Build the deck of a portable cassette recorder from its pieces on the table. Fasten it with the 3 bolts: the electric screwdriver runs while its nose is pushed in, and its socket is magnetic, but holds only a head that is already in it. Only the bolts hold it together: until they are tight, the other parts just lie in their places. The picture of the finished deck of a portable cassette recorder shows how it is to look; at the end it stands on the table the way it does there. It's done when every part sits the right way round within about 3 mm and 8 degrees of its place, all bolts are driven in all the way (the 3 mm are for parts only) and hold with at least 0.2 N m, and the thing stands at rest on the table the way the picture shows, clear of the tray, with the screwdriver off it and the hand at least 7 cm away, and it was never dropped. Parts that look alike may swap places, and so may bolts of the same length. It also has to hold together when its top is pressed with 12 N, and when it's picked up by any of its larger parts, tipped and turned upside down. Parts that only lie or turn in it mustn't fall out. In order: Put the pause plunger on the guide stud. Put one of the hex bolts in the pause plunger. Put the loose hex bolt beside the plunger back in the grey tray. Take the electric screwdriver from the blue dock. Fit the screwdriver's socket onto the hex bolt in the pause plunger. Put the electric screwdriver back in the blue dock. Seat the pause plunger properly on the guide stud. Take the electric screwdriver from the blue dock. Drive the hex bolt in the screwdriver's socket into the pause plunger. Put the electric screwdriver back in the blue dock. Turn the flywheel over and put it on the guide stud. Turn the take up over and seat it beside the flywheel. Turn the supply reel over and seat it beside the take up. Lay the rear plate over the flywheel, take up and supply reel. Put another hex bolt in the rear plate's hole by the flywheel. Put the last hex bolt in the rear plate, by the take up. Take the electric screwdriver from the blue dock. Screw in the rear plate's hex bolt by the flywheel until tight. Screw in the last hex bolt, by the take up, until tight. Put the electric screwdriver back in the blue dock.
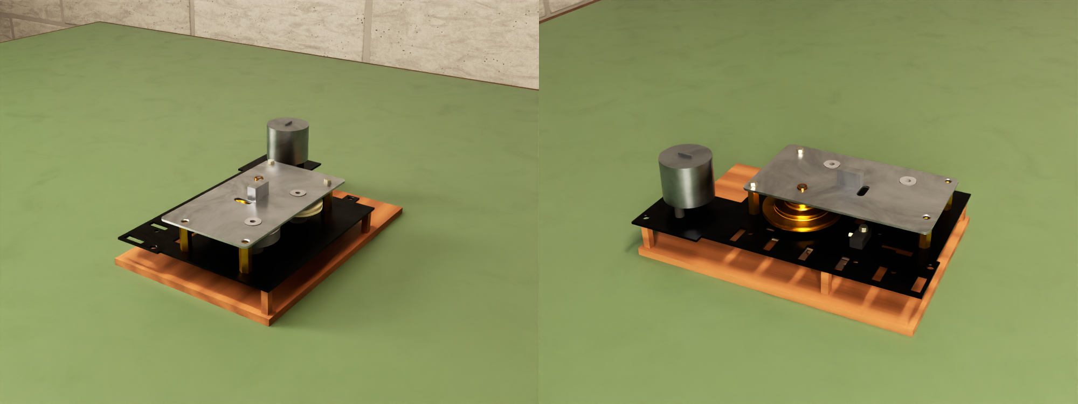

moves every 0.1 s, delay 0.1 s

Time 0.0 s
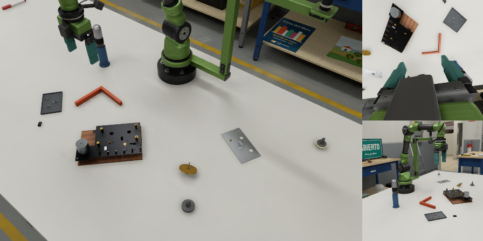C548 R423655459500600500421500561094e480598511

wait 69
R499501500500500500460
R494506499500503500460
R488513498500506500460
R482521497500509500500
R477528495500511500460
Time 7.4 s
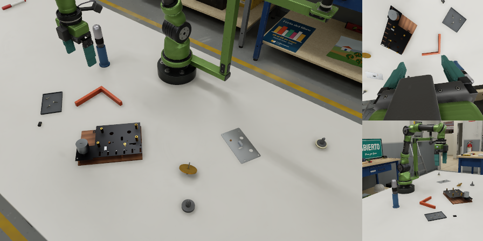C548 R419659458500600500425500566084e477600508

R471533493500514500460
R466536492500516500472
R464538494500516501500
R463539495499516501500
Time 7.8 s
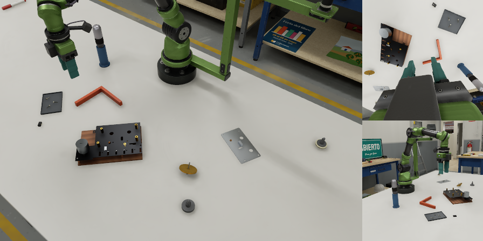C548 R406674455501600501441500581034e466606500

R464538495499516501500
R465537496500517500500
R466536495500517500500
R466536494499516501500
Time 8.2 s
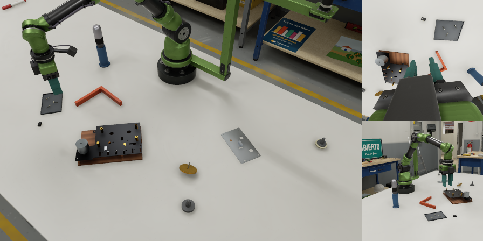C548 R390691453501600501463500593034e453618492

R466537493499516501500
R465538493500516501500
R467538494500515501500
R471536495500513501500
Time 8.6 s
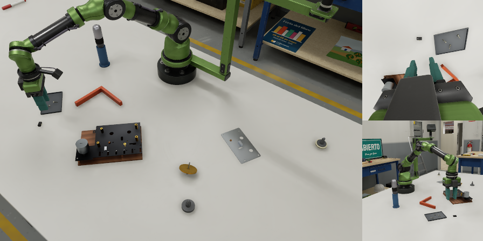C548 R375708450500600501487499599034e440635486

R480530496499509500500
R489524496499505500500
R495513498
hold
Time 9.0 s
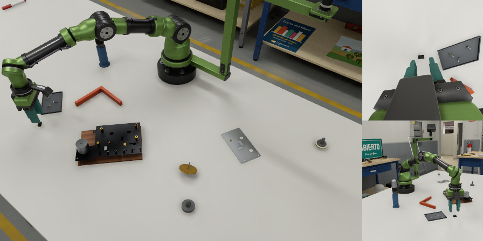C548 R368720448501600500498500600034e435647484

hold
hold
hold
hold
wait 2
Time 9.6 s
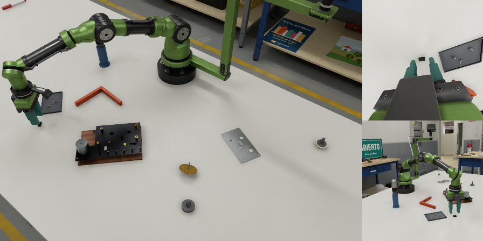C548 R368720449500600500498500600034e435647485

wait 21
R500501500
R500506499500501500500
R500511499500502500500
R501512498
R501510499500501500500
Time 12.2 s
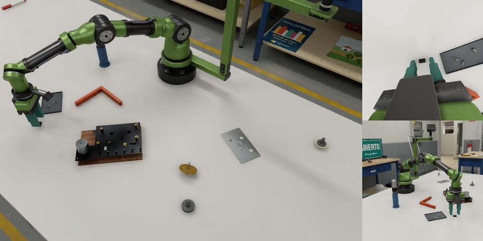C548 R368724448500600500500500600034e434648484

R500507499
R500505500
R500503500
R500502500
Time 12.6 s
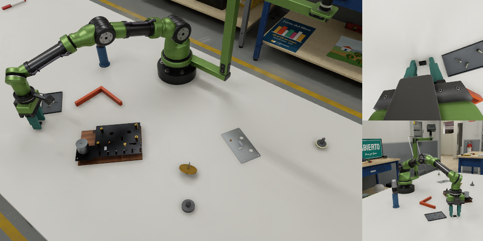C548 R368726448500600500501500600034e434649484

R500502500500501500500
R500501500500501500496
hold
R500500500500500500496
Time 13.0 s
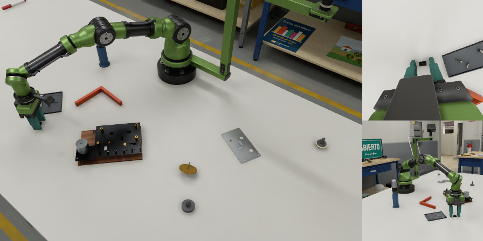C548 R368727448500600500502500600031e434649484

R500500500500500500496
hold
R500500500500500500496
hold
R500500500500500500496
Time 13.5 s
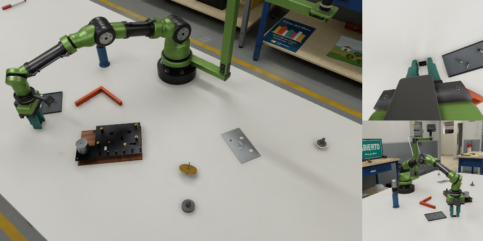C548 R368727448500600500502500600026e434650484

hold
R500500500500500500496
hold
R500500500500500500496
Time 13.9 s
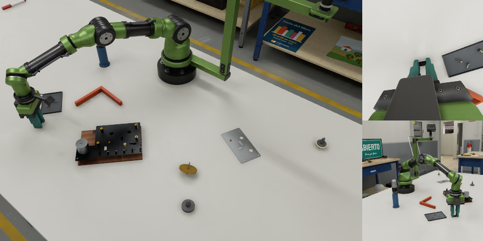C548 R368727448500600500502500600018e434649484

hold
R500500500500500500496
R500500500500500500505
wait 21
R501494500500499500500
R502485499500498500500
R505479498500494500500
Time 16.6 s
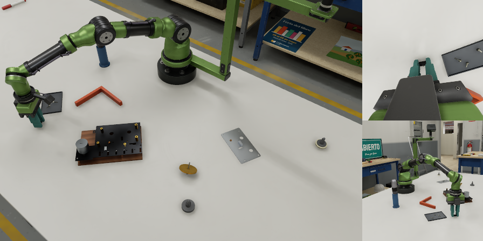C548 R368724448500600500500500600018e435648484

R510478497500489500500
R513480495500485500500
R515483494500483500500
R516487494500482500500
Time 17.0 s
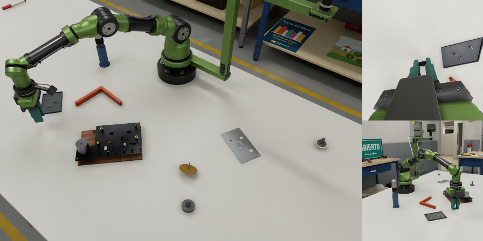C548 R374715446500600500479500598018e439639484

R517489494500482500500
R517491494501481500500
R517492495501481500500
R517493495500482499500
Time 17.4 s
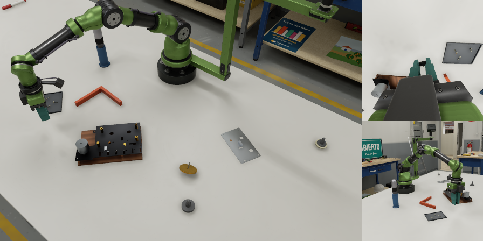C548 R381711443499600500452499588018e444632485

R516494496500482499500
R516495495500481500500
R517495494500481500500
R517496494500482500500
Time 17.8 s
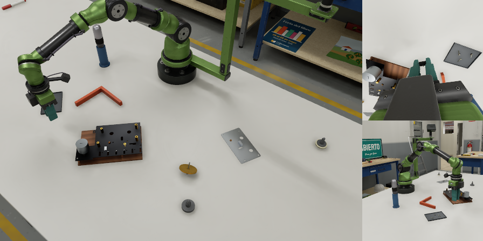C548 R388708441500600500429500571018e447626486

R517496495500482500500
R517497495500481500500
R517498495500481499500
R516498494500482499500
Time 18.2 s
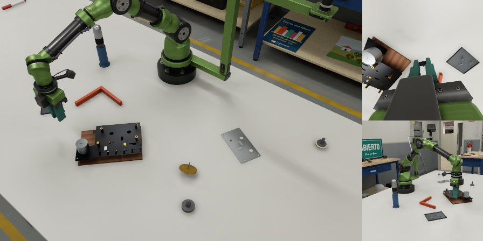C548 R396707439500600500412500548018e451622487

R515499495500482500500
R516500494500481500500
R516499493500481500500
R517500493500482500500
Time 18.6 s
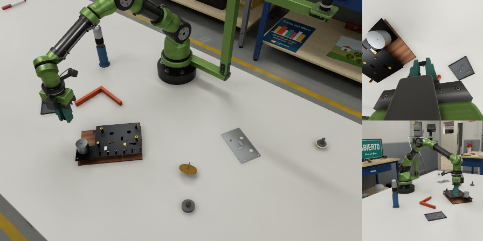C548 R403707436500600500402500521018e453620488

R517501494500482500500
R517501494500481500500
R517500494500481500500
R517500493500482500500
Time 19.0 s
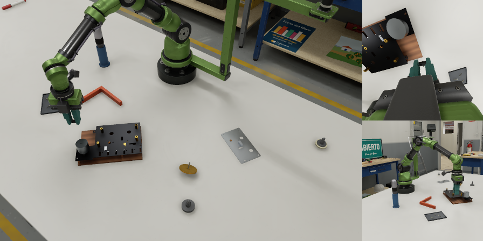C548 R411707433500600500400500492018e455618489

R516500493500482500500
R517500494500481500500
R517499495500481500500
R517499495500482500500
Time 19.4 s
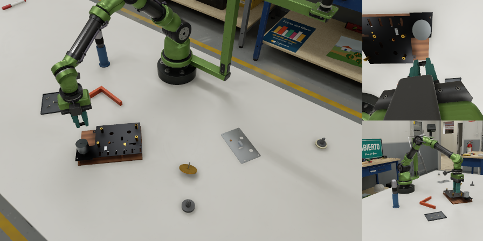C548 R418707431500600500407500464018e457616489

R517499495500482499500
R517500495500481499500
R518501495500482500500
R517501495500482500500
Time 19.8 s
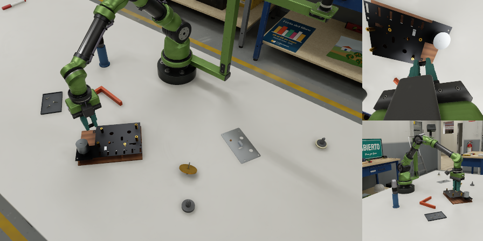C548 R426707428500600500420500440018e459614489

R517501494500481500500
R516500494500481500500
R517500494500482500500
R517501494500482500500
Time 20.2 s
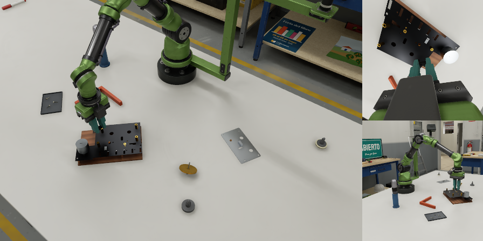C548 R433707426500600500441500419018e460614489

R517502494500481500500
R516503495500481500500
R516503495500482500500
R516504495500482500500
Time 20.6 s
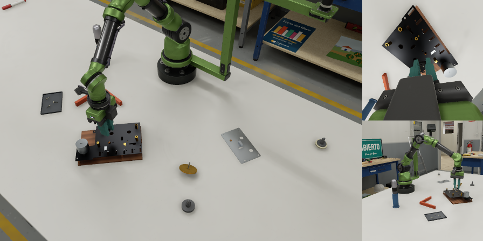C548 R440708424500600500466500406018e462614489

R517505494500481500500
R517505494500481500500
R517505494500482500500
R514507495500484500500
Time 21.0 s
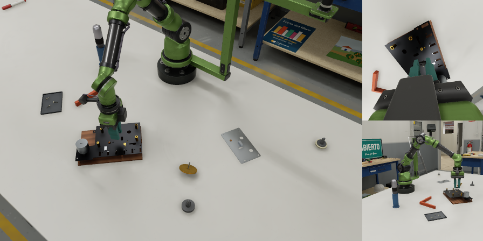C548 R448710421500600500494500400018e462614487

R512509495500485499500
R509512496500489499500
R505513498500494500500
R502512499
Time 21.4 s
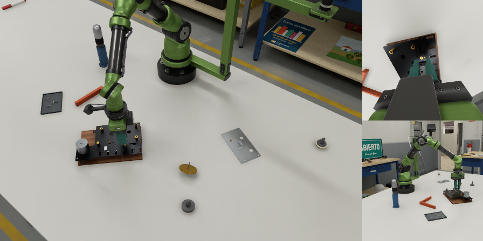C548 R452715419501600500511500401018e461617484

R501510500500499500500
R500506500
hold
hold
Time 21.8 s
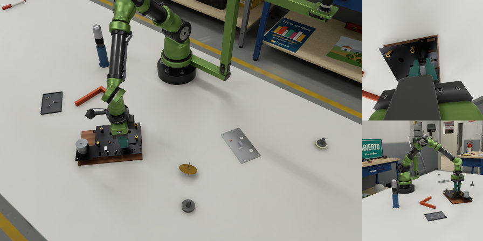C548 R452718419501600500512500401018e461618483

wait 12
R501500500
R501502501500501500500
R501503501
R501503501
hold
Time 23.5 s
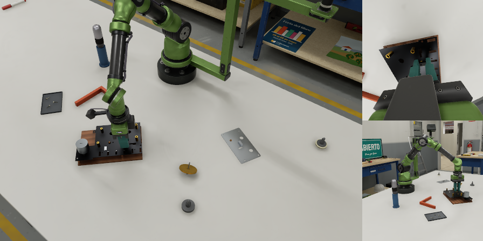C548 R452719420501600500511500401018e461618483

R499501500
hold
R499501499
hold
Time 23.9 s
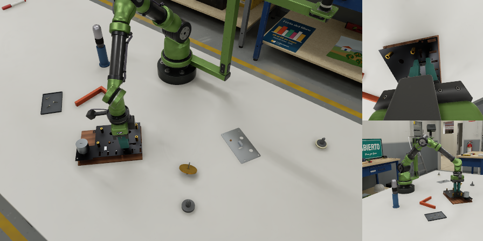C548 R452719420501600500511500401018e460618483

R501501500
R501502500
R501503501
hold
hold
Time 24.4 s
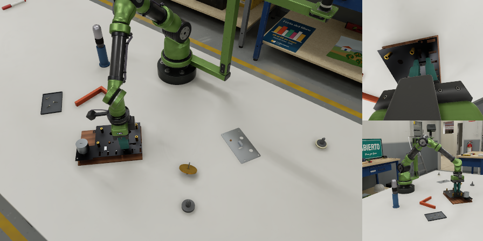C548 R452720419500600500511500401018e461618483

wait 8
R500501501
hold
hold
R500500501
R500500501500501500514
R500500501500501500511
R500500501501500500500
hold
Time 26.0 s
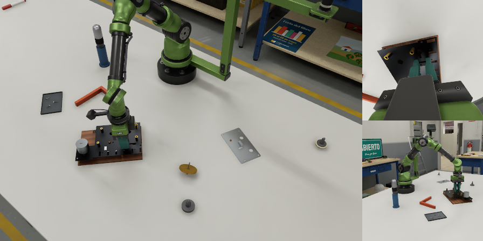C548 R452720419501600500510500401019e460618483

hold
hold
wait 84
R499497500
R498489501500501500500
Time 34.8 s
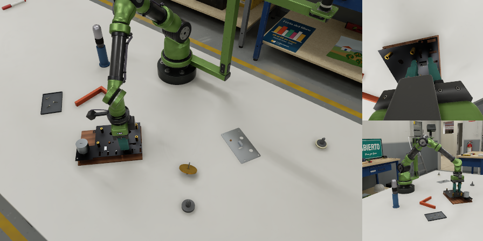C548 R452720420501600501511501401029e460618483

R495484502500504500500
R488485505500509500500
R482488508500514500495
R478492509500517500500
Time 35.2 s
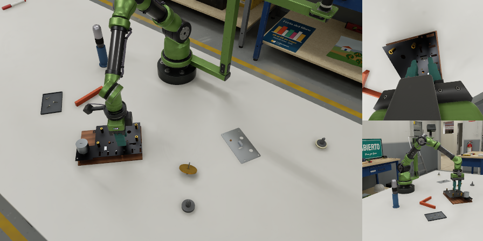C548 R448714421501600500501500400029e461615487

R476495509500518500500
R475496510500519500505
R475497511500519500500
R475498511500518500500
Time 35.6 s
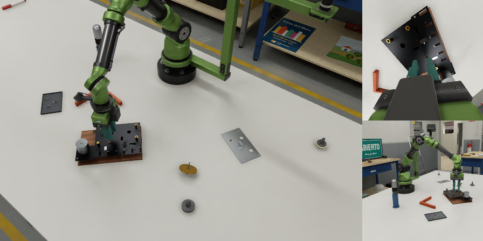C548 R438711425501600500473500404024e459615489

R475499511500518500500
R476499511500519500500
R476499511500519501500
R476499511500518501500
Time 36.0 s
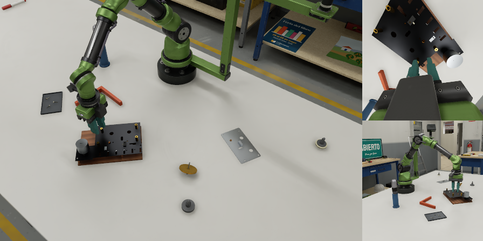C548 R427711430501600500447500415024e457615491

R477500512500518500500
R477500513500519500500
R477500514500519500500
R477501515500518500500
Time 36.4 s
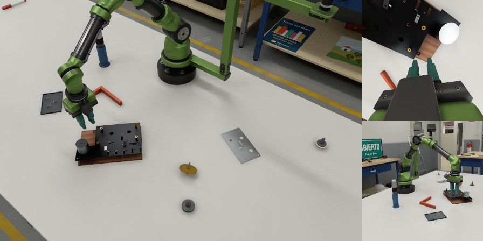C548 R417710436500600500425500434024e455616493

R477501515500518500500
R478501515500519500500
R479502516500519500500
R479503516500518500500
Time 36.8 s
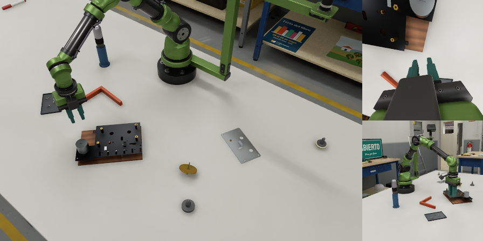C548 R407711442500600500409500458024e452617494

R479503517501518500500
R479503518501519500500
R479503518500519501500
R480504519500518500500
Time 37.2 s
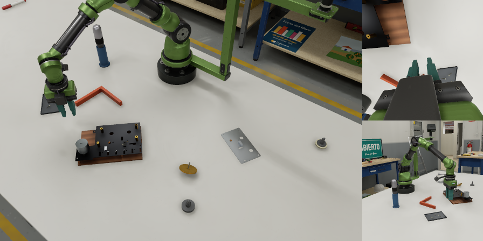C548 R397712450500600500401500485024e449619495

R480504520500518500500
R480505521500519500500
R481505520500518500500
R480505520500518501500
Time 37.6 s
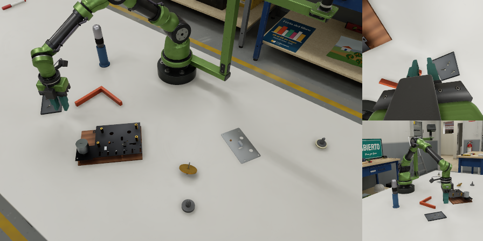C548 R388714459500600500401500514024e445621497

R480504520500519501500
R480505520500519500500
R480506520500518500500
R481507520500517500500
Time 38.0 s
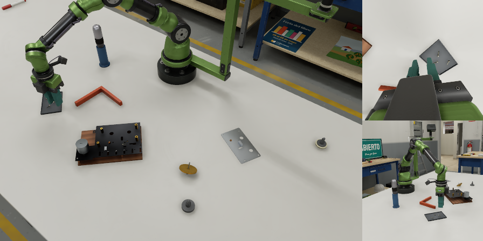C548 R379717468500600500409500541024e441624499

R484510518500515500500
R489514512500511500500
R493514507500506500500
R497507503
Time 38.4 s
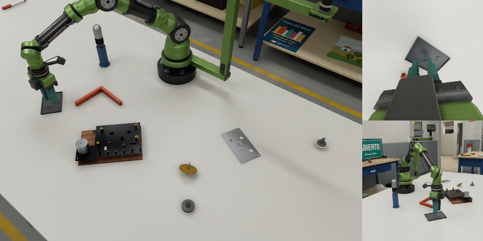C548 R373722474500600500419500559024e437629500

hold
hold
hold
hold
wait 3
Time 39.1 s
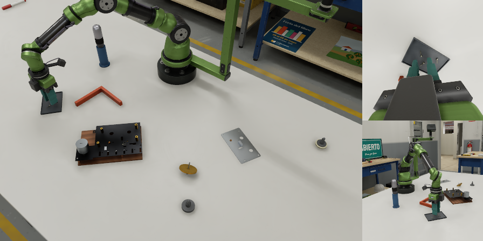C548 R373722475500600500419500559024e437629500

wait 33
R499501499500500500488
R499505498
R499509497500499500500
R499509497
R500507499
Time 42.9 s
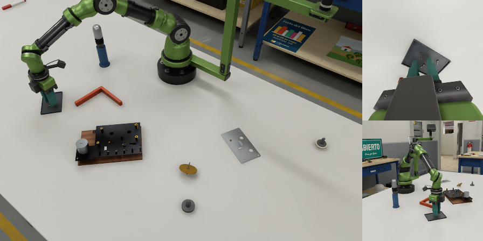C548 R373725474500600500419500558017e436631499

R500504500
hold
hold
R500501500500500500488
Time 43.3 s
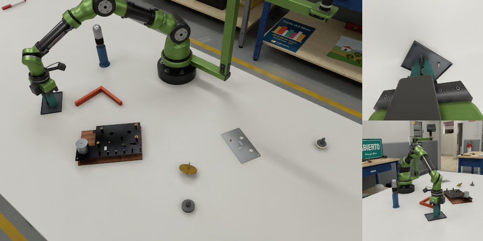C548 R373726474500600500419500558012e436631499

hold
hold
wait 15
R500498500
R500491500
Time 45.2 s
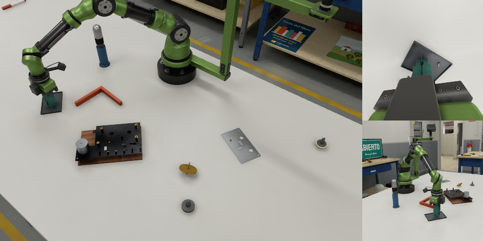C548 R373726474500600500419500558006e436631499

R502482499501499500500
R507473495503496498500
R513468491506492496500
R518468487508489495500
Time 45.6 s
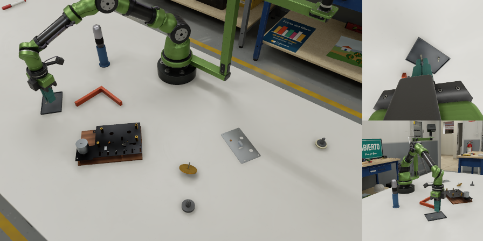C548 R376715472503600505415500553006e439627498

R522472484510487495500
R524478483511486495500
R524483484511486495500
R524486484511487495500
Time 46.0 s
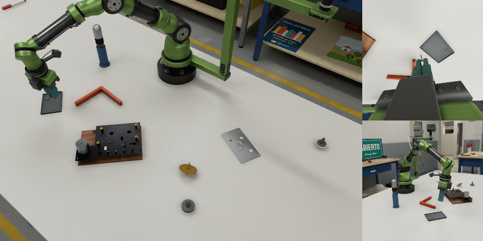C548 R386705465507597521406500534006e445625491

R525489484512487496500
R525492483512486497500
R525493483512486498500
R525495483512486498500
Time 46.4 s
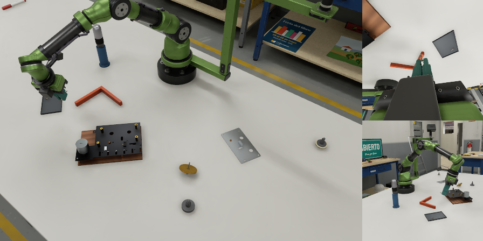C548 R397701457505592540401499514006e451626482

R525497483512487498500
R525497484512487499500
R525497484511486500500
R525499484511486501500
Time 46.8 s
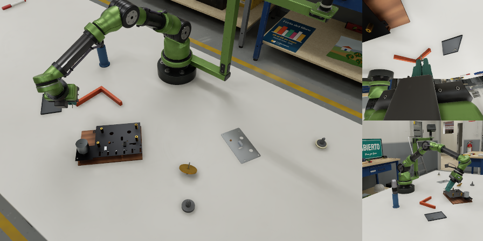C548 R408699450496583556400500493006e459628474

R525501484512486502500
R525501484512486502500
R525500484512487502500
R524501484512487503500
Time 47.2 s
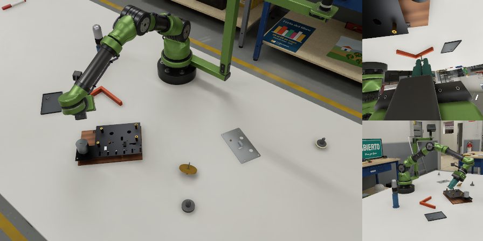C548 R419699443480571567404500472006e468631466

R523502484511486504500
R524502484511486505500
R525502484511487505500
R525502484510487506500
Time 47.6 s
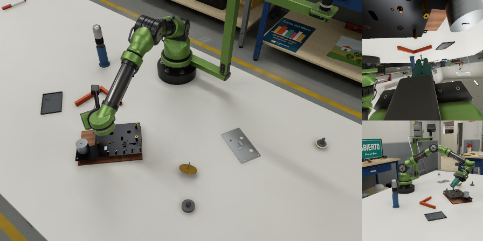C548 R430700436461557572412500453006e479635460

R525503484510486506500
R525504484510486506500
R525505484509486507500
R525506484509487508500
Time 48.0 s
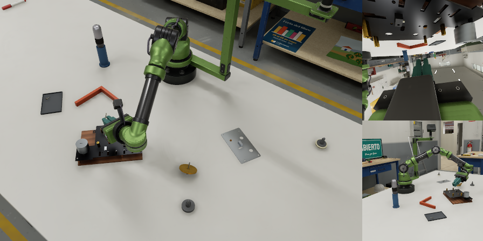C548 R441702429441542569424500435006e492640455

R524508485508487508500e524516492
R521511486507488507500
R516513489505491505500
R509513494503495503500
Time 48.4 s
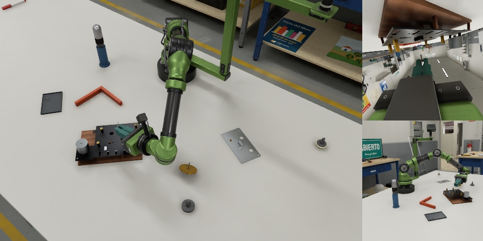C548 R450706423426528561437500423006e501648452

R504512498501497502500
R501510499
R500508499
hold
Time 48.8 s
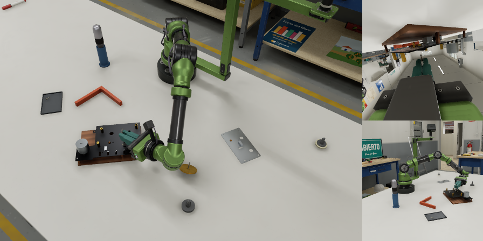C548 R451711422424526559439500421006e502651451

hold
hold
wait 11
R500501500
R499502500
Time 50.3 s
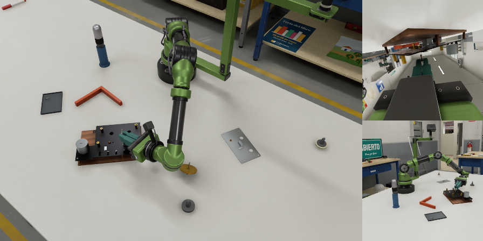C548 R451711422424526559439500421006e502651451

R499503500
R499503499
R500502499
R500501501
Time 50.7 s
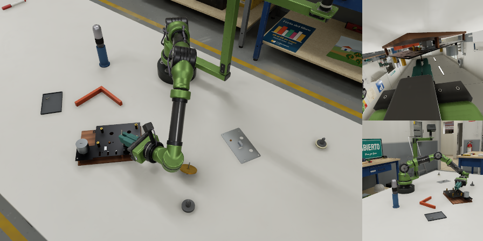C548 R451712422424526559439500421006e502652451

hold
R499500501
R499501500
R500501498
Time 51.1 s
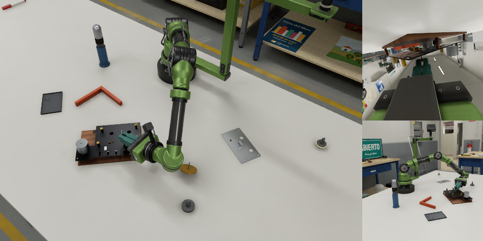C548 R450712422424526559439500421006e502652451

R501501498
R501500500
R501500502
R499500502
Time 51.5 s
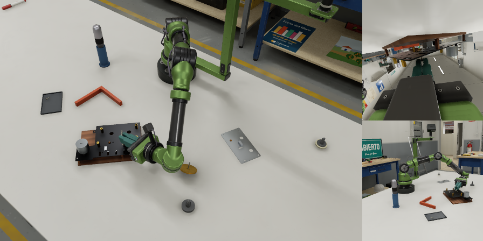C548 R451712422424526559439500421006e502652451

hold
R499501499
R500501498
R501501499
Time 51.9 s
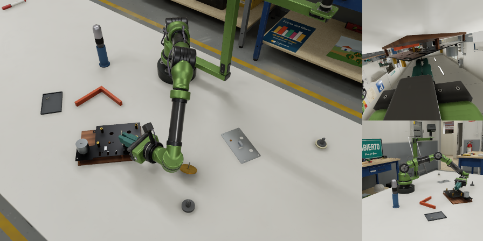C548 R450713422424526560438500421006e502653450

R502500500
R502500502
R500500502
R499501500
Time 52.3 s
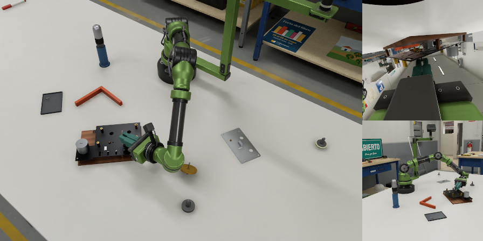C548 R451713422424526559439500421006e502652451

R499501499
hold
hold
hold
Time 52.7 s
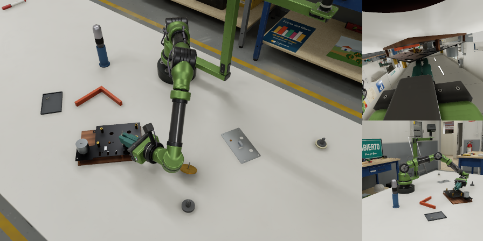C548 R451713422424526559439500421006e502653450

hold
hold
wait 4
R500501499
hold
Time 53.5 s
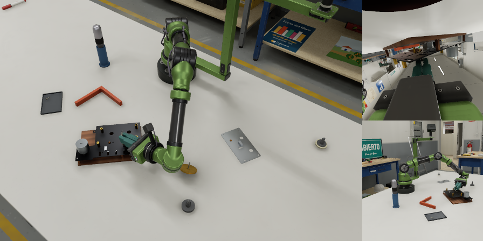C548 R451713422424526559439500421006e502653450

R499502500
hold
R500502500
hold
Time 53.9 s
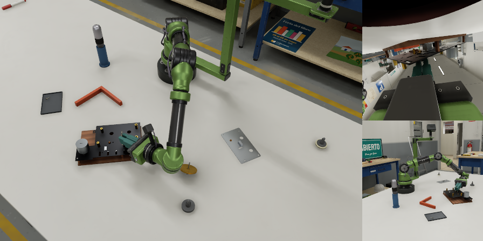C548 R450714422424526559439500421006e502654450

R500501500
R500501500
hold
R500500500501500500515
R500500500501500500512
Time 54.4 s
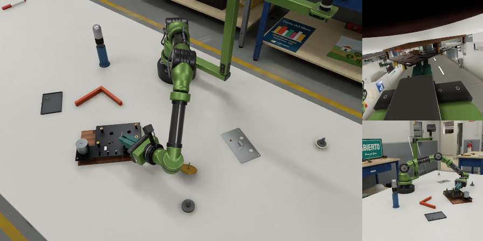C548 R450714422424526559439500421006e502654450

R500500500500500500500
hold
hold
hold
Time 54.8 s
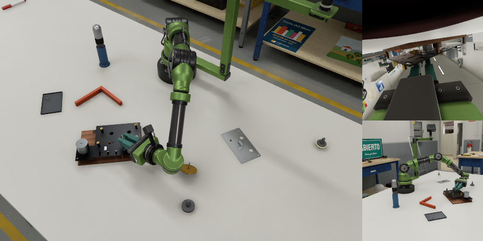C548 R450714422424525560439500421018e502654450

hold
hold
hold
hold
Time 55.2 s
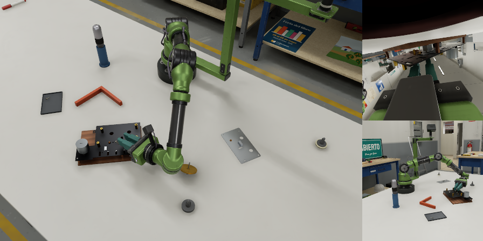C548 R450714422424525560439500421018e502654450

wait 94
R500493500
R500486501499500498500
R498486501496500495500
R497490501493500491506
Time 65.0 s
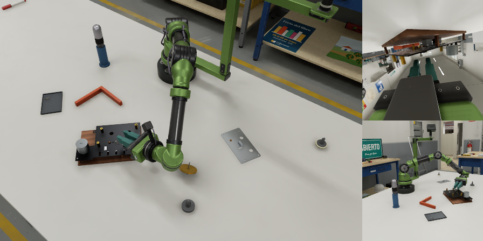C548 R450710422425530559439501421018e501649452

R496495501490499488500
R495499501489499486500
R495502501489499485500
R495504502488499485500e474473517
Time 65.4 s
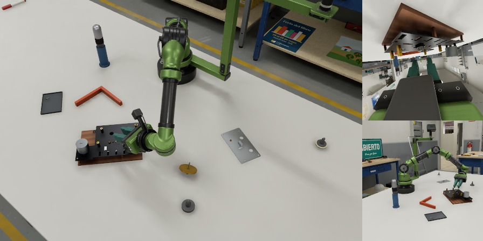C548 R448709422432553551440501420024e493635457

R495504502488499485500
R494503501489499485500
R494504501489499485500
R494504501489499485500
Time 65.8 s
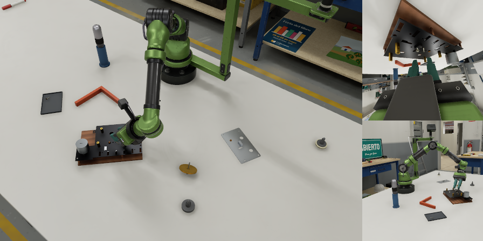C548 R446711423447575539441500419024e482625466

R495503501489499485500
R495503502489499485500
R494504502490499486500
R494505502491499486500
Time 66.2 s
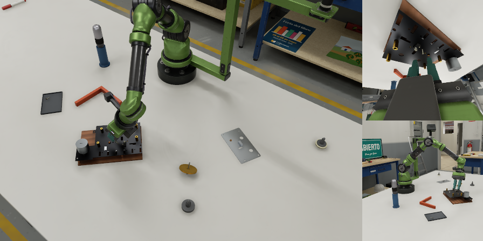C548 R443712424465590525442500418024e473619474

R496506501492499489500
R498508500494500493500
R499506500497500496500
hold
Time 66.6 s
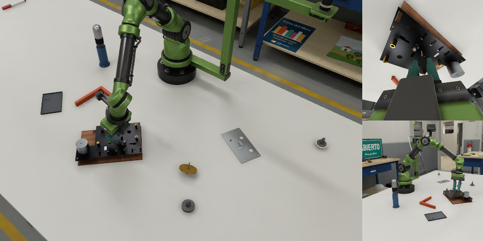C548 R442715424476596516443500418024e468617478

hold
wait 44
R500500500500500500488
R501504499500504500500
R502508499500507500500
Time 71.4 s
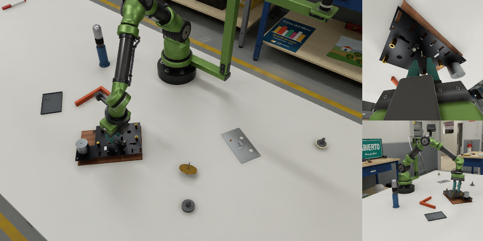C548 R442716424476596517441500419024e468618478

R501507499500506500500
R500503500
hold
hold
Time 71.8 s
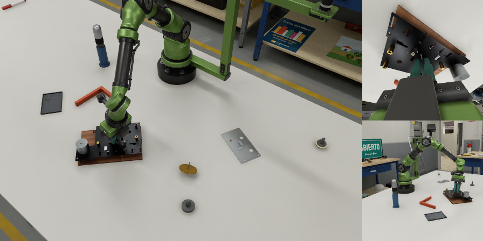C548 R442718424477596518437500423012e468619477

R500502500
R501504500
R501504500
R500502500
hold
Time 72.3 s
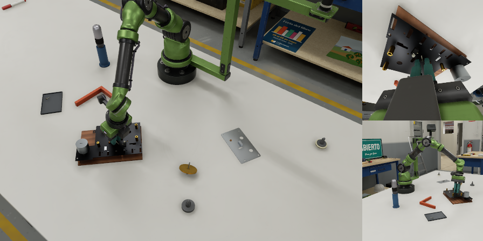C548 R443719424477596518437500423012e468620476

R500501500500500500488
hold
hold
hold
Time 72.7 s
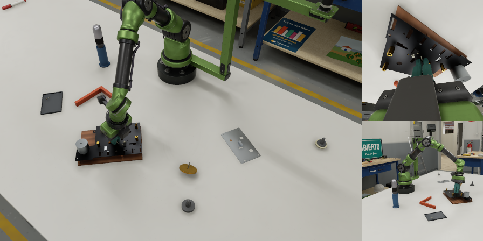C548 R443719423477596518437500423006e468620476

hold
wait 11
R500499500
R499492500
R497484501500501500500
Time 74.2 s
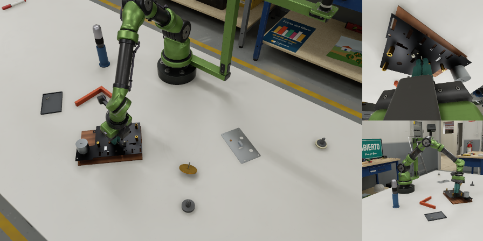C548 R443719424477596518437500423006e468619476

R490480507500505500500
R481481514500509500500
R471485521500512500500
R464490526501515500500
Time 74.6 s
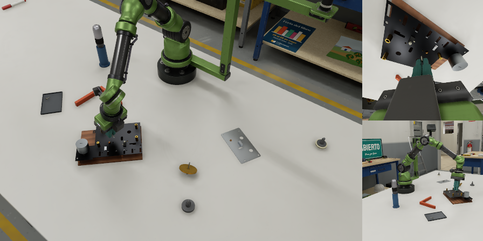C548 R437711428479596520430500429006e466616482

R461494529501517500500
R461497529500517500500
R461497529500517500500
R462498528500516500500
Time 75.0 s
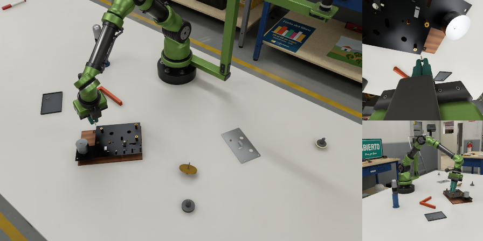C548 R419708440485596525414500449006e460616486

R462499527500516501500
R461500528500517501500
R461502528500517500500e478511509
R460503529500516500500
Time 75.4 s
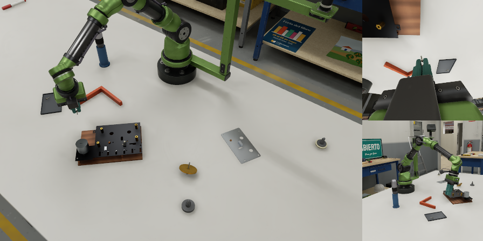C548 R402708453492596528404500472006e452619489

R461506529500516500500
R463510528500516500500
R464516526500515501500
R466521523500514501500
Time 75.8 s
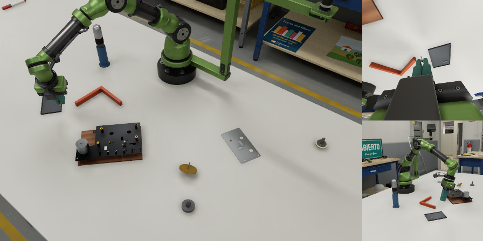C548 R385711465499596529400500497006e442628492

R472523519500511501500
R480522514500508500500
R488518508500505500500
R495513503
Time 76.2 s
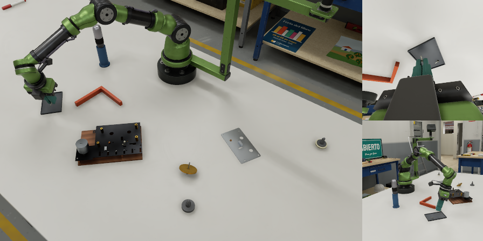C548 R374721473504596529401500512006e434638492

R498509501
R500507500
R501504499
R501502499
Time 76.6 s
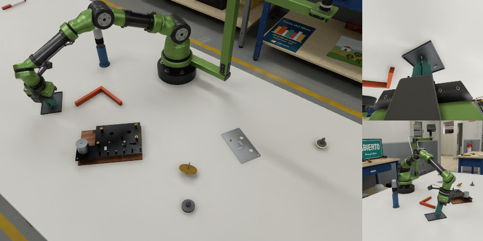C548 R374725473503596529401500513006e434639492

hold
R501500500500500500518
hold
R500500499
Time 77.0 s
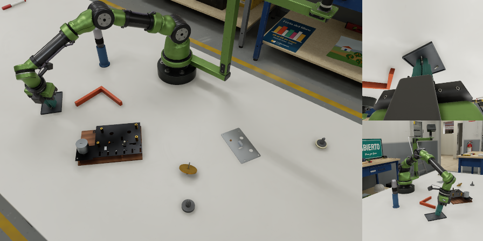C548 R374725473503596529401500513007e434639492

hold
hold
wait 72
R500498501
R500492501500501500500
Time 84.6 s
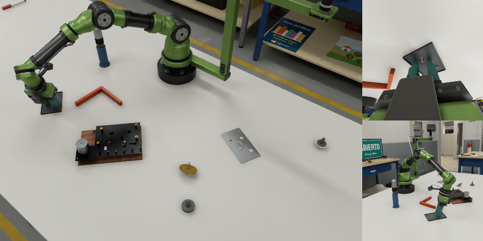C548 R374725473503596529401500513024e434639492

R502485504499502500500
R506480511498504500500
R512476519498507500532
R516473526497510501500
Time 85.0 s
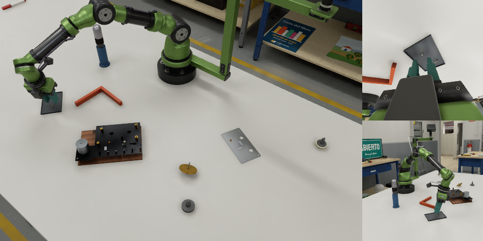C548 R376718476505596527402500518024e437631496

R519472532496512501500
R521474535496513501500
R521475535496513501500
R521476534496513501500
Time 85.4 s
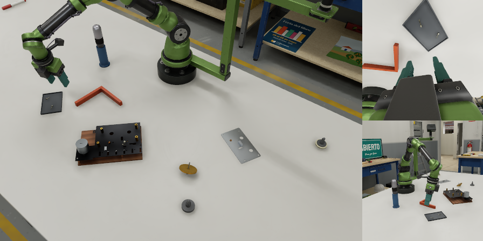C548 R384706490507598520406499535056e447615507

R522476534496513501500
R522477534497513501500
R522477534497513502500
R521476534497513502500
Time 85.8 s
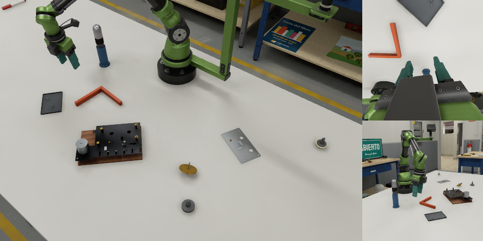C548 R394696505507599513415499553056e460605517

R521475535497514502500
R521476535496514502500
R521477536497513502500
R521478536497513502500
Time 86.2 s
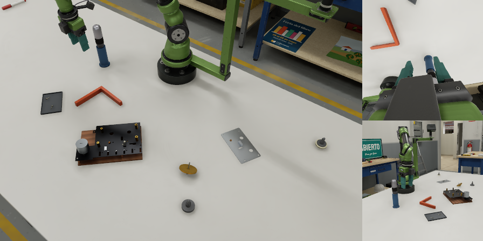C548 R403685521505600506428500570056e474598523

R522481537497513503500
R521489535498513503500
R518499530498512503500
R510511518
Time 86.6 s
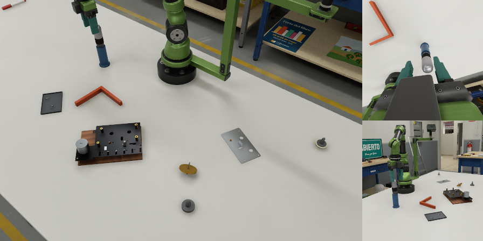C548 R412679536501600501443500582056e486596526

R503517506500502500500
R500512501
hold
hold
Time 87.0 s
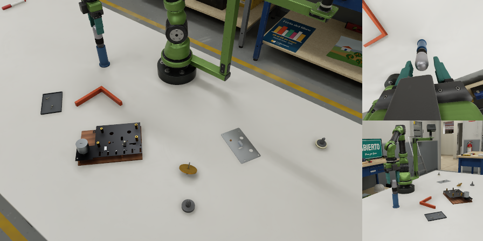C548 R414684539500600500447500585056e485596526

hold
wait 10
R500502500
R500508499
R500516498
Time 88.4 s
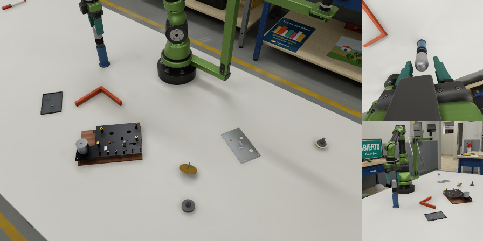C548 R414684539500600500447500585056e484596526

R501522499
R501523500
R500519500
R500513500
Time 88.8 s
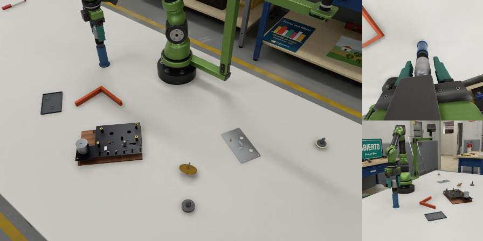C548 R414693539500600500446500584056e480597526

R500509500
R499506500
R499503499
R500501499
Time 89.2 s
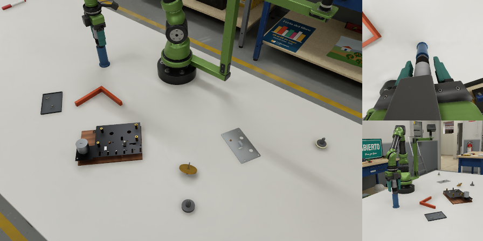C548 R414697539500600500447500585056e478597526

hold
R500501500500500500460
R500501500500500500460
R500500500500500500460
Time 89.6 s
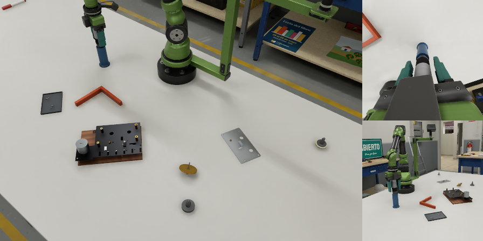C548 R414697539500600500447500585056e478597526

hold
R500500500500500500460
R500500500500500500490
R500500500500500500490
R500500500500500500490
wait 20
R500497500
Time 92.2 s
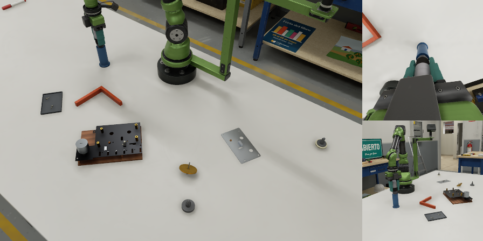C548 R414697539500600500447500585035e478597526

R500489500
R499478500
R499468500
R500461500
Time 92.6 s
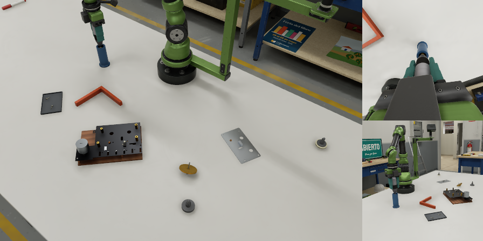C548 R414689538500600500447500585035e482596526

R501453500
R500453493500498500500
R499463478500494500500
R497476464500489500500
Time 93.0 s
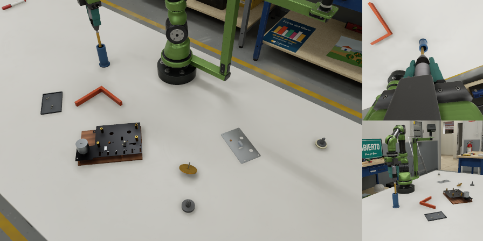C548 R414670534500600500443500582035e490596526

R497488456500486500500
R497496451500484500500
R496498449500484500500
R497498449499484500500
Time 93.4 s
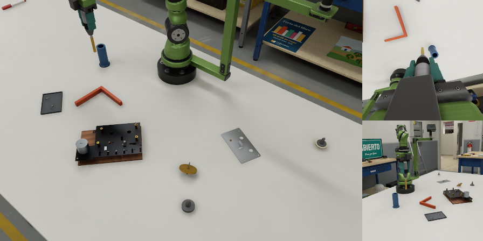C548 R413667513500600501426499567035e488596524

R499498449499484500500
R501499448500484500500
R504500448500484500500
R507502449499484500500
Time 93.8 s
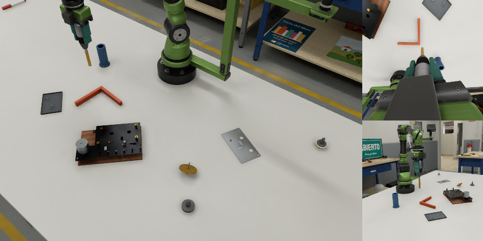C548 R413667490500600501411500547035e483596520

R510502450499484500500
R513502451500485500500
R517503452500485500500
R521504453499485500500
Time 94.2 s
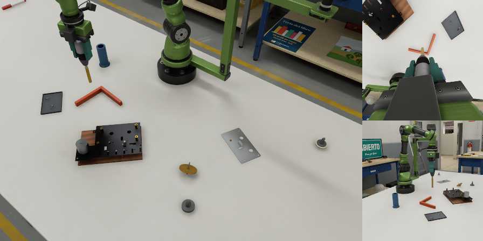C548 R419669469500600501403500524035e479598515

R524505455499485500500
R526506456500485500500
R528505457500486500500e492504488
R529506459500487500500
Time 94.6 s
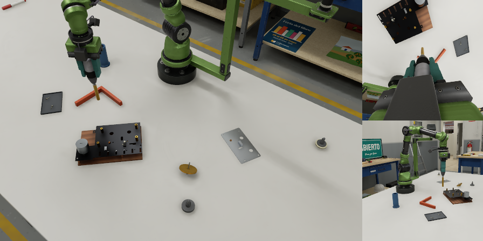C548 R431671449500600501400500502035e476599510

R528507460499487500500
R528508459499486500500
R529509460500486500500
R528510462500488500500
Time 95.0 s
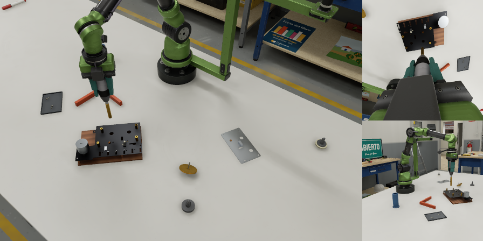C548 R443675431500600501402500481035e473603501

R525511466499490499500
R519511474499492500500
R512509483500494500500
R506508491500497500500
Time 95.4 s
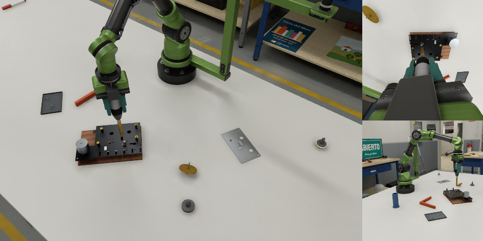C548 R452680419500600500405500469035e471607493

R502508496
R500506499
R500503501
hold
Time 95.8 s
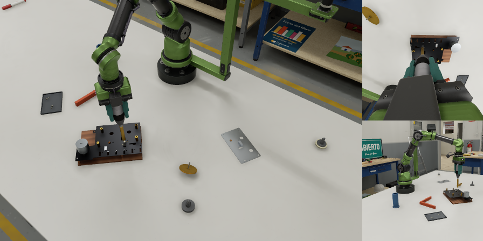C548 R453683418500600500405500468035e471607492

hold
hold
R500499500500499500500
hold
hold
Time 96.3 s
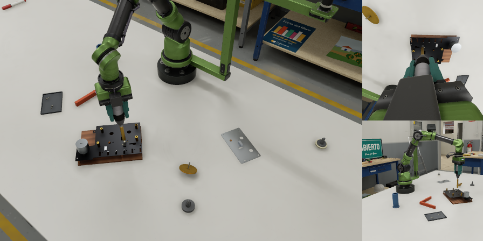C548 R453683418500600500405500467035e471607492

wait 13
R500501501
R499505504
R498508505
R499507504
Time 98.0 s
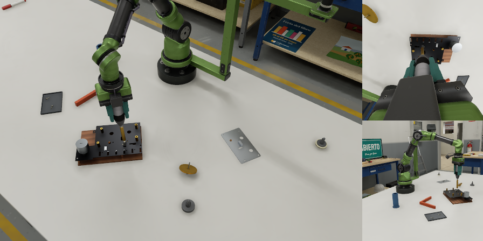C548 R452685420500600500405500467035e471607492

R500506502
R500504500
R500503500
hold
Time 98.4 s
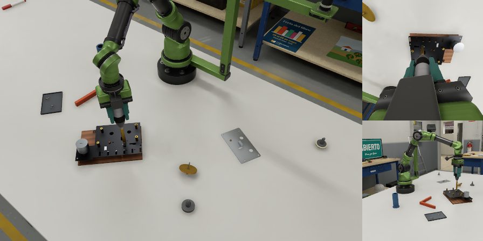C548 R452688420500600500405500467035e470607492

R500501500
R500501499
R500501500
R501500500
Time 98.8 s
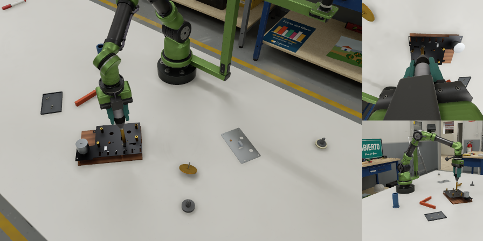C548 R452689420500600501405500467035e470608492

hold
R500499500
hold
R499500499
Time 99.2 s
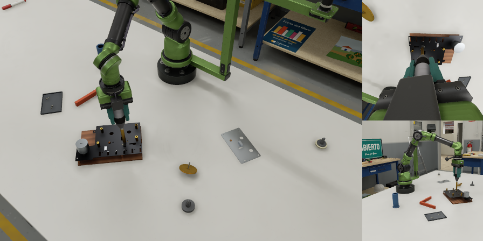C548 R452689420500600501405500467035e470608492

R500500498
R501500499
R502500500
R502500501
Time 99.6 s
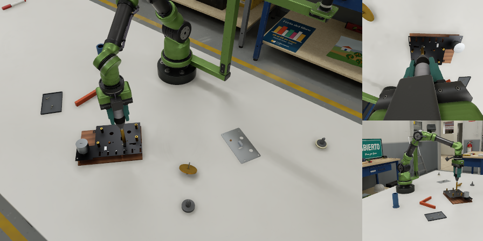C548 R452689420500600501405500467035e470608492

R501500501
R499500501
R498500500
R499500499
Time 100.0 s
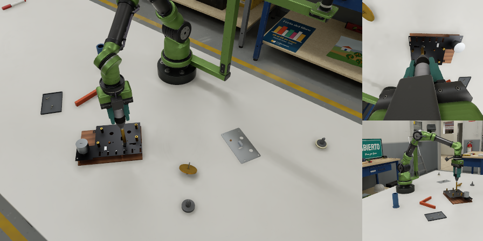C548 R452689420500600500405500467035e470607492

hold
R501500499
hold
hold
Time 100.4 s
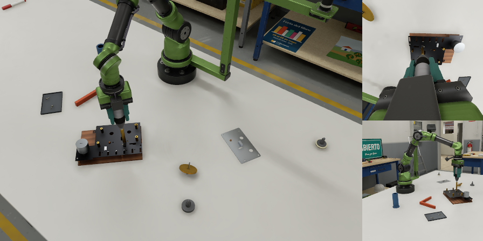C548 R452689420500600501405500467035e470608492

hold
hold
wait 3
R501499500
R501498500
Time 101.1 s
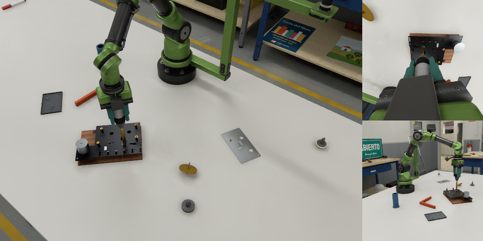C548 R452689420500600501405500467035e470608492

R499498500
hold
R499500499
R500500498
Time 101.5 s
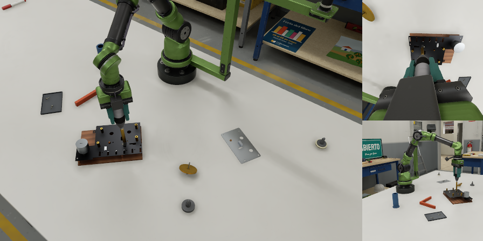C548 R452688420500600500405500467035e470608492

R501500499
R502500500
R501500502
R500500502
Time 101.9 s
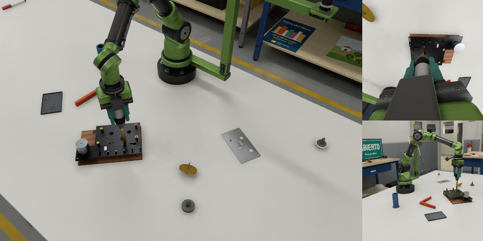C548 R452688420500600500405500467035e470607492

R498500502
R497500500
R498500498
R501500497
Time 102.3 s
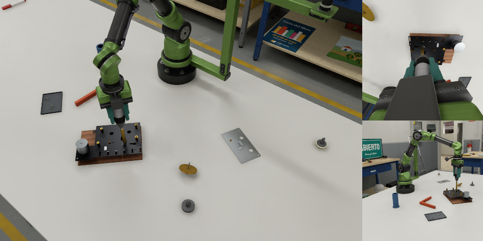C548 R452689420500600500405501467035e470608492

R503499498
hold
R501500500
R500500501
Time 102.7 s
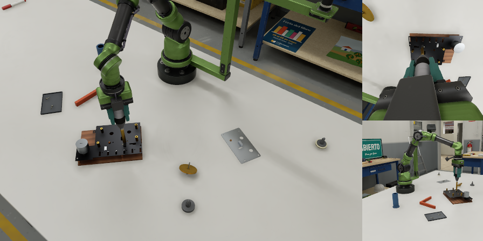C548 R452689420499600501405500467035e470608492

hold
R500500500
hold
hold
hold
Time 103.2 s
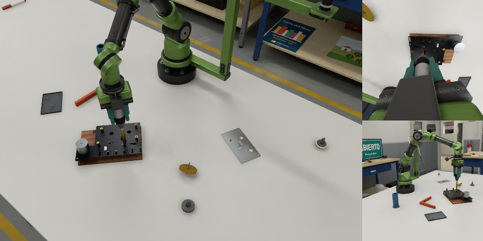C548 R452689420500600501405500467035e470608492

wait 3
R500497500
R500495500
R500491499
R501488499
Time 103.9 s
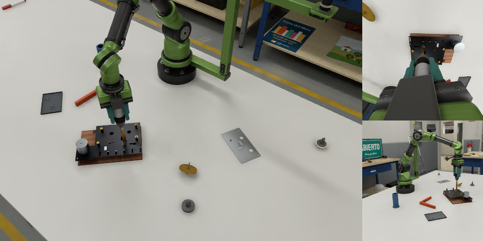C548 R452687420500600500405500468035e471607492

R502488495
R503491492
R501495494
R500498498
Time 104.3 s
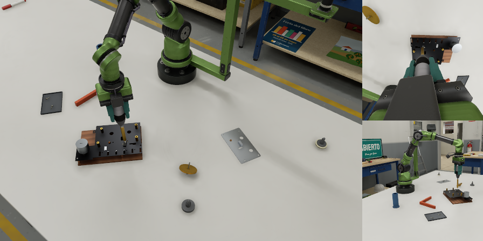C548 R453683418500600500405500467035e471608491

hold
hold
hold
hold
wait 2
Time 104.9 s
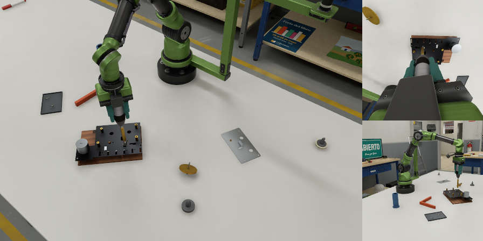C548 R453683418500600500405500467035e471608491

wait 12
R498501502
R493506505
R492508506
R495507504
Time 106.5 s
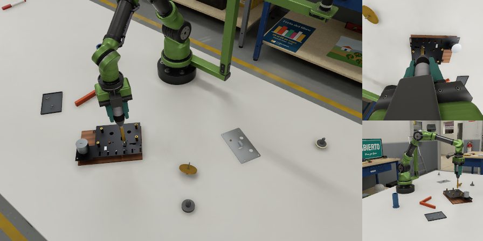C548 R451685419500600500405500467035e470608492

R499506501
R500504500
R501502500
R501503500
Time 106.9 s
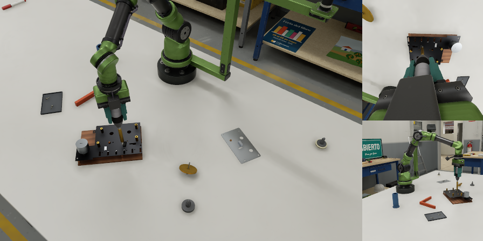C548 R450687420500600500405500467035e470608492

hold
R500500500
R500500500
hold
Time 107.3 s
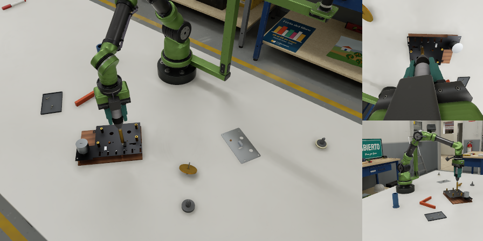C548 R451688420500600500405500467035e470608491

hold
hold
R499500500
R499500499
R500500499
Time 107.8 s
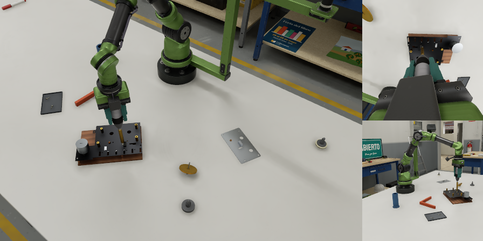C548 R450688420500600501405501467035e469608491

R501500499
R502500500
R501500501
R500500502
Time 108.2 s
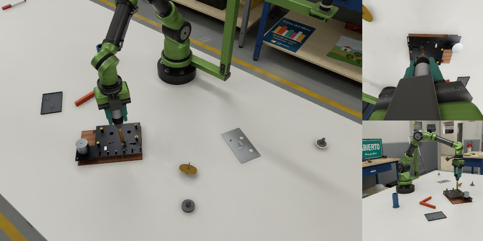C548 R451688420500600500405500467035e470608491

R499500501
R499501500
R500501499
hold
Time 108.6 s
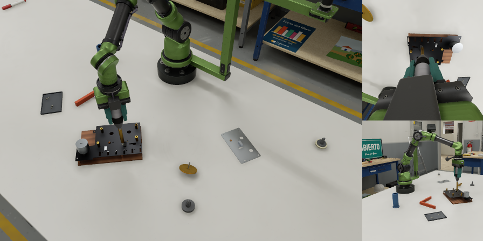C548 R450688420500600500405500467035e470608492

hold
hold
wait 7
R501500500
R500500500
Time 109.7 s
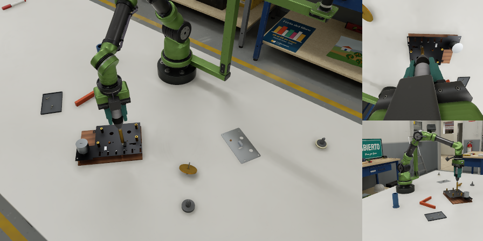C548 R451688420500600500405500467035e470608491

R499500500
hold
R499500498
R501500498
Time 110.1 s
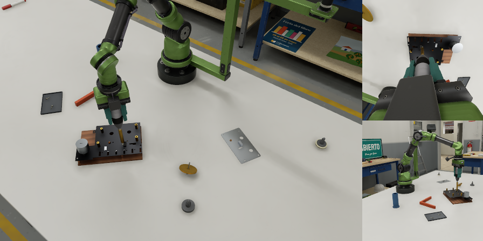C548 R450688420500600501405501467035e469608491

R502500499
R502500501
R501500502
R499500502
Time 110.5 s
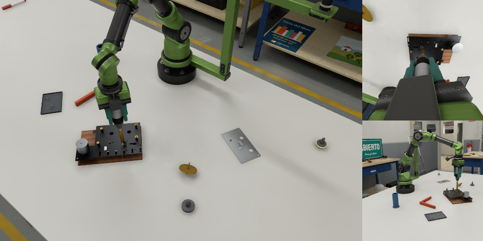C548 R451688420500600500405500467035e470608492

R498500501
R498500499
R499500497
hold
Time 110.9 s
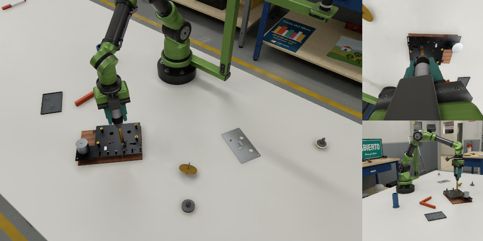C548 R450688420500600501405501467035e469608491

R502501499
hold
R501501500
R500501501
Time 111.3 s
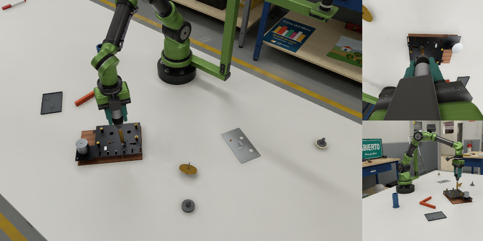C548 R451688420500600501405500467035e470608491

hold
hold
hold
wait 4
R500499500
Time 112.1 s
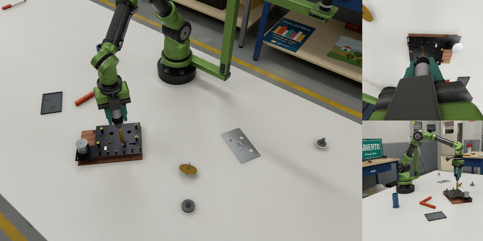C548 R450688420500600500405500467035e470608491

R500497500
R500493500
R500489499
R501488496
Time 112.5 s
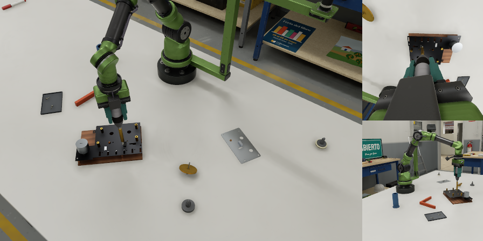C548 R451686420500600500405500467035e470608492

R502489492
R502493493
hold
hold
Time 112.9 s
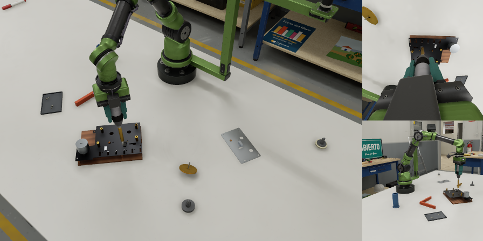C548 R451683417500600500405500467035e470608491

hold
hold
hold
hold
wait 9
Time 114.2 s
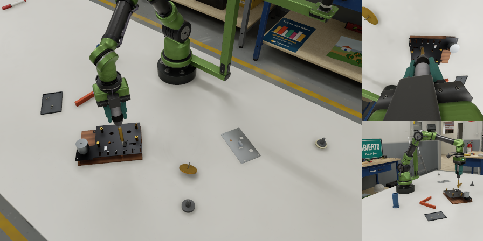C548 R451683417500600500405500467035e470608491

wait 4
R498502503
R497507507
R497508507
R499507503
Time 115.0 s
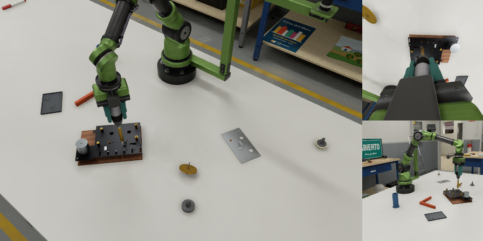C548 R450685419500600500405500467035e470608492

R501505500
R501504500
R500502500
R500503500
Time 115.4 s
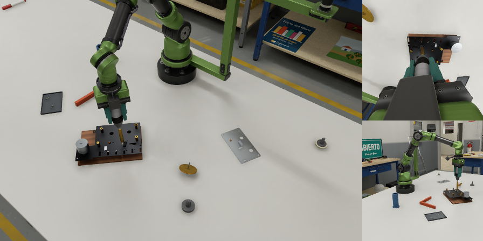C548 R450687420500600500405500467035e470608492

hold
R501502500
R502502500
hold
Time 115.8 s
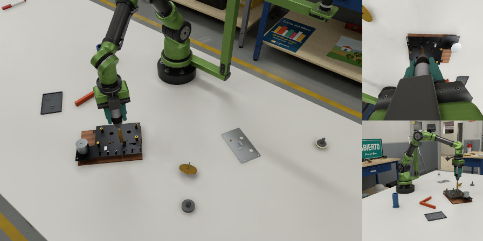C548 R450688420499600500405499467035e470608491

R502503501
R500503501
hold
R499500499
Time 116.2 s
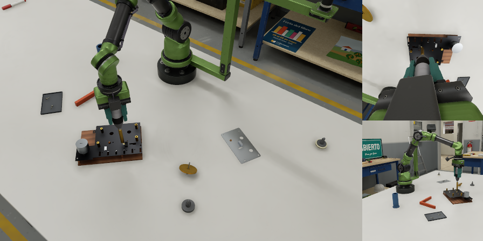C548 R450688420500600500405500467035e470608491

R501501499
R502501499
R502501500
R501501502
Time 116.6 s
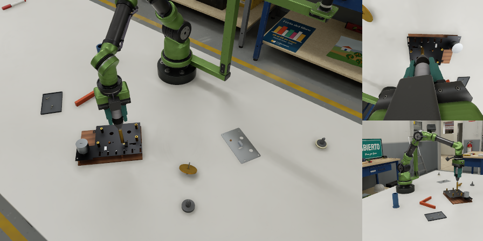C548 R451688419500600501405500467035e470608491

R500501502
R499501501
R499501500
R500501499
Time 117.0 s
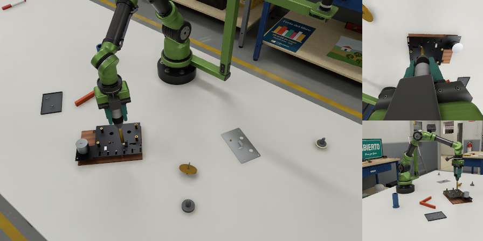C548 R450688420500600500405500467035e470608492

hold
hold
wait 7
R501500500
hold
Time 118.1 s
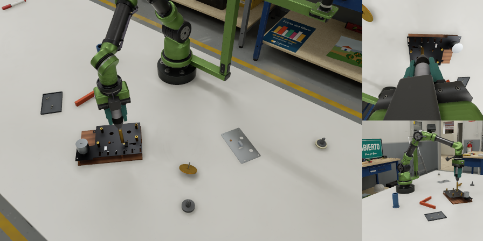C548 R451688420500600500405500467035e470608491

R499500501
hold
R499500499
R500500498
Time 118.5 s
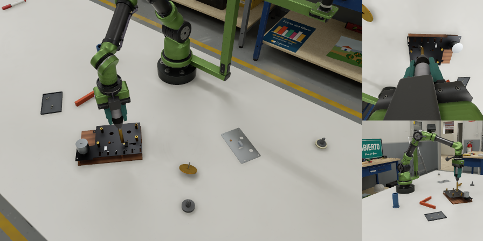C548 R450688420500600500405500467035e470608491

R501499499
R502499500
R502500501
R500500502
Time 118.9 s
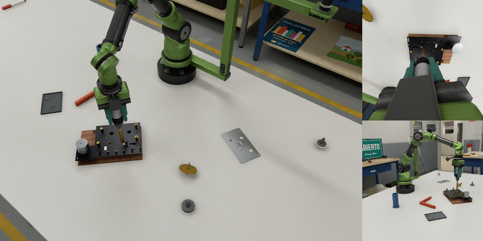C548 R451688420500600500405500467035e470608491

R498500502
R497500500
R498500498
R500500497
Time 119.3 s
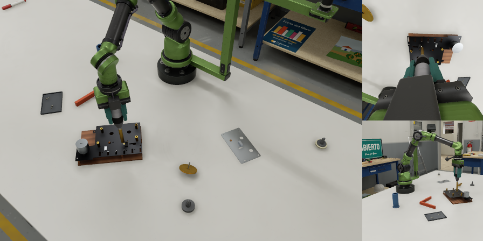C548 R450688420500600500405500467035e470608491

R502501498
R503501499
R501500500
R500500501
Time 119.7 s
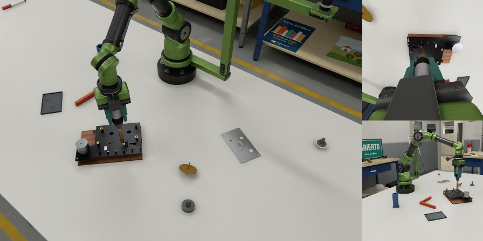C548 R451688419500600501405500467035e470608491

hold
hold
hold
hold
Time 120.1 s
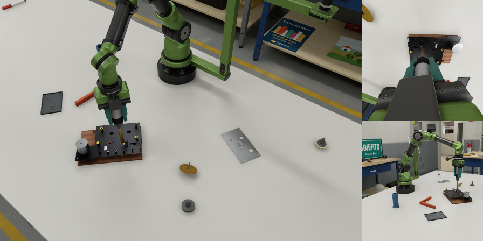C548 R451688420500600500405500467035e470608491

hold
hold
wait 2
R500498500
R500495500
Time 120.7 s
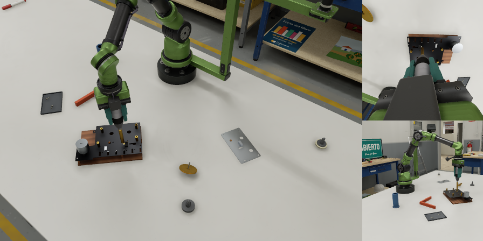C548 R451688420500600500405500467035e470608491

R500491499
R500489498
R501489495
R502491493
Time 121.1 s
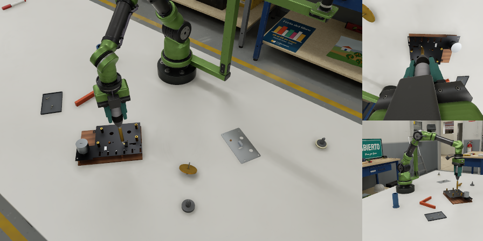C548 R451685419500600500405500467035e470608491

R501495495
R500498498
hold
hold
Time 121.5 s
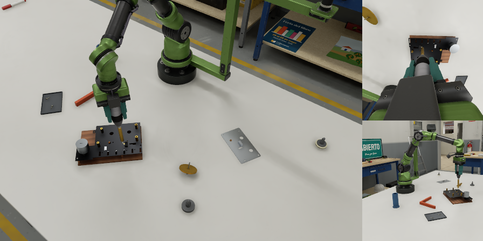C548 R451683417500600500405500467035e470608490

hold
hold
hold
hold
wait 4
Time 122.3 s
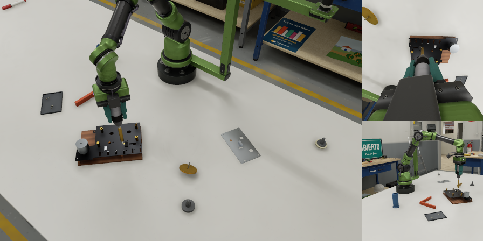C548 R451683417500600500405500467035e470608491

hold
hold
hold
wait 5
R501502503
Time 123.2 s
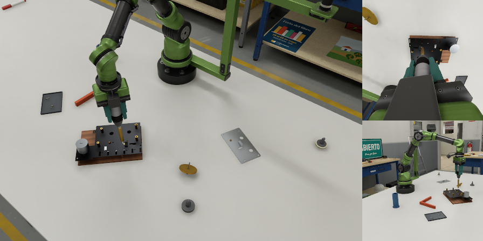C548 R451683417500600500405500467035e470608491

R501507507
R501508506
R501506502
R500504500
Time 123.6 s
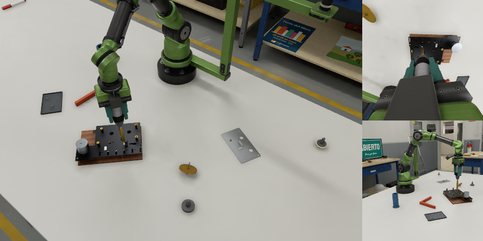C548 R452686419500600500405500467035e471608492

R500504500
hold
R500501500
R500501500
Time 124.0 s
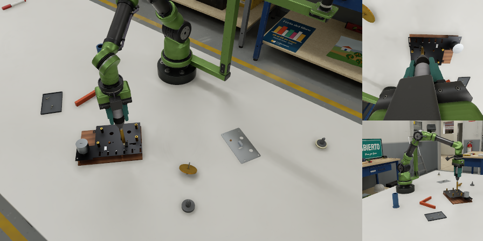C548 R452688419500600500405500467035e470608491

R500501500
R500500501
R500500501
hold
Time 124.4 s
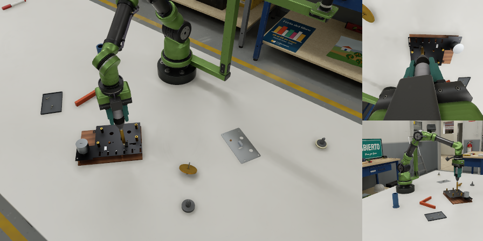C548 R452688419500600500405500467035e470608491

R499500501
R499500500
hold
R500500499
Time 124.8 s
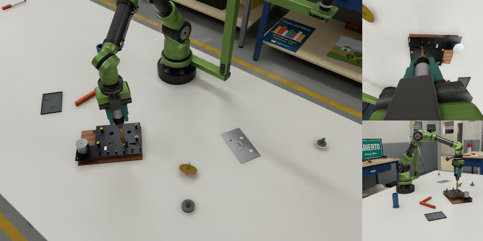C548 R451688419500600500405500467035e470608491

R501500499
R501501500
R501501502
R500501502
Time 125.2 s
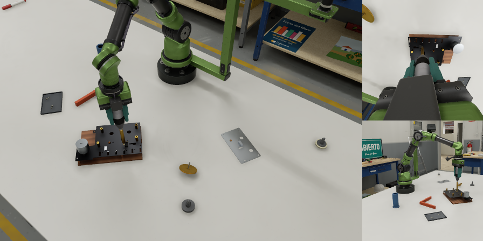C548 R452688420500600500405500467035e470608491

R498501500
R499501499
hold
R501501500
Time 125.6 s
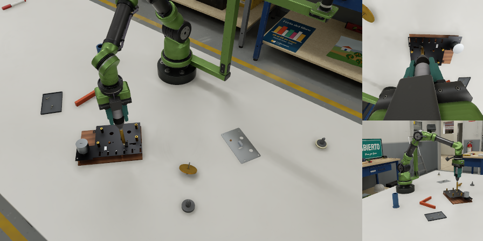C548 R451688419500600500405500467035e470608491

hold
hold
hold
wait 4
R500500500
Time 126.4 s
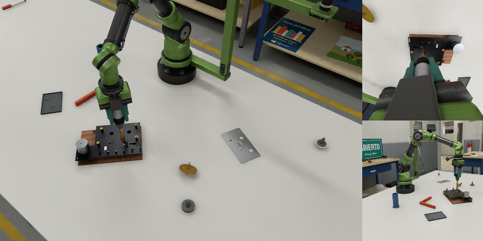C548 R452688419500600500405500467035e470608491

R501499500
R500499500
R499499500
R499499499
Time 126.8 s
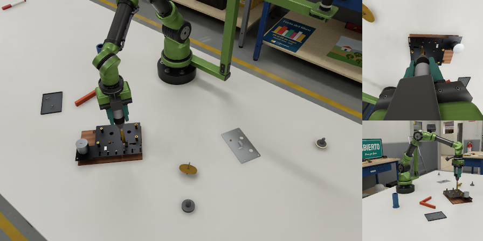C548 R452688419500600500405500467035e470608491

R499499498
R500500498
R502500499
R502500501
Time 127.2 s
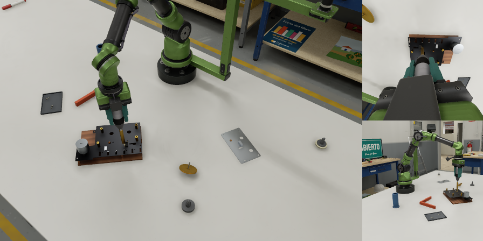C548 R452688419500600501405500467035e470608491

R501500502
R499500502
R498500501
R498501499
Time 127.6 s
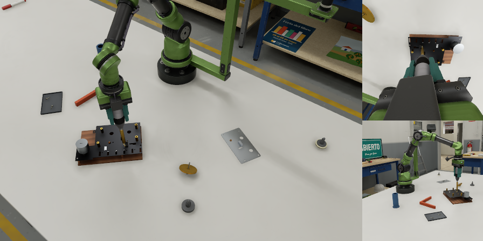C548 R452688420500600500405500467035e470608491

R498501498
R500501498
R502501499
hold
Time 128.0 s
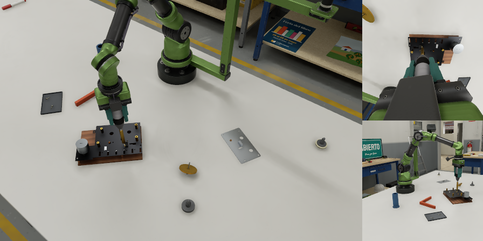C548 R452688419500600501405500467035e470608491

R500501500
hold
hold
R500501500
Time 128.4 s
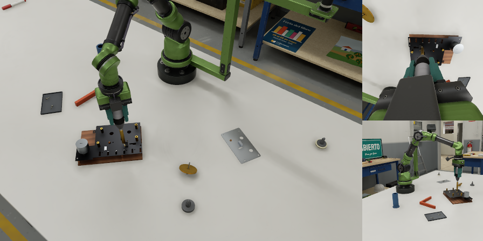C548 R451688419500600501405500467035e470608491

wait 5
R500500500
R500497501
R500494501
R500490500
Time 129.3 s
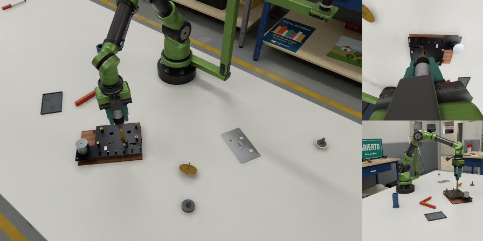C548 R452687420500600500405500467035e470608491

R501488496
R503489492
R503493493
hold
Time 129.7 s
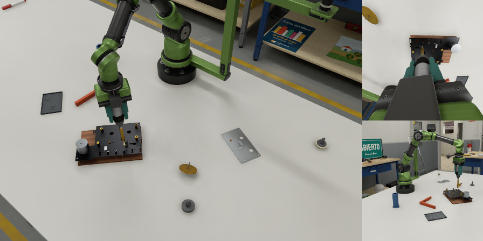C548 R452683417500600500405500467035e471608490

hold
hold
hold
hold
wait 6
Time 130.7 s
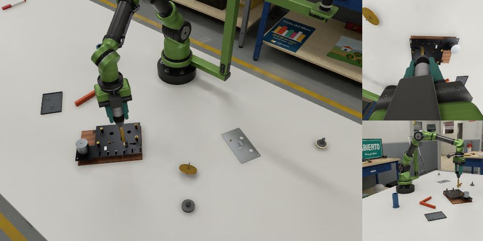C548 R452683417500600500405500467035e471608490

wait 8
R499501501
R499505504
R499507506
R500507503e496500503
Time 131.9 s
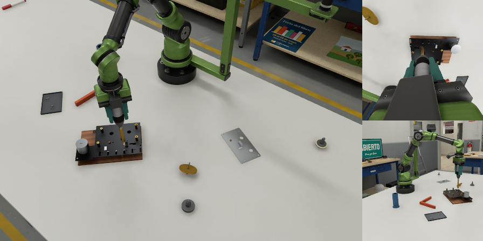C548 R452685418500600500405500467035e471608491

R500505500
R500504501
R501503501
R501502500
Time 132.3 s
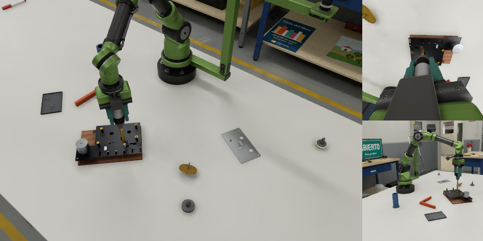C548 R452687419500600500405500467035e470608491

R500501499
hold
R500500500
hold
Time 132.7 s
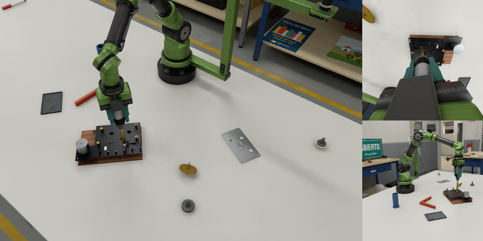C548 R452688419500600500405500467035e469608491

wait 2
R499500500
R499500499
R500500499
R501500499
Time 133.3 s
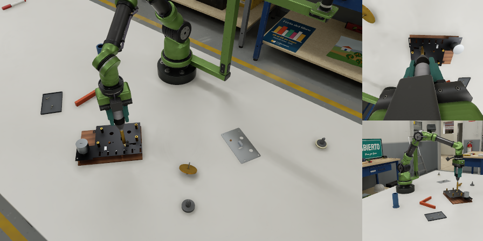C548 R452688419500600501405500467035e469609491

R501500500
R501501502
R500501502
R499500501
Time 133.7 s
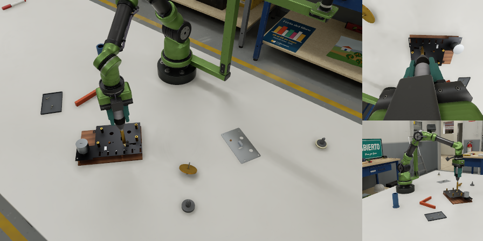C548 R452688419500600500405500467035e470608491

R499501500
hold
R500501500
hold
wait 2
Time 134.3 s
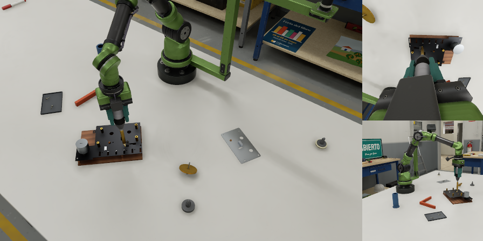C548 R452688419500600500405500467035e469608491

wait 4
R501501500
R501500501
hold
R499499500
hold
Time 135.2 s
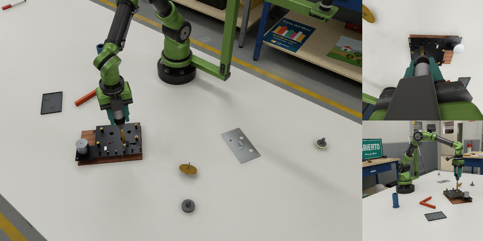C548 R452688419500600500405500467035e470608491

R498500499
R499500498
R501500498
R502500500
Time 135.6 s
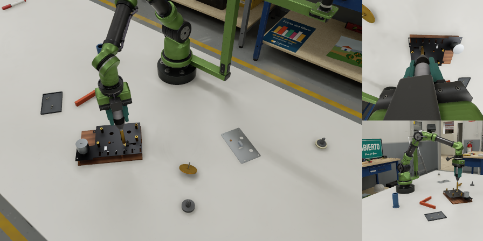C548 R452688419500600501405501467035e469609491

hold
R500501502
R499501501
R498501500
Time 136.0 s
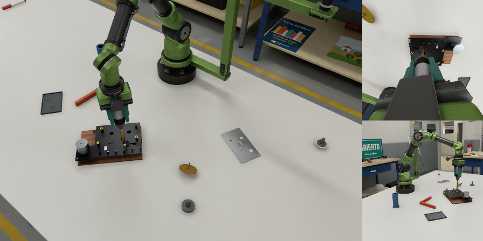C548 R452688419500600500405500467035e470608491

R499501498
R500501498
R502501499
R503501500
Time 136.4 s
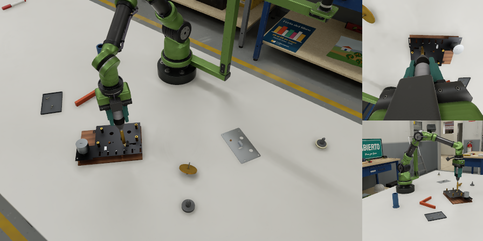C548 R452688419500600501405500467035e469609491

R501501501
hold
hold
hold
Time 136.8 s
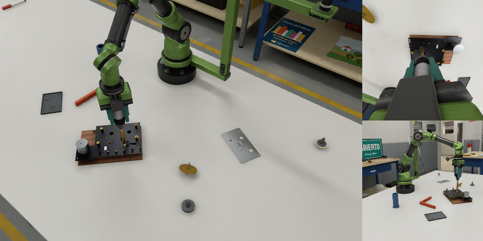C548 R452688419500600500405500467035e470608491

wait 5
R500500500
R500499500
R501496500
R501492500
R500488499
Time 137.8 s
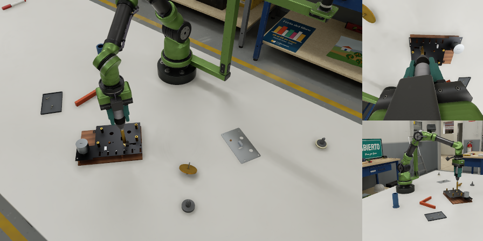C548 R452687419500600500405500467035e470608491

R501488495
R503490492
R503495494
hold
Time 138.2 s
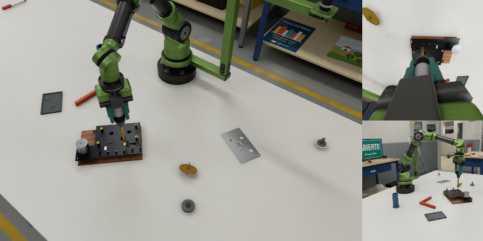C548 R453683417500600500405500467035e470608490

hold
hold
hold
hold
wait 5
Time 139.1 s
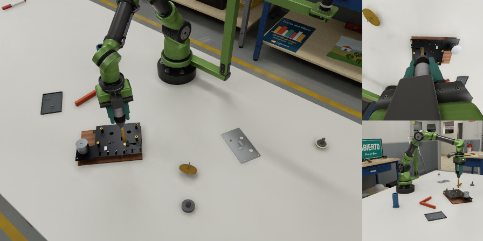C548 R453683417500600500405500467035e470608490

hold
hold
hold
hold
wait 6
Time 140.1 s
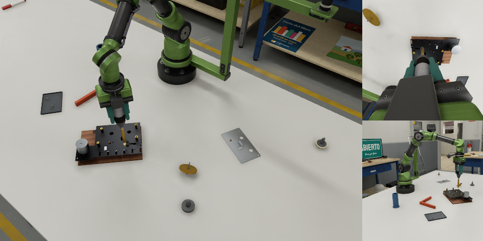C548 R453683417500600500405500467035e470608490

hold
hold
hold
hold
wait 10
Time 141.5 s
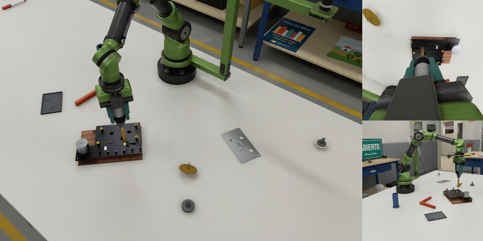C548 R453683417500600500405500467035e470608490

hold
hold
hold
hold
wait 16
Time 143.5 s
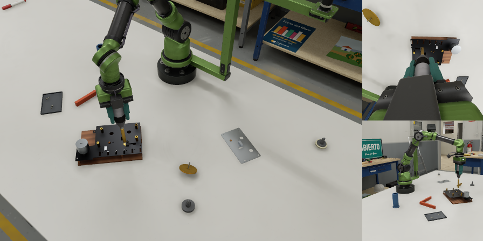C548 R453683417500600500405500467035e470608490

hold
hold
hold
hold
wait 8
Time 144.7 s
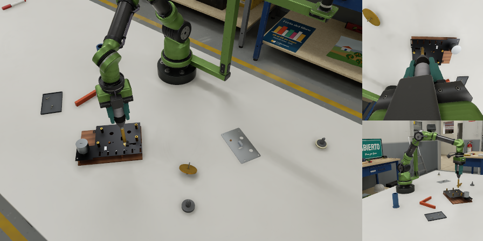C548 R453683417500600500405500467035e470608490

hold
hold
hold
hold
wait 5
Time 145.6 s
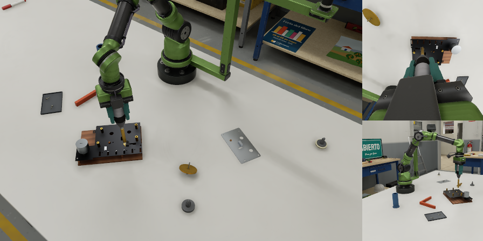C548 R453683417500600500405500467035e470608490

hold
hold
hold
hold
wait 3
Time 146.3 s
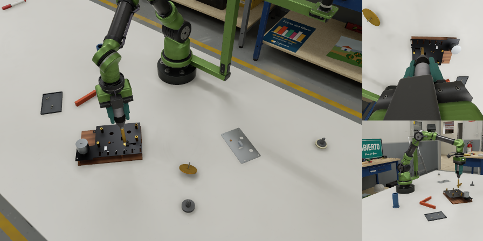C548 R453683417500600500405500467035e470608490

hold
hold
hold
hold
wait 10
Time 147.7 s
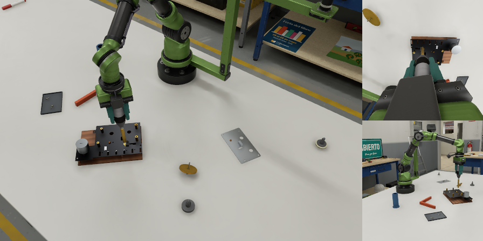C548 R453683417500600500405500467035e470608490

hold
hold
hold
hold
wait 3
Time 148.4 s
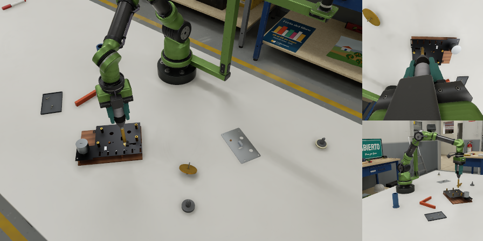C548 R453683417500600500405500467035e470608490

hold
hold
hold
hold
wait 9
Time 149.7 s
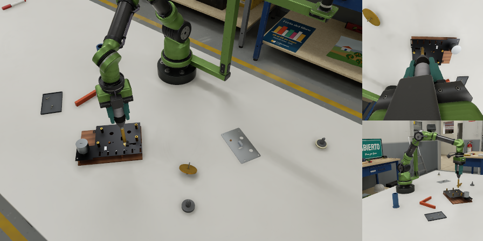C548 R453683417500600500405500467035e470608490

hold
hold
hold
hold
hold
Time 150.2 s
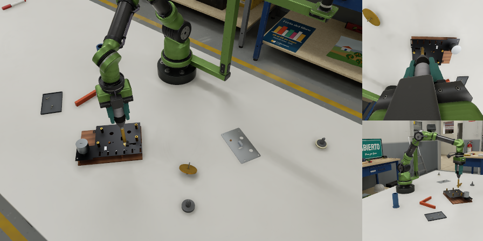C548 R453683417500600500405500467035e470608490

hold
hold
hold
hold
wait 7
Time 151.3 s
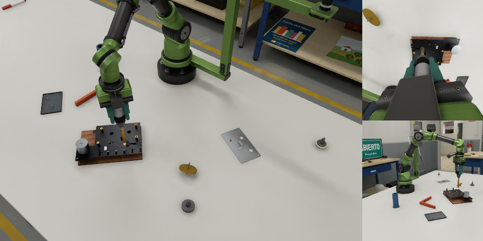C548 R453683417500600500405500467035e470608490

hold
hold
hold
hold
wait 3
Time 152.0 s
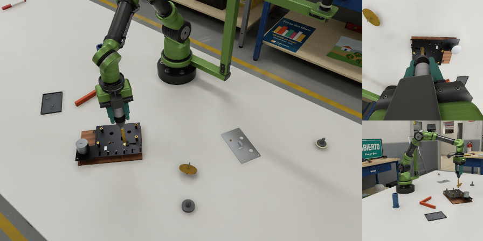C548 R453683417500600500405500467035e470608490

hold
hold
hold
hold
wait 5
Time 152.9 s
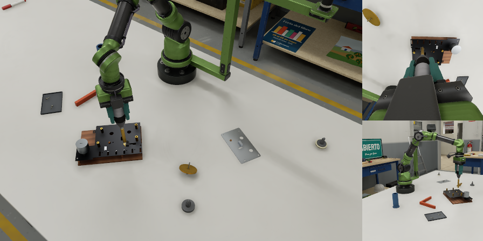C548 R453683417500600500405500467035e470608490

hold
R497493501500501500500
R493485502
R483484507500504500500
R471488513500508500500
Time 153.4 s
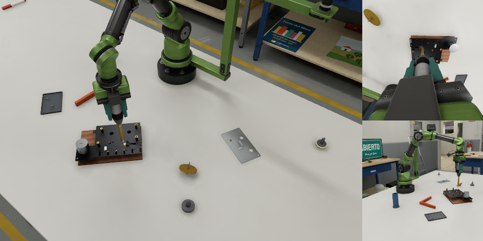C548 R450679418500600500405500470035e470608492

R461493520500510500500
R457496524500511500500
R455498526500512500500
R454498527500513500500
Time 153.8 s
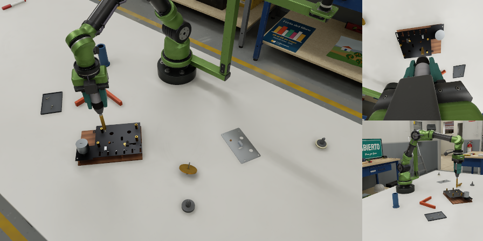C548 R431677428500600500401501487035e466607496

R455500528500513501500
R457503529500512501500
R459504530500512500500
R459504531500512500500
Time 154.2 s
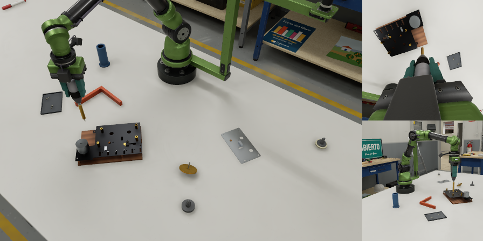C548 R412678441500600500400500506035e461608500

R461505533500512500500
R463507535500512500500
R464509536500512501500
R465510538500512501500
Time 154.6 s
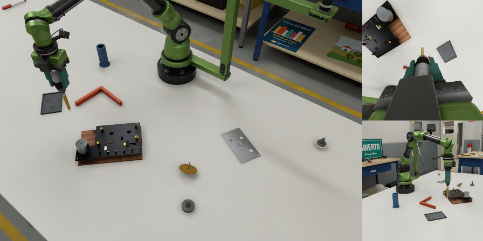C548 R395682456500600500403500524035e455610504

R467512539500511500500
R469513540501511500500
R472512537501510500500
R475511532500509500500
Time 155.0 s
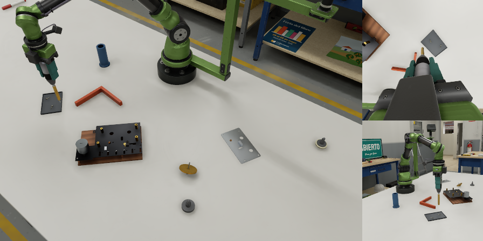C548 R381687473500600500408500540035e449614508

R481509523500507500500e488507510
R488508514500504501500
R495508506500502501500
R499508502
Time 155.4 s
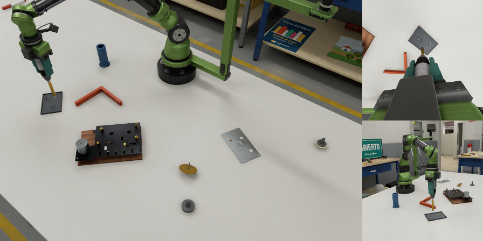C548 R376692480500600500411500547035e445616511

R500505500
R500501500
hold
hold
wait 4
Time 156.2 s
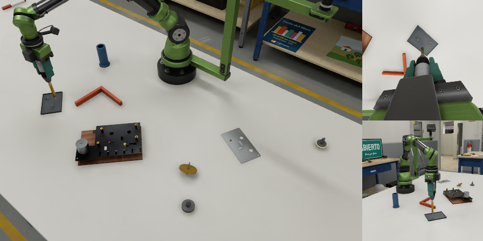C548 R375693480500600500412500547035e445616511

hold
hold
hold
R500499500500500499500
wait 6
R500500499
R500501499
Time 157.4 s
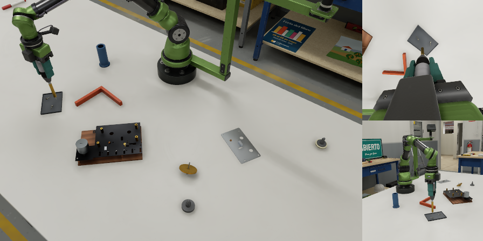C548 R375693480500600500412500547035e444617511

R500502499
R500502499
R500501499
R500501500
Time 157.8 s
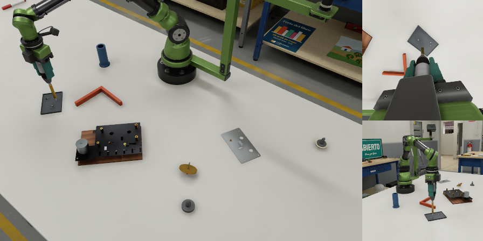C548 R375694479500600500412500547035e444617510

hold
R500501501
hold
hold
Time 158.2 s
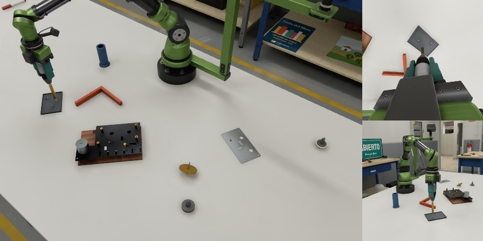C548 R375695480500600500412500547035e444617510

hold
hold
hold
hold
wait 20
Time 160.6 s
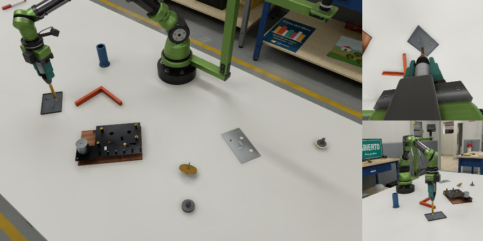C548 R375695480500600500412500547035e444617510

hold
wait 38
R500500501
R500500502
R500500503
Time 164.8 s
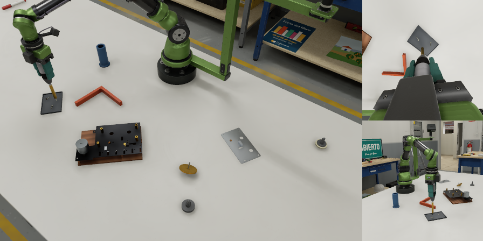C548 R375695480500600500412501547035e444617511

R499500503
R499500502
R499500502
R500500502
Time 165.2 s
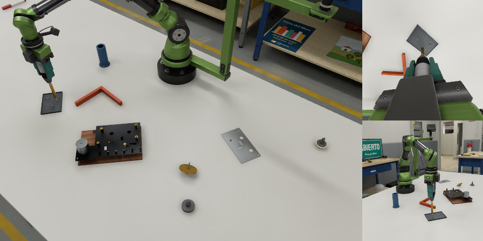C548 R375695481501600500412501547035e444617511

R500500503
R499500503
R499501502
R499501502
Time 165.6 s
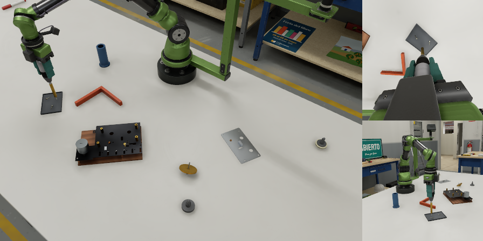C548 R375695482501600500412501547035e444617511

R499501503
R499501504
R499501504
R500501504
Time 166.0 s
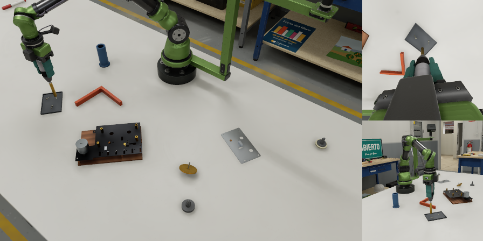C548 R375695483501600499412501547035e444617512

R500501504
hold
hold
hold
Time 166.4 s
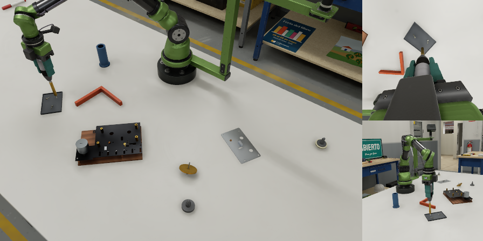C548 R375695484500600500412501547035e444616512

hold
hold
hold
hold
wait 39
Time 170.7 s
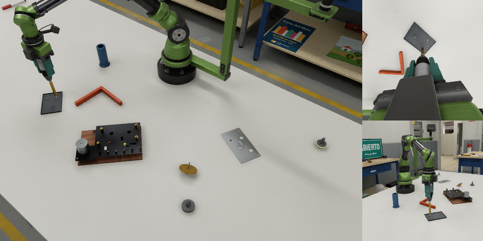C548 R375695484500600500412500547035e444616512

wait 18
R500499499
R500495499
R501491499
R501487500
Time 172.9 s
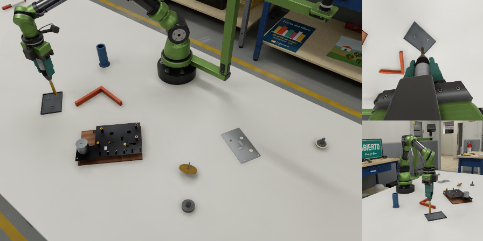C548 R375693484501600500412500547035e444616512

R506484507500502501500
R512480516500505501500
R518479525500507500500
R523479532500509499500
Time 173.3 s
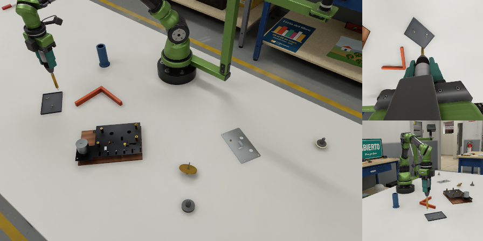C548 R380685490500600500415500552035e451610516

R526479536500510499500
R527480537500510500500
R528481538500511500500
R528481539500511499500
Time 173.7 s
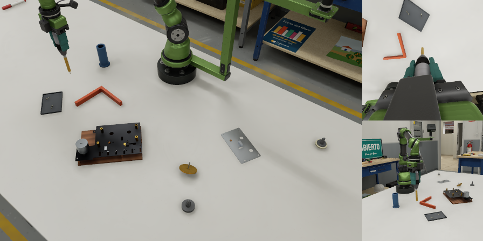C548 R391677507499600500424500565035e466601522

R528481540500511499500
R528481540500511500500
R528482538500511500500
R528484538500510499500
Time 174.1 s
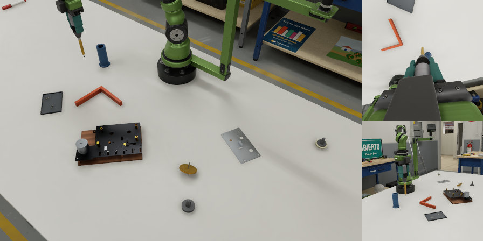C548 R404669524499600499436500577035e480597525

R527490538501510499500
R525499535501510500500
R515520522500506500500
R505539508500502499500
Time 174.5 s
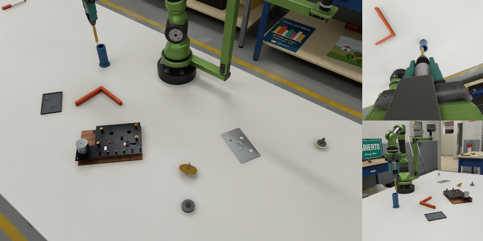C548 R413670538499600500446500584035e489596526

R501544502
R501539500
R500529499
R500519500
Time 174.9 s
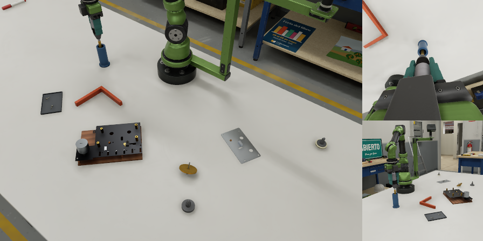C548 R414688538500600500447500585035e483596527

R500511500
R500506500
R500505501
R500505501
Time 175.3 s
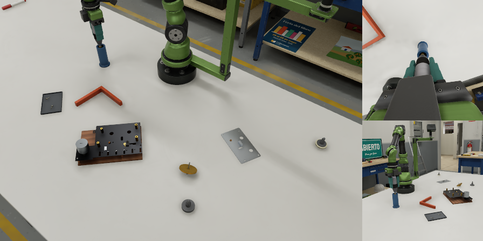C548 R414692538500600500447500585035e481597527

R500504500
R500504500
hold
R501500500
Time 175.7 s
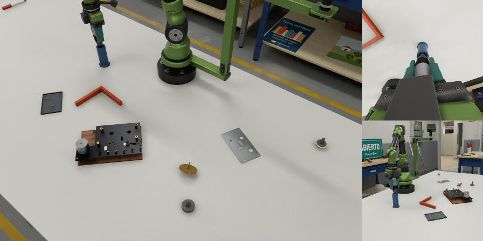C548 R414694538500600500447500585035e480597527

hold
R500499500
hold
hold
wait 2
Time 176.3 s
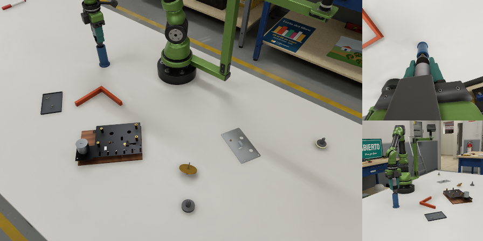C548 R414694538500600500447500585035e480597527

hold
hold
hold
hold
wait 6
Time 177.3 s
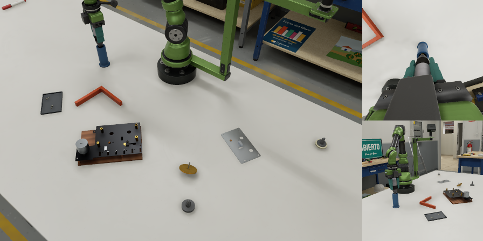C548 R414694538500600500447500585035e480597527

hold
hold
hold
hold
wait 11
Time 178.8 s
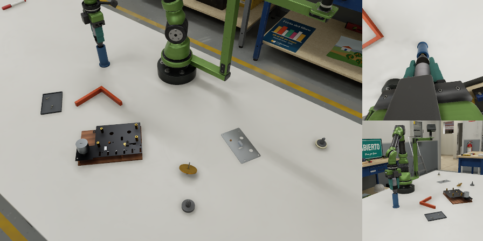C548 R414694538500600500447500585035e480597527

hold
hold
hold
hold
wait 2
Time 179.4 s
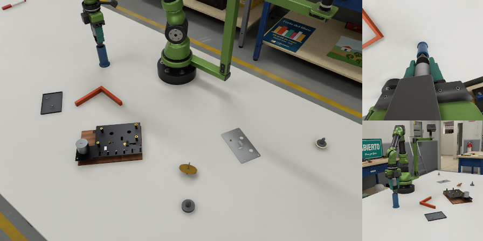C548 R414694538500600500447500585035e480597527

hold
hold
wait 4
R500500500
R500501500
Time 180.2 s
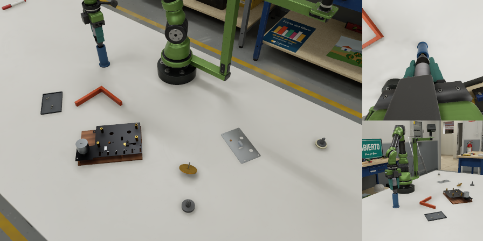C548 R414694538500600500447500585035e480597527

R501501500
hold
hold
hold
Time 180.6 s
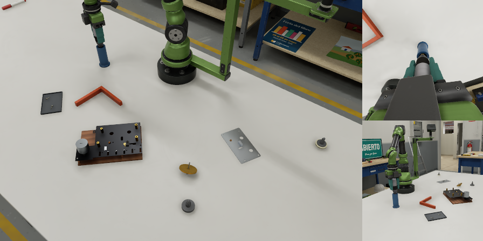C548 R414694538500600500447500585035e480597527

hold
hold
hold
hold
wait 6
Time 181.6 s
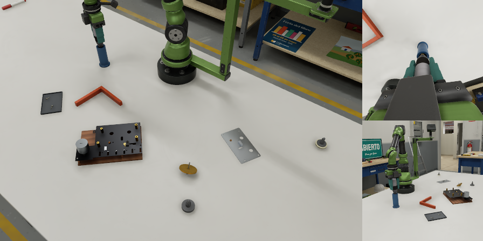C548 R414694538500600500447500585035e480597527

hold
hold
hold
hold
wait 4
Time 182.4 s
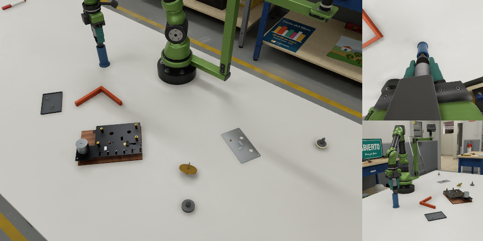C548 R414694538500600500447500585035e480597527

hold
hold
hold
hold
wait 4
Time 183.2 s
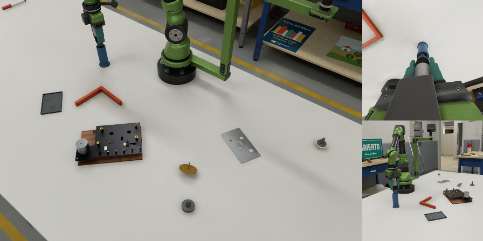C548 R414694538500600500447500585035e480597527

hold
hold
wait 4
R500500500
R500501500
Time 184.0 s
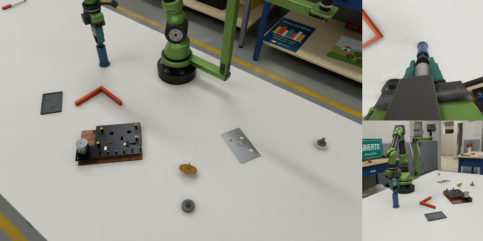C548 R414694538500600500447500585035e480597527

R500501500
R500501500
hold
R500501500
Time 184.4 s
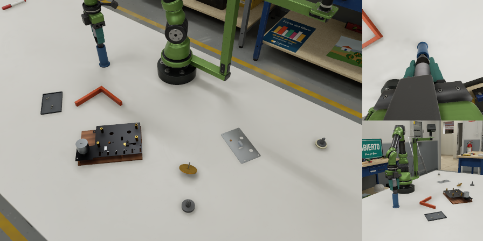C548 R414695538500600500447500585035e479597527

hold
hold
hold
hold
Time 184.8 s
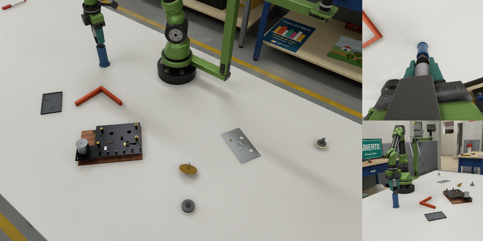C548 R414695538500600500447500585035e479597527

hold
hold
hold
hold
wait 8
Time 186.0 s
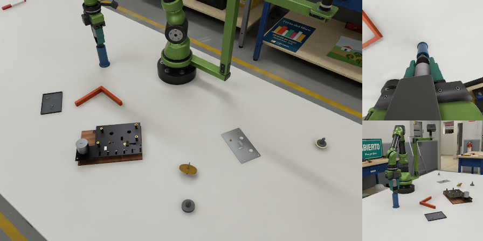C548 R414695538500600500447500585035e479597527

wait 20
R500501500500500500514
hold
R500500500500500500523
hold
hold
hold
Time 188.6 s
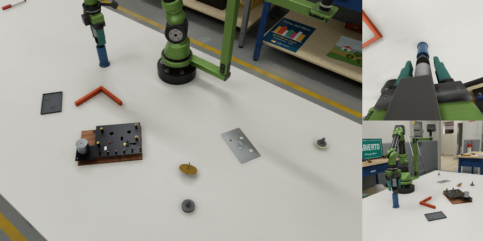C548 R414695538500600500447500585058e479597527

hold
hold
hold
hold
hold
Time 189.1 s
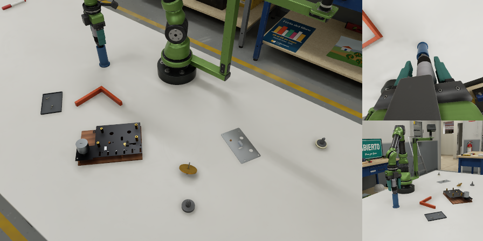C548 R414695538500600500447500585058e479597527

hold
hold
hold
hold
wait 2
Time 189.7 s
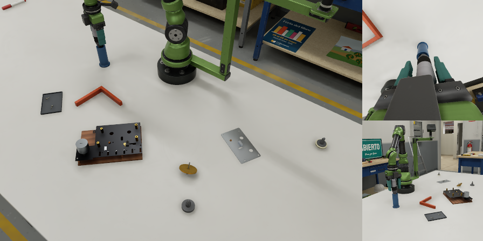C548 R414695538500600500447500585058e479597527

hold
hold
hold
hold
hold
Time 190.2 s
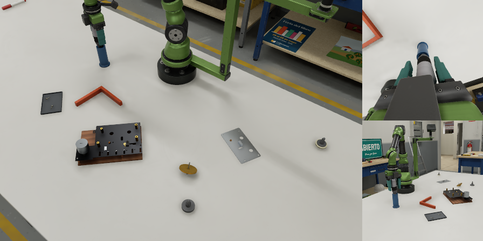C548 R414695538500600500447500585058e479597527

hold
hold
hold
hold
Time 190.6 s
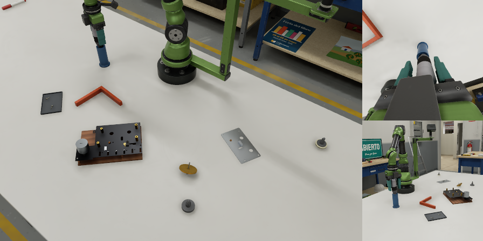C548 R414695538500600500447500585058e479597527

hold
hold
hold
hold
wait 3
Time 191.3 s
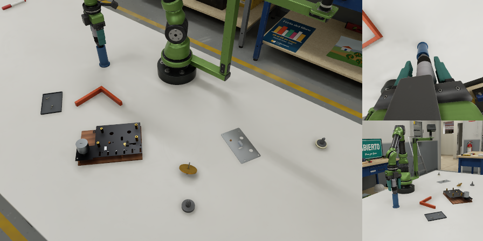C548 R414695538500600500447500585058e479597527

hold
hold
hold
hold
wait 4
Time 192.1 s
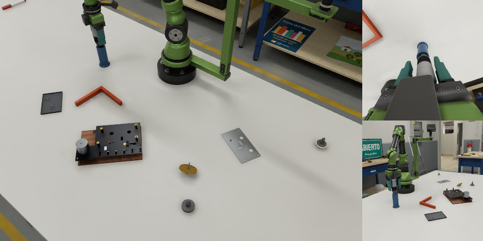C548 R414695538500600500447500585058e479597527

hold
hold
hold
hold
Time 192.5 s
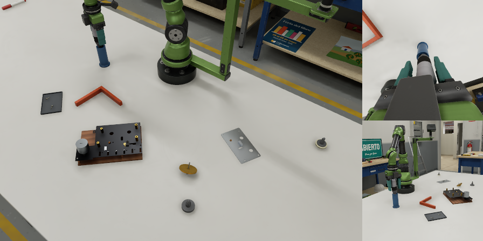C548 R414695538500600500447500585058e479597527

hold
hold
hold
hold
hold
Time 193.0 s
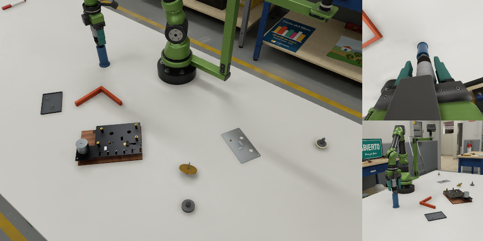C548 R414695538500600500447500585058e479597527

hold
hold
hold
hold
hold
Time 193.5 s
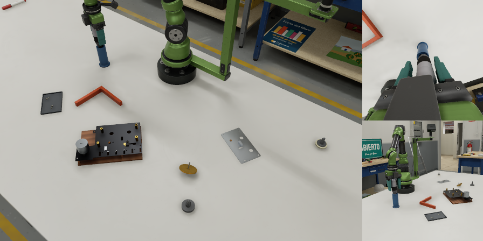C548 R414695538500600500447500585058e479597527

hold
hold
hold
hold
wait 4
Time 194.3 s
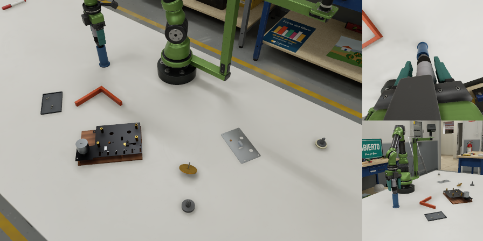C548 R414695538500600500447500585058e479597527

R494498499
R487495496e491502496
R480493488
R475492480
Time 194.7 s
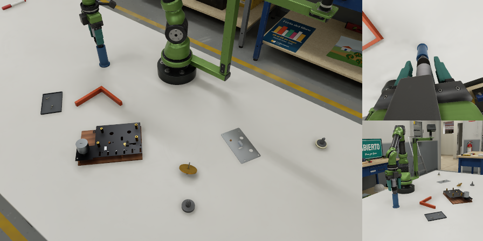C548 R410694537500600500447500585058e476598526

R484496468500502500500
R499502457500505501477
R511505452500506501500
R517506452500506500500
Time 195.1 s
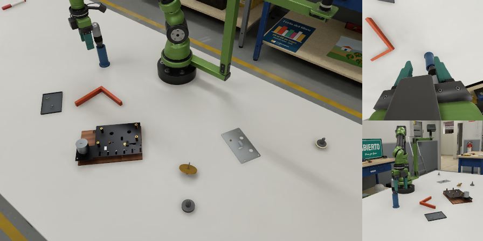C548 R406693521500600500451500587058e475598522

R519506453500505500500
R521507454499505500500
R521506454499506500500
R522505454500506500500
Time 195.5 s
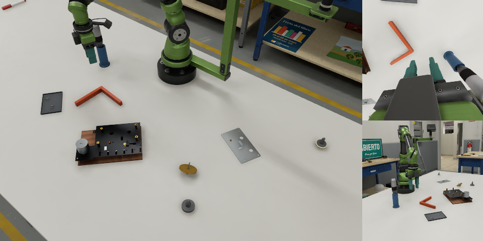C548 R415696501500600500458500591035e479597519

R522505454500506500500
R522506455499506500500
R522506454499506500500
R522506453500506500500
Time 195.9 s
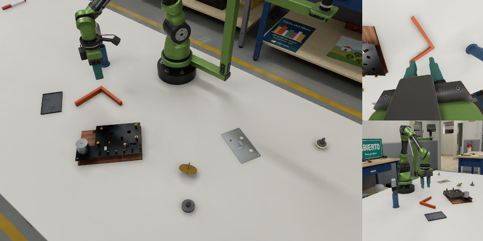C548 R425698480500600500467500594035e479598515

R522506454500506499500
R523507456499506499500
R522506456499505500500
R521506456500505500500
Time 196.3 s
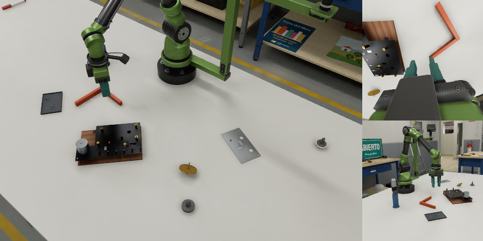C548 R435701460500600500475500597035e477600507

R521506456500506500500
R521506456499506500500
R521506455499506500500
R522507455500506500500
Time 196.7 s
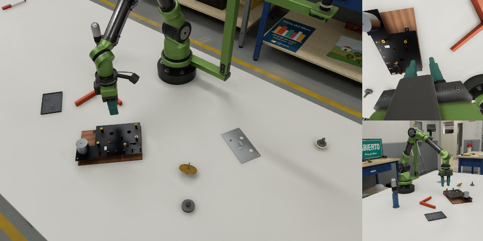C548 R444704441500600500484500599035e475604496

R521509458500505500500
R519512461499505500500
R514516471
R508519483499502500500
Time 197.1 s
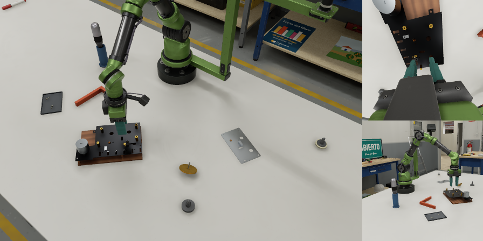C548 R453709423500600500492500600035e474611484

R502513492
R500505498
hold
hold
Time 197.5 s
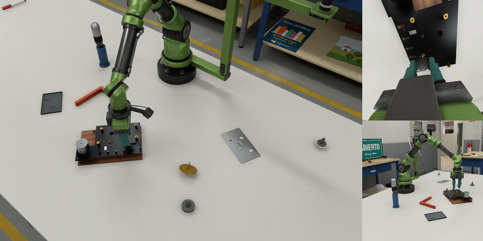C548 R454713420500600500493500600035e474613482

hold
hold
hold
hold
hold
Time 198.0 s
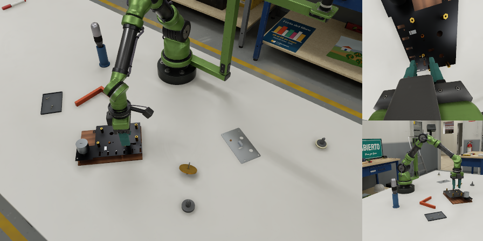C548 R454713420500600500493500600035e474612482

hold
hold
hold
hold
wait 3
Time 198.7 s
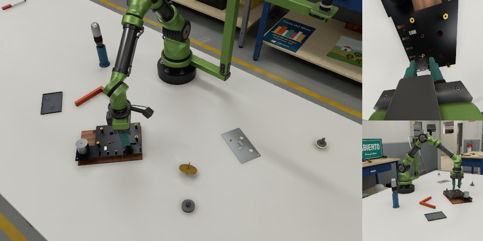C548 R454713420500600500493500600035e474612482

hold
hold
hold
hold
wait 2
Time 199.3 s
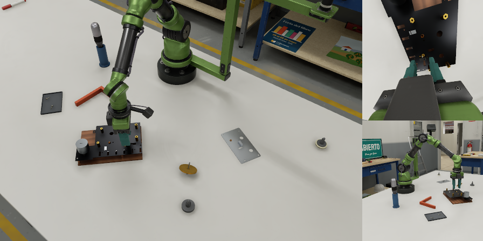C548 R454713420500600500493500600035e474612482

hold
hold
hold
hold
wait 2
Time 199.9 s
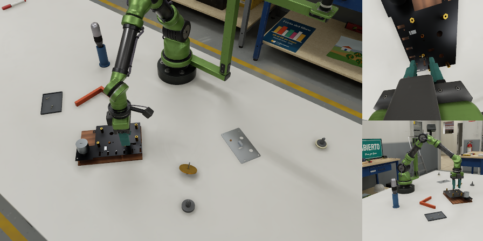C548 R454713420500600500493500600035e474612482

hold
hold
hold
hold
hold
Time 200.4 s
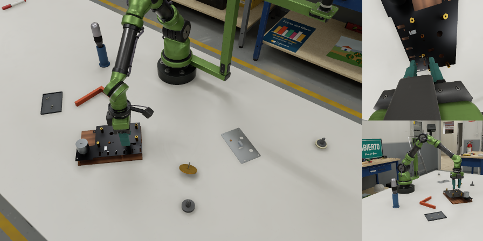C548 R454713420500600500493500600035e474612482

hold
hold
hold
hold
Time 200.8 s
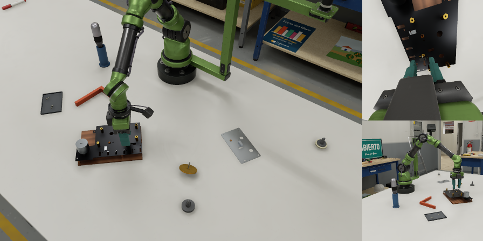C548 R454713420500600500493500600035e474612482

hold
hold
hold
hold
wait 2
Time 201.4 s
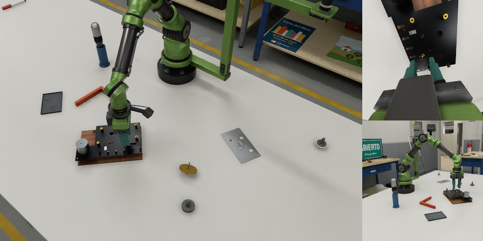C548 R454713420500600500493500600035e474612482

hold
hold
hold
hold
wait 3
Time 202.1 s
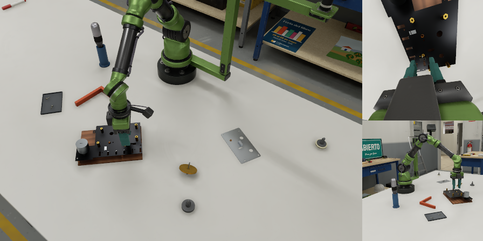C548 R454713420500600500493500600035e474612482

hold
hold
R500502500
R500507500
R500512500
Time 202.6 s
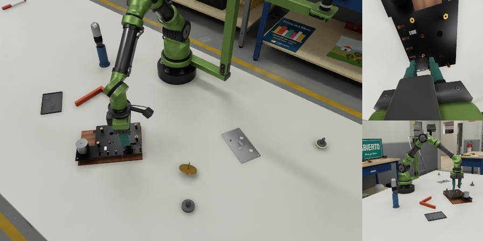C548 R454714420500600500493500600035e473613481

R500512500
R500510500
R501507500
R501504500
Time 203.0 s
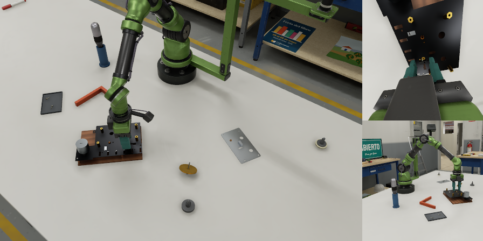C548 R454719420500600500493500600035e473615479

R500502500
hold
R500501500
R500501500500500500496
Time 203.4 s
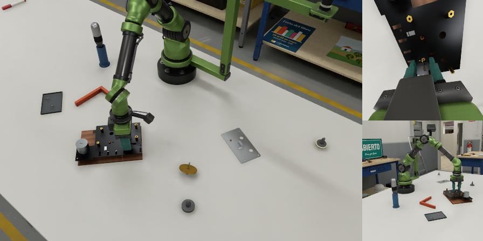C548 R454720420500600500493500600035e473615479

hold
R500500500500500500496
hold
hold
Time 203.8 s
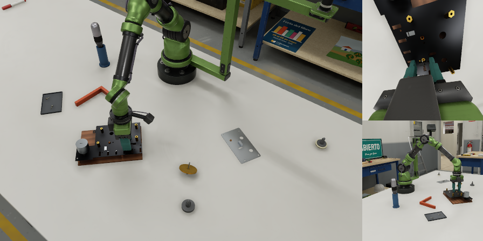C548 R454720420500600500493500600033e473615479

R500500500500500500496
hold
R500500500500500500496
hold
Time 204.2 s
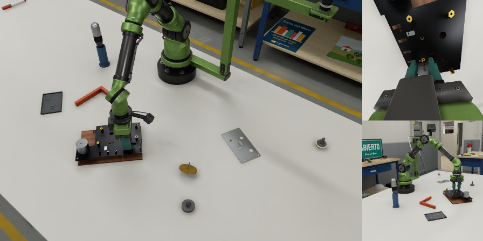C548 R454720420500600500493500600027e473615479

R500500500500500500496
hold
R500500500500500500496
hold
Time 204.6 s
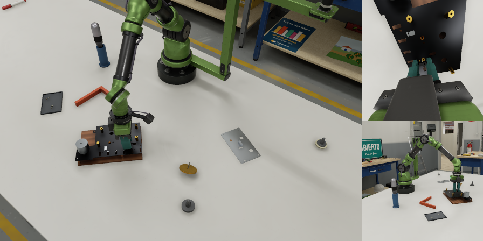C548 R454720420500600500493500600019e473615479

R500500500500500500496
hold
R500500500500500500496
hold
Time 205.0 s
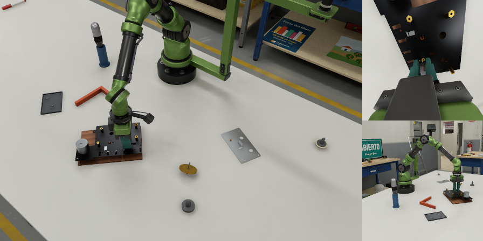C548 R454720420500600500493500600018e473615479

hold
hold
hold
hold
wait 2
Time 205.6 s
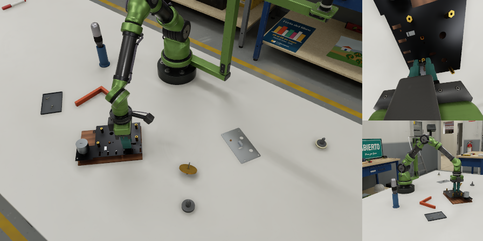C548 R454720420500600500493500600018e473615479

hold
hold
R500497500
R499493499500499500500
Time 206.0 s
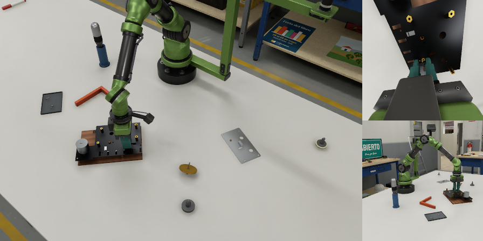C548 R454719420500600500493500600018e473615479

R496494499500497500500
R493498498500496500500
R495500499500497500500
R498500500
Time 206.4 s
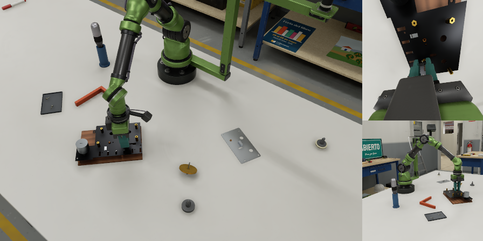C548 R452718419500600500488500599018e472615480

hold
hold
hold
hold
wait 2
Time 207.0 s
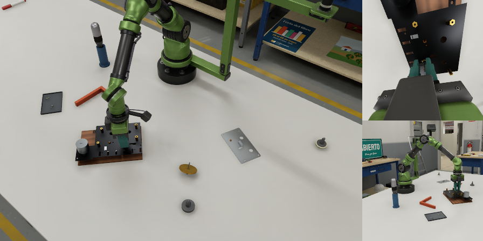C548 R452718419500600500488500599018e472615480

hold
hold
hold
hold
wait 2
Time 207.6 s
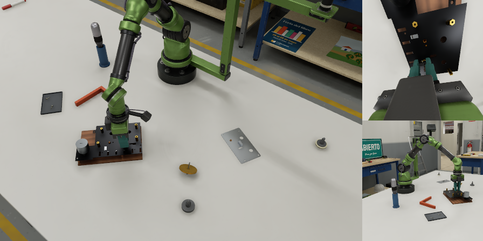C548 R452718419500600500488500599018e472615480

hold
R499501499
R499503499
R500504500
R501503501
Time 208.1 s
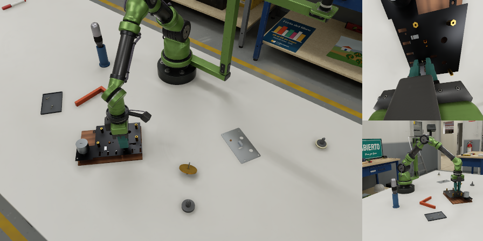C548 R452719419500600500488500599018e471615479

hold
R499500500
R499500499
R500501499
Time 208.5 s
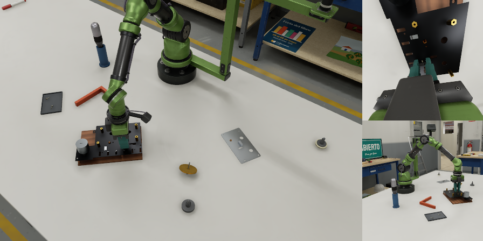C548 R452719419500600500488500599018e471616479

hold
R501501500
hold
R500502500
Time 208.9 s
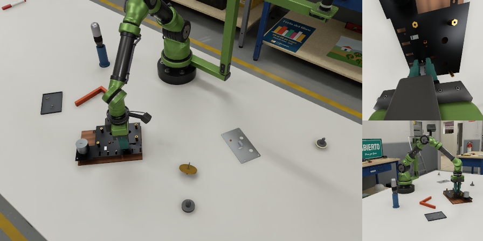C548 R452720419500600500488500599018e471616479

hold
hold
hold
hold
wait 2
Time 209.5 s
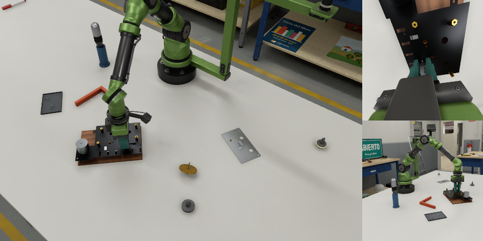C548 R452720419500600500488500599018e471616479

hold
hold
R500501500
hold
hold
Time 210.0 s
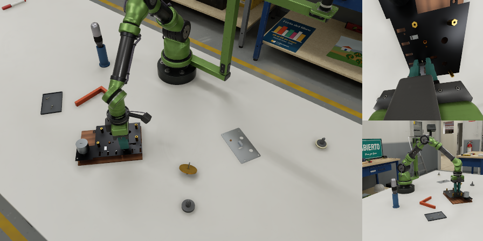C548 R452720419500600500488500599018e471616479

R500500500
R500499500
R500499500500500500514
R500499500500500500511
hold
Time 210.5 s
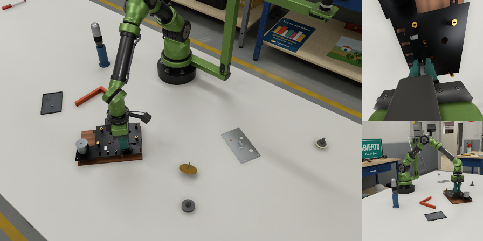C548 R452720419500600500488500599018e471616479

hold
hold
hold
hold
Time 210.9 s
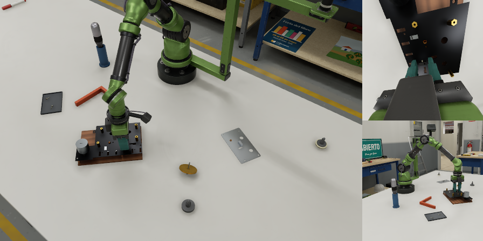C548 R452719419500600500488500599029e471616479

hold
hold
hold
hold
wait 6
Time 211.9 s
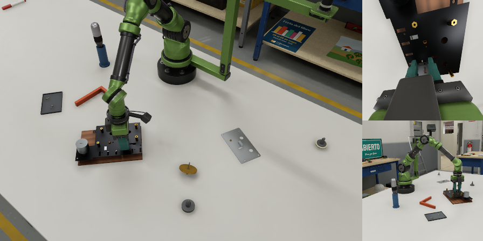C548 R452719419500600500488500599029e471616479

hold
hold
hold
hold
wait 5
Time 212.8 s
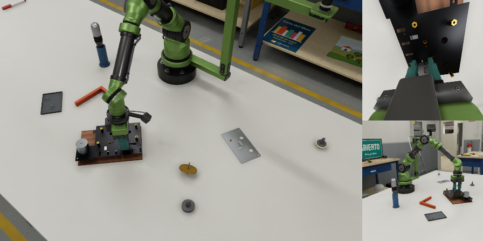C548 R452719419500600500488500599029e471616479

hold
hold
hold
hold
hold
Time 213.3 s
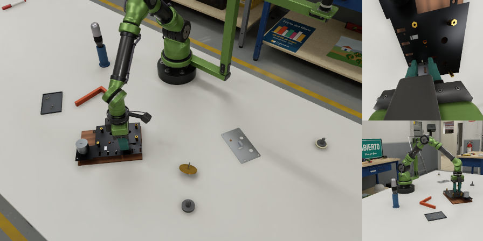C548 R452719419500600500488500599029e471616479

hold
hold
hold
hold
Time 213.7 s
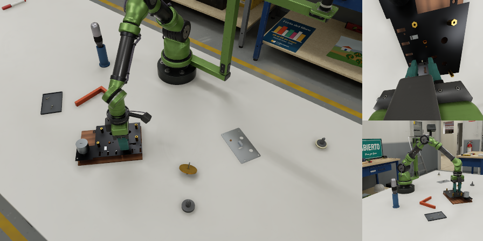C548 R452719419500600500488500599029e471616479

hold
hold
hold
hold
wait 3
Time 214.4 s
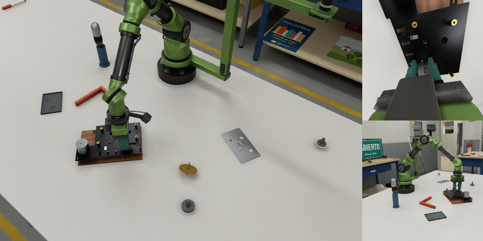C548 R452719419500600500488500599029e471616479

hold
hold
hold
hold
hold
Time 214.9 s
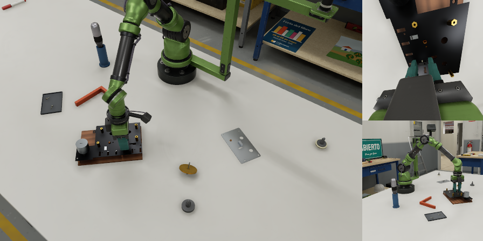C548 R452719419500600500488500599029e471616479

hold
hold
hold
hold
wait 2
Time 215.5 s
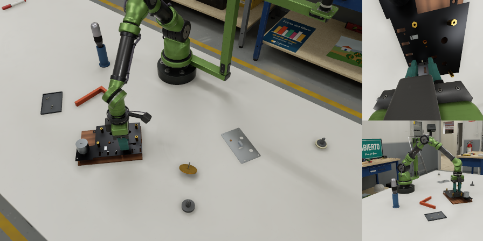C548 R452719419500600500488500599029e471616479

hold
hold
hold
hold
hold
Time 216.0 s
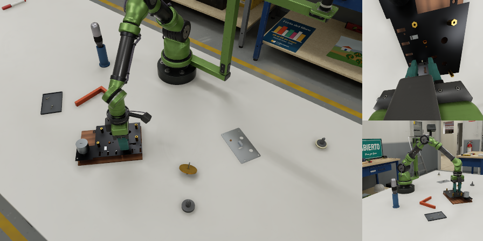C548 R452719419500600500488500599029e471616479

hold
hold
hold
hold
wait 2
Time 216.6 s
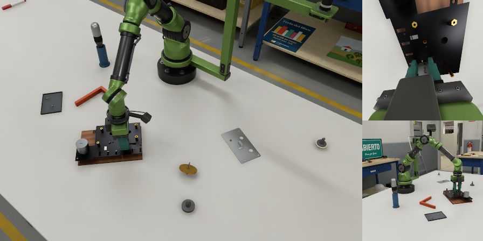C548 R452719419500600500488500599029e471616479

hold
hold
hold
hold
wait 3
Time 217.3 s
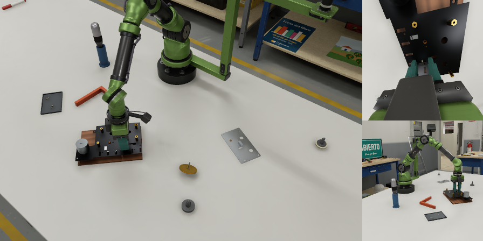C548 R452719419500600500488500599029e471616479

hold
hold
hold
hold
hold
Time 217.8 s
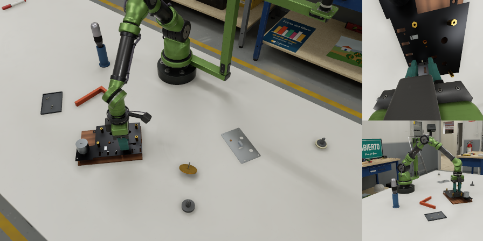C548 R452719419500600500488500599029e471616479

hold
hold
R500495500
R500487500
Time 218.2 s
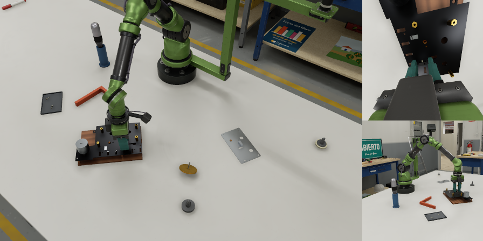C548 R452719419500600500488500599029e472615479

R498476501
R495467504500499500527
R490461509
R484458514500498500500
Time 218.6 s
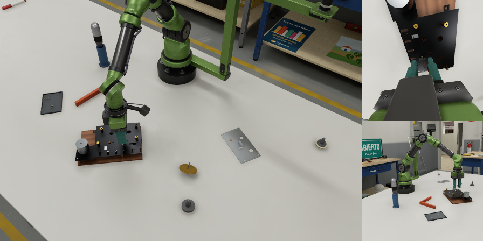C548 R451707421500600500487500599029e474610485

R479459519500498500500
R476461521500498500500
R474463523500497500500
R473465526500497499500
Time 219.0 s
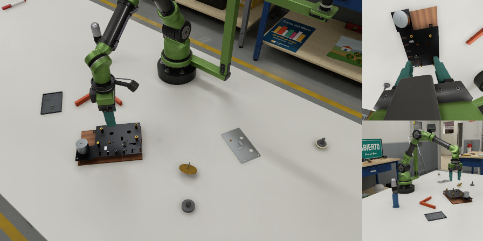C548 R441689429500600499484501599056e475604496

R474469531501496499500
R476474536501496500500
R478479539500496500500
R480483541500496500500
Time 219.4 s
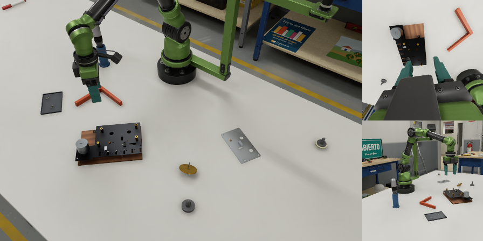C548 R430677443501600499478501598056e476601505

R482487544500495500500
R484490546500495500500
R485492548500495499500
R484495550501495499500
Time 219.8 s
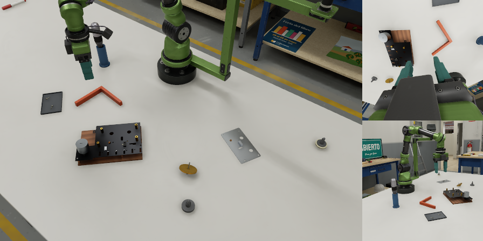C548 R422671463501600498471502596056e480598514

R484497549501495500500
R485499548500495500500
R487500549500496500500
R488501550501496500500
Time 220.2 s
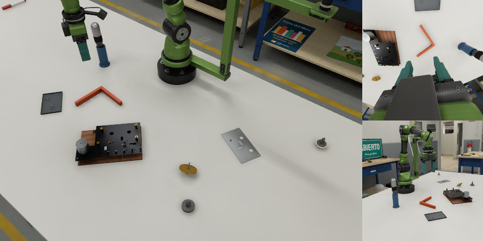C548 R415670485502600498464502593056e483597519

R488501550501495500500
R489501551500494499500
R492500550500495499500
R494500549500495500500
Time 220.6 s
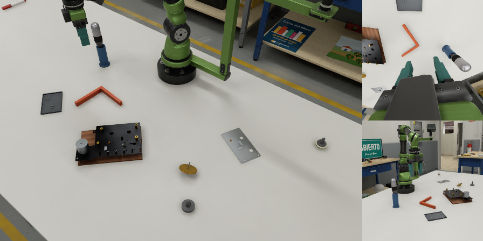C548 R410670507503600498457503590056e484596522

R499500550500494500500
R505501550501494500500
R508508547501495500500
R509517541500496499500
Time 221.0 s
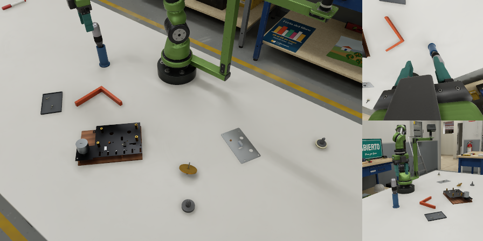C548 R411671529503600498450503586056e485596525

R507522528500497499500
R503525512
R500519502
R500508499
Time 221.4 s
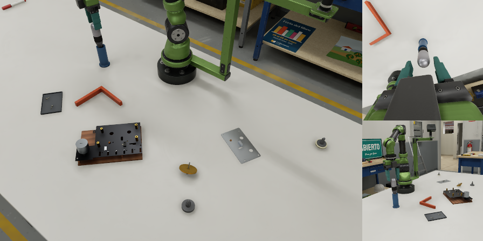C548 R413681539504600498447504584056e482596526

R500501499
hold
hold
hold
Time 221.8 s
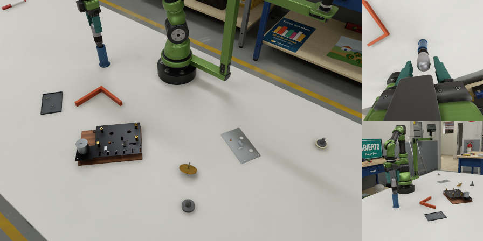C548 R413681539504600499447503585056e482596526

hold
hold
hold
hold
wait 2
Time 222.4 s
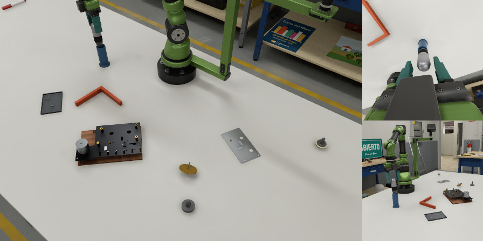C548 R413681539504600498447503585056e482596526

hold
hold
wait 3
R500502500
R499508501
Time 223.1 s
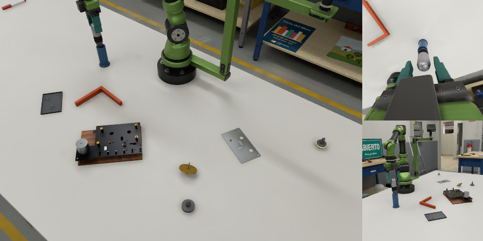C548 R413681539504600499447503585056e482596526

R499515501
R500522501
R500525501
R500520500
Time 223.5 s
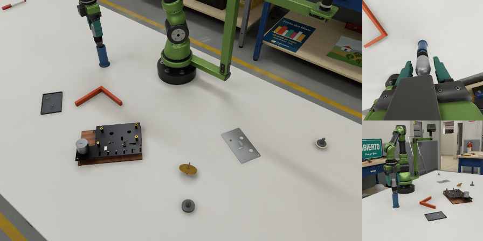C548 R413689539504600498447503585056e478597525

R500513500
R500509500
R501506499
R501503499
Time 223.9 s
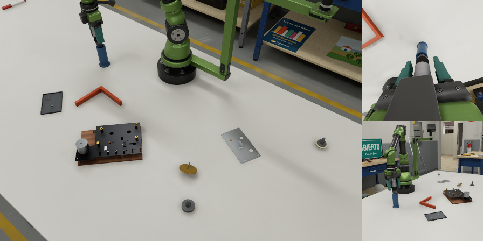C548 R413695539504600498447503585056e476598525

hold
R500501500
R500501500500500500460
R500501500500500500460
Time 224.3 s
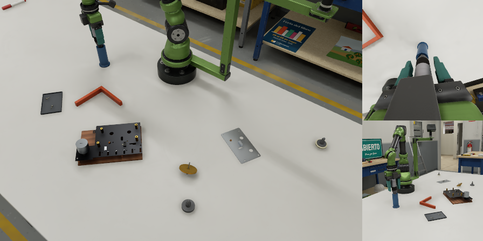C548 R413695539504600498447503585056e476598525

R500500500500500500460
hold
R500500500500500500460
hold
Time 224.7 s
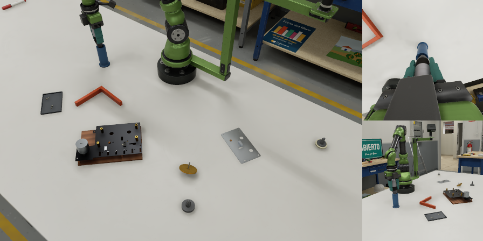C548 R413696539504600498447503585035e476598525

hold
hold
hold
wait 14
R500499500
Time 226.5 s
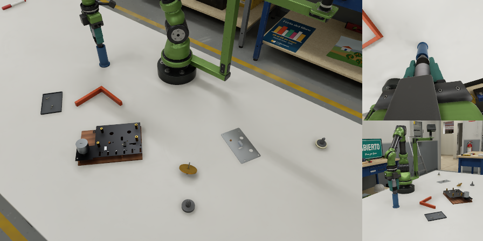C548 R413696539504600498447503585035e476598525

R500492500
R500483500
R499470500
R499461500
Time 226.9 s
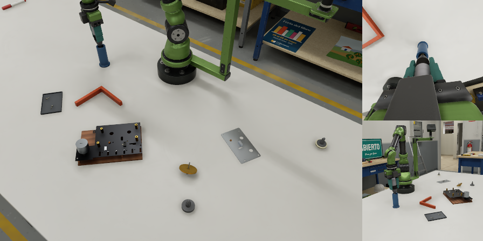C548 R413691539504600498447503585035e479597525

R499455500
R499452499
R499458488500497500500
R498470472500492501500
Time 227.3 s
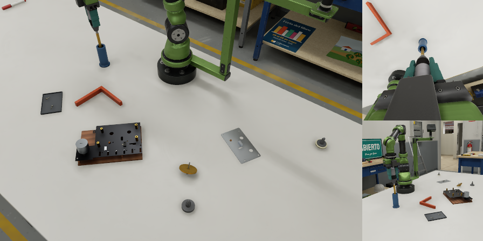C548 R413671538503600499446503584035e486596526

R496483459500488501500
R494492452500487500500
R495497448500486500500
R498499447500485501500
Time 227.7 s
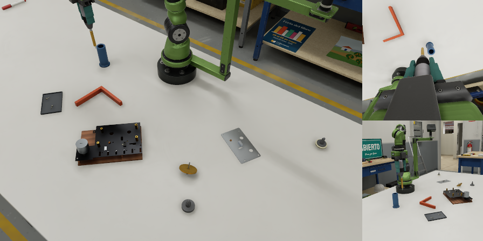C548 R411665519503600500432503573035e486596524

R500501448499485501500
R503501448499485500500
R506501448500485500500
R508501447500485501500
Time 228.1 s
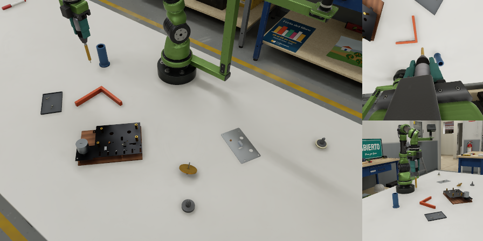C548 R412665496503600500417502556035e483597520

R510502448499485501500
R512503451499486500500
R515504452499486500500
R518504452500486500500
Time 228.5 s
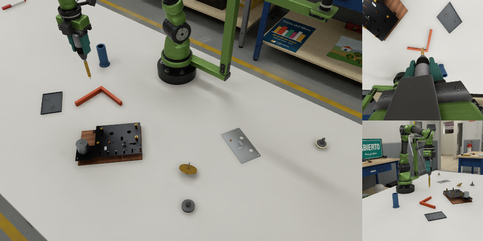C548 R416666474502600500407502536035e480598515

R521504453500486501500
R524505454499486501500e493503489
R525506456499487500500
R526507458500488500500
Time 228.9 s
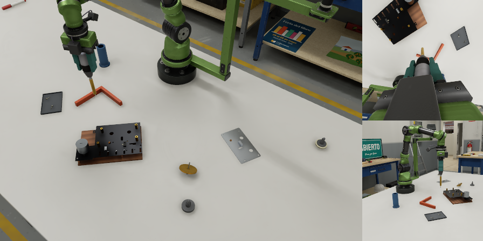C548 R426669453501600500401501515035e477599509

R529507459499487500500
R531508460499487500500
R531510459499488500500
R530511458500488500500
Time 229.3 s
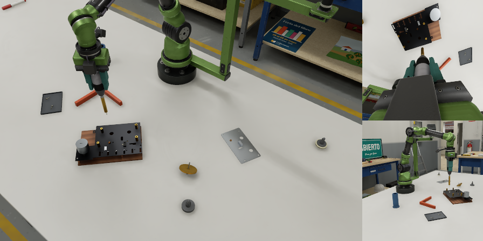C548 R439673435501600500400501496035e475602501

R526512463500489501500
R522514470499491500500
R514514480499494500500
R509513490500497500500
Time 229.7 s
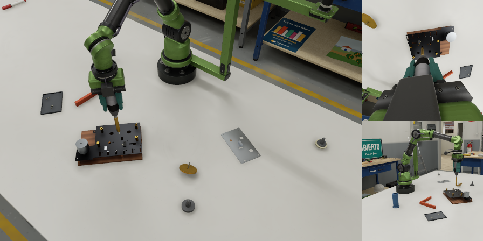C548 R450679420501600500402501481035e474606492

R504510496
R502508500
R500505501
hold
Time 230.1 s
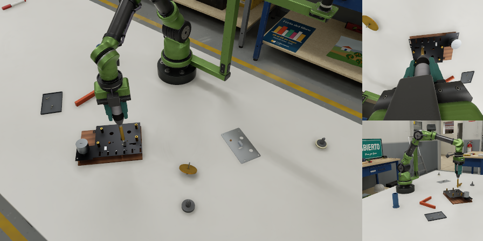C548 R452684418500600500402500479035e473607491

hold
hold
hold
hold
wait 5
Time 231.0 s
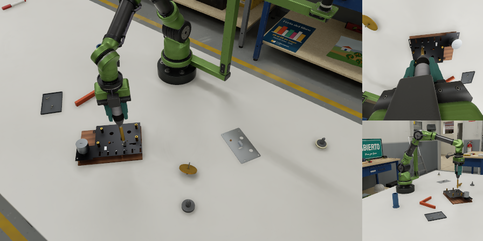C548 R452684418500600500402500479035e473607491

hold
hold
hold
hold
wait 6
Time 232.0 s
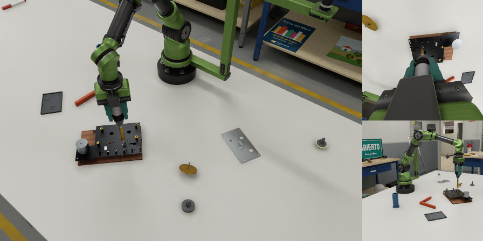C548 R452684418500600500402500479035e473607491

hold
hold
hold
hold
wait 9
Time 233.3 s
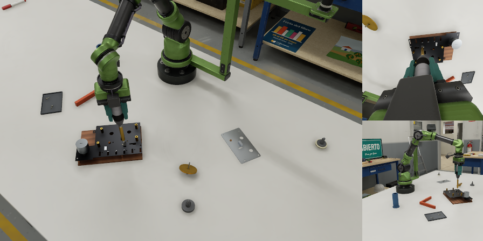C548 R452684418500600500402500479035e473607491

hold
hold
hold
hold
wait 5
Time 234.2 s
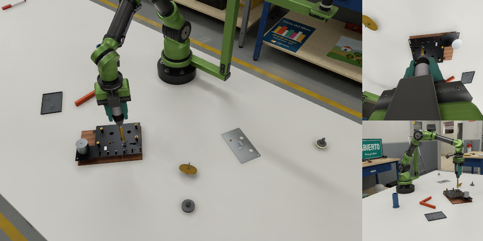C548 R452684418500600500402500479035e473607491

hold
hold
hold
hold
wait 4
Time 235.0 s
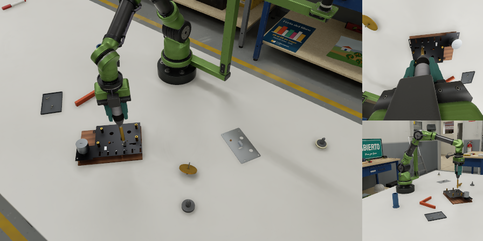C548 R452684418500600500402500479035e473607491

hold
hold
hold
hold
hold
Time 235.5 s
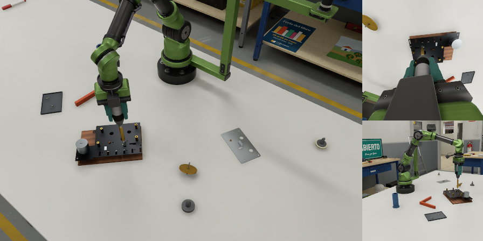C548 R452684418500600500402500479035e473607491

hold
hold
hold
hold
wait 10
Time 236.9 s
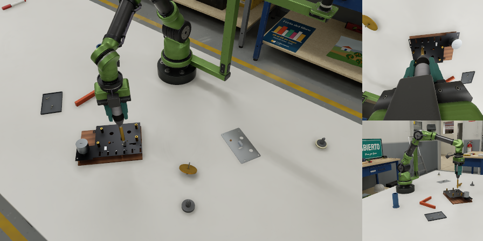C548 R452684418500600500402500479035e473607491

hold
hold
hold
hold
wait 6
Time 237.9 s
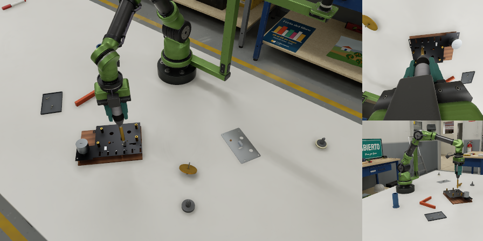C548 R452684418500600500402500479035e473607491

hold
hold
hold
hold
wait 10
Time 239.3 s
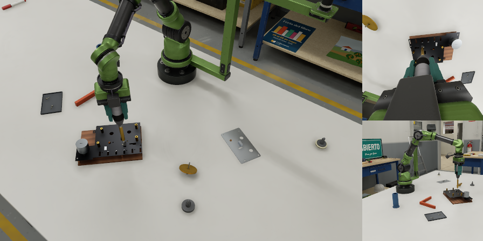C548 R452684418500600500402500479035e473607491

hold
hold
hold
hold
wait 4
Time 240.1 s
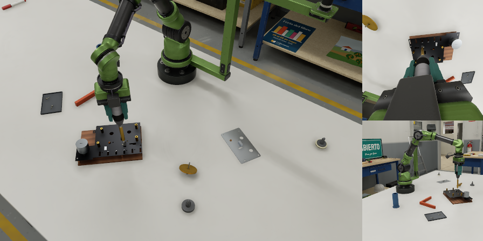C548 R452684418500600500402500479035e473607491

hold
hold
hold
hold
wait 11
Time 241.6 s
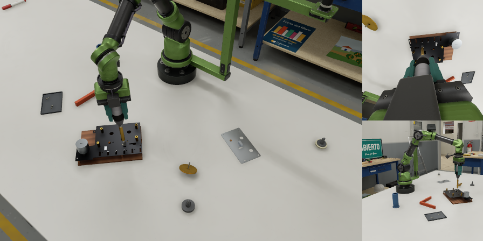C548 R452684418500600500402500479035e473607491

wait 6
R500501503
R500502505
R500503505
R501503503
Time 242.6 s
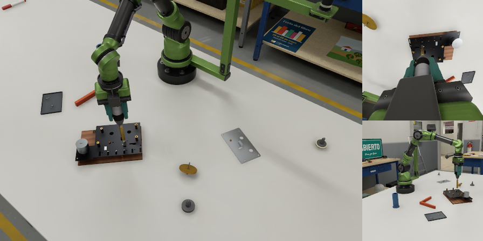C548 R452685420500600500402500479035e473606492

R500502501
R500501501
R500501501
R500501500
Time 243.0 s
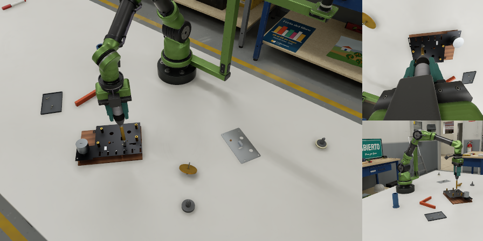C548 R452686420500600500402500479035e473606492

hold
R500500500
hold
R499500500
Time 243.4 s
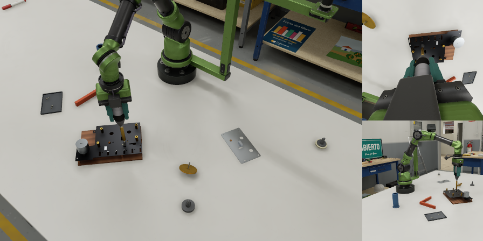C548 R452686420500600500402500479035e473606492

hold
R500499500
hold
R501499500
R501500500
hold
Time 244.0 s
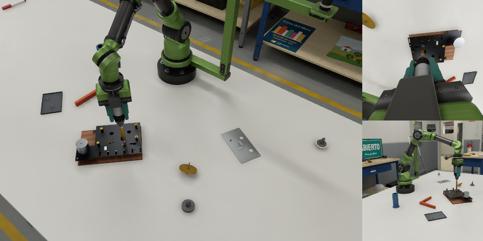C548 R452687420500600500402500479035e473607492

R500500500
R499500500
hold
hold
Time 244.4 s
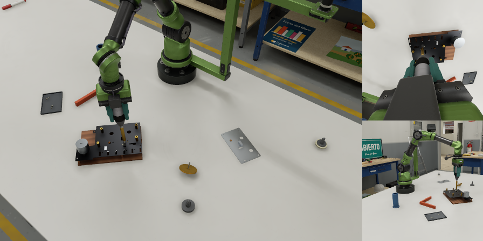C548 R452687420501600500402501479035e473607492

hold
hold
hold
hold
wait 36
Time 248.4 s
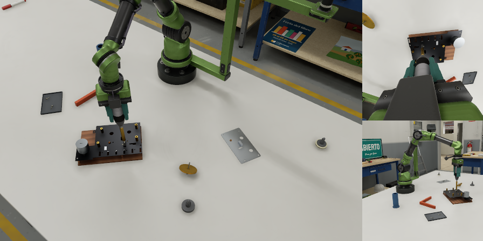C548 R452687420500600500402500479035e473607492

hold
hold
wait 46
R500498501
R500497501
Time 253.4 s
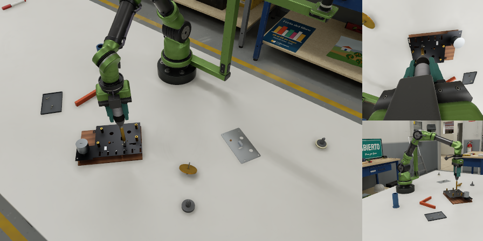C548 R452687420500600500402500479035e473607492

hold
R500499500
R500500500
hold
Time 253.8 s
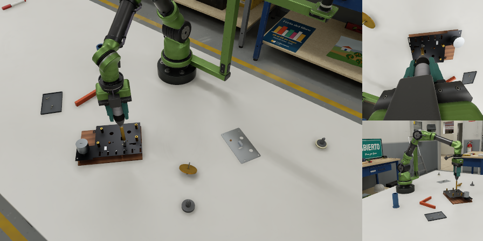C548 R452687421500600500402500479035e473606492

R500500500
R500500501
hold
R499499500
R499499498
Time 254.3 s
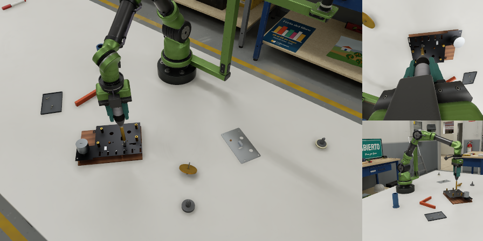C548 R452687421500600500402500479035e473606492

R500499498
R502499499
R502499501
R501499502
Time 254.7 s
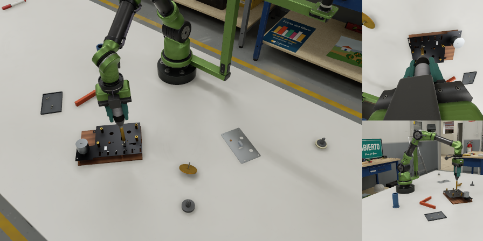C548 R452687420500600500402500479035e473606492

R499499501
R498500500
R498500499
R499499498
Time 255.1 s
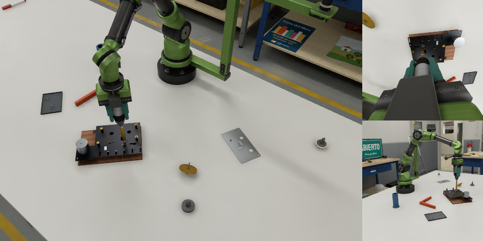C548 R452687421500600500402500479035e473607492

R501499498
R502499500
R502500501
hold
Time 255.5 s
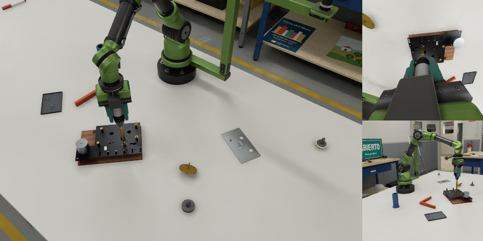C548 R452687420500600500402500479035e473607492

R500501500
hold
hold
hold
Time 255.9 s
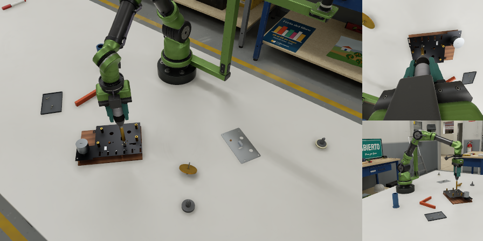C548 R452687420500600500402500479035e473607492

hold
hold
hold
hold
R500501500
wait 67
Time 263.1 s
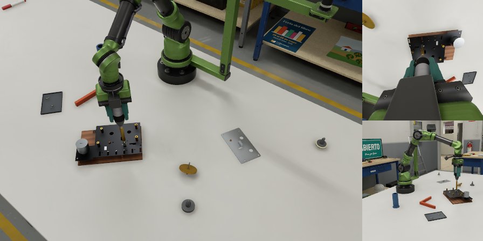C548 R452687420500600500402500479035e473607492

hold
hold
R499498500499500500500
hold
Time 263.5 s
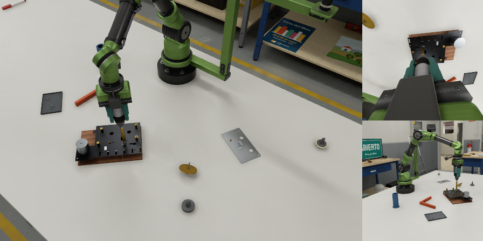C548 R452687420500600500402500479035e473607492

hold
hold
hold
hold
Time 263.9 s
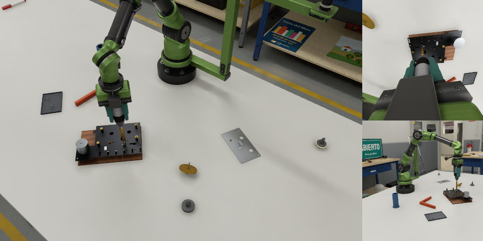C548 R452687420500600500402500479035e473607492

hold
hold
hold
hold
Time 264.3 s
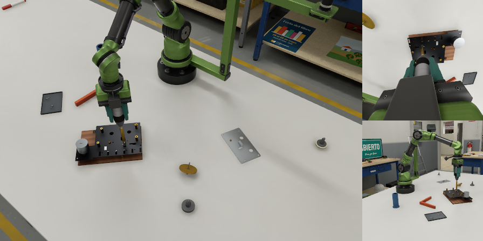C548 R452687420500600499402500479035e473607492

hold
hold
hold
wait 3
R500498500
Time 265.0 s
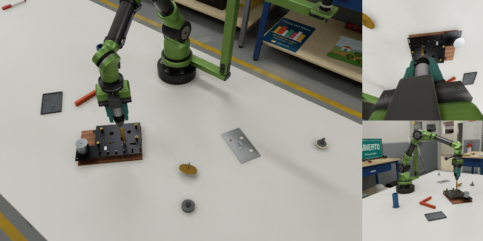C548 R452687420500600499402500479035e473607492

R500497500
R500496500
R500497499
R501498498
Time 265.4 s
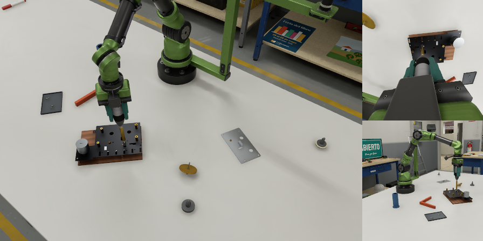C548 R452686420500600499402500479035e473606492

R501499498
R501499498
hold
hold
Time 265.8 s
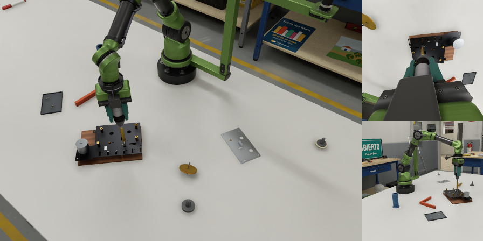C548 R452686419500600499402500479035e473607491

hold
hold
hold
hold
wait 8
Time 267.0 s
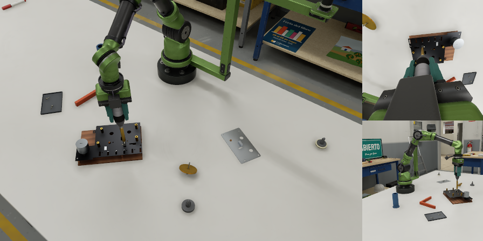C548 R452686419500600499402500479035e473607491

hold
hold
hold
hold
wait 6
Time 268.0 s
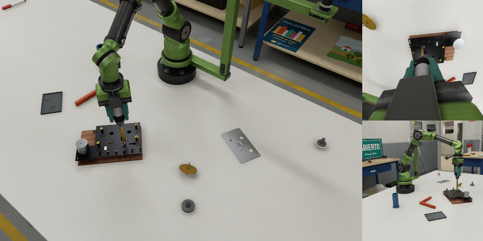C548 R452686419500600499402500479035e473607491

hold
hold
hold
hold
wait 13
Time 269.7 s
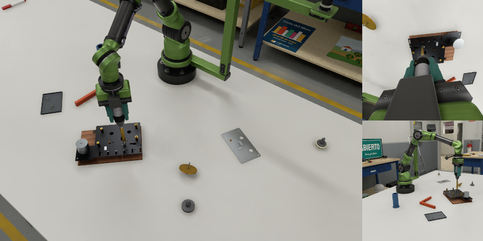C548 R452686419500600499402500479035e473607491

hold
hold
hold
hold
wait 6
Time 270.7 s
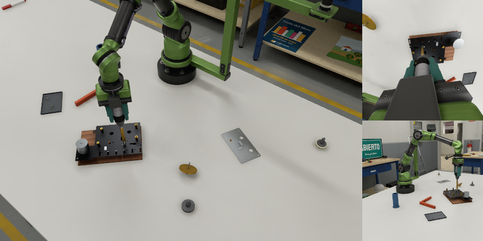C548 R452686419500600499402500479035e473607491

hold
hold
hold
hold
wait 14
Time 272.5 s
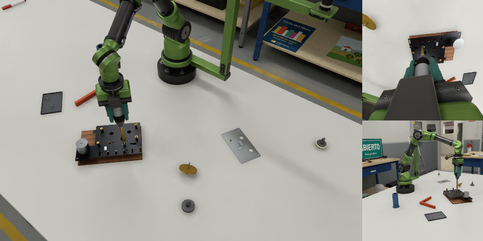C548 R452686419500600499402500479035e473607491

hold
hold
hold
hold
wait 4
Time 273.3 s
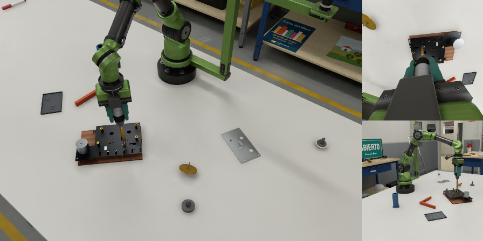C548 R452686419500600499402500479035e473607491

hold
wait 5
R500499502
R499499503
R499500502
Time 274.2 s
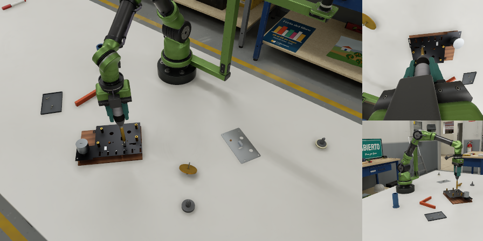C548 R452686420500600499402500479035e473606492

hold
R500500501
hold
hold
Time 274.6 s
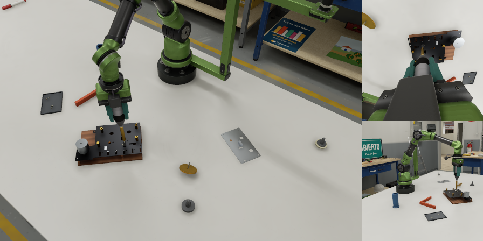C548 R452686421500600499402500479035e473606492

hold
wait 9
R500500500
hold
R500500500
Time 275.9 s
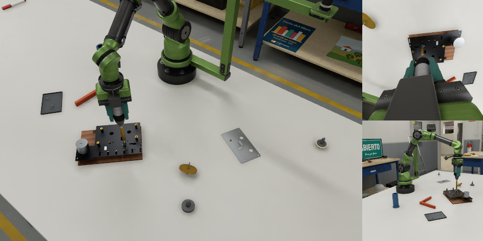C548 R452687420500600499402500479035e473606492

R500500500
R500501500
hold
hold
R500502500
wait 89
R500501500
R500499500
R500498500
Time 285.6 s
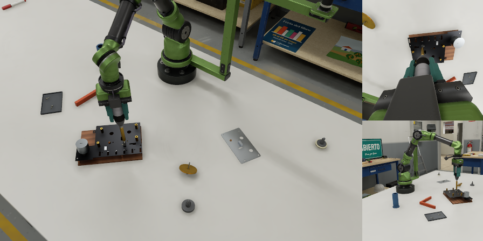C548 R452687420500600499402500479035e473606492

hold
hold
R500498500
hold
R500499501
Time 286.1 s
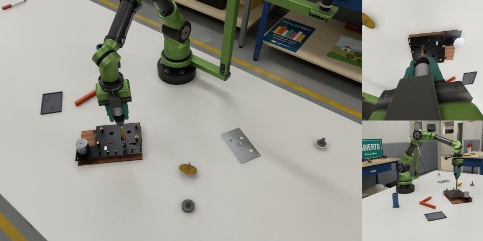C548 R452686420500600499402500479035e473606492

hold
R500500500
R500500500
hold
R500500500
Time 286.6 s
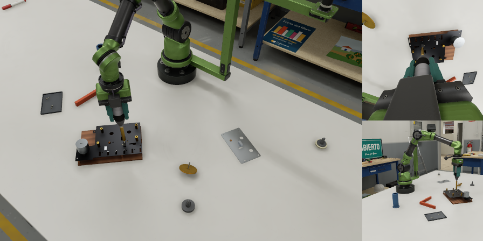C548 R452687421500600499402500479035e473606492

hold
hold
hold
R500501500
hold
R499501500
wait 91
R500500500
R500498500
R500497500
hold
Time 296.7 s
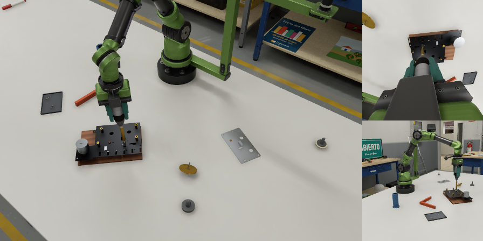C548 R452687421500600499402500479035e473606492

R499497502497499500500
R499498506493499499500
R499499509491500499500
R499500509491500499500
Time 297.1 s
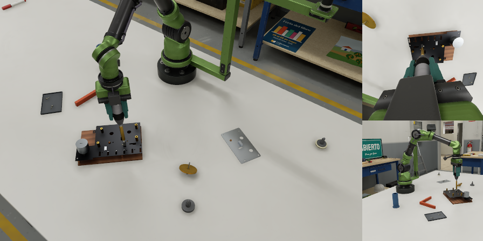C548 R451686422501600492402500479035e475603498

R500500508492500499500
R500500507493500499500
R499500506495500499500
R499500504
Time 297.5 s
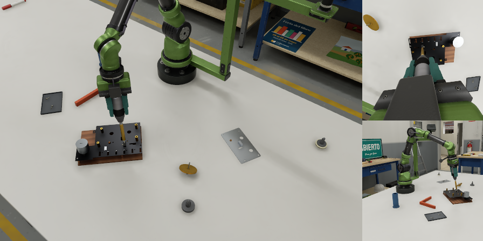C548 R451687426502598481402498479035e477601504

R500500502499500500500
hold
hold
hold
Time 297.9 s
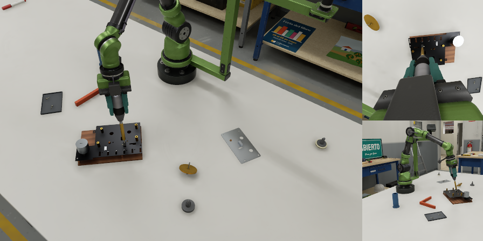C548 R451687427503598479402498479035e477600505

hold
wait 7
R500500500
hold
R500500499
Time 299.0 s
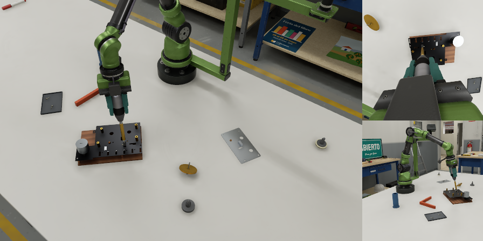C548 R451687427503598479402498479035e477600505

R500500499
R500500500
R500500501
hold
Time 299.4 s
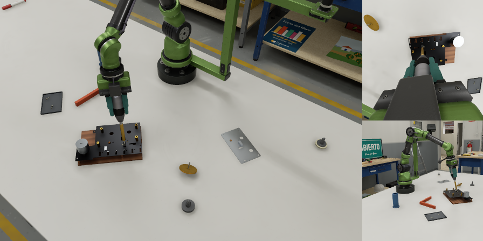C548 R451687426503598479402498479035e477600504

R499500501
hold
R500500501
R500500502
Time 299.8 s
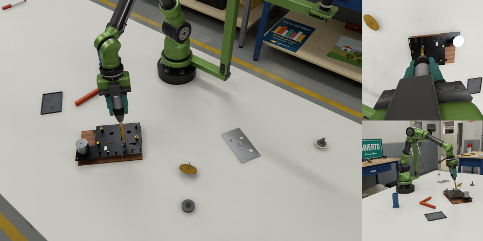C548 R451688427503598479402498479035e477600505

hold
R500499500
R500499498501500500500
R500499498502500500500
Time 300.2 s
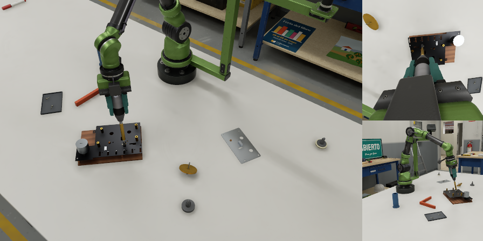C548 R451688427503598480402498479035e477601504

hold
hold
hold
hold
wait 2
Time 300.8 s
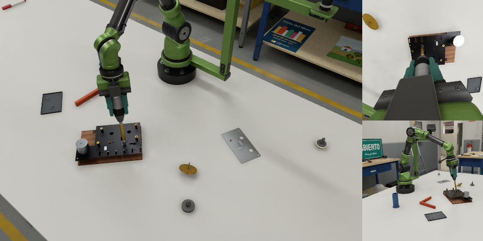C548 R451688427503598481402499479035e477601504

hold
hold
hold
hold
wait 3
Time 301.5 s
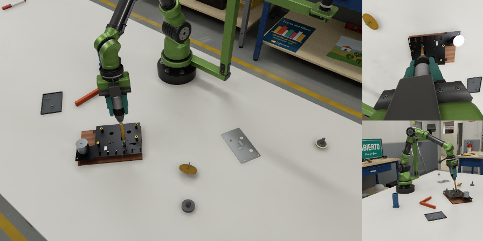C548 R451688427503598481402499479035e477601504

hold
hold
hold
hold
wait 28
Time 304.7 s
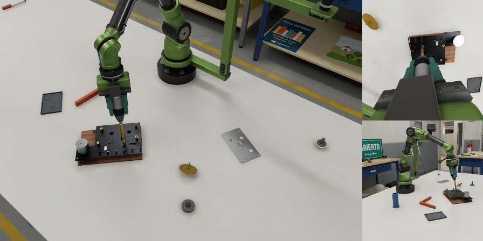C548 R451688427503598481402499479035e477601504

hold
hold
hold
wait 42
R501499498502500501500
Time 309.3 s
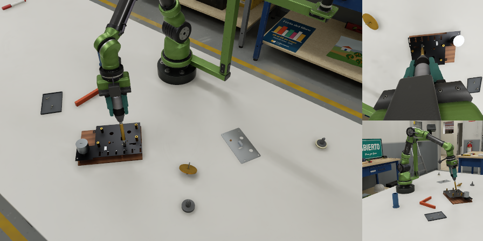C548 R451688427503598481402499479035e477601504

R501499496504501501500
R500499495504500501500
R500499495504500500500
R500499495504500500500
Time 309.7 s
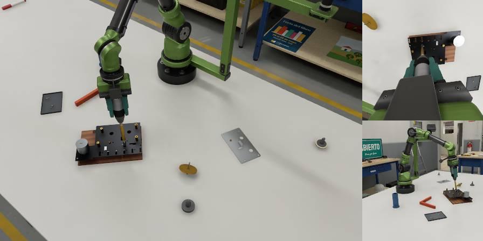C548 R451688425502599486402499479035e475602500

R501499495504500501500
R501498495504500501500
R502498495505500500500
R501499495504500500500
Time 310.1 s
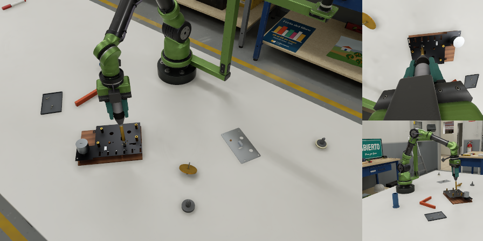C548 R451687423501600492402499479035e474604496

R501500495504500501500
R501500496503500501500
R500500496503500500500
hold
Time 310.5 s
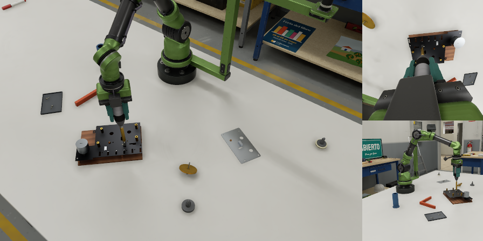C548 R452688421500600498402500479035e473606492

hold
hold
hold
hold
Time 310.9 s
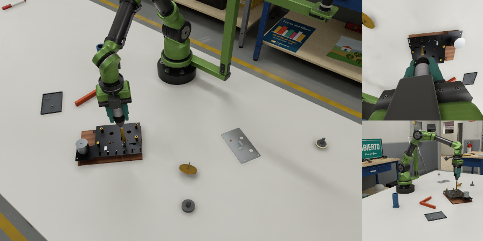C548 R452688420500600500402500479035e473607492

hold
hold
hold
hold
hold
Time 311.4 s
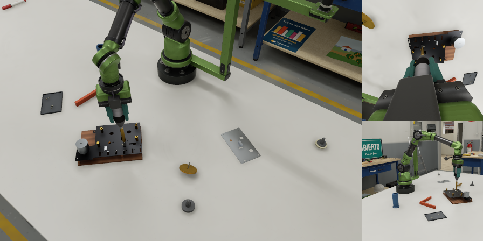C548 R452688420500600500402500479035e473607492

R500500500
R501501500
R501501500
R500501500
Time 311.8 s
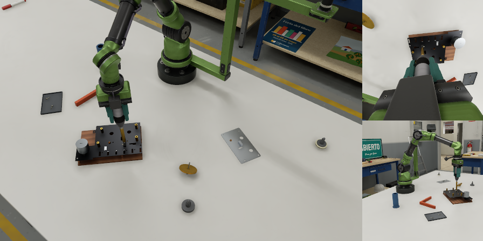C548 R452688420500600500402500479035e473607492

R500501500
R500500499
R500500499
R501500500
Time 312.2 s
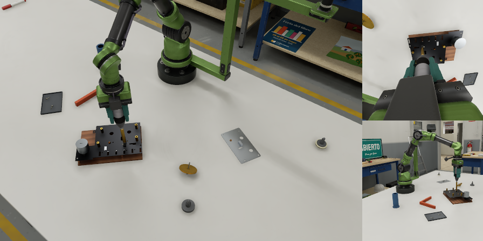C548 R452689420500600500402500479035e473607491

hold
R500500501
hold
R499501500
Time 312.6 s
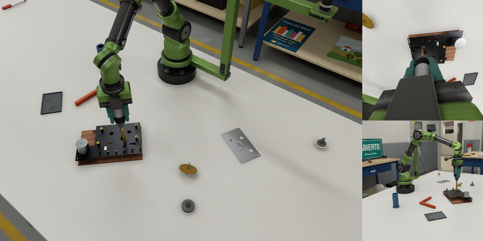C548 R452689421500600499402500479035e473607492

hold
hold
hold
hold
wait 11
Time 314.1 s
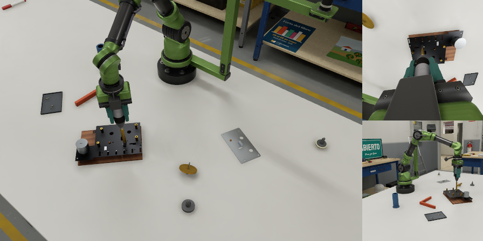C548 R452689421501600499402501479035e473607492

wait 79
R500500500
R500499500
hold
hold
R500500499
hold
hold
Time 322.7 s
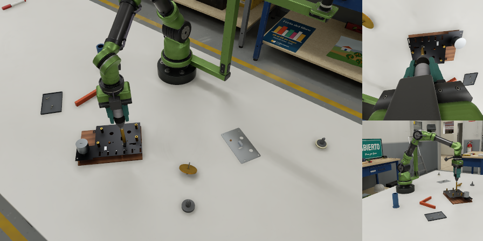C548 R452689420500600500402500479035e473607491

R500500499
hold
R500501500
hold
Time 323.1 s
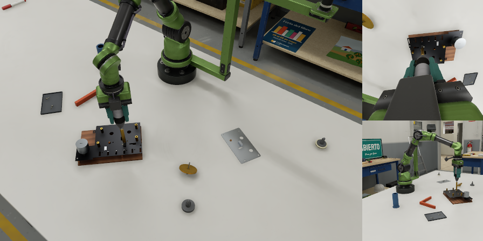C548 R452689420500600500402500479035e473607491

hold
hold
hold
hold
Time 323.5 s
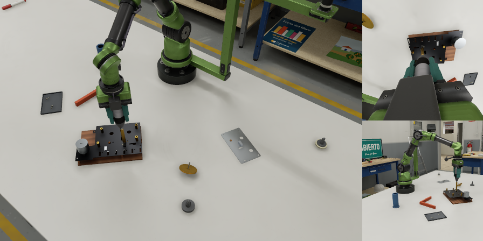C548 R452689420500600500402500479035e473607491

hold
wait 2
R500503499
R500504499
R500504500
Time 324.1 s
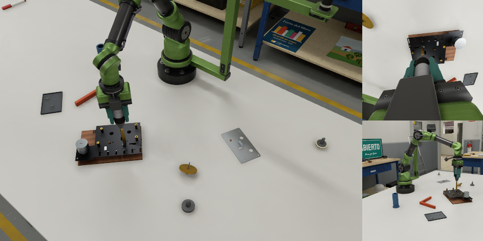C548 R452689420500600500402500479035e473607491

R501505500
hold
R500505499
R500505499
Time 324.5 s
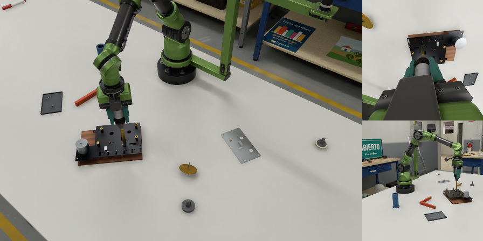C548 R452690420500600500402500479035e473607491

R500505500
R500506500
hold
hold
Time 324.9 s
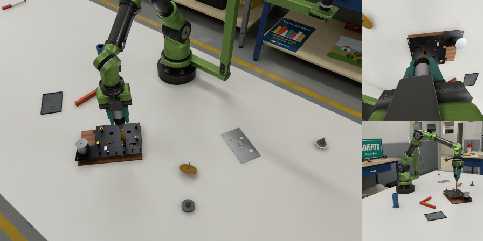C548 R452690420500600500402500479035e473607491

R500505500
hold
hold
R500505499
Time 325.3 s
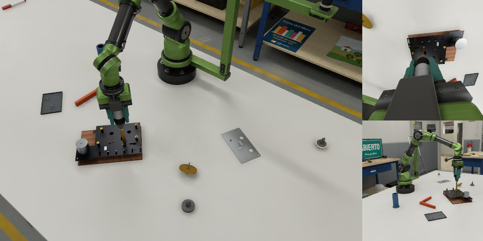C548 R452690420500600500402500479035e473607491

R501506499
hold
R500506500
R500506500
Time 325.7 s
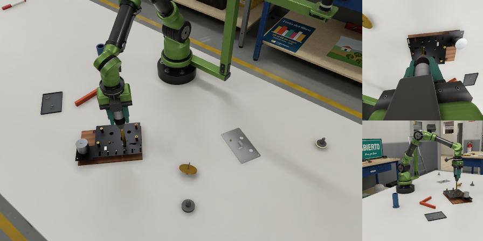C548 R452690420500600500402500479035e473607491

hold
hold
R500507500
hold
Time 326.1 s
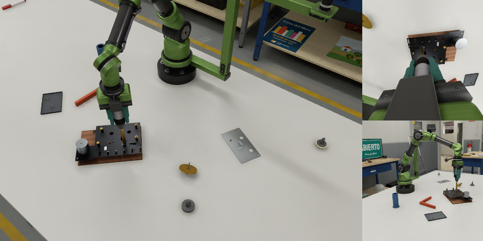C548 R452691420500600500402500479035e473607491

R500506500
hold
hold
hold
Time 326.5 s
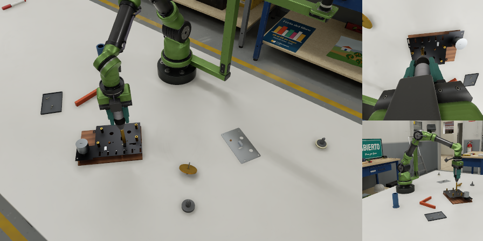C548 R452691420500600500402500479035e473607491

R500506500
hold
hold
R500507500
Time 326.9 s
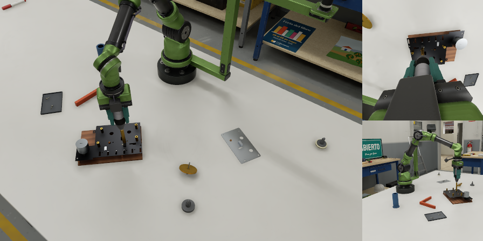C548 R452691420500600500402500479035e473607491

hold
hold
hold
hold
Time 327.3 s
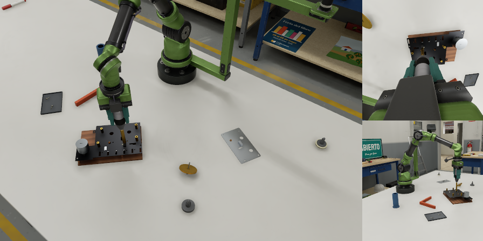C548 R452691420500600500402500479035e473607491

hold
hold
hold
hold
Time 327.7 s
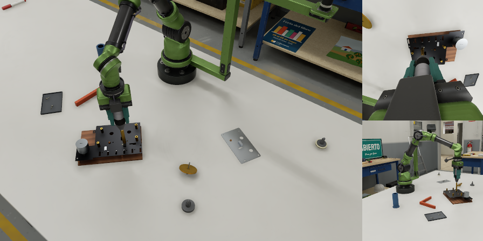C548 R452691420500600500402500479035e473607491

R500507499
hold
R501506500
hold
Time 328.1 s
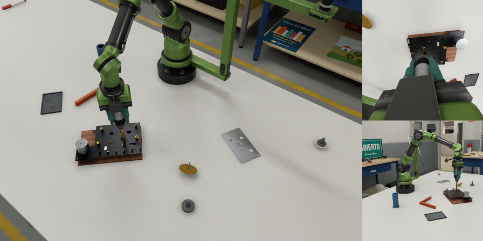C548 R452691420500600500402500478035e473607491

R500506500
hold
hold
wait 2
Re507500496
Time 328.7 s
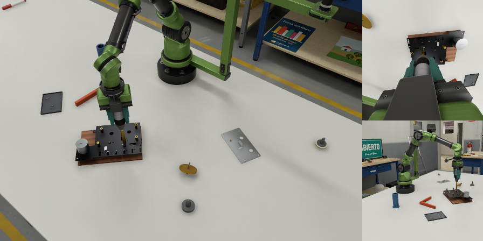C548 R452691420500600500402500479035e473607491

hold
hold
hold
hold
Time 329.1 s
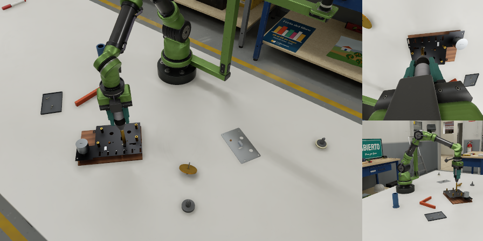C548 R452691420500600500402500479035e475607490

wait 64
R500504500
R500500500
R500495499
R500492500
R495488506499502500500
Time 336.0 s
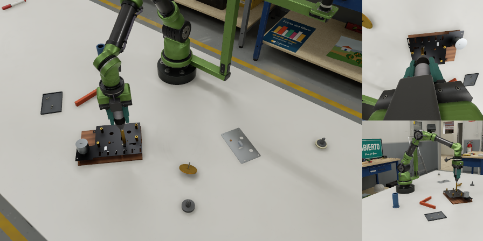C548 R452690420500600500402500479035e475607490

R488482515500505500500
R480482526500508500500
R475483534500510500500
R472485539500511500500
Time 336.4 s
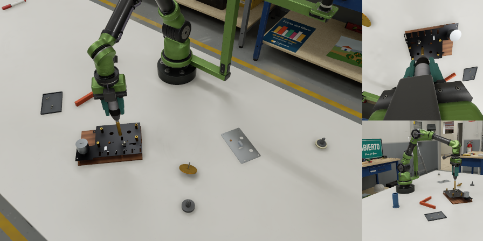C548 R445683429500600499401500488035e476603499

R471486541500512500500
R471487542501513500500
R472488542501513500500
R474489542500513500500
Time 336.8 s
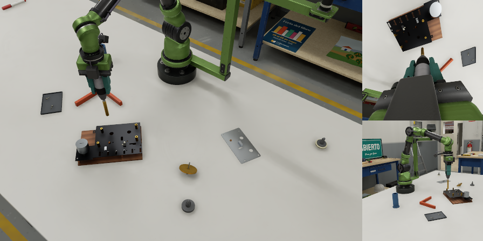C548 R433678447500600499400500507035e479599508

R476489543500513500500
R477490543501513500500
R478491543501513500500
R480492546500514500500
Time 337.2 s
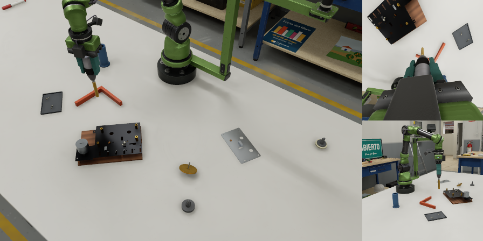C548 R422673466500600499404500526035e481597514

R481493548500514500500
R483493549501514500500
R486493549501514500500
R490493550500514500500
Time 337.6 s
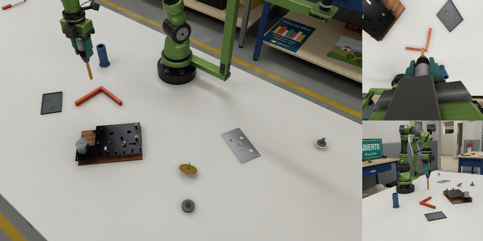C548 R414670487500600499411500547035e484596520

R493493550500515500500
R497494550501515500500
R501494550501515500500
R503495550500515500500
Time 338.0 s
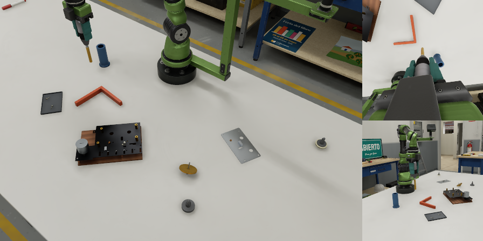C548 R412668509500600500424500565035e488596524

R503496550500514500500
R503499549500514500500
R504504548501514500500
R503520536501511500500
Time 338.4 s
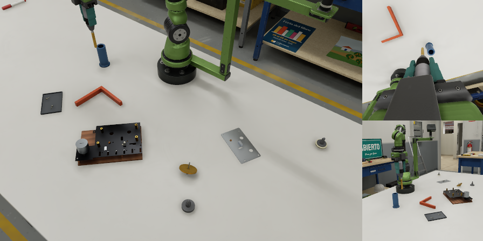C548 R413667531500600499440501580035e489596526

R501537518
R500545506500501500500
R500544501
R500536500
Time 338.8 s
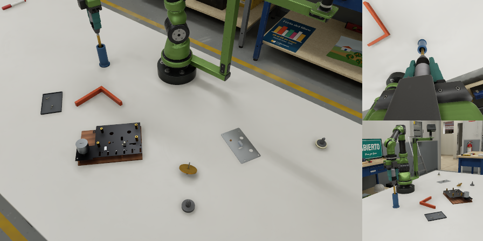C548 R414684539500600499447501585035e483596525

R500527499
R500518499
R500511499
R501507499
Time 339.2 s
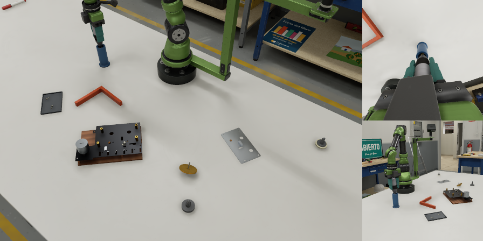C548 R414695539500600499446500584035e479597524

R501505499
R500503499
R500501500
hold
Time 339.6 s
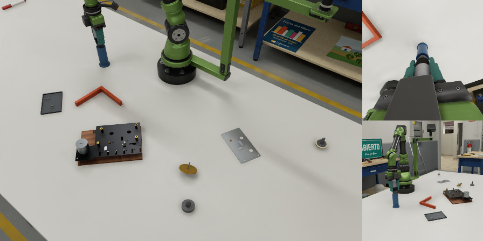C548 R414697539500600499446500584035e478597524

R501501500500500500521
hold
hold
hold
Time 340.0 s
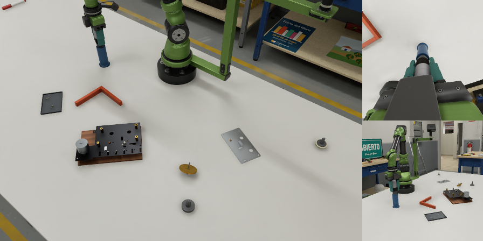C548 R414698539500600499446500584035e478597524

hold
hold
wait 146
R500495500
R500487500
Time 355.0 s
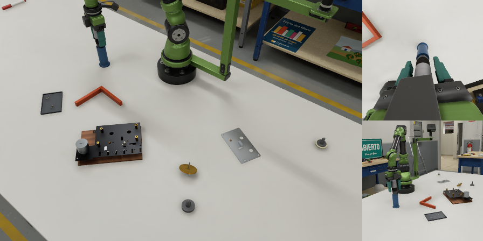C548 R414697539500600499446500584056e478597524

R499476500
R499467499500500500520
R491471489
R478483473500498500500
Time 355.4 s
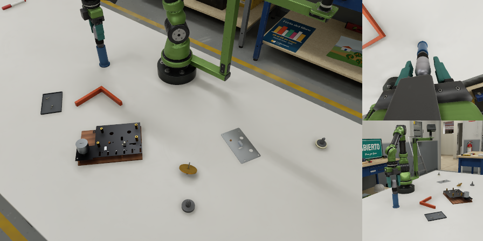C548 R413686538499600499446500584056e483596525

R471493462500496500500
R469497460500496500500
R471499459500496500500
R474501457500496500500
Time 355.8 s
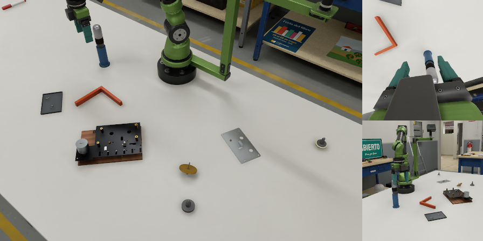C548 R401682522500600500442500582076e473599520

R480502455500496500500
R487503451500496500500
R495503449499495501500
R501503450499495501500
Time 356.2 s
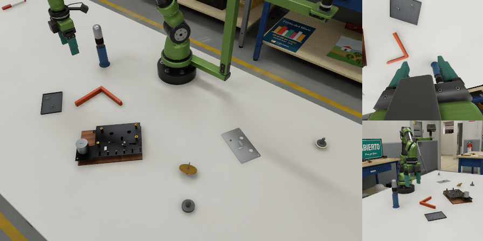C548 R394683501500600500437500578076e466602513

R506502450500496500500
R510501449500496500500
R514502450500495500500
R518504453500496500500
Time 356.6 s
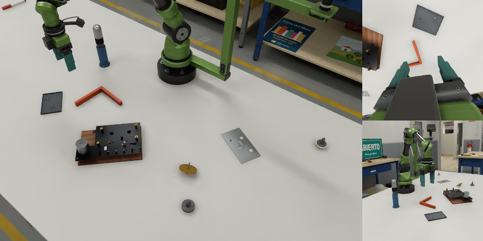C548 R397684479500600500432500573076e466604506

R520505454499496500500
R521504455499496500500
R523504456500496500500
R524504456500496500500
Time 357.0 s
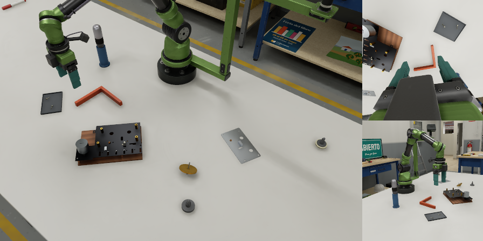C548 R406686458500600500427500569076e467605500

R526504456500496500500
R527503457500496500500
R527503456499496500500
R525503455499497500500
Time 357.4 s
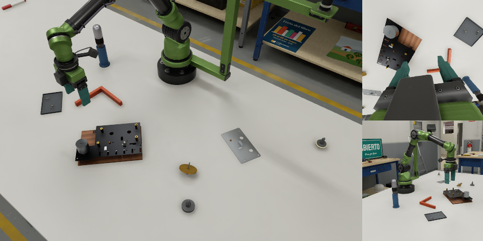C548 R418688439500600500423500564076e469608492

R525503456500497500500
R527503457500496500500
R528505459500496500500
R529506459499496500500
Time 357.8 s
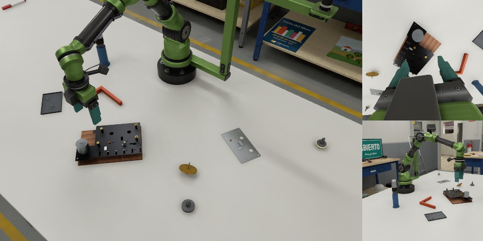C548 R429689420500600500420500560076e470614482

R532507460499496500500
R534507461500496500500
R536508464500496500500
R538508468499495500500
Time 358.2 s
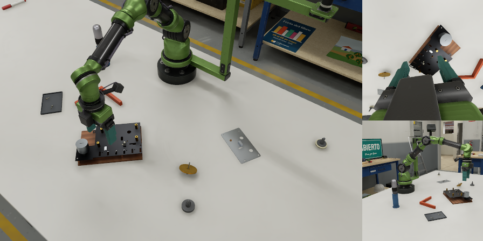C548 R444692402500600501416500555076e474621471

R541507473499495500500
R544507478500496500500
R546509485500496500500
R547511492500496500500
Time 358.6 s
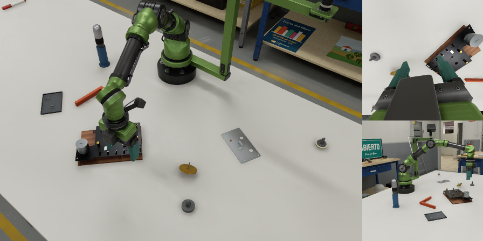C548 R462696391500600500413500549076e481625466

R549512499500496500500
R550512506499497500500
R550512510499497500500
R549512510500497500500
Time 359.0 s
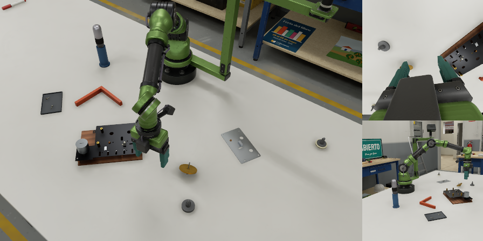C548 R484701392499600500410500544076e490622467

R546515509501497499500
R542519508500497499500
R531523506500498500500
R517523503500499500500
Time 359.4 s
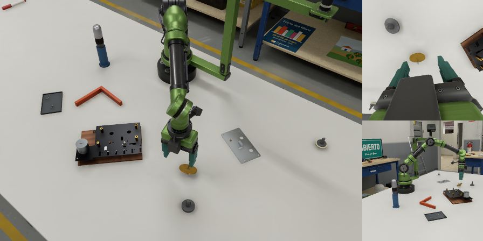C548 R504709396500600500408500540076e497621467

R506517501500499500500
R502508501
hold
hold
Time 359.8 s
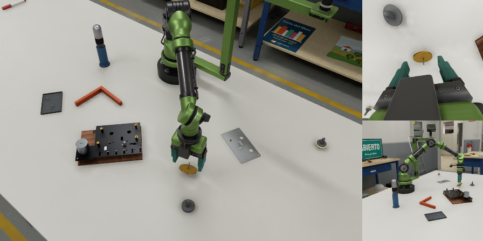C548 R506715397500600500408500539076e498623466

hold
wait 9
R500501500
R499505500500501500500
R499510501
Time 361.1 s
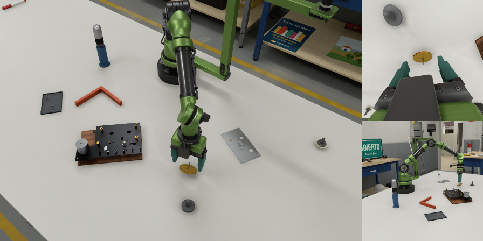C548 R506715396500600500408500539076e498623466

R500514501500502500500
R501516500
R501513500500501500500
R500508500500501500500
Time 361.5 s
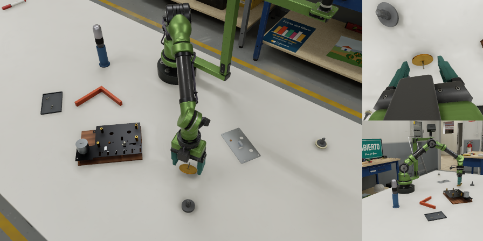C548 R506721397500600500409500542076e498626464

R500506500
R500505500
R501504501
hold
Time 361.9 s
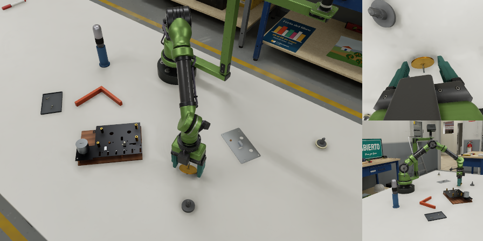C548 R506723397500600500409500542076e498626463

R501501500500501500500
hold
R500500500500500500460
R500500500500500500460
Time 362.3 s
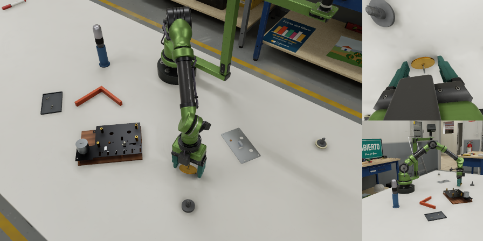C548 R507724397500600500410500543076e499627463

R500500500500500500460
hold
R500500500500500500460
R500500500500500500490
R500500500500500500490
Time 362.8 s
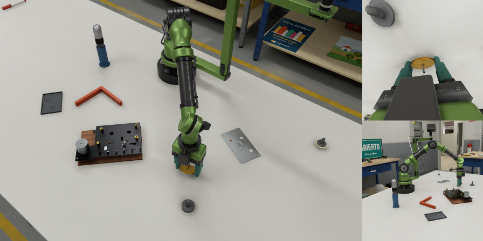C548 R507724397500600500410500543059e499627463

R500500500500500500490
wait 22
R500497500
R501491502500501500500
R504488507500505500500
R509491514500509500500
R513495520500513500500
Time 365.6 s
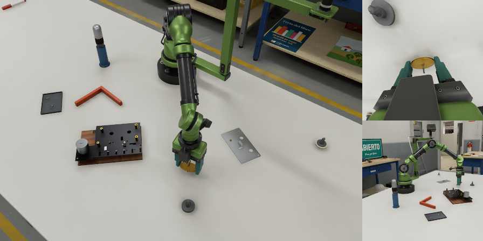C548 R508721399500600500412500548059e500623466

R516497525500516500500
R517499528500518500500
R517500529500518500500
R515501527500516500500
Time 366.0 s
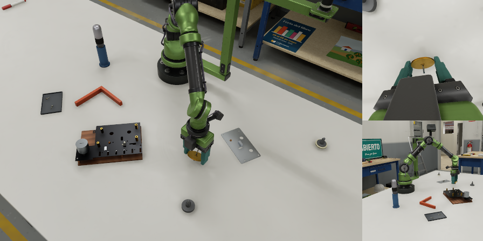C548 R515720410500600500426500568059e505616473

R513502523500514500500
R511503518501512500500
R508504512501508500500
R505505507500504500500
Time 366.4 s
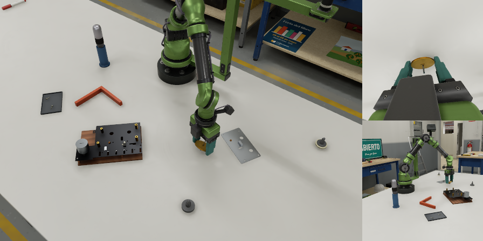C548 R520721420500600500442500581059e508613477

R502506503
R500505500
R500503500
R500501500
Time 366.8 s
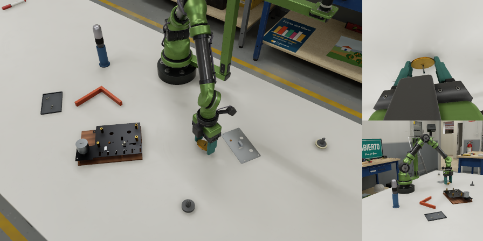C548 R521723421500600500443500582059e508614477

hold
R500500500500501500517
hold
hold
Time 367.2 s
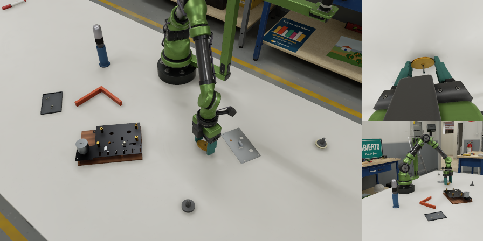C548 R521724421500600500444500583059e508614477

hold
hold
hold
hold
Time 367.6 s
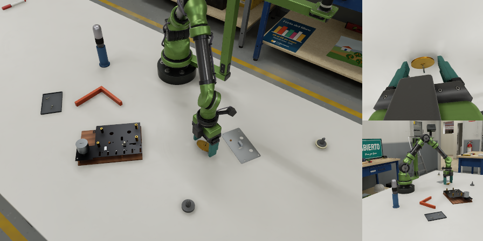C548 R521724421500600500444500583076e508614477

hold
hold
hold
hold
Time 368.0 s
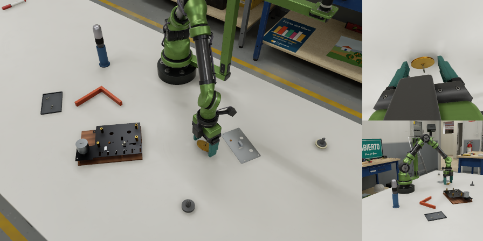C548 R521724421500600500444500583076e508614477

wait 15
R499498500500499499500
R499494500501499498500
R500492501503500495500
R501494501506500491500
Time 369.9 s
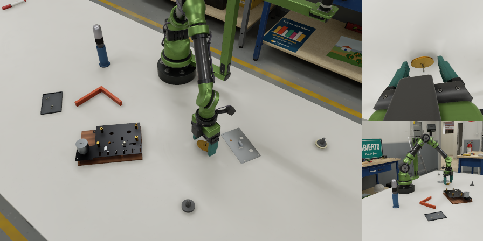C548 R521722421503600502443500582076e506613477

R500496500508500489500
R500498500509499487500
R501499500510499486500
R501499500511500485500
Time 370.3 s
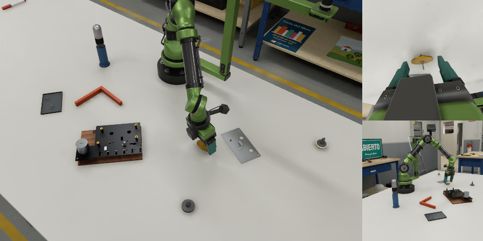C548 R521720421522596516443500582076e498616472

R501499500511500485500
R501499500510499485500
R501499501510499485500
R501499501510500485500
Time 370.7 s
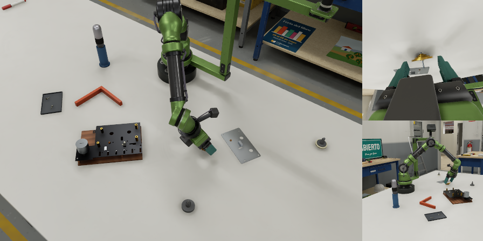C548 R521720421543585531442500581076e490624465

R500499500510500485500
R500499500510499485500
R501500501510499485500
R501500501511500486500
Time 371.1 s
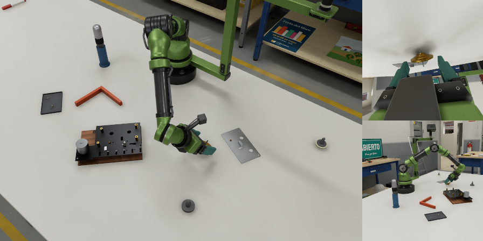C548 R522720421560567543441500581076e482635459

R501499501511499486500
R501500500510499486500
R501501500508500488500
R500503501507500491500
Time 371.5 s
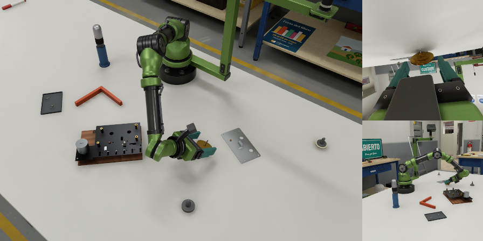C548 R522720422571547552441500580076e477647454

R500502501505500494500
hold
R500500499
hold
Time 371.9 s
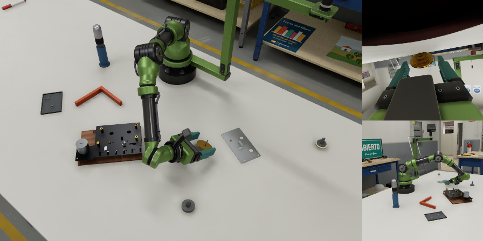C548 R522720422573541554441500580076e476651453

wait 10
R500501500
R500504501500499500500
R501506501
R501505500
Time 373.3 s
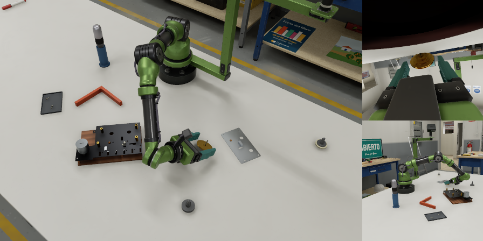C548 R522721422573541555440500580076e476652453

R500504500
R500503500500499500500
hold
hold
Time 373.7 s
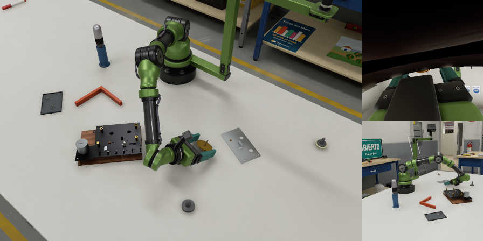C548 R522723422573541555439500579076e476653453

R501500500500500500460
R501500500500500500460
R500500500500500500460
hold
hold
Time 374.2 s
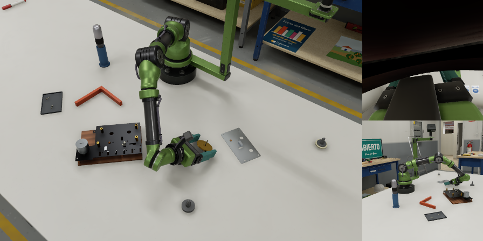C548 R522723422572541556439500579066e476653453

R500500500500500500460
R500500500500500500490
R500500500500500500490
R500500500500500500490
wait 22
R500498500
R500493500499501501500
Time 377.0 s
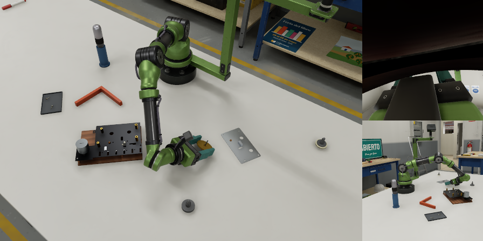C548 R522723422572541556439500579059e476653453

R499489500498501503500
R495490501495501506500
R492494501493502510500
R491497501491503513500
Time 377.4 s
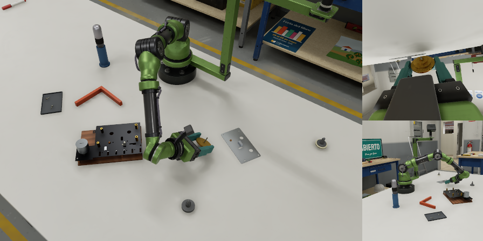C548 R520719422569551550441500581059e477643456

R491498502490503514500
R491499502490503515500
R490499502490504515500
R490499502490504515500
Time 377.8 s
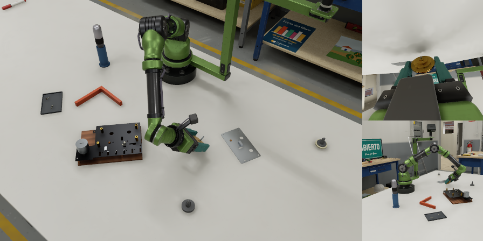C548 R516719423558573537446500584059e481629463

R490500502491503515500
R490500502491503515500
R490499502491503515500
R490499502491503516500
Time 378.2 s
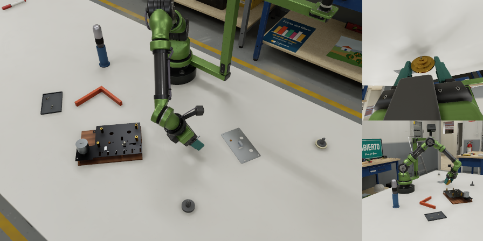C548 R512719424541588523450500587059e487618471

R490500502492503516500
R491500502492503516500
R490500502492504516500
R490500502492504516500
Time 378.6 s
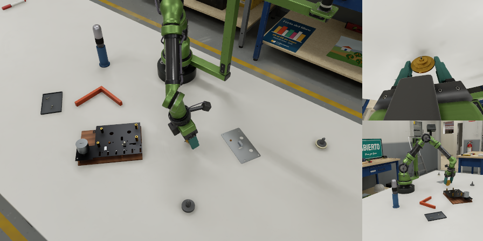C548 R508719425518598509455500589059e495611478

R490500502492503516500
R491499502493503517500
R490499502493503517500
R490500502493503516500e516496509
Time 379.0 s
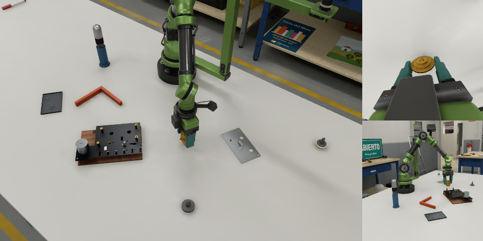C548 R503719426493600497459500591059e504608484

R490501503493504516500e513498507
R490501503493504517500e514500504
R491500502493504517500e514501502
R490500501494504517500e514504499
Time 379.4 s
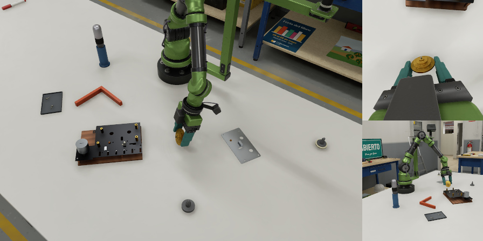C548 R499719427469594488464500593059e510608486

R490500502494504517500e514506496
R490501502494503517500
R491501502494503517500
R492502502495503515500
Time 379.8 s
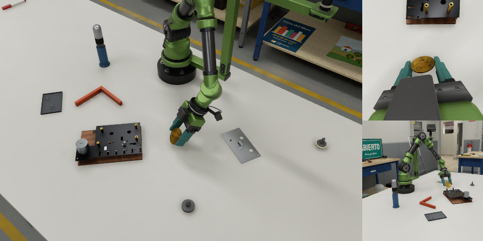C548 R495720427445582482469500595059e516611483

R494503501496503512500
R496504501497502508500
R497506501499501505500
R498507501500500503500e498506491
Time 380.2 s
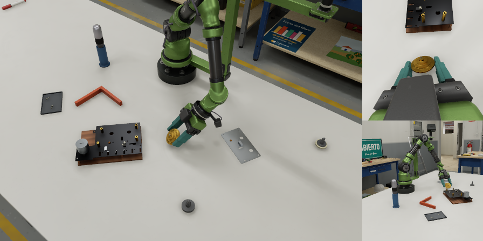C548 R493722428434573481472500596059e518615479

R500506500
Re495502495
R501501500
Re495500497
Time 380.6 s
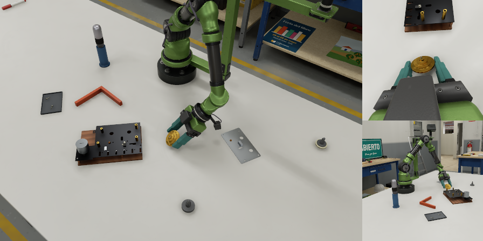C548 R492723428433572481472499596059e516616477

R500501500500500500517
hold
hold
hold
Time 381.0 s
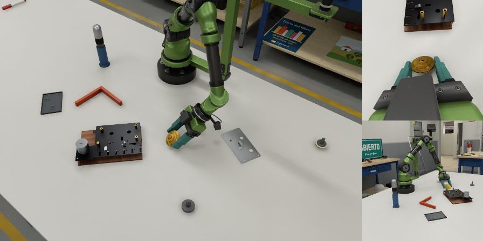C548 R492724428433572481472499596073e515616476

hold
hold
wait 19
R500498500500500499500
R500494500500500498500e490494503
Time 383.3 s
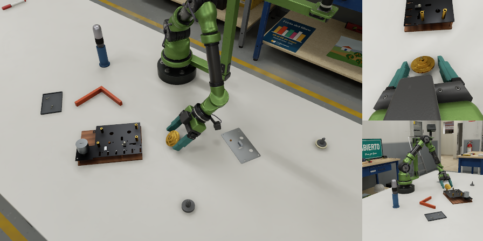C548 R492723428434572481472500596076e515616477

R500491500501500495500
R500493500503500491500
R500497500504500488500
R500499501505501485500
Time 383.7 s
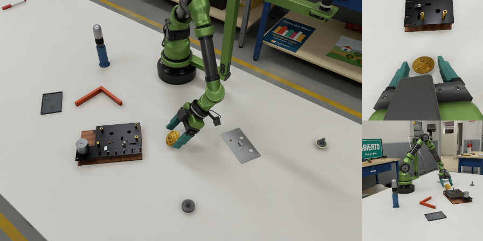C548 R493721428443581484472500596076e508611480

R500499501505501483500
R501499500505500482500
R501499500505500482500
R500499499505500482500
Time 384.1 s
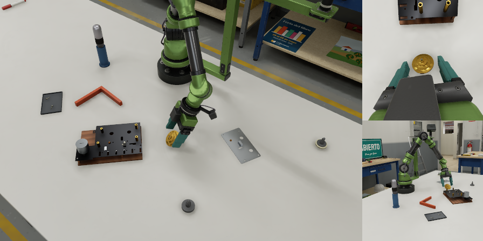C548 R493720428466594491473499596076e497608483

R499499499505500483500
R500499500505500483500
R501500500505500482500
R500500500505500482500
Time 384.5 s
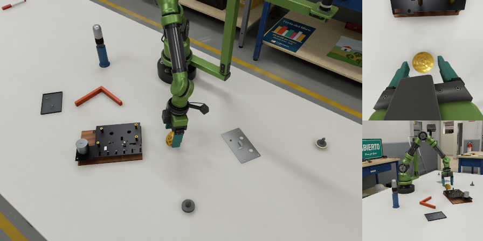C548 R493720428492600498473500596076e485608484

R500500501505500482500
R501499500505500482500
R501499500505500483500
R501500500505500483500
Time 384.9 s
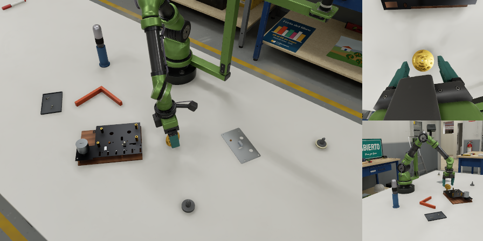C548 R493719428519598506473500596076e473612483

R500500501505500482500
R500500501505500482500e468519497
R501500500504500483500
R500499500504500483500
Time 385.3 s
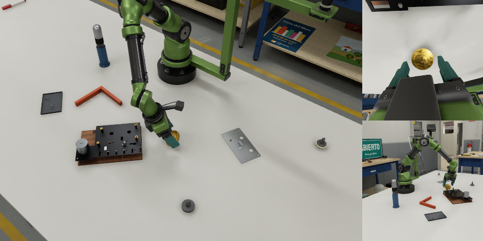C548 R493719428544589513473500596076e460620481

R500500500504500485500
R501502500504500488500
R501503500502500492500
R500502500501500496500
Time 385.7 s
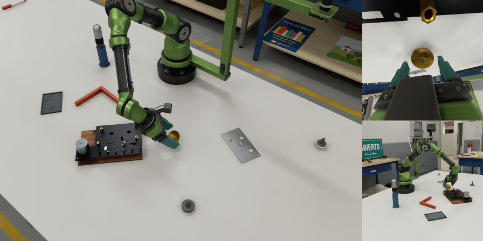C548 R494720428560578517473500596076e453627480

R500501500
hold
hold
hold
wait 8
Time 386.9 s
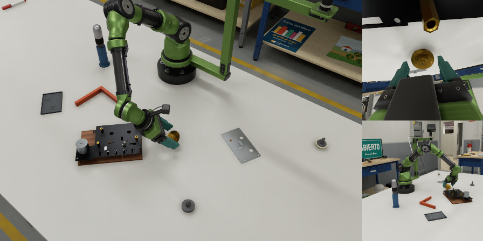C548 R494720428561578517473500596076e452627479

R500501500
R500504500
R499506500
R499505501
R500504501500499500500
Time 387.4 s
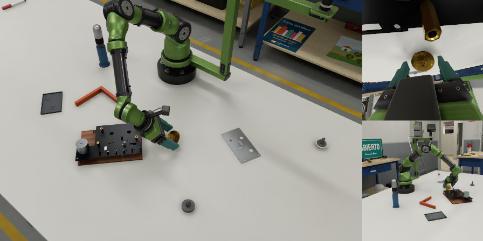C548 R493722428561578517473500596076e452629479

hold
R501501500
hold
R501500500500500500460
R500500500500500500460
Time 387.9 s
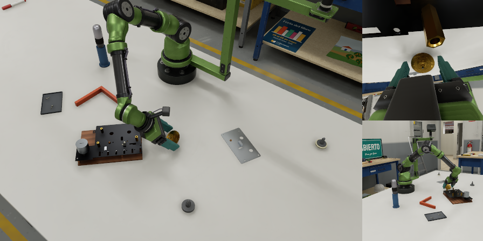C548 R494723428561578518472500596076e452629478

R500500500500500500460
R500500500500500500460
R500500500500500500490
R500500500500500500490
R500500500500500500490
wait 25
R500495500
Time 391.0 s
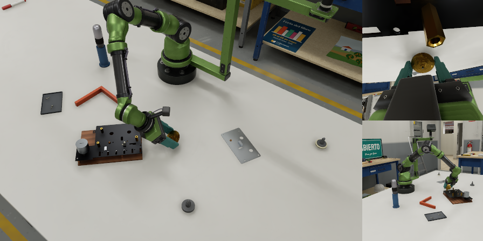C548 R494723428560578518472500596059e452629478

R499486500
R497475499500500501500
R493466498499499503500
R482464496498497506500
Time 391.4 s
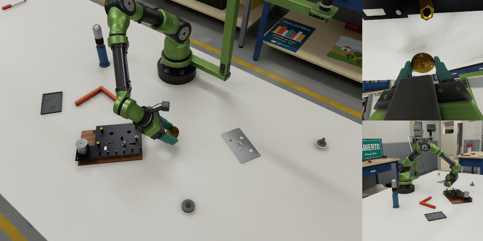C548 R492713428559579517471500596059e455623482

R468467495497496511500
R458477495496495514500
R453487495495494516500
R451493494494493516500
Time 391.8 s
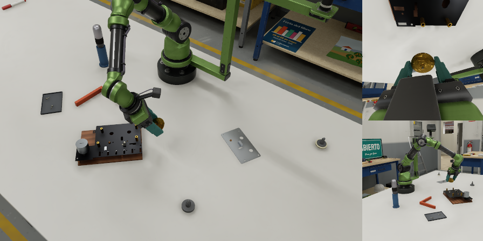C548 R475702426540590516464500593059e459616486

R451496493493493516500e500496506
R450500494492494517500
R450503494492494517500
R452508494493494515500
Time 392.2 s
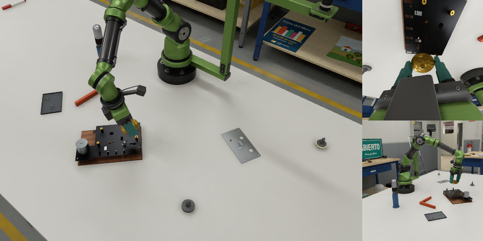C548 R453702423516598508455500589059e459615489

R456515495493494514500
R469521497494496510500
R485524498497498505500
R495519499499499502500
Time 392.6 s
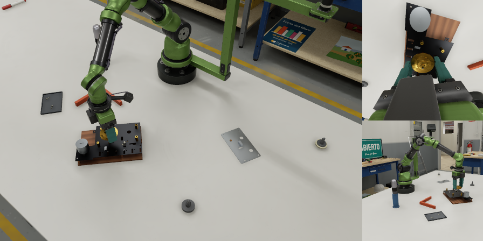C548 R439711421501600501449500586059e457617488

hold
hold
hold
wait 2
R500500500
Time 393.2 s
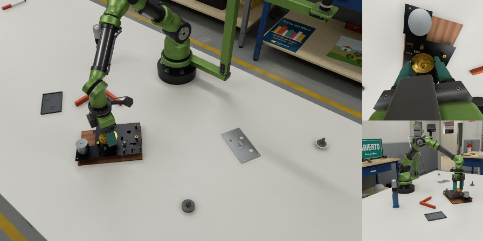C548 R439713421500600500449500586059e456618487

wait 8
R499501501
R499502501
R499503500
R500502500
R500502500
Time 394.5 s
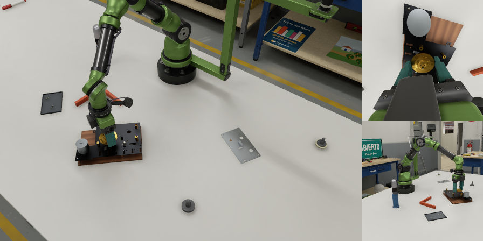C548 R439714421500600500449500586059e456618487

R500503500
R500504500
R500505500
R500506500
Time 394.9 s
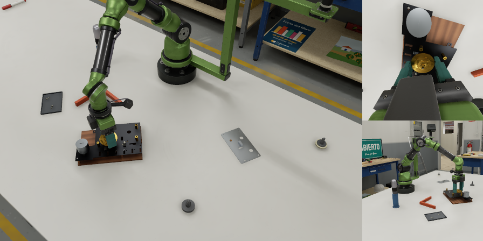C548 R439715421500600500449500586059e456619486

R500505500
R500505500
R500505500
R501504500
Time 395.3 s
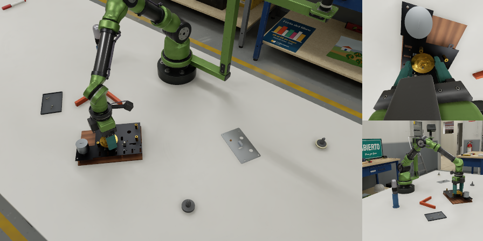C548 R439718421500600500449500586059e455620486

R501503500
R500503501
hold
R500501501
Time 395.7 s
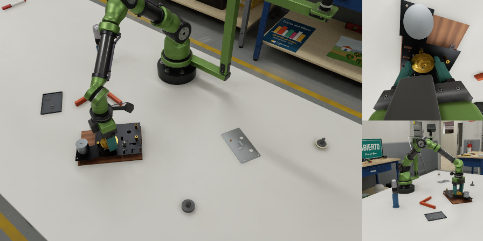C548 R439719421500600500449500586059e455620485

hold
hold
R500501500500500500514
R500501500500500500508
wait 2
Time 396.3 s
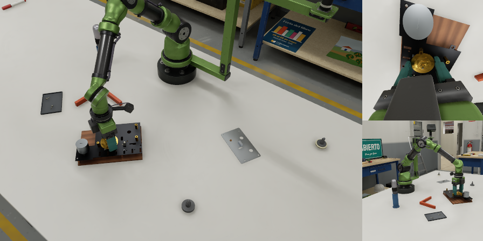C548 R439720422500600500449500586070e455620485

hold
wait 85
R501499500
R501492500
R503484499500501499500
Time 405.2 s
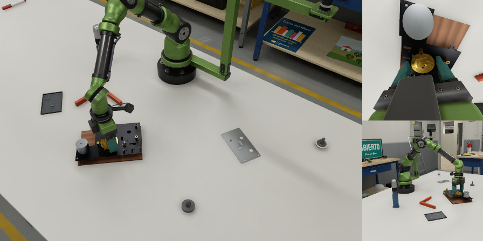C548 R439719422500600500449500586067e455620486

R513479496502501497500e504495503
R525479492503502496487
R535483489504503494500
R544489487504503492500
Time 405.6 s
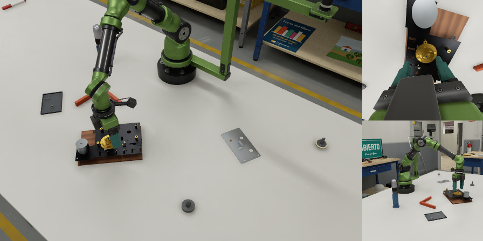C548 R446711419505600503451500587067e458618485

R548493486504503491500
R549495486505503491500
R550496486505503490500
R551496486504504490500e506510485
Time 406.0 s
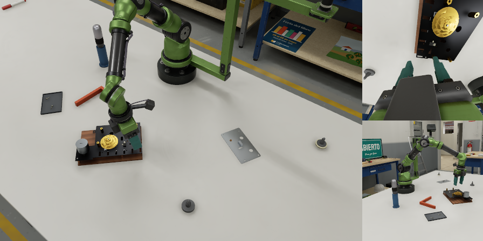C548 R468707413518598510455500589054e463621478

R550496487504504491500
R549497489504503491500
R550497490504503490500
R551498491503504490500
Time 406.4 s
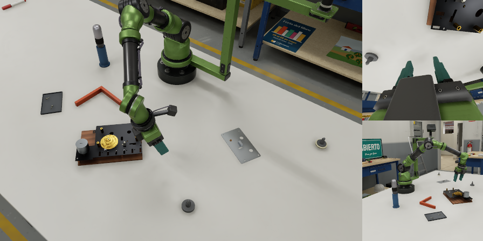C548 R490706408532594514460500592054e467625471

R551498493503504491500
R551498494503503491500
R551498495503503491500e508511488
R551498497503503490500
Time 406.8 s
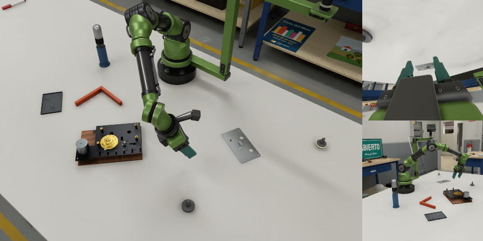C548 R512705405546587517465500594054e471629466

R551499500503503490500
R551499501503504491500
R550500503503504491500
R550501505502503491500
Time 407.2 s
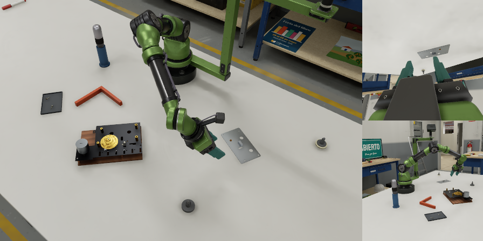C548 R535704405558579519470500595054e476633462

R551501505502503491500
R551501505502503491500
R551501508502503492500
R551502511502503492500e510510493
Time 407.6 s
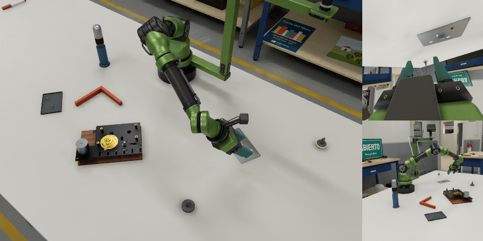C548 R558705407569570519474500597054e482636458

R550502513502503491500
R550502513501503491500
R550502514501503492500
R548502513502503492500
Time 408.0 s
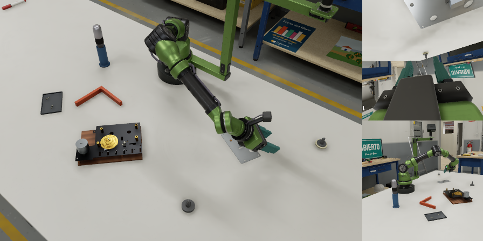C548 R580706413578560517478500598054e487641455

R548503512502503492500
R549502511501503492500
R549502511501503492500
R549503510501503491500
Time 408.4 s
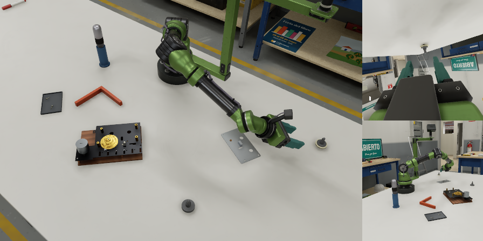C548 R602707419585550516482499598054e497648452

R548505510500503492500
R544506509500503493500
R532510507500503494500
R519514505500502496500
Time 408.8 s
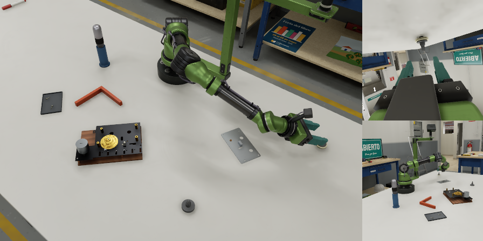C548 R622710423591540513486499599054e506659450

R509511502
hold
hold
hold
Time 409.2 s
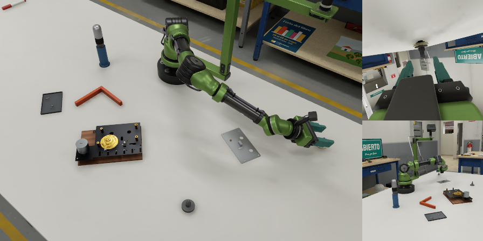C548 R625713424592538511488500599054e508662449

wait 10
R500503501
R501508502
R502513503
R502516502
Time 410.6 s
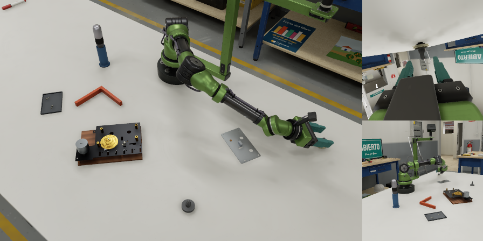C548 R626715425592538511488500599054e508664449

R501516501
R500512501e499513499
R500508500
R499506499
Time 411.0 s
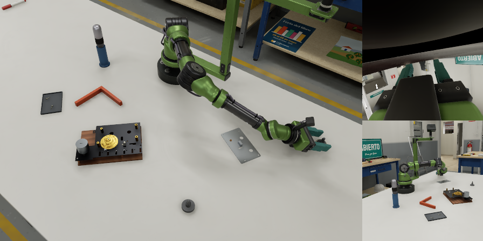C548 R626721425592538512488500599054e508669449

R500504500
hold
R500501500
R500501500
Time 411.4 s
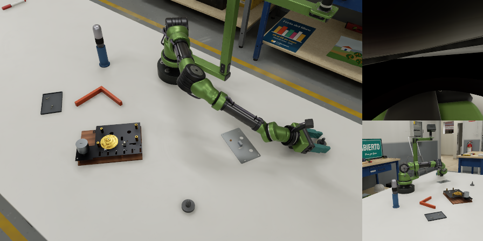C548 R626723425592538511488500599054e508670449

R500501500500500500460
R500500501500500500460
R500500500500500500460
R500500500
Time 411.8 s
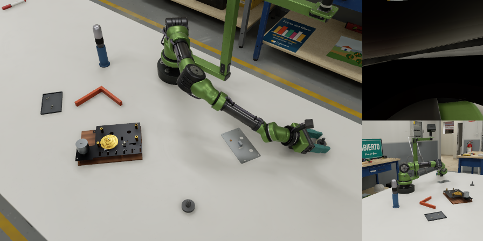C548 R626723425592538511488500599050e508670449

R500500500500500500460
R500500500500500500490
R500500500500500500490
R500500500500500500490
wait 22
R499499500
R496493500500499501500
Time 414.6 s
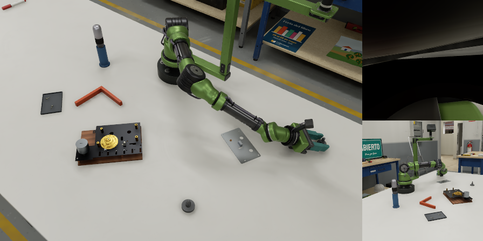C548 R626723425592538511488500599039e508670449

R491487498500499503500
R480488495499498508500
R469491493498497512500
R462493492498496515500
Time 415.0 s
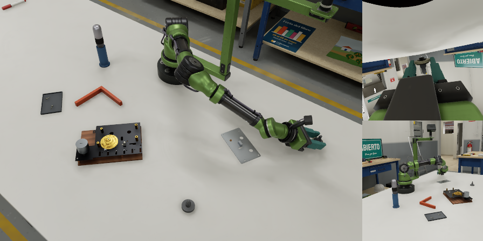C548 R617718423587548513485500599039e505658450

R457495492497496518500
R455497491497495518500
R455498490497495518500
R455497491496495518500
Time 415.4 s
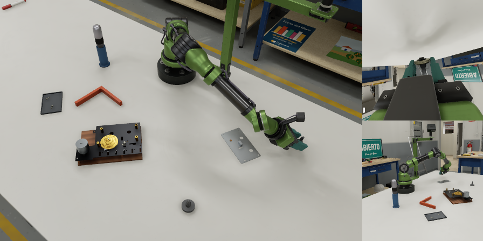C548 R598716419571569516478500598039e504641455

R456497492496495519500
R457498493496495518500
R458498494495495518500
R459499496495496518500
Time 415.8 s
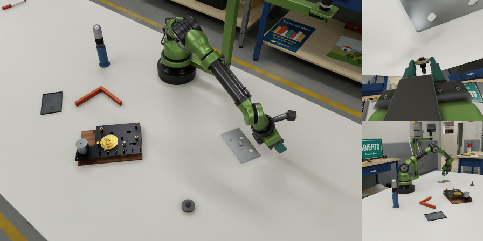C548 R579715416549586514472500596039e505631461

R460499497495496518500
R459500498494495518500
R459500499494495518500e501485512
R460500501494495517500
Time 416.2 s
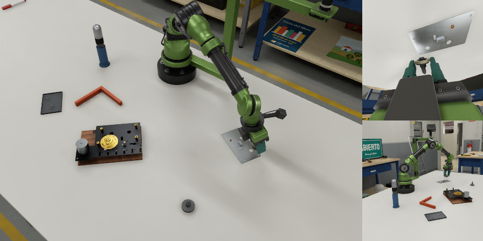C548 R561715415523597509466500594039e506624466

R459501501494495517500
R461501502493495517500
R461502504493496517500
R462503506493496517500
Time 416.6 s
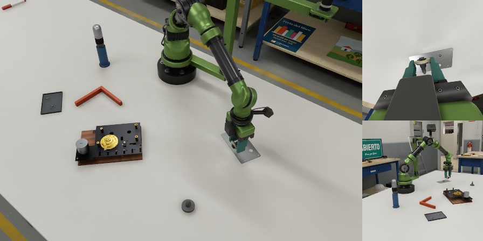C548 R543715416498600499459500591039e508617472

R463504508492495517500
R464504510492495517500
R465503511492496516500e501491512
R465504511492496516500e496493508
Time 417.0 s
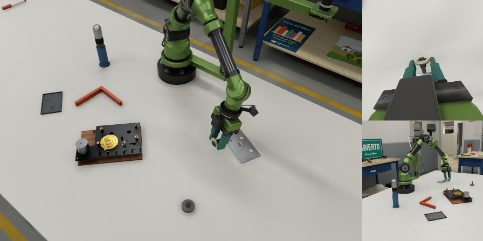C548 R527717420474596486453500588039e510612479

R465505511492496516500e496495506
R465506511491496516500e500496505
R466506511491496515500e502498504
R469506510492496514500e502500500
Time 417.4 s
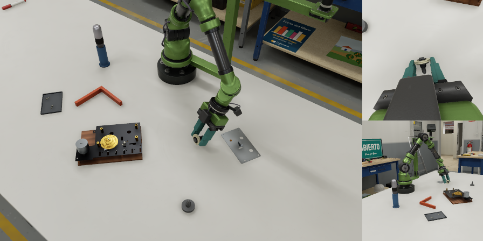C548 R512719425454584472447500585039e510611481

R474506508493497512500
R482507505495498508500e501504494
R489507503497498504500
R494507501498499502500
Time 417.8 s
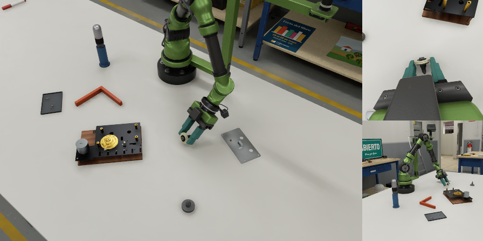C548 R503722428445575463444500583039e510612479

R498507501
hold
R500502500
hold
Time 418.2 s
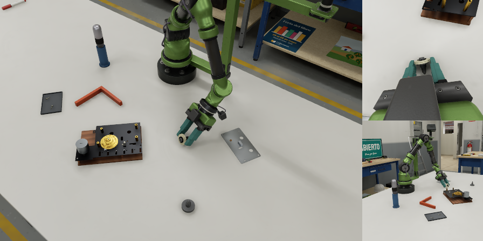C548 R502724428445574462444500583039e511613478

R500500500500500500515
hold
hold
hold
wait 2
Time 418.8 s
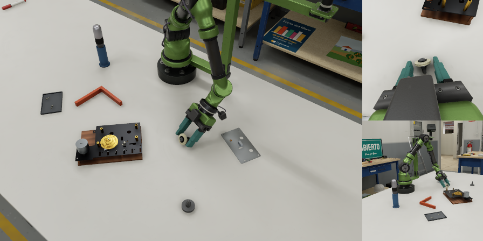C548 R502724428445574462444500583054e511613478

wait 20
R500497500501500499500
R500493500502500497500
R500492500504500494500
R500494501507500491500
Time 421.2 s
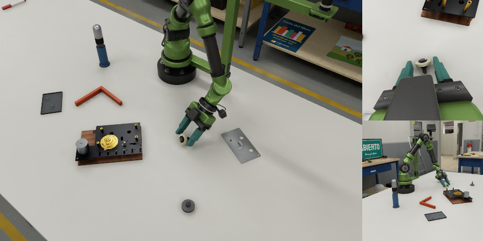C548 R502722428448578465444500583054e508611480

R500496500509500488500
R500498500510500485500
R501498500510500484500
R501497500510500484500
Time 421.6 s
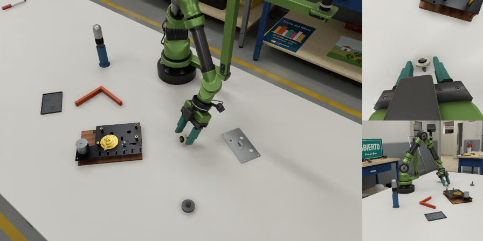C548 R503721428466591477444500583054e498608483

R501498500511500484500
R500499500511500484500
R500500500511500484500e469507495
R501499501510500485500
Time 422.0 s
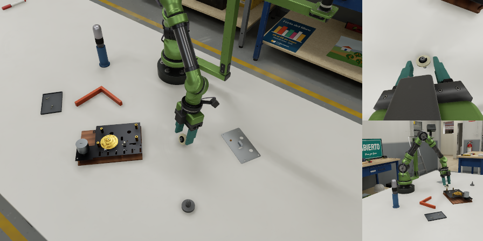C548 R503720428490599493444500583054e485609483

R501499501510499485500
R500499500511499484500
R500499500511500484500
R500498501511500484500
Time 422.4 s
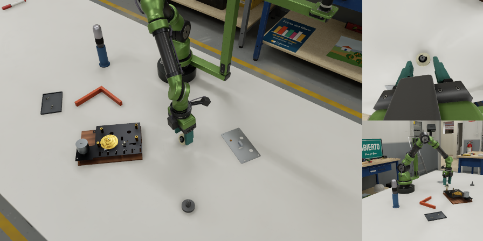C548 R503719428513599509444500583054e473614480

R500499501511500484500
R500499500510500485500e474522490
R500499500510500485500
R500499501511500484500
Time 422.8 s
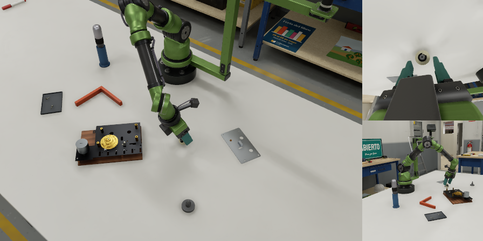C548 R503719428536590524444500583054e462623476

R501499501511500484500
R501499500510500485500
R501499500510500485500
R500499500511500484500
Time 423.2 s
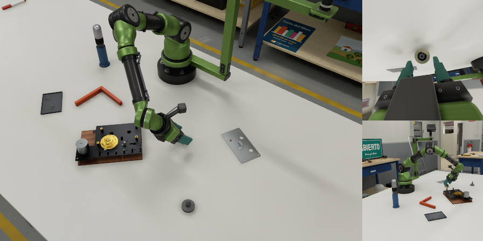C548 R503718428556574538444500583054e455635471

R500500500511500485500
R500500501510500486500
R501500501508500488500
R501502501506500490500
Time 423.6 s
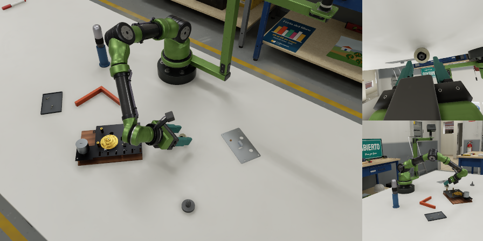C548 R503718429569554547444500583054e452647467

R501502501504500494500
R500501500
hold
hold
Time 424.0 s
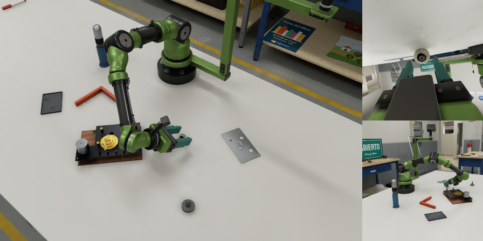C548 R504718429572549549444500583054e451650466

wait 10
R500502500
R499505500
R499506500
R499505501
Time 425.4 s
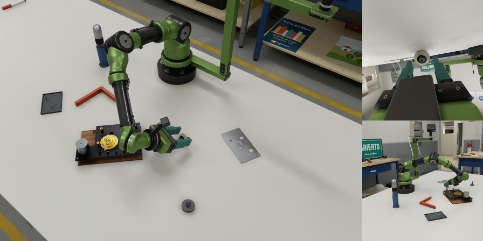C548 R503720429572549549444500583054e451651466

R500503501
hold
R500501500
R500500500500499500460
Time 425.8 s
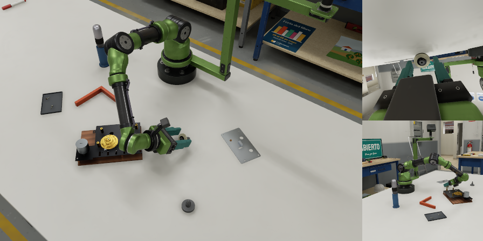C548 R503721429572549549444500583054e451651466

R500500500500499500460
R500500500500500500460
R500500500500500500460
R500500500500500500460
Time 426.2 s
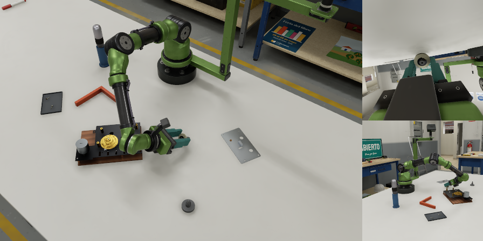C548 R503721429572549550443500582039e451652465

hold
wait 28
R500498500
R499491500
R498483500
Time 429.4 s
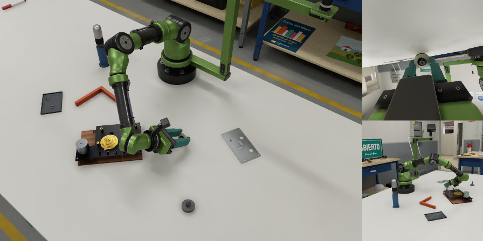C548 R503719429572549550443500582039e451650466

R495474500499500502500e498483509
R490467500497499504500
R479468501494497508500
R470472501492496511500
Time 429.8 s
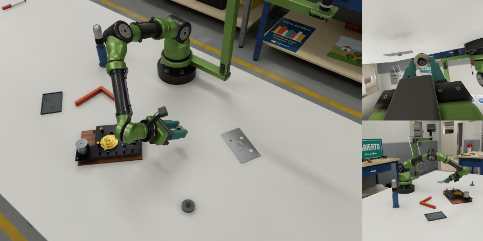C548 R498706429567556548442500581039e451640471

R466481502491496513500
R465490503490495513500
R465494504490495513500
R465496504490496513500
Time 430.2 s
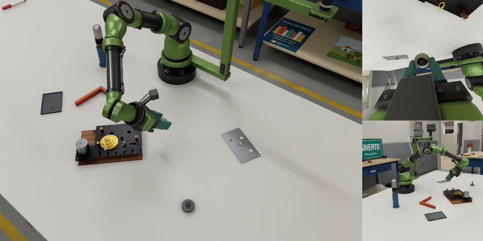C548 R483700430552575542436500577039e452629478

R466498504489496513500
R466499504489495514500e501482520
R466500502489495513500
R466500501488496512500
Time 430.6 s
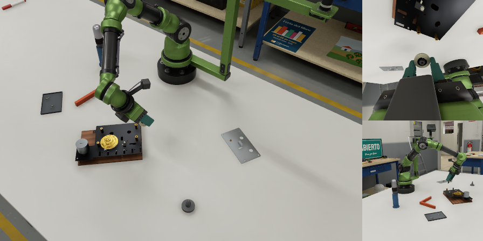C548 R468700431533589531431500573039e453621486

R466501502488496513500
R467502503488495513500
R466503504488495512500
R466506503487496511500
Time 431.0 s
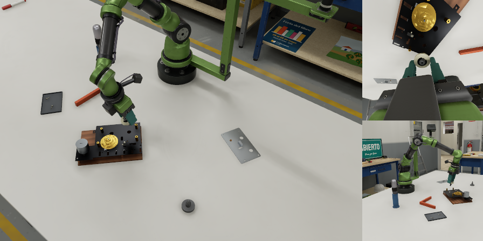C548 R452701433513598515426500568039e455614495

R467512502488496511500
R472517502490497510500
R483521501493498506500
R493521500
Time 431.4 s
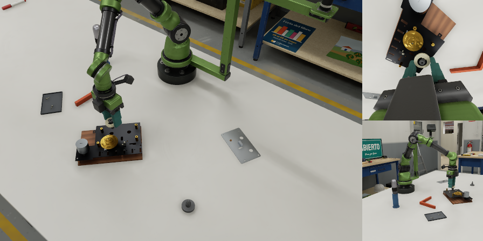C548 R441708433500600500423500564039e454612500

R498513500
hold
hold
hold
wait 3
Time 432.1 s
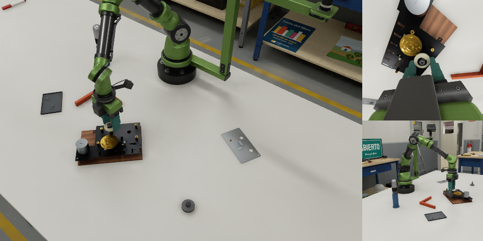C548 R440711433500600499423500564039e453614499

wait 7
R499500500
R498501501
R498502501500500501500
R500502501
R501502500
R500503500e496503501
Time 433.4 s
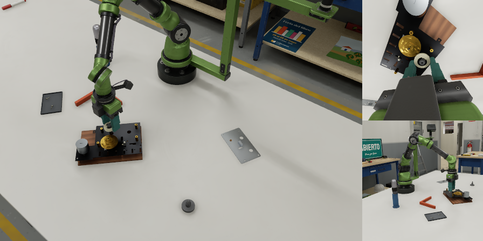C548 R440712434499600499423499564039e453614499

R500503500
R501503501
R501503500
R500502500
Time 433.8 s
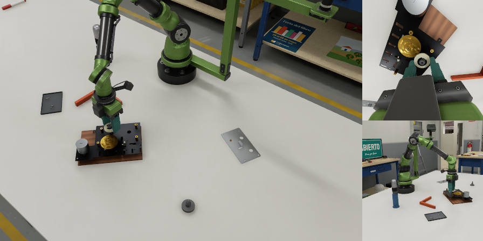C548 R440713434499600499423499564039e451615499

R499503500
R499504501
R500505500
R500506500
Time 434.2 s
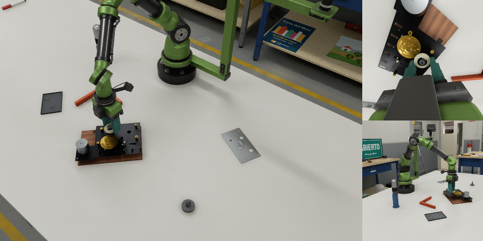C548 R440715434499600499423500564039e451615499

R500505500
R500504500
R500503500
R500502500
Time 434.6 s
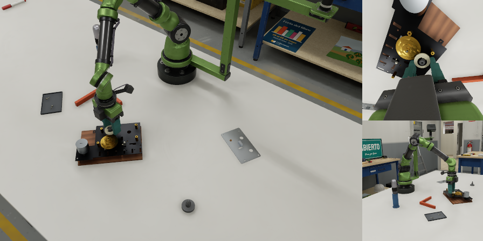C548 R440717434499600499423499564039e450616498

R500502500
hold
hold
R499501500
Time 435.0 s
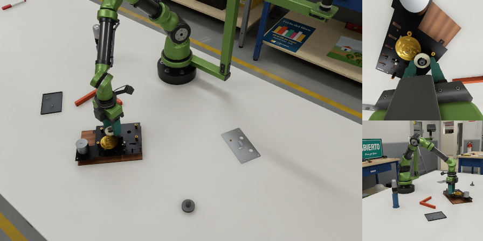C548 R440717434499600499423500564039e450616498

R499501500500500500514
R499501500500500500506
hold
hold
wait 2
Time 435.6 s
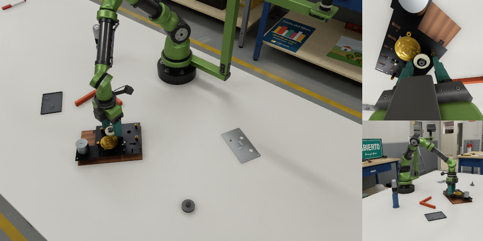C548 R440718434499600499423500564045e450616498

hold
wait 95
R501498500
R501491500
R502484498501501499500
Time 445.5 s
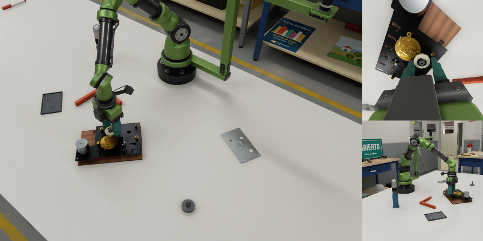C548 R440717434499600499423500564045e451616498

R507482491503505497500
R514485485505509495511
R519491481507512493500
R521496478507514492500
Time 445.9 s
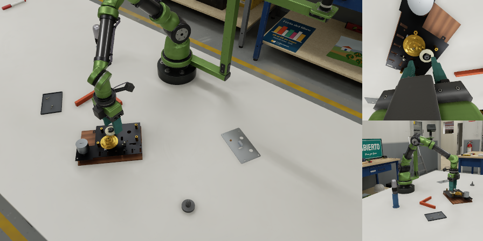C548 R444710429505600505430500571045e452617493

R522499477507514492500
R521500478507514491500
R521500478506515490500
R521500478505515490500e496520481
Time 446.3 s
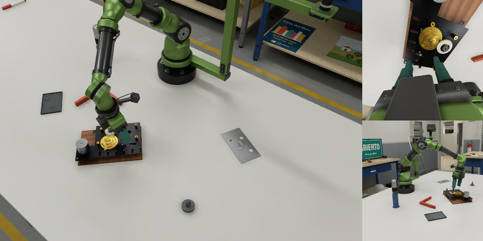C548 R454709419520597513447499585056e452625482

R522500477505514490500
R522499477504514490500
R521500477503514490500
R521500477503514489500
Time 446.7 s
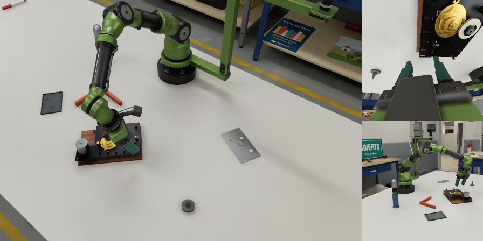C548 R463709409537592514467500594056e452634474

R522500477502514489500
R522500477502515489500
R522500477501515489500
R522499478500514489500
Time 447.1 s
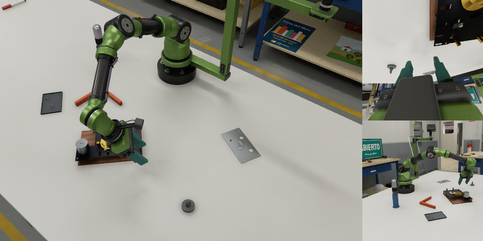C548 R473709399554584507488499599056e452641469

R521499477500514489500e495514496
R521500476499515489500
R521500477499515489500
R521500478498514489500
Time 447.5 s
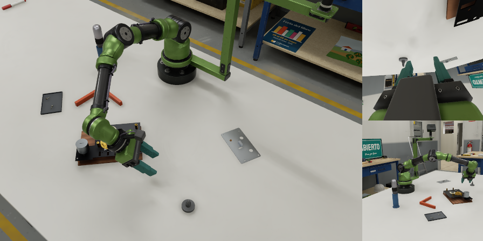C548 R483709389568573493510500599056e451647467

R522500477497514489500
R521500477497515489500
R522499478496515489500
R522500479495515490500
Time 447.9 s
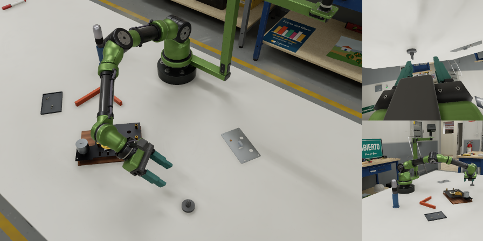C548 R492709379576560475532499595056e449650467

R522500478495515490500
R521500477494514490500
R521502478494513491500
R519504481494512492500
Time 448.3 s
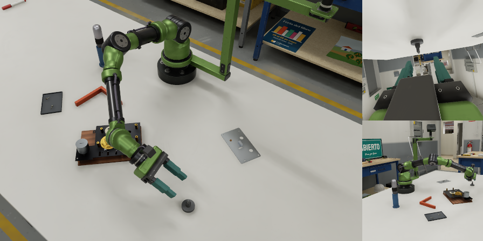C548 R502709369576546455551500586056e447655467

R513510487496509495500
R506514492497506497500
R503510496
hold
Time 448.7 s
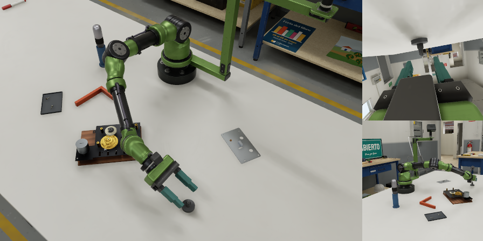C548 R507713364573538444561500579056e446662466

hold
hold
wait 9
R500501500
R501506501
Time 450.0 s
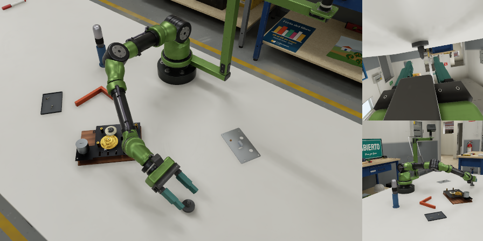C548 R507714364573538443561500579056e446662466

R501511502
R501515501e498514500
R501517500
R501513500
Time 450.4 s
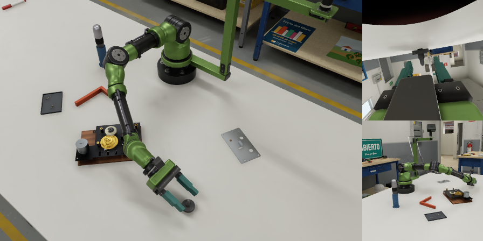C548 R508720364573537443561500579056e446668466

R501509500
R500507500
R499505500
R499503500
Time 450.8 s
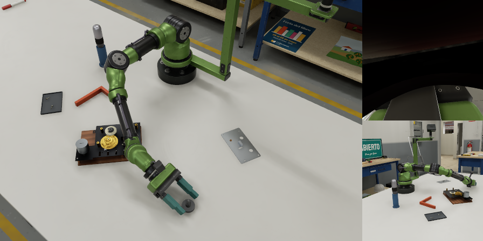C548 R508723364573538443561500579056e446670465

R500502500
hold
R500500500500500500460
R500500500500500500460
R500500500500500500460
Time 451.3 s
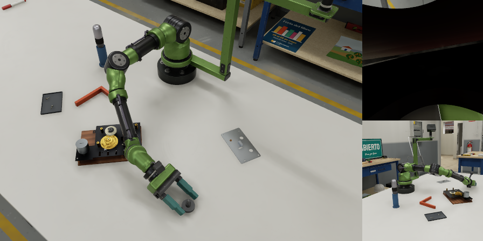C548 R508723364573538443561500579056e446670465

R500500500500500500460
R500500500500500500460
hold
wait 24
R499495501501500501500
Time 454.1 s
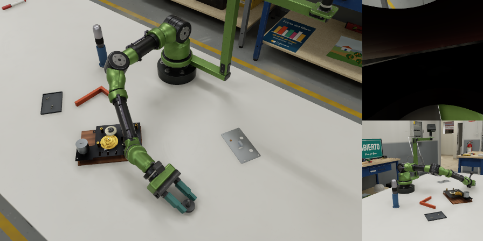C548 R508723364573538443561500579040e446670465

R499488503502499502500
R499488506504498506500
R499493510507496509500
R497497512509495512500
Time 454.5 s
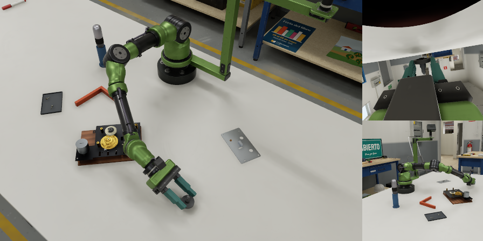C548 R507719367572547448559500581040e448660465

R497499514510494514500
R497500514510494515500
R496500514510494515500
R496500513509494516500
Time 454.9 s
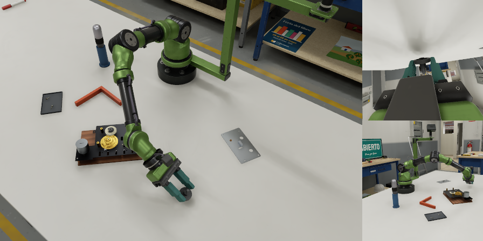C548 R505719373563568463551500586040e458645463

R496501513509494516500
R496501513509494516500
R496500513508494516500
R497500514508494516500
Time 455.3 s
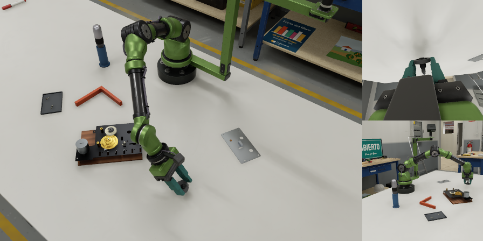C548 R503719379547586478543500590040e469637462

R496500515508495517500
R496500514507495517500
R496501514506494517500
R496501514506494517500e520494499
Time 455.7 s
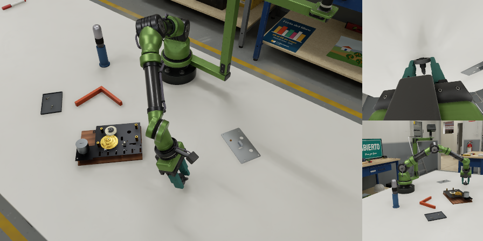C548 R502719385524597490535500594040e480632461

R497500514506494517500
R496500514506494517500
R497500514506494517500
R497501514505494517500
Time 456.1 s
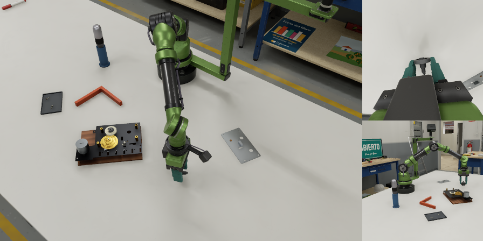C548 R500719391499600500526500596040e490629461

R496501514504494518500
R496500514504494518500
R497500515504494517500
R497501515504494517500
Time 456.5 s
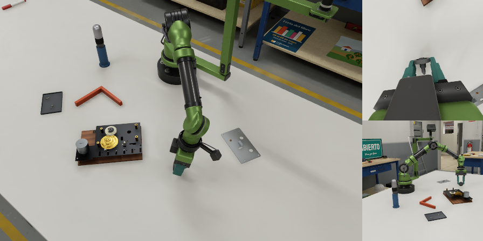C548 R498719398472596505517500599040e500628462

R496502515503495518500
R496502514502495518500
R497501514502494518500
R497501512502494516500
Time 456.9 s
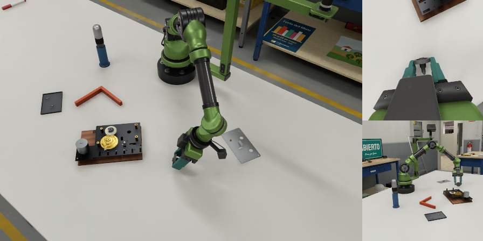C548 R497720404447585504508500600040e510628464

R498503511501496514500e514504501
R499505508501497511500
R500506505501498507500e504506497
R499506502500499503500
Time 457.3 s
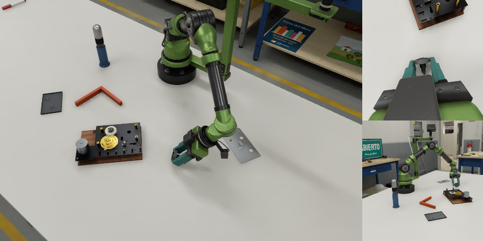C548 R496722408434575503503500600040e515630464

R499507501
R500505501
R500503500
hold
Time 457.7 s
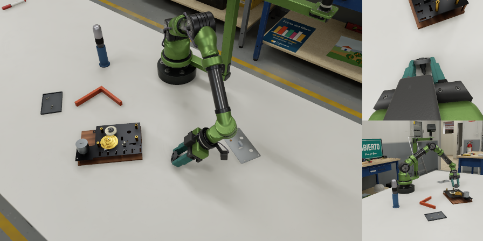C548 R496724408433574502503500600040e515631463

R500500500500500500516
R500500500
hold
hold
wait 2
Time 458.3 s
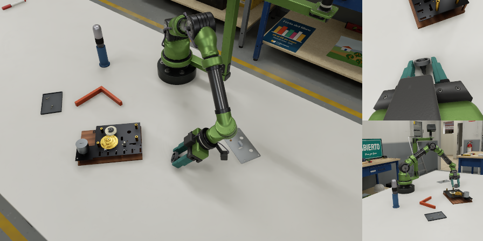C548 R496724408433574502503500600056e515631463

hold
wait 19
R500496500500500499500
R500492500500500497500
R500492500500500493500
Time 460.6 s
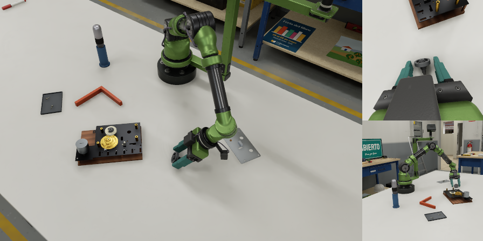C548 R496722408435576502503500600056e514629464

R500495500500500489500
R500498500499500485500
R499499500499500483500
R500499500500500482500
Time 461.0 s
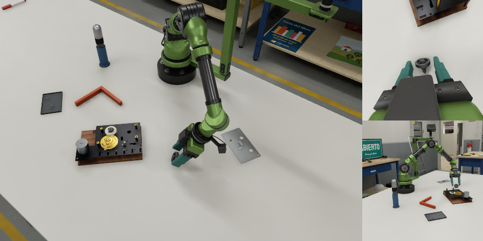C548 R496721408452588501503500600056e505623466

R501499500500500482500
R500499500499501482500
R500499500499501482500
R500500500500500483500
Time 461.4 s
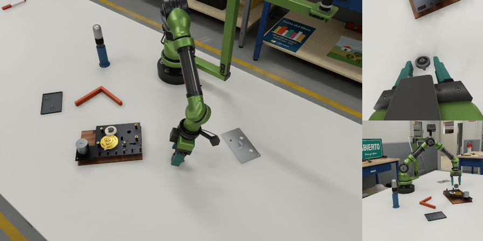C548 R496721408478597501504500600056e493620469

R500500500500500483500
R500499500499500482500
R500499500499500482500
R500499500499500482500
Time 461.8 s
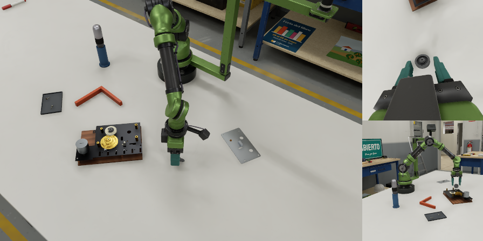C548 R496720408504600500504500600056e481619471

R501500500500500482500
R501500500500500482500e467510503
R500500500499500482500
R500499500499501482500
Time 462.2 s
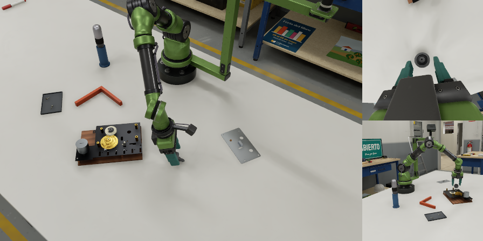C548 R496720408531595499503500600056e468623473

R500499499499501482500
R500499499499500483500
R500499500499500483500
R500500500500500483500
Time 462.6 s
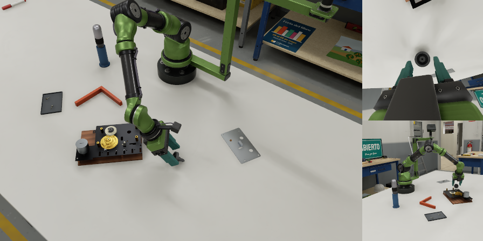C548 R496720408555584498504500600056e456630474

R500501500500500484500
R501501500499500486500
R500502500499500490500
R500502500500500495500
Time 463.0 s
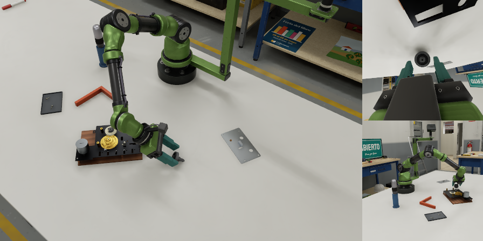C548 R496720408571571497504500600056e447639475

R499501500500500498500
hold
hold
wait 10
R501502500
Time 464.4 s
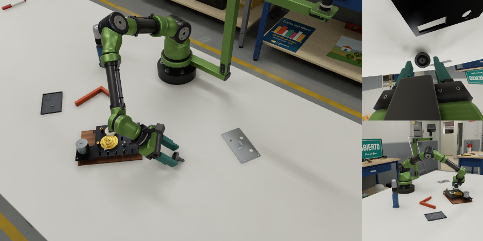C548 R496720408572569497504500600056e447640475

R501505501
R501506501
R500504500
R500503500
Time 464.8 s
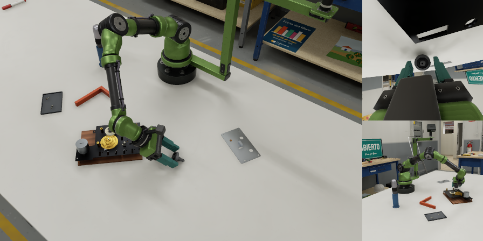C548 R497722408572569497504500600056e446641474

R500502500
hold
R500501500
R500501500500500500460
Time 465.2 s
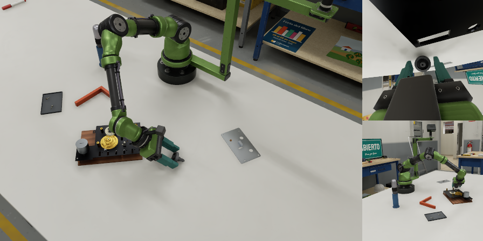C548 R497723408572569497504500600056e446641474

R500500500500499500460
R500500500500500500460
hold
hold
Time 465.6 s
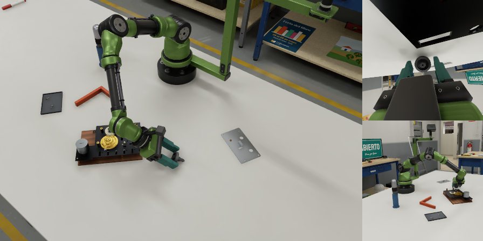C548 R497723408572569497504500600056e446641474

hold
R500499500500500500460
R500500500500500500490
R500500500500500500490
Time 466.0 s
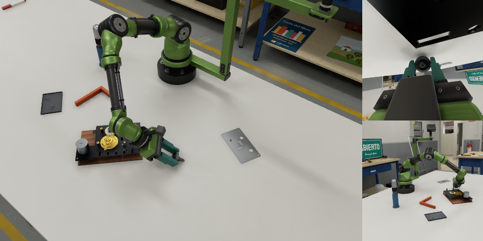C548 R497723408572569497504500600040e446641474

R500500500500500500490
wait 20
R499496500500499501500
R497489501500498502500
R493486504500497504500
R489489508500494508500
R485491510500492512500
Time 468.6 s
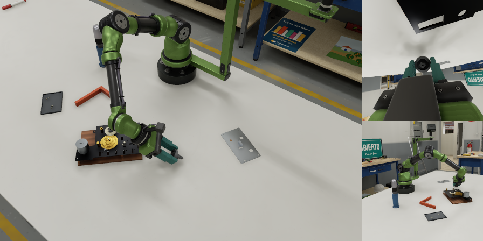C548 R494719409568573500500500600040e449636476

R481493512500490514500e510482505
R479494513499489515500
R479495513498490515500
R479495513498490515500
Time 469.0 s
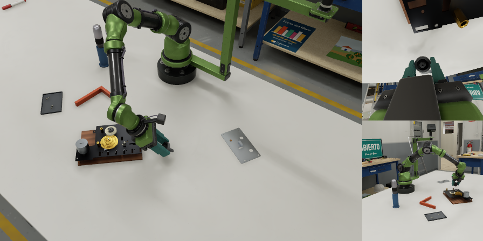C548 R486716414551586507485500599040e454627478

R479495512497489515500
R479494512497489515500
R479494512496489514500
R479494513495490514500
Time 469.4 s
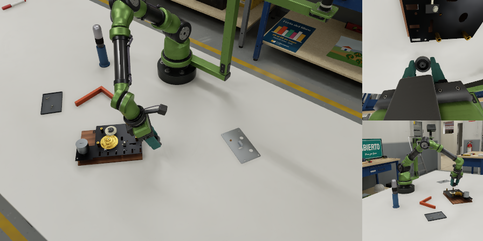C548 R477713420529595509469500595040e459619483

R479494513495490514500
R479494513494489514500
R479495514493490514500
R479495514493490513500
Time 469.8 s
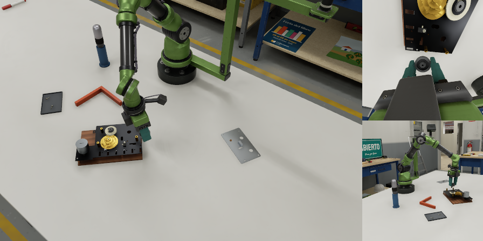C548 R467711425507600503454501589040e465611491

R479495514493490513500e510485520
R479496513492490513500
R480497512492490512500
R484501510494492509500
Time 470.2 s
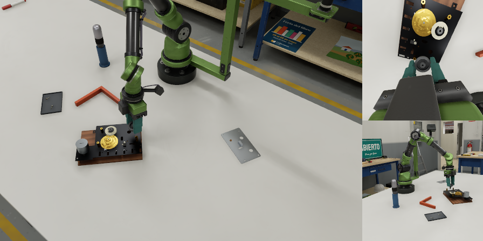C548 R458709431488599490441501581040e470604500

R490507507496495506500
R495508504497497503500
R498504501
hold
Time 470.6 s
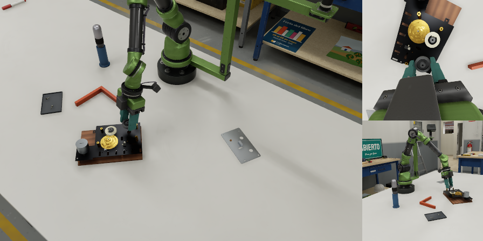C548 R454711434481597483435501576040e471603501

hold
hold
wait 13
R499502500500500501500
hold
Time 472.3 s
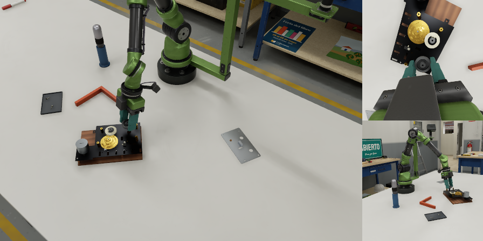C548 R454711434481597483435500576040e471603501

R500503500
R500503499
R500503499
R500502500
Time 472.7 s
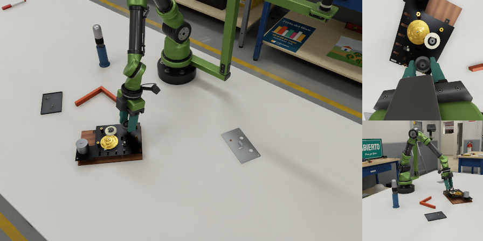C548 R453713434481597483435500576040e471604500

R500502500
R501503500
R501503500
R500504501
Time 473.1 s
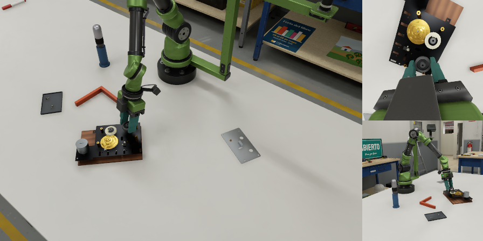C548 R454714434481597483435500576040e471604499

R499505500
R500505500
R500505499
R500504500
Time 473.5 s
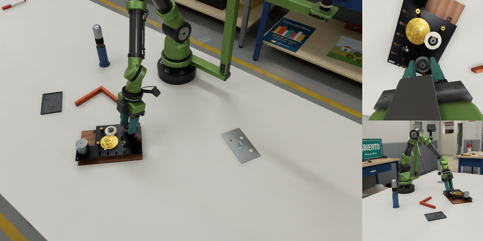C548 R454716434481597483435500576040e470605498

R500503500
R500502500
R500502500
hold
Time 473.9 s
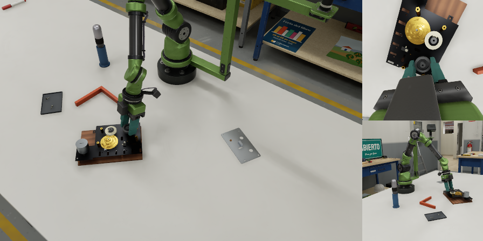C548 R454717434481597483435500576040e470605497

hold
R500500500500500500515
R500500500500500500508
hold
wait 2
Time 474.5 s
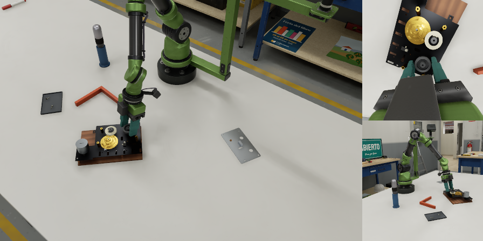C548 R454717434481597483435500576054e470606497

hold
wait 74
R500497500
R500489500
R504481499500499500500
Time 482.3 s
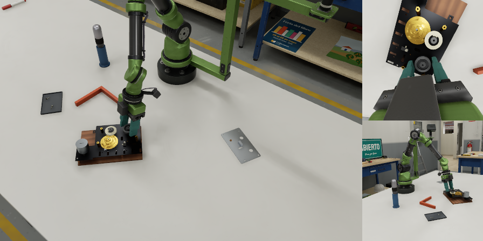C548 R454716434481597483435500576048e470605498

R513477496501495499500
R523479492502491498476
R534485487502486498500
R542491484502483498500
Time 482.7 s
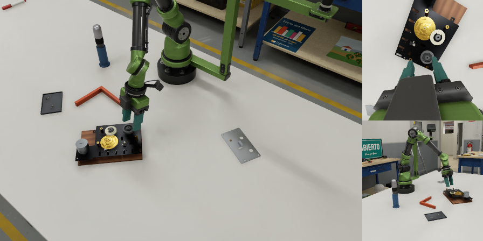C548 R461707431484597483428500569048e474602501

R544495484503482498500
R544497486503482498500
R544499487503482498500e497507485
R545500487503483498500
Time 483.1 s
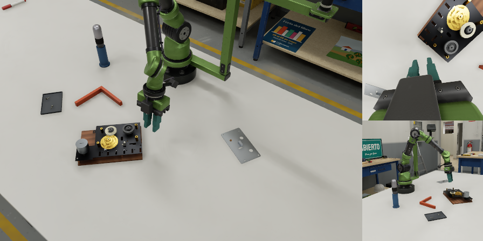C548 R481705425491598484412500547024e474604496

R546501489503483498500
R547502492503482499500
R546503494503482499500
R546504496504482499500
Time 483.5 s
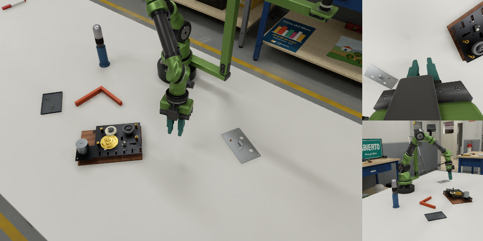C548 R501705420497599487402500522024e476608487

R546505499504482499500
R547506502503482499500
R548507504503483500500
R549508505503483501500
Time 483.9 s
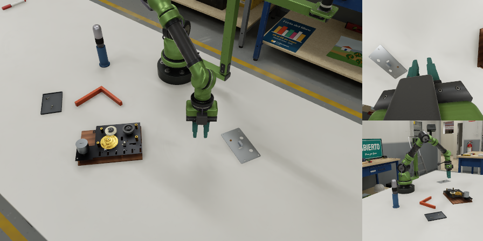C548 R522708420501600493400500494024e482613478

R549509506503482500500e518516477
R548510507503483500500
R546512506503484501500
R538514505503486501500
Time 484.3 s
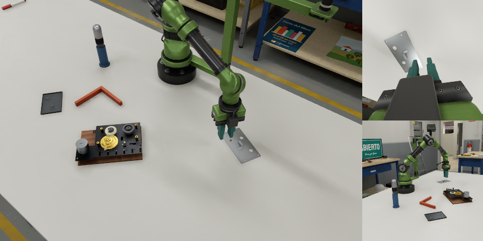C548 R543712423500600498405500468024e492620468

R523517504502491500500
R511515502500496500500
R505508501
R501502500
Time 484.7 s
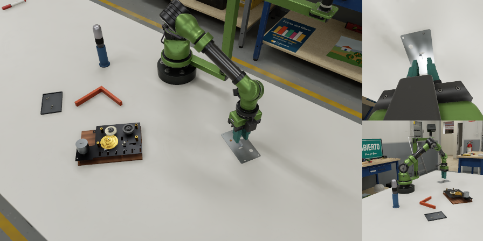C548 R552718425499600500409499458024e497624465

hold
hold
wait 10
R500504500
R501511500
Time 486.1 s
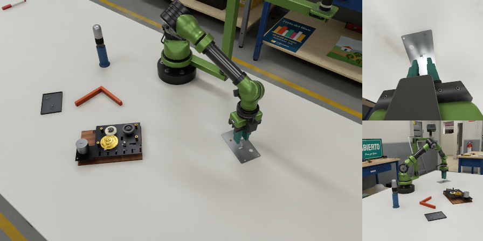C548 R552719425500600500409500458024e497625464

R501514500500499500500
R501513501
R501510501
R501508501
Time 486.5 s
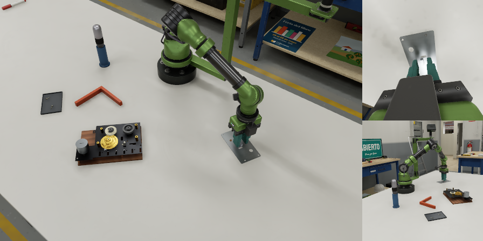C548 R553724425500600500410500457024e498627462

R501505500
hold
hold
R500500500500500500476
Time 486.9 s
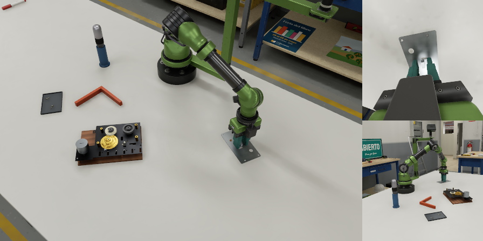C548 R553726425500600500410500457024e498628462

hold
hold
hold
hold
hold
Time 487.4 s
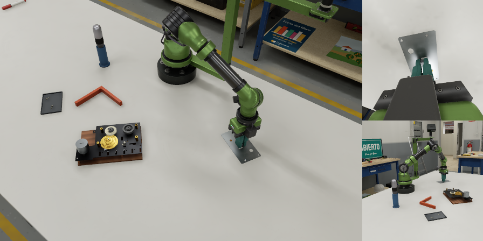C548 R553726425500600500410499457007e498628462

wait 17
R498495500
R495488499500499499500
R485484496500495499500
R473484493501491500500e478493506
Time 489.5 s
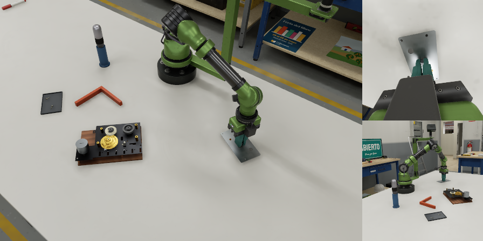C548 R551723425501600500411500455007e495625464

R462484491501488500500
R454484492500485500500
R451485491500484500500
R451486490500484501500
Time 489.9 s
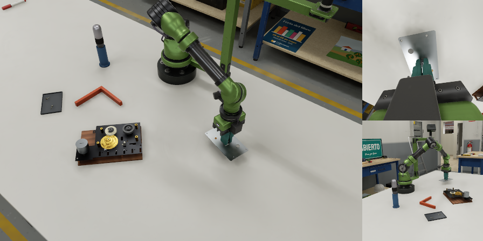C548 R534716421501600500421501438007e482621469

R451487490500484501500
R450488491500483500500
R449488493500483500500e472499514
R449489495500483500500
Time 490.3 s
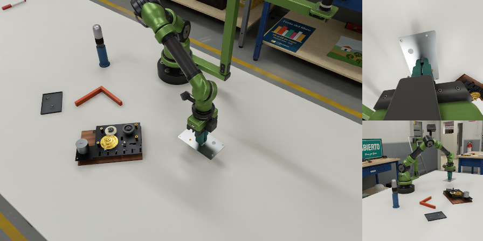C548 R512710417501600500439501421007e470619476

R449491498501483500500
R449492502500483500500
R449493505500483500500
R449494507500483501500
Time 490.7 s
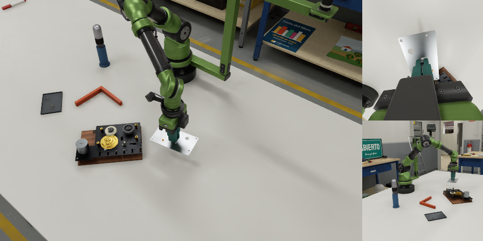C548 R489707417501600500461501408007e460618484

R449497509500483501500
R450500511501483500500e479503519
R451501513501483500500
R452500514500483500500
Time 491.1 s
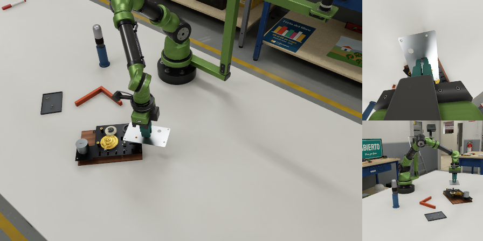C548 R467706421501600501486501401007e451619492

R456500514500484501500
R461501512500487501500
R472504508500490500500
R484507504500494500500
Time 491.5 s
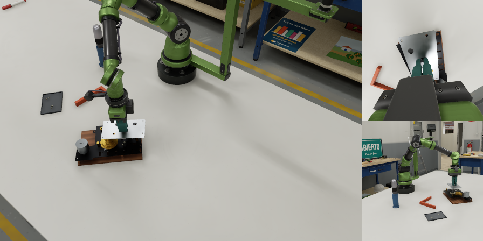C548 R448706427500600501508501400007e446620498

R493508501
R497507500
R499505500
hold
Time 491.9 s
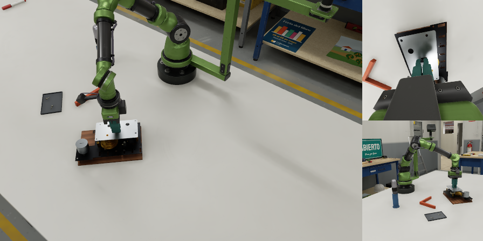C548 R445710427500600501512501401007e444621498

hold
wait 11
R500500501
R501504502496500500500
R501506503493500499500e493501514
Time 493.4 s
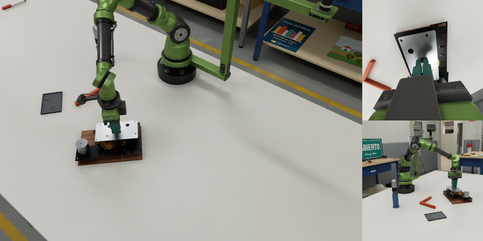C548 R445710427500600500512500401007e444621499

R501505502
R501504501
R500503500
R500502500
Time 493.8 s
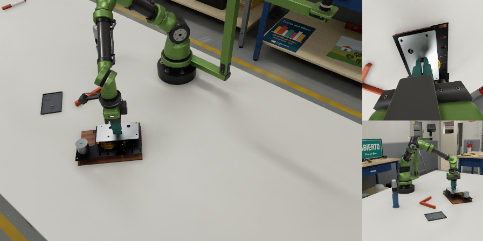C548 R446713428501600495512495401007e442622501

R500502500
R500502500
hold
R500502499
R500502498
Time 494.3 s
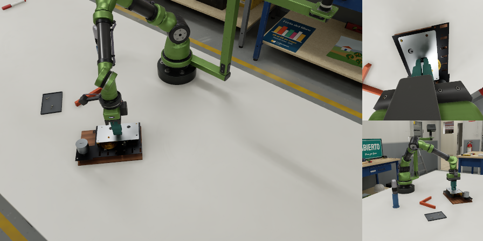C548 R446713428501600495512495401007e442622501

R500502497
R501502497
R501502497
hold
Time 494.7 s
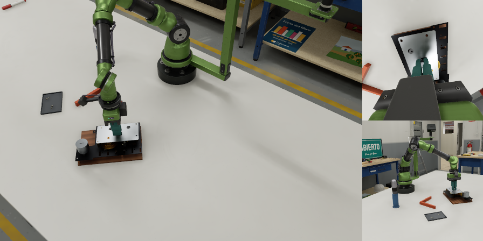C548 R446713427502600496512496401007e442623500

R500502498
hold
hold
R500502500499499500500
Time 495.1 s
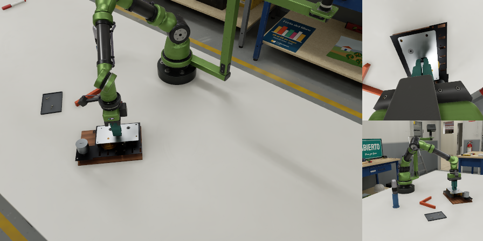C548 R446713427501600496511496401007e442623500

R500501501
R500502502
R500502503
R500502503502500500500
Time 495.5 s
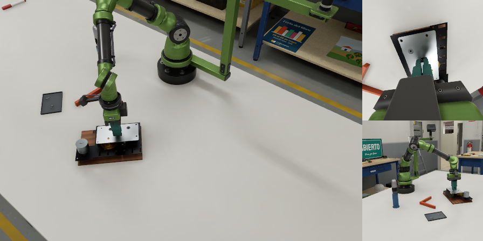C548 R446713427501600495512495401007e442622500

R500503502503500500500
R501503500503500500500
R500503500503500500500
R500502500502501500500
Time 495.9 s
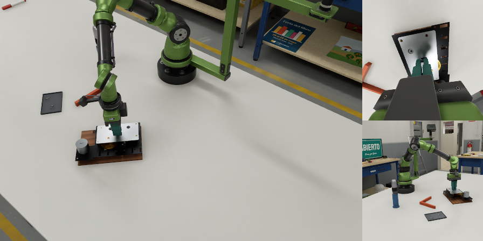C548 R446714428501600499512499401007e443623498

R500502500501500500500
hold
R500502500500500500500
hold
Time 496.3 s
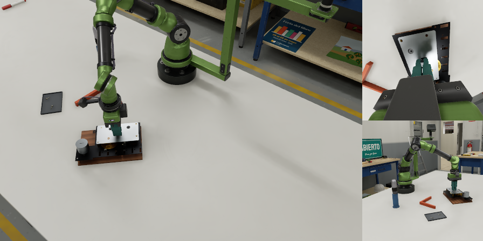C548 R446714427500600501512501401007e443623497

hold
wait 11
R500500500
R500500499499500500500
R500502499
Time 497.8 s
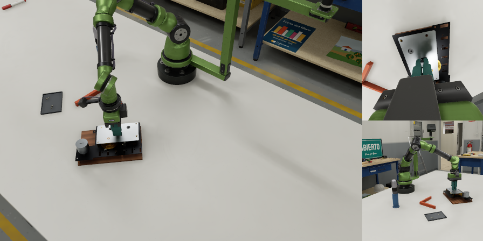C548 R446714427500600501512501401007e443623497

hold
R500503500
hold
hold
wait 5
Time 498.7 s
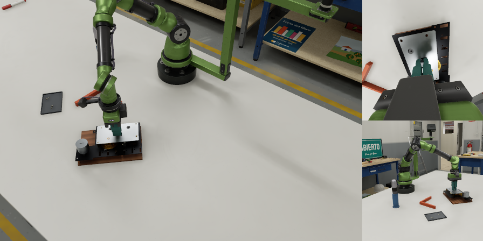C548 R446714427501600500512500401007e443623497

hold
hold
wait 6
R500500500
R500498500498500501500
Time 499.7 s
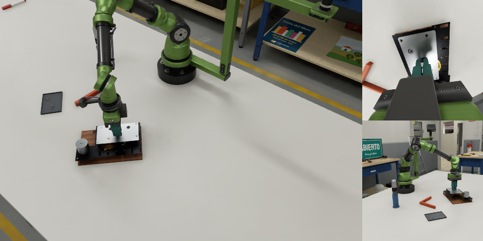C548 R446714427501600501512500401007e443623498

R500495500
R500493500499500500500
R500495500
hold
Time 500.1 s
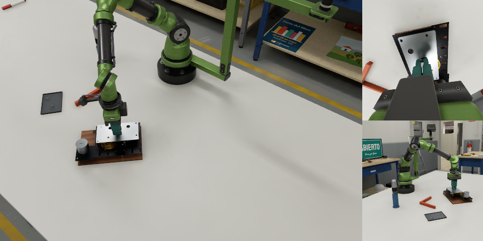C548 R446712427500600498512498401007e443622499

hold
hold
hold
hold
hold
R500499500
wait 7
R499500501498500500500
R499500501496500499500
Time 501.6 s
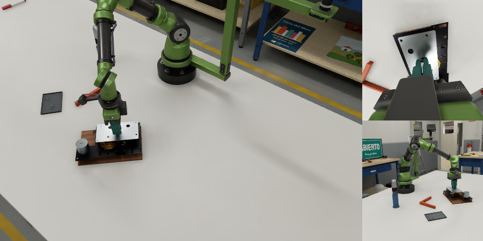C548 R445712428500600497512497401007e443621500

R500500501496500499500
R500502501498500500500
R500503500
R500503500
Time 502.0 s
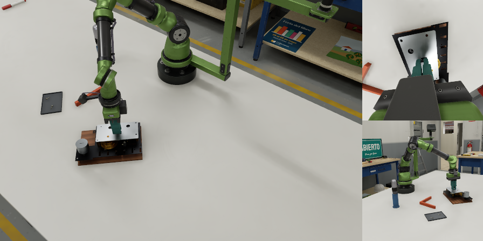C548 R445713428501600494512494401007e443621502

R500503500
hold
R500502500
R500502499
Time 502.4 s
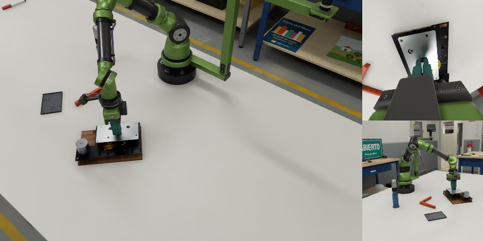C548 R445713428501600494512493401007e442622501

hold
R501502498
R501502498
R501502498
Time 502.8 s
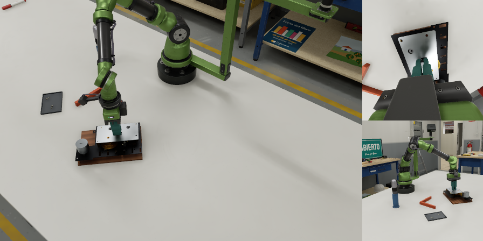C548 R446713427501600494512494401007e442622501

R500501498
R500501497
R500501497
hold
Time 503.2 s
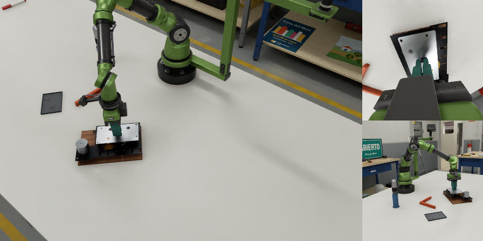C548 R446714427501600495512495401007e442622500

hold
R501501500
R500501501
R500501502
R500501503
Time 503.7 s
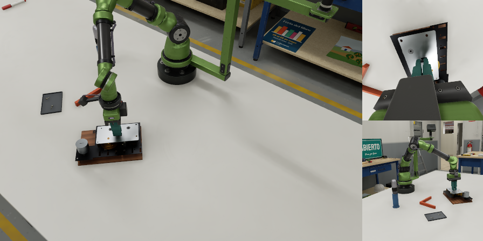C548 R446713427501600494512494401007e442622501

R500501502501500500500
R500502501503500501500
R500502500503500501500
R500501499503500500500
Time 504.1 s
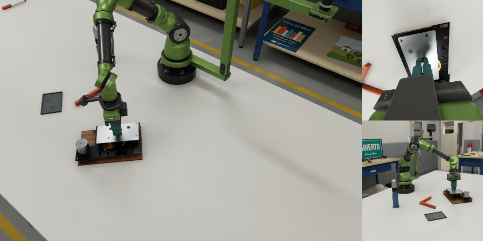C548 R446714428501600497512497401007e443622499

R500501499
R500501500501500500500
hold
hold
hold
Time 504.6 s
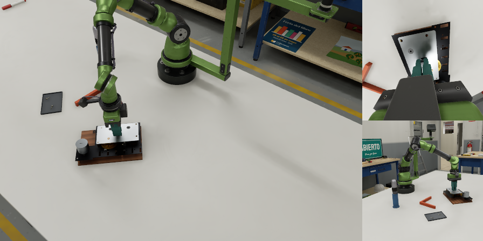C548 R446714428500600499512499401007e443623498

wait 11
R500501500500500500517
hold
hold
hold
hold
hold
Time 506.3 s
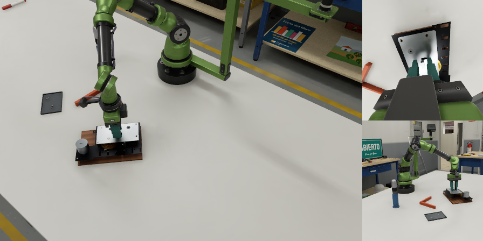C548 R446714428500600499512499401024e443623498

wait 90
R499494501500501500500
R497486502500503500500
R491486505500507500500
R484491510500512500500e499496512
R479496514500516500500
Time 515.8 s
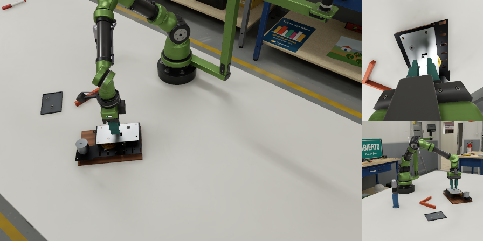C548 R443709429500600499504499400024e444620502

R478499516501517500500
R477502517501518500500
R476503516500519500500
R475503516500519500500
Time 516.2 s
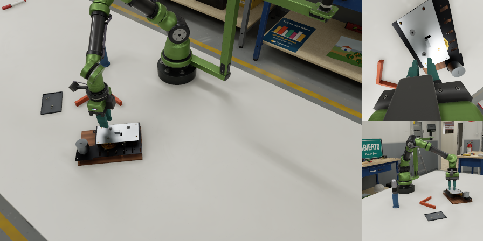C548 R433709436500600500477500403024e443619507

R474503516500518500500
R474504516500518500500e494503511
R475505516500518500500
R476505516500518500500
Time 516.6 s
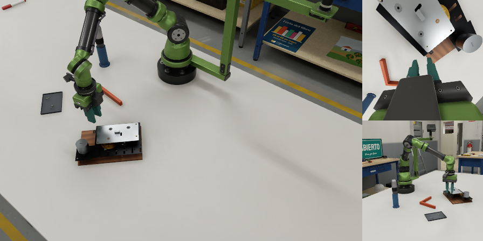C548 R421711443500600500451500413024e441620511

R475504516500519500500
R475504517500519500500
R475503517500518500500
R476503516500518500500
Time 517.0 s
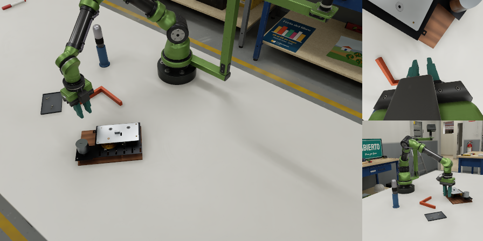C548 R411713450500600499428500430024e439621514

R476503515501519500500
R477504515501518500500
R477504516500518501500
R475504516500519501500e493506507
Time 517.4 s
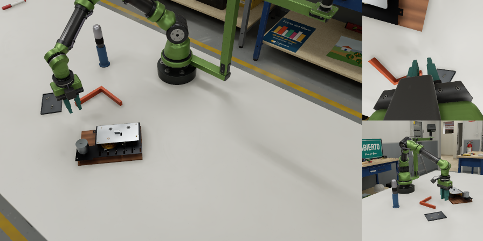C548 R400714457500600500412500453024e437622516

R474503516500519500500
R475503516500518500500
R476504515500518500500
R476505515500518500500
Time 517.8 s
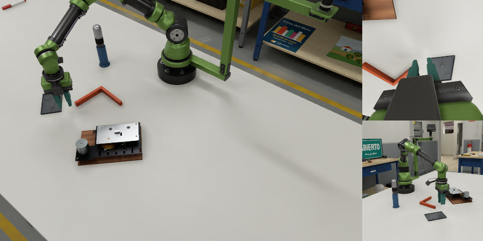C548 R389716464500600500402500480024e434626518

R476504515500518500500
R476505515500518500500
R478507514500516500500
R484511511500512500500
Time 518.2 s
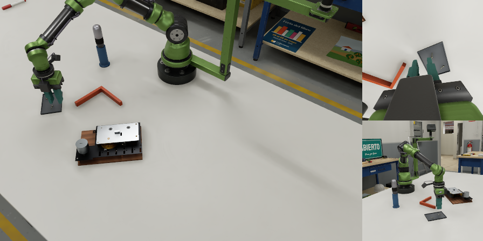C548 R378718471500600500400500508024e431630518

R490514507500508501500
R495511502500504501500
hold
hold
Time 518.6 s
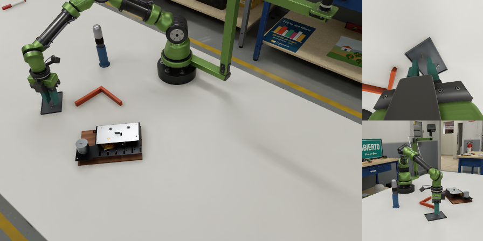C548 R374723473500600500402500518024e429633518

hold
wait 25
R500501501500500500488
R500505501
R500509501
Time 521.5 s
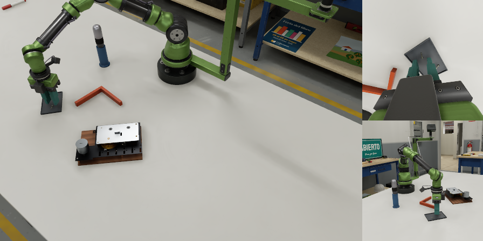C548 R374724473500600500402500518024e429633518

R500509501
R499506500
R499503499
hold
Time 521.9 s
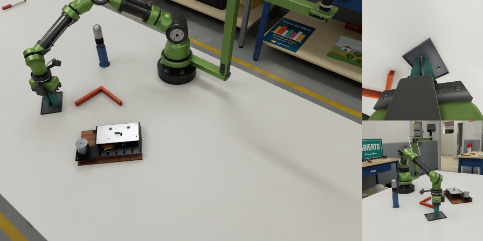C548 R374726474500600500402500518012e428635518

hold
R500501500500500500488
hold
hold
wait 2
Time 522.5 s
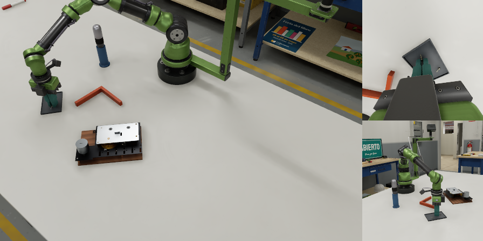C548 R374726474500600500402500518006e428635518

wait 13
R501499500
R502494498501499500500
R503488496503498499500
R508486491506495499500
R514488486509492499500
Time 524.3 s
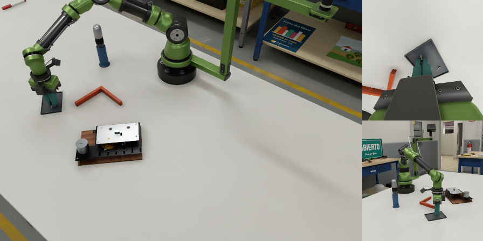C548 R375723472501600503401500515006e430633515

R517490483512491499500e506499475
R518491482514490499500
R520493481514489500500
R520493481514489500500
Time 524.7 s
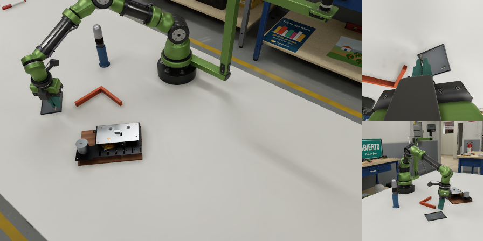C548 R383719465500598522400500501006e433632503

R520492481514489501500
R520491481514489501500
R520492480514489502500
R520494480514489503500
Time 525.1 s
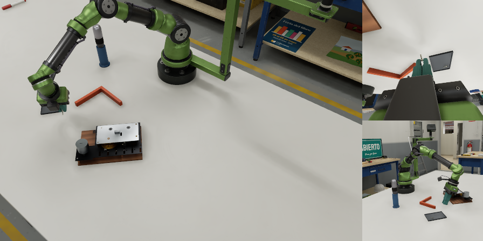C548 R392715456493591541401500484006e440633489

R519494481514489503500
R519493481514489503500
R519493480513489504500
R518493480513489505500
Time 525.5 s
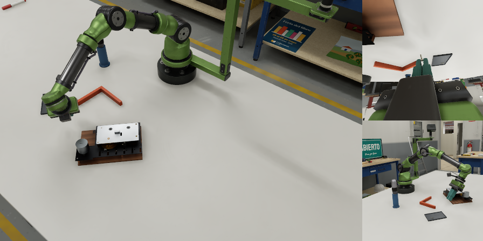C548 R401712448480580557406500467006e448636476

R518492481513489506500
R519492481512489506500
R519492481512489506500
R519493481512489507500e523512480
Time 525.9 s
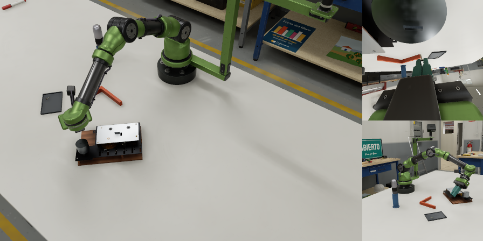C548 R409709439463565566413500451006e459640465

R518493480512489508500
R518493480512489508500
R519493481511489509500
R519494481511489509500
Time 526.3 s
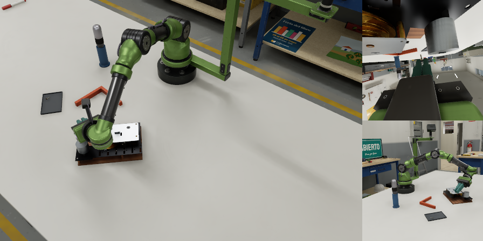C548 R417705430445547569422500437006e471645457

R519494481510489509500
R519495482509490509500
R517497484508491509500
R513500486507492507500
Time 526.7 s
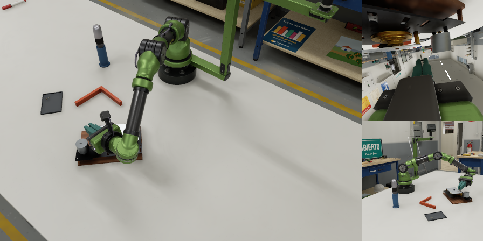C548 R426703422429529564433500426006e482651452

R508505490504495505500
R505508495502498503500
R502508498501499501500
R501507499
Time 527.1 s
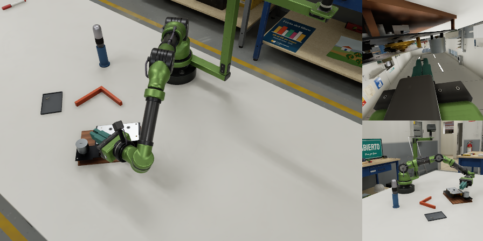C548 R429705419423520561438500422006e486655450

R500504500
hold
hold
hold
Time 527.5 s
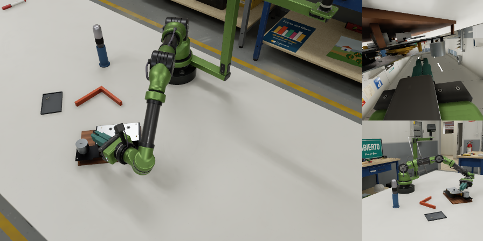C548 R429706419423520561438500421006e486656450

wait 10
R500501500
R500502500
R500503499
R501503499
R501503500
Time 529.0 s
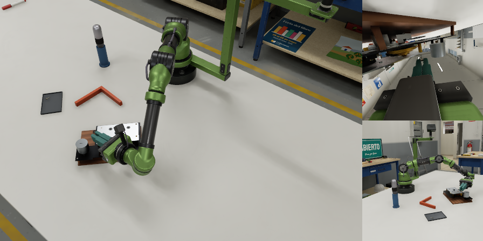C548 R429707418423520561438500421006e486657450

R500502501
hold
R499500501
R499500500
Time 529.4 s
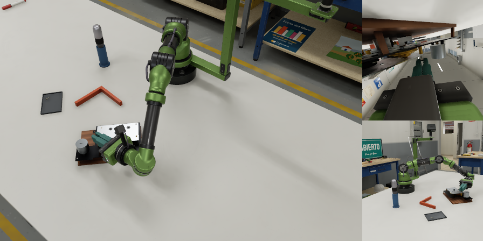C548 R429708419423520561438500421006e486657450

R500500498
R501500498
R502500500
R501501502
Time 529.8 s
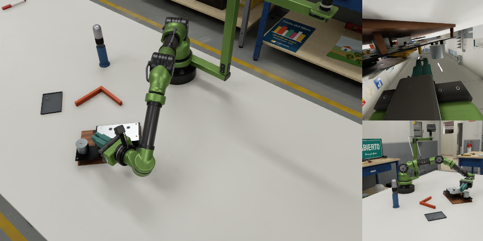C548 R429708418423520561438500421006e486658450

hold
R498501501
R498501500
R499501499
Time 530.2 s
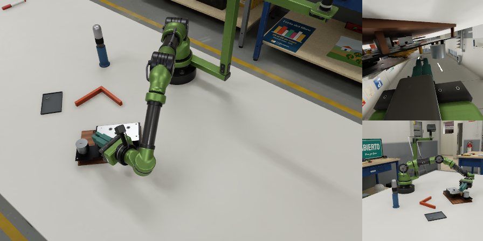C548 R429708419423520561438500421006e486657450

R501500499
R502500500
R501499501
R500500502
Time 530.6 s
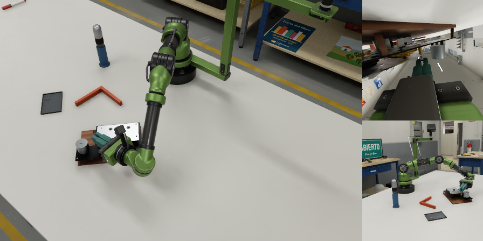C548 R429708418423520561438500421006e486657450

R500501501
R500502499
hold
hold
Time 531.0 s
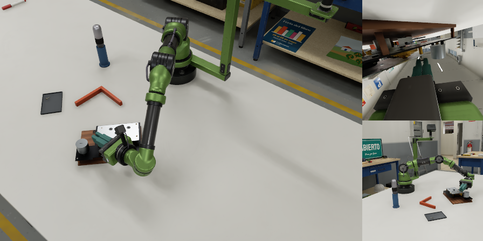C548 R429709418423520561438500421006e486658450

hold
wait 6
R499500500
R499501500
R499502500
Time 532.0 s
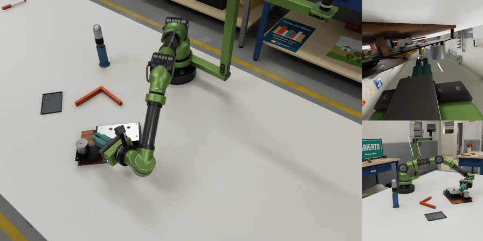C548 R429709418423520561438501421006e486658450

R499502500
R500502500
R500501499
R500501499
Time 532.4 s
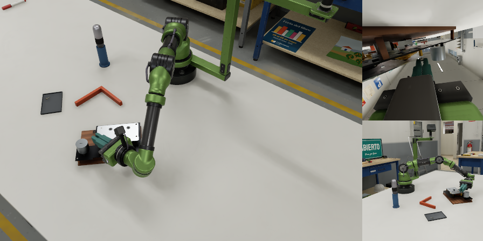C548 R429709418423520561438501421006e486659449

hold
R500501500500500500515
R500500500500500500512
hold
hold
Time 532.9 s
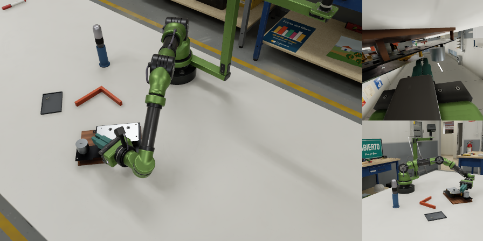C548 R429710418423520561438500421006e486659449

hold
hold
hold
hold
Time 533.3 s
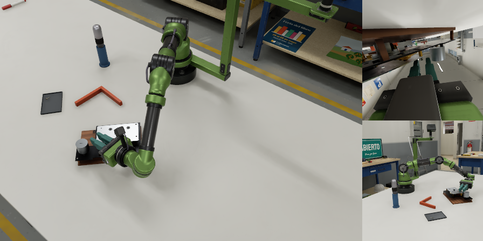C548 R429710418423520561438500421018e486659449

hold
hold
hold
hold
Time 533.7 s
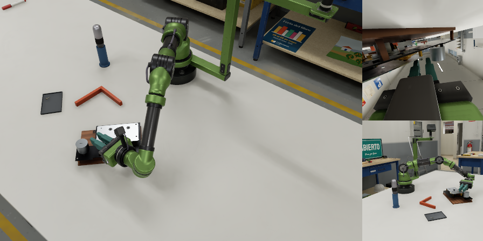C548 R429710418423520561438500421018e486659449

hold
hold
hold
hold
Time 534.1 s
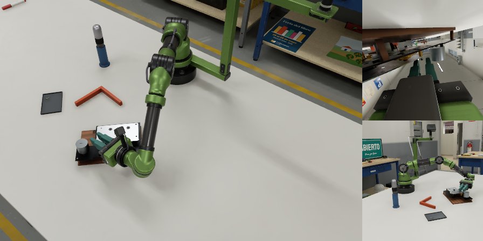C548 R429710418423520561438500421018e486659449

hold
hold
hold
hold
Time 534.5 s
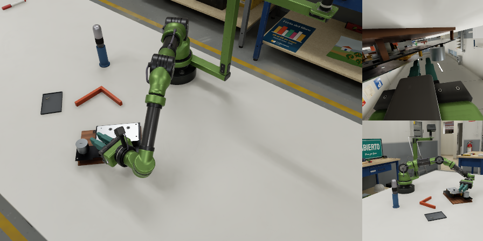C548 R429710418423520561438500421018e486659449

hold
hold
hold
hold
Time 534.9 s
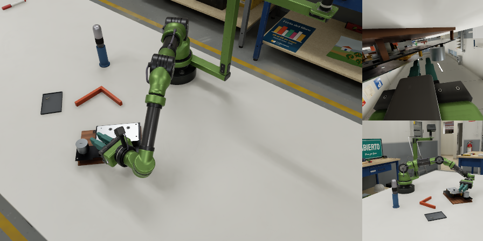C548 R429710418423520561438500421018e486659449

hold
hold
hold
hold
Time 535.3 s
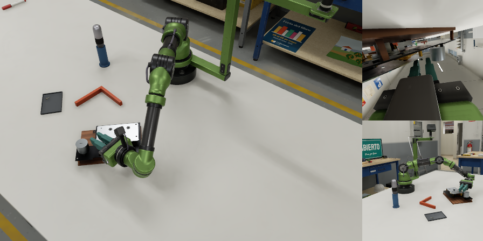C548 R429710418423520561438500421018e486659449

hold
hold
hold
hold
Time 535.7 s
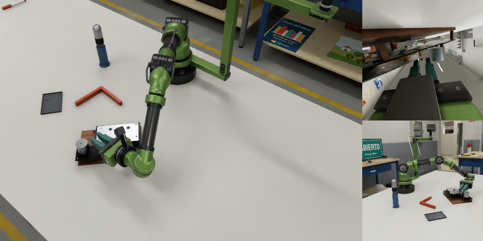C548 R429710418423520561438500421018e486659449

hold
hold
hold
hold
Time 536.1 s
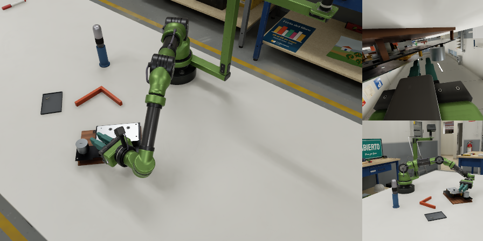C548 R429710418423520561438500421018e486659449

hold
hold
hold
hold
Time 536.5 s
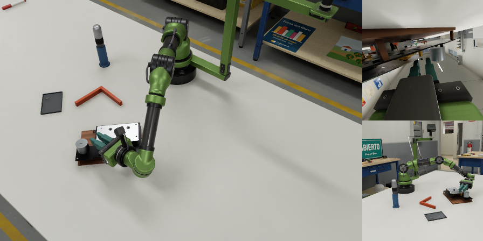C548 R429710418423520561438500421018e486659449

hold
hold
hold
hold
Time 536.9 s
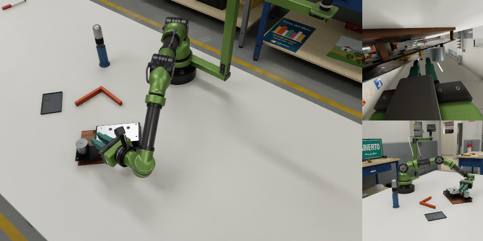C548 R429710418423520561438500421018e486659449

hold
hold
hold
hold
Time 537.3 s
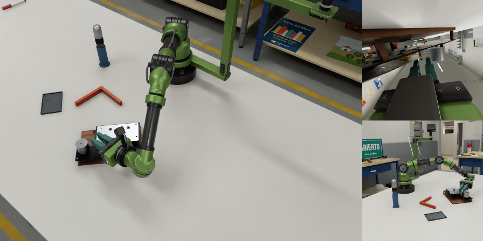C548 R429710418423520561438500421018e486659449

hold
hold
hold
hold
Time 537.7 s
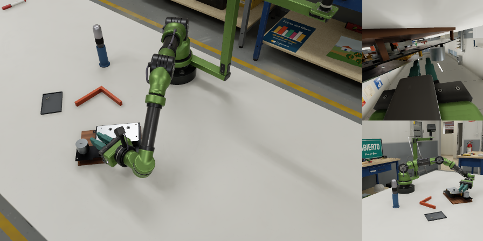C548 R429710418423520561438500421018e486659449

hold
hold
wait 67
R500498500
R500492501e497492502
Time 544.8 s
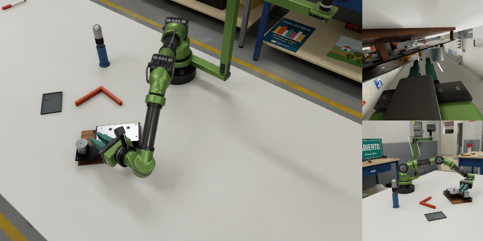C548 R429709418423520561438500421018e486659449

R498485503499502499500
R492483509497506497500
R487486515496510496506
R483493519495513495500
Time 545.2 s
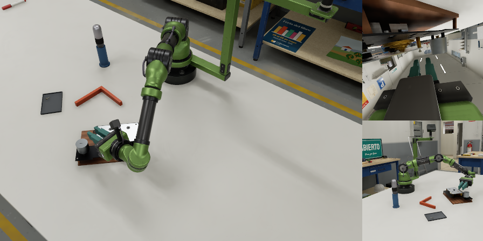C548 R426703422429525566432500427018e482653451

R482499520493514494500
R481504521493515494500
R480506520493515494500
R479506521492515495500
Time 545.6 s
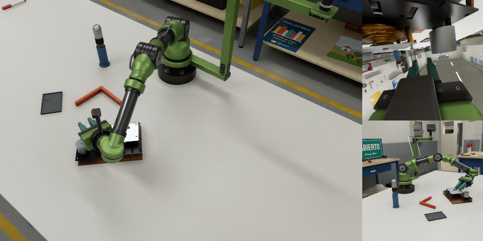C548 R417704431448538576417500444024e472652454

R480505521491515495500
R480506520491515496500
R480506520492515496500
R480506521491515497500
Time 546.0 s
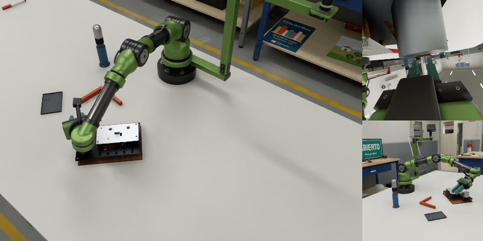C548 R408706440470552580406500465024e461652459

R480506521491514497500e472499517
R480506521491514498500
R481506521491515499500
R481506521490515499500
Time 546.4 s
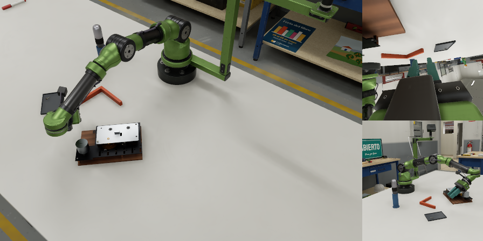C548 R400709449489563577401500487024e450652466

R480506521490515499500
R480506521491515500500
R480507521491515500500
R480506521490515501500
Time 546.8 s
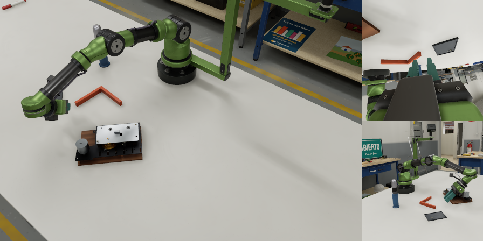C548 R391712459507574567400500510024e440653474

R480506521490515502500
R480506521491515503500
R481507521491514503500
R481506521491514503500
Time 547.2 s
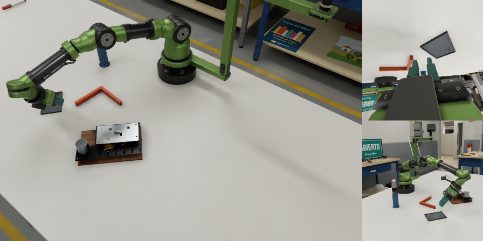C548 R382715468518583553405500532024e433652484

R480506520491515503500
R480506520492515504500
R480506521492515505500
R480506520492514505500
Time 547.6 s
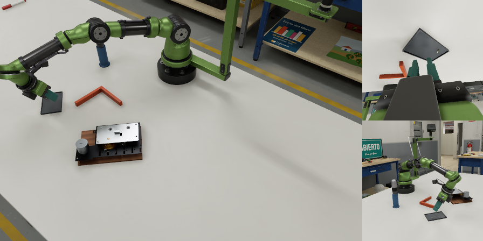C548 R373718477523590537415500553024e427653494

R482506518493512505500
R487508513496509504500
R493509508498505502500
R497506504499502501500
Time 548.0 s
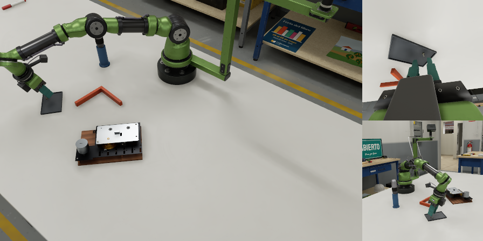C548 R368721483523594527424500564024e424655501

hold
hold
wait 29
R500500500500500500487
R500504500500499500500
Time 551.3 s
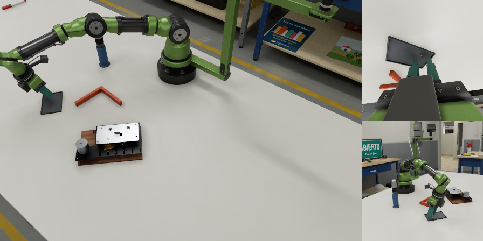C548 R367721483522594526424500565024e424654501

R499508500500498500500
R499507500
hold
hold
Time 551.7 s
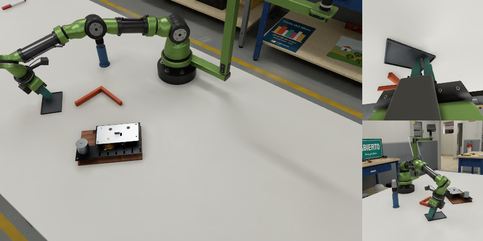C548 R367724483522594527423500563011e424656501

R500500500
R500502500
R500504500
R500504500
hold
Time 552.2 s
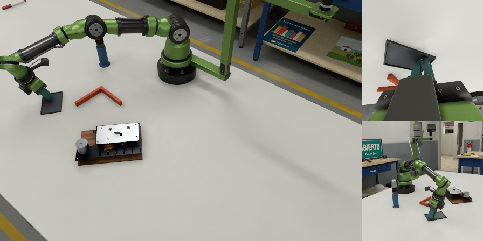C548 R367725483522594527423500563011e424656501

hold
R501500499500500500489
hold
R500500500
hold
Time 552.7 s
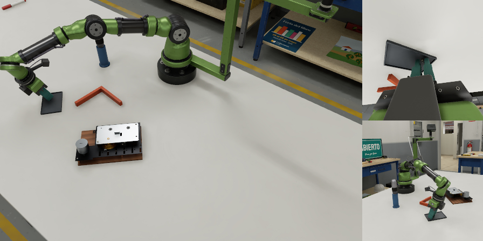C548 R367725483522594527423500563011e424656501

hold
hold
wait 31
R500498500500499500500
R501494500500498500500
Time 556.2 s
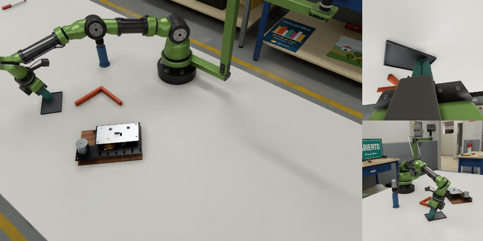C548 R367725483522594527422500563006e424656501

R502493501500495500500e501490506
R502496502500491500500
R502498504500487500500
R503498504500485500500
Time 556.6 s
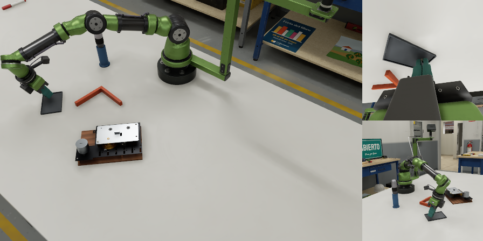C548 R368723484518594530415500552006e424650503

R504499504500484500500
R504500505500484500500
R504500505500486500500
R504501503500488500500
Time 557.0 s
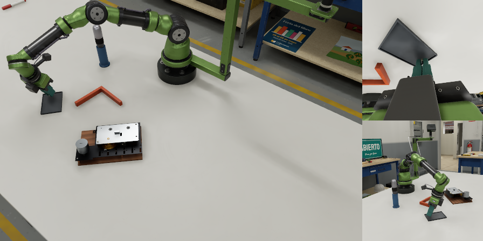C548 R370723486510594533405500531006e426643506

R503501502500491500500
R502502502500494500500
R500503501500496500500
R500505500
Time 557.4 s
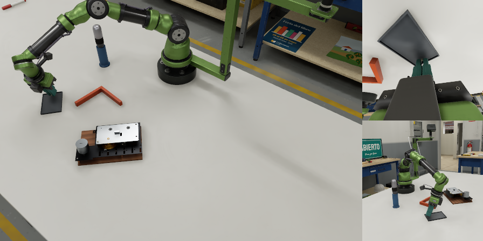C548 R371724487507594534402500521006e427641507

R500505500
hold
R500501500
hold
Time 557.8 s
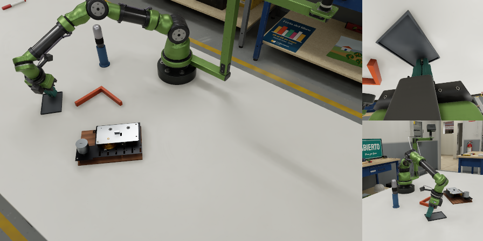C548 R371725487507594534402500521006e427641507

R500500500500500500514
R500500500500500500505
hold
hold
hold
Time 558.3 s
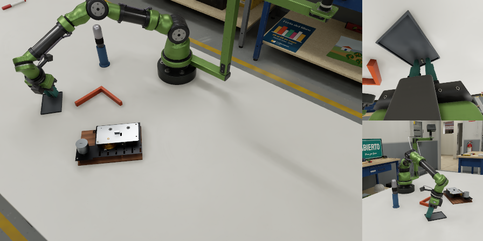C548 R371725487507594534402500520014e427641507

hold
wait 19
R500499500
R500493500500501500500
R500485500500503500500
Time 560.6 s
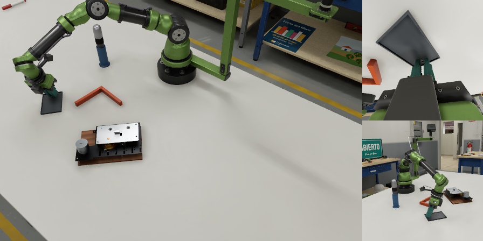C548 R371724487507594534402500521011e427641507

R500485499499507500500
R501489499499512500513
R500494499498515501500
R500498499498517501500
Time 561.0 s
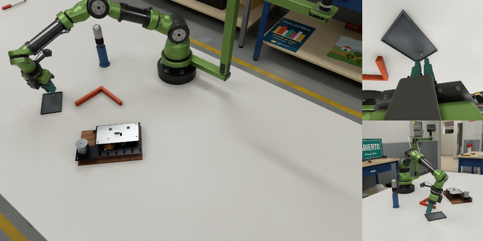C548 R371719487512595530407500537011e428640507

R500500500498518501500
R500501499498519501500
R499501499498519501500
R499500499499518501500
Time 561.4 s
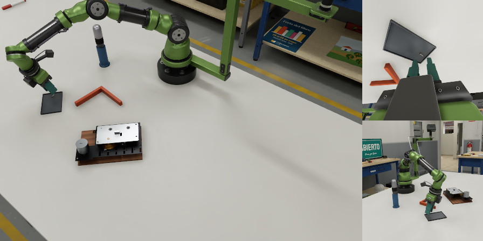C548 R371719486518596523421500561024e426642508

R500500499499518501500
R500501499498518501500e497503508
R499501499498518502500
R499501499499518502500
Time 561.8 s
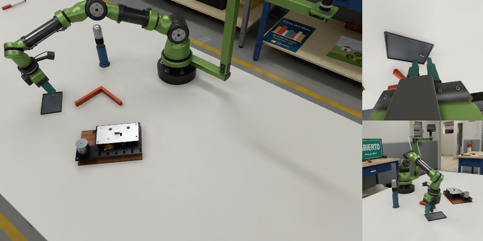C548 R371719486521596516441500581024e425643510

R500500498499518502500
R500500499499518502500
R499500499499518502500
R499501499499519502500
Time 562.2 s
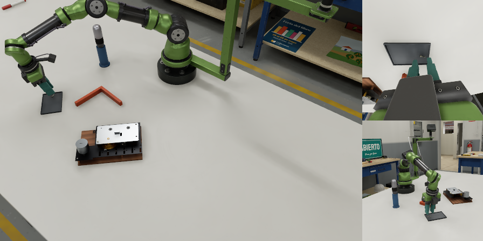C548 R370719485522597508466500594024e425642512

R500501499499519502500
R500501499500518502500
R500500498500518502500
R500501498500518502500
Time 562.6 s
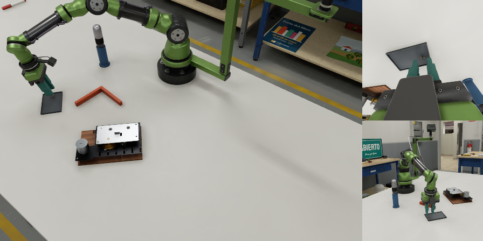C548 R370720485520598502494499600024e426640514

R499501499500518502500
R499501499500518502500
R500500499500518502500
R500500499500518502500e502494506
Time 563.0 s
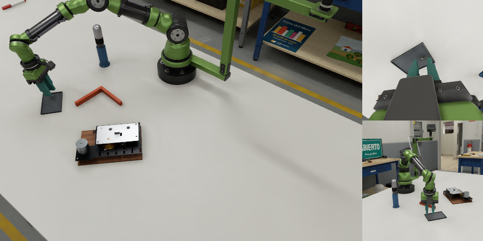C548 R370720484517598497521500598024e427637516

R499500499500518502500
R499501499501518502500
R500501499501518502500
R501501498501518502500
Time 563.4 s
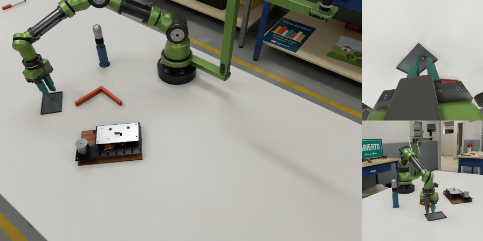C548 R370720484513599494548500588024e429634517

R500500499501519502500
R500500499501518501500
R500500499501518501500
R500501499501518502500
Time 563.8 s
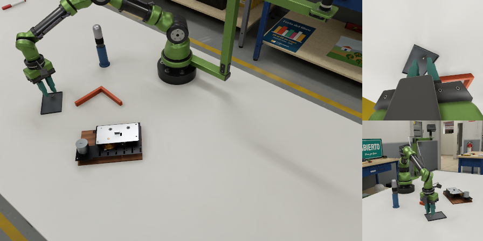C548 R370720483508599492570500571024e430632516

R500501499502518502500
R499501499502518501500
R499500498502518501500
R500501499502519501500
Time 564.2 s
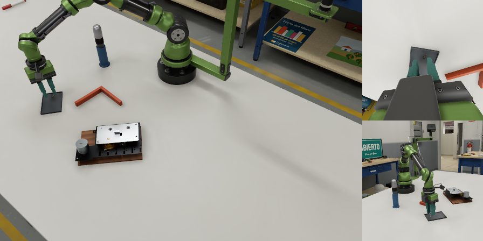C548 R370721483504600493587500549024e432630514

R500501498502519501500e502497497
R500500499502518501500
R500500499502518501500
R500501499502518500500
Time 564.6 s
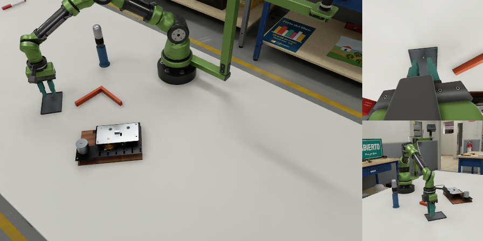C548 R370721482501600496598500522024e433629512

R500501499502518500500
R500501499502518500500
R500500498502517500500
R499501500502516500500
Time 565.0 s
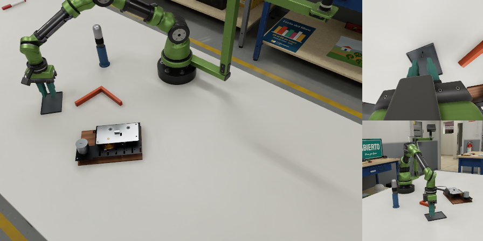C548 R370721482500600499600500495024e434629508

R500503499501513500500
R500504499501510500500
hold
R500501500500502500500
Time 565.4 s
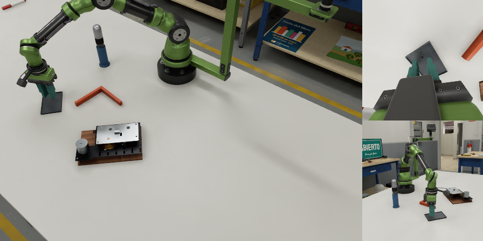C548 R370723481500600500598500480024e434630506

hold
hold
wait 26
R500500500500499500489
R500504500500498500500
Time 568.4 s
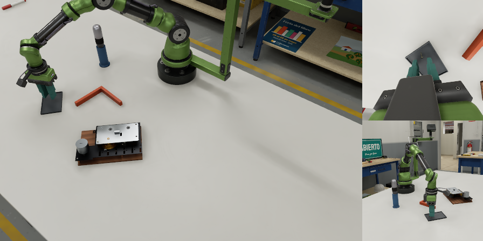C548 R370723481500600500598500479024e434629506

R500508501500497500500
R501509501
R501507500
R500504500
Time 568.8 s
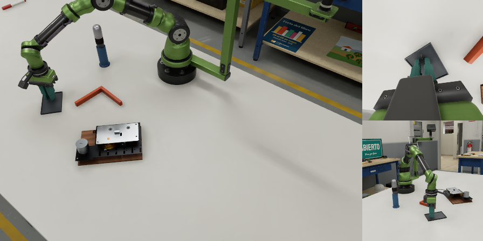C548 R370726482500600500598500482013e433631506

hold
R499501500
R500501500500500500487
hold
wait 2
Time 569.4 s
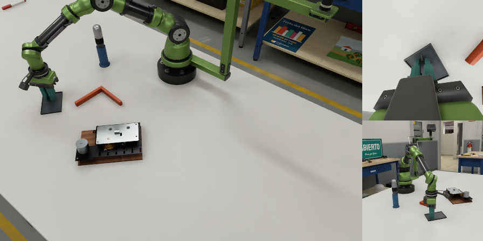C548 R370726482500600500598500482013e433631506

hold
hold
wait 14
R500499499
R502493498499499500500
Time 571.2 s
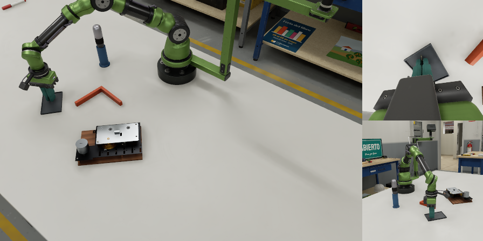C548 R370726482500600500598500482006e433631506

R505487496497498501500
R511486492493497502500
R517487487489496502500
R522489482486494501500
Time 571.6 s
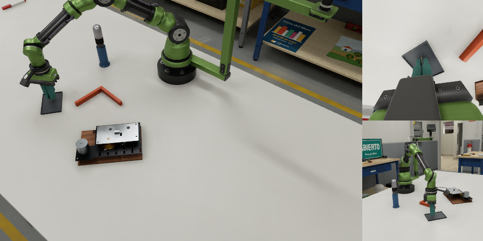C548 R373721479498600492599501486006e437624510

R525490480484493501500e511482525
R527491480483494501500
R527491479483494500500
R526491478483493500500
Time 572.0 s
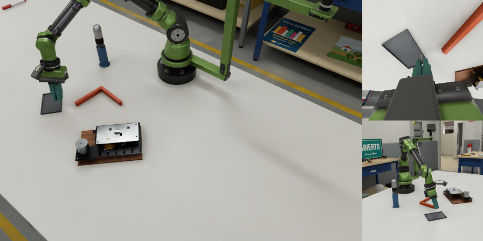C548 R385717470498595469600500495006e442617520

R525490479483493500500e506494517
R525491479483493499500e505495512
R525492478484493499500e502498510
R525492477484493499500e500500510
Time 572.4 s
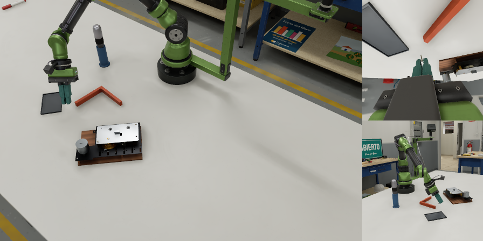C548 R396713461503584446600500506006e444615526

R526491477483493498500e498502509
R526491478483493497500e497504507
R525491480483493497500e495505505
R525491481483493497500e494506504
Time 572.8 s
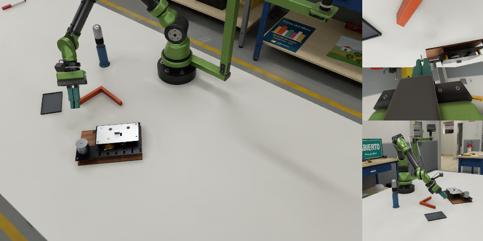C548 R407709451512568427599499516006e442616529

R525491481484494497500e493507501
R525491480484494497500e492508497
R526492479484493496500e490510494
R526494479484493495500e488513491
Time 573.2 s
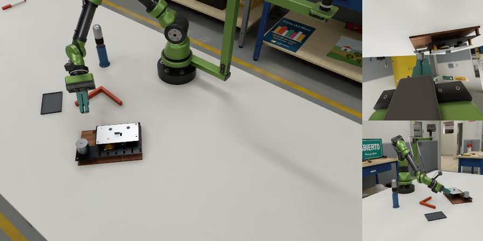C548 R418705442523547415597500525006e439620528

R525495479485493495500e487514488
R522497482487494496500e488514488
R517499486489496497500e490513489
R511503491493497497500
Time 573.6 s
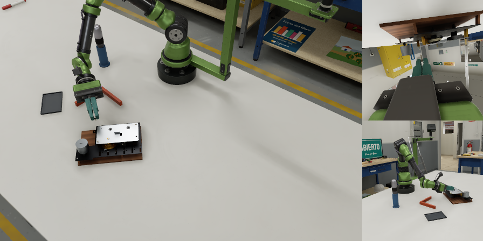C548 R429704434533526410594500535006e434626523

R507506495496498498500
R503507499
R501507501
R500505501
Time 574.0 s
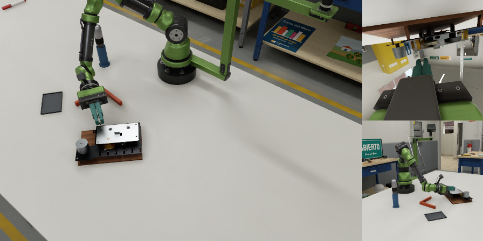C548 R431706432536520409593500537006e431630523

hold
hold
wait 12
R500501499
R500502499
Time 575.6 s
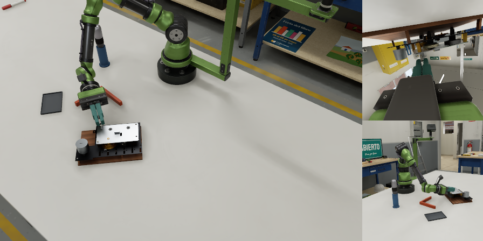C548 R431707432536521409593500537006e431630522

R499502499
R499502500
R500502500
hold
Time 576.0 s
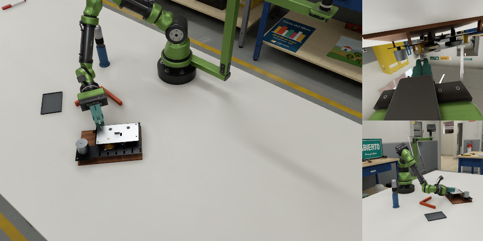C548 R431708432536521409593500537006e430631522

R501501499
R502501499
R502500501
R500500502
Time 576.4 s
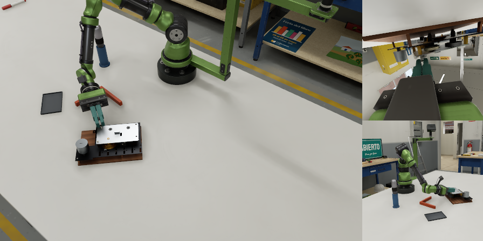C548 R432708432536521409593500537006e430631522

hold
R498500500
R499500498
hold
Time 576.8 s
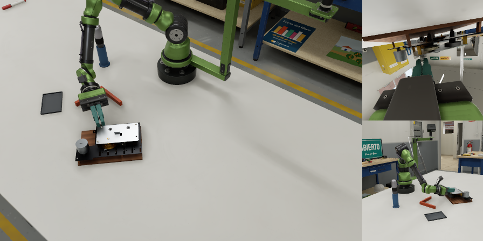C548 R431708432536521409593500537006e430631522

R501501500
R502501502
R501501502
R498501502
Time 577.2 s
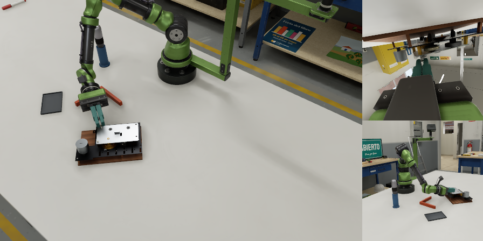C548 R432708432536520409593500536006e430631522

R497501500
R498501498
R500502498
hold
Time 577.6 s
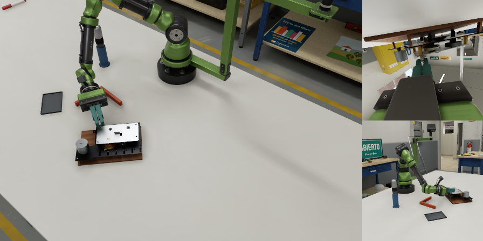C548 R431709432536521409593499537006e430632522

R501501500
hold
hold
hold
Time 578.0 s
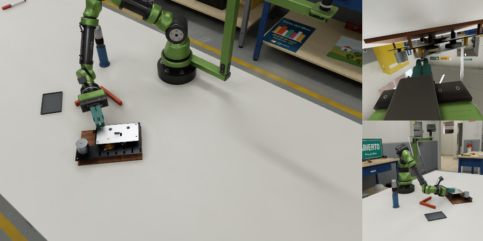C548 R431709432536521409593500537006e430632522

hold
hold
hold
hold
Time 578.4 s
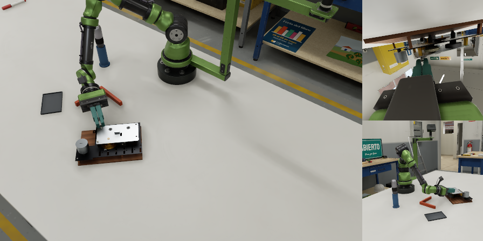C548 R431709432536521409593500537006e430632522

hold
hold
hold
R500501500
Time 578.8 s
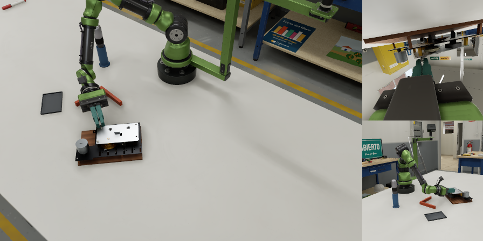C548 R431709432536521409593500537006e430632522

hold
R500502500
hold
R501502500
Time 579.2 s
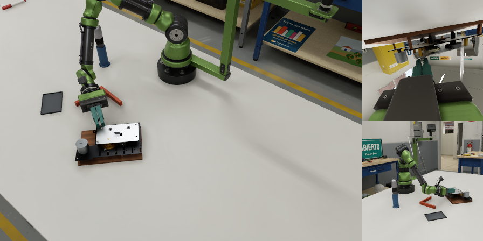C548 R431710432536521409593500537006e429632522

hold
hold
R500500500500500500514
R500500500500500500512
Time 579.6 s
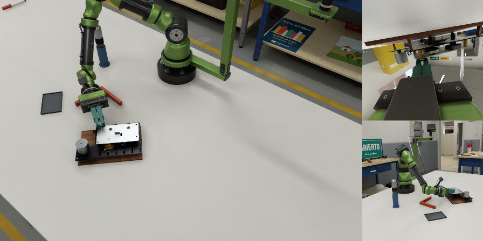C548 R431710432536521409593500537006e429633522

hold
hold
hold
hold
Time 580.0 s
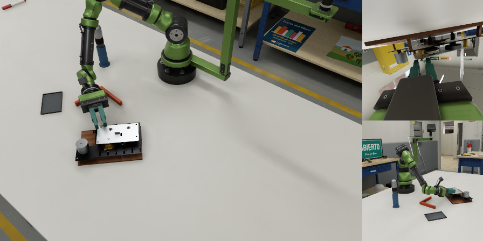C548 R431710432536521409593500537018e429633522

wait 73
R499495501
R498487503501500501500
R495482510504501502500
R490480520507502502538e525467500
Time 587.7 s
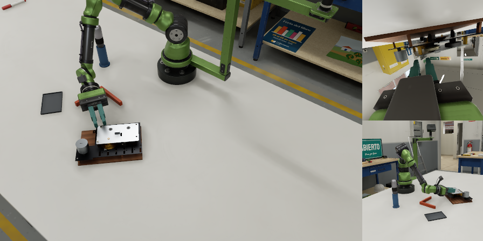C548 R431706433535522409593500536018e433627523

R486480531510503503500
R483480538512503504500e536464502
R481482542514503505500e537467499
R481482542515503505500
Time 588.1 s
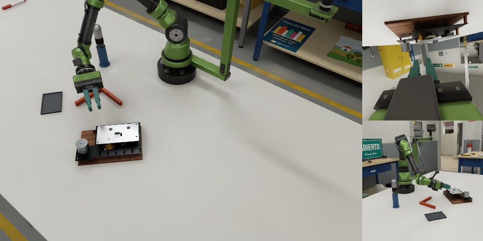C548 R424697447529539413595500532033e448611523

R481482542515504504500
R482483543515504504500
R483484545516503504500e528485499
R485484547517504504500
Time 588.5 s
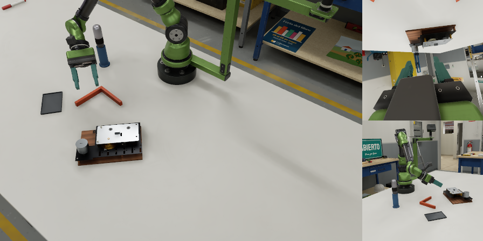C548 R416690466521559422597500526056e462603524

R487485547517504504500
R488486548517504504500
R491486548517504504500
R495487548517504503500
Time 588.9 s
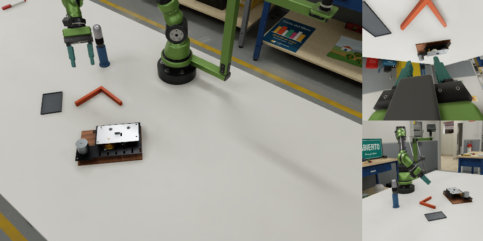C548 R410683487512578439598500520056e472599525

R498488548518504503500
R500489547518504502500
R502490546518504502500
R504491546518504502500
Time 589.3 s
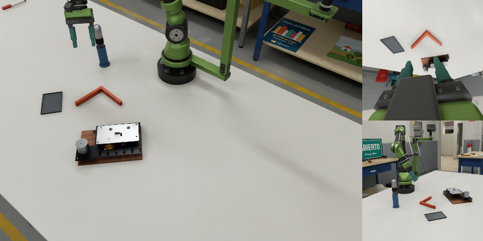C548 R410677508505592461599500513056e480597526

R507492546518504502500
R508494547518504501500
R508501544517504501500
R507509540516503501500
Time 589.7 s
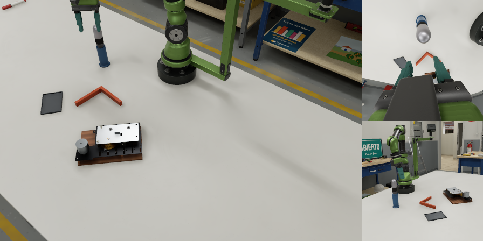C548 R413674529501599487600500507056e487596526

R504516528511502500500
R501522512505501500500
R501518503
hold
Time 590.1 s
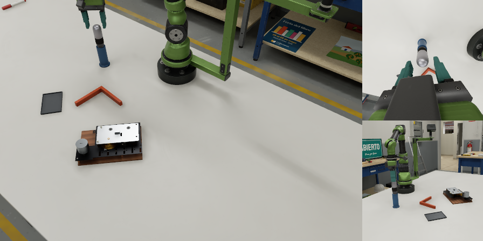C548 R414682538500600500600500504056e486596527

R500501500
hold
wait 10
R499503500
R499511501
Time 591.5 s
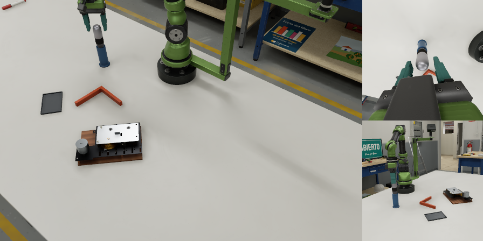C548 R414683538500600500600500504056e485596527

R499519501
R500524500
R500524499
R500519499
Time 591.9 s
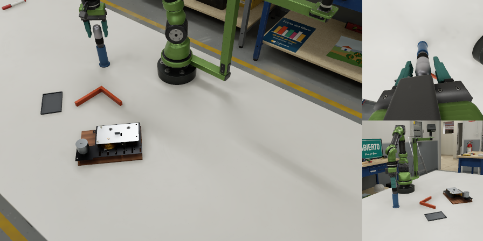C548 R414693538500600500600500504056e481597527

R500513500
R500509500
R500506500
R500503500
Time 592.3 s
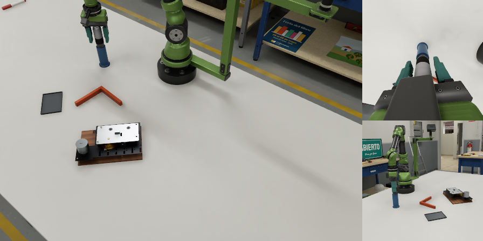C548 R414697538500600500600500504056e478597527

R500502500
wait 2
R500500500500500500460
R500500500500500500460
R500500500500500500460
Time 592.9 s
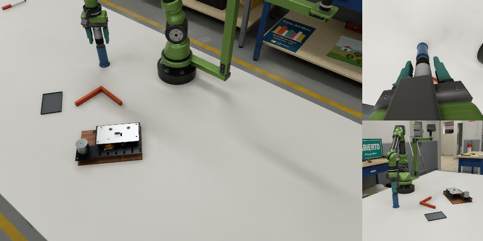C548 R414698538500600500600500504056e478597527

hold
R500499500500500500460
R500499500500500500490
R500499500500500500490
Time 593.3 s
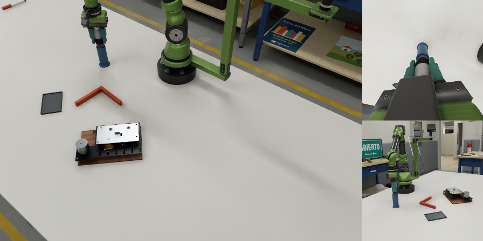C548 R414698538500600500600500504035e478597527

R500500500500500500490
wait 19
R500499500
R500493500
R499484501
R499472501
R500462501
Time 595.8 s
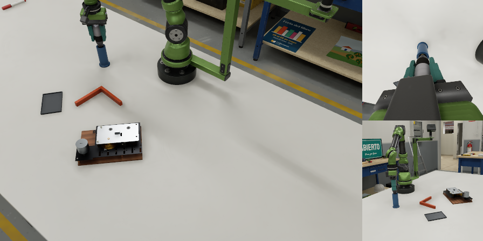C548 R414691539500600500600500504035e481597527

R500455501
R500450500
R496457487500496500500
R491470469500491500500
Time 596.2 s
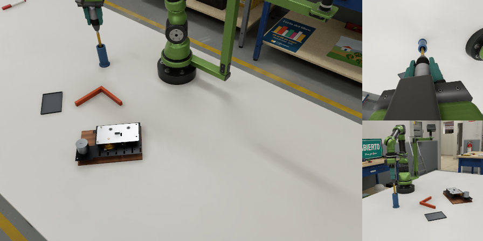C548 R413671537500600500600500506035e488596526

R489482456500487499500
R489490451500485500500
R489495448500484500500
R489497447500485500500
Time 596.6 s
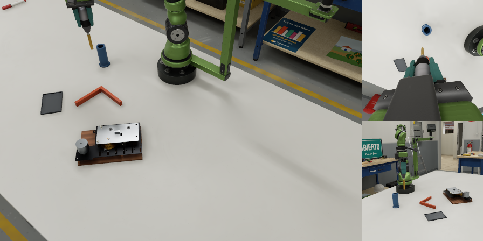C548 R409666516500600500596500528035e485596524

R491498448500485500500
R494499448499484501500
R497500448499484501500
R499500448500485500500
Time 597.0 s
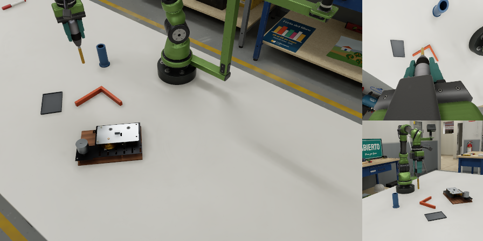C548 R406666493500600500587500550035e478598520

R502500447500485500500
R505502446499485500500
R508503448499485500500
R510503449500486500500
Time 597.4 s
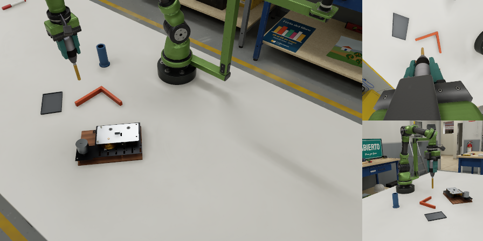C548 R408667469500600500573500568035e471600513

R514504449500486500500
R517506450500487501500
R519507451499487501500
R520506451499487500500
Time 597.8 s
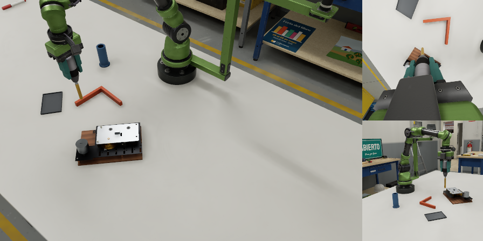C548 R415670447499600500557500582035e467604504

R520506451500487500500
R520506452500487500500
R519508457499489500500
R516510463499490500500
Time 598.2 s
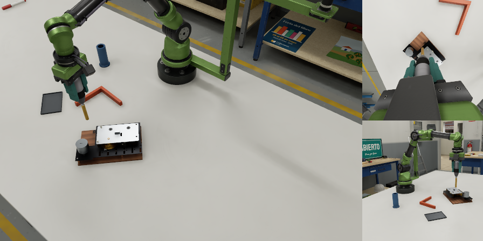C548 R424673426500600500541500591035e464610493

R512510474500493500500
R507510484500496500500
R504509492499498500500
R502507497
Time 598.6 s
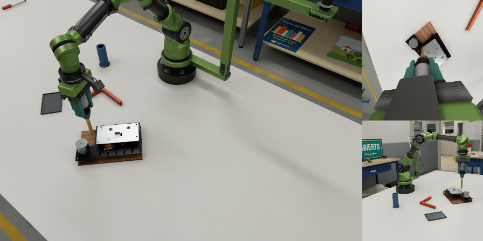C548 R428678418500600500534500594035e463613487

R500504500
hold
hold
hold
hold
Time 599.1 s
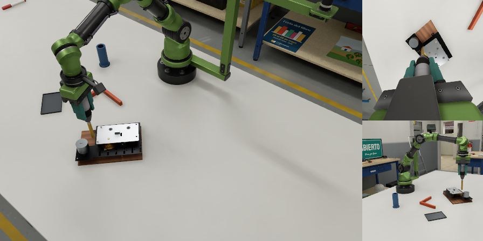C548 R428679418500600500534500594035e463614487

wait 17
R503503500
R507508499
R507509499
R505508499
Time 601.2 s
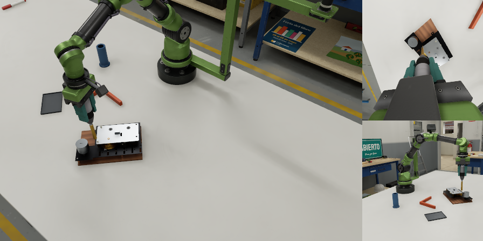C548 R430682418499600500534500594035e464613487

R502505499
hold
hold
hold
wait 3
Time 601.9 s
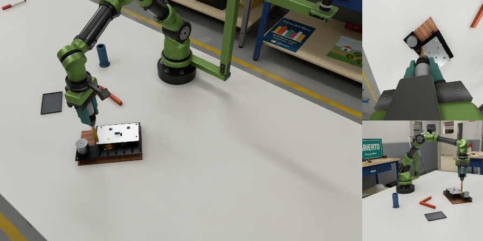C548 R430684418500600500534500594035e464613487

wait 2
R500502500
R500505500
R500506500
R500507500
R500506500
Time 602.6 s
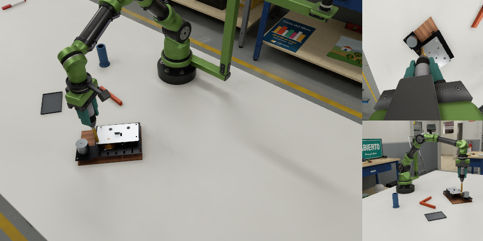C548 R430685417500600500534500594035e463614487

R500507500
hold
R500506500
R500507500
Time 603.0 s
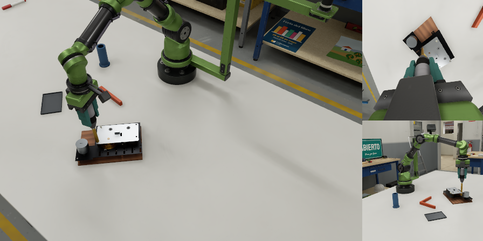C548 R430686417500600500534500594035e463614487

hold
hold
R500507500
hold
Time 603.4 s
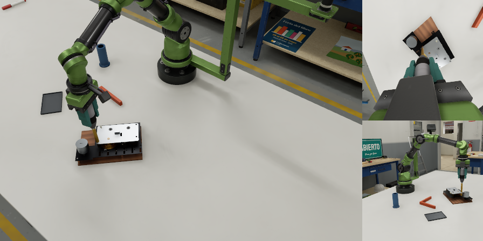C548 R430686417500600500534500594035e463614487

R500507500
hold
R500508500
hold
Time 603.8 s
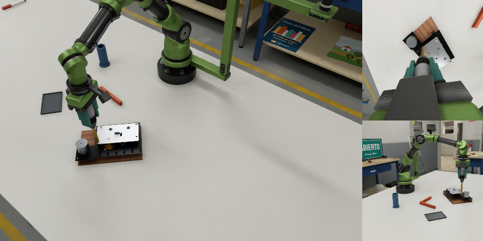C548 R430686417500600500534500594035e463614486

R500507500
hold
hold
R500507500
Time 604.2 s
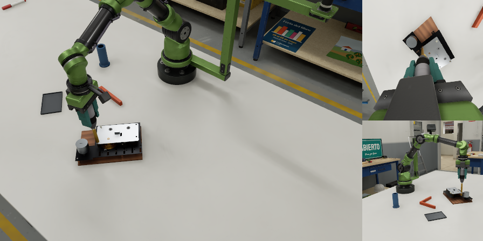C548 R430686417500600500534500594035e463614486

hold
R500508500
hold
hold
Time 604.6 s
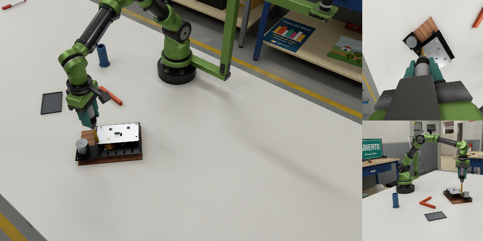C548 R430687417500600500534500594035e463614486

hold
hold
hold
hold
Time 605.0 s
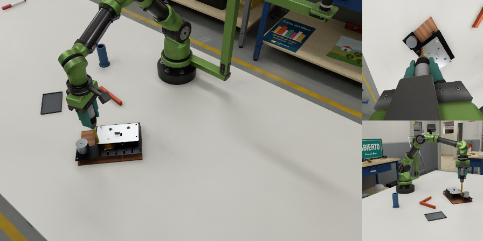C548 R430687417500600500534500594035e463614486

hold
hold
R500508500
hold
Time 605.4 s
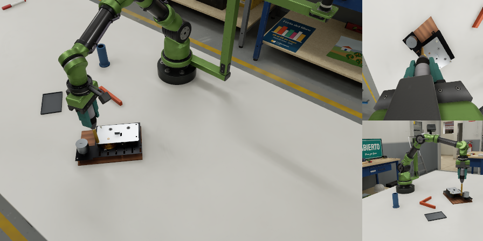C548 R430687417500600500534500594035e463614486

hold
hold
hold
hold
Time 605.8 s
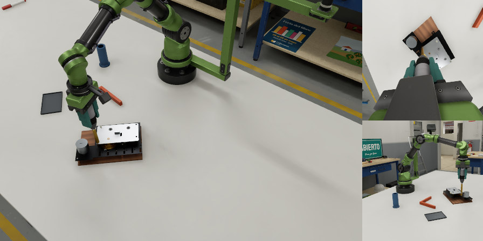C548 R430687417500600500534500594035e463614486

hold
hold
hold
hold
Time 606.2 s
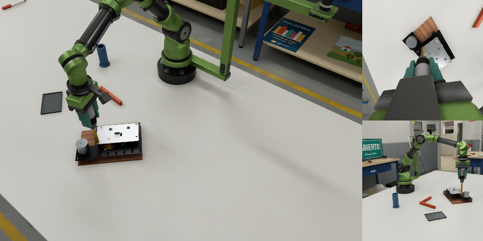C548 R430687417500600500534500594035e463614486

R500507500
hold
R500508500
hold
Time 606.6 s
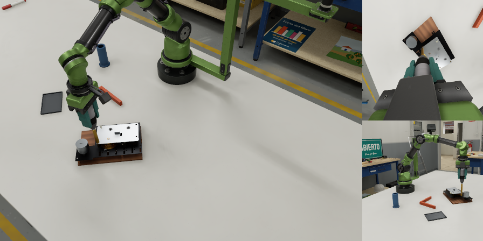C548 R430687417500600500534500594035e463614486

hold
hold
hold
Re528498483
hold
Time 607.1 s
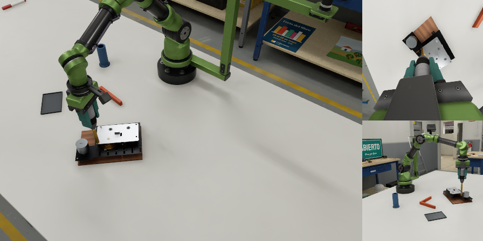C548 R430687417500600500534500594035e466614485

hold
hold
hold
hold
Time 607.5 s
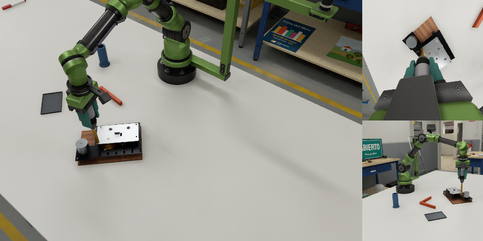C548 R430687417500600500534500594035e470613482

hold
R500507500
R500504500
R500500501
R500495501
R499491505
R499485515500502500500
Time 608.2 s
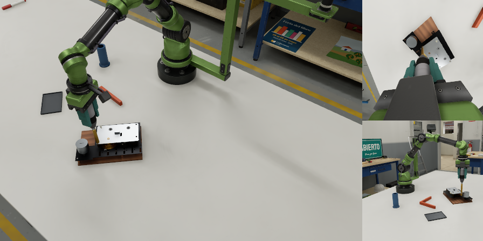C548 R430685418499600499534501594035e471612484

R498482526501503500500
R497484531501503500500
R496487530501503500500
R497492522500503500500
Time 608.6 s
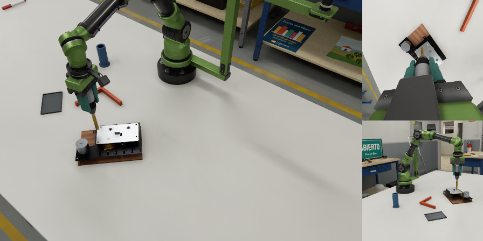C548 R429679430499600500538500592035e474606492

R498496513500502500500
R499501507
R499503504
hold
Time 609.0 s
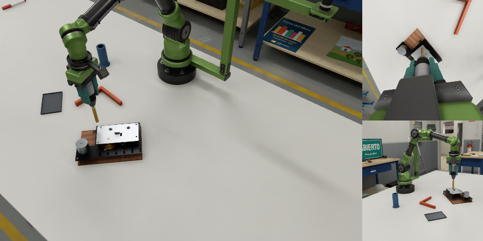C548 R428679434499600500540500592035e475605495

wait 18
R501500500
R504504498
R507508496
R507510497
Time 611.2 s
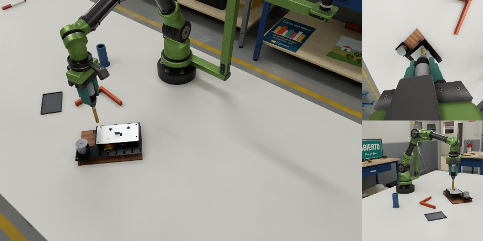C548 R429680434499600500540500592035e475605494

R504509499
R502505500
hold
R500499499
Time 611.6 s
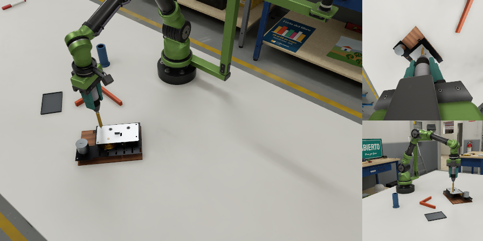C548 R431684433499600500540500592035e475605494

hold
hold
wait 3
R500502501
R500504501
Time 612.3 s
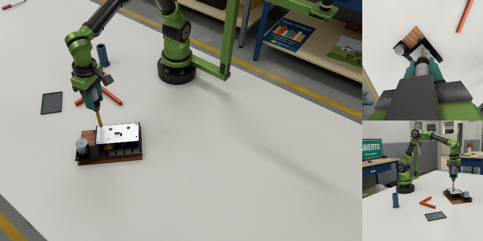C548 R431684433499600500540500592035e475605494

R500506501
R501508500
R500506500
R500506500
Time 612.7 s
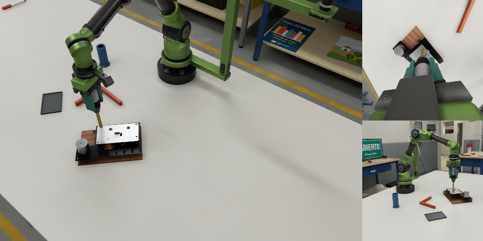C548 R431685433499600500540500592035e475605494

R500506501
R500507501
hold
R501507500
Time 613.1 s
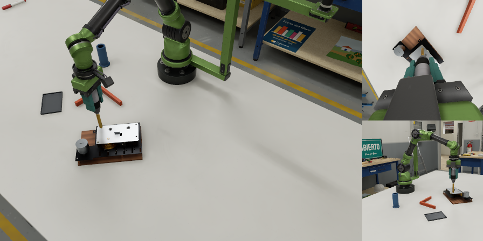C548 R431686433499600500540500592035e475605494

hold
R500508501
R500508501
hold
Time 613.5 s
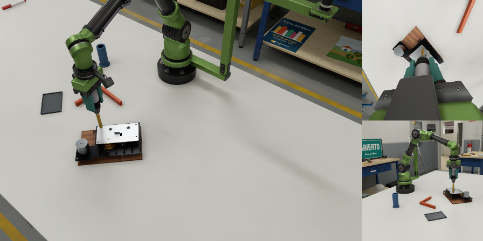C548 R431686433499600500540500592035e475605494

hold
hold
hold
R501508501
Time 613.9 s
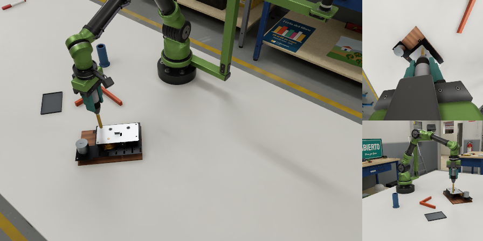C548 R431686433499600500540500592035e475605493

hold
R500508500
R500508500
hold
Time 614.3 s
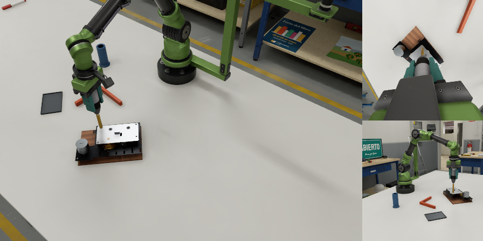C548 R431686433499600500540500592035e475605493

R501508501
hold
hold
R500508501
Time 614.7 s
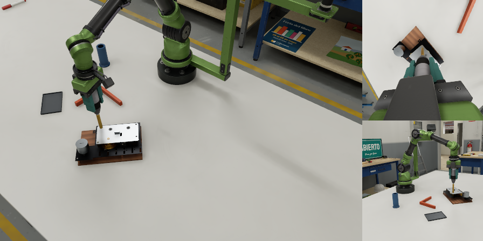C548 R431687433499600500540500592035e475605493

hold
R500509500
hold
R501508501
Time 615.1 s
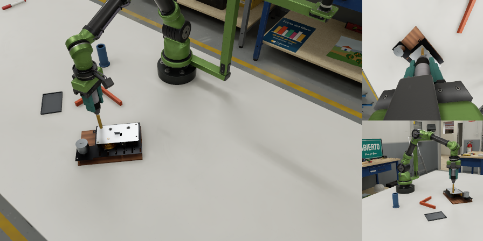C548 R431687433499600500540500592035e475605493

hold
hold
hold
R500508500
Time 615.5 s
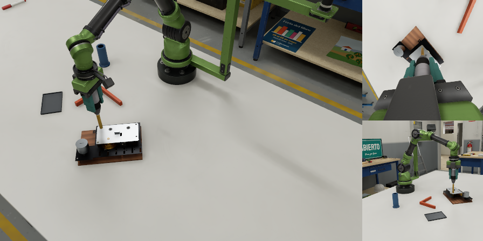C548 R431687433499600500540501592035e475605493

hold
hold
hold
hold
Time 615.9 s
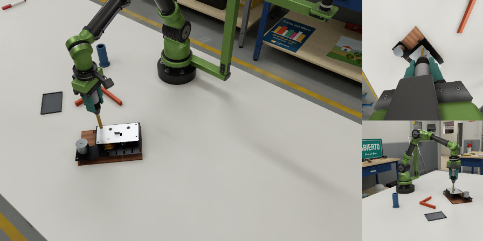C548 R431687433499600500540500592035e475605493

hold
hold
R501508501
hold
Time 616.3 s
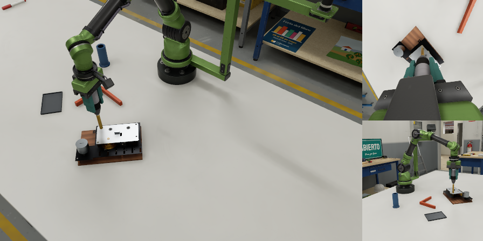C548 R431687433499600500540500592035e475605493

hold
hold
hold
hold
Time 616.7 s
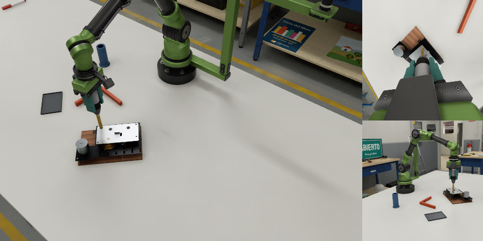C548 R431687433499600500540501592035e475605493

hold
hold
Re507502492
hold
hold
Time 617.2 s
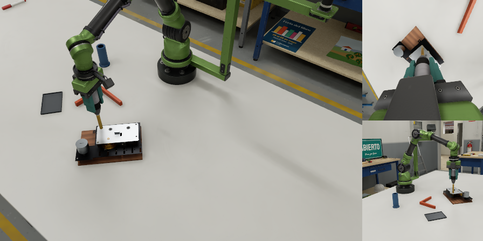C548 R431687433499600500540501592035e477605492

hold
hold
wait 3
R500506501
R501502501
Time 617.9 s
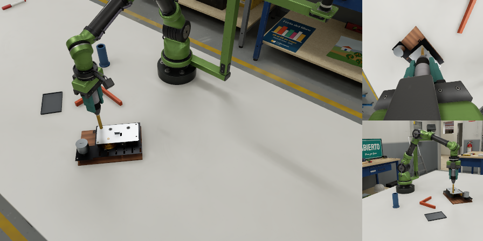C548 R431687433499600500540501592035e477605492

R501498501
R500494501
R497489508501503499500
R492483519501506499500
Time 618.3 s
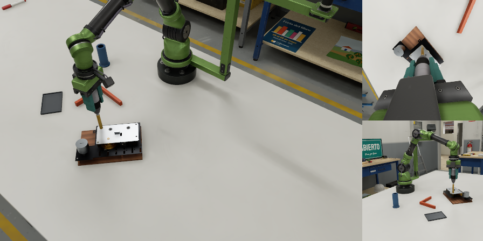C548 R431685434499600499540501592035e477605493

R486482529500508500500
R482483538500511500500
R481484543500513500500
R480485546500514500500
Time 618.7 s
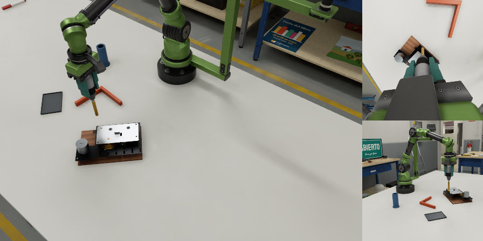C548 R424678448500600500553500585035e479601502

R480487547501514500500
R481489548501514500500
R482489548500514500500
R483488549500515500500
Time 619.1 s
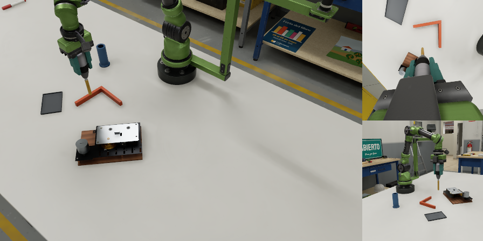C548 R416673469500600500570500571035e480598510

R486489549500515500500
R489491550500515500500
R492492550501515500500
R496492550501515500500
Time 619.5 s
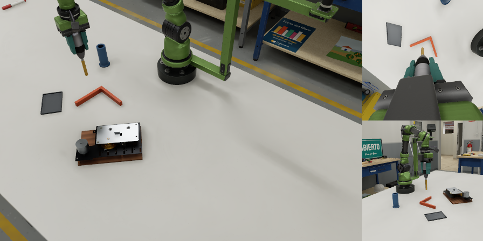C548 R410669491500600500585500553035e483597517

R500494550500516500500
R502496551500516500500
R505498551501516500500
R507498550501516500500
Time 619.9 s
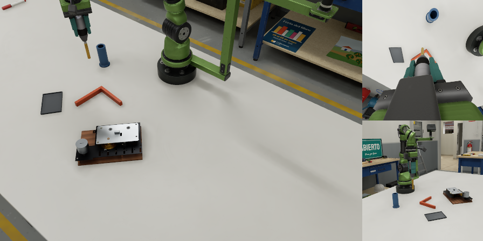C548 R410667513500600500595500531035e487596523

R508500550500516500500
R507504550500516500500
R505517538501512500500
R503534520501507500500
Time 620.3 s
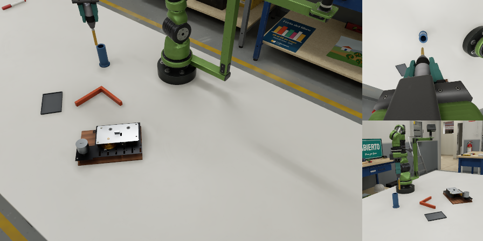C548 R413668535499600500600501508035e489596526

R501543507
R501545503
R501539501500500500500
R502530499
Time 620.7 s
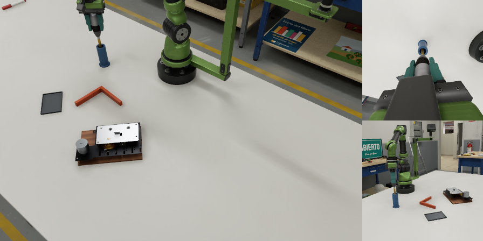C548 R414687539500600501600500504035e482597523

R501520499
R500512499
R500507500
R500505500
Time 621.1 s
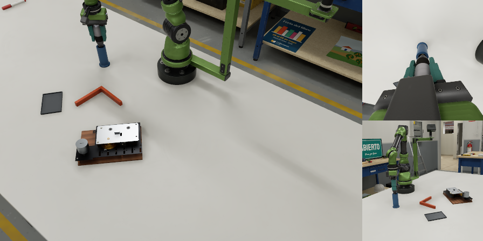C548 R414696538500600501600500504035e478597521

R500504500
R500502500
hold
R501500501500500500521
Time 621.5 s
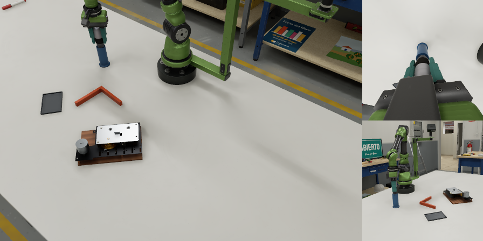C548 R414697538500600501600500504035e477598521

R501501501
hold
hold
hold
hold
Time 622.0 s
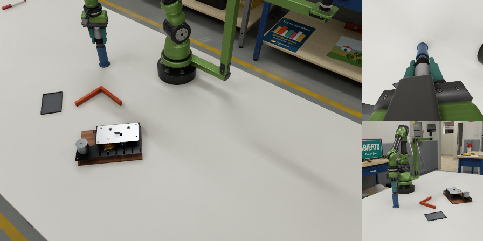C548 R414697538499600500600501504035e477598521

hold
hold
hold
hold
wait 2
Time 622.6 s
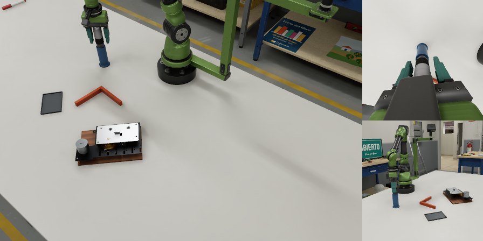C548 R414697539500600501600500504056e477598521

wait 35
R500498500
R499492500
R499484499
R499475500
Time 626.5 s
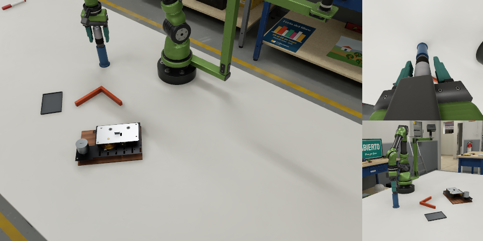C548 R414694539500600501600500504056e480597522

R499469500
R500465500
R500464500
R500468500
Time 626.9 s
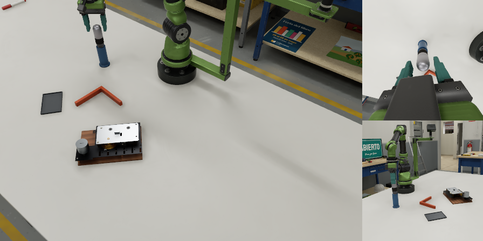C548 R414679539499600501600501504056e487596525

R501476500
R501488500
hold
hold
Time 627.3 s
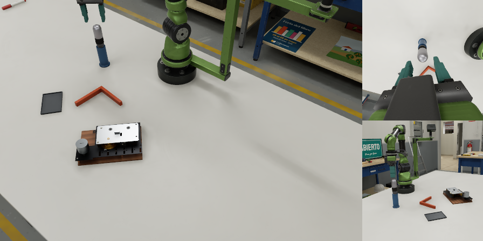C548 R414672539500600501600500504056e489596527

hold
hold
hold
hold
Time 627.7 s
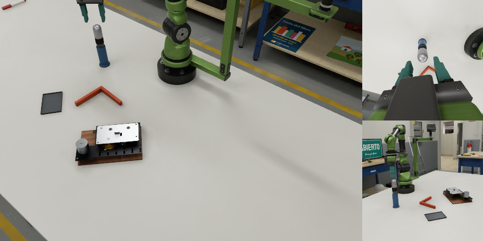C548 R414672539500600501600500504056e489596526

hold
hold
hold
hold
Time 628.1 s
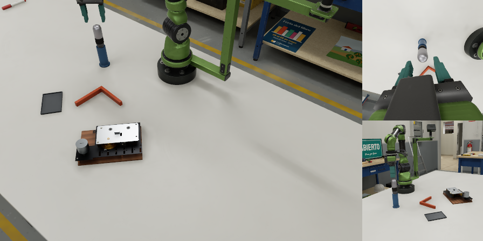C548 R414672539500600501600500504056e489596526

done
